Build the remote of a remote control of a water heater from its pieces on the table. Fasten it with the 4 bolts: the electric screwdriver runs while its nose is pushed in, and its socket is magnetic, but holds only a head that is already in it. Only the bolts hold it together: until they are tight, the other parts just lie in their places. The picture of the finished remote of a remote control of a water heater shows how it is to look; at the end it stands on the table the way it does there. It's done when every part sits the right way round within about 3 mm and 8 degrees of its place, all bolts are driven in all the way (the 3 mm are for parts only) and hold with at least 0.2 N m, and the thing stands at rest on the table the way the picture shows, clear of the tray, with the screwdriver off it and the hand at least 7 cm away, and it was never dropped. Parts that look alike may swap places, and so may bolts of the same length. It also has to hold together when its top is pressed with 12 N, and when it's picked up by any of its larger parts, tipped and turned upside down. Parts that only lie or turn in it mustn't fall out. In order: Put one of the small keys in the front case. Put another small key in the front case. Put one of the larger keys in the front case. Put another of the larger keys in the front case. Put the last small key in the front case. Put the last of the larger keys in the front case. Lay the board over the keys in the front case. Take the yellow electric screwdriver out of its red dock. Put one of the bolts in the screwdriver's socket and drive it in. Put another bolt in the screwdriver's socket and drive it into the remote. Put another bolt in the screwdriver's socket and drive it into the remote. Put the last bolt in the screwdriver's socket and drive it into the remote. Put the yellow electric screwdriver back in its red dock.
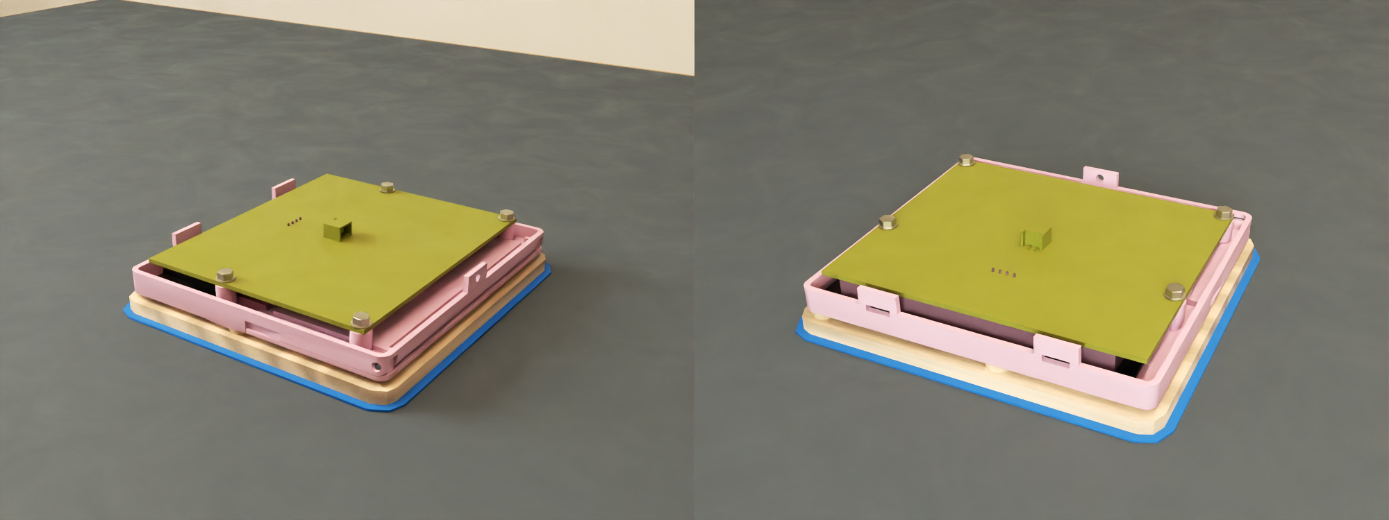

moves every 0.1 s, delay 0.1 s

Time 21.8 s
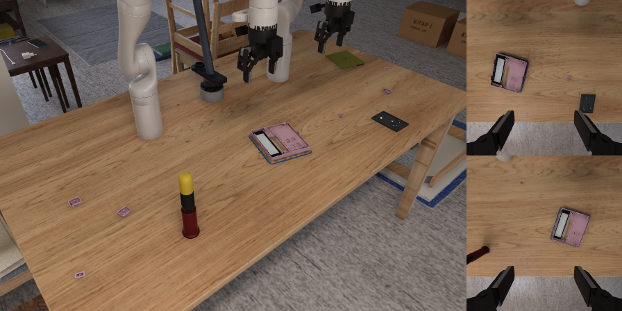C539 R519627490500600500577500564086e444534507 L579629541500600500577500564085e585536619

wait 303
L500501501500498500460
L501505502501493501460
L502509504501487502460
L502513506502480502500
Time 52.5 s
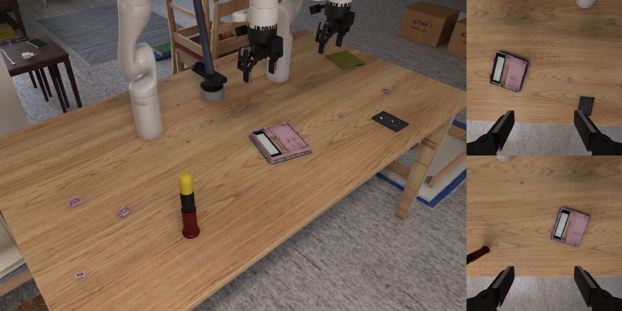C539 R519627490500600500577500564086e444534507 L579631542498600501570500572068e585536619

L503516509502475502470
L502518510503471503500
L504519510504469503500
L504520510505468502500
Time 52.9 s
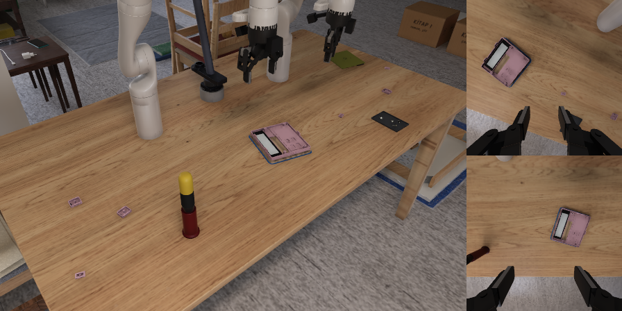C539 R519627490500600500577500564086e444534507 L581639546494600504534498594039e584536618

L504521510505468502500
L503521510505468502500
L504521511506468501500
L503521511506468501500
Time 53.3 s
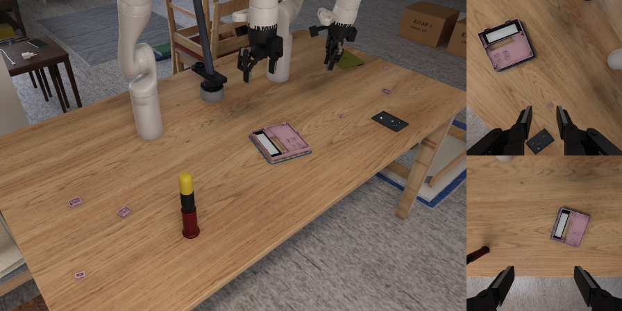C539 R519627490500600500577500564086e444534507 L583648551488599509486490598038e585537616

L503521510507468501500
L503521511507468500500
L504520511508469500500
L504520510508469500500
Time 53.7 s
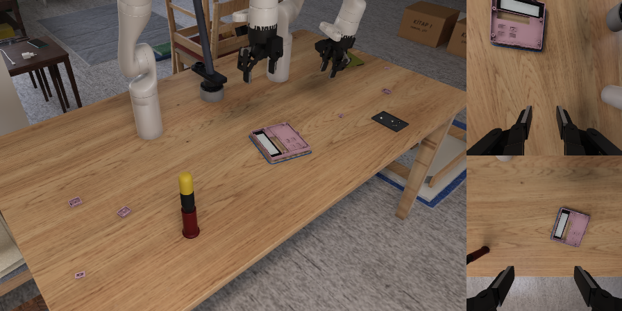C539 R519627490500600500577500564086e444534507 L584657556482598513442479579038e587539612

L504520510509468499500
L503520511509469499500
L503521511509469498500
L503521510510469498500
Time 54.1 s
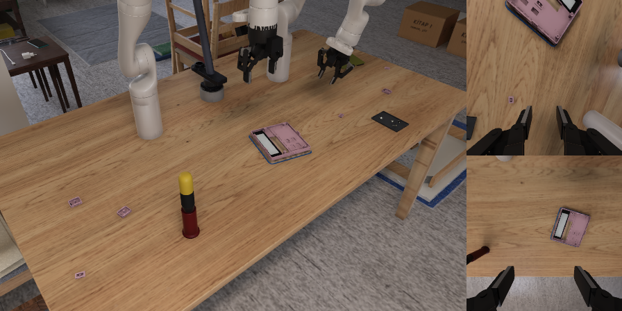C539 R519627490500600500577500564086e444534507 L585666560477596516413472540038e589541607

L503521510511469498500
L504521511511469498500
L504520510511470497500
L503521510512470497500
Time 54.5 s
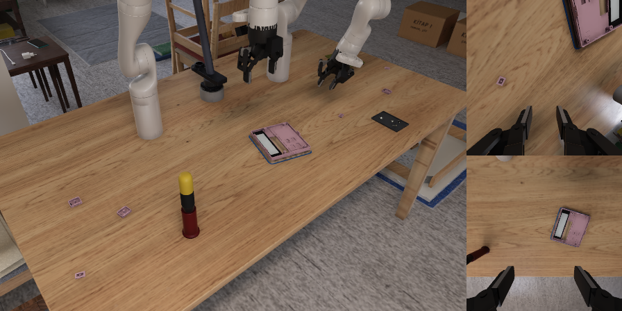C539 R519627490500600500577500564086e444534507 L587675565471594520404472491038e592544601

L503521510512470497500
L504521510513471496500
L503520509513471496500
L503521509513471496500
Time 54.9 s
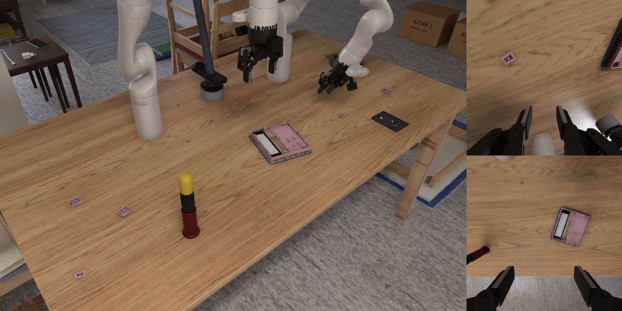C539 R519627490500600500577500564086e444534507 L588684569466591524418483446038e594550593

L503520508513473496500
L502518506512477496500
L502516504509483496500
L501515503504492498500
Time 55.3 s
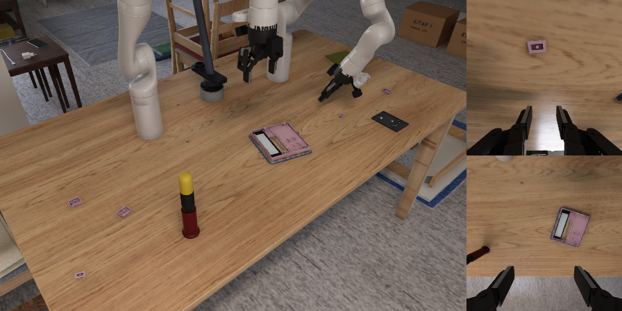C539 R519627490500600500577500564086e444534507 L589692572462588527441499419038e596555586

L500513502
L500508500500500500500
hold
hold
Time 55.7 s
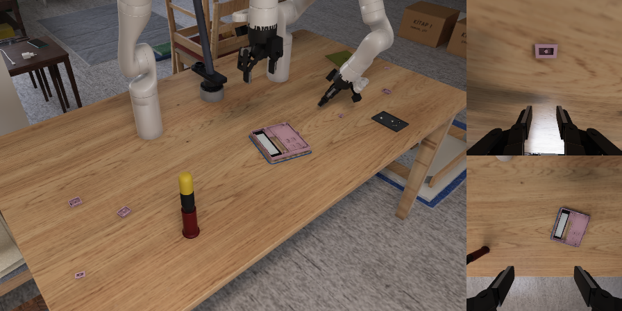C539 R519627490500600500577500564086e444534507 L589696572461588527443500418038e598558584

hold
hold
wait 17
L503500498498500498494
L509500494495500493500
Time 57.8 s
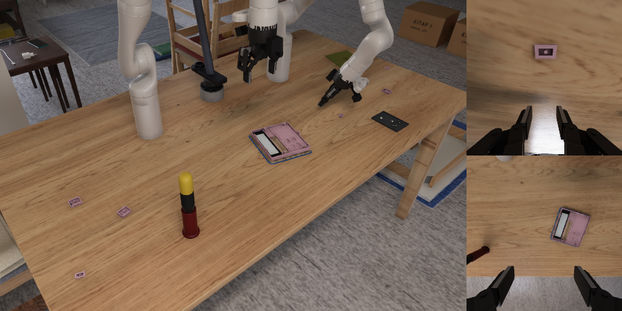C539 R519627490500600500577500564086e444534507 L589696572462589526442500418038e598557584

L516500488492500488500
L522501484489501484504
L525502482487501482500
L524503482487501482500
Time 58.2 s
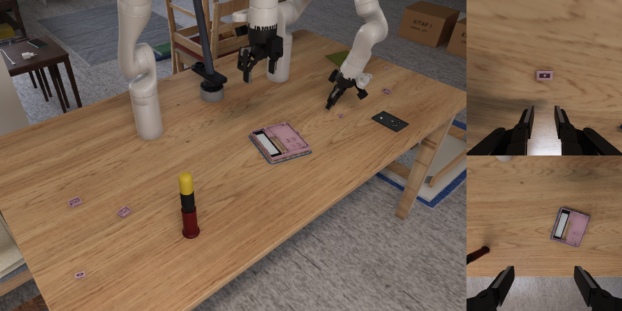C539 R519627490500600500577500564086e444534507 L598697566482598512442500419032e590550588

L520505483489501484500
L515507488492501488500
L509508493495501493500
L504508497498500497500
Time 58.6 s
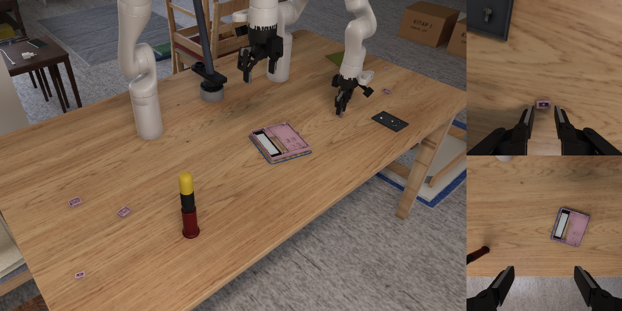C539 R519627490500600500577500564086e444534507 L605700560499600500441500420032e586549588

L501506500
L500504500
hold
L500501501
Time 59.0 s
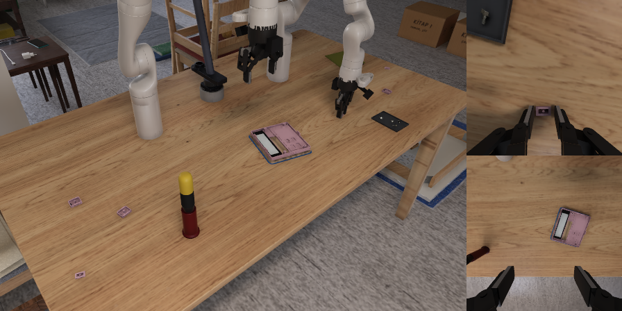C539 R519627490500600500577500564086e444534507 L605702560500600500441500419032e586550586

L500500500500500500488
hold
L500500500
hold
hold
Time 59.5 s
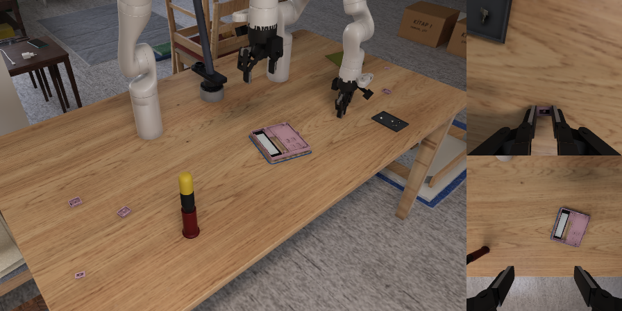C539 R519627490500600500577500564086e444534507 L605702560500600500441500419023e586550586

hold
L500500500500500500496
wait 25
R499500500500500500460
R493503496500502501460 L500493499
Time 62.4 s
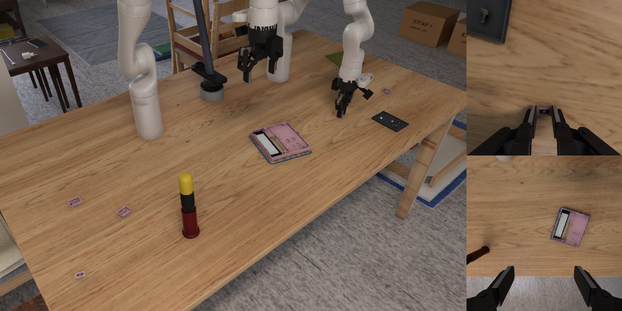C539 R519627490500600500577500564086e444534507 L605702560500600500441500419023e586550586

R485507490499506501460 L498483498
R476511484499509502460 L490477491500495500500
R469512481499511502466 L479478483500488500500
R463515478499514503500 L470482475500482500500e460493491
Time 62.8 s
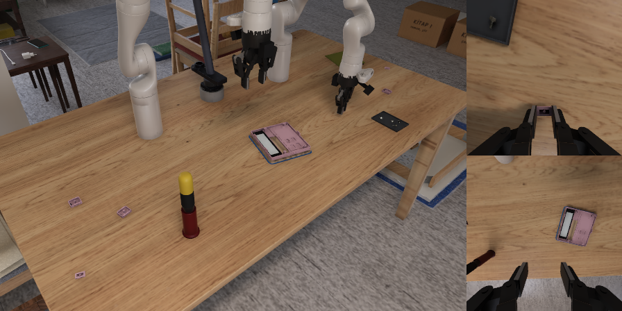C539 R511631485497600499583502556046e440533509 L602695558500600500446500416023e579545590

R461516477498515503500 L465486472501479500500e451498483
R459517476498515504500 L462490469501478500500e447503479
R458517475497515503500 L462493468500478499500e445506479
R458518474497515503500 L461496468500478500500e444511479
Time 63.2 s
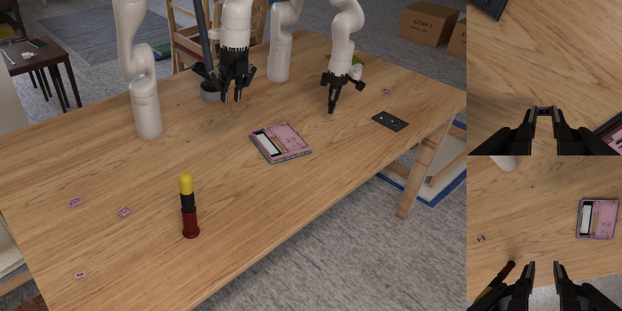C539 R494638475492600498593508536030e435531512 L587689545500600500474500403023e557546582

R457518474497516503500 L459497467500478500500e441515480
R456518474496516504500 L458499466501477500500e439520480
R457518474496516504500 L458500465500477500500e438526481
R458518474496515503500 L461502467500479500500e443529483
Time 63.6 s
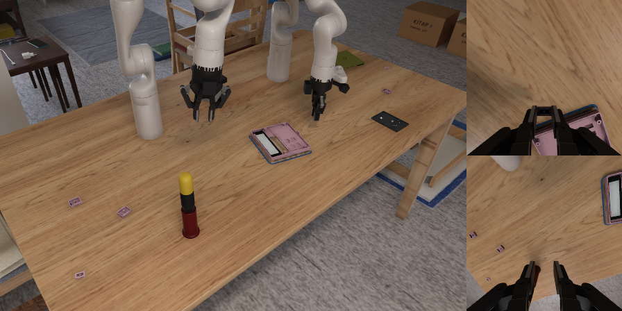C539 R475646464487599496598514513030e432531511 L569688531500600500509500400023e531554574

R460517475496514502500 L464504470500481500500
R460517475496514503500 L471509476500484500500
R460517474495515503500 L480513482500489500500e482519489
R459518471495516503500 L488515490500493501500
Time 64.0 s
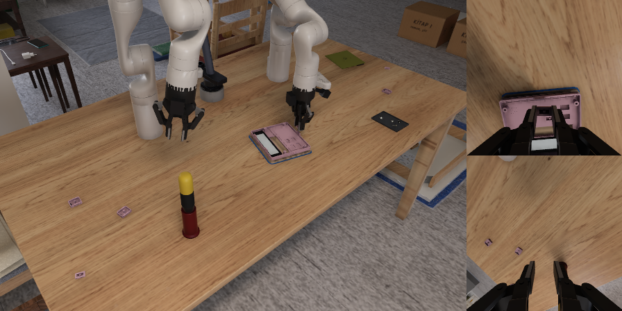C539 R458654453482598494598518490030e431532508 L555690519501600500535500406023e516564569

R461517469495515503500 L495511496
R462518466495515503500 L500508500
R465517463494515503500 L501505500
R466518461494516503500
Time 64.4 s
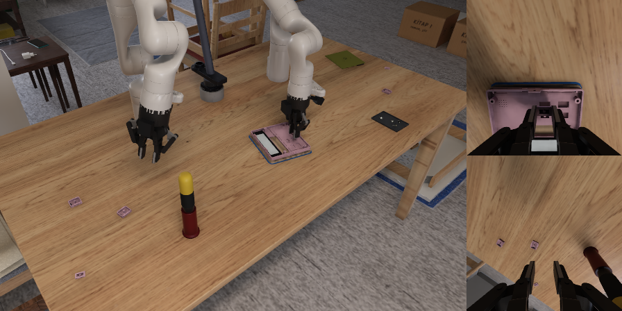C539 R441661439476597492592520467030e432535497 L553694517500600500539500408023e516566567

R468518461493515502500 L501501500
R468518461493515502500
R469517460493515502500
R468517460493515502500
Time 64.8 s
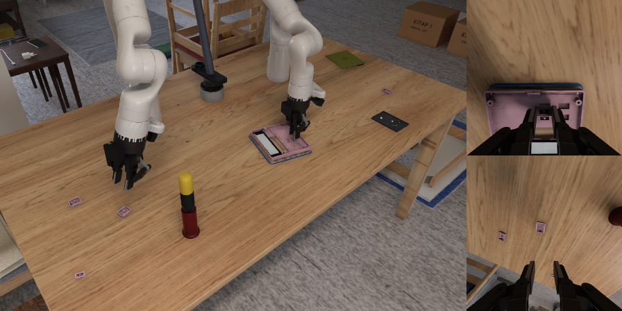C539 R427669422471595490581519444030e433541484 L553695517500600500539500408023e516566566

R468518460493514503500
R469518460493514503500
R469518460492515502500
R468517460492515502500
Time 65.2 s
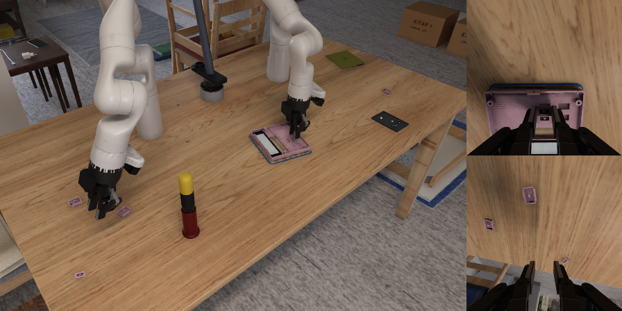C539 R413677405465593488566515426030e434550470 L553695517500600500539500408023e516566566

R469517460492514502500
R470517460491514502500
R469519461491514501500
R472521465492513501500
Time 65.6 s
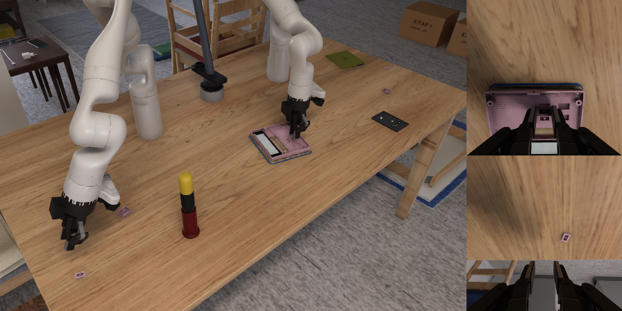C539 R399685388459590486547507412030e433562457 L553695517500600500539500408023e516566566

R477521470493511501500
R486520478495507501500
R492518488497503501500
R498514496
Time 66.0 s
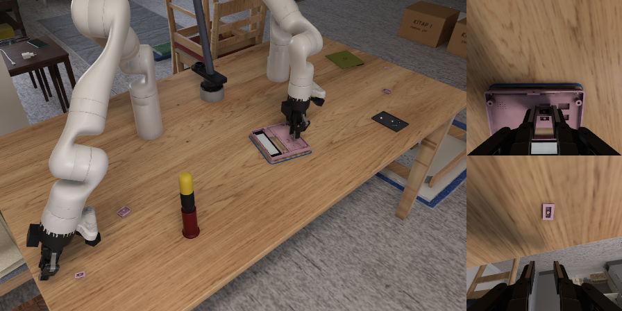C539 R390693377456589485534501406030e432572448 L553695517500600500539500408023e516566566

hold
hold
hold
R501500500
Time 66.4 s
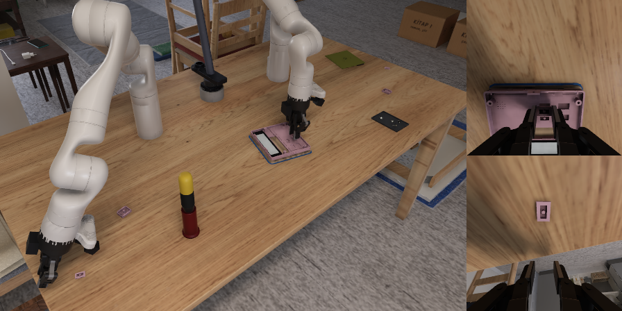C539 R390696377456588484534500406030e432573447 L553695517500600500539500408023e516566566

hold
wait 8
L499502500
L499504499
L499506500
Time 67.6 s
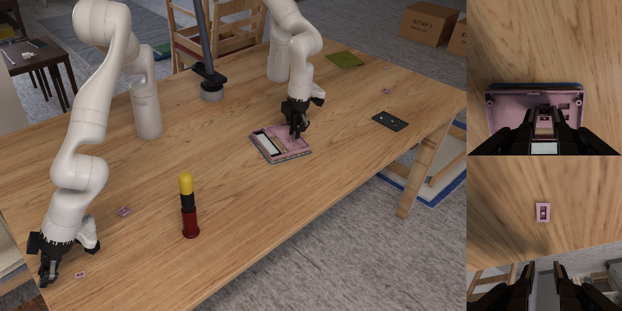C539 R390696377456588484534500406030e433573447 L553696517500600500539500408023e516567566

L500506499
L500505500
L500503500
hold
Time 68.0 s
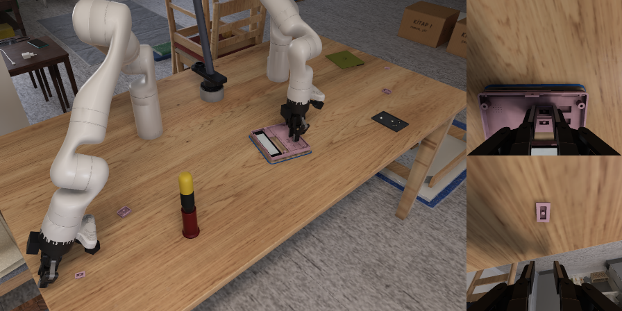C539 R390696377456588484534500406030e433573447 L553698516500600500539500408023e516568565

hold
L500500501
hold
L500500500
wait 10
L500500500500500500514
L500500500500500500505
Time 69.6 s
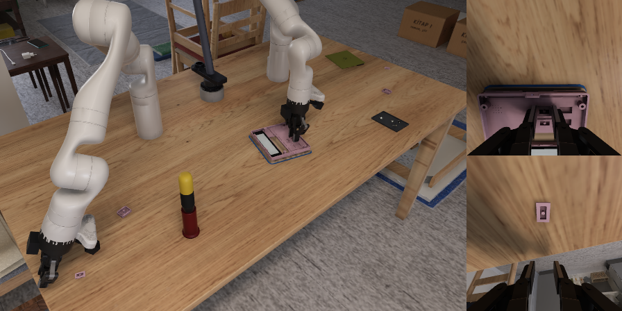C539 R390696377456588484534500406030e433573447 L553698517500600500539500408023e516568565

hold
hold
L500497500
L500490500
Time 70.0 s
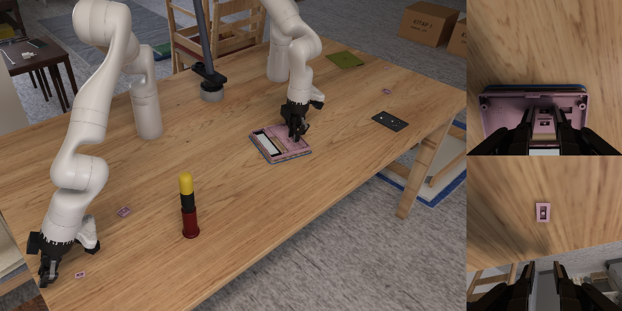C539 R390696377456588484534500406030e433573447 L553698517500600500539500408028e516568565

L499483499
L500483500
L500487500
L500492500
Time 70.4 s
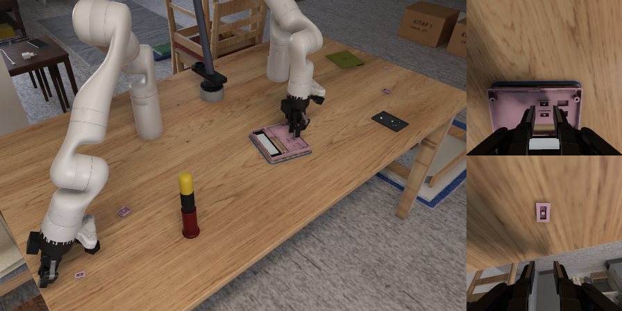C539 R390696377456588484534500406030e433573447 L553691517500600500539500408028e516564568

hold
hold
hold
hold
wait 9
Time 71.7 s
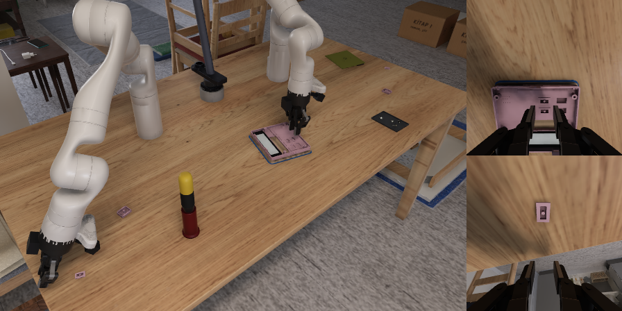C539 R390696377456588484534500406030e433573447 L553690517500600500539500408028e516564569

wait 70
R501500500500501499494
R506501503502501495500
R513501505504500490500
R520500508506500484500
R526500509507500480500
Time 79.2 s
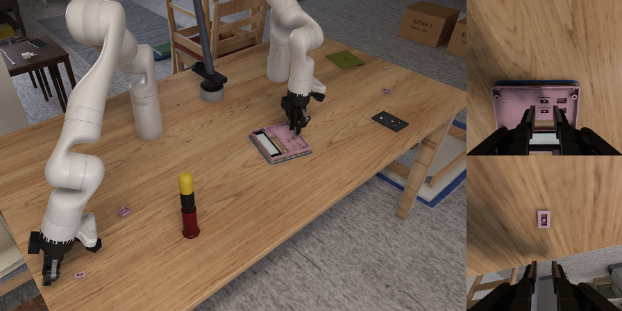C539 R394697378465593488534500406024e424572448 L553690517500600500539500408028e516564569

R527503511508500478500
R527506511508500478500
R520508508506500483500
R512509504503500490500
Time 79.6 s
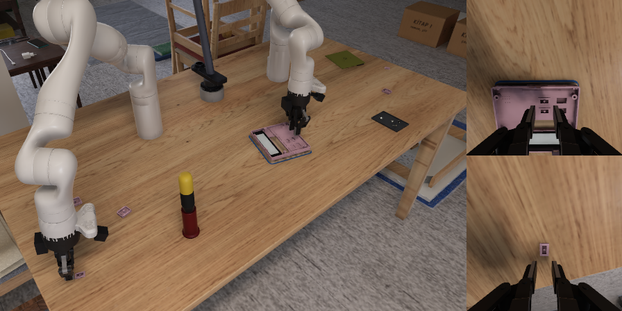C539 R405698383494600498534500406024e409574448 L553690517500600500539500408028e516564569

R507509502501500495500
R501507501
R501504500
R500503500
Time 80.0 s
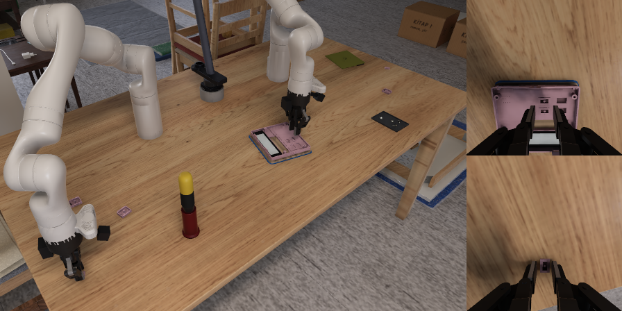C539 R408701383500600500534500406024e406576447 L553690517500600500539500408028e516564569

hold
R500500499500500500488
hold
hold
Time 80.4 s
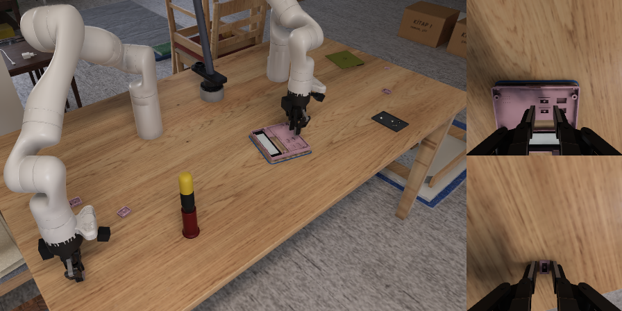C539 R408702383500600500534500406020e406576447 L553690517500600500539500408028e516564569

hold
hold
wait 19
L500500500500500500515
R500494501 L505498504500501500500
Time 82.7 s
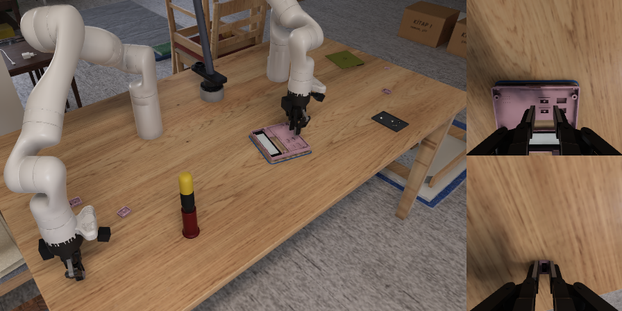C539 R408702383500600500534500406015e406576447 L553690517500600500539500408028e516564569

R501484503 L511496509500503500500
R506478511500498500500 L520495515500506500500
R511480524500494500500e508473519 L527496521500509500500
R517487537500491500500 L534498527500511500500
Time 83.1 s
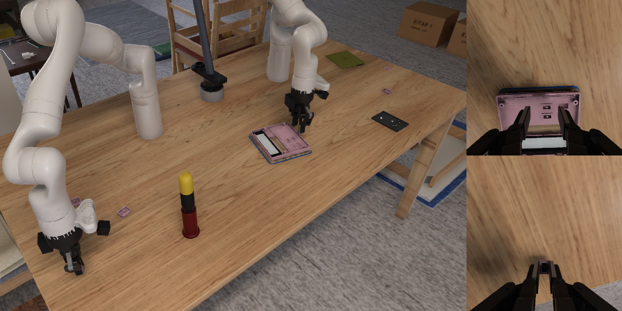C539 R409695387500600500536500407015e408569452 L559689521500600500533500405043e522560570

R522489542500489500500 L537498530500512500500e526485506
R524493546501488500500 L539499532500513500500
R524495547501488500500 L540499533500513500500
R523495547500488500500 L540498533500513500500
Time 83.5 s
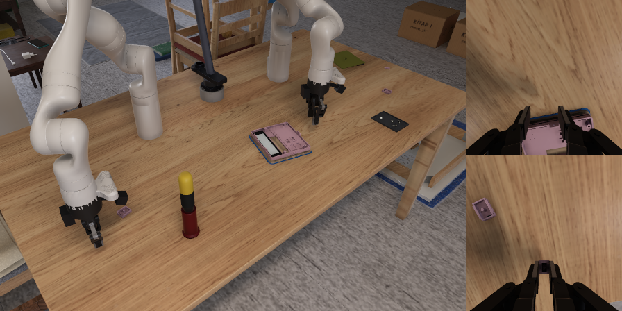C539 R419691405500600500551500414015e411556463 L575688535500600500514500401043e535553573

R524495547500488500500 L540498533500513500500
R524496548500488500500 L541498533500513500500
R524496547500488500500 L540498532500513500500e531492508
R524495547501488500500 L540498532500513499500
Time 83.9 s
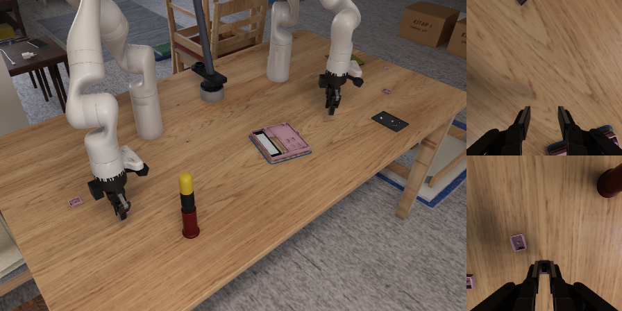C539 R429690426500600499566500425015e416547474 L593688549499600500494500400043e550549577

R525496547501488500500 L540500533500513499500
R527496545500488500500 L541500533500513500500
R531497542500488500500 L540499532500513500500
R535497538500488500500 L541498532500513500500
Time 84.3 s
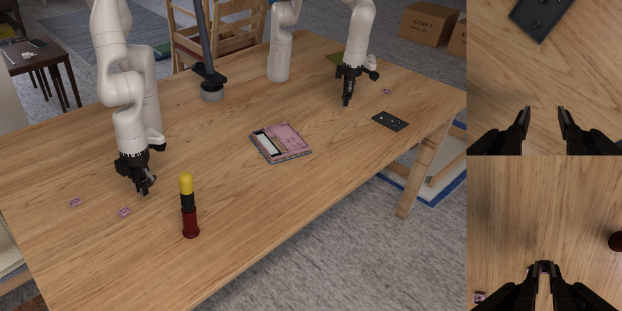C539 R440688445500600499578500438015e422541484 L610687563500600500475500403043e566546582

R538498535501488500500 L540499533500513500500
R542499530501488499500 L540499532500512500500
R545499527501488500500 L540499532500513499500
R547500525501488500500 L540500532500513499500
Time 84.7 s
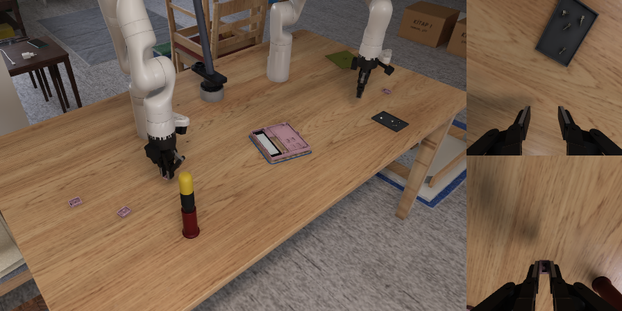C539 R457687460500600500588500453015e431539488 L627687577500600500456500410043e580546589

R547501524500488500500 L540500533500513500500e531505512
R547501523500488499500 L539499533500513500500
R547500523500488499500 L541499533500513500500
R547500523500488499500 L541500532500513500500
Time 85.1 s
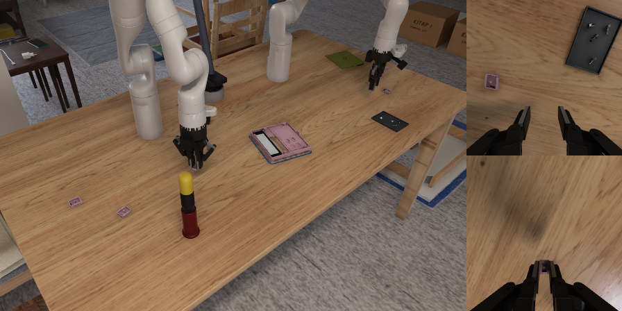C539 R477687470500600500595500470015e443540488 L645686591500600500439500421043e594548595

R548501524500488500500 L538502532500512500500
R547501524500488500500 L534505528500511500500
R547500523500488500500e531507504 L528508523500509500500
R547500524500488500500 L518512514500506500500
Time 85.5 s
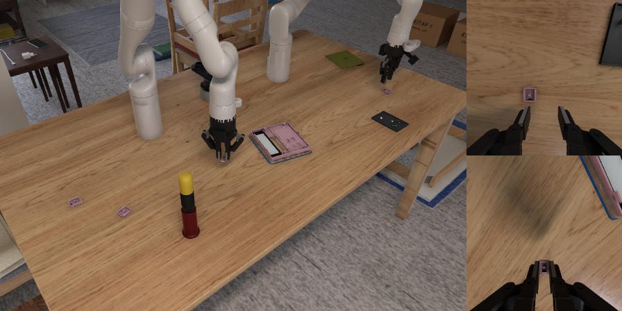C539 R498688480500600500599500487015e456543489 L661688604500600500426500433043e607552602

R547500524500488499500 L509513507
R546501524500488499500 L502510501
R547500523500488500500 L501505500
R548499523500488500500
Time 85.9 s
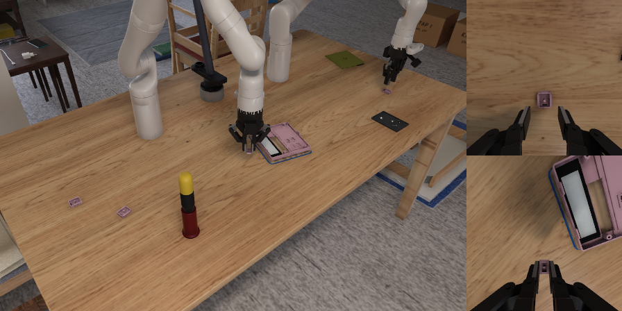C539 R518688490500600500600500505015e469548491 L664692607500600500423500436043e611555603

R548500524500488500500 L500500500
R548501524500488500500
R547501524500488500500
R545502523500488499500
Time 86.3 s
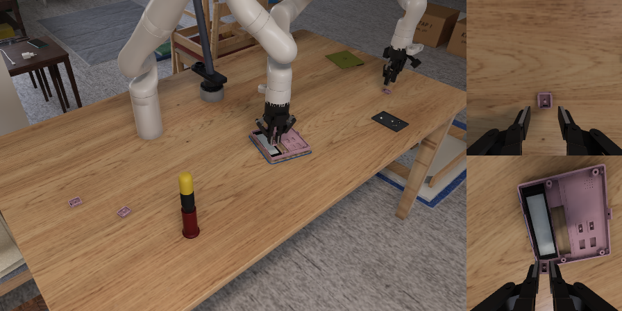C539 R539688500500600500597500523015e483556492 L664693607500600500423500436043e611555603

R542505521500489499500
R532510515500492500500
R521513510500495500500
R511513506
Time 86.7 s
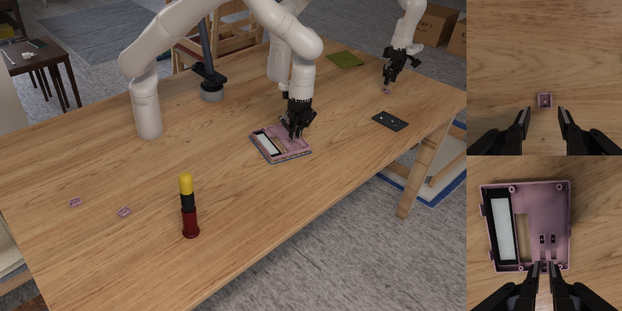C539 R554691508499600500593500537015e494565494 L664692607500600500423500436043e611555603

R504509501
R500506500
R499504500
hold
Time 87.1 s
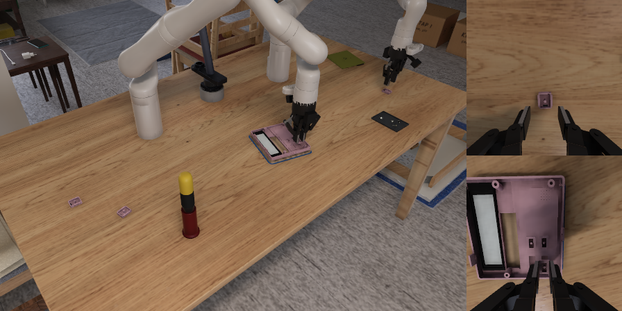C539 R556694509500600500593500538015e496566495 L664692607500600500424500436043e611555603

R500501500500499500500
hold
hold
hold
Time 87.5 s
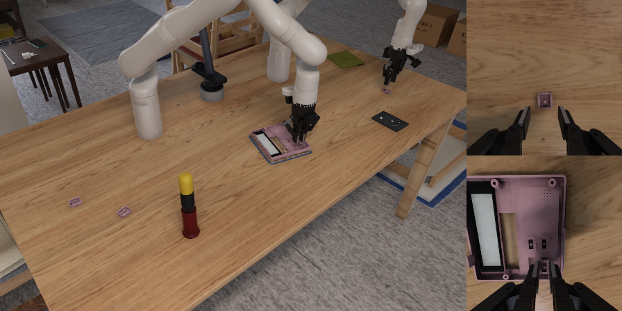C539 R556695509500600500592500539015e496567494 L664693607500600500423500436043e611555603

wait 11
R500503500
R501505500
R500506500
R501504500
R500504500
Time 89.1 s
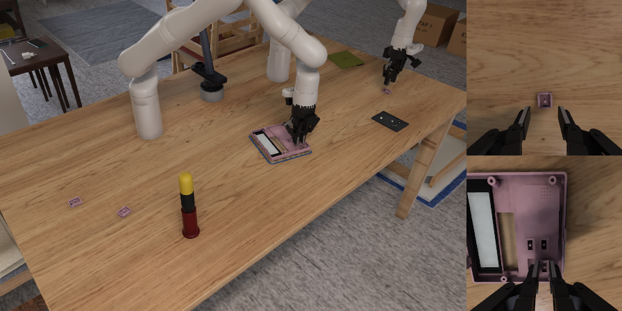C539 R556696509500600500592500539015e497568494 L664693607500600500424500436043e611555603

hold
R500501500
hold
hold
hold
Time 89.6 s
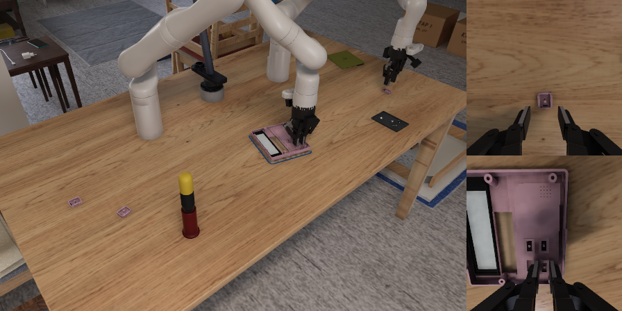C539 R556698509500600500592500539015e497568494 L664693607500600500424500436043e611555603

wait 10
R500500500500500500514
R500500500500500500505
hold
hold
hold
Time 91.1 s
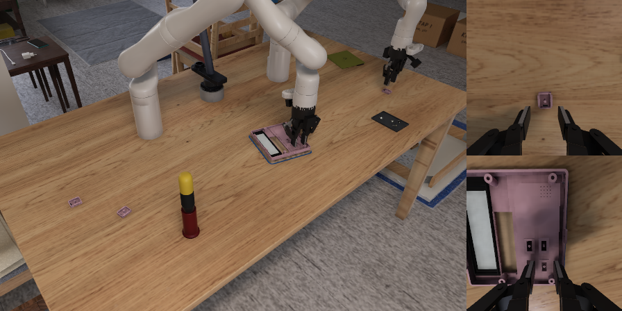C539 R556698509500600500592500539019e497568494 L664693607500600500424500436043e611555603

hold
hold
R500493500
R500485500
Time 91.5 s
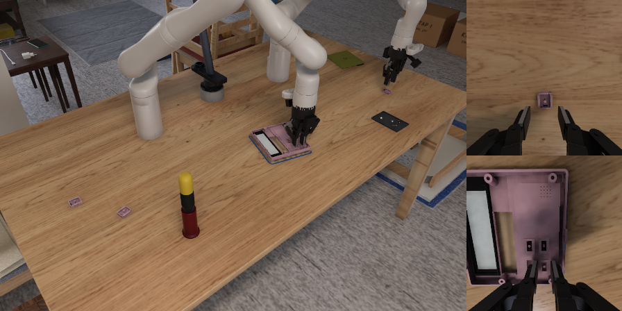C539 R556697509500600500592500539020e497568494 L664693607500600500424500436043e611555603

R501481500
R499485500
R500491500
hold
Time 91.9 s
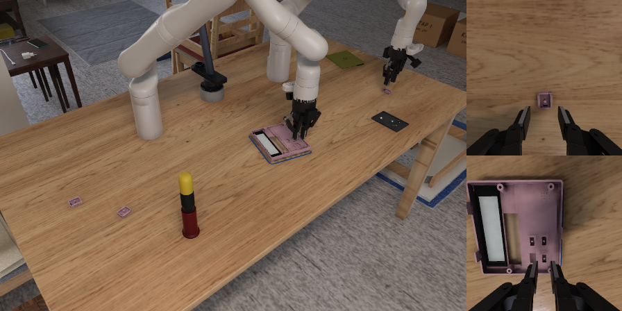C539 R557690509500600500592500539020e494564495 L664693607500600500424500436043e611555603

hold
hold
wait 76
L500501500500500500494
L499507500500499500500
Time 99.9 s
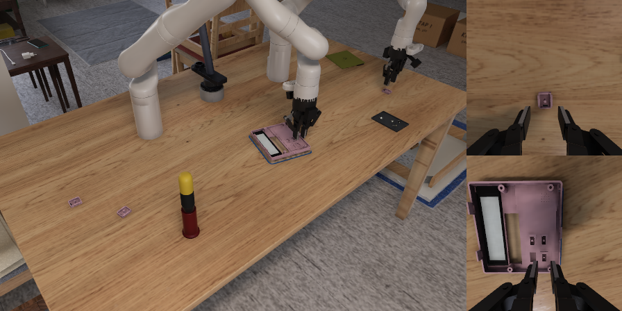C539 R556690509500600500592500539020e494565495 L664693607500600500423500436043e611555603

L499515500500497500500
L499518500500497500500
L500515500500498500500
L499511500500499500500
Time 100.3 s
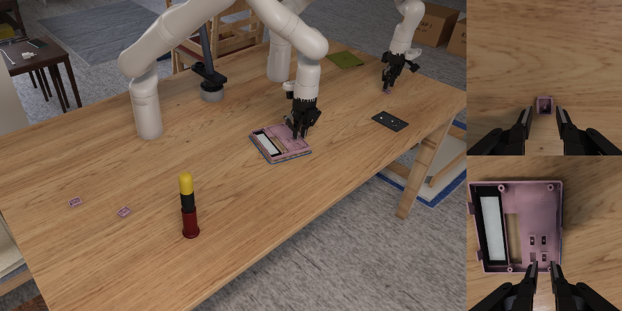C539 R556690509500600500592500539020e494565495 L664699607500600500426500433037e614558601

L500507500
L500504499
hold
L500501499
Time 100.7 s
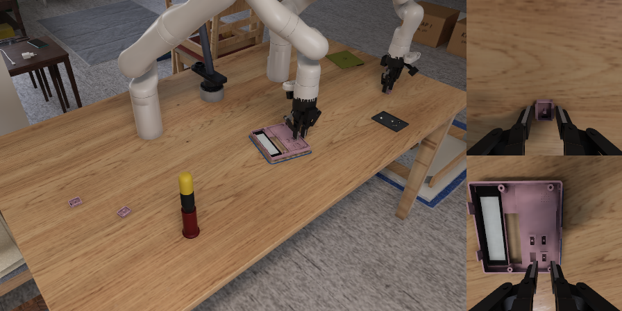C539 R556690509500600500592500539020e494565495 L664701607500600500426500433037e615559601

L500501500500500500488
hold
hold
hold
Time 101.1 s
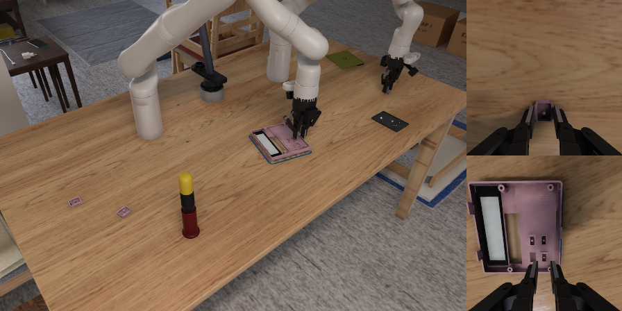C539 R556690509500600500592500539020e494565495 L664702607500600500426500433028e615560601

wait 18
R496498498500501500524 L500494499
R489495494500502500500e492491501 L499485499
R481494489500504500500 L493479493
R472496485500507500500 L481481485500501500500
R464498480500509500500 L470485475500503500500e469485487
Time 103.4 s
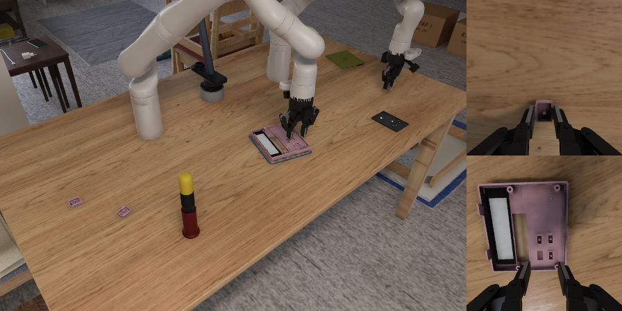C539 R550689506500600500594500534044e488560494 L662695605500600500426500433028e609554601

R459498477500510500500 L464489470500503500500
R456498475500510500500 L461493467501503500500
R454499475501510500500 L460496466501503500500
R455499475501511500500 L460496466500503500500
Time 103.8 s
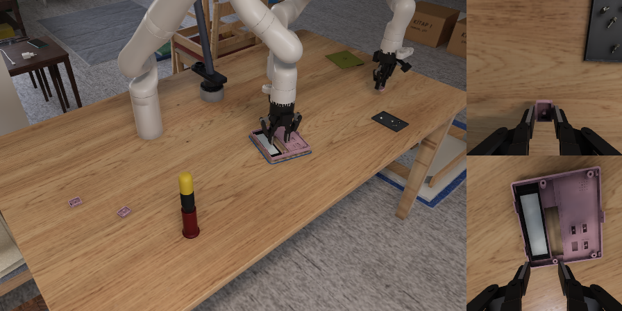C539 R533688496500600500598500520044e475552490 L646691592500600500423500436028e595549594

R455500476500511501500 L460496467500504500500
R456499477500510501500 L460496466500504500500
R456499476500510500500 L460497466500503501500
R456499475500511500500 L460496466500503501500
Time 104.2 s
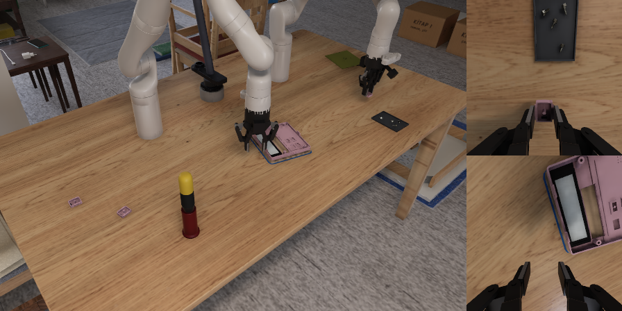C539 R513688486500600500600500504044e462546488 L629689577501600500420501440028e582546590

R455500475500511500500 L459496466500503500500e468497489
R455499474500511500500 L459496466500504500500
R455499475500511500500 L459497467500504500500
R455499475500510501500 L460498466500503500500
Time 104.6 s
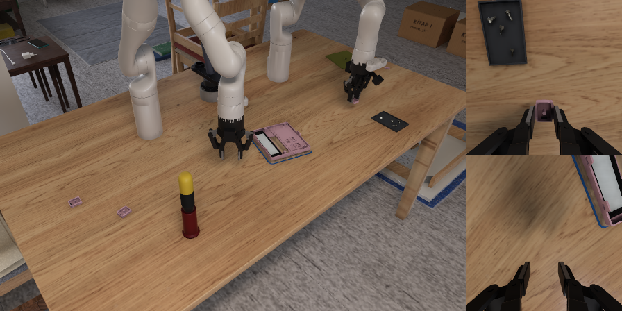C539 R494687475500600500599500488044e449542487 L611688563500600500417500444028e569545586

R455499476500510501500 L459499465500503500500
R455499476500511500500 L460500466500503500500
R455499475500511500500 L460501465499504500500e473506488
R455499476500511500500 L460502465499504501500
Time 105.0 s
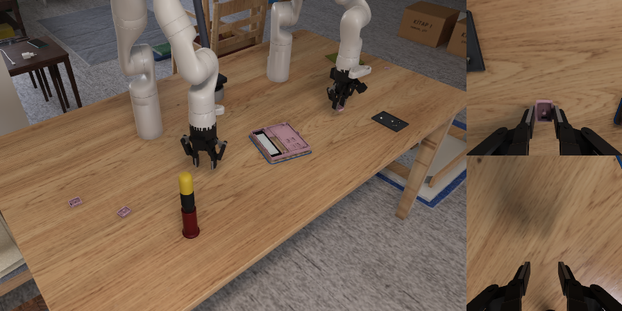C539 R474687464500600500596500472044e436541486 L594687548501600500415501448028e557546581

R455499477500511500500 L460501465500503501500
R455499476500510501500 L461501466500503500500
R455499475500510501500e480500499 L460501466500503500500
R456499475500511500500 L460501467500503500500
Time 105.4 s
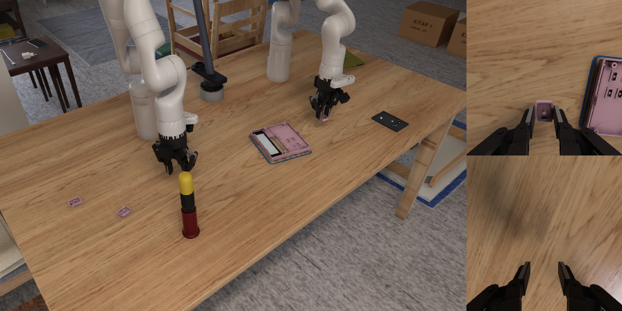C539 R455686454500600500591500458044e425540485 L577688533500600500412500452028e546550576

R455499475500511500500 L459500466500504500500
R455500476500511501500 L459501466499504500500
R457501476500510501500 L460501466499503500500e475515488
R462504479500509500500 L462502467500503501500
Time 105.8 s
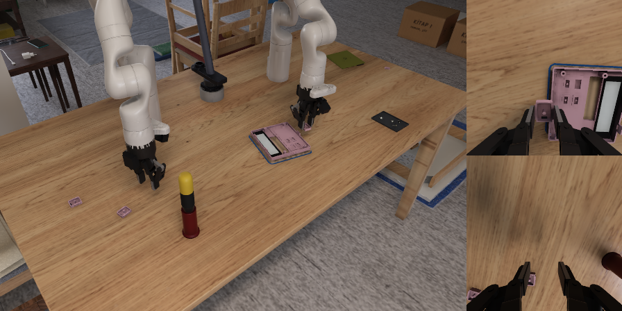C539 R436686444500600501582500443044e416542483 L559688518501600500410500457028e536555571

R467508482499508500500 L464504469500503501500
R477512488500506500500 L470509475500503500500
R489513493 L479514483
R497511497 L490514491
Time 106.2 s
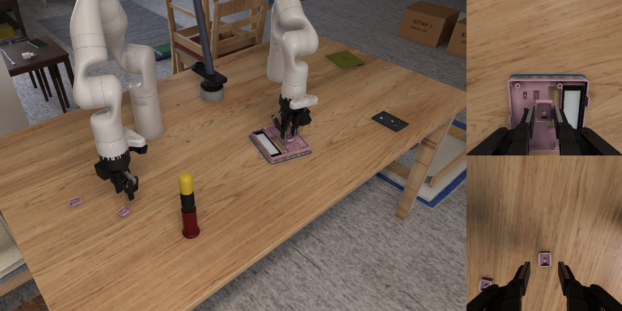C539 R424690437501600501576500435044e410545478 L545691506501600500408501461028e529563565

R499506500 L497510496
L500506498
L500505500
hold
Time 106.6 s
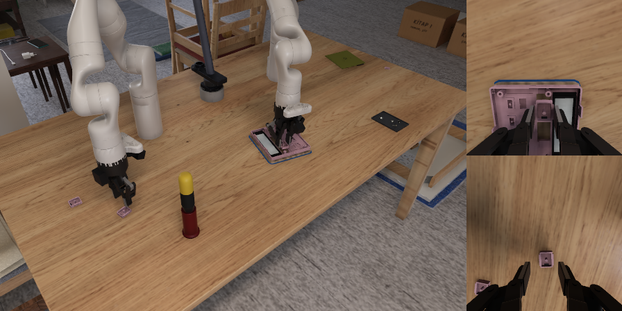C539 R423692437501600501576500435044e410546477 L543695504500600500408500461028e528565563

L500500500
L501500500
hold
hold
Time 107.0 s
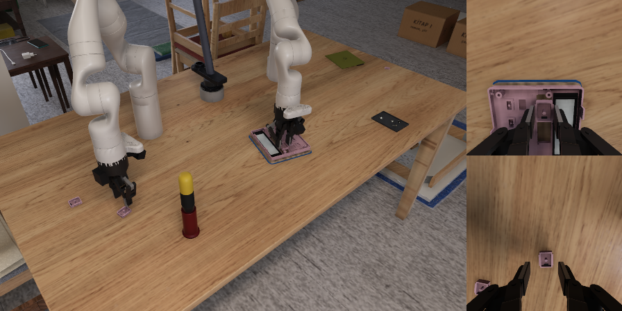C539 R423692437500600500576500435044e410546477 L543696504500600500408500461028e528565563

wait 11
L500502500
L500504499
L500506500500499500500
L500505500
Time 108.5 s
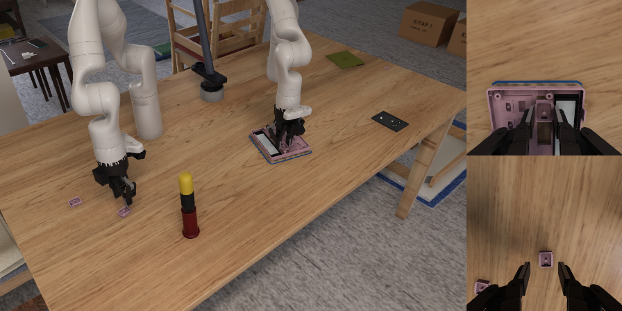C539 R423692437500600500576500435044e410546477 L543697504500600500408500460028e528566562

L500503500
hold
L501500499
L501500499
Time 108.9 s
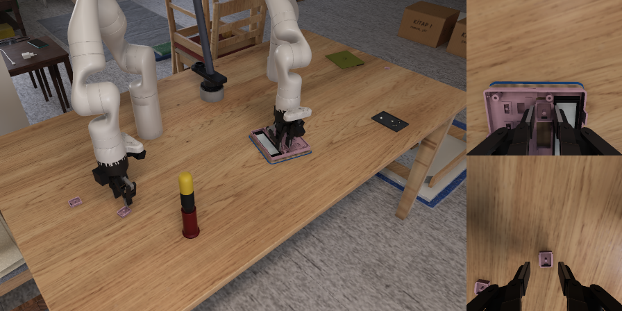C539 R423692437500600500576500435044e410546477 L543698504500600500408500460028e528566562

hold
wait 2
L500501500
hold
L500501500
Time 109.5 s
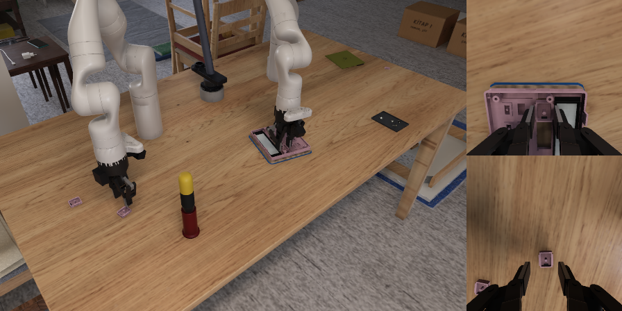C539 R423692437500600500576500435044e410546477 L543698504500600500408500460028e529566562

hold
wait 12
L500501500500500500515
L500501500500500500505
hold
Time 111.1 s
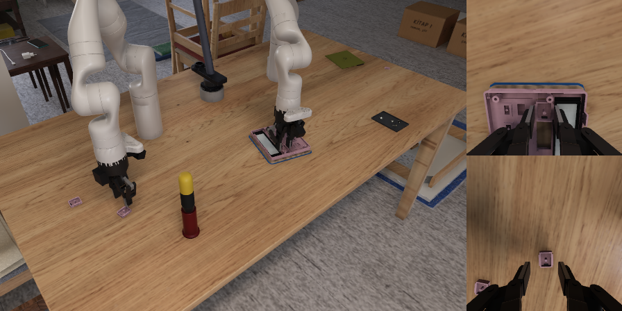C539 R423692437500600500576500435044e410546477 L543698504500600500408500460045e528567561

L500500500
hold
hold
L500496500
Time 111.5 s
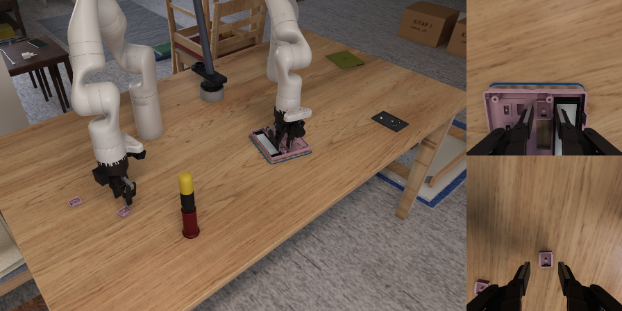C539 R423692437500600500576500435044e410546477 L543698504500600500408500460033e528567561

L500488500
L500482499
L500482499
L500488500
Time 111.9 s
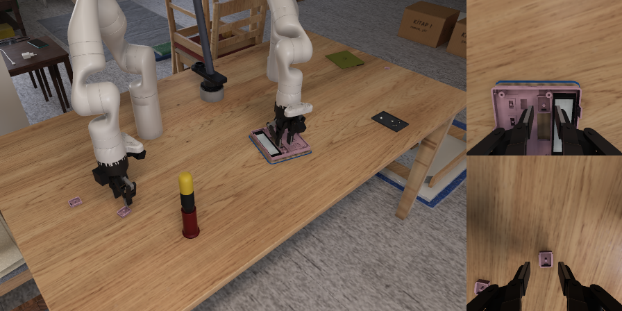C539 R423692437500600500576500435044e410546477 L543692504500600500408500460033e529564564

hold
L500499500
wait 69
R500501499500500500494
R499508497500498500500
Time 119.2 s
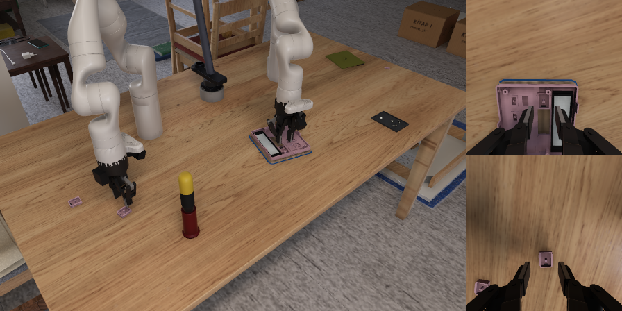C539 R423692437500600500576500435044e410546477 L543691504500600500408500460033e529563565

R498515495500496500500
R498518496500496500500
R499516497
R500512499
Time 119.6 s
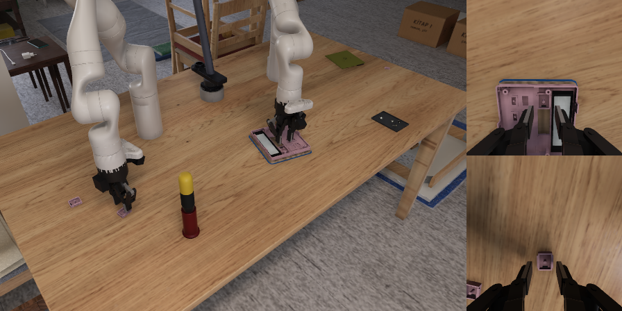C539 R423698435501600500579500439038e409551471 L543691504500600500408500460033e529563565

R500507500
R500503500
R500502501500499501500
R500501500
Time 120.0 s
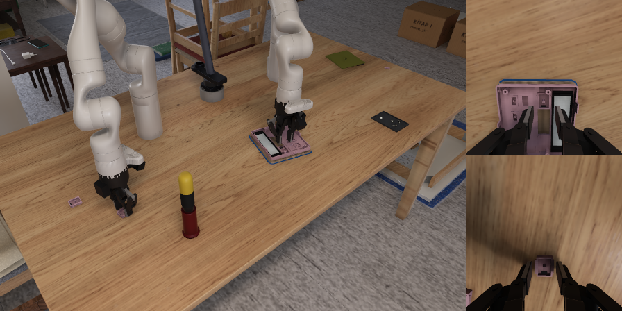C539 R423701435500600500579500439038e410552469 L543691504500600500408500460033e529563565

R500501500500500500500
hold
hold
R500500500500500500488
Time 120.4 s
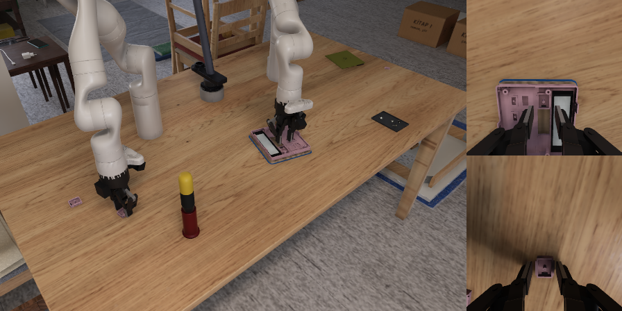C539 R423701435500600500580500439038e410552469 L543691504500600500408500460033e529563565

hold
hold
hold
hold
R500500500500500500496
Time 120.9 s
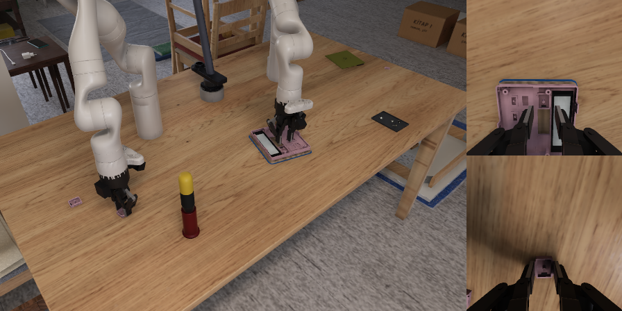C539 R423701435500600500580500440029e410552469 L543691504500600500408500460033e529563565

hold
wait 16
R501497500 L502499502500500500504
R502488501 L507496507499497500500
R507480504500502500500 L513494514499494501500
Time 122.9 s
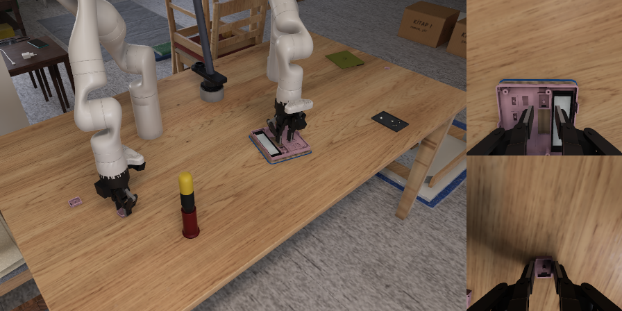C539 R423700435500600500580500440028e410551470 L544690504500600500409500460033e529562566

R517479512500509500500 L520494522498490502500e508484514
R528483519500515500500 L526497529498487502500
R534488522500518500500e536485518 L528498530497486502500
R536493524500519500500 L529498531497486502500
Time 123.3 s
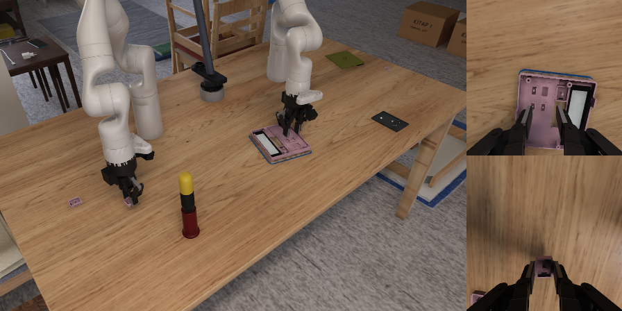C539 R432692441500600500569500428028e420544479 L553688514498600497416497445037e534555572

R536495524500518500500 L529498531498486502500
R535496523500518500500 L527499531498486502500
R534497523500518500500 L526499531498487502500
R534497523500517500500 L526499531498487503500
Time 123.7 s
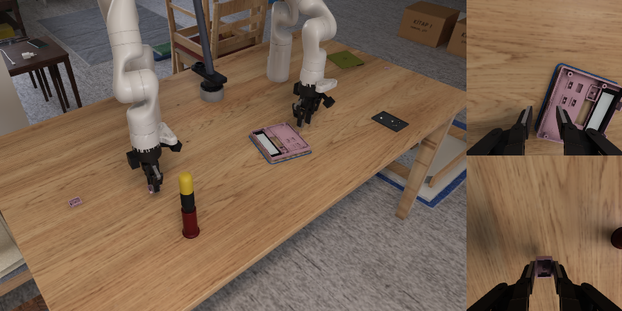C539 R447690451500600500546500411028e433541485 L565688528496600492430492429037e543548579

R535496523500517500500 L527499530499487503500
R535496522500518500500 L527500529499487503500
R533497522500518500500 L526500528498487502500
R533497522500517499500 L526500529499487502500
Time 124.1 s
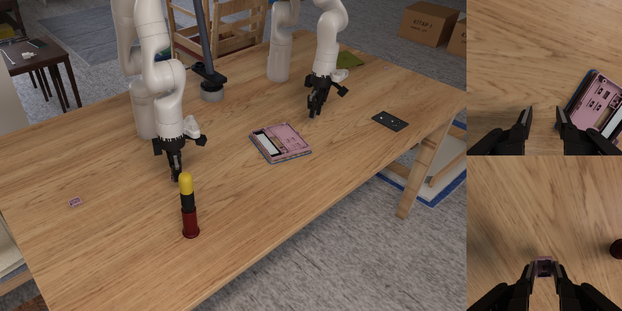C539 R462689461500600500521500402028e444539492 L577688540494599489445487417037e553544585

R533497522500516499500 L526499528499487503500
R533497521500516500500 L526500527499487503500e520496510
R532498521500517500500 L525500527499488503500
R532498521500517500500 L526500527499488503500
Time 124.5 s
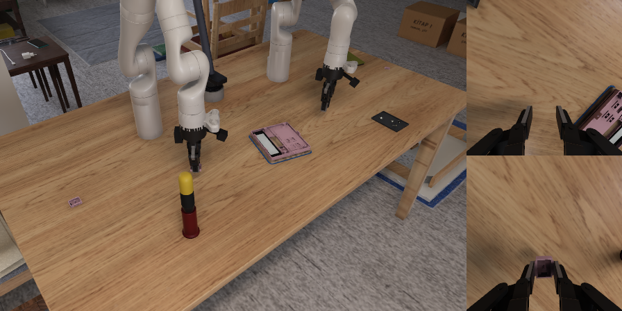C539 R477688470500600500496500400028e454538499 L587688553492599485463484409037e562541590

R533499522500517500500 L527499528499488504500
R533500522500517500500 L526500528499487504500
R533500522500517500500 L526500528499487504500
R533501523500517499500e526504523 L526500528499488504500e521502506
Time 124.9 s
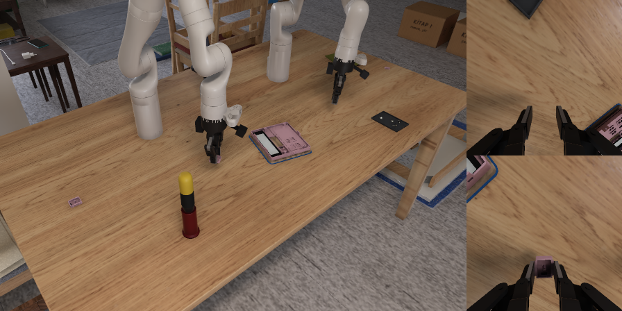C539 R491687479500600500470500405028e463539507 L599687565490598482482480404037e572541595

R536501524500518500500e531506532 L529500530499487504500
R539501525500520500500e534509538 L530501534499485505500
R542501527500521500500e534512543 L532501536499484505500
R544502529500522500500e535515547 L534501537499484506500
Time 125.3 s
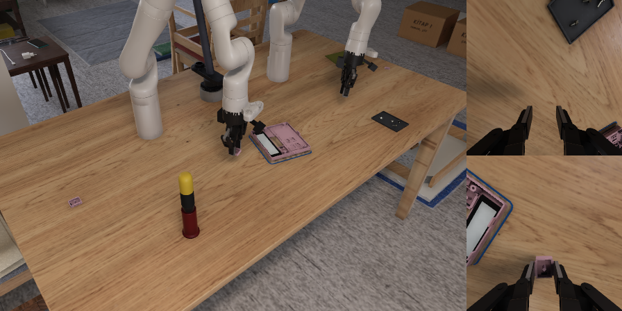C539 R507688490500600500444500417028e477543522 L611687578488597478504478403037e583542598

R545501530500523500500e534519552 L536501537499484507500
R545502530500523500500e533524555 L535502538500483507500
R544503529500522500500e528525549 L534502537500484507500
R541505527500520500500 L532502536500485506500
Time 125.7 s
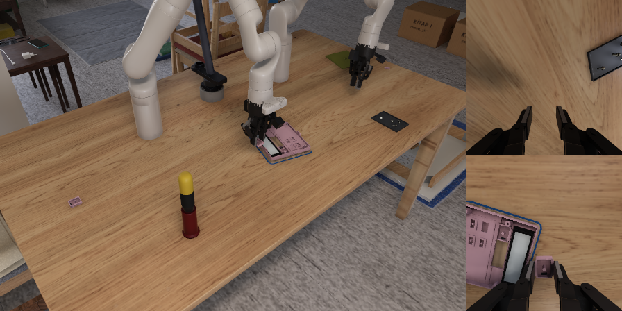C539 R526688502500600500419500442028e491553544 L626688594484595473530479407037e599548602

R534508522500517500500e519522528 L532502536500485506500
R525512516500512499500 L533502537499484507500
R516514511500508499500 L535502538499484508500
R507511505 L535502538500484508500
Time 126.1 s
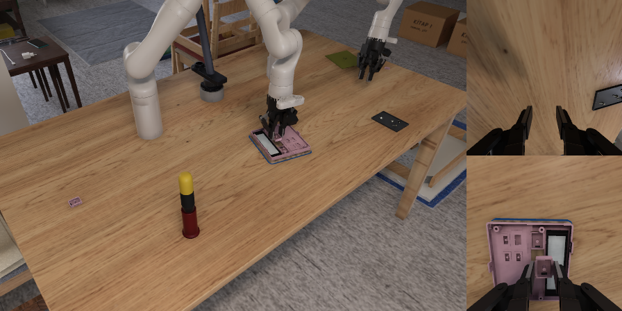C539 R540692511500600500408500462028e498561553 L640688610482593469552482417037e614555608

R502508501 L535502538500484508500
R500505499 L535503539500484508500
R499503499 L535503539500484508500
L534503537500484508500e533532524
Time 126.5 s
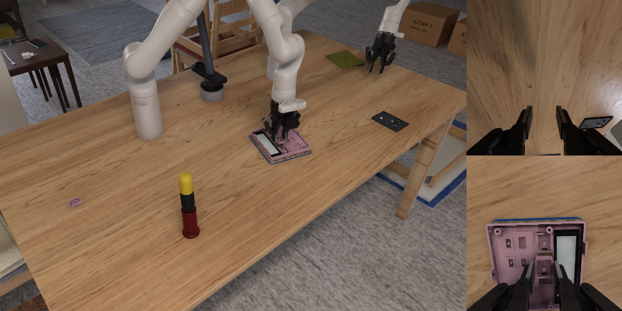C539 R541695512500600500407500463028e499562553 L656689627479591464572490432037e629567618

L532505534500485508500
L527510528500488507500
L520513521500491505500
L511515510
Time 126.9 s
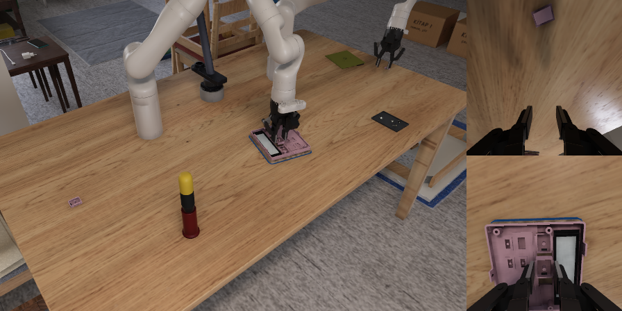C539 R541695511500600500407500463028e499562553 L668692641476589460585499448037e641579628

L505514503
L502508500
hold
hold
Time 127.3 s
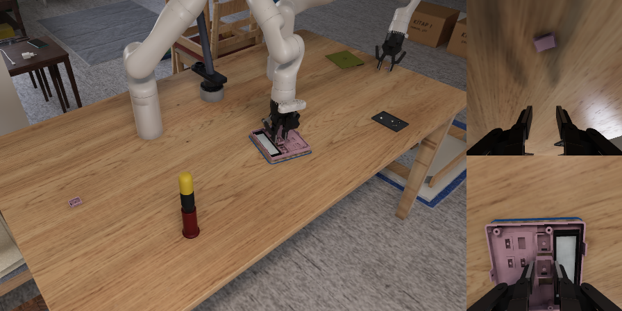C539 R541695511500600500407500463028e499562553 L670696643476588460586500450037e643582629

hold
hold
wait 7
R500501500
R499502500
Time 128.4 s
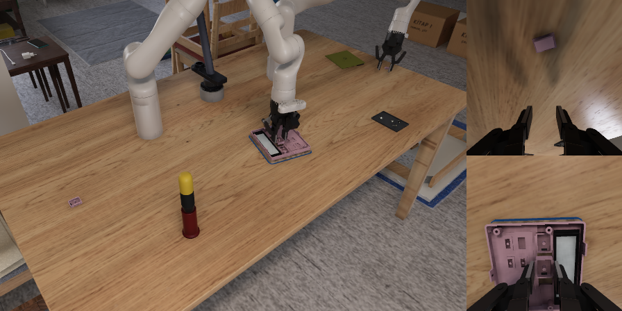C539 R541695511500600500407500463028e499562553 L670696642476588460586500450037e642582629

R499504500
R499505500
R500505500
R501503499
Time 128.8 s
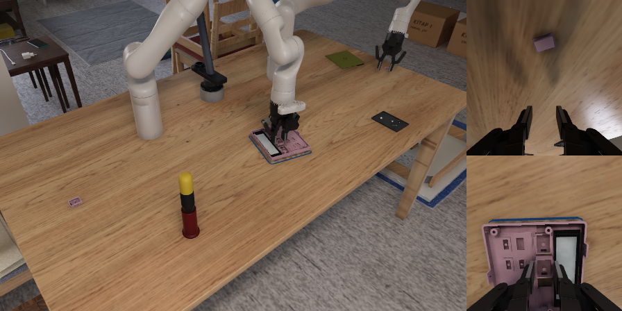C539 R540697511500600500407500463028e500563553 L670696642476588460586500450037e642582629

R501501498
R501500497
R501500497
R501500498
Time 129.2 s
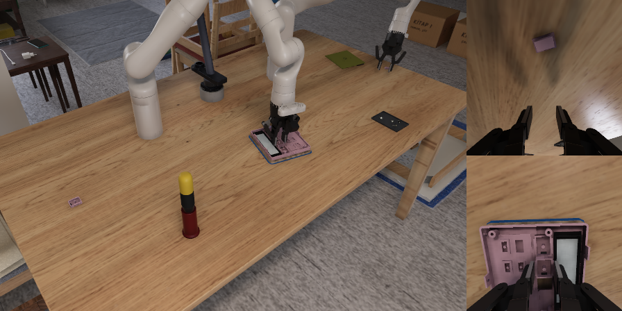C539 R541698511500600500407500463028e501563552 L670696642476588460586500450037e642582629

hold
hold
hold
R500501499
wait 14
R500501499500500500515
R500501499500500500505
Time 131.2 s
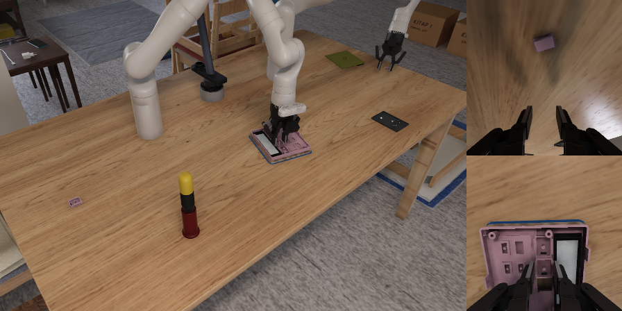C539 R541698510500600500407500463028e501563552 L670696642476588460586500450037e642582629

hold
hold
hold
hold
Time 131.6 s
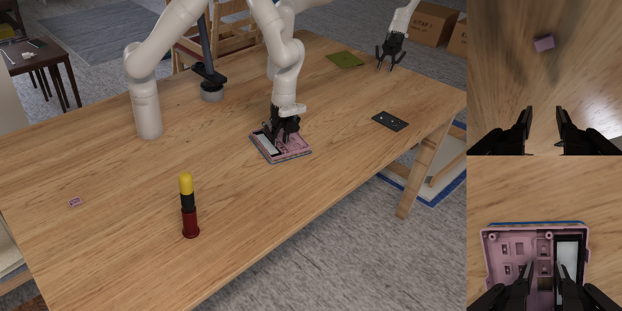C539 R541698510500600500407500463033e501564551 L670696642476588460586500450037e642582629

R499497501
R499489501
R501482500
R501482500
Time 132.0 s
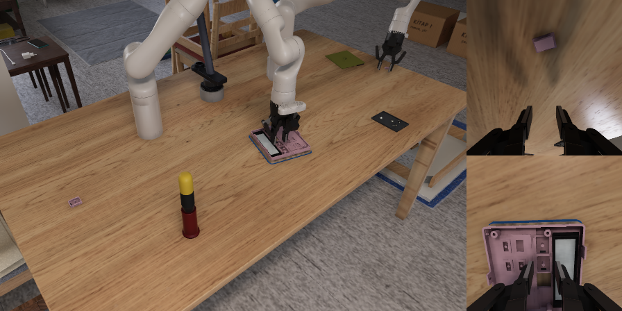C539 R541694510501600500407501463033e499561552 L670696642476588460586500450037e642582629

R500488501
hold
R500498500
hold
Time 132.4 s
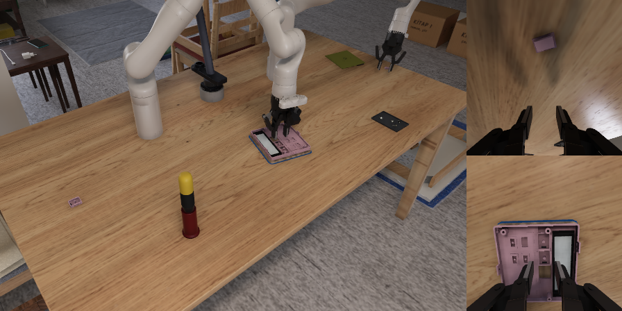C539 R541690510500600500407500463033e497560552 L670696642476588460586500450037e642582629

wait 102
L500500500500500500481
L502500502501504497500
L503500505501509494500
L505499508502515491500
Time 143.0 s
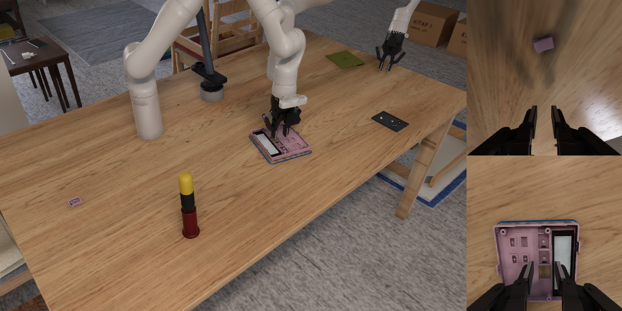C539 R541690510500600500407500463033e497560552 L671696643477589461584498446019e642581629

L506500512503520488500
L508500513504525486500e489482503
L509500515505528486500e486476513
L510499516505529486500
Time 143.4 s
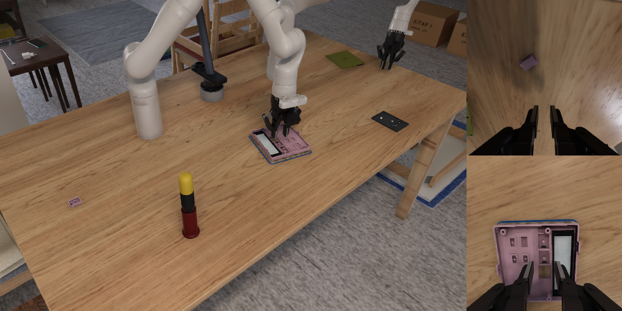C539 R541690510500600500407500463033e497560552 L673696648483594472561488422018e637574631

L510500516506529487500e487482506
L509501515507529488500e487483507
L509502516508530489500
L509502516508529490500
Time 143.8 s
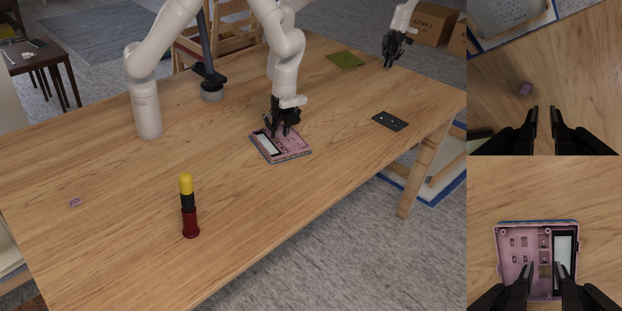C539 R541690510500600500407500463033e497560552 L678697655492599486519488403018e633567634

L508503512508528492500
L508504511507522494500
L505507508505516496500
L503508505504509498500
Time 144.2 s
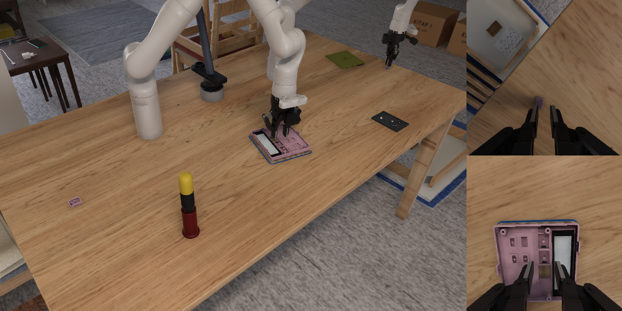C539 R541690510500600500407500463033e497560552 L681698661499600498481498402018e631566634

L501508502
L500506500
L499504501
hold
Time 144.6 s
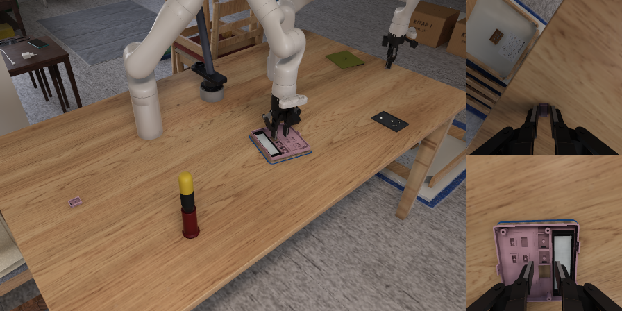C539 R541690510500600500407500463033e497560552 L682701662500600501476501403018e632567633

L500501500500500500490
hold
hold
hold
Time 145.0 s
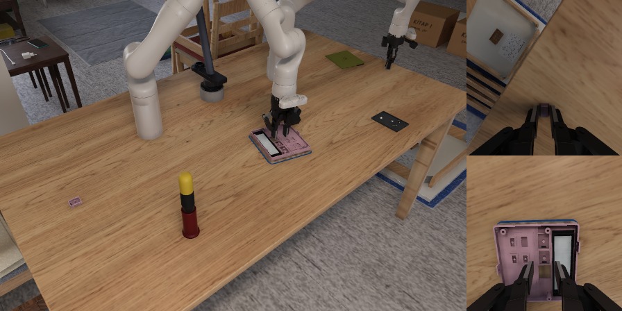C539 R541690510500600500407500463033e497560552 L682702662500600501476501403010e632567633

hold
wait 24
R500498501501499500505 L499496499
R500493504505497498500 L498486498
R500490507510494495500e488483470 L495479493499499501500
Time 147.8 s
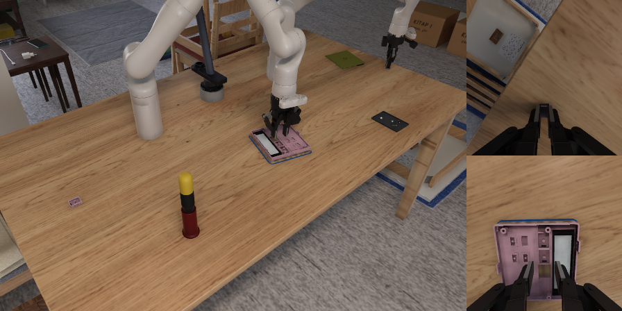C539 R541689511501600503408502461040e496558550 L681699661500600500476501403010e631565633

R499490510514490493500e484479449 L486479485496497504500
R499490513517488491500e481480436 L478483478494496507500
R499489514519488489500e479484433 L476486474494495508500
R499488514519488488500e480491434 L475490472494495508500
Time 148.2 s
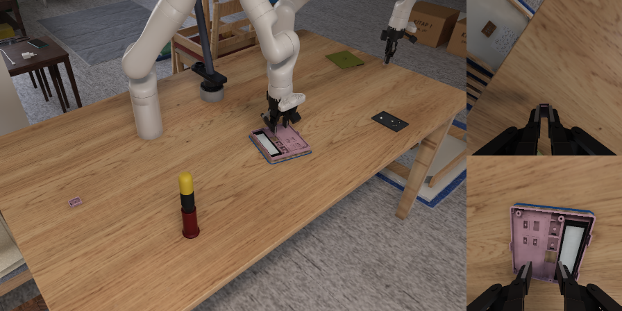C539 R540685517511596527417523450038e489550526 L673691653493600494481492402010e626560631

R499488514518488487500e481497436 L473493472494495509500
R499489514518488486500e482503437 L474493473494495509500
R498490514518489486500e484509437 L475494471494495509500
R499490514518489485500e483515436 L473494471494495509500
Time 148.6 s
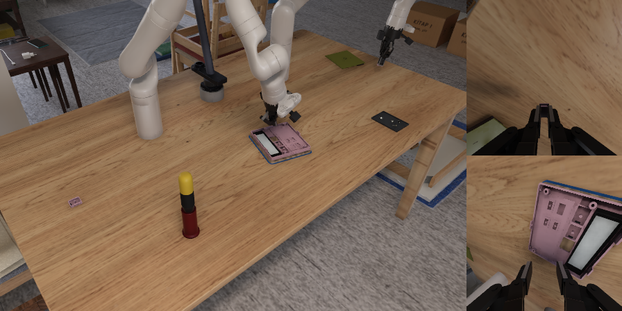C539 R540680523521583552434551445038e481551501 L662688641481597484490482402010e624559629

R499490516519490483500e482522432 L472494471494495509500
R499489516519490482500e480530429 L472494470494495509500
R499489516519491480500e477541424 L471493468494495510500
R500488517520491478500e474554421 L470491466494495511500
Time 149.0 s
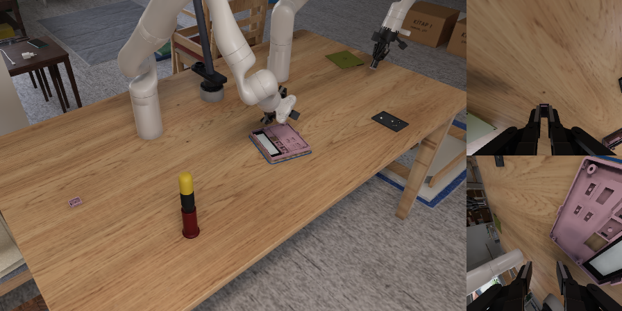C539 R540676530530560574459578453038e473562472 L650686628470592474501473404010e622557627

R500488517521492477500e472569420 L468491465494495512500
R502487517520494476500e473579429 L467492466494495513500
R503487516520496476500 L467492465493494513500
R503488515518497477500 L465492463493494513500
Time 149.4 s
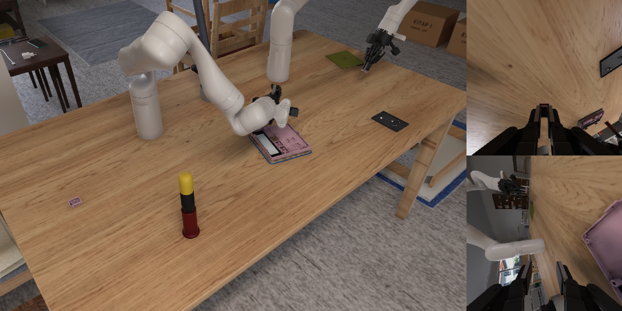C539 R540670537536525590494597476038e463592444 L636682612456582464514466407010e622557624

R504492513514498482500 L463491460494494514500
R508496513508499491500 L463491460494495514500
R509498512 L463492461494495514500
R505499507 L464491461495495515500
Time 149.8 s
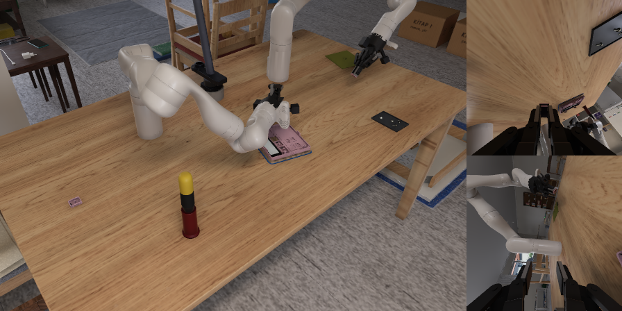C539 R543668542537507593510599488038e464609439 L620678595444569453529463412010e622558621

L464490460495495515500
L464490460495496515500
L463491461495496515500
L463491461495496515500
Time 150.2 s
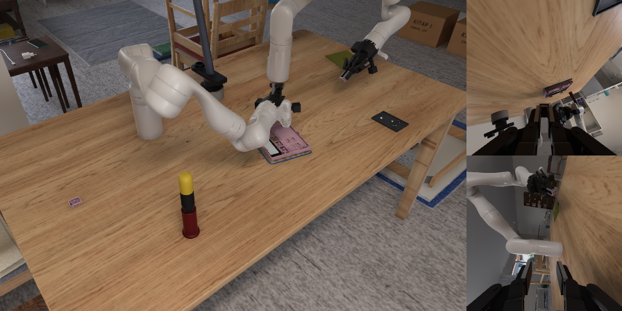C539 R543668543537507593510599488039e464609439 L604674578434552446542466416010e624561616

L464490462495496515500
L463489461495497515500
L464490461495497515500e507517479
L464491461496497515500
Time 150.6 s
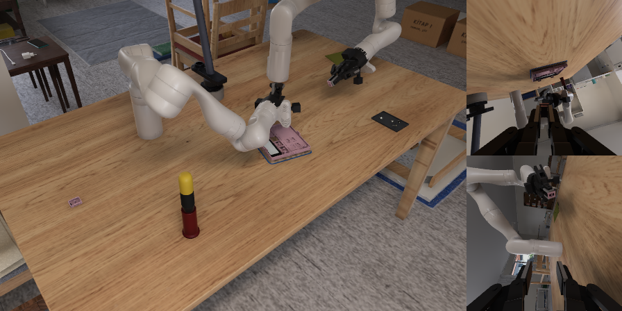C539 R543668543537507593510599488039e464609439 L588669561427532440553471420010e627568608

L465491462496497515500
L465490462496498515500
L467491464496499514500
L472492467496499513500
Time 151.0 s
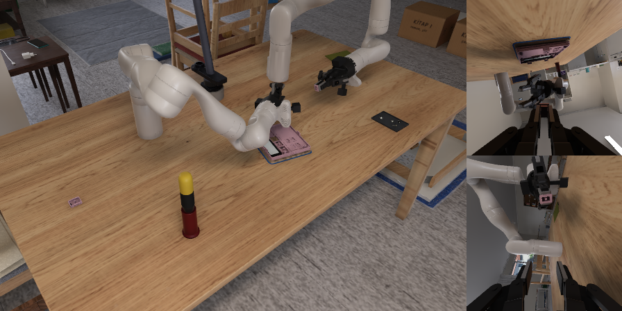C539 R543668543537507593510599488039e464609439 L573665544423512437560479423010e630577598

L477494474497498510500
L483496481498499507500
L489498488499499505500
L496500494
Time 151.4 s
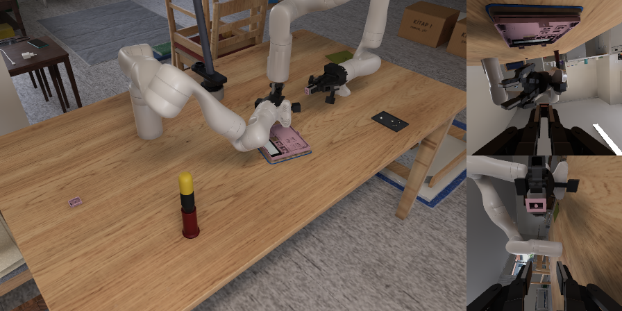C539 R543668543537507593510599488039e464609439 L565663536423501436563485424010e631584592

hold
hold
hold
hold
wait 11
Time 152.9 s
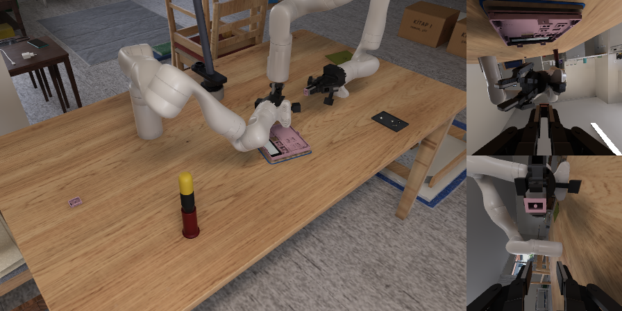C539 R543668543537507593510599488039e464609439 L565663535424501436564485424010e631584592

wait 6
R502499498500502499493
R507497492501507499500
R513496486502512499500
R517494482502516498500
R519492481502518498500
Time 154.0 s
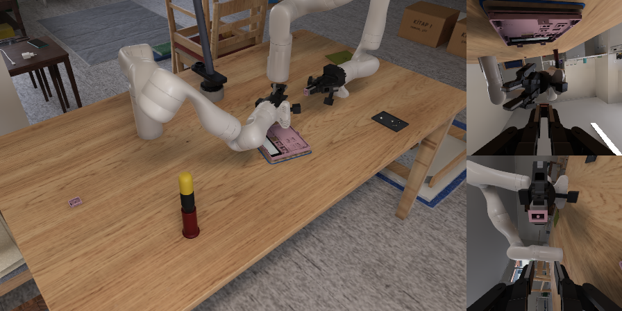C539 R547667539548505587510599489032e457614435 L565663535424501436564485424010e631584592

R520492481502519498500
R520493483502518498500
R519494488502516498500
R517495494502512499500
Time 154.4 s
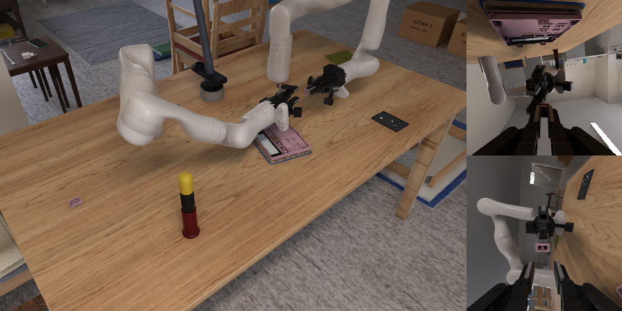C539 R556663531569501572510599489031e445630430 L565663535424501435564485424010e631584592

R511498499
R506499501500502500500
R504499502
R502500503
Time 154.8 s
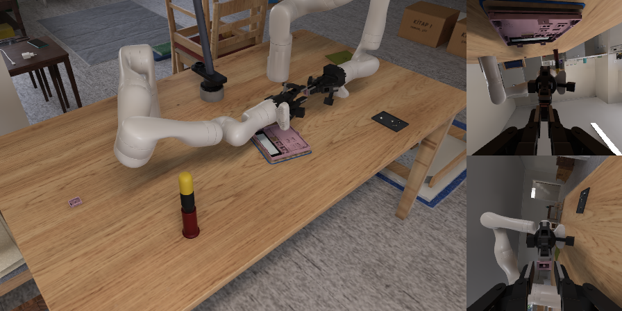C539 R560662531575499567510599489031e444638429 L565663535424501436564485424010e631584592

hold
hold
hold
hold
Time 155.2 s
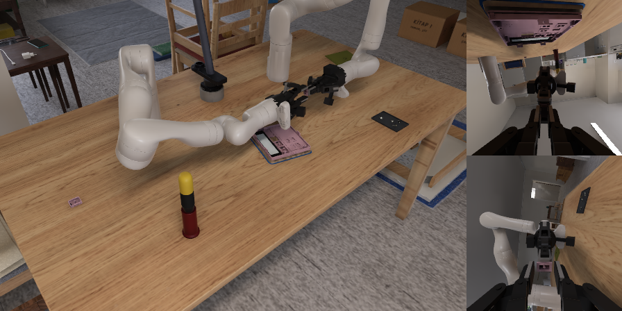C539 R560662532575500567510599489032e444639429 L565663535424501436564485424010e631584592

R501500500500500500489
hold
R500500500
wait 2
R500500500500500500496
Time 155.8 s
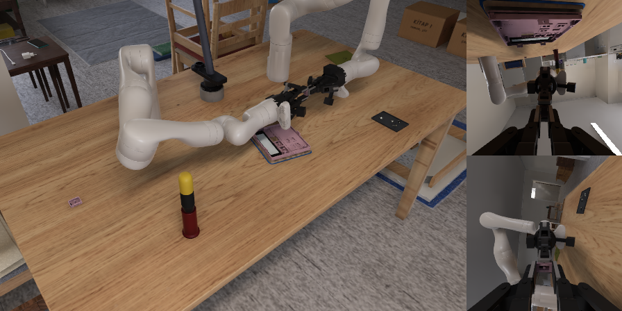C539 R561662531575499566510599489023e444639429 L565663535424501436564485424010e631584592

hold
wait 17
L500500500500500500511
hold
hold
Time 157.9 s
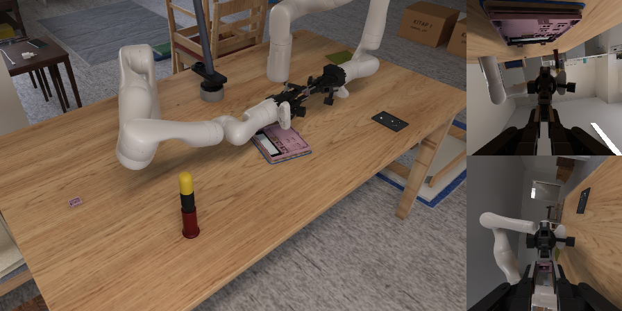C539 R561662532575499567510599489023e444639429 L565663535424501436564485424023e631584592

hold
hold
L504500504
L512500511500500500510
R496501496 L520501519504500501500
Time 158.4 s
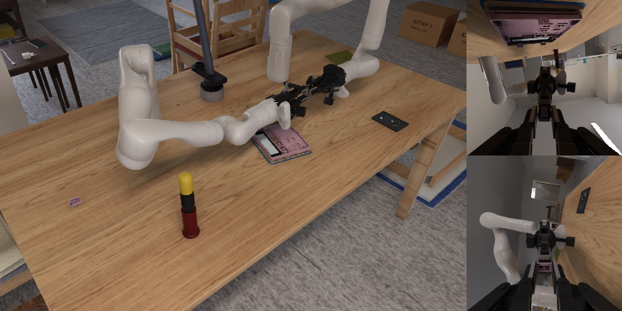C539 R561662532575499567510599489023e444639429 L566663537423501436564485424027e632584593

R491503490500500501500 L523502527512500503500
R490505487501500507500 L523504533519499504500
R493506491503500516500 L522505537524498504500e486473510
R496506494504501521500e508440506 L519504536525497505500
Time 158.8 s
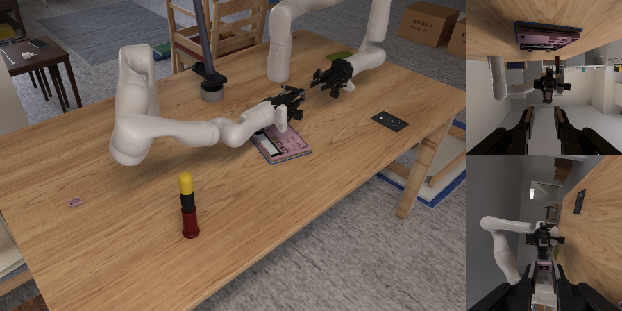C539 R557664528575504566503600491023e441628429 L576664549424510435565503424031e630576600

R498506495503502519500 L514503530521497504500
R498505495502502517500 L511504525518497503500
R498506494502503516500 L510503523516497503500
R498505495503503516500 L510503523515497503500
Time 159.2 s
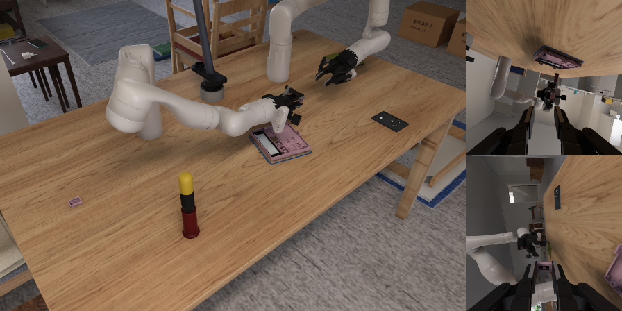C539 R556667525573522565475597496023e444606433 L582666561427526437568529433031e625568604

R499506496502503515500 L510503523515496503500
R499505495502504514500 L510503522515496503500
R499506495502504515500 L509504521514496502500
R499506496502504515500 L509504521514496502500e491491499
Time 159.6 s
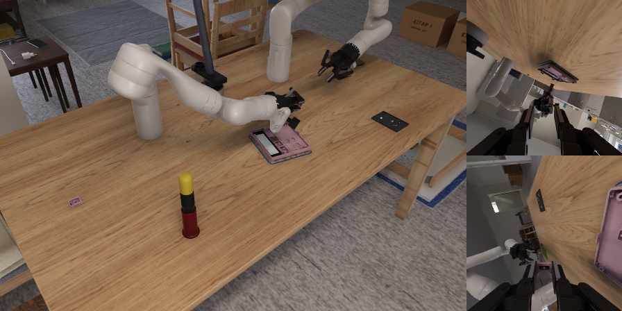C539 R556669523570535562454589503023e449590440 L586667571430536439571546446031e622563606

R500505495501504514500 L509503522514495502500
R499505496501505514500 L510502521513495502500
R499505495501505514500 L509503521513495502500
R499506496502506514500 L509503520513494502500
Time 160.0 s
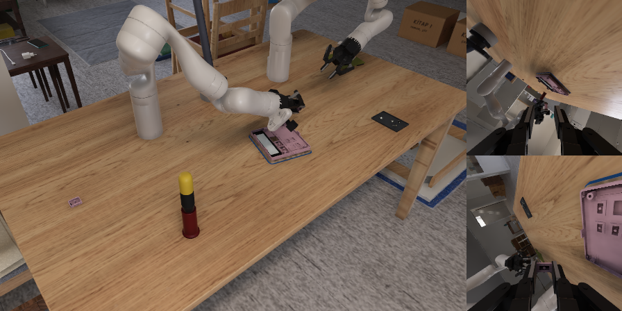C539 R555671521566548558437577508023e455575451 L590668581433546442573557462031e619559607

R499506495501506513500 L509503520513494502500
R499506496501506513500e518470535 L509504521513494502500
R499505495501507514500 L510504522514493502500
R499505496501508514500e521471544 L510503523514492502500
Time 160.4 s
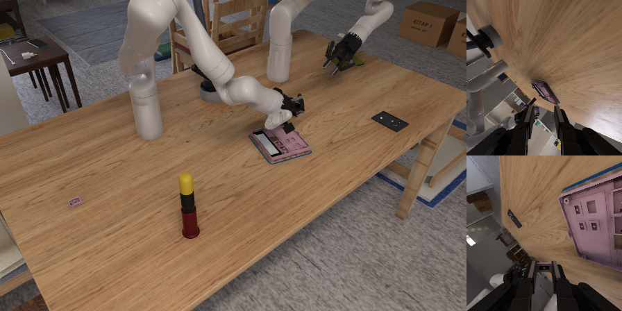C539 R555674519560559554424563517023e462562465 L594670590437555445574565482031e616557608

R499506495500508514500 L510503522513492501500
R500505496500508514500e520478544 L509503522513492501500
R499506495499508514500e520481544 L509503522513492501500
R499506496499509513500e519485542 L510503523513492501500
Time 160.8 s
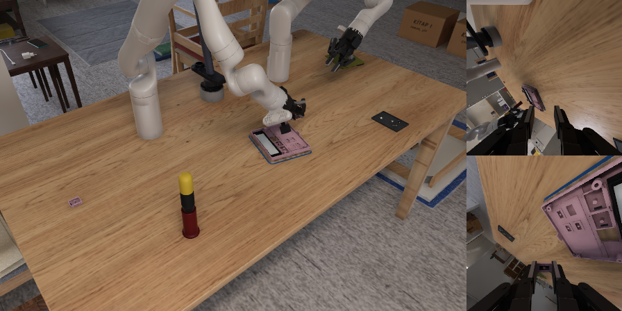C539 R555676517553570548415546528023e471553483 L599671600443565449573568505031e613554609

R499506495499509513500e518489539 L510503522512491501500
R499505496499509513500e517491539 L510503522512491501500
R499506496499511513500e517493539 L510504523513490501500
R500507496498511513500e518496539 L511504523513489500500
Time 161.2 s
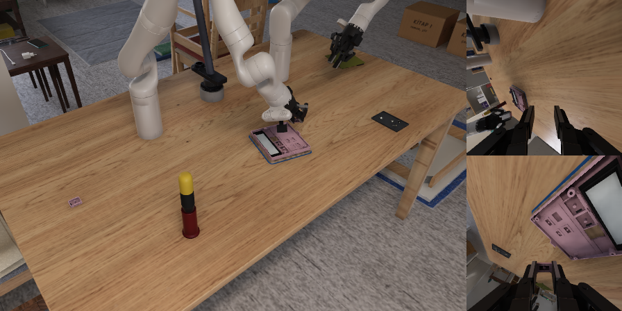C539 R554679514545580540413529539023e478549499 L603673609449573455570566527031e612553609

R499507495498511513500e518499539 L511504524512489500500
R499507495498512513500e518501539 L511503525512489500500
R499507495497512513500e518503539 L511503526513488500500
R499508495496513513500e519506540 L511503525513487499500
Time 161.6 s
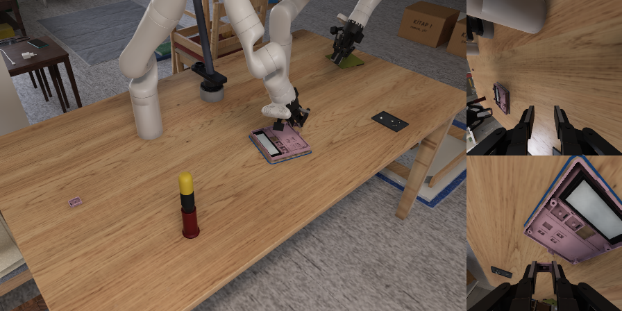C539 R554682512535588531417514554023e485549515 L608674620456581460563559551031e611552609

R499508495496513513500e520509541 L511504526512487499500
R498509496496514513500e522513542 L512503527512486499500
R498510495496515513500e522517544 L513504529513485498500
R499510495495515513500e523521544 L513504529513485498500
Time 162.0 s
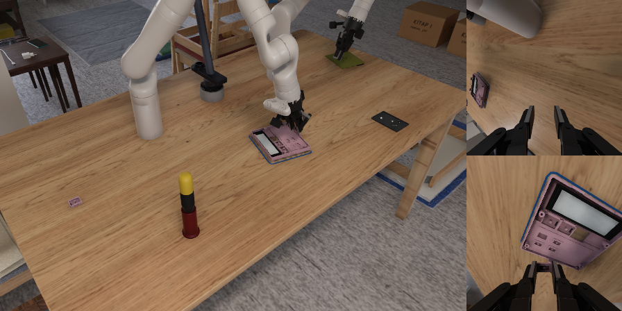C539 R553685510524595520429503570023e493554533 L613676632465588468551547573031e610552608

R499510495494516513500e524526546 L514505531513483497500
R498511496493518513500e526534551 L516505535514480496500
R498513495492518513500e527541551 L517505539514478496500
R498514496493514511500 L520505544515475494500
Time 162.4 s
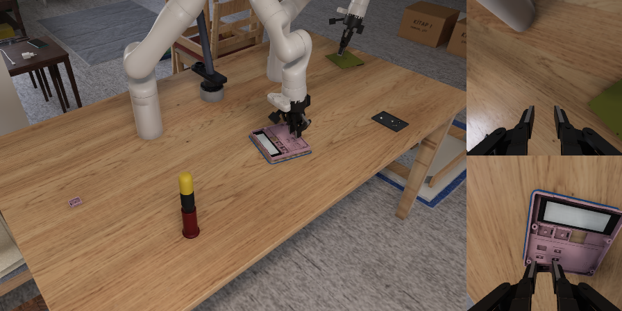C539 R552688507509599507449498586023e503567554 L620678646477595478529528591031e613555607

R499514497495510508500 L522505547515472492500
R499513497497506504500 L521505548514471491500
R500511499 L520506548512472491500
R500507499 L518508542510475491500
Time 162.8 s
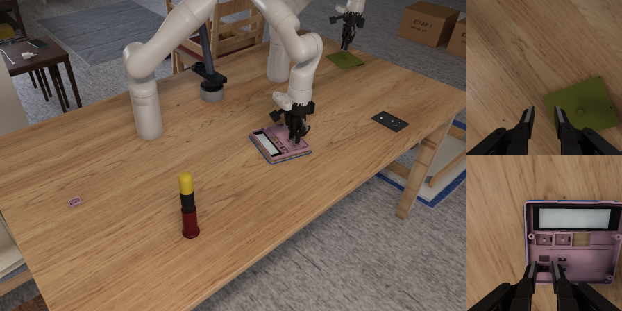C539 R552693506500600500461500592023e508574559 L629680667494600492491507599031e619559609

R499504500 L515510535508479491500
L509512522506486494500
R500501500 L505513511503494497500
L502509502
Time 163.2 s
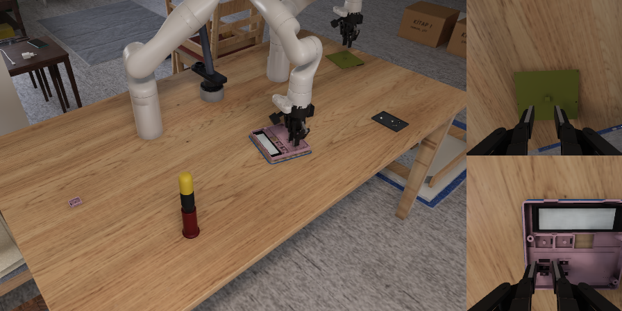C539 R552695506500600500461500592023e508575558 L635684680505600502465500594031e624563612

L500503500500500499500
R499500500 Le500501498
hold
hold
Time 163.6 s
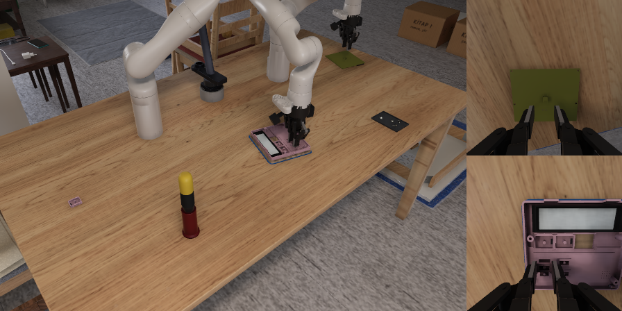C539 R552695506500600500461500592023e508575558 L635686680505600502465500594031e625564612

hold
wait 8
R500501500
R500504500
R500506500
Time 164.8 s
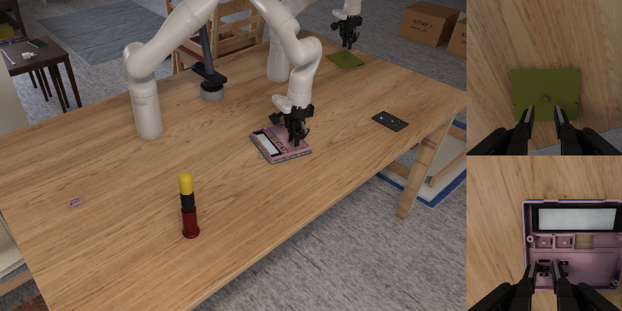C539 R552696506500600500460500592023e508575558 L635686680506600502465500594031e625564612

R500505499
R500503500
R500503501
R500502501
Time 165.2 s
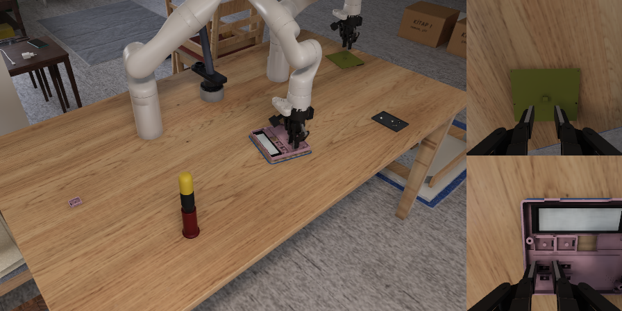C539 R552697506500600500461500592023e509576558 L635686680506600502465500594031e625564612

hold
hold
R500501500
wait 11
R500501500500500500514
R500501500500500500505
hold
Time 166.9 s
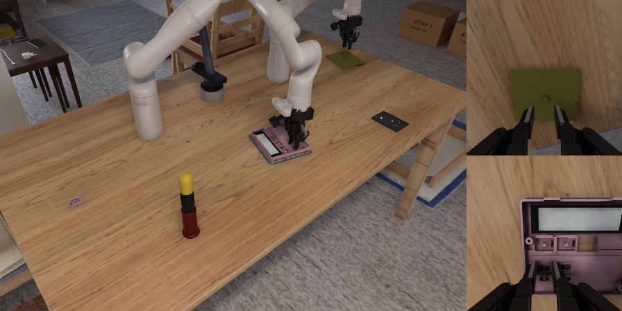C539 R552698506500600500461500592023e509576558 L635686680506600502465500594031e625564612

hold
R500500501
R500493501
R500485501e495494504
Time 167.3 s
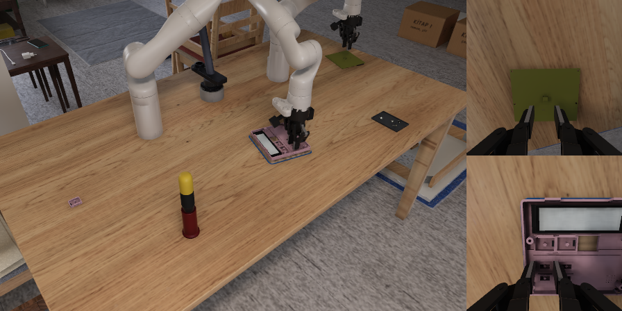C539 R552697506500600500461500592028e509576558 L635686680506600502465500594031e625564612

R501481500
R500485499
R500491500
hold
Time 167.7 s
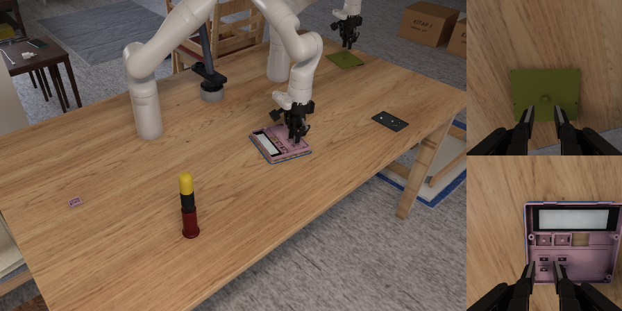C539 R552691506500600500461500592028e506573559 L635686680506600502465500594031e625564612

R500500500
hold
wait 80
R500500500500500500515
R494498498500499500500
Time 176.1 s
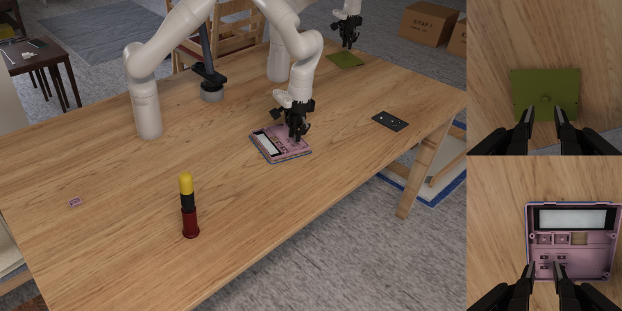C539 R552690506500600500461500592028e506573559 L635686680506600502465500594031e625564612

R487494495
R477493491
R468496488500499500500
R459498485
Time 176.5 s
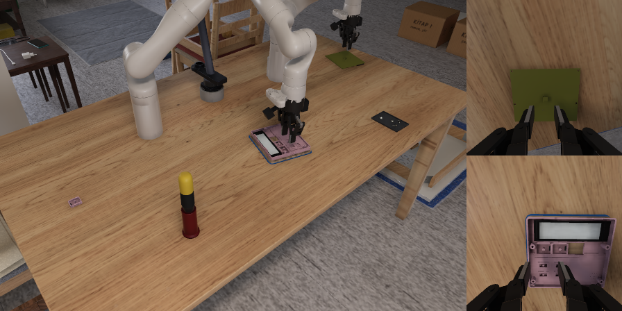C539 R543688503500600500459500591043e503567557 L635686680506600502465500594031e625564612

R454498484500499500500e485481491
R452499483500498500500
R452500483
R452500482499498501500
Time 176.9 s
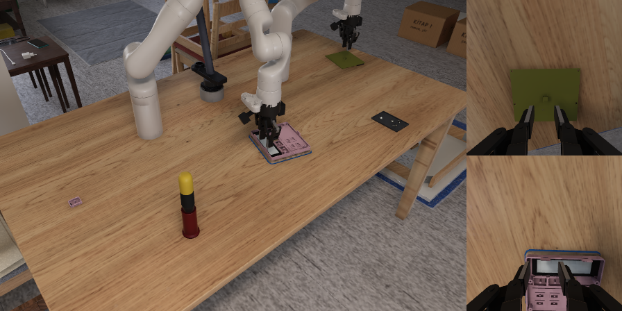C539 R522688495501600501457500590043e496558551 L635686680506600502465500594031e625564612

R452499482
R452499482500499500500
R451499481500499500500e486485477
R451499482500498501500
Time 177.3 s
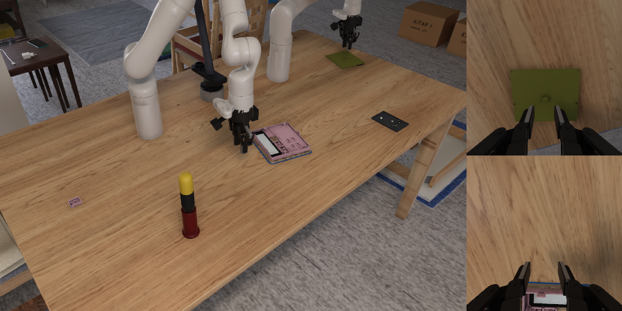C539 R501688487501600501455500589043e489551541 L635686680506600502465500594031e625564612

R451499482499498501500
R451499482
R452498482500499500500
R453499482500498500500
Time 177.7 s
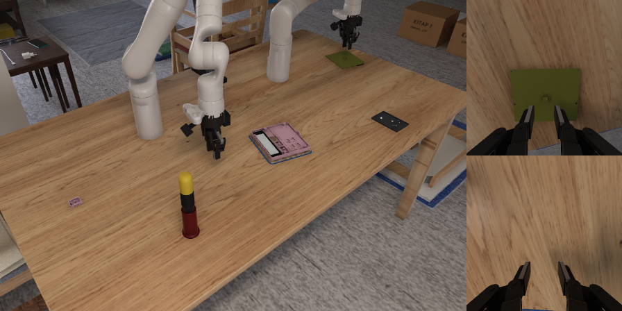C539 R480687480501600500453500588043e481545529 L635686680506600502465500594031e625564612

R452500482
R452500483500499501500
R453499482500498501500e485496471
R452499482
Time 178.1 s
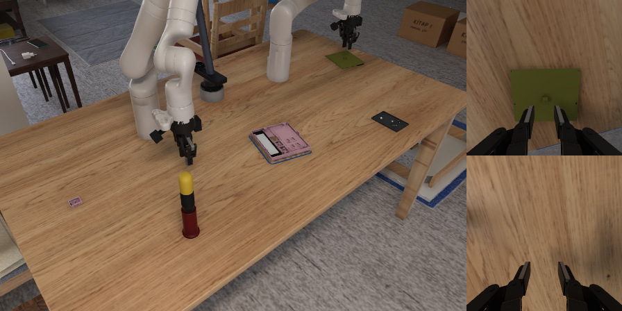C539 R460687472501600501450500587043e473542515 L635686680506600502465500594031e625564612

R451499482499499501500
R451499483500498501500
R452499483
R452500482500499500500
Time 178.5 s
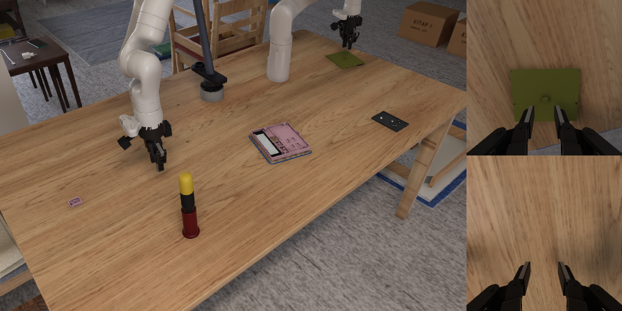C539 R439686465500600501448500585043e464541501 L635686680506600502465500594031e625564612

R451501482500499500500
R451500482500498501500
R451499482e479507471
R451499481499499500500
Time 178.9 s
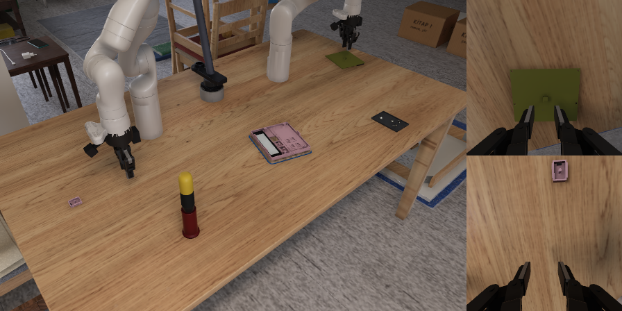C539 R418686457500600501446499584043e453543488 L635686680505600502465500594031e625564612

R451500481499499500500
R452500482500498500500 L500500500
R454501484
R459504485500499500500e478513475
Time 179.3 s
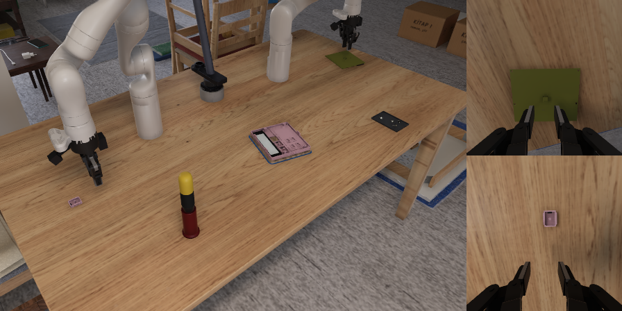C539 R397686449500600501444500583043e441547476 L635686680505600502465500594031e625564612

R466508487
R477512491499499501500
R489514495
R498511498
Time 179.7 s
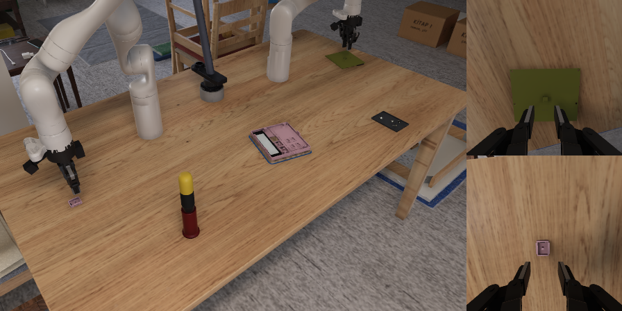C539 R387691445500600500443500582043e434552467 L635686680506600502465500594031e625564612

hold
hold
hold
hold
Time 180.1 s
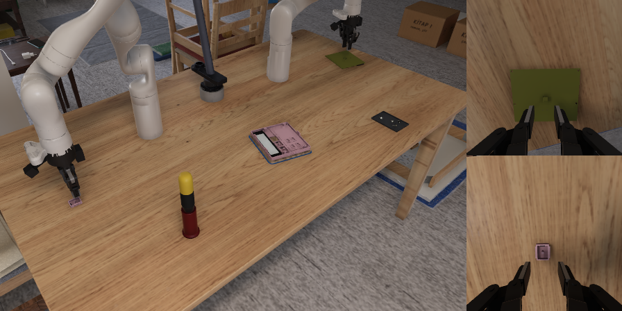C539 R386692445499600500443500582043e434553466 L635686680506600502465500594031e625564612

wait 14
R499501500500500500494
R498508498500499500500
R496515495
R497517496500498499500
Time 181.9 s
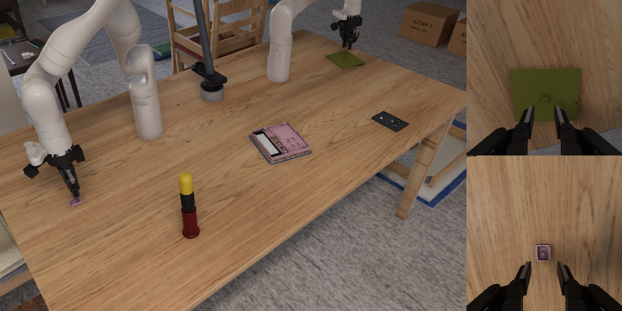C539 R386695444499600500442500582037e432555464 L635686680506600502465500594031e625564612

R498515497
R499511498
R500507499
R499504500
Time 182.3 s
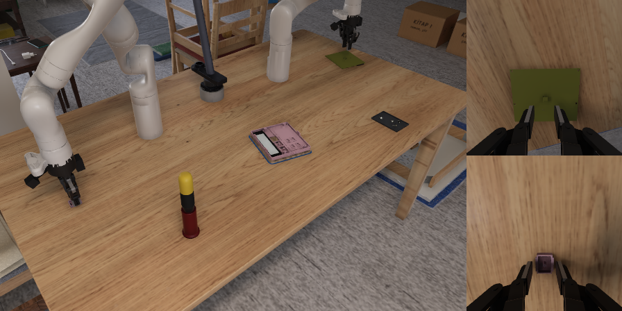C539 R385700443500600500441500581037e429558460 L635686680506600502465500594031e625564612

hold
hold
R500500500
R500500499500500500488
hold
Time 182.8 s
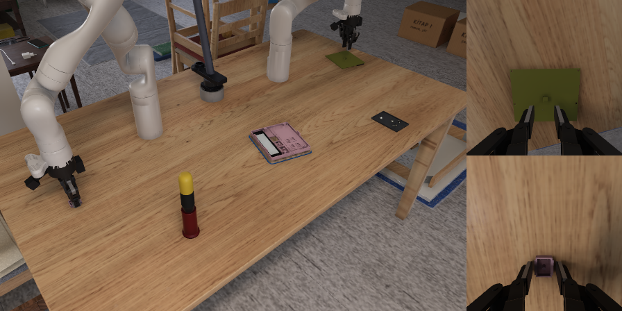C539 R385701443500600500441500581037e429558460 L635686680506600502465500594031e625564612

R500500500
hold
hold
hold
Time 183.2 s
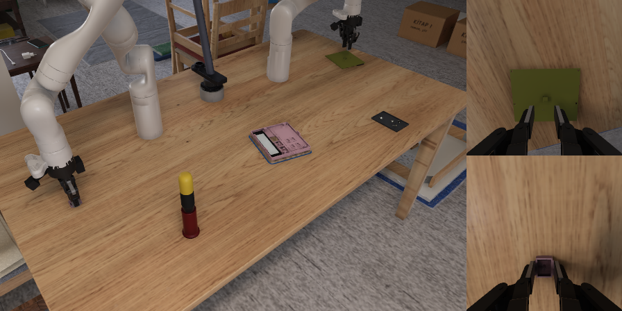C539 R385701443500600500441500581028e429558460 L635686680506600502465500594031e625564612

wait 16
R500498500
R501490500
R505482501500498501500
R516480504500489501500
R527483507501480500500
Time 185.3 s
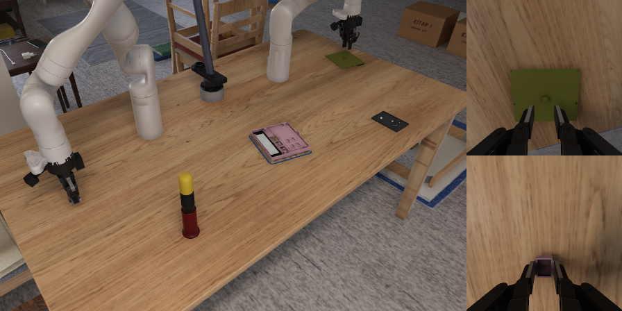C539 R387696444500600500438500579028e432553465 L635686680506600502465500594031e625564612

R536488509501472500500
R540492510500468500500
R542495510500467500500
R543495510500467500500e516488523
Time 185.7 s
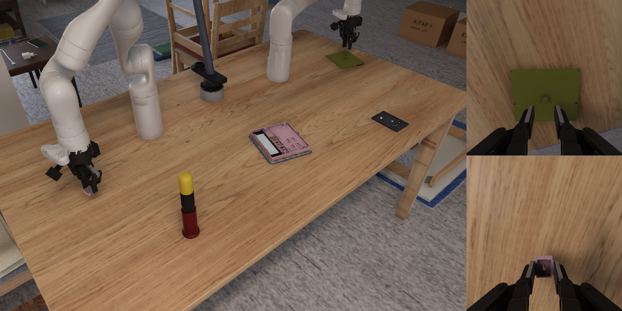C539 R402691448500600500411500546028e438546477 L635686680506600502465500594031e625564612

R544496511501467500500
R544497511500467500500
R543497510500467500500
R543497511500467500500
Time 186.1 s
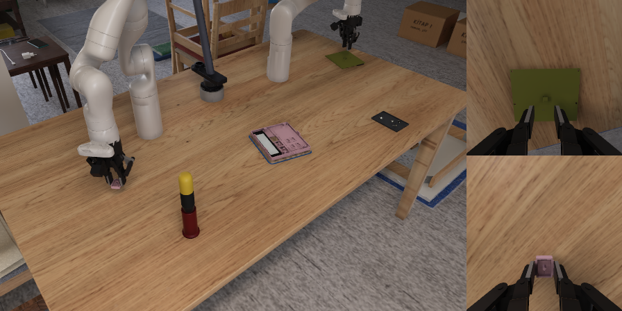C539 R421690453500600500400500498028e444541487 L635686680506600502465500594031e625564612

R542496511500467500500
R542497513500467499500
R542497512500467499500
R542498515500467500500
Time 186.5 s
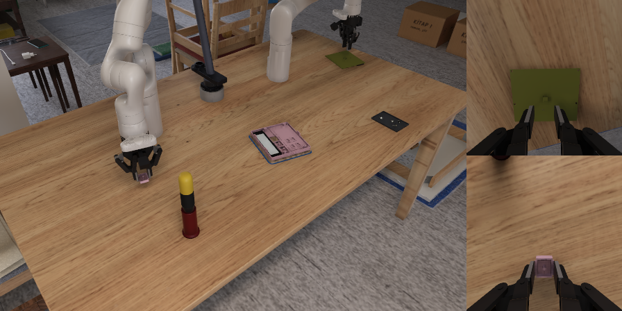C539 R439688458500600499413500450028e448539495 L635686680506600502465500594031e625564612

R542498517500467500500
R541498518500467500500
R540498520500467499500
R539499522500467499500
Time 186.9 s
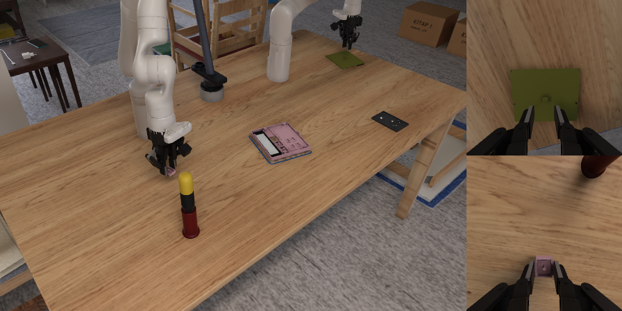C539 R457688465500600499448499414028e451537501 L635686680506600502465500594031e625564612

R538500524500467500500
R537500525500467500500
R537500525501467500500e512501511
R537500525501467499500
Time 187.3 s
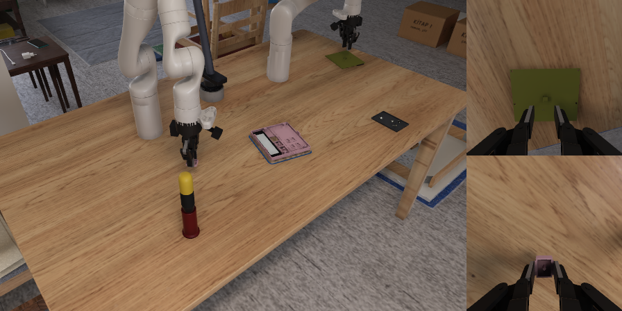C539 R473687476500600499496499400028e456537506 L635686680506600502465500594031e625564612

R536501525500467500500
R536501525500467500500
R536501525500467500500
R536500525500467499500
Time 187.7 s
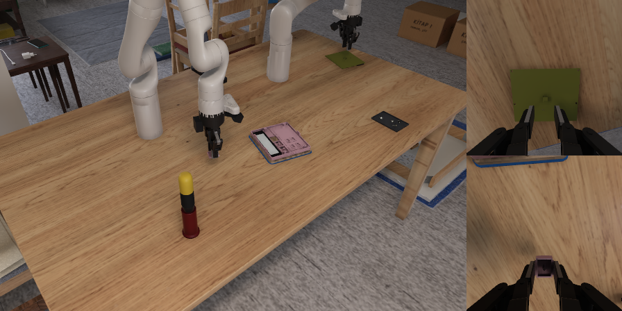C539 R489688487500600500545500410028e461538509 L635686680506600502465500594031e625564612

R536501525501467499500
R537501525501467500500
R537501525500467500500
R537500525500467500500
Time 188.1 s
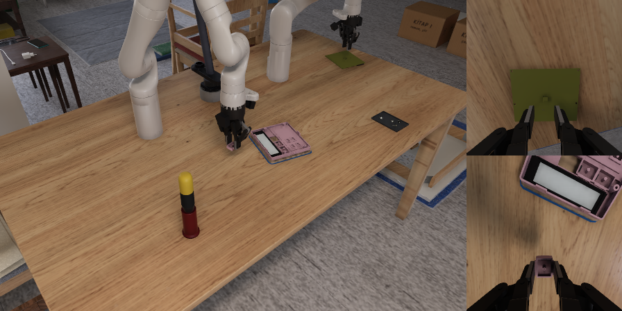C539 R505688497500600500582500443028e468541510 L635686680506600502465500594031e625564612

R536500526500467500500e519508505
R537500526500467500500
R537501525500467500500
R535502525500468500500
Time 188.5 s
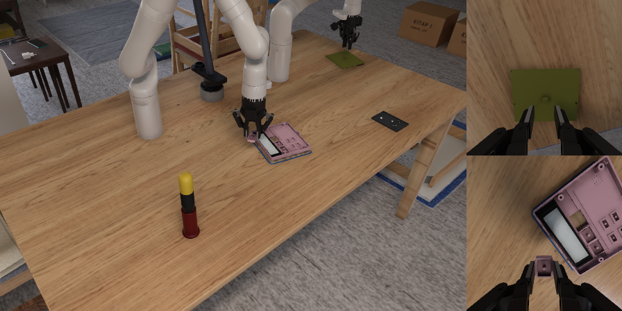C539 R520688508500600500599500490028e476545512 L635686680506600502465500594031e625564612

R532505523500470500500
R529508520500473499500
R522511515500481499500
R513512510500489500500
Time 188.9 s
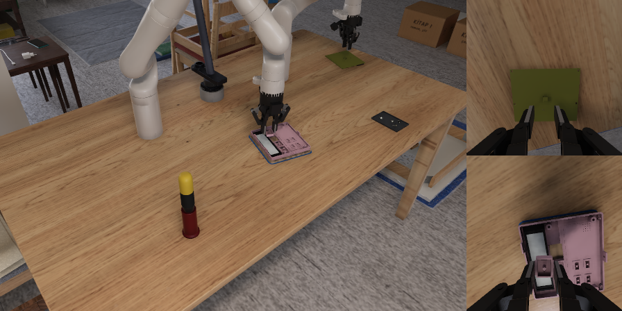C539 R533691517500600500595500532028e485551511 L635686680506600502465500594031e625564612

R506511504500495500500
R502508501
R500505500
R500503500
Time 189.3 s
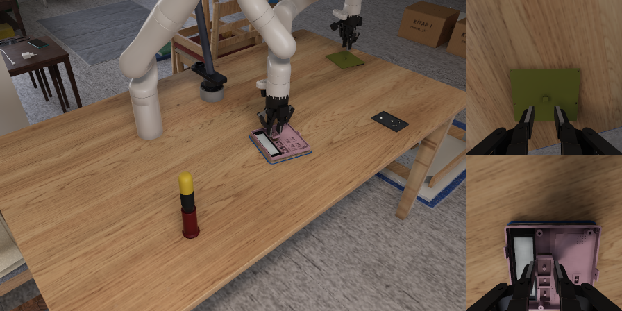C539 R536695519500600500592500539028e489553511 L635686680506600502465500594031e625564612

hold
R500501499
hold
hold
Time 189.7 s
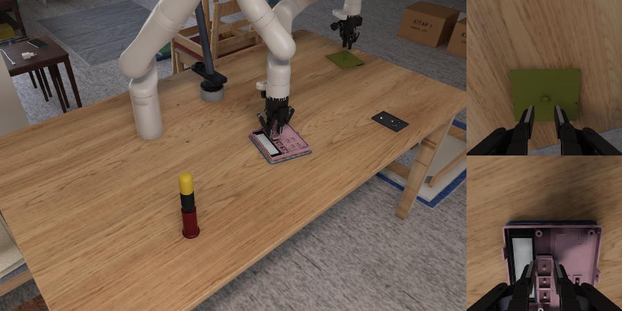C539 R536696519500600500592500539028e489553511 L635686680506600502465500594031e625564612

hold
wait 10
R500501500
R500502501500499500500
R500504501
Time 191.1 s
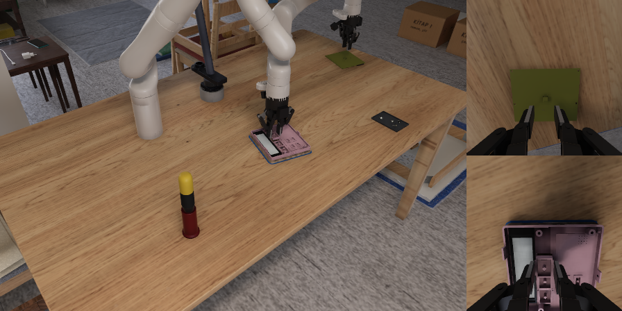C539 R536696519500600500592500539028e489554511 L635686680506600502465500594031e625564612

R501505501
R501504499
hold
R501500498
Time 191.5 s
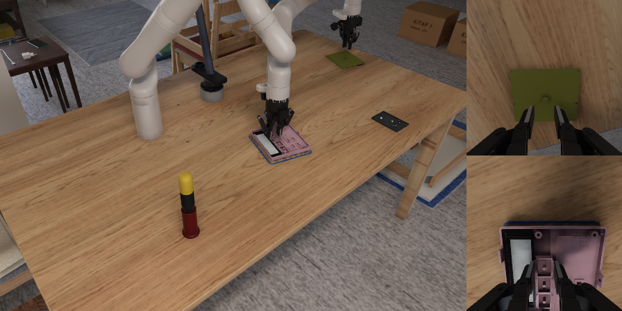C539 R536697519500600500592500539028e490554510 L635686680506600502465500594031e625564612

hold
R501500499
hold
R500501500
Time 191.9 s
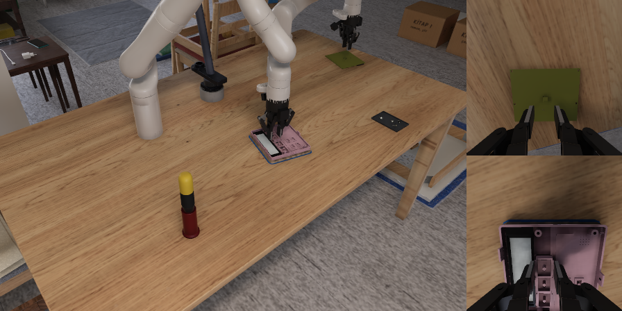C539 R537697518500600500592500539028e490555510 L635686680506600502465500594031e625564612

hold
R500501500
R500501500
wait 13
R500501500500500500515
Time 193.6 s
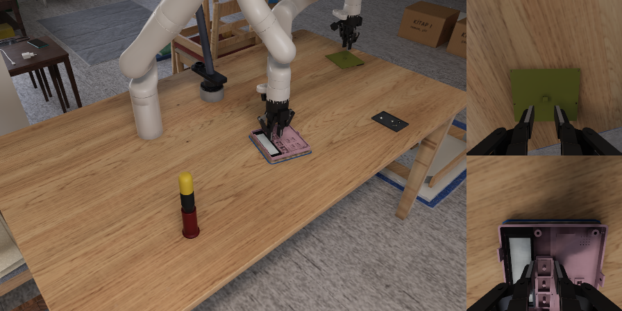C539 R536698518500600500592500539028e490555510 L635686680506600502465500594031e625564612

R500501500500500500505
hold
hold
R499500499
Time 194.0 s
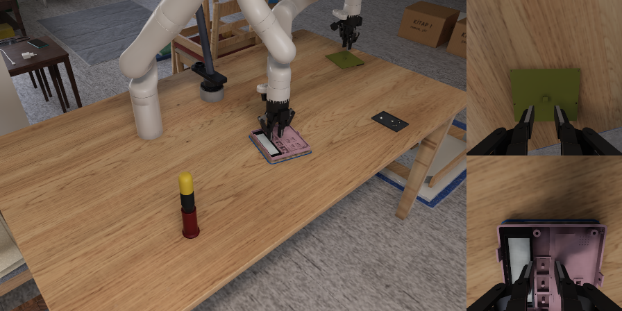C539 R537698519501600500592499539034e490555510 L635686680506600502465500594031e625564612

R499493499
R500485500
R502481500
R500485500
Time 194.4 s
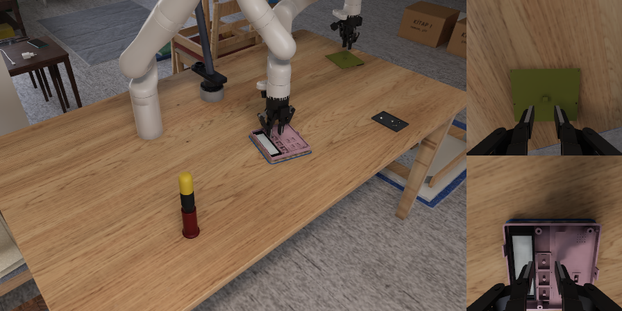C539 R536693519500600500592500540034e487552510 L635686680506600502465500594031e625564612

R500491499
hold
R500500500
hold
hold
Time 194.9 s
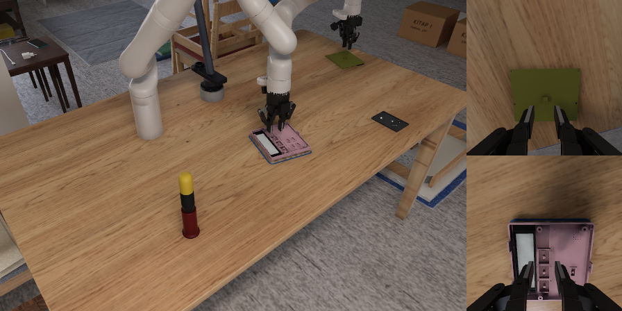C539 R537691518500600500592500539034e486551510 L635686680506600502465500594031e625564612

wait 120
L500500500500500500490
L501506501
L503514502
L502522503500499500500
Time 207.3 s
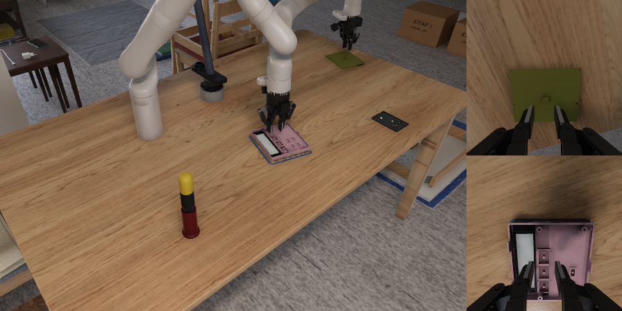C539 R537691518500600500592500539034e486551510 L635689680505600502465500594031e627566613

L503525502
L502522501
L501515501
L500509502
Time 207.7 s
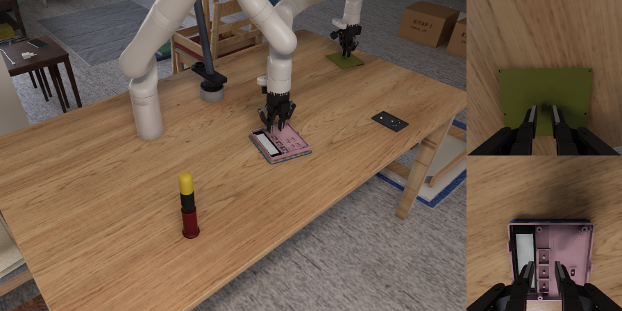C539 R537691518500600500592500539034e486551510 L636698681505600502464500593021e633571616

L501505500
L501502500
L500502500
hold
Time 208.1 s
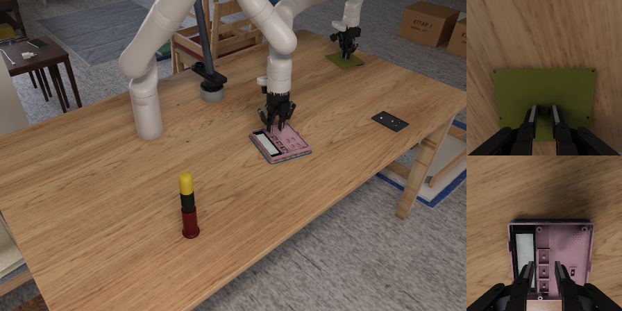C539 R537691518500600500592500539034e486551510 L636699681506600502464500593021e634572616

hold
hold
L500500500500499500479
hold
hold
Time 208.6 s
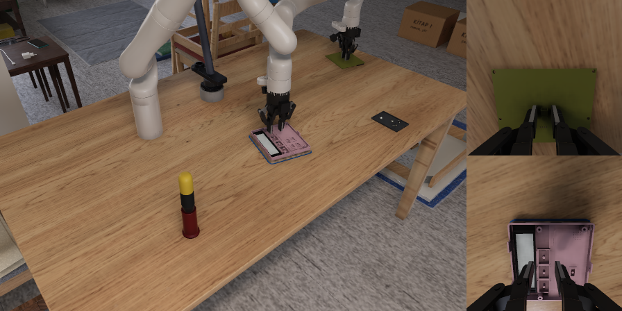C539 R537691518500600500592500539034e486551510 L636700681506600502463500593021e634572616

hold
hold
hold
hold
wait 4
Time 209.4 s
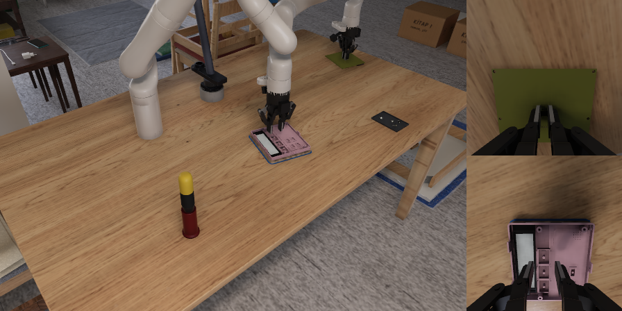C539 R537691518500600500592500539034e486551510 L636699681506600502463500593010e634572616

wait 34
R499499499500500500537 L500498500
R497494495 L500491500
R493487489500502500500 L500481499501501500500
R488482481500504500500e480488496 L499473491501504500500
R483480474500504500500 L496472480500508500500
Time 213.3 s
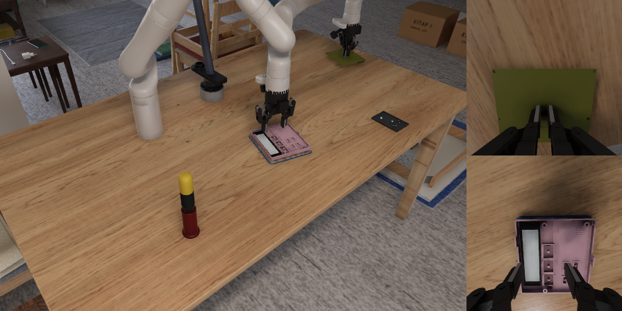C539 R533686514500600500593500537070e481548509 L636693680506600503466499594010e629567613

R479478466500505500500 L493479469500512500500
R476477462501506501500 L491488461501516501500
R475476461501507501500 L491493457502518501500
R475476461500507500500 L490495456501518501500e466489467
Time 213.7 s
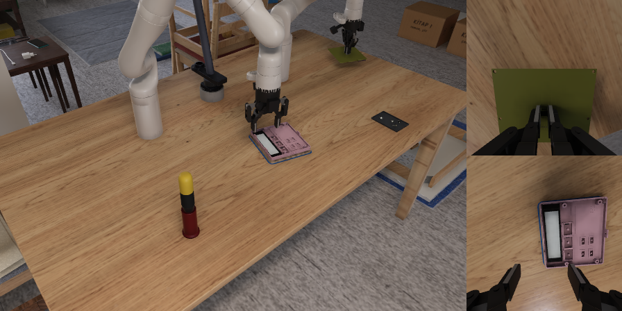C539 R524676498500600501596500529071e467542504 L633686664506600502487498599010e614558601

R476476461500506500500 L490497457501518501500
R475477461500506501500 L490498457501518501500
R475476461500506501500 L490498456501518501500
R475476461500507500500 L490497456500518501500
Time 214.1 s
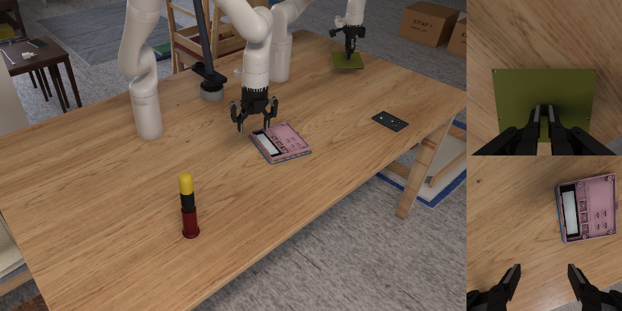C539 R513665482500600501598499520071e454538503 L628685645505600503515497599010e598555588

R475476460500507500500 L490497457500518501500
R475476460500507501500e484495502 L491497457500519500500
R475476460500506501500 L491498457501519500500
R475476460500506501500 L491498456501518501500
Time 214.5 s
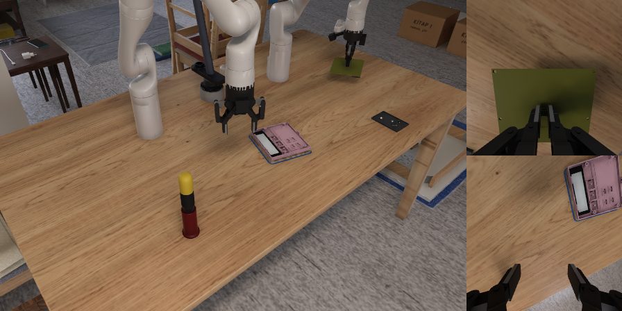C539 R502655465501600500599499510071e446535503 L624684626505600502542496591010e581552581

R474477460500507501500 L490499456500518501500
R475476460500507500500 L490499456500518500500
R475476460500507500500 L490498456500518500500
R475476461500506500500 L490497456500518501500
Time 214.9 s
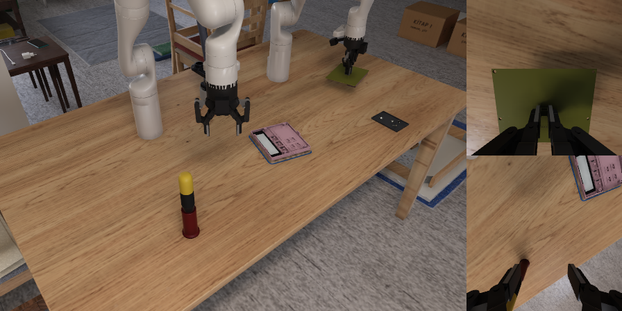C539 R491644448501600500600499500071e441535501 L620684607505600502564496576010e565551575

R475477461500506501500 L490497457500518501500
R475477461500507501500 L491497456500519500500
R476478461500507501500 L490498457500519501500
R476480460500506500500 L490498456500518501500
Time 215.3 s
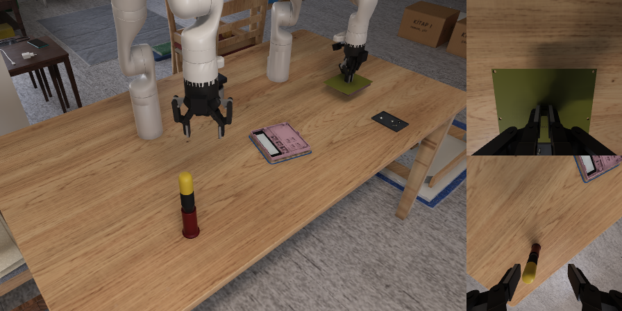C539 R480633431500600500600500490071e439537495 L615683588504600502583496555010e554552573

R478492463500506500500 L490497456500518500500
R480507468500506500500 L490497457500518500500
R488523480500504501500 L490497457500518501500
R496532492 L491498456500518501500
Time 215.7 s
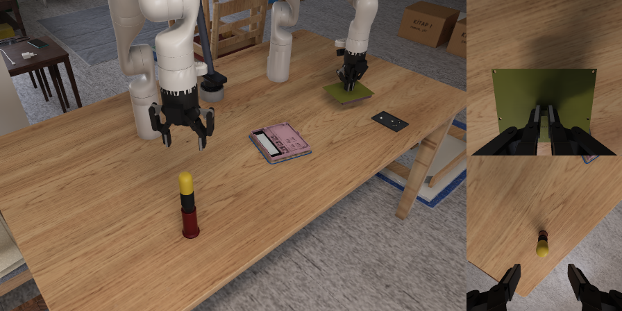C539 R472635418500600500598500482071e438540487 L611682569503600502595496531010e546554571

R501530500500500500500 L490497456500518500500e487508492
R501522501 L490498456500518500500
R501511500 L490497456500519501500
L490497457500519501500
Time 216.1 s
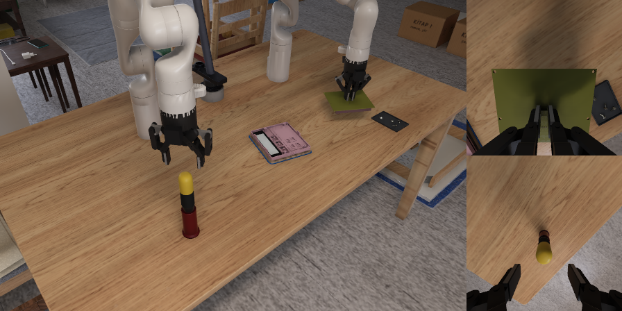C539 R472645418500600501598500482071e439542484 L607681550503600502600497504010e541558567

L489497457499518501500
L487498457499518501500
L482498461499518500500
L474499466500518500500
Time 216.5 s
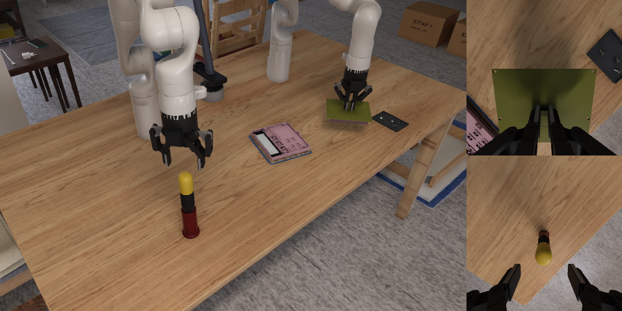C539 R472645418500600500598500482071e439542484 L600680532502600501597498476010e539561564

L467500471500518500500
L462501477500518501500
L459501485499518501500e478498507
L458500490499518500500
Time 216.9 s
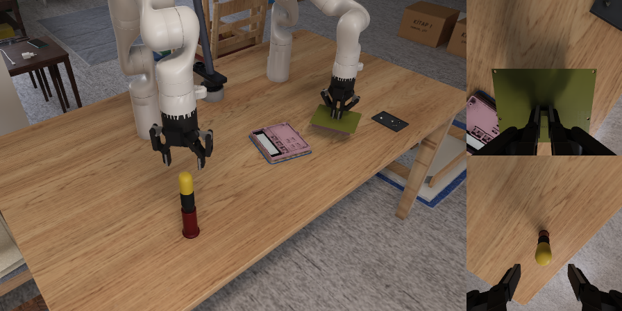C539 R472645418500600500598500482071e439542484 L585680522502600501587499451010e531561566

L456501493500518500500
L455501493500518500500
L455502492500518501500
L456503493500518501500
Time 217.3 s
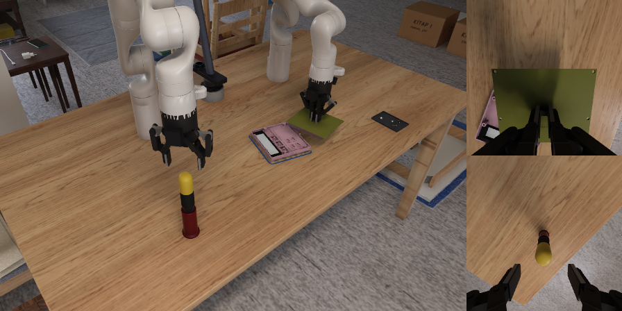C539 R472645418500600500598500482071e439542484 L565681519502600500570499429010e522560571

L457504493500518501500
L457504492500519501500
L459509493500518500500
L464516495500516500500
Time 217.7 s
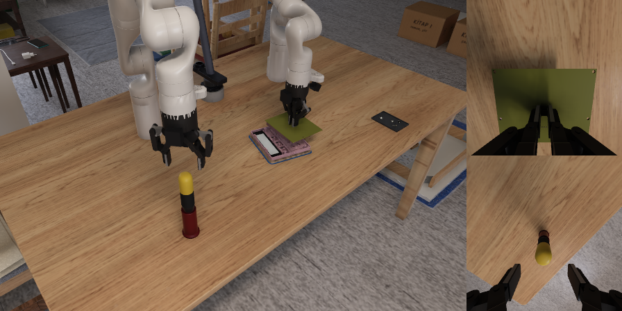C539 R472645418500600500598500482071e439542484 L547684516501600500548500412010e515560573

L476520497500511501500
L489519497
L497516499
L500510500
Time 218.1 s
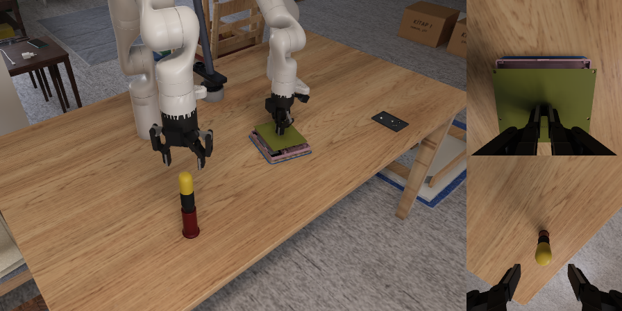C539 R472645418500600500598500482071e439542484 L540692515501600501539500408010e512564571

L501504501499500500500
L500502501
hold
L500500500
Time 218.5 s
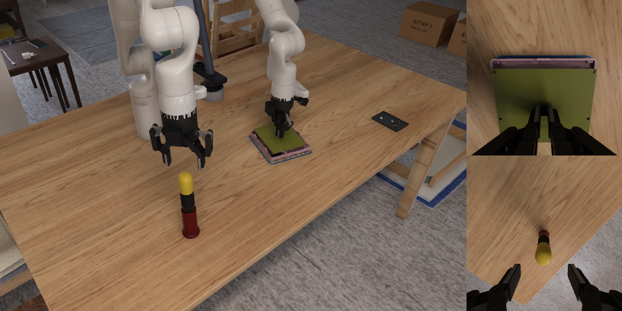C539 R472645418500600500598500482071e439542484 L540694515501600500539500408010e512564570

hold
hold
hold
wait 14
L500499500502500498500
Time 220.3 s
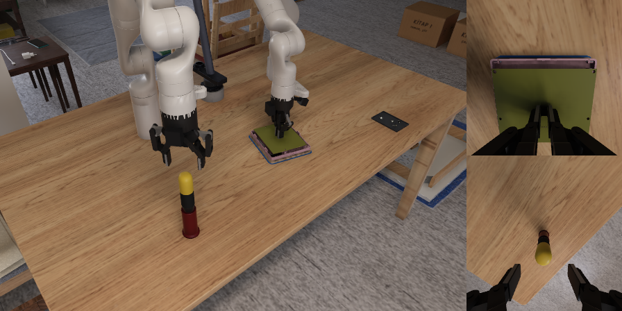C539 R472645418500600500598500482071e439542484 L540694515501600500539500408010e512564570

L499498501503500496500
L498497501504500496500
L499498500503500497500
L500500500502500498500
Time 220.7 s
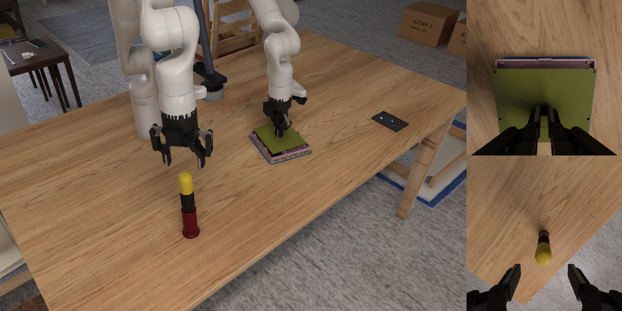C539 R472645418500600500598500482071e439542484 L540693515506600505540502408010e509567570

L499501500
L499500498
L500500497
L499500498
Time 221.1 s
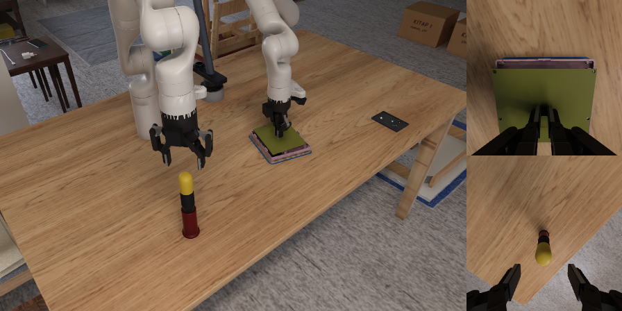C539 R472645418500600500598500482071e439542484 L540694515507600505539502408010e508568569

hold
L499500499499500500500
L499500499498500500500
L499501499497500500500
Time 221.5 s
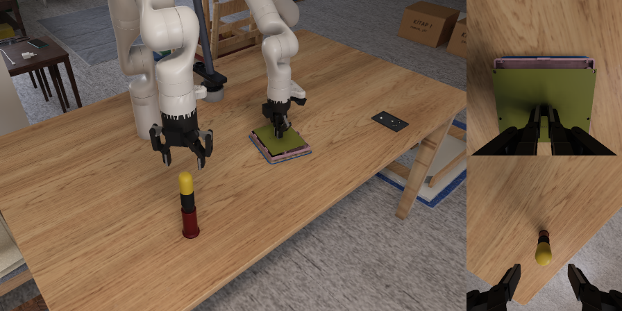C539 R472645418500600500598500482071e439542484 L539694515507600504540501408010e508568570

L499501499498500501500
L500501499498500502500
L500501500498500503500
L500502500498500503500
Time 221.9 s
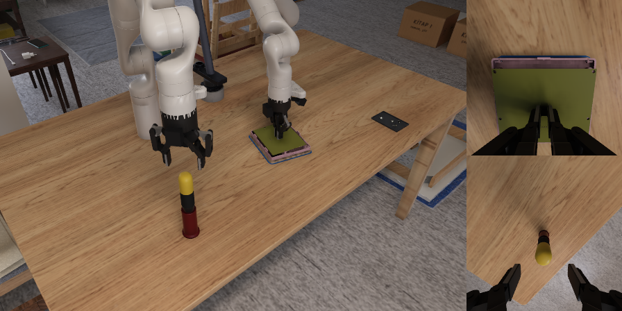C539 R472645418500600500598500482071e439542484 L540695515504600501540500408010e510566570

L500502501498500503500
L500501501499500502500
L501501501
hold
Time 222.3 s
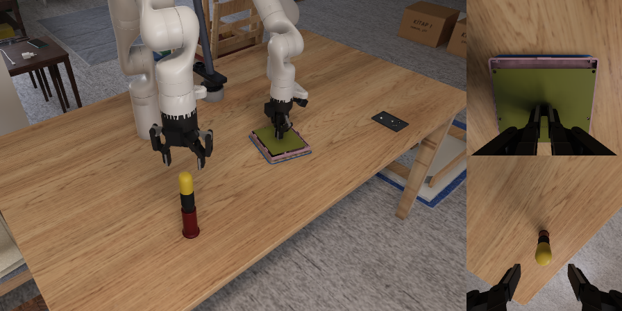C539 R472645418500600500598500482071e439542484 L540695515501600500540499408010e512565570

hold
hold
hold
hold
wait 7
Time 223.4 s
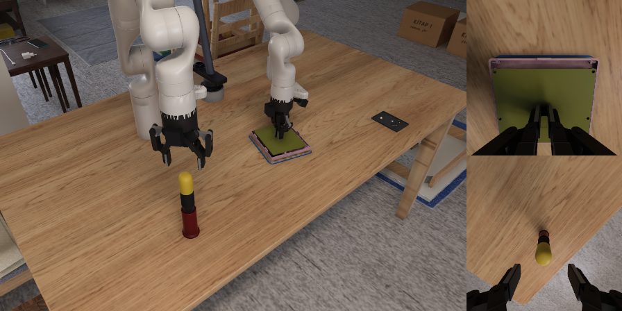C539 R472645418500600500598500482071e439542484 L540695515501600500540499408010e512565570

hold
L500501500500500500515
L500501500500500500512
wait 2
L500500500
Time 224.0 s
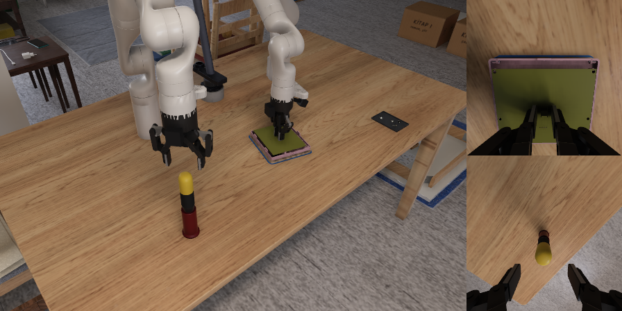C539 R472645418500600500598500482071e439542484 L540695515501600500540499408022e512565570

L500495500
L499488500
L499483499
L500485500
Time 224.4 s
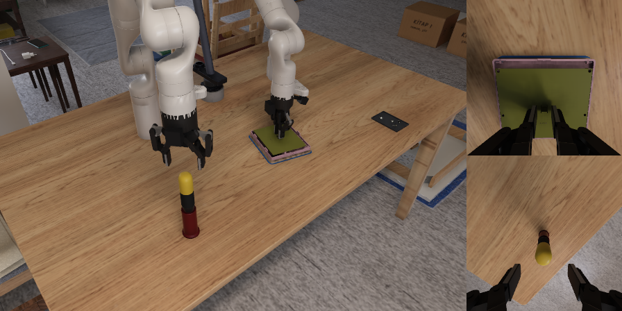C539 R472645418500600500598500482071e439542484 L540691515501600500540499408022e512563572

L500491501
hold
hold
hold
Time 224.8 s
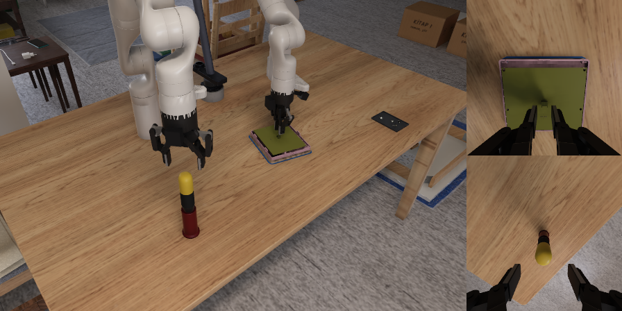C539 R472645418500600500598500482071e439542484 L540689516501600500540499408022e513561573

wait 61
R500500500500500500478
R499508501
R499518501
R499528500
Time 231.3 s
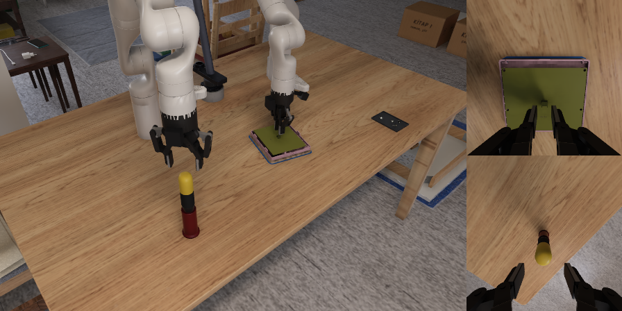C539 R472647418500600500598500482048e439542484 L540689516501600500540499408022e513562573

R500534500
R499533500
R500527500
R500517499
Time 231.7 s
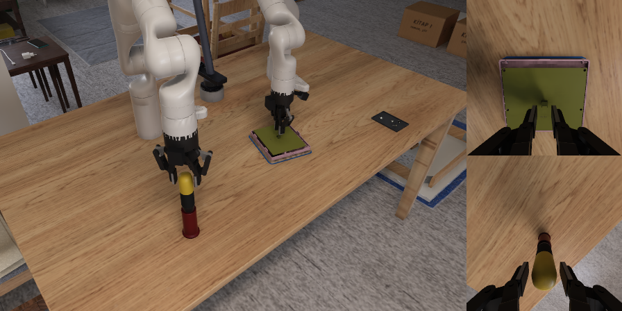C539 R472660418500600501598500482049e440545479 L540689516501600500540499408022e513562573

R500512501
R500505499
R500503500
hold
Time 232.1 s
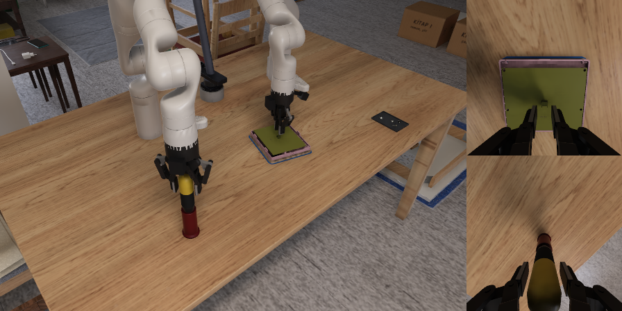C539 R472665418500600500598500482049e441546478 L540689516501600500540499408022e513562573

R500501501500500500460
R500501501500500500460
R500500500500500500460
R500500500500500500490
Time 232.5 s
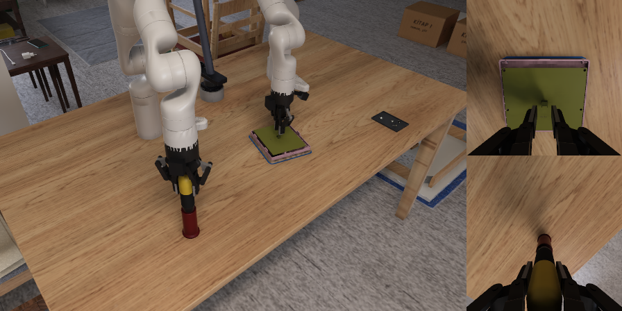C539 R472665418500600501598500482035e441546478 L540689516501600500540499408022e513562573

R500500500500500500490
R500500500500500500490
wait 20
L501500500500500500518
L508499503500502500500
L518499506500504500500e508496499
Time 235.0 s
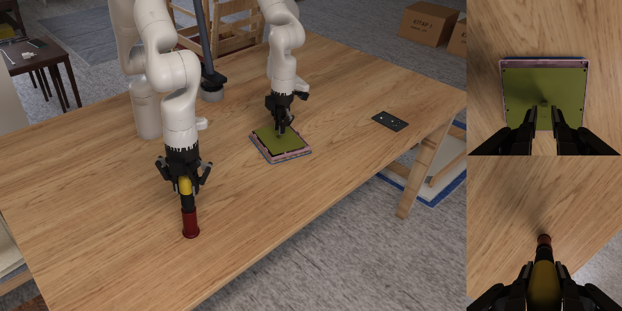C539 R472665418500600501598500482035e441546478 L541689516501600500539499408023e513561573

L530499510500505500500
L537499514500507500500
L546498517500509500500
L548499518500510501500
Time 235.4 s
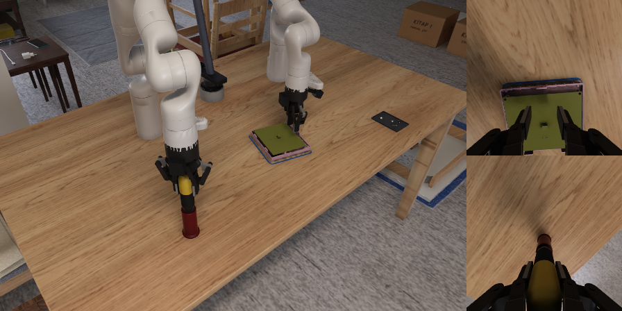C539 R472665418500600501598500482035e441546478 L557688522501600500529500404040e523558572

L552499519500510500500
L551500519500510500500
L551499519500510500500
L552499519500510500500
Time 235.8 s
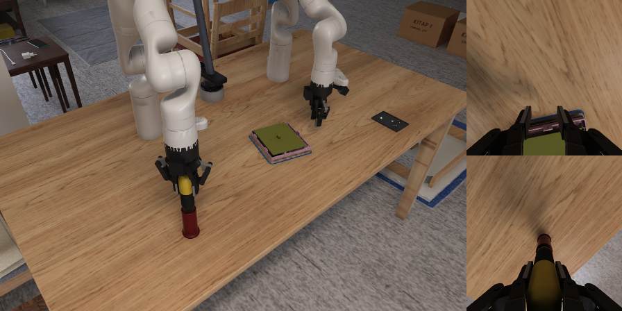C539 R472665418500600501598500482035e441546478 L579688530501600500513500401040e539554572

L550498519500510500500e535497500
L550498519500510500500
L551498519500510500500
L551499519500510500500
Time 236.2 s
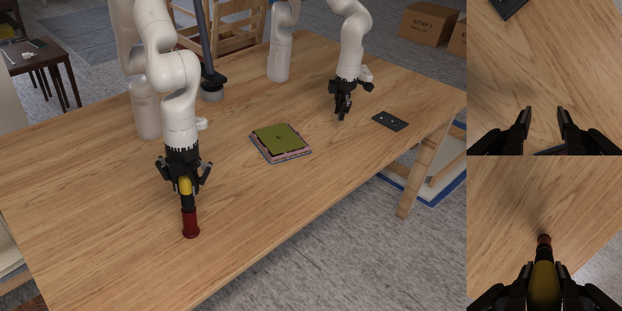C539 R472665418500600501598500482035e441546478 L601687538501600500498500400040e555553572

L550499519500510500500
L550499519500510500500
L550499518500510500500
L549500518500509500500
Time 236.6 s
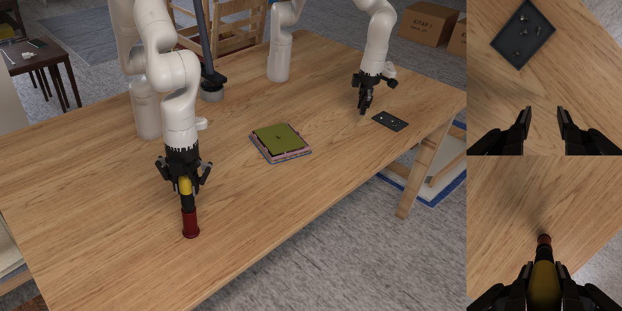C539 R472665418500600501598500482035e441546478 L622687546500600500482500402040e572554574

L544501517500508500500e531508502
L537503515500507500500
L526508509500505500500
L516510505
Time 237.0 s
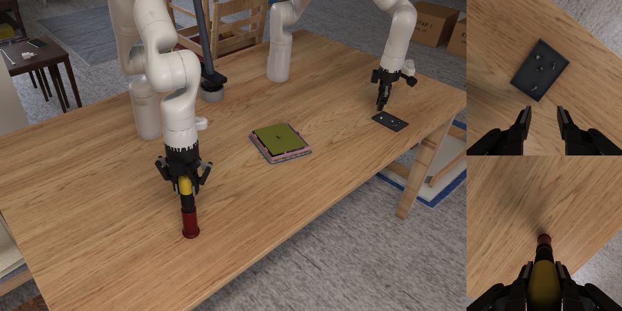C539 R472665418500600501598500482035e441546478 L639689553500600500472500404040e584557575

L505507501500501500500
L502502501
hold
L500500500
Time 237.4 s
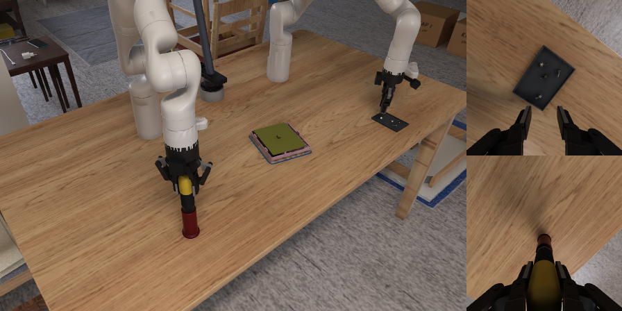C539 R472665418500600501598500482035e441546478 L640690553500600500471500404040e586558575

hold
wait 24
L500500500500500500472
L501501500500504500500
L504502500500510500500
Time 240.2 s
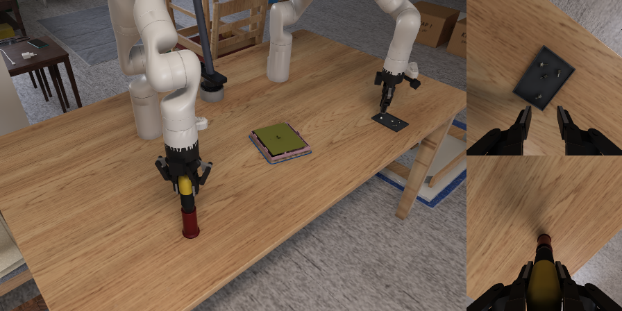C539 R472665418500600501598500482035e441546478 L640691553500600500469500405031e586558575

L507503500500516500500
L508504500500522500500
L509506500500527500500e519500511
L511507500500530500500e528500519
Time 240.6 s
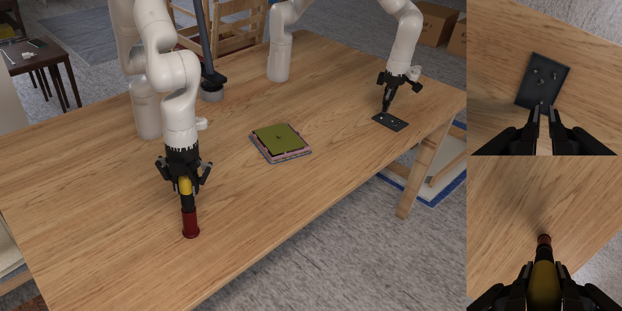C539 R472665418500600501598500482035e441546478 L644692553500600500441500419012e592559577

L512507500499532500500e533500525
L512507500499533500500e534502527
L510508500500532500500e530504522
L509508499500530500500
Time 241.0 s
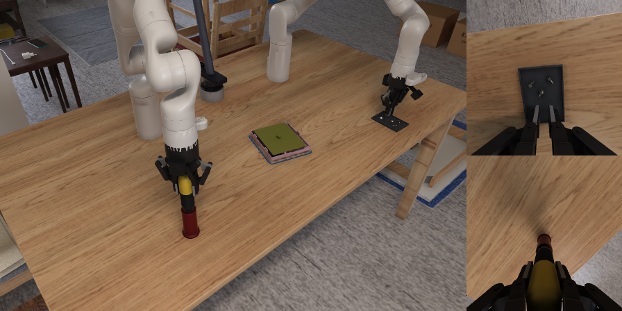C539 R472665418500600501598500482035e441546478 L649696553500600500410500456012e605560587

L507508499500524500500
L505508500499516500500
L502508500499509500500
L501508501
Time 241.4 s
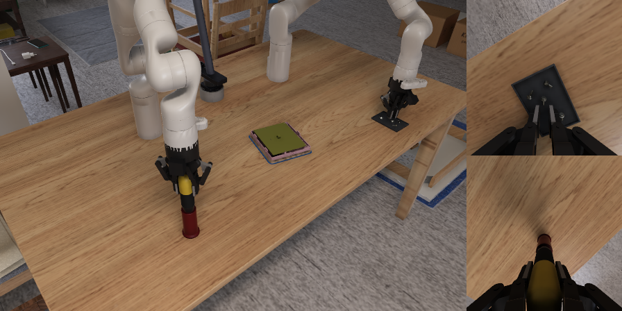C539 R472665418500600501598500482035e441546478 L651699553500600500402500482012e610562590

L500506499500501500500
hold
L500502499
L500501500500500500496
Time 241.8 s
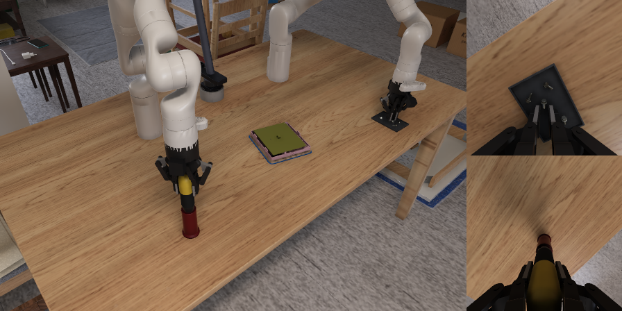C539 R472665418500600501598500482035e441546478 L651701553500600500401500483012e611563589

hold
hold
hold
hold
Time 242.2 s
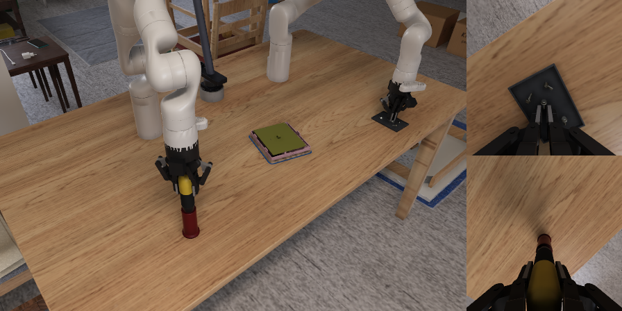C539 R472665418500600501598500482035e441546478 L651701553500600500401500483007e611563589

hold
L500500499
L500501498
hold
L500501499
L501500499
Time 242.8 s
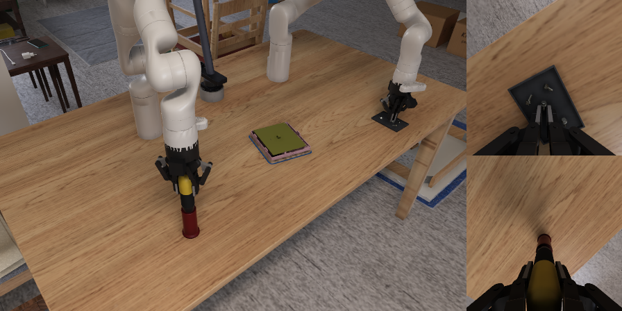C539 R472665418500600501598500482035e441546478 L651701552500600500401500483007e611564588

L501500499
L500501499
L500501499
L500501499500500500493
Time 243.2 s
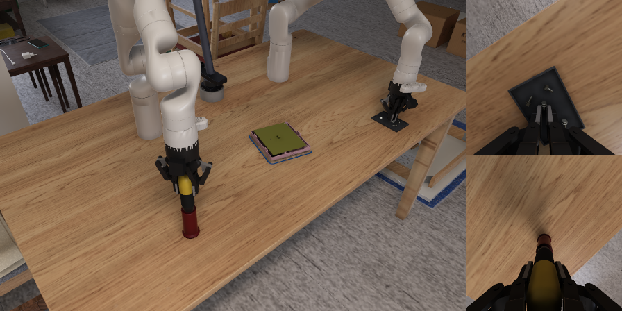C539 R472665418500600501598500482035e441546478 L651702552500600500401500483007e611564588

L500501500
L500501500
hold
hold
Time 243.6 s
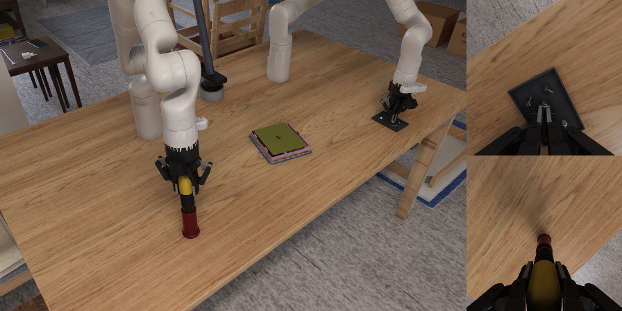C539 R472665418500600501598500482035e441546478 L651702552500600500401500483003e611564588

hold
hold
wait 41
R500499500 L500500500
R500491500e503497506 L497494500
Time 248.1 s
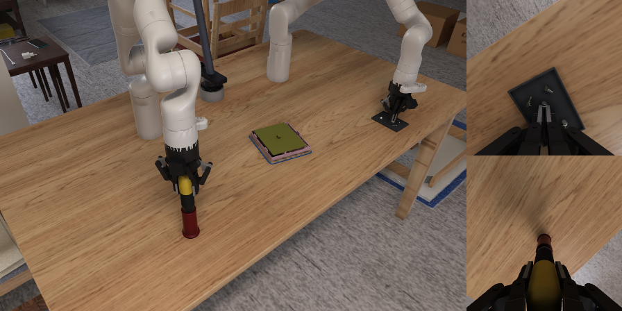C539 R472665418500600501598500482035e441546478 L651702552500600500401500483003e611564588

R500480500 L493485499499501502500
R501467500 L483480496494506506500
R501460499 L471483496490512512500
R501457500 L463487496487516515500
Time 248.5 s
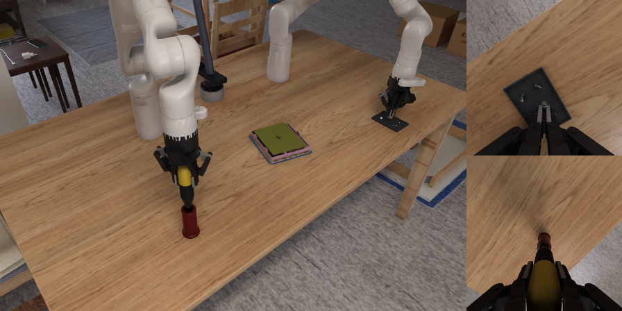C539 R472654418500600501598500482035e440543482 L644695551491599493401491492003e613560596

R500457500 L461488494485517515500
R502459502 L459489494484516516500
R506461506500498500500 L458491494483516515500
R510463512500496500500 L458491495481515514500
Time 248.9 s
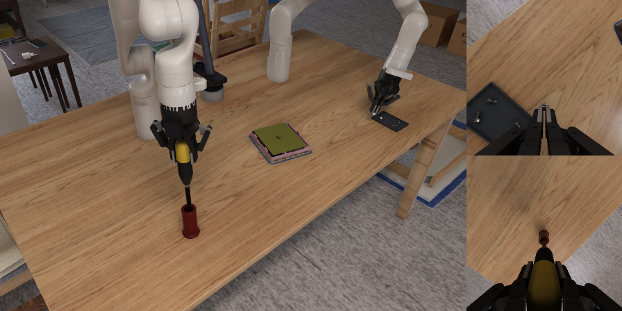C539 R473636419501600501599500483035e439540487 L627691548467592477406472521003e622561612

R515469518500495500500 L457491495480515514500
R519478525500494500500 L458491495479514514500
R524487531500493500500 L457490495478514513500
R526493533500494501500 L456490495476513512500
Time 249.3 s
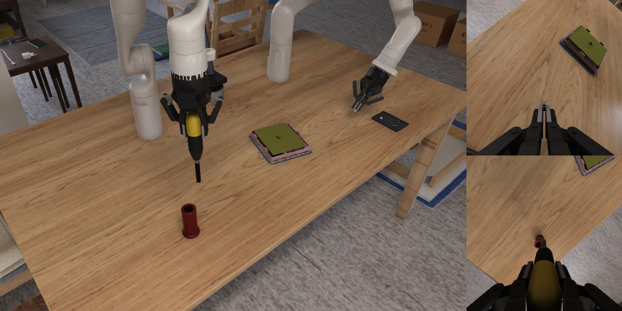C539 R481626429500600500600500492035e439537495 L608687546445574461420466549003e634570628

R529497535500494500500 L455489495474512512500e538554546
R530500538500493500500 L454489495473511512500
R531500540500493500500 L453488494471510512500
R533500542501493500500 L453487494471509511500
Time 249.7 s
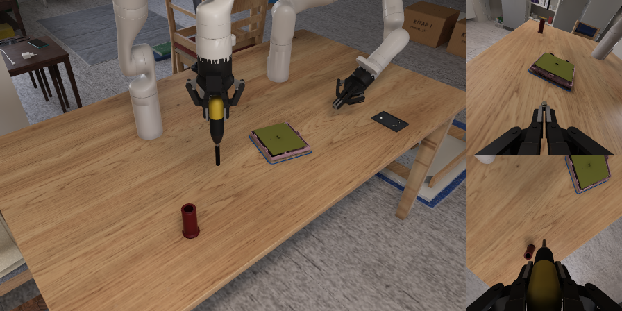C539 R494626445500600500600500502035e441535502 L588682544427546449435479573003e649594645

R534501542501492500500 L459488495474506509500
R534500542500492500500 L467490496479504507500
R534500542500492500500 L476493497484502505500
R533499542500492499500 L486495498490501503500
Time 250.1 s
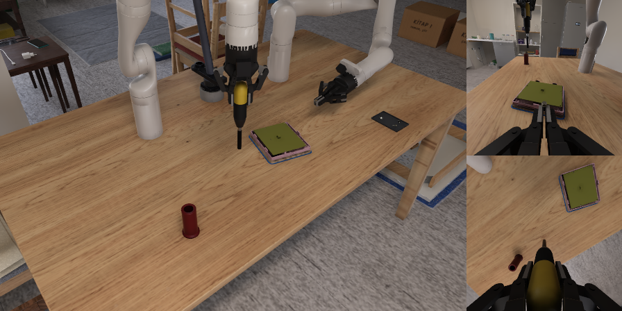C539 R508627464499600500599500513035e445534506 L574678542420520443442498581003e655621653

R534500543501493499500 L494498499
R534501543501493500500
R534501543500492500500
R534501542500492499500
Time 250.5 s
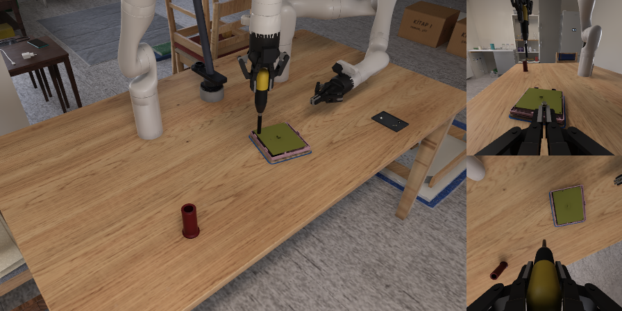C539 R523627482500600501597500524035e451535508 L572677541420518443442500582003e655625653

R534500542500492499500
R534501542500492500500
R534500543500493500500
R533501543500493500500e529509509
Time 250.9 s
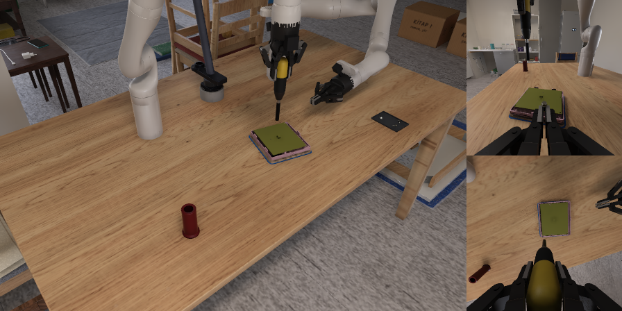C539 R538628500500600500594500535035e461538509 L572677541420518443442500582003e655624653

R533501543500492499500
R534500542500492499500
R534500542501493500500
R534500543501493500500
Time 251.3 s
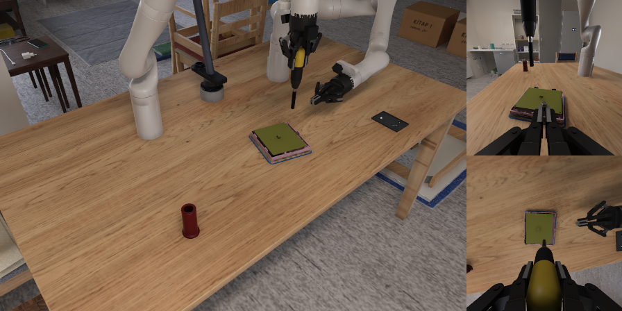C539 R552628518500600501589500546035e475543513 L572677541420518443442500582003e655624653

R533501542500492500500
R531502538499493499500
R527502533500494499500
R521503526500495499500
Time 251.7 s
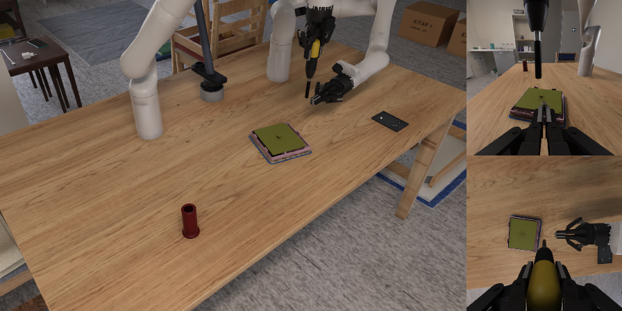C539 R566629535500600500584500555035e489552520 L572677541420518443442500582003e655624653

R514505518500497500500
R508505510
R503502503
hold
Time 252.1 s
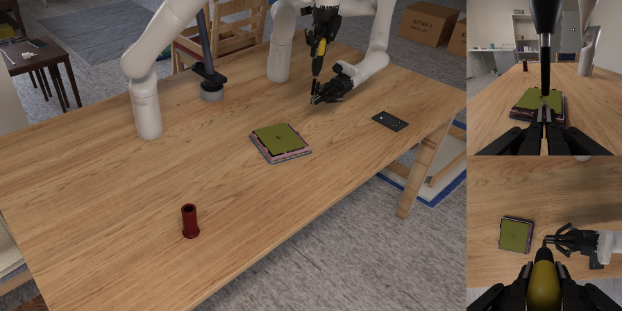C539 R570631540499600500582500557035e494555523 L572677541420518443442500582003e655624653

hold
hold
hold
R500499500
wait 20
L500498500
L499497501
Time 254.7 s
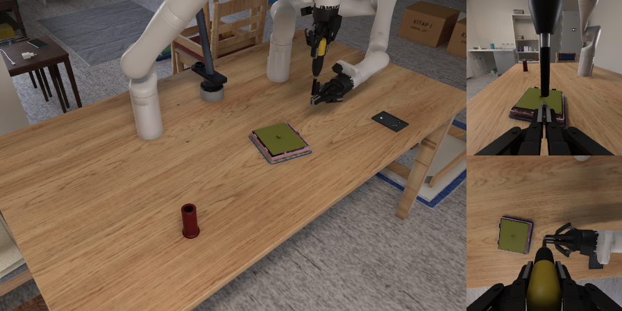C539 R570631540500600500582500557035e494555523 L572677541420518443442500582003e655624653

L499495501
L500494500
L500494500
L500495501
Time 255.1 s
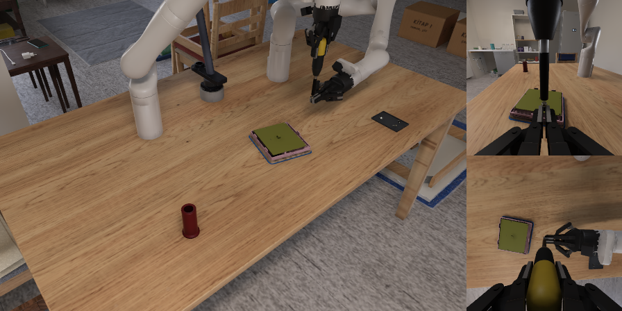C539 R570631540500600500582500557035e494555523 L572675542420518443442500582003e655622654

hold
L500499500
L500499500
hold
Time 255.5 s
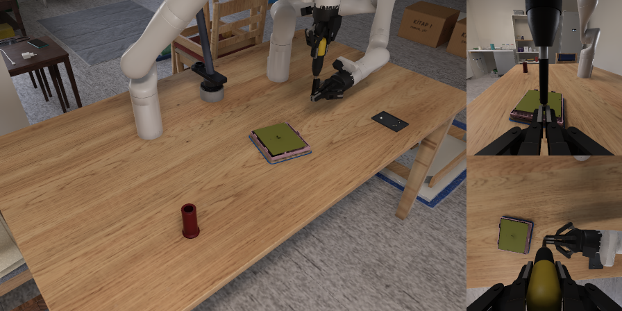C539 R570631540500600500582500557035e494555523 L572674542420518443442500582003e655622654

L500499500
hold
L500498500
L500497500
L500496500
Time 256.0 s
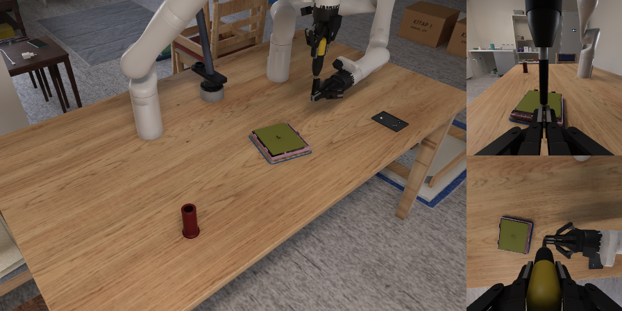C539 R570631540500600500582500557035e494555523 L572674542420518443442500582003e655621654

L500495500
L500493500499501501500
L499493500
L499494500
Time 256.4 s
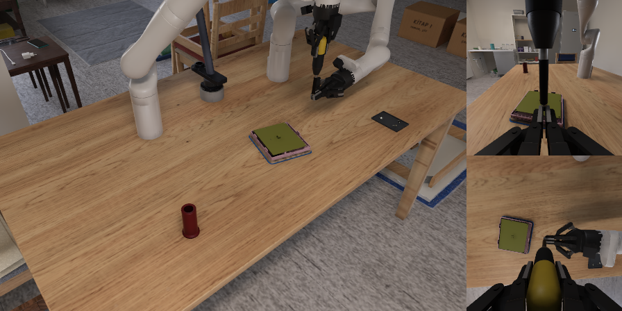C539 R570630540500600500582500557035e494555523 L572672542419518443443500582003e654620654

L499495500
hold
hold
L500500500
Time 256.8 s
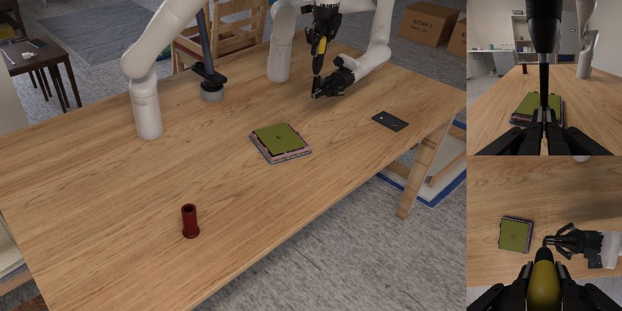C539 R570630540500600500582500557035e494555523 L572671542419518444443500582003e654619654

R500504499500500500500 L500501500
R499505499 L500502500
L500503500
hold
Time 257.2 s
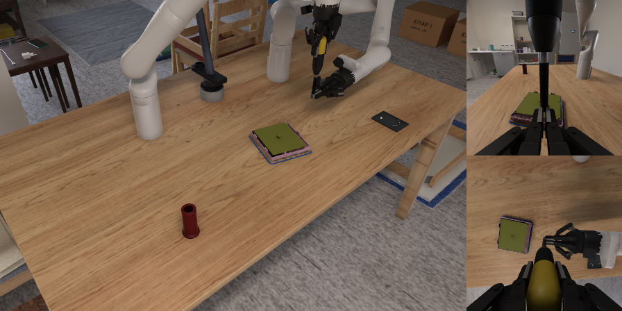C539 R570630540500600501582499557035e493555523 L572672542419517444443500582002e655621654

hold
hold
hold
hold
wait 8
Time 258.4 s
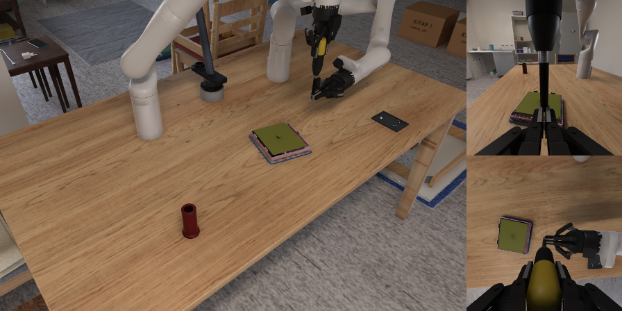C539 R570631540500600501582499557035e493555523 L572673542419517444443500582002e655621654

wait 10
L500500500500499500516
hold
R500500500 L501500501500500500500
L501500500
hold
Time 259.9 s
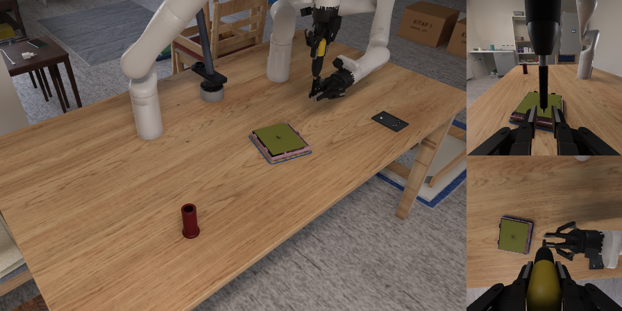C539 R569632540499600501582500557035e494555523 L572672542419517443442500582022e655621654

hold
R499498497 L504500503
R495496492 L512499507
R490498485 L519499509505499501500
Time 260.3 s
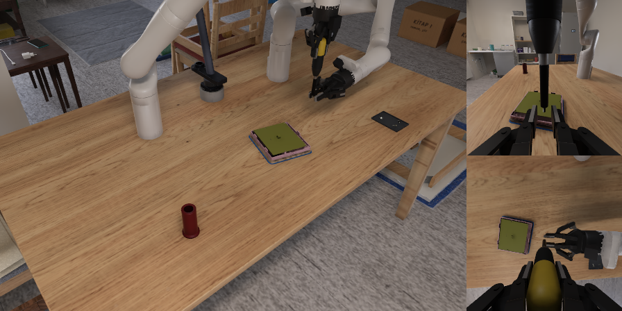C539 R569631539500600500582500557035e493554522 L573672542419517443442500582022e654620656

R486504478 L520500507516497504500
R482513471 L520501504524495507500
R480516467 L520503502528493507500e488445479
R479517467 L521504501529492507500
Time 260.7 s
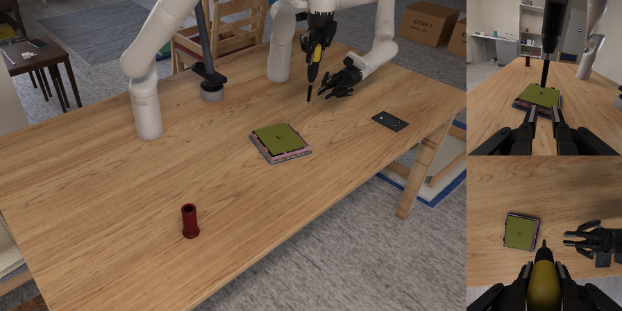C539 R563635529500600500582500557035e485549515 L582673545421526444439475575022e651602652

R479517467 L520503501528491507500
R479517467 L520504501527490507500
R480516467 L520504500526489506500
R481516468 L520504499526488505500
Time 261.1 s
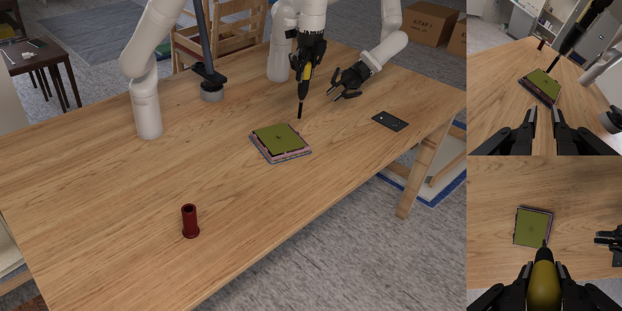C539 R554643515500600501582500557035e477546508 L591674546425541447434442548022e644585643

R482516471 L519504499525488505500
R484515474 L519504499524487505500
R486513478 L519505500523486504500
R490510483 L518504499523486504500
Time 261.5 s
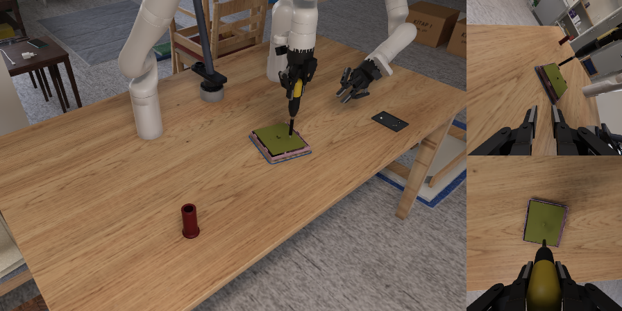C539 R546650503500600501582500557035e472545503 L599676546431554451434425510022e637573633

R493508489 L518504500522485504500
R496506493 L517504499521485503500
R498505496 L518504500520485503500
R499503498 L517504500520484503500
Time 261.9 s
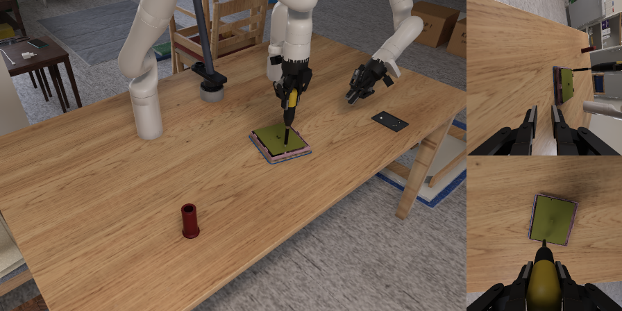C539 R544654498500600501582500557035e471545501 L607678546438565456441425471022e630565624

R499502500 L518504500519483502500
L516504499519484502500
R500500500 L518504500519483501500
L517504500518482501500
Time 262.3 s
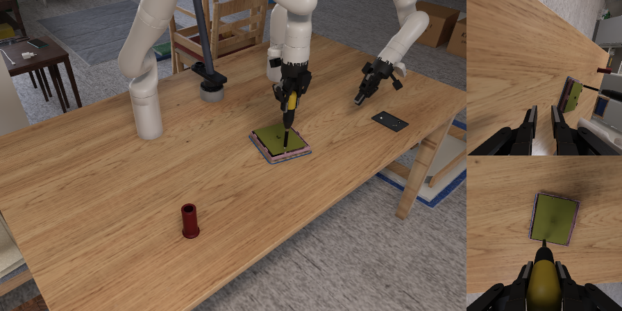C539 R543655498500600501582500557035e471545501 L615679546446575462456436438022e623561615

L518503500516482501500
L517503500516482501500
L516503500516481500500
L516503500516481499500
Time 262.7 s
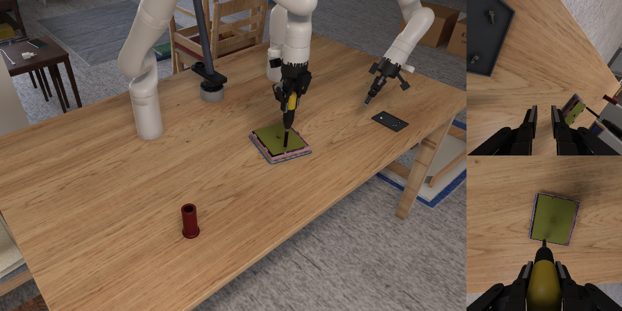C539 R543655498500600501582500557035e471545501 L622681545454583467478453414022e617558608

L517504500515481499500
L517503499514480499500
L517504500514479499500e482499473
L519504500515477498500e475501463
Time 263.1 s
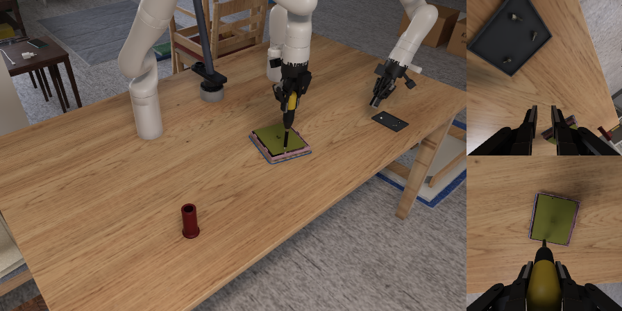C539 R543655498500600501582500557035e471545501 L629682546463589474506474404022e611557599

L521504500516474497500e471504458
L522505500515472497500e471508456
L522505499515471496500e471513455
L522506500514470495500e471518455
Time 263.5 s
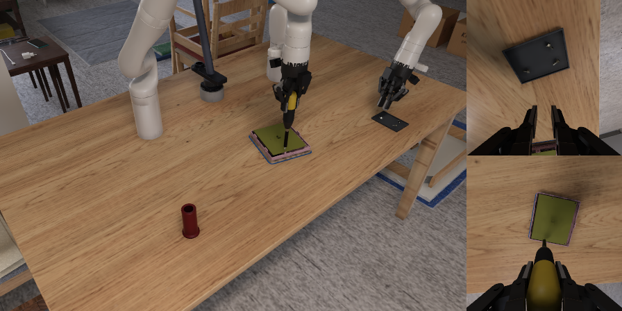C539 R543655498500600501582500557035e471545501 L639684546475595482543494410022e599561581

L522506499513470495500e471523455
L523507500512470494500e473529455
L521507499510471493500e473534456
L520508500509472493500e477534462
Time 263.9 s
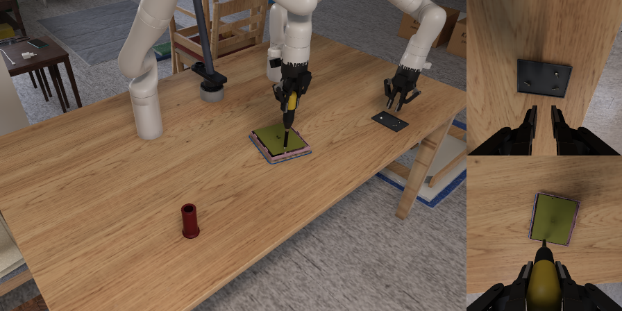C539 R543655498500600501582500557035e472545501 L649686545489599492579504438022e588572562

L518509500507475493500
L514510500506480494500
L509512500503489496500
R500499500 L505512500501496499500
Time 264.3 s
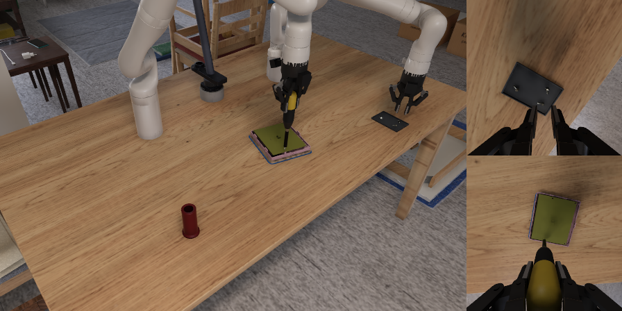C539 R543655498500600501582500557035e471545501 L656690545500600500595500468022e583581554

L503507501
hold
L500499500500500499500
hold
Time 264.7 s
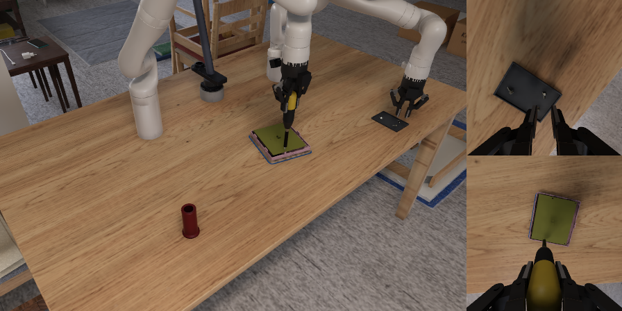C539 R543655498500600501582500557035e471545501 L657693545500600500595500470022e584582553

hold
L500500500
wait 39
R500500500 L500503500500499500490
L499510500
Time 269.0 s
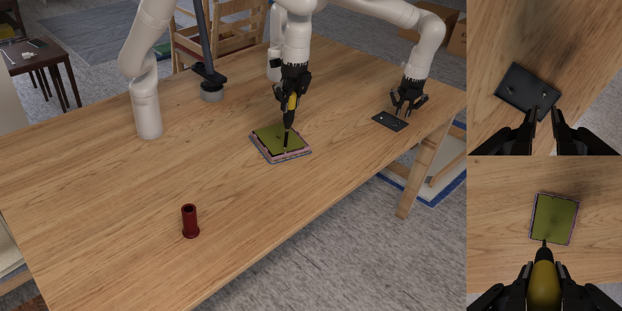C539 R543655498500600501582500557035e471545501 L657693545501600500595500470022e584582553

R500501499 L498517501500498500500e501511494
R501501499 L499517501500498500500
R501501499 L500513500
L500508500
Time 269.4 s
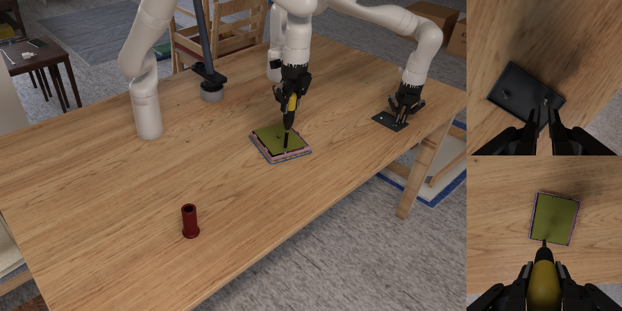C539 R544656497500600501582500557035e472545501 L656699545500600500596500472012e585586551

R500500500 L500506501
hold
L500501500
R500499500e501499503
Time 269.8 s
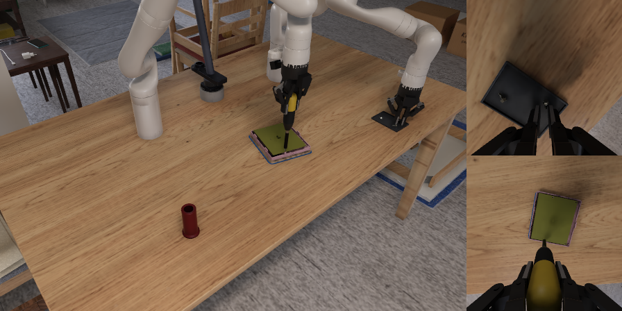C539 R544657497500600501582500557035e472546501 L656701545500600500596500472012e585587551

R500500500 L500501500500500500496
R500501500
hold
R500501500
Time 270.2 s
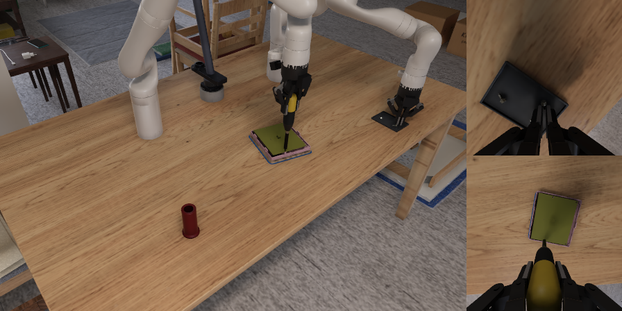C539 R544657497500600501582500557035e472545501 L656701545500600500596500472006e585587551

L501500501
hold
L501500502
hold
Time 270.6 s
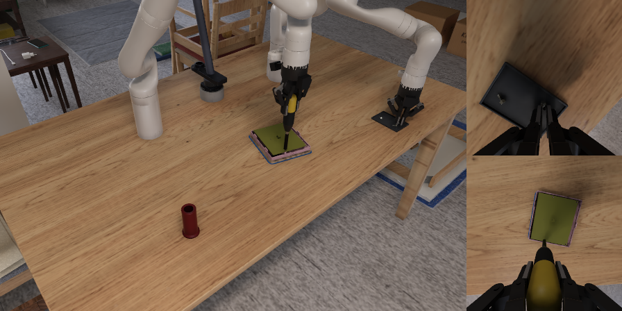C539 R544658497500600501582500557035e472546501 L656701546500600500596500472006e585587551

L500501501
L500501501
R500499499 L500501501
L500501501
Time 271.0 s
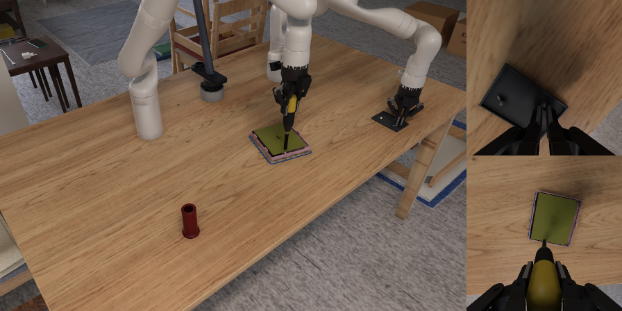C539 R544658497500600501582500557035e472546501 L656702546500600500596500472006e586587551

L500501500500499500494
R500499500
L500501500500500500500
hold
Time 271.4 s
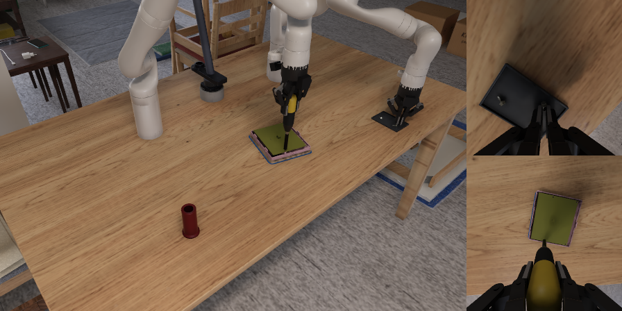C539 R543658497500600501582500557035e472546501 L656702546500600500596500473003e586587551

hold
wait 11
R500500500
R500504500
R500508500
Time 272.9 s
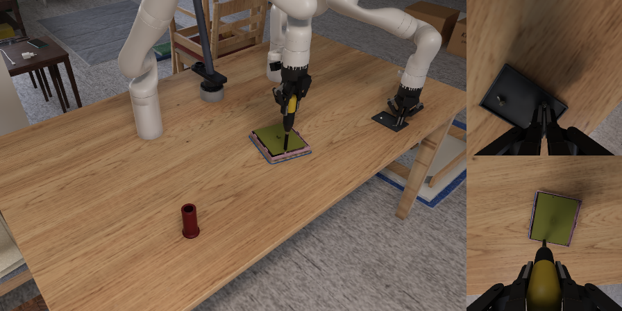C539 R543658497500600501582500557035e473546501 L657702546500600500596500473003e586587551

R500509500
R500510500
R500509500
hold
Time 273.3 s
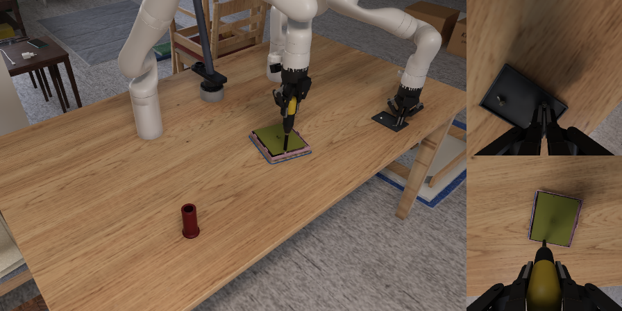C539 R544659497499600501582500557035e474546501 L657702546500600500596500473003e586587551

R499509500
hold
hold
hold
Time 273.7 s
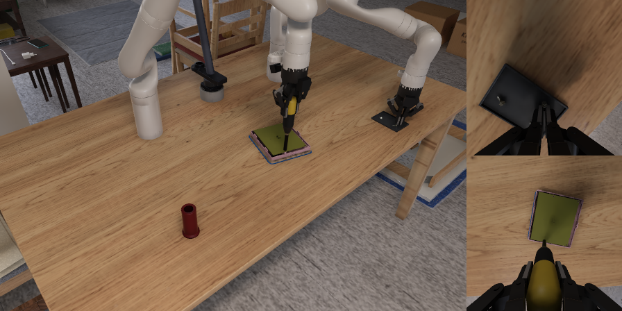C539 R544659497499600501582500557035e473546501 L657702546500600500596500473003e586587551

hold
hold
hold
hold
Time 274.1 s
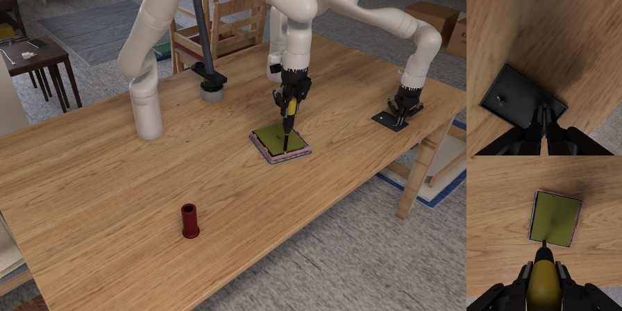C539 R544660497499600501582500557035e474546501 L657702546500600500596500473003e586587551

hold
R500508500
hold
R499508500
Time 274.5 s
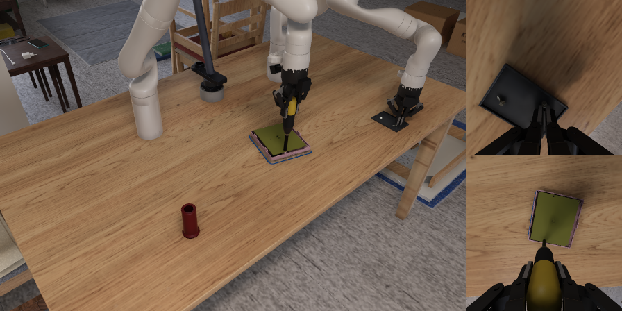C539 R544660497499600501582500557035e474547501 L657702546500600500596500473003e586587551

R499508500
hold
hold
R499508500
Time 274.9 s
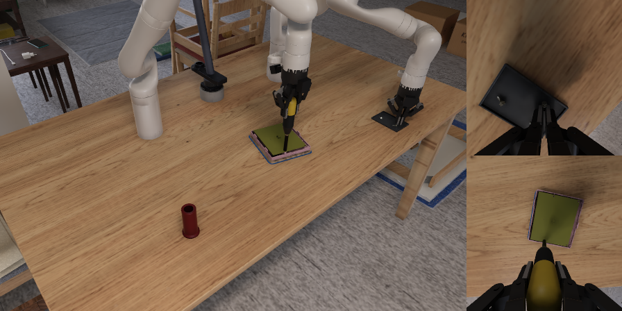C539 R544660497499600501582500557035e474546501 L657702546500600500596500473003e586587551

hold
R499508500
hold
hold
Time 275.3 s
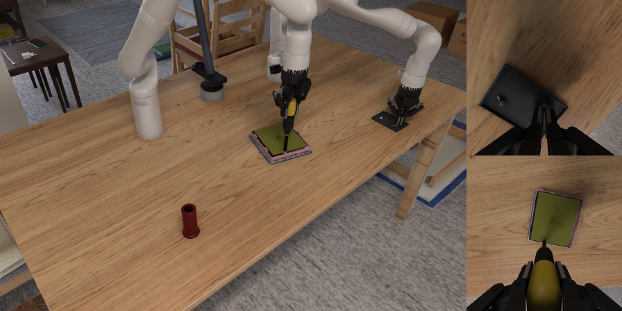C539 R544660497499600501582500557035e474546501 L657702546500600500596500473003e586587551

hold
hold
Re499508480
hold
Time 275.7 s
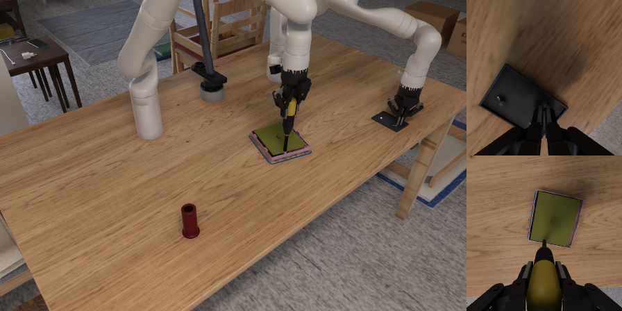C539 R544660497499600500582501557035e473547498 L657702546500600500596500473003e586587551

hold
hold
hold
hold
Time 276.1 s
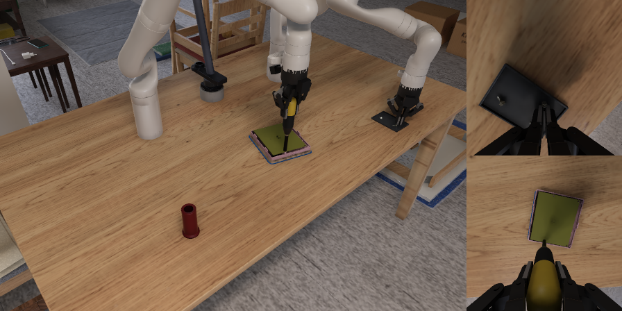C539 R544660497499600501582500557035e473548496 L657702546500600500596500473003e586587551

hold
hold
hold
hold
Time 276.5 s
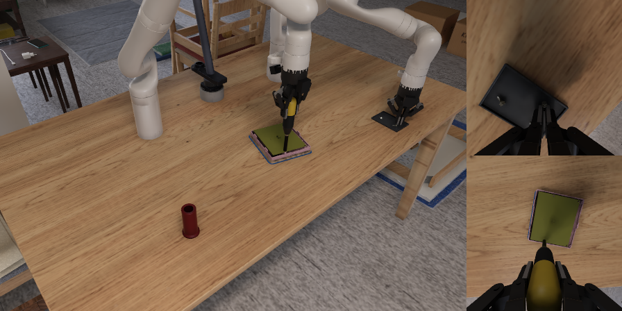C539 R544660497499600501582500557035e473548496 L657702546500600500596500473003e586587551

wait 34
R500502500 L498496500500501500500
R500494501 L495489499500502501500
R504485504500501500500 L492485496499509503500
R512477509500503500500 L488488495498519506500
R523471517500506499500 L484493496496526508500e515484516
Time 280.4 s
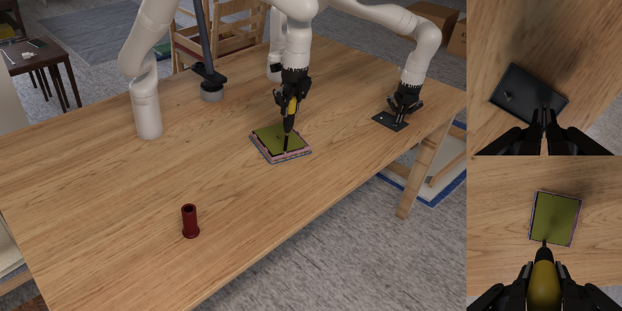C539 R545657498499600501583500556035e473547497 L654698545497600500593502463003e586583554

R529476522500509500500 L482494495494530509500e523477526
R534482526500511500500 L480495494493532510500e530475533
R537484526500511500500 L479495493492532510500e533478536
R537486527500510500500 L479496493490532509500e533483536
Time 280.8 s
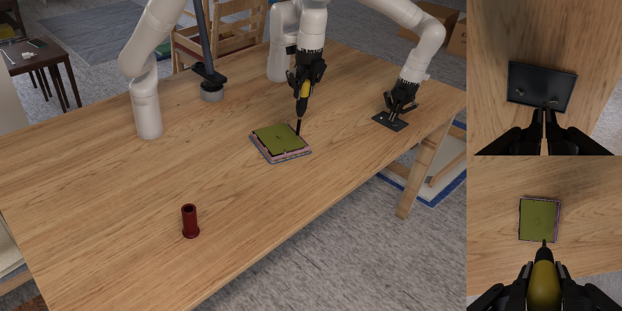C539 R558647508500600501590500544035e484552504 L645695543482598495566508425003e597573566

R536487526500510500500 L480497494489531508500e534488536
R533488524500509499500 L480497493488531508500e535493536
R528490520500508499500 L479497493486531508500e536499535
R521495515500506499500 L479497494485530508500e536503535
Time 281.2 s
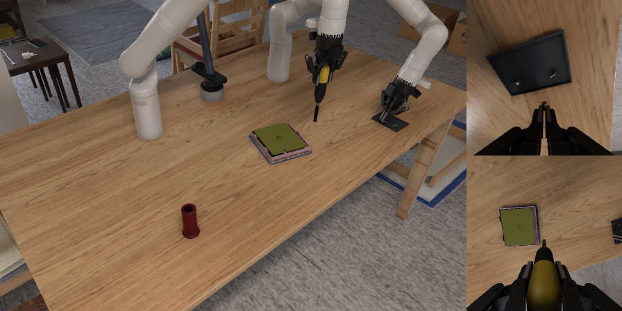C539 R572642519500600501595500531035e496560511 L636694540468594492523499403003e612570581

R514500510500504500500 L480498494485528508500e536508534
R507502505 L480498494484527507500e536513533
L481498494483526507500e534516532
R501498500 L482497494482525506500
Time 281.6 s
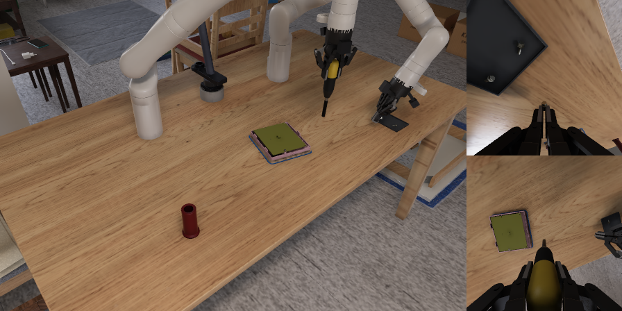C539 R578642522499600501597500526035e501563514 L628693538454588488482477404003e626574595

L482498494482524506500e522518517
L481498493482523506500
L482498494481522505500
L481498495480522505500
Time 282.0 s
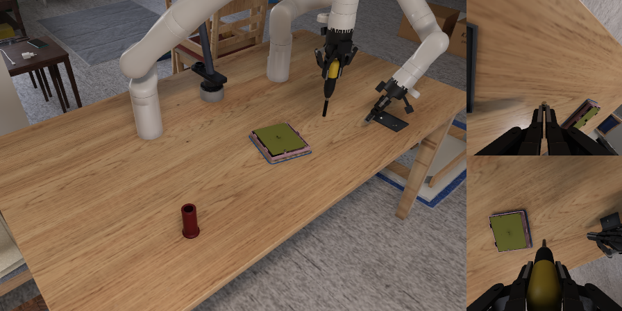C539 R578642522500600501597500526035e500563514 L620692535442580484454451426003e634581601

L482498495480521505500
L482499495479521505500
L482497494478520504500
L481498495477519504500
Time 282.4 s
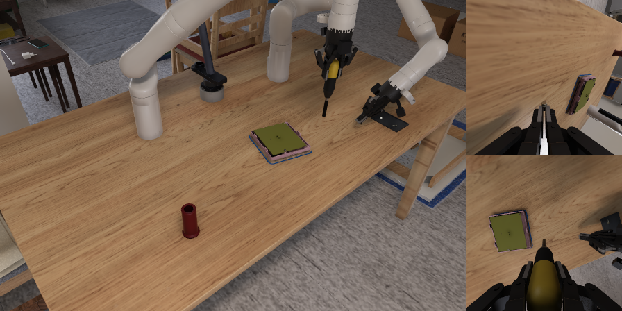C539 R578642522500600501597500526035e500563514 L612691533431570481439430463003e641590606

L481498495476519504500
L481498495475519504500
L482497494474518504500
L482498494474516504500
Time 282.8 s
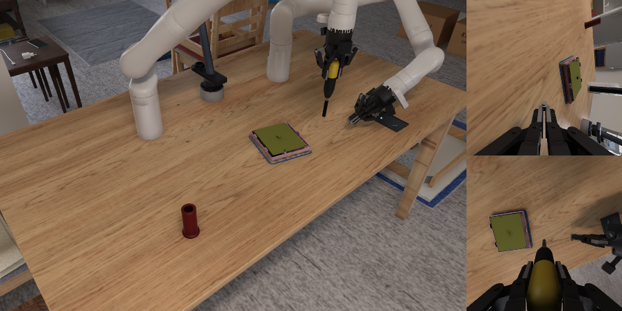C539 R578642522500600501597500526035e500563514 L604690531422559479438422509003e647600610

L482498495473515504500
L482497495472515504500
L481497494472514503500
L481498494472512503500
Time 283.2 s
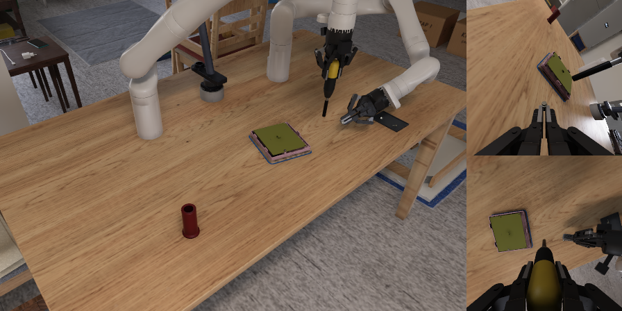C539 R578642522500600501597500526035e500563514 L596689528414545477450432553003e651614613

L481498494472511503500
L482498494471511503500
L482498494470510502500
L483498495471508503500
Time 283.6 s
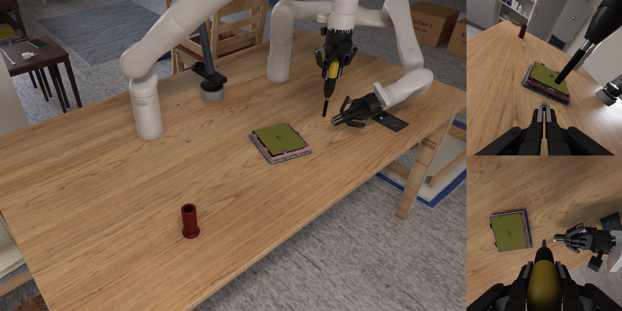C539 R578642522500600501597500526035e500563514 L588688525408531475464461584003e654630615

L484498496474507503500
L487498496478505502500
L490499497483503501500
L493499498489502501500
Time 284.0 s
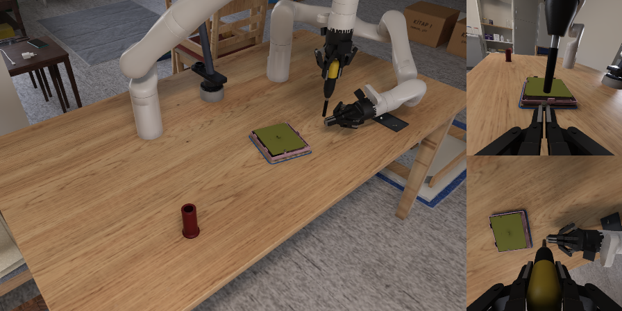C539 R578642522500600501597500526035e500563514 L582687523405519474473493596003e654642617

Le499510502
hold
L500500500500500500500
hold
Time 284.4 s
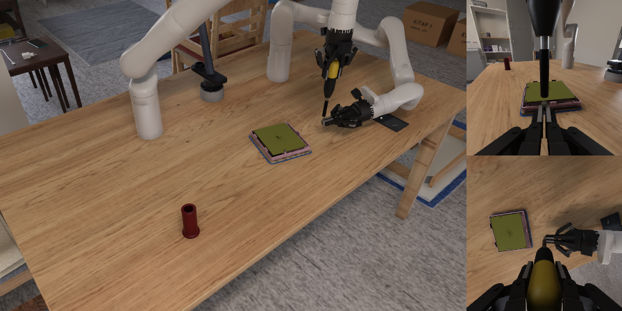C539 R578642522500600501597500526035e501563514 L581687523405517474474500597003e654645617

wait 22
L500499500
L500498500
L499496500
L499495500
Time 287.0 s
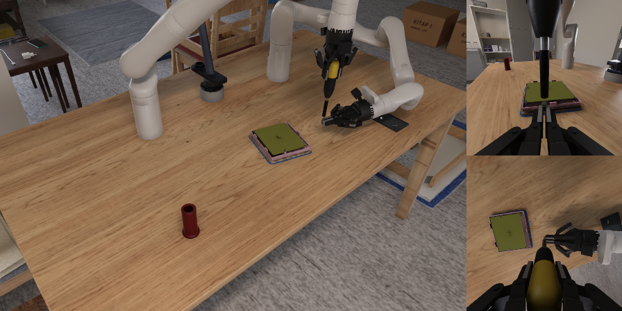C539 R578642522500600501597500526035e500563514 L581687523405517474474500597003e654644617

L499496500
L500497500
L500498500
L501498500
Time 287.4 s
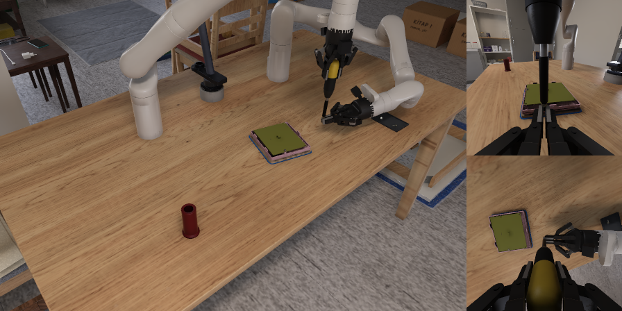C539 R578642522500600501597500526035e501563514 L580685523405517474474500597003e654643617

hold
L500499500
L500499500
L500499500
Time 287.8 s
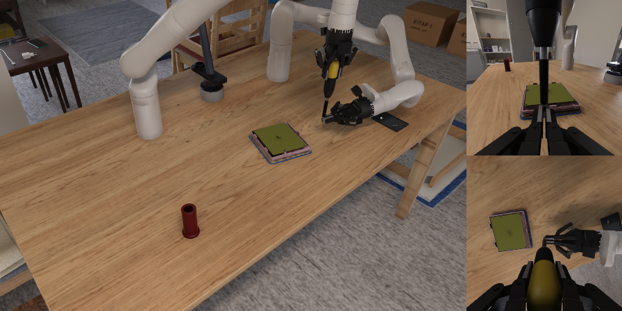C539 R578642522500600501597500526035e501563514 L580684523405517474474500597003e654643617

L500498500
L500498500
L500496500
L500495500
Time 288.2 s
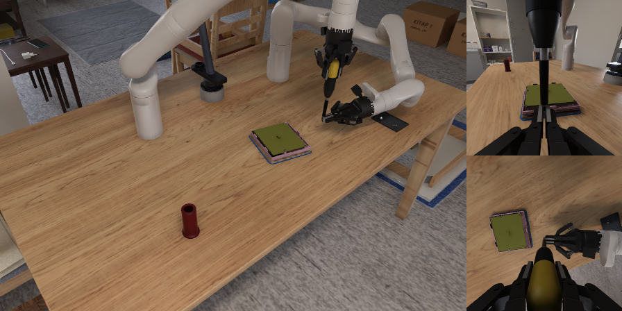C539 R578641522500600501597500526035e500563514 L580684523405517474474500597003e654642617

L500494500
L500493500
L499494500
L499495500
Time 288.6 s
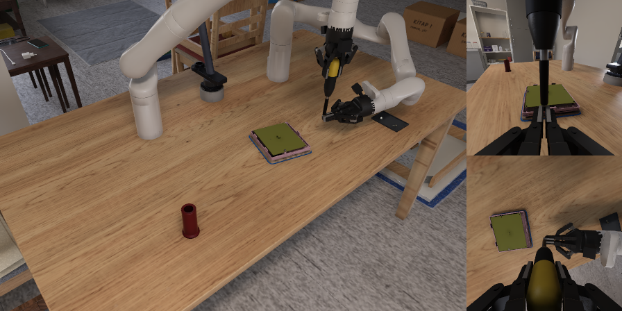C539 R578640522500600501597500526035e500563514 L581682523405518474474500597003e654641618

R500505500500500500500
hold
R500504500 L500499500
L500500500
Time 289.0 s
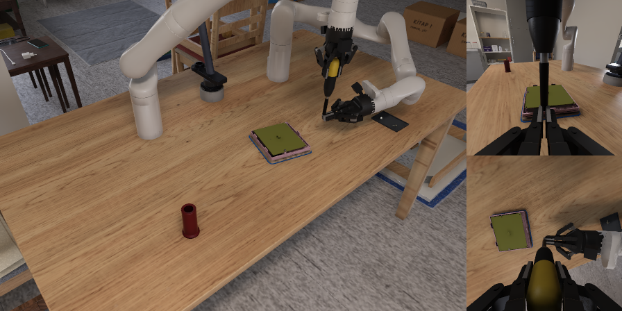C539 R578640522500600501597500526035e500563514 L580682523405518475474500597003e654641618

L500502500
L500503500
hold
L500501500
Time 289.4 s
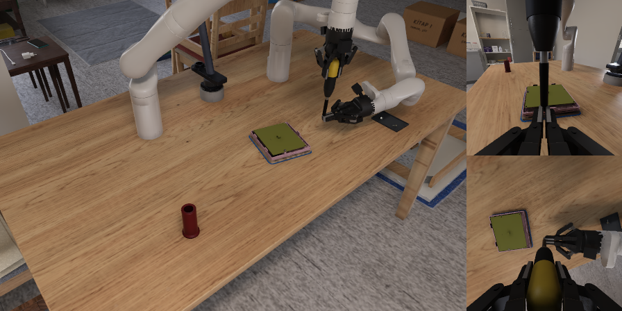C539 R578641522500600501597500526035e500563514 L580683523405517474474500597002e654642618

hold
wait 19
L500500500500500500516
hold
hold
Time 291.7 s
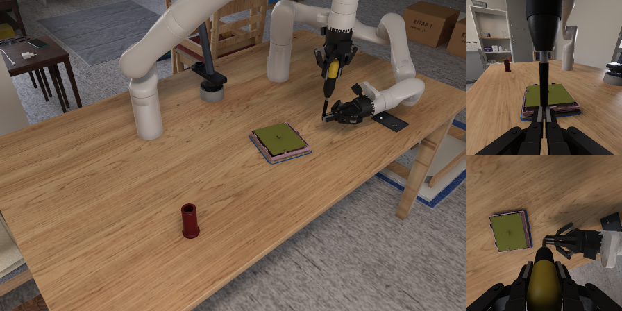C539 R578642522500600500597500526035e500563514 L580683523405518475474500597013e654642617

hold
R500497499 L502501501
R496495495 L509500503
R490497489 L518498506501500499500
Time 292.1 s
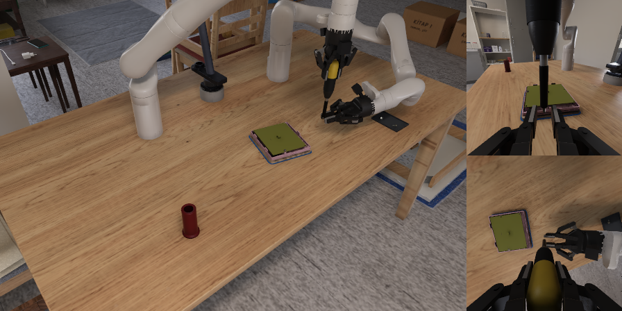C539 R577642522500600501597500526035e500562513 L582683524405517474474500597022e654642618

R483505482 L523498509510500497500
R478514477 L523500510521500494500
R475519474 L523501512528499491500
R474519474 L525502514531498489500
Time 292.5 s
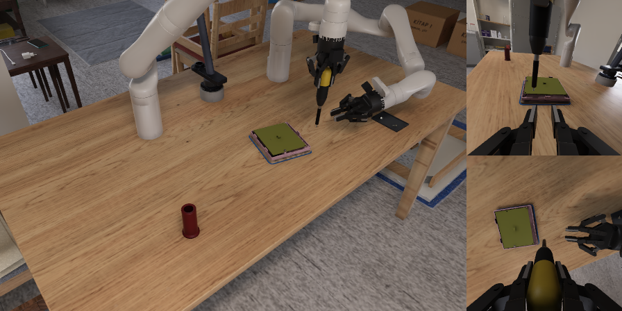C539 R568647513500600501597500526035e491556507 L592683528407531480472477593022e654628616

R479517479 L526502515532496488500
R485514486 L526502515532495487500
R492509493 L527502516531493486500
R496505495 L526503516530491485500
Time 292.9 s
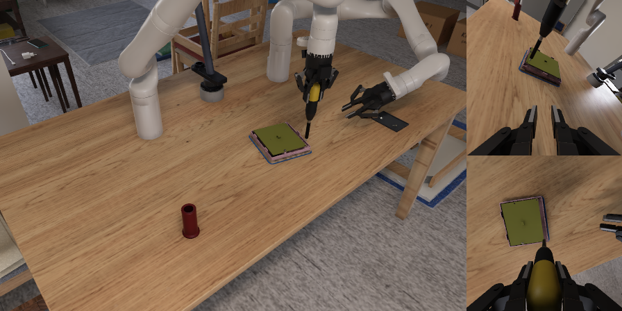C539 R561654506500600501597500526035e486554502 L604684535416554492457444571022e649608609

R499503498 L526503516529490483500
R500503500 L526502515527489483500
L527502515526487482500
L527503516525486481500
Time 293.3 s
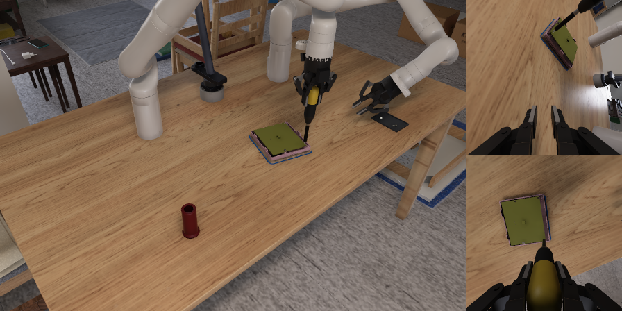C539 R561655505500600501597500526035e486554502 L615685542432573505433435535022e641593603

R500499499 L526502515523485480500
L527503516522484479500e479474487
L527503516521483478500
L526502516519483477500
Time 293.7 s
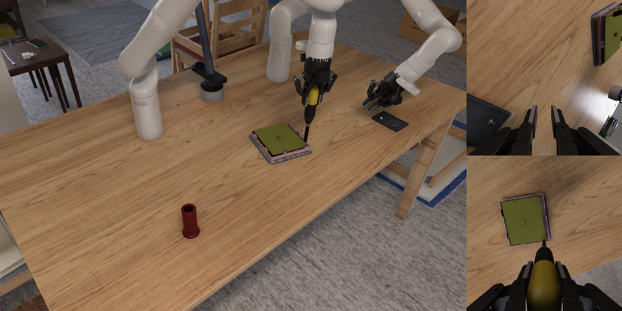C539 R561655505500600501597500526035e486554502 L627686549453586518412453495022e632581597

L526503515516482477500
L524504515514483478500
L522506513512484479500
L518507510509487482500
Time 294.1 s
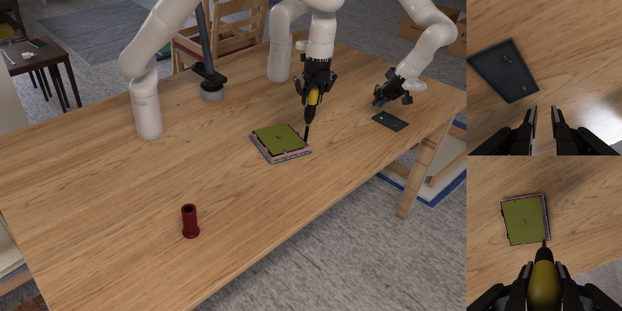C539 R561655505500600501597500526035e486554502 L637688556476593529407487464022e623573591

L512509508506492488500
L506512505503496494500
L502509502
hold
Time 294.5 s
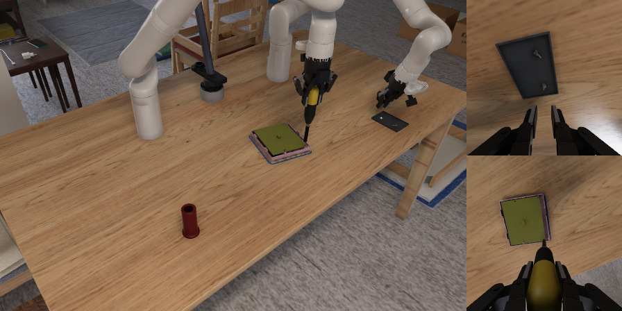C539 R561655505500600501597500526035e486554502 L641692558484593532410500456022e620573588

hold
hold
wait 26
L500503500500502500490
R501500500 L500511500500505500500
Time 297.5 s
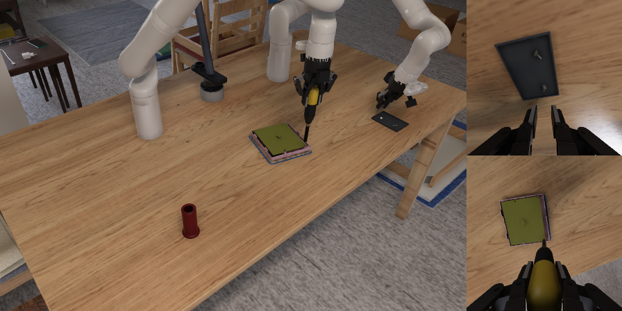C539 R561655505500600501597500526035e486554502 L641692558484593532410500457022e620573588

R501501500 L500517500500507500500
R500501500 L500517500500506500500
R500500500 L501512500500504499500
R500500499 L501509500
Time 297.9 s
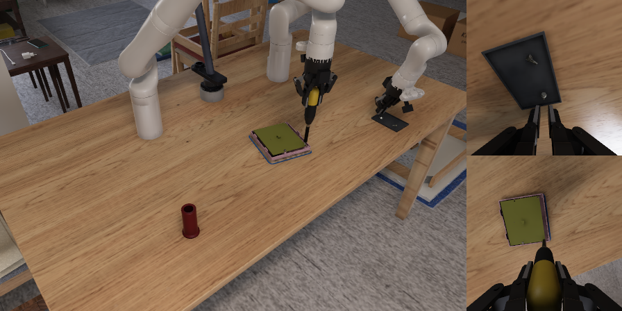C539 R561656505500600501597500526035e487554502 L641698558487593533407500464012e621576586

L500505500
L500502500
L500502500
R500500501
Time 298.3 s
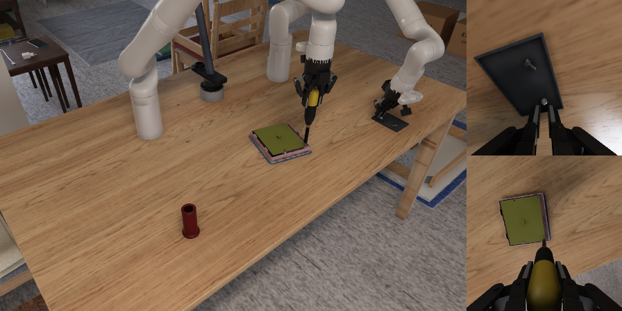C539 R561656505500600501597500526035e487555502 L641700558488593534406500465012e621577585

L500500500500500500496
R500501500
R500501500
R500501500 L501500499
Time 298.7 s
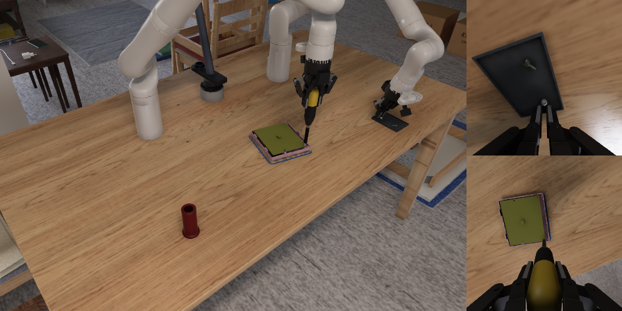C539 R561657505500600501597500526035e487555502 L641700558488593534406500465006e621577585

R500500500 L502501498497500499500
L502502498491500497500
L501501500487500495500
L501501500485500495500
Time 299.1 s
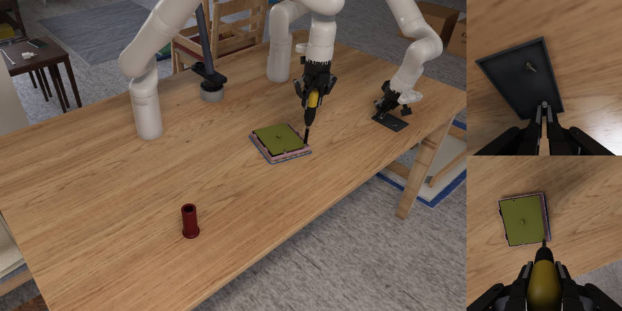C539 R561658505500600501597500526035e487555502 L642701557491596526406500465006e621571591

L500501499484500495500
L501501499484500494500
L500501499487500495500
L500500499493500498500
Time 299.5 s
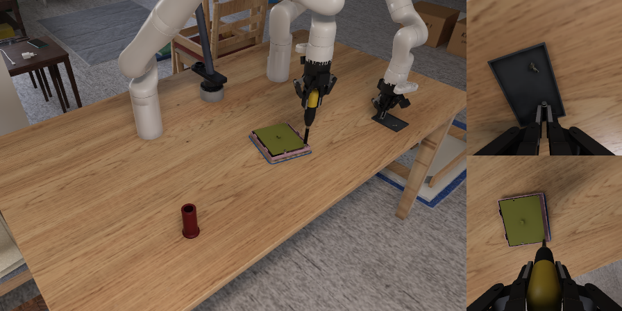C539 R561658505500600501597500526035e487555501 L642701557499600504406500466006e619562602

L500499499
L501499499
L501500498
L500502499500500500500
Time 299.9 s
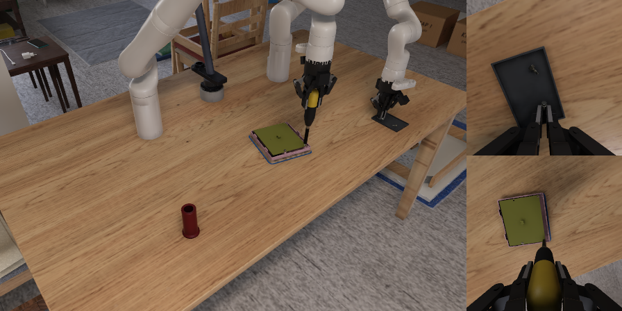C539 R561657505500600501597500526035e487555502 L643701556500600500406500465006e619562603

L500502499
hold
L500501500
L500502500500500500495
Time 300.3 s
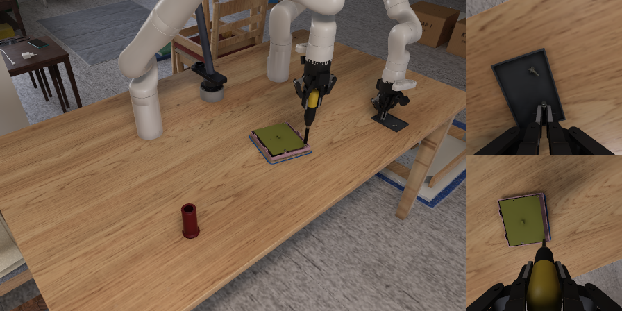C539 R561657505500600501597500526035e487555502 L643702556500600500406500465006e619562602

hold
hold
hold
hold
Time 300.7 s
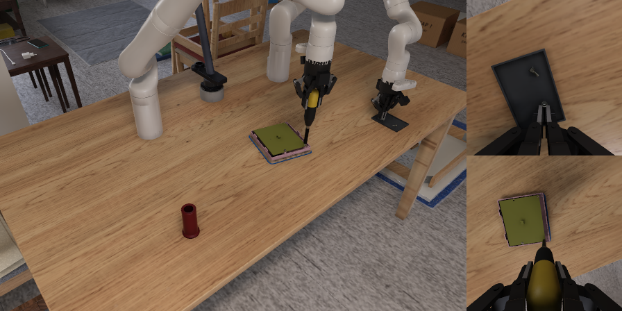C539 R561657505500600501597500526035e487555502 L643702556500600500406500466003e619562602

hold
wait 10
R500500500
R500504500
R500507500
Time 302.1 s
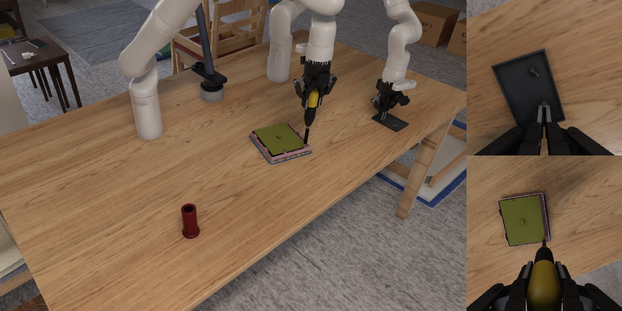C539 R561658505500600501597500526035e487555501 L643702556500600500406500465003e619562602

R500509500
R500510500
R500510500
R500509500
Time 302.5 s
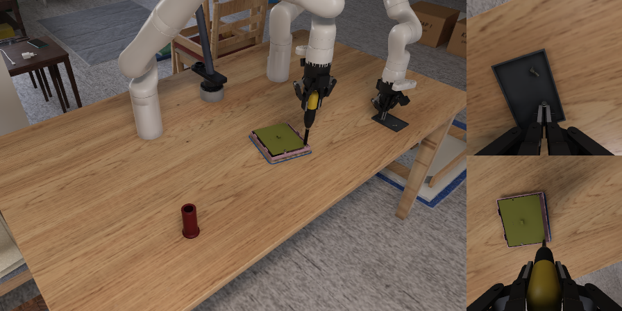C539 R561659505499600501597500526035e488556501 L643702556500600500406500465003e619562602

R500510500
hold
R499510500
R499510500
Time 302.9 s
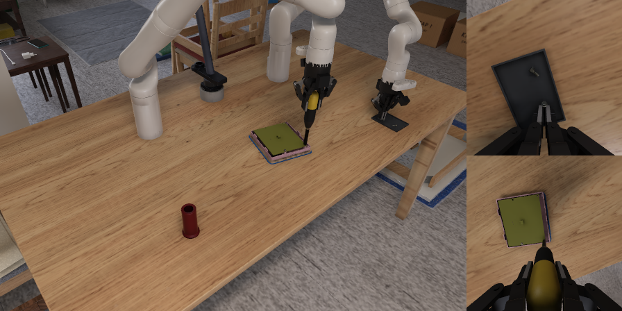C539 R561660505499600501597501526035e488556501 L643702556500600500406500465003e619562602

hold
hold
R500510500
hold
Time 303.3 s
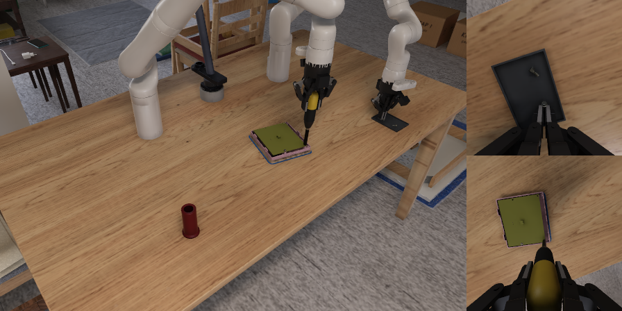C539 R561660505499600501597500526035e488556501 L643702556500600500406500465003e619562602

R499511500
hold
hold
hold
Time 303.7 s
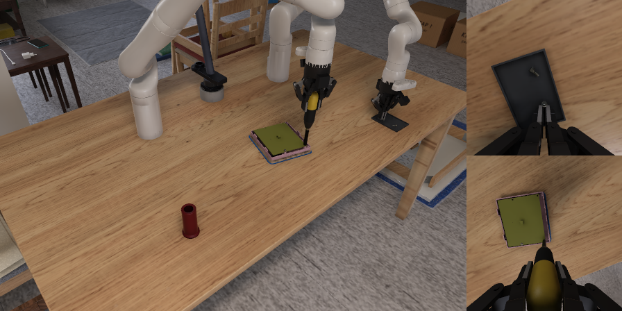C539 R561660505499600501597500526035e488556501 L643702556500600500406500465003e619562602

hold
hold
R500511500
hold
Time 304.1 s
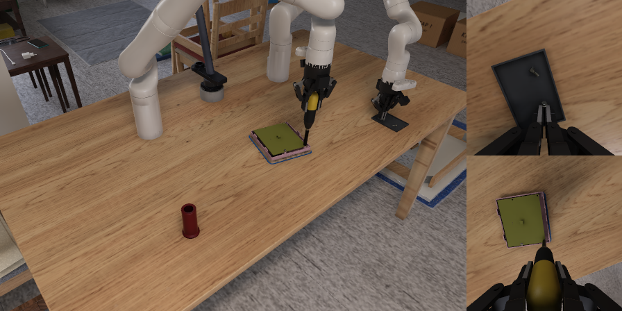C539 R561660505499600501597500526035e488556501 L643702556500600500406500465003e619562602

hold
hold
hold
hold
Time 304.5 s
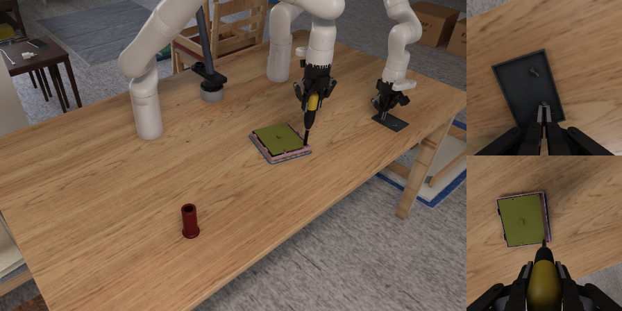C539 R561660505499600500596501526035e488556501 L643702556500600500406500465003e619562602

hold
hold
Re500503492
hold
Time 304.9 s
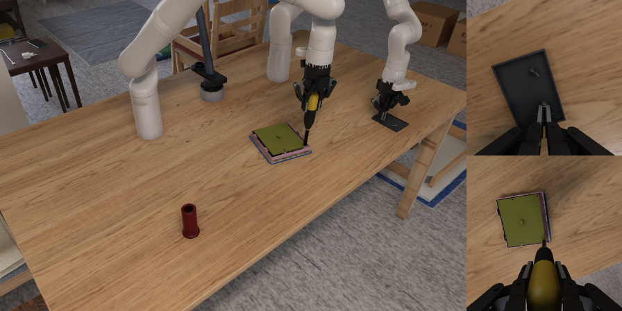C539 R561660505499600500597501526035e488556500 L643702556500600500406500465003e619562602

hold
hold
hold
hold
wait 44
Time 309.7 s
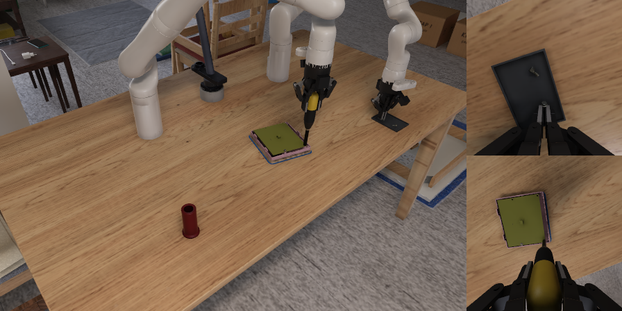C539 R561660505499600500597501526035e488556500 L643702556500600500406500465003e619562602

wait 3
R499510500 L499501500
R499503500 L497495500
R499494501 L493487500500501501500e498494509
R501483509 L487484497498507505500
R504475520 L480488496496514511500
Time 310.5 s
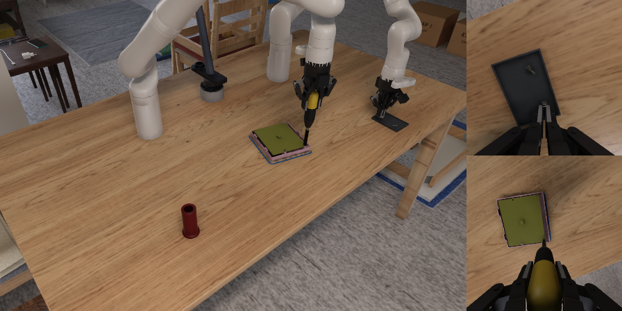C539 R561658506500600500597500525035e487555501 L640697555498600499405497470003e619561606

R508470531 L474492495494519516500e527516529
R509477534 L471493493492520517500
R509483537 L469495493490520517500
R510483540 L467497493489521518500
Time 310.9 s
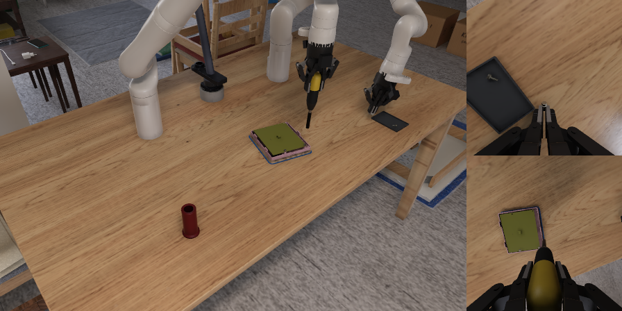C539 R565648520500600501597500526035e489554508 L627694553474596492403474499003e630567617

R510484541 L467496493487522518500
R509487538 L464496492484522518500
R507490531 L463496492482522518500
R506495522 L462496492481521518500
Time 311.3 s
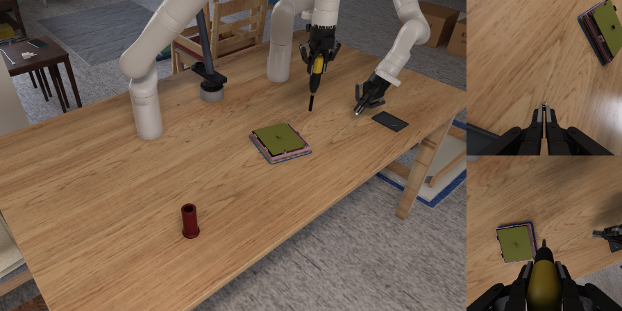C539 R568642536500600500597500526035e493556517 L612693550448584485418456537003e642582626

R504499514 L463496492479520518500e529556519
R501501507500500500500 L463496492477518517500
L463495492476517517500
L463494491475516516500
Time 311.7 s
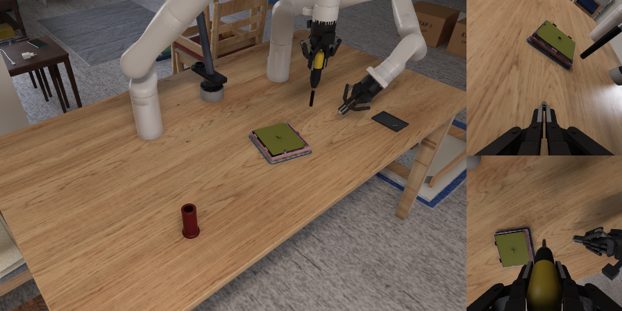C539 R569642540500600500597500526035e495556519 L597691546425563479445457572003e652605633

L464495492474514516500
L465496492474511516500
L466496493474510515500
L470496494476507512500
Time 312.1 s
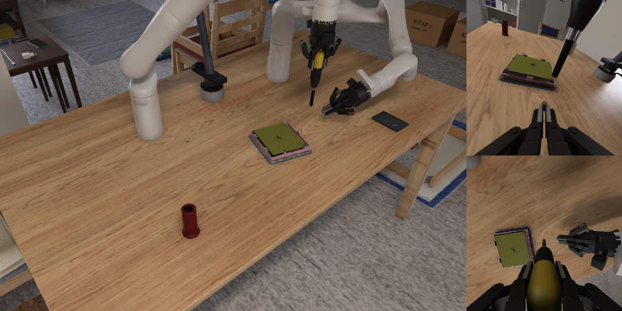C539 R569642540500600500597500526035e495556519 L581688543410535476467480592003e657634636

L476496495480505510500
L482497496486503508500
L487499497490502505500
L493499499495501503500
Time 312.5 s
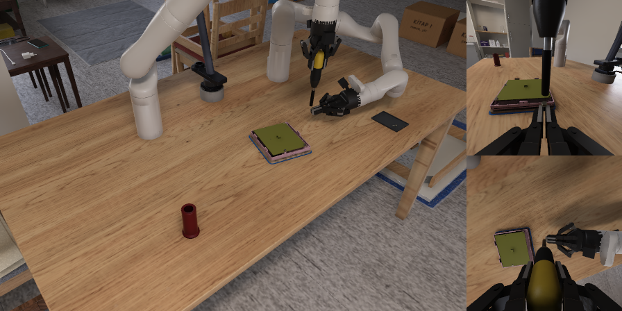C539 R569642540500600500597500526035e495556519 L573687541405518474474499596003e655651637

L498499500
hold
hold
hold
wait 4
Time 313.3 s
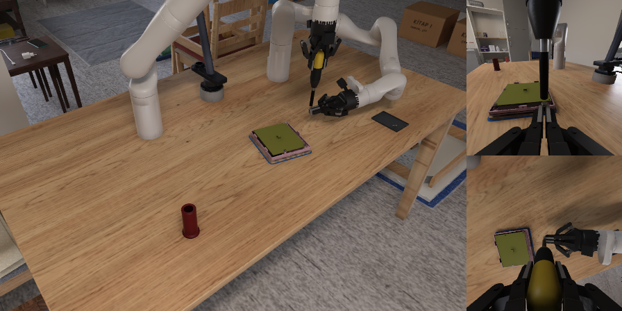C539 R569642540500600500597500526035e495556519 L572687541405517474474500597003e655652637

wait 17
L500499500
L500498500
L499497500
L499497500
L500497500
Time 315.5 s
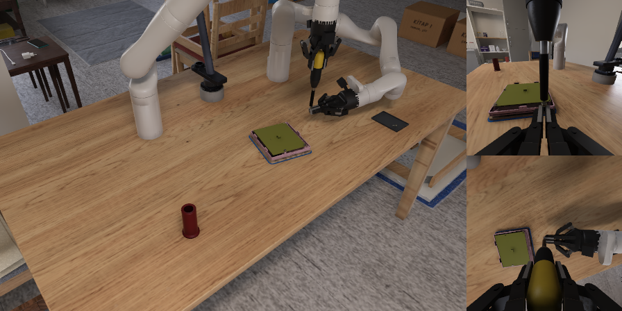C539 R569642540500600500597500526035e495556519 L572686541405517474474500597003e655651637

hold
L500498500
hold
hold
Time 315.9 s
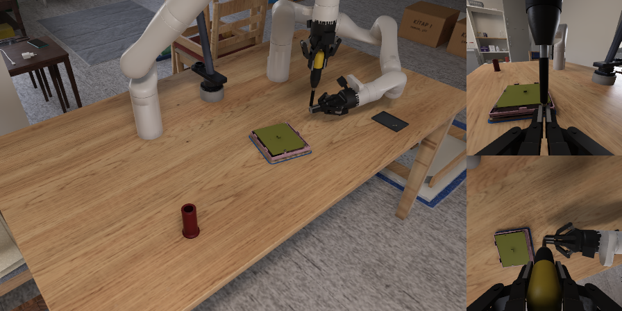C539 R569642540500600500597500526035e495556519 L572685541405517474474500597003e655651637

L500499500
Le499503501
L500499500
L500499500
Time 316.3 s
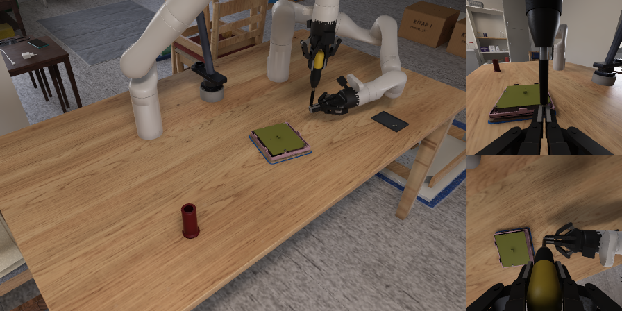C539 R569642540500600500597500526035e495556519 L572685541405517474474500597003e655652637

L500497500
L500496500
L500495500
L500494500
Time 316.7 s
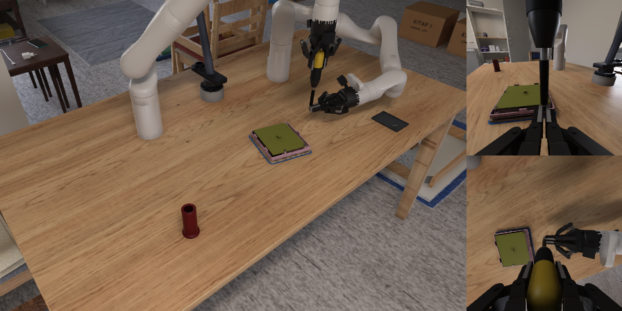C539 R570642540500600501597500526035e495556519 L572684541405517474474500597003e655651637

L500493500
L500494500
L500495500
hold
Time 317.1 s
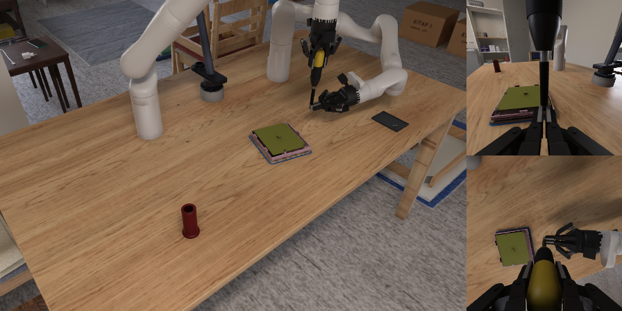C539 R570641540500600500597500526035e494556519 L572683541405518474474500597003e655649637

hold
hold
L500500500
L499502500
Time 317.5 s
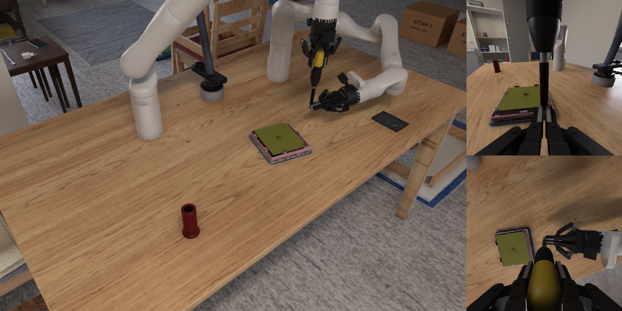C539 R570641540500600500597500526035e494556519 L572682541405518475474500597003e655649637

L499504500
hold
hold
hold
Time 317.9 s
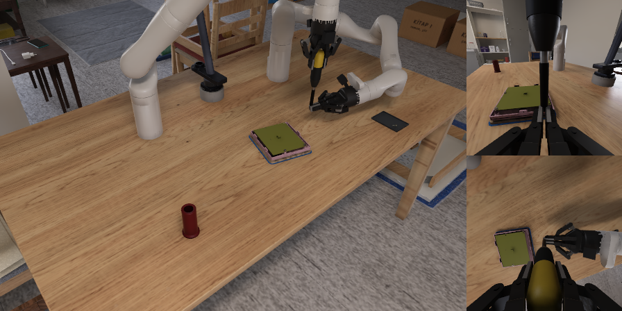C539 R569642540500600501597500526035e495556519 L572684541405517475474500597003e655651637

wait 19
L500500500500500500516
hold
hold
hold
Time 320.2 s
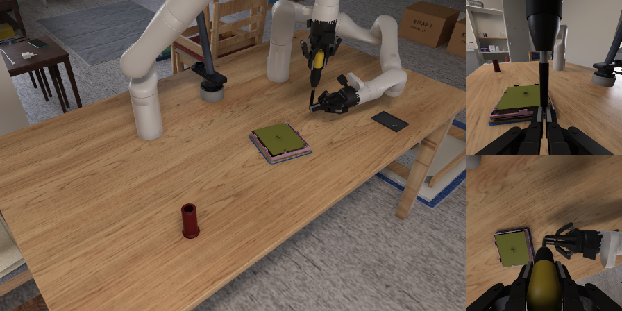C539 R569642540500600500597500526035e495557519 L572684541405517475474500597023e655650637

hold
hold
R498497500500501500500 L504500501
R493496499500503500500 L513498503
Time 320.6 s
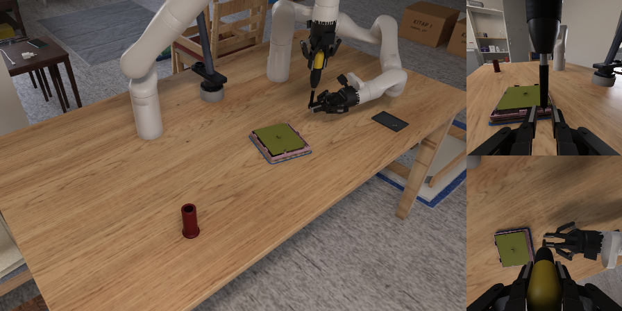C539 R569642540500600500597500526035e495556519 L572684541405517475474500597022e655650637

R486498499500506499500 L521497503504499499500
R480504498500510499500 L523499503514498498500
R475510498500513500500 L523500502523498497500
R472514497500515501500 L525500502529497496500
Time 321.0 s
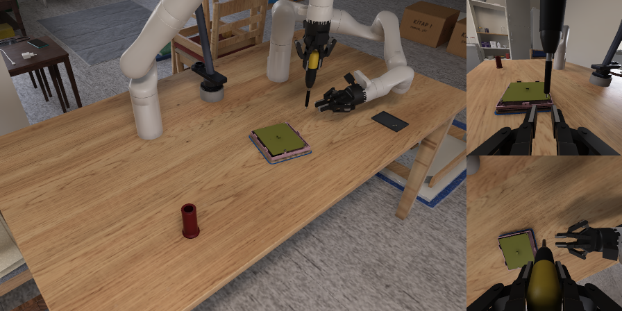C539 R563644540501600500599499514035e487550518 L581683542406522475472487595022e656640637

R471515497500516500500 L528501501531495494500
R473515498500516500500 L528502500532493494500
R477513498500514500500 L528502500532492493500
R483511498500510500500 L528502501531491493500
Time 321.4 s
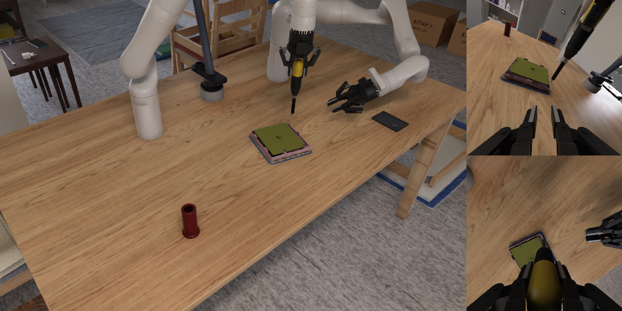C539 R551651539501600500600499491035e479545518 L593684543410539482462448577022e655619628

R489508498500506500500 L529502500530489492500
R495506499500503500500 L529502500529488491500
R498505500 L528502500529487491500e488469478
L528503500528486491500
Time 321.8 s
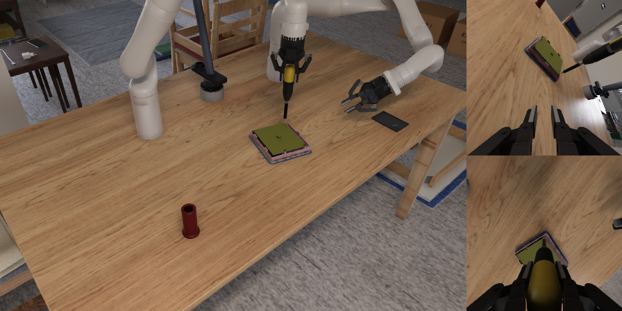C539 R547655538501600500598499482035e477544518 L605684543418556489444427540022e650604619

R500501501 L528503500527485490500
L529502499526484489500
R500500500 L529502500526482488500
L528501500525481488500
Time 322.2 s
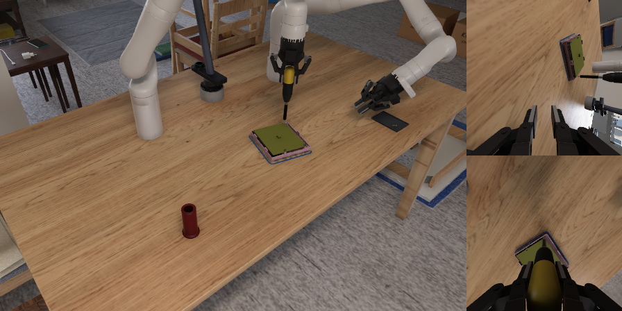C539 R547655538500600500598500483035e478544518 L618685543429570496430429494022e644594609

L529501500523481488500
L529502500522480487500
L528502500522479486500
L527502499520479486500
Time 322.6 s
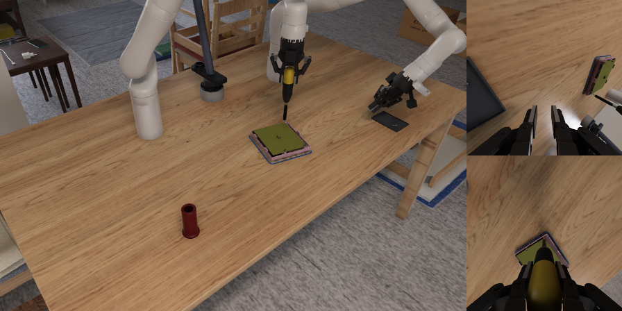C539 R547655538500600500598500483035e478544518 L630686543443582504427452451022e637587600

L528503500518479486500
L528504500517478485500
L526504500516479485500
L522506500513481487500
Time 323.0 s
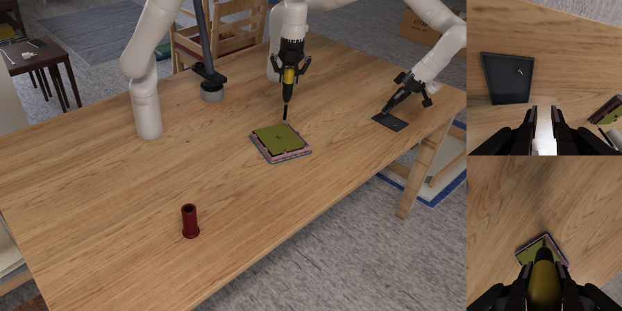C539 R547655538501600500598499483035e478544518 L642687543459590511443484420022e631585591

L517508500509486490500e495502490
L511511500505492494500
L505512500
L502508500
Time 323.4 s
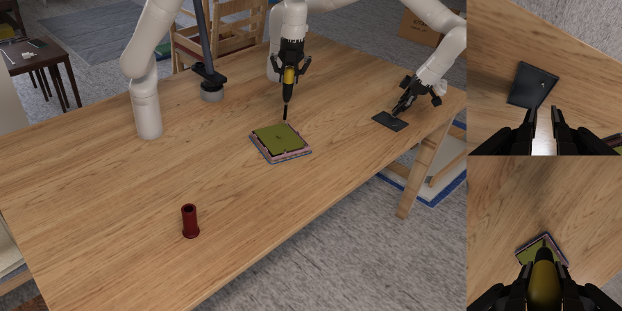C539 R547655538501600500598499483035e478544518 L649691543467593515457500410022e631587588

hold
hold
hold
hold
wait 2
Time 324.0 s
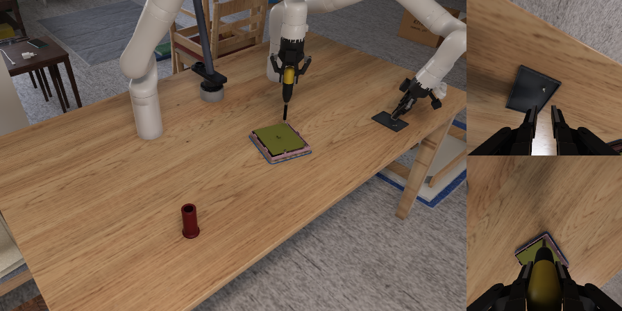C539 R547655538501600500598499483035e477544518 L649692543468593515457500410022e631587588

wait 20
L500500500500500500490
L500505500500499500500
R501500500 L500513500500497500500
R501501500 L500518500500497500500
L500516500500498500500
R500500500 L500510499
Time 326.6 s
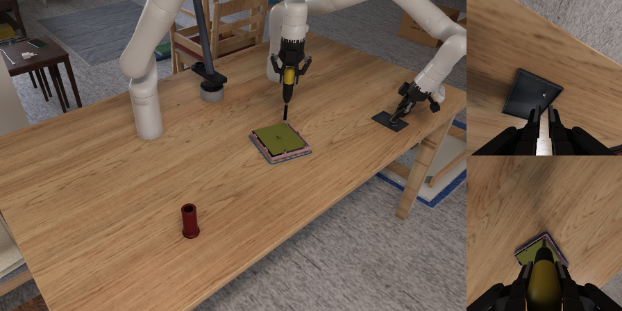C539 R547656538500600500598500483035e478544518 L649697543467593514460500408012e632590588

R500500500 L500507500500499500500
L500504500
R500500500 L500502500
L500501500
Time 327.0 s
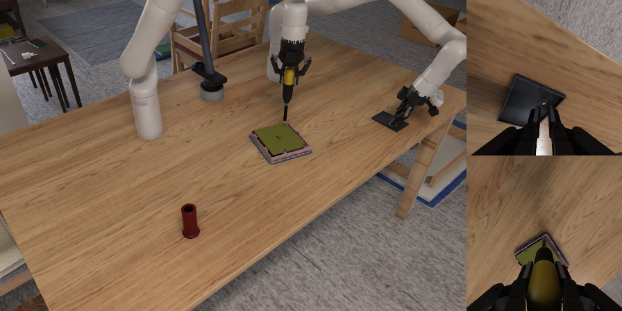C539 R547656538501600500598499483035e478544518 L649700543467593514461500408012e632591587

R500500501 L499501500500500500496
R500500501
R500501500 L500500500
R500501500 L501500500
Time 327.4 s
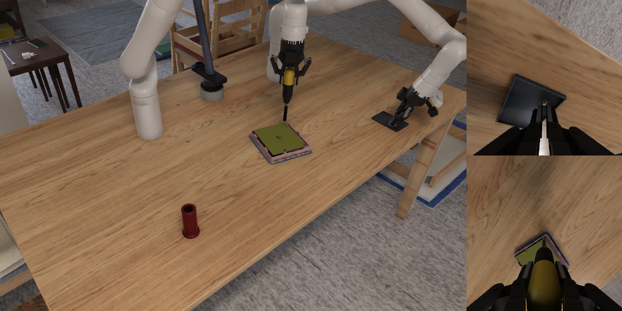C539 R547657538501600500598499483035e478544518 L649700543467593514461500408006e632591587

R500501500 L503500500
L503501501498500495500e499489507
L502501502496500490500e495474516
L501500501494500486500e492466521
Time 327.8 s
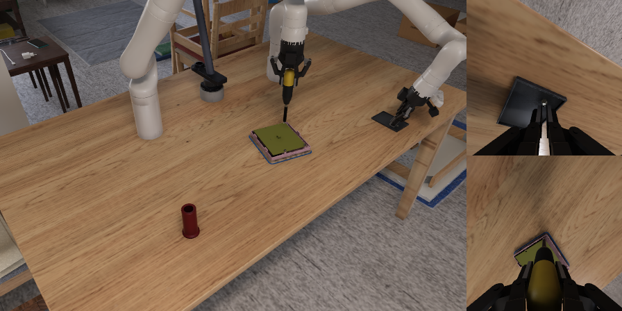C539 R547658538500600500598500483035e479545518 L650701543471595512461500408006e632586591

L501501501494500485500
L501501500493500485500
L500501500493500485500
L501501500495500489500
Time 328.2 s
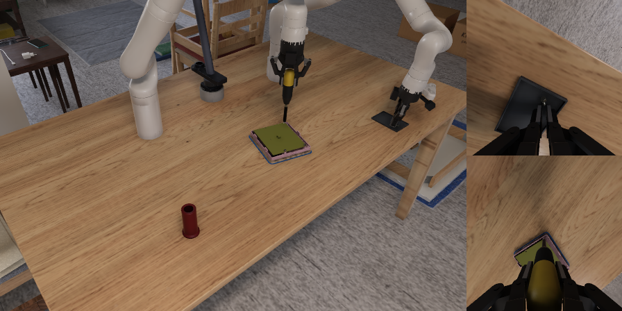C539 R547658538500600500598500483035e479545518 L650701544493600503461500408006e624572596

L501500499498500495500
hold
L502499500
L502500500
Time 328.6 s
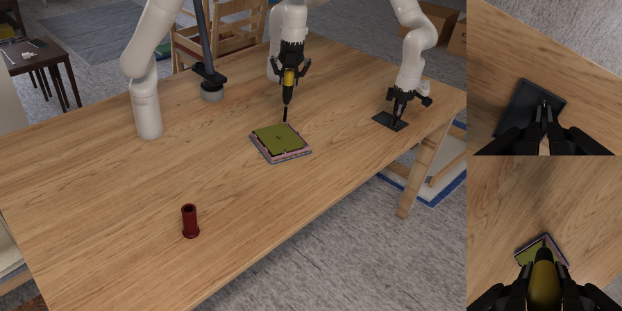C539 R547658538501600500598500483035e479545518 L650701543500600500461500408006e622570596

hold
L500502499
L501501499500500500494
hold
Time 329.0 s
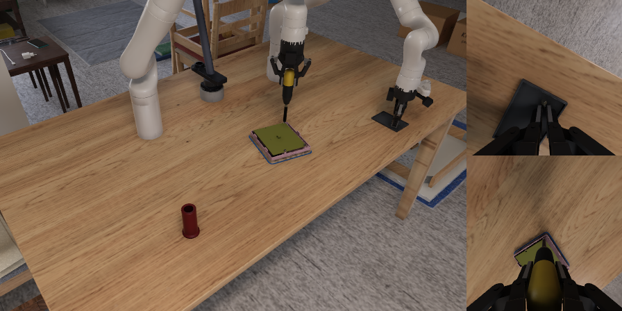C539 R547658538501600500598499483035e479545518 L651702543500600500461500408006e623570596

L500501500
hold
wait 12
R500500500
R500503500
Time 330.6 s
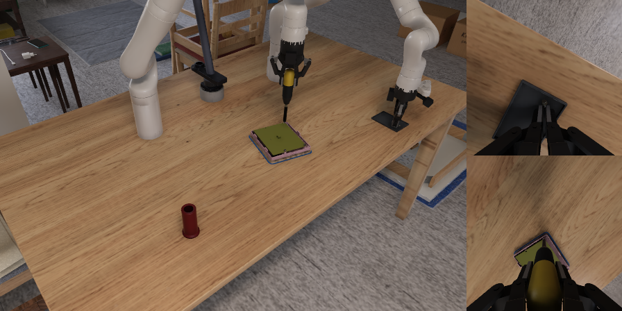C539 R547658538501600500598499483035e479545518 L651702543500600500461500408003e623570595

R500507500
R500508500
R500511500
hold
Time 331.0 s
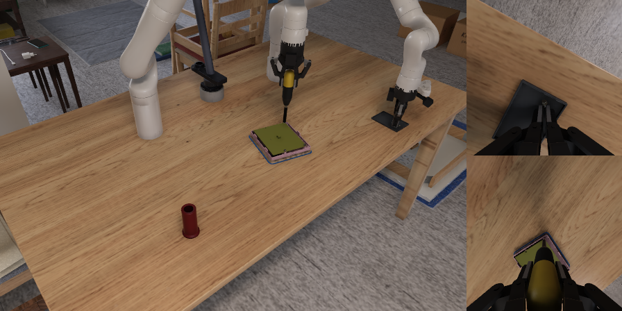C539 R547659538500600500598500483035e480545518 L651702543500600500461500408003e623570595

R500509500
R499509500
hold
R499509500
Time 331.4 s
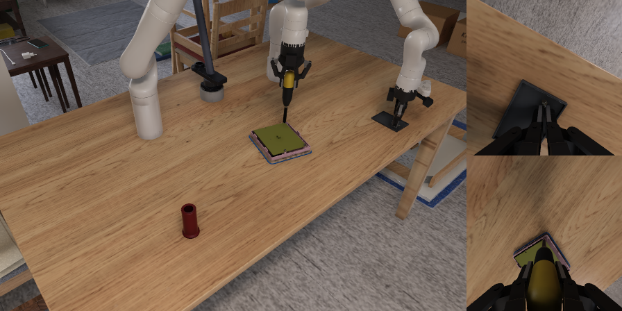C539 R547659538500600500598500483035e480545518 L651702543500600500461500408003e623570595

R499510500
hold
hold
hold
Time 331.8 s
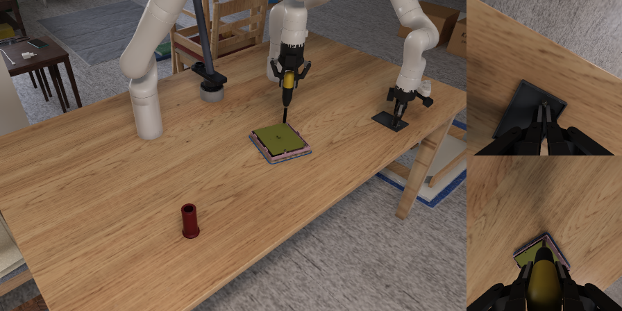C539 R547660538500600500598500483035e480545518 L651702543500600500461500408003e623570595

hold
R500508499
R499508500
R499509500
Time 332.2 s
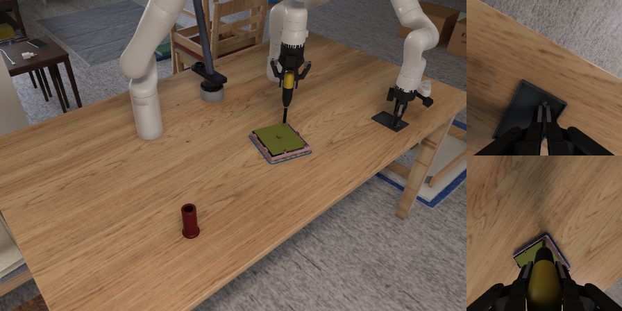C539 R547660538500600500598500483035e480545518 L651702543500600500461500408003e623570595

hold
hold
hold
R500509500
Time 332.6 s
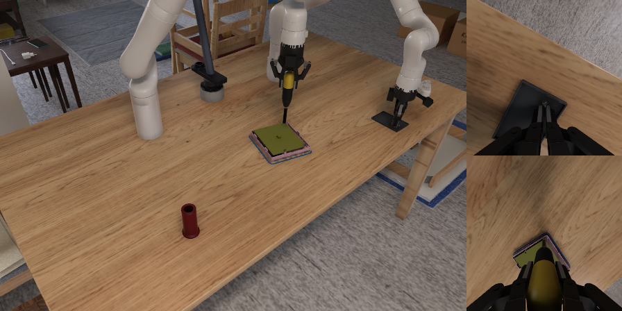C539 R547660538500600500598500483035e480545518 L651702543500600500461500408003e623570595

hold
R499509499
R499509499
hold
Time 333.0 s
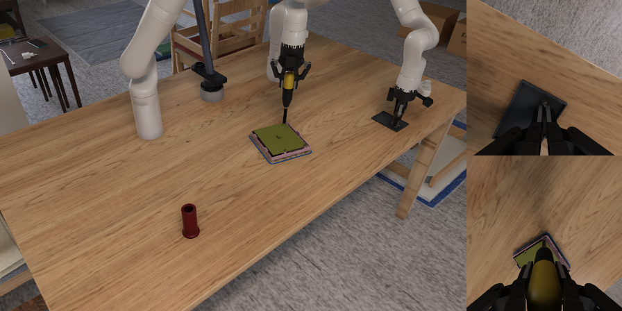C539 R547660538500600500599500483035e480545518 L651702543500600500461500408003e623570596

hold
hold
hold
Re504504490
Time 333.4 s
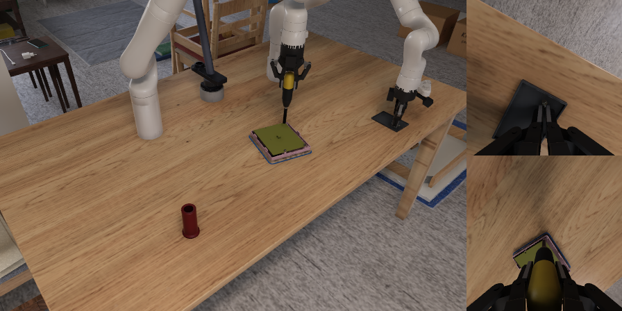C539 R547660538500600500598500483035e480546518 L651702543500600500461500408003e623570595

hold
hold
hold
hold
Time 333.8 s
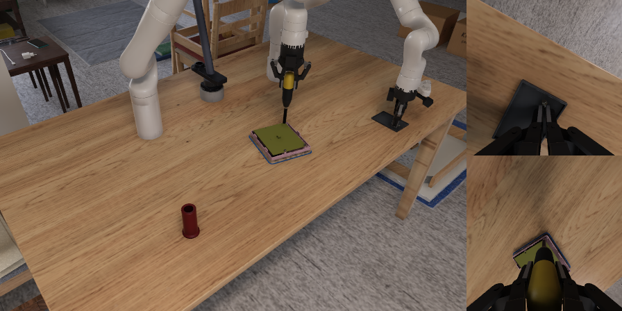C539 R547660538500600500598500483035e481546516 L651702543500600500461500408003e623570595

hold
hold
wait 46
R499508500 L500500500
R499501500 L497493500500501500500e500497505
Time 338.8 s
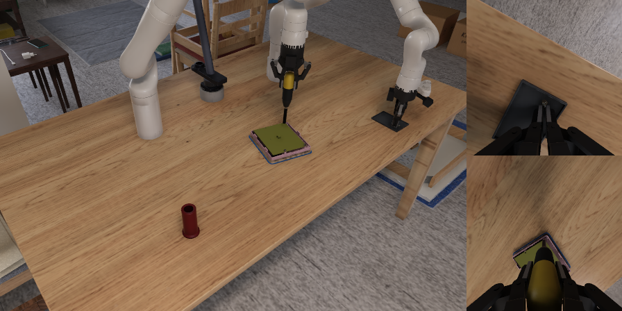C539 R547660538500600500598500483035e481546516 L651702543500600500461500408003e623570596

R500492500 L493485500499503501500
R505481500501497500500 L488482499498510505500
R510472501500494500500 L481487499497518510500
R516467502500490500500 L476492500495522512500e521510525
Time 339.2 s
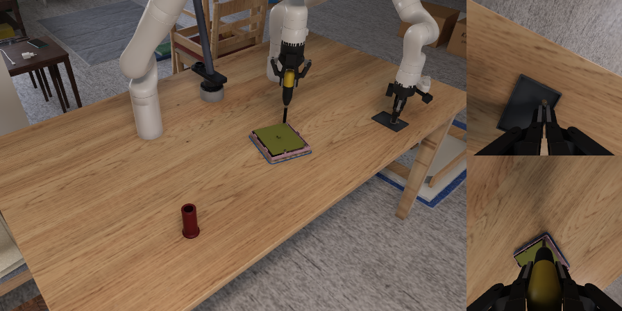C539 R549655538500600500599500486035e479545516 L647696543495600499451496413003e625568601

R519471503500487500500 L475492499493523513500
R523472501500487500500 L474492500492524513500
R524472502500487500500 L473493499490524513500
R525473502500486500500 L472494499489524513500
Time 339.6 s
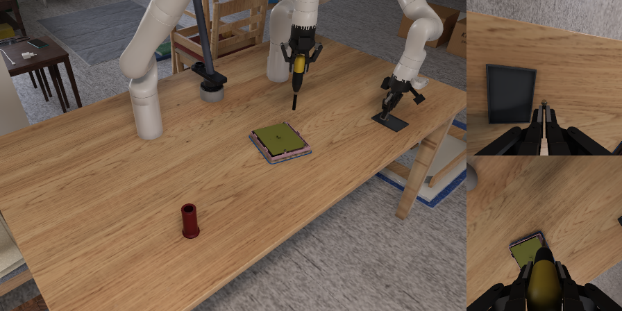C539 R557642539500600500600499504035e484549516 L636693543476597493427478436003e633573612

R523477503500487500500 L472493499488524513500
R521480502500490500500 L471493499486524512500
R517486501500492500500 L471493499485524512500e522528522
R513492501500494500500 L469494499483523512500
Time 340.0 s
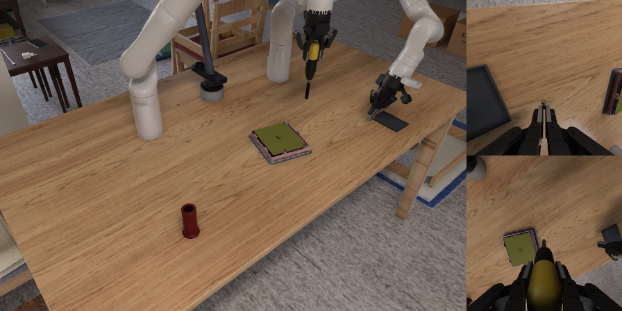C539 R566633540500600501598500521035e492555518 L624689543457589488415455472003e641583620

R508497500 L469494499482523512500
R504499500499499500500 L469493499480523512500
L468493498478522512500
L468493499476521512500
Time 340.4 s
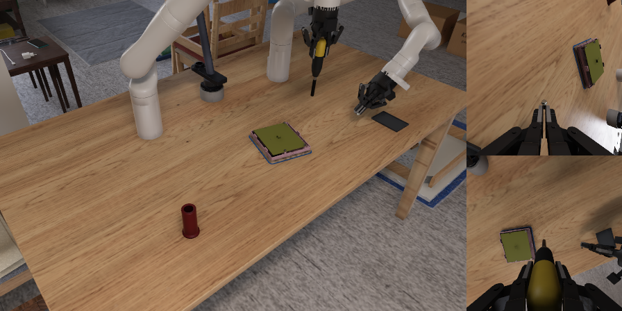C539 R569632540500600500597500525035e495557519 L610686542437576483422440516003e649597628

L467493499475520511500
L467492499474519511500
L466491499472518511500
L466492499471516510500
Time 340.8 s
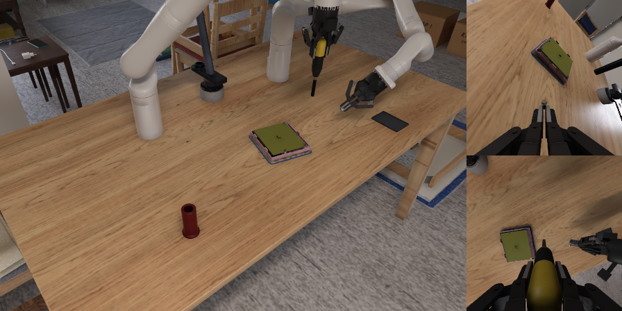C539 R569632540500600500597500525035e495556519 L596683541421557478443444560003e655617634

L466492499470514510500e506561512
L468492499470512510500
L470493500470511509500
L474493499473508508500
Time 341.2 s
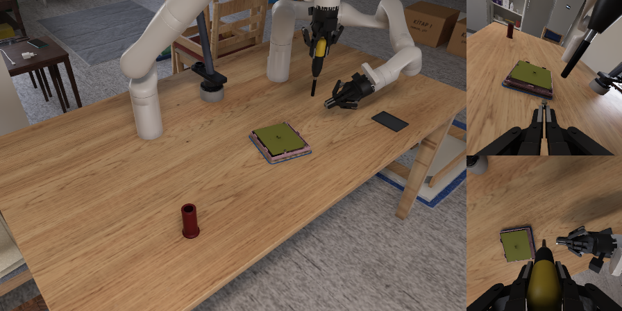C539 R569632540500600500597500525035e495556519 L582680541409534475465472589003e656642639

L478494500478506507500
L483495500484503505500
L488497500489502503500
L495499500
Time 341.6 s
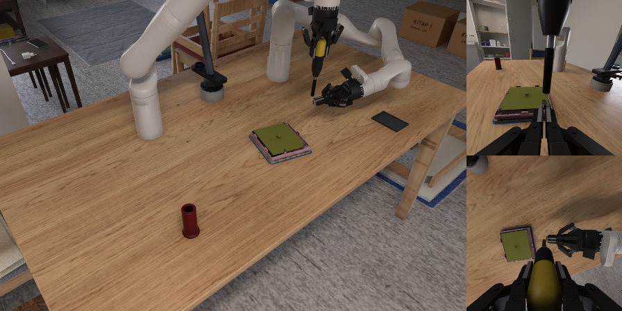C539 R569632540500600500597500525035e495556519 L573677541405519474473498596003e654657640

L499499500
L500499500500500500500
hold
hold
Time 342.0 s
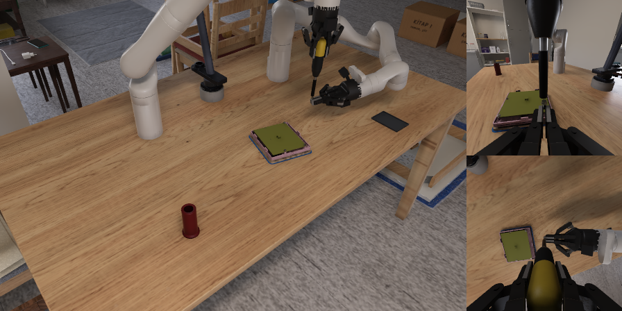C539 R569632540500600500597500525035e495556519 L572677541405518474474500596003e654657640

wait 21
L500499500
L499498499
L499497499
L499496500
L499496500
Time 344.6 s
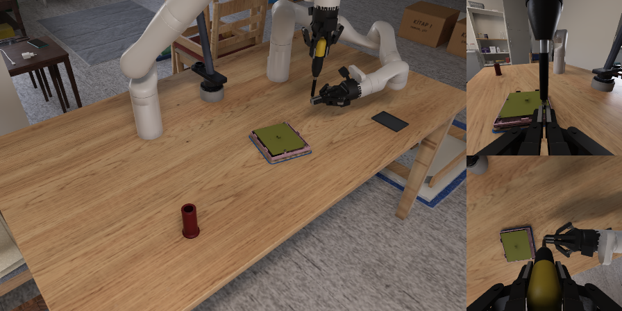C539 R569632540500600500597500525035e495556519 L572676540405518474474500596003e654657640

L500497499
L500498500
L500498500
hold
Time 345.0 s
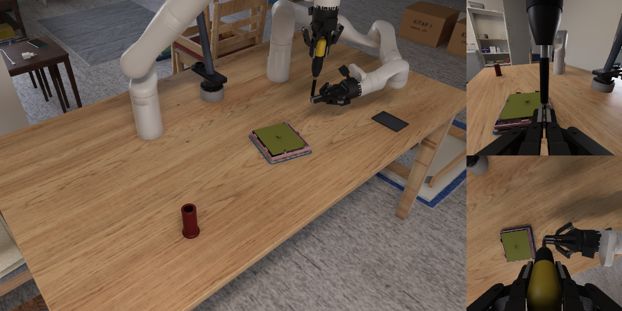C539 R569632540500600500597500525035e495556519 L572675540405518474474500596003e654656639

L500499500
L500498500
hold
L500497500
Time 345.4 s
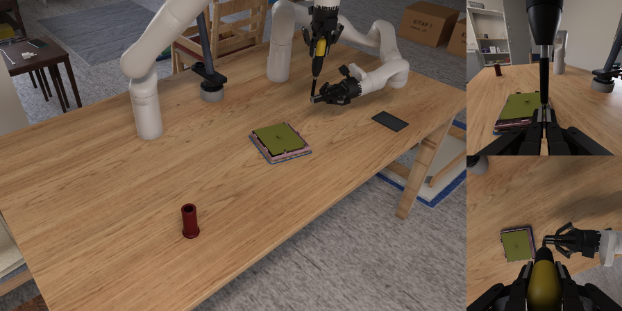C539 R569631540500600500597500525035e495556519 L572675540405518474474500596003e654656639

L500497500
L500495500
L500494500
L500493500
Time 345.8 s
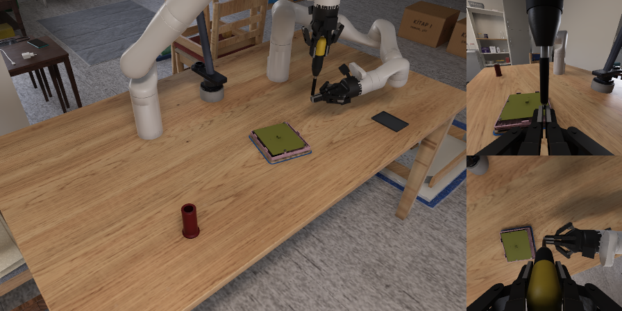C539 R569631540500600500597500525035e495556519 L572674540405518474474500596003e655655639

L500493500
L500495500
L500496500
L500497500
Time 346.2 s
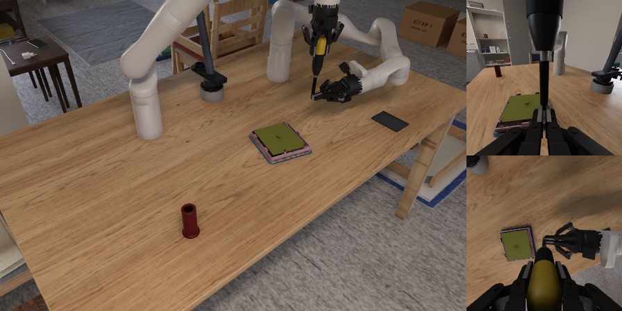C539 R569630540500600500597500525035e494556519 L572672540405518474474500597003e655654639

hold
L500499500
L500501500500500501500
L500502500
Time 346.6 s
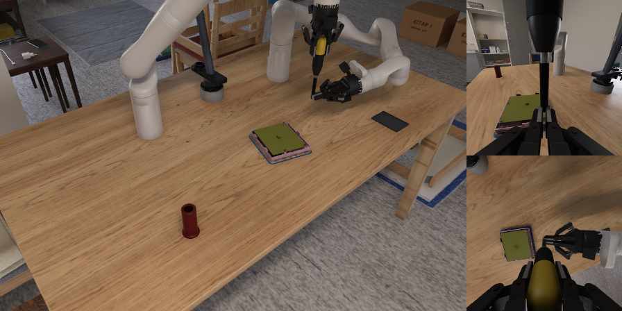C539 R569631540500600500597500525035e494556519 L572672540405518474474500597002e655654639

L500503500
L500502500
hold
R500501500500500500500 L501500500
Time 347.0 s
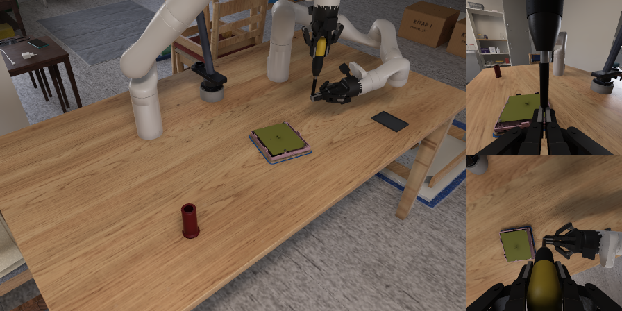C539 R569631540500600500597500525035e494556519 L572673540405517474474500597002e654655639

hold
hold
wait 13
L500501500499500501500
L500506500499500502500
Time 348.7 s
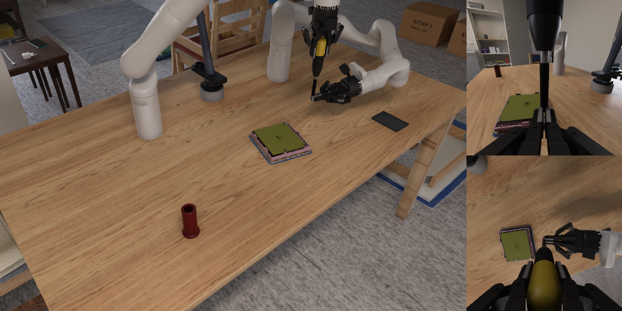C539 R570631540501600500597499525035e494556519 L572673540405517474474500597002e654656639

L500510501499500504500
L500510500499500507500
L500509500499499507500
L500505500498500505500
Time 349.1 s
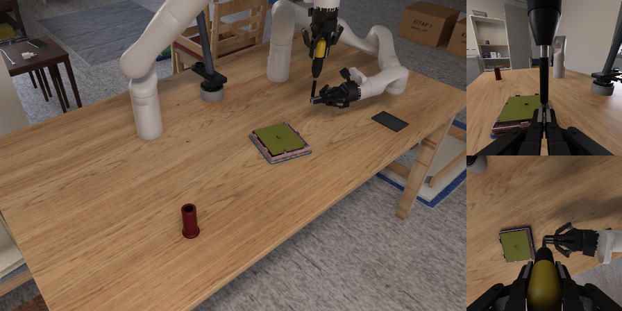C539 R570631540501600500597499525035e494556518 L572677540404508474474500597002e652664640

L500502500499500503500
L500501499
hold
L499501500
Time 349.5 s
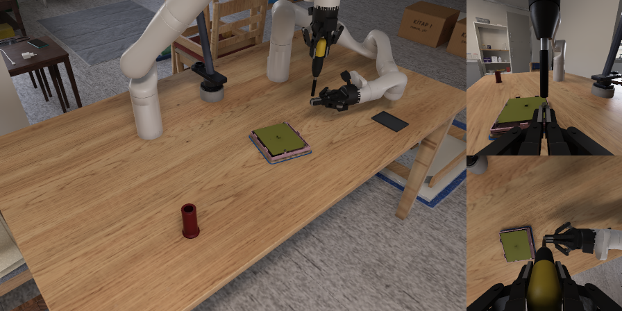C539 R569632540500600500597500525035e495556519 L572677540404505474474500597002e651667640

hold
hold
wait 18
L500498500
L501497500
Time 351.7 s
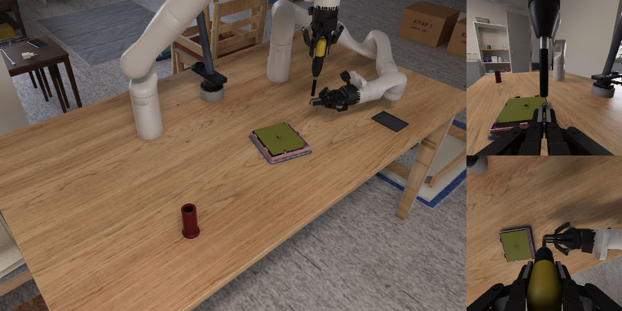C539 R569632540500600500597500525035e494556519 L572678540404505474474500597002e651667640

L501495500e499502500
L500494500
L500495500
L500497500
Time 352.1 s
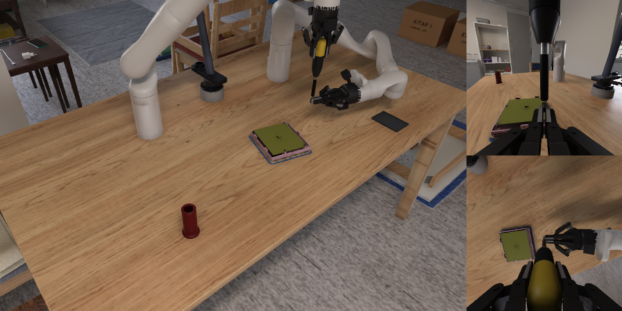C539 R569632540500600500597500525035e494556519 L572675540404506474474500597002e651667640

L500498500
hold
L501499500
hold
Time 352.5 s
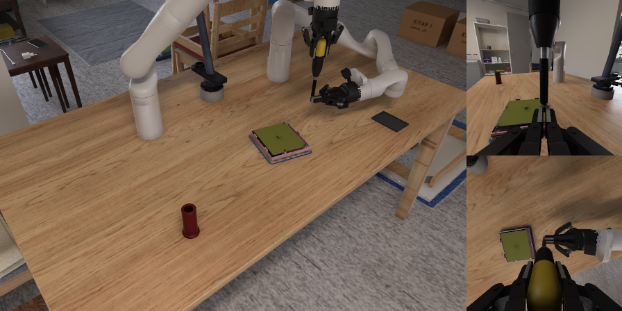C539 R569632540500600500597500525035e494556519 L572675540404505474474500597002e651666640

L500499500
hold
L500498500
L500497500
L500496500
L500494500
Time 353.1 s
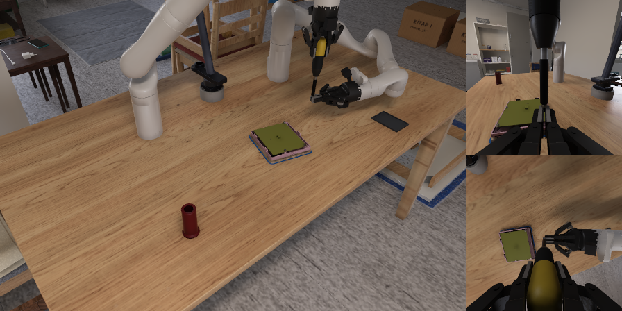C539 R570631540500600500597500525035e494556519 L572674540404506474474500597002e652666640

L500493500
L500492500
L500493500
L500494500
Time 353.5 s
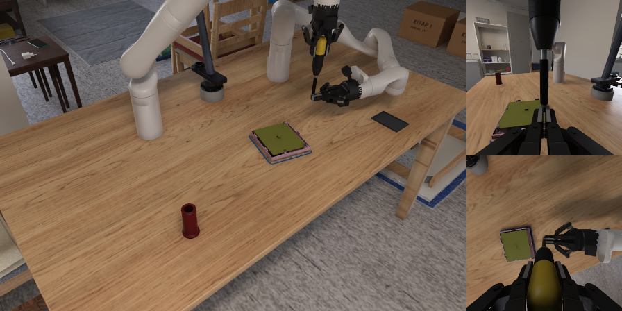C539 R570630540501600500597499525035e494556519 L572672540404506474474500597002e652664640

hold
hold
L500499500
L500502500
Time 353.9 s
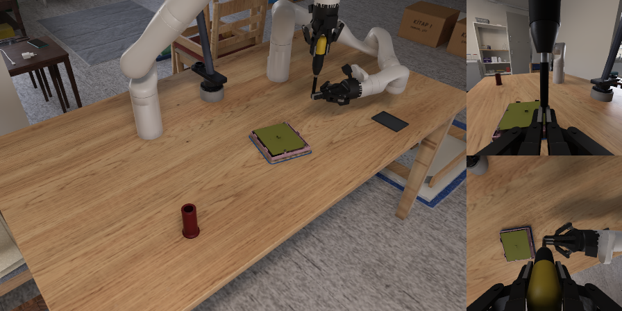C539 R570630540501600500597499526035e494556519 L572671540404506474474500597003e652664640

L500503500
L500504500
hold
hold
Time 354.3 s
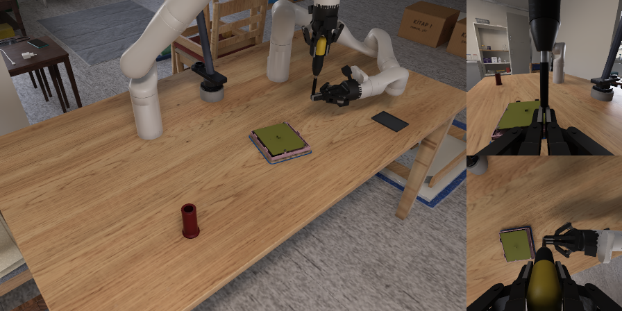C539 R570631540501600500597499526035e494556519 L572673540404506474474500597002e652665640

L501500500
hold
hold
hold
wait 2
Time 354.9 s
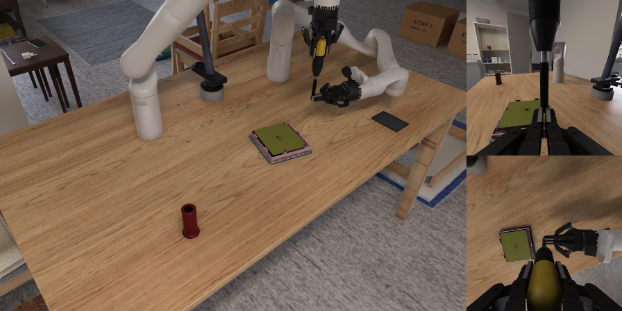C539 R570631540501600501597499525035e494556518 L572673540404506474474500597002e652665640

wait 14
L500499500
L500499500500500501516
L500500500
hold
hold
hold
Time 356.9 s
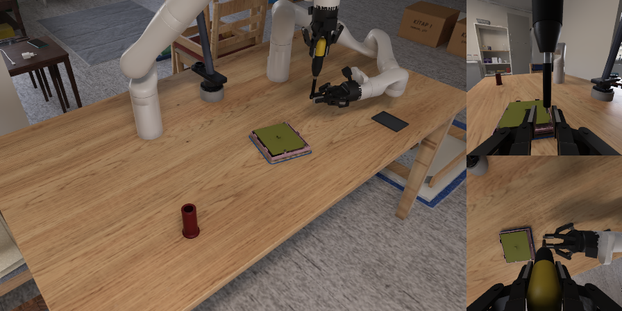C539 R569632540500600500597500525035e495556519 L572673540404505474474500597022e652666640

R496496500 L505500502
R490496498 L513498504
R481501495 L522493505
R473509494 L526486506
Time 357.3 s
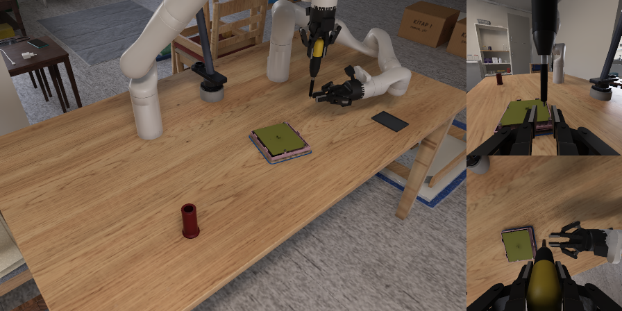C539 R565632539500600500597500525035e490553517 L577672542404505474474500596022e652664641

R465517492 L529479507
R460521491 L531473508
R457522490 L529471508
R457523489 L524474507
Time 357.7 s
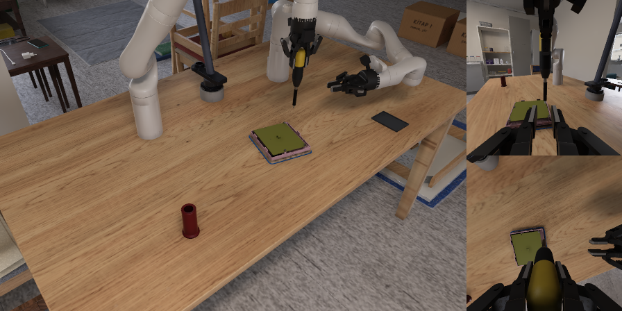C539 R549642535501600500597499525035e476544512 L590661545404505473473500596022e654655644

R459522490 L517480505
R463521491 L513485503
R471517493 L507491502
R479514495
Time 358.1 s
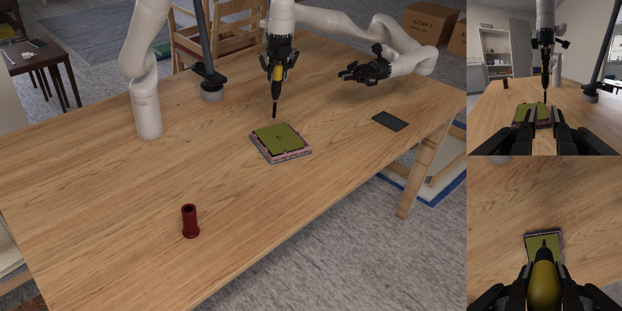C539 R533651531501600500597499525035e464539511 L596654547404505474474500596022e655650644

R487510497 L500500500
R493507499
R498503499
R500502500
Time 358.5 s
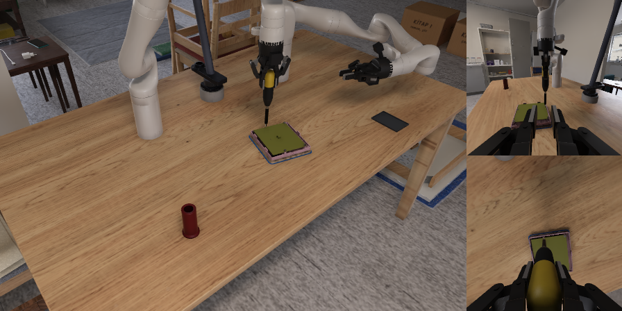C539 R529655530500600500597500525035e463538511 L596654547404505474474500597022e655650644

hold
R500500500
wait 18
R500500500
hold
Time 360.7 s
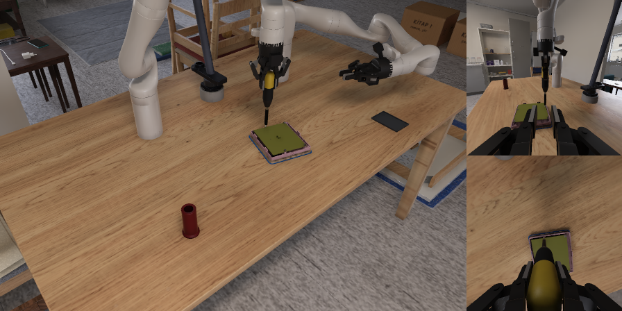C539 R529655530500600500597500525035e463538511 L596654547404505474474500597022e655650644

R500501500
hold
R500500501
R500500501
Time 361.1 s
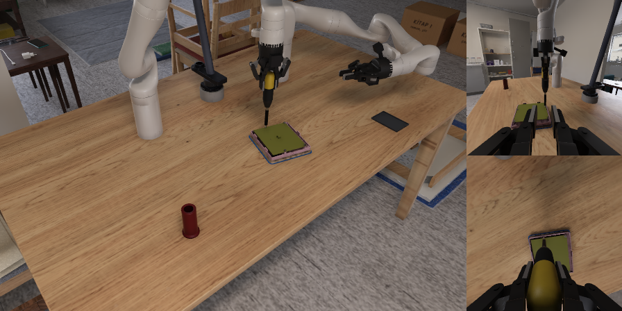C539 R529656530500600500597500525035e464539510 L596654547404505474474500597022e655650644

hold
hold
hold
R500500500
R500501500
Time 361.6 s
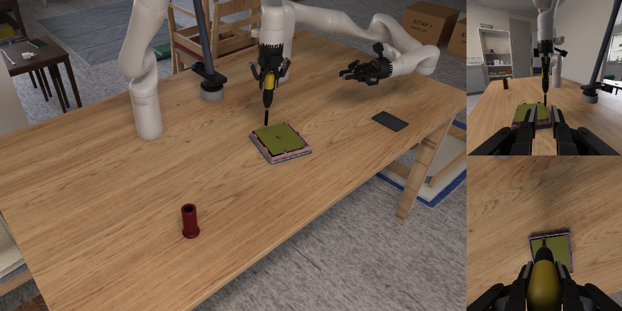C539 R530656531500600500597500525035e464539511 L596654547404505474474500597022e655650644

hold
R500502500
hold
R499503500
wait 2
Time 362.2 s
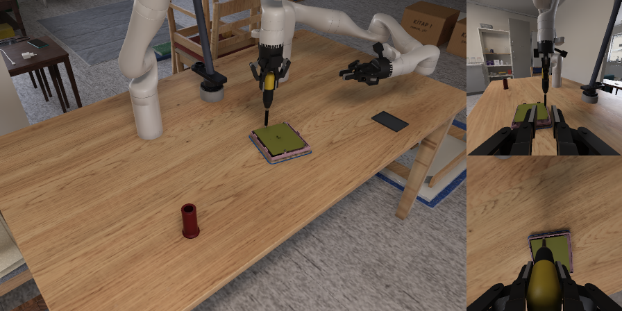C539 R529657531500600500597500525035e464539511 L596654547404505474474500597022e655650644

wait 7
R500503500
hold
R499502499
hold
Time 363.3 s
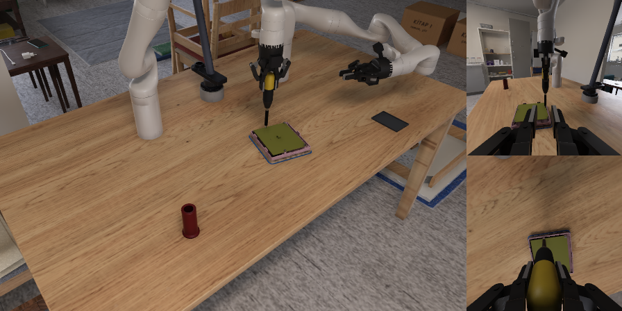C539 R530657531500600500597500525035e464539510 L596654547404505474474500597022e655650644

R499502500
hold
hold
hold
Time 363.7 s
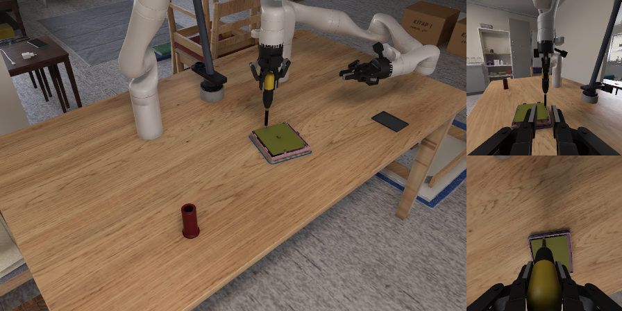C539 R529657531500600500597500525035e464539511 L596654547404505474474500597022e655650644

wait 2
R498502501
R499502501
R500502501
R501503501
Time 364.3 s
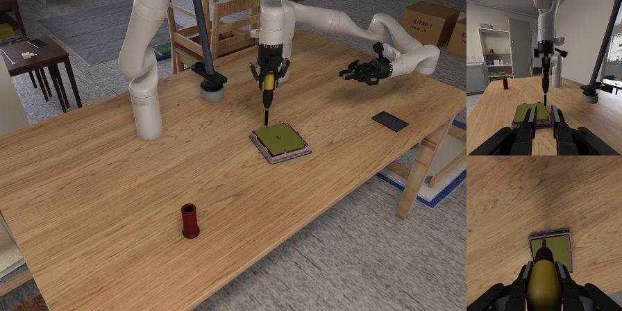C539 R529657531500600500597500525035e464539511 L596654547404505474474500597022e655650644

R501503500
hold
R499502500
hold
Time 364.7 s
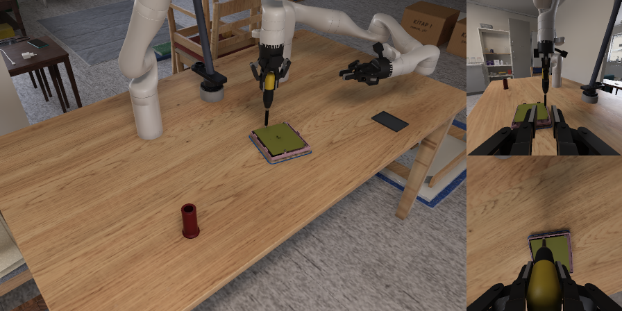C539 R530657531500600500597500525035e464539511 L596654547404505474474500597022e655650644

hold
R500502500
hold
R500502499
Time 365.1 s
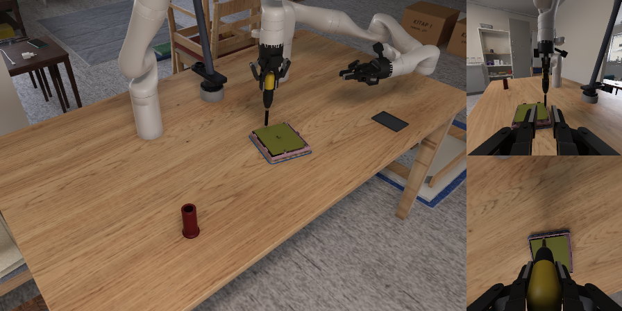C539 R530657531500600500597500525035e464539511 L596654547404505474474500597022e655650644

hold
R499502498
R499502498
R498502498500500500500
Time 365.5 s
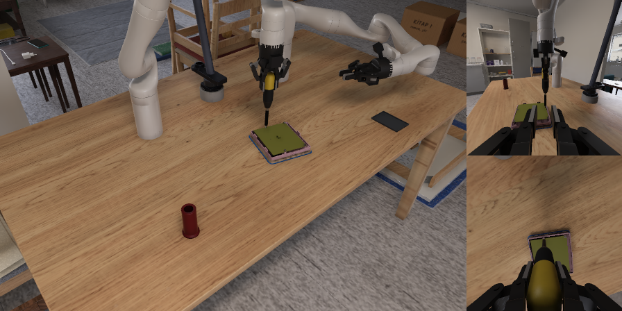C539 R530657530500600501597499525035e464539510 L596654547404505474474500597022e655650644

R497502499
hold
R497502500
R498502501
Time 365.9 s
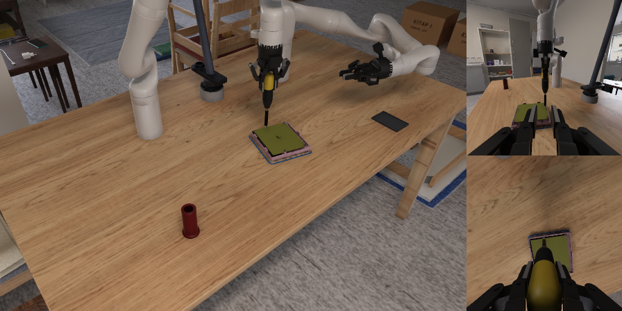C539 R529657530501600501597499525035e463538510 L596654547404505474474500597022e655650644

R499502502
R500499501
R500500500500500500500
R500502499500500499500
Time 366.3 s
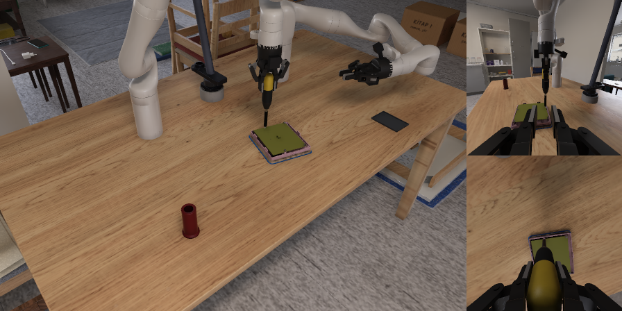C539 R529658531501600500597499525035e463539511 L596654547404505474474500597022e655650644

R500502500500500499500
R501502500500500499500
R501503500
R500503500
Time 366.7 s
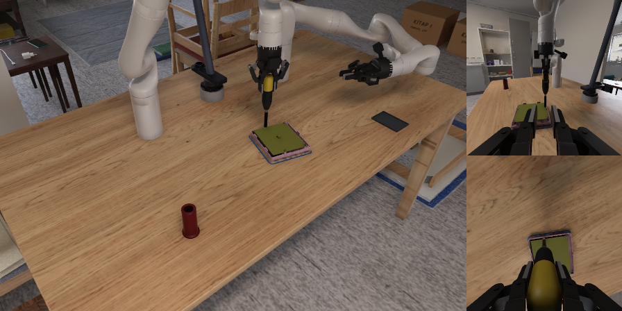C539 R529658531501600500597499526035e464539511 L596654547404505474474500597022e655650644

R500503499
R500502499500500500500
hold
R500502500500500501500
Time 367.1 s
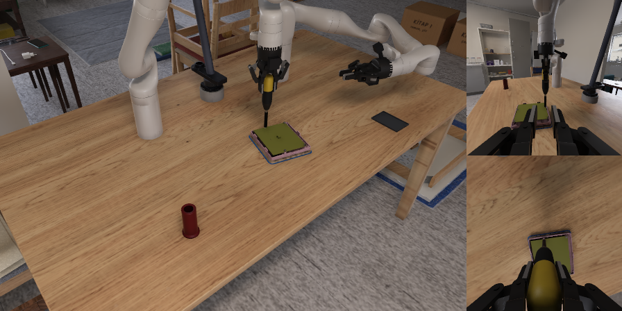C539 R529658530501600500597499525035e464539510 L596654547404505474474500597022e655650644

R499502500
R500499500500500500500
hold
hold
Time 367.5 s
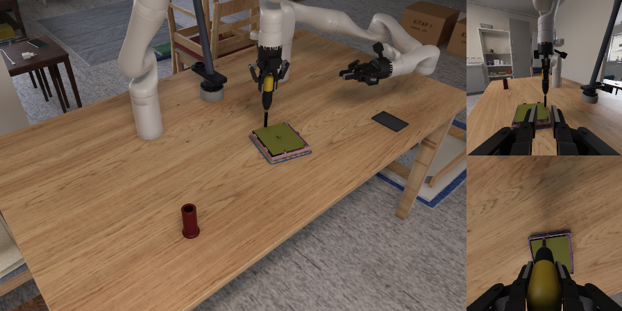C539 R529658531501600500597499526035e464539510 L596654547404505474474500597022e655650644

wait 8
R500500500
R500504500
R500507500
R500509500
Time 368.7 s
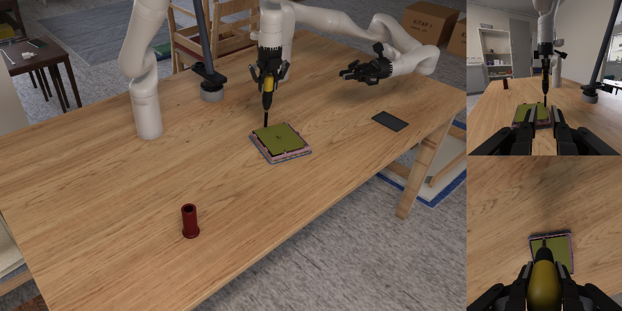C539 R529659531501600500597499526035e464539510 L596654547404505474474500597022e655650644

R500508500
R499508500
hold
R499508500
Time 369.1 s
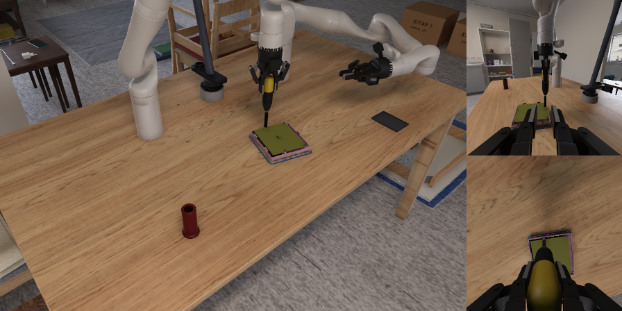C539 R529659531501600500597499526035e465539510 L596654547404505474474500597022e655650644

hold
hold
hold
hold
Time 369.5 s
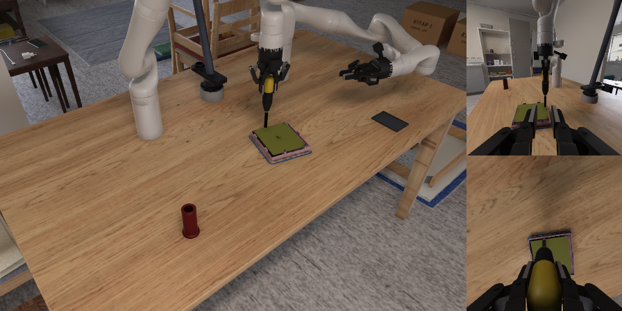C539 R529660531500600500597500526035e465539510 L596654547404505474474500597022e655650644

hold
hold
hold
R499507500
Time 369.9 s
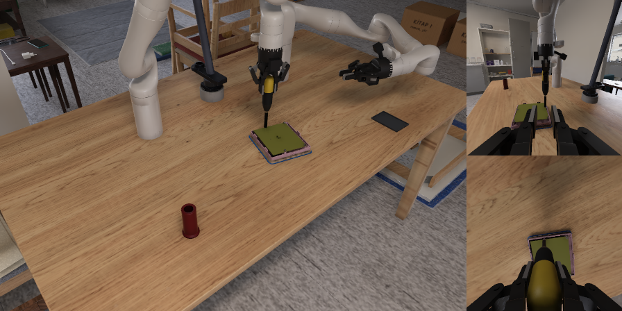C539 R529660531500600500597500526035e465539510 L596654547404505474474500597022e655650644

hold
hold
hold
R499507499
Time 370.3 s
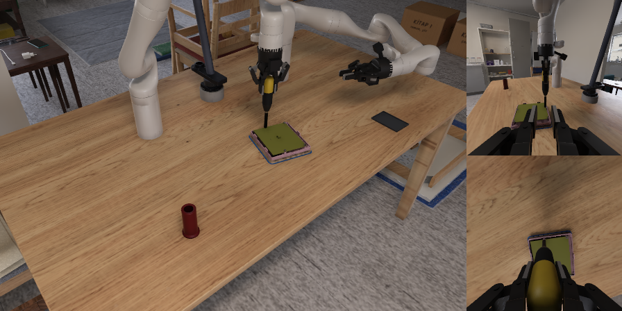C539 R529660531500600500597500526035e465539510 L596654547404505474474500597022e655650644

hold
hold
hold
hold
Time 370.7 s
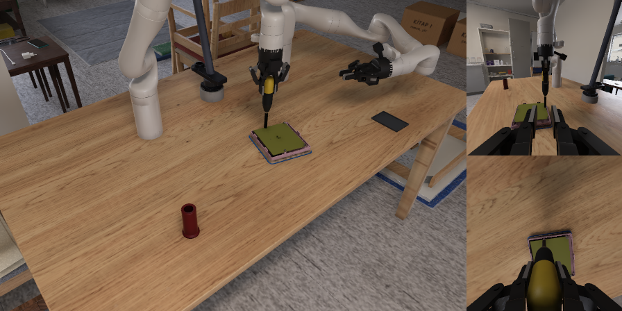C539 R529660530501600500597499526035e465539510 L596654547404505474474500597022e655650644

R500507500
hold
hold
hold
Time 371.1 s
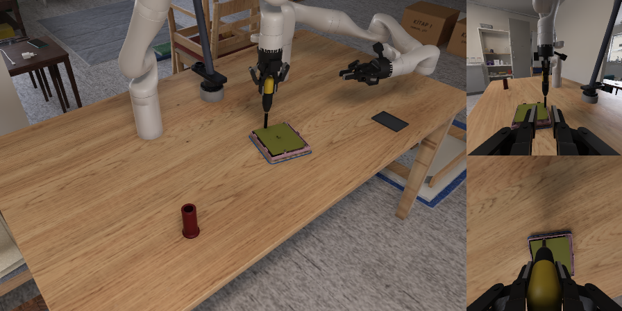C539 R529660531500600500597500526035e465540510 L596654547404505474474500597022e655650644

hold
Re502503492
hold
hold
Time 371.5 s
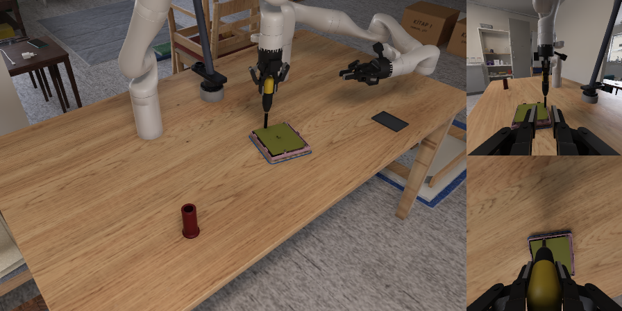C539 R529660531500600500597500526035e466540508 L596654547404505474474500597022e655650644

hold
hold
hold
hold
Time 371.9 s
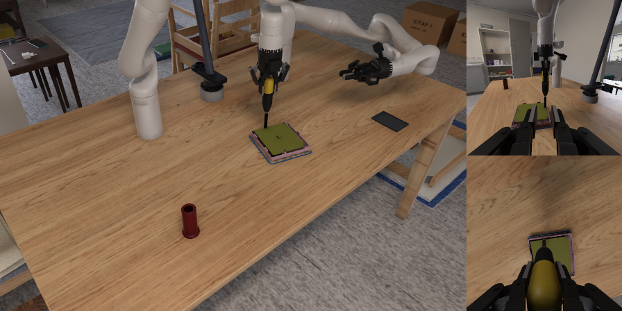C539 R529660531500600500597500526035e466540508 L596654547404505474474500597022e655650644

hold
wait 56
R499502500
R499493500
R498481497
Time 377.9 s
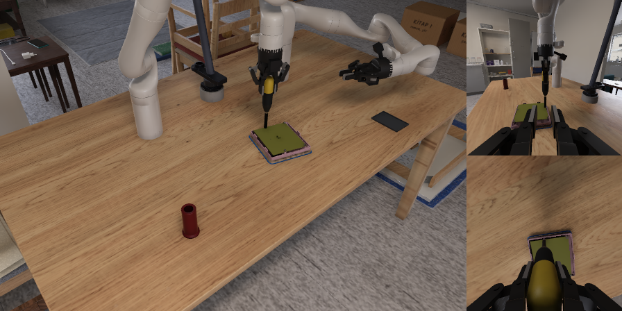C539 R529659530501600500597499526035e465540508 L596654547404505474474500597022e655650644

R495471491500501500500
R492465482500502499500
R485470470500504500500
R480476461500505500500
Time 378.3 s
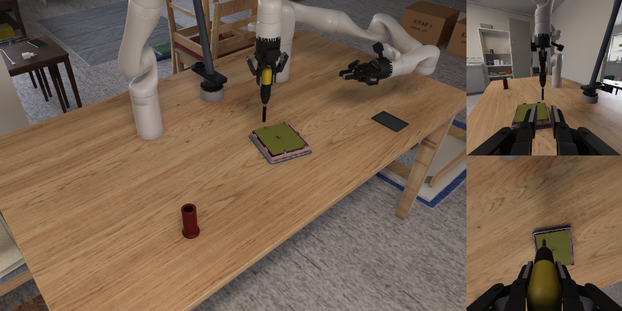C539 R525647523501600500597499523035e454535509 L596654547404505474474500597022e655650644

R478482455501505501500
R477486454500505501500
R477488454500505500500
R476487455500505500500
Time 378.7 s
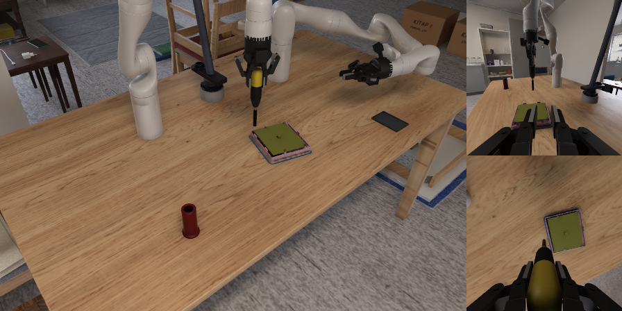C539 R515640504501600501599499516035e441533510 L596654547404505474474500597022e655651644

R476488453500505501500
R477488453500505501500
R477489453499505501500
R477489453499505500500
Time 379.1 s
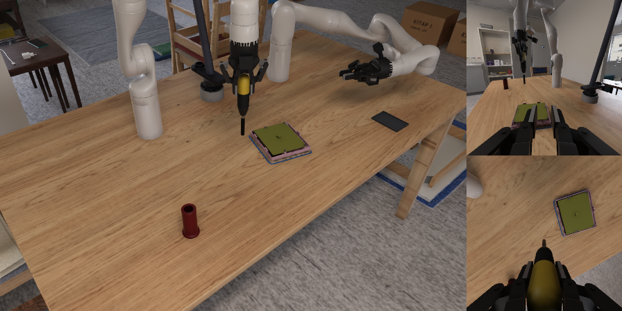C539 R505636484501600501600499508035e435532510 L596654547404505474474500597022e655651644

R477491453500505500500
R477492453500505500500
R476493454500505501500
R476493454499505501500
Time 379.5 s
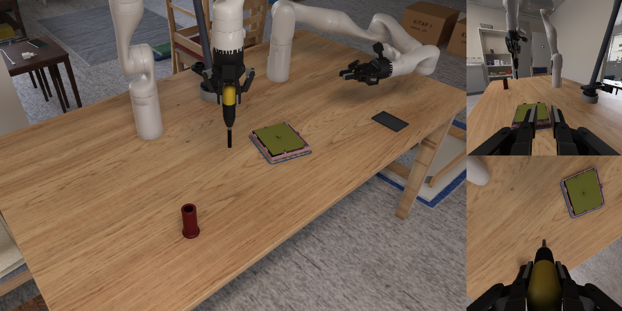C539 R495632464501600501600499501035e432532506 L596654547404505474474500597022e655650644

R476494454500505500500
R476494453500505500500
R476494452500505501500
R477494453499505500500
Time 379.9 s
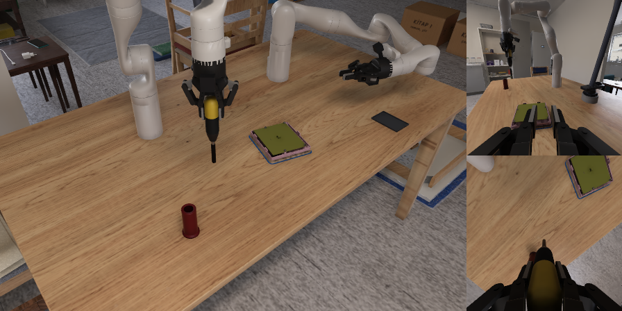C539 R485630443501600501600499494035e431535498 L596654547404505474474500597022e655650644

R476495454499505500500
R477502455500505500500
R479513458500505501500
R482527466500505501500
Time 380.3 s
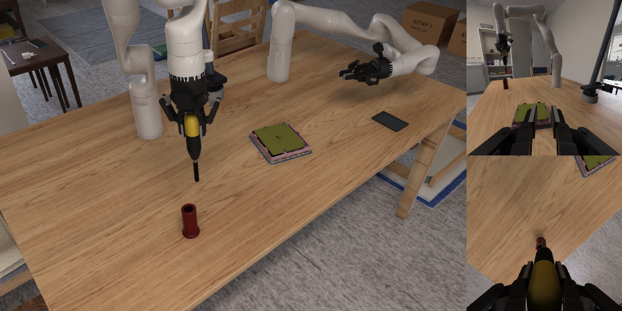C539 R474631424500600501599500486035e430540486 L596654547404505474474500597022e655650644

R489539479499504500500
R495547490
R500547497499501500500
R501540500
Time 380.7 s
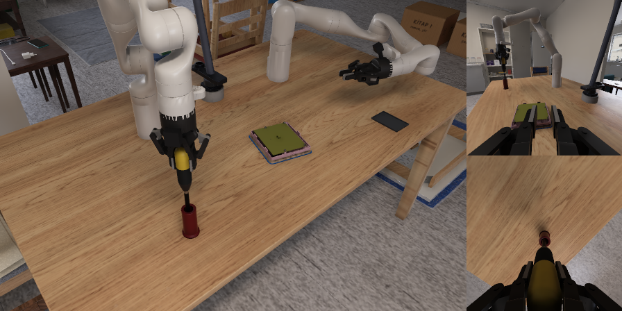C539 R471650418500600501598500482035e430544478 L596654547404505474474500597022e655650644

R502531501
R502521501
R501512501
R500506500
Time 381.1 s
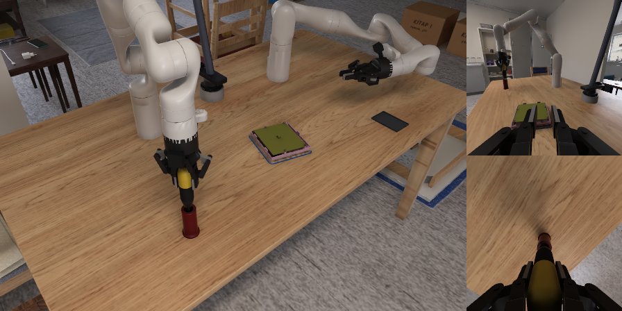C539 R472661418500600501598500482035e431546475 L596654547404505474474500597022e655650644

R500502500
R500501500
R500500500
R500501500
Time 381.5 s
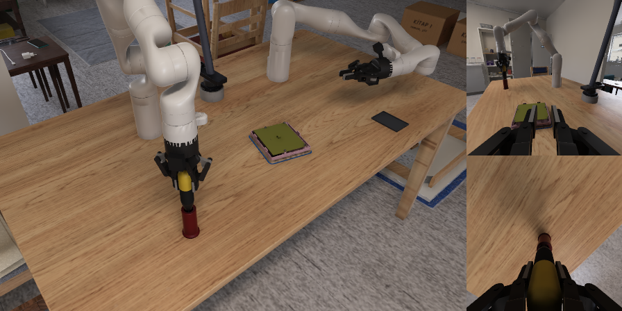C539 R472662418500600500598500482035e431547474 L596654547404505474474500597022e655650644

R500501500
R500501500
R500502500
R500503500
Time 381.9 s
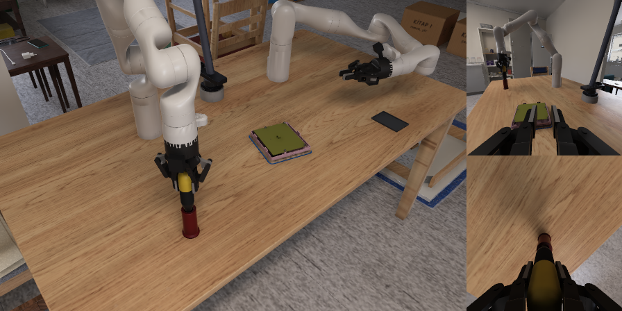C539 R472663418500600500598500482035e431547474 L596654547404505474474500597022e655650644

R500504500
R500503500
R500502500
R500501500
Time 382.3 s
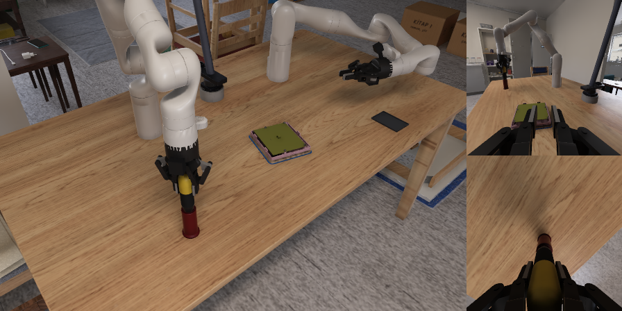C539 R472665418500600500598500482035e431547473 L596654547404505474474500597022e655650644

hold
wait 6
R500500500500500500530
hold
hold
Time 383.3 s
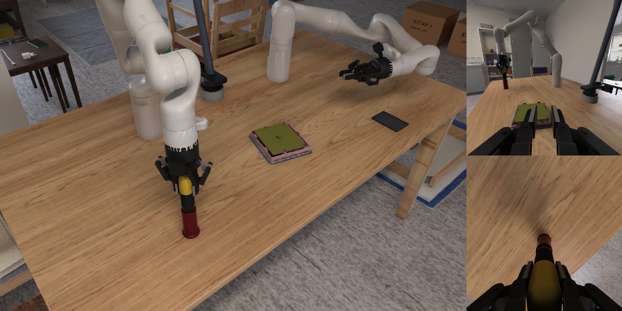C539 R472665418501600501598499482035e431548473 L596654547404505474474500597022e655650644

hold
hold
hold
R500499500
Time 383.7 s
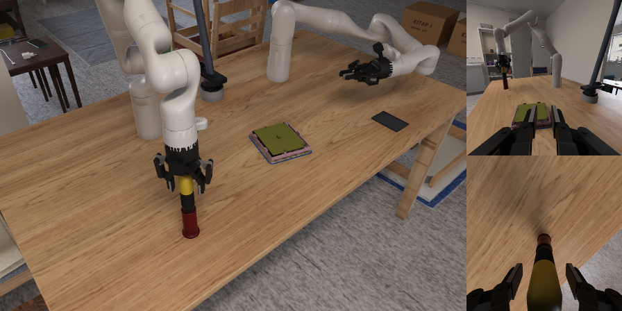C539 R472665418501600501598500482065e431548473 L596654547404505474474500597022e655650644

R500492500
R500482500
R500472500
R500467499
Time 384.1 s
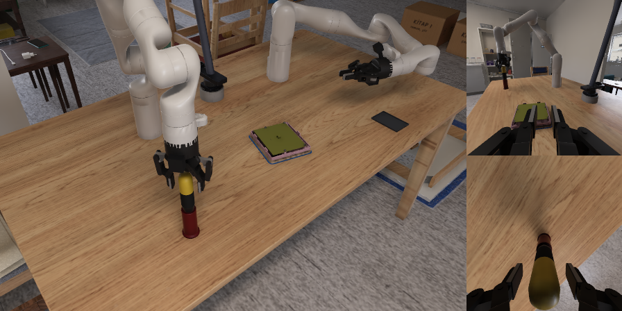C539 R472660418501600500598500482065e431546476 L596654547404505474474500597022e655650644

R500466499
R500469500
R500476501
R500483500
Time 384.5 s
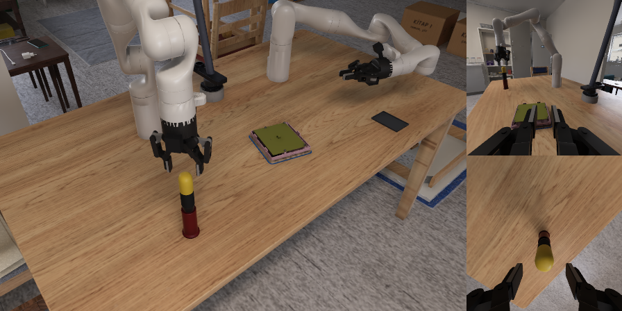C539 R472646418501600500598499482065e430543480 L596654547404505474474500597022e655650644

R500492500
R500497500
hold
hold
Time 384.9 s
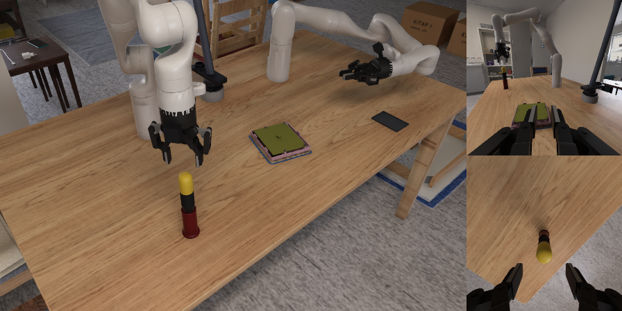C539 R472643418501600500598499482065e430543481 L596654547404505474474500597022e655650644

hold
hold
hold
hold
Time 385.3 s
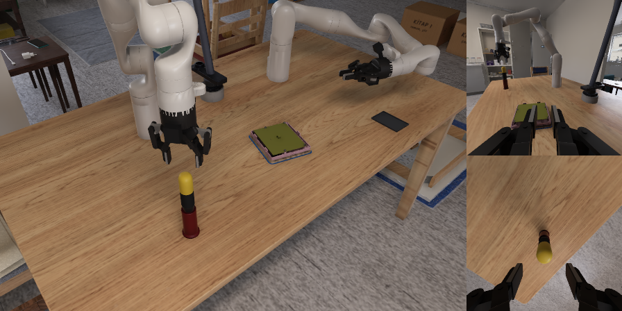C539 R472643418501600501598500482065e430543480 L596654547404505474474500597022e655650644

hold
hold
hold
hold
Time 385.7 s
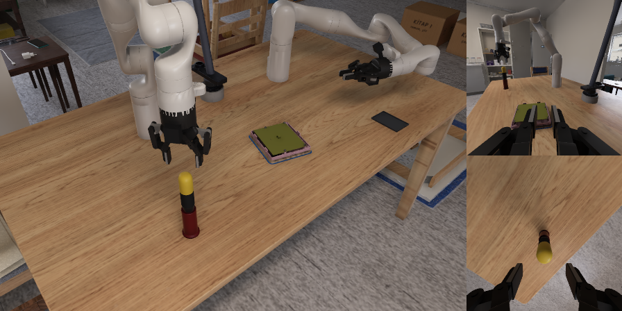C539 R472643418501600501598500482065e430543480 L596654547404505474474500597022e655650644

done
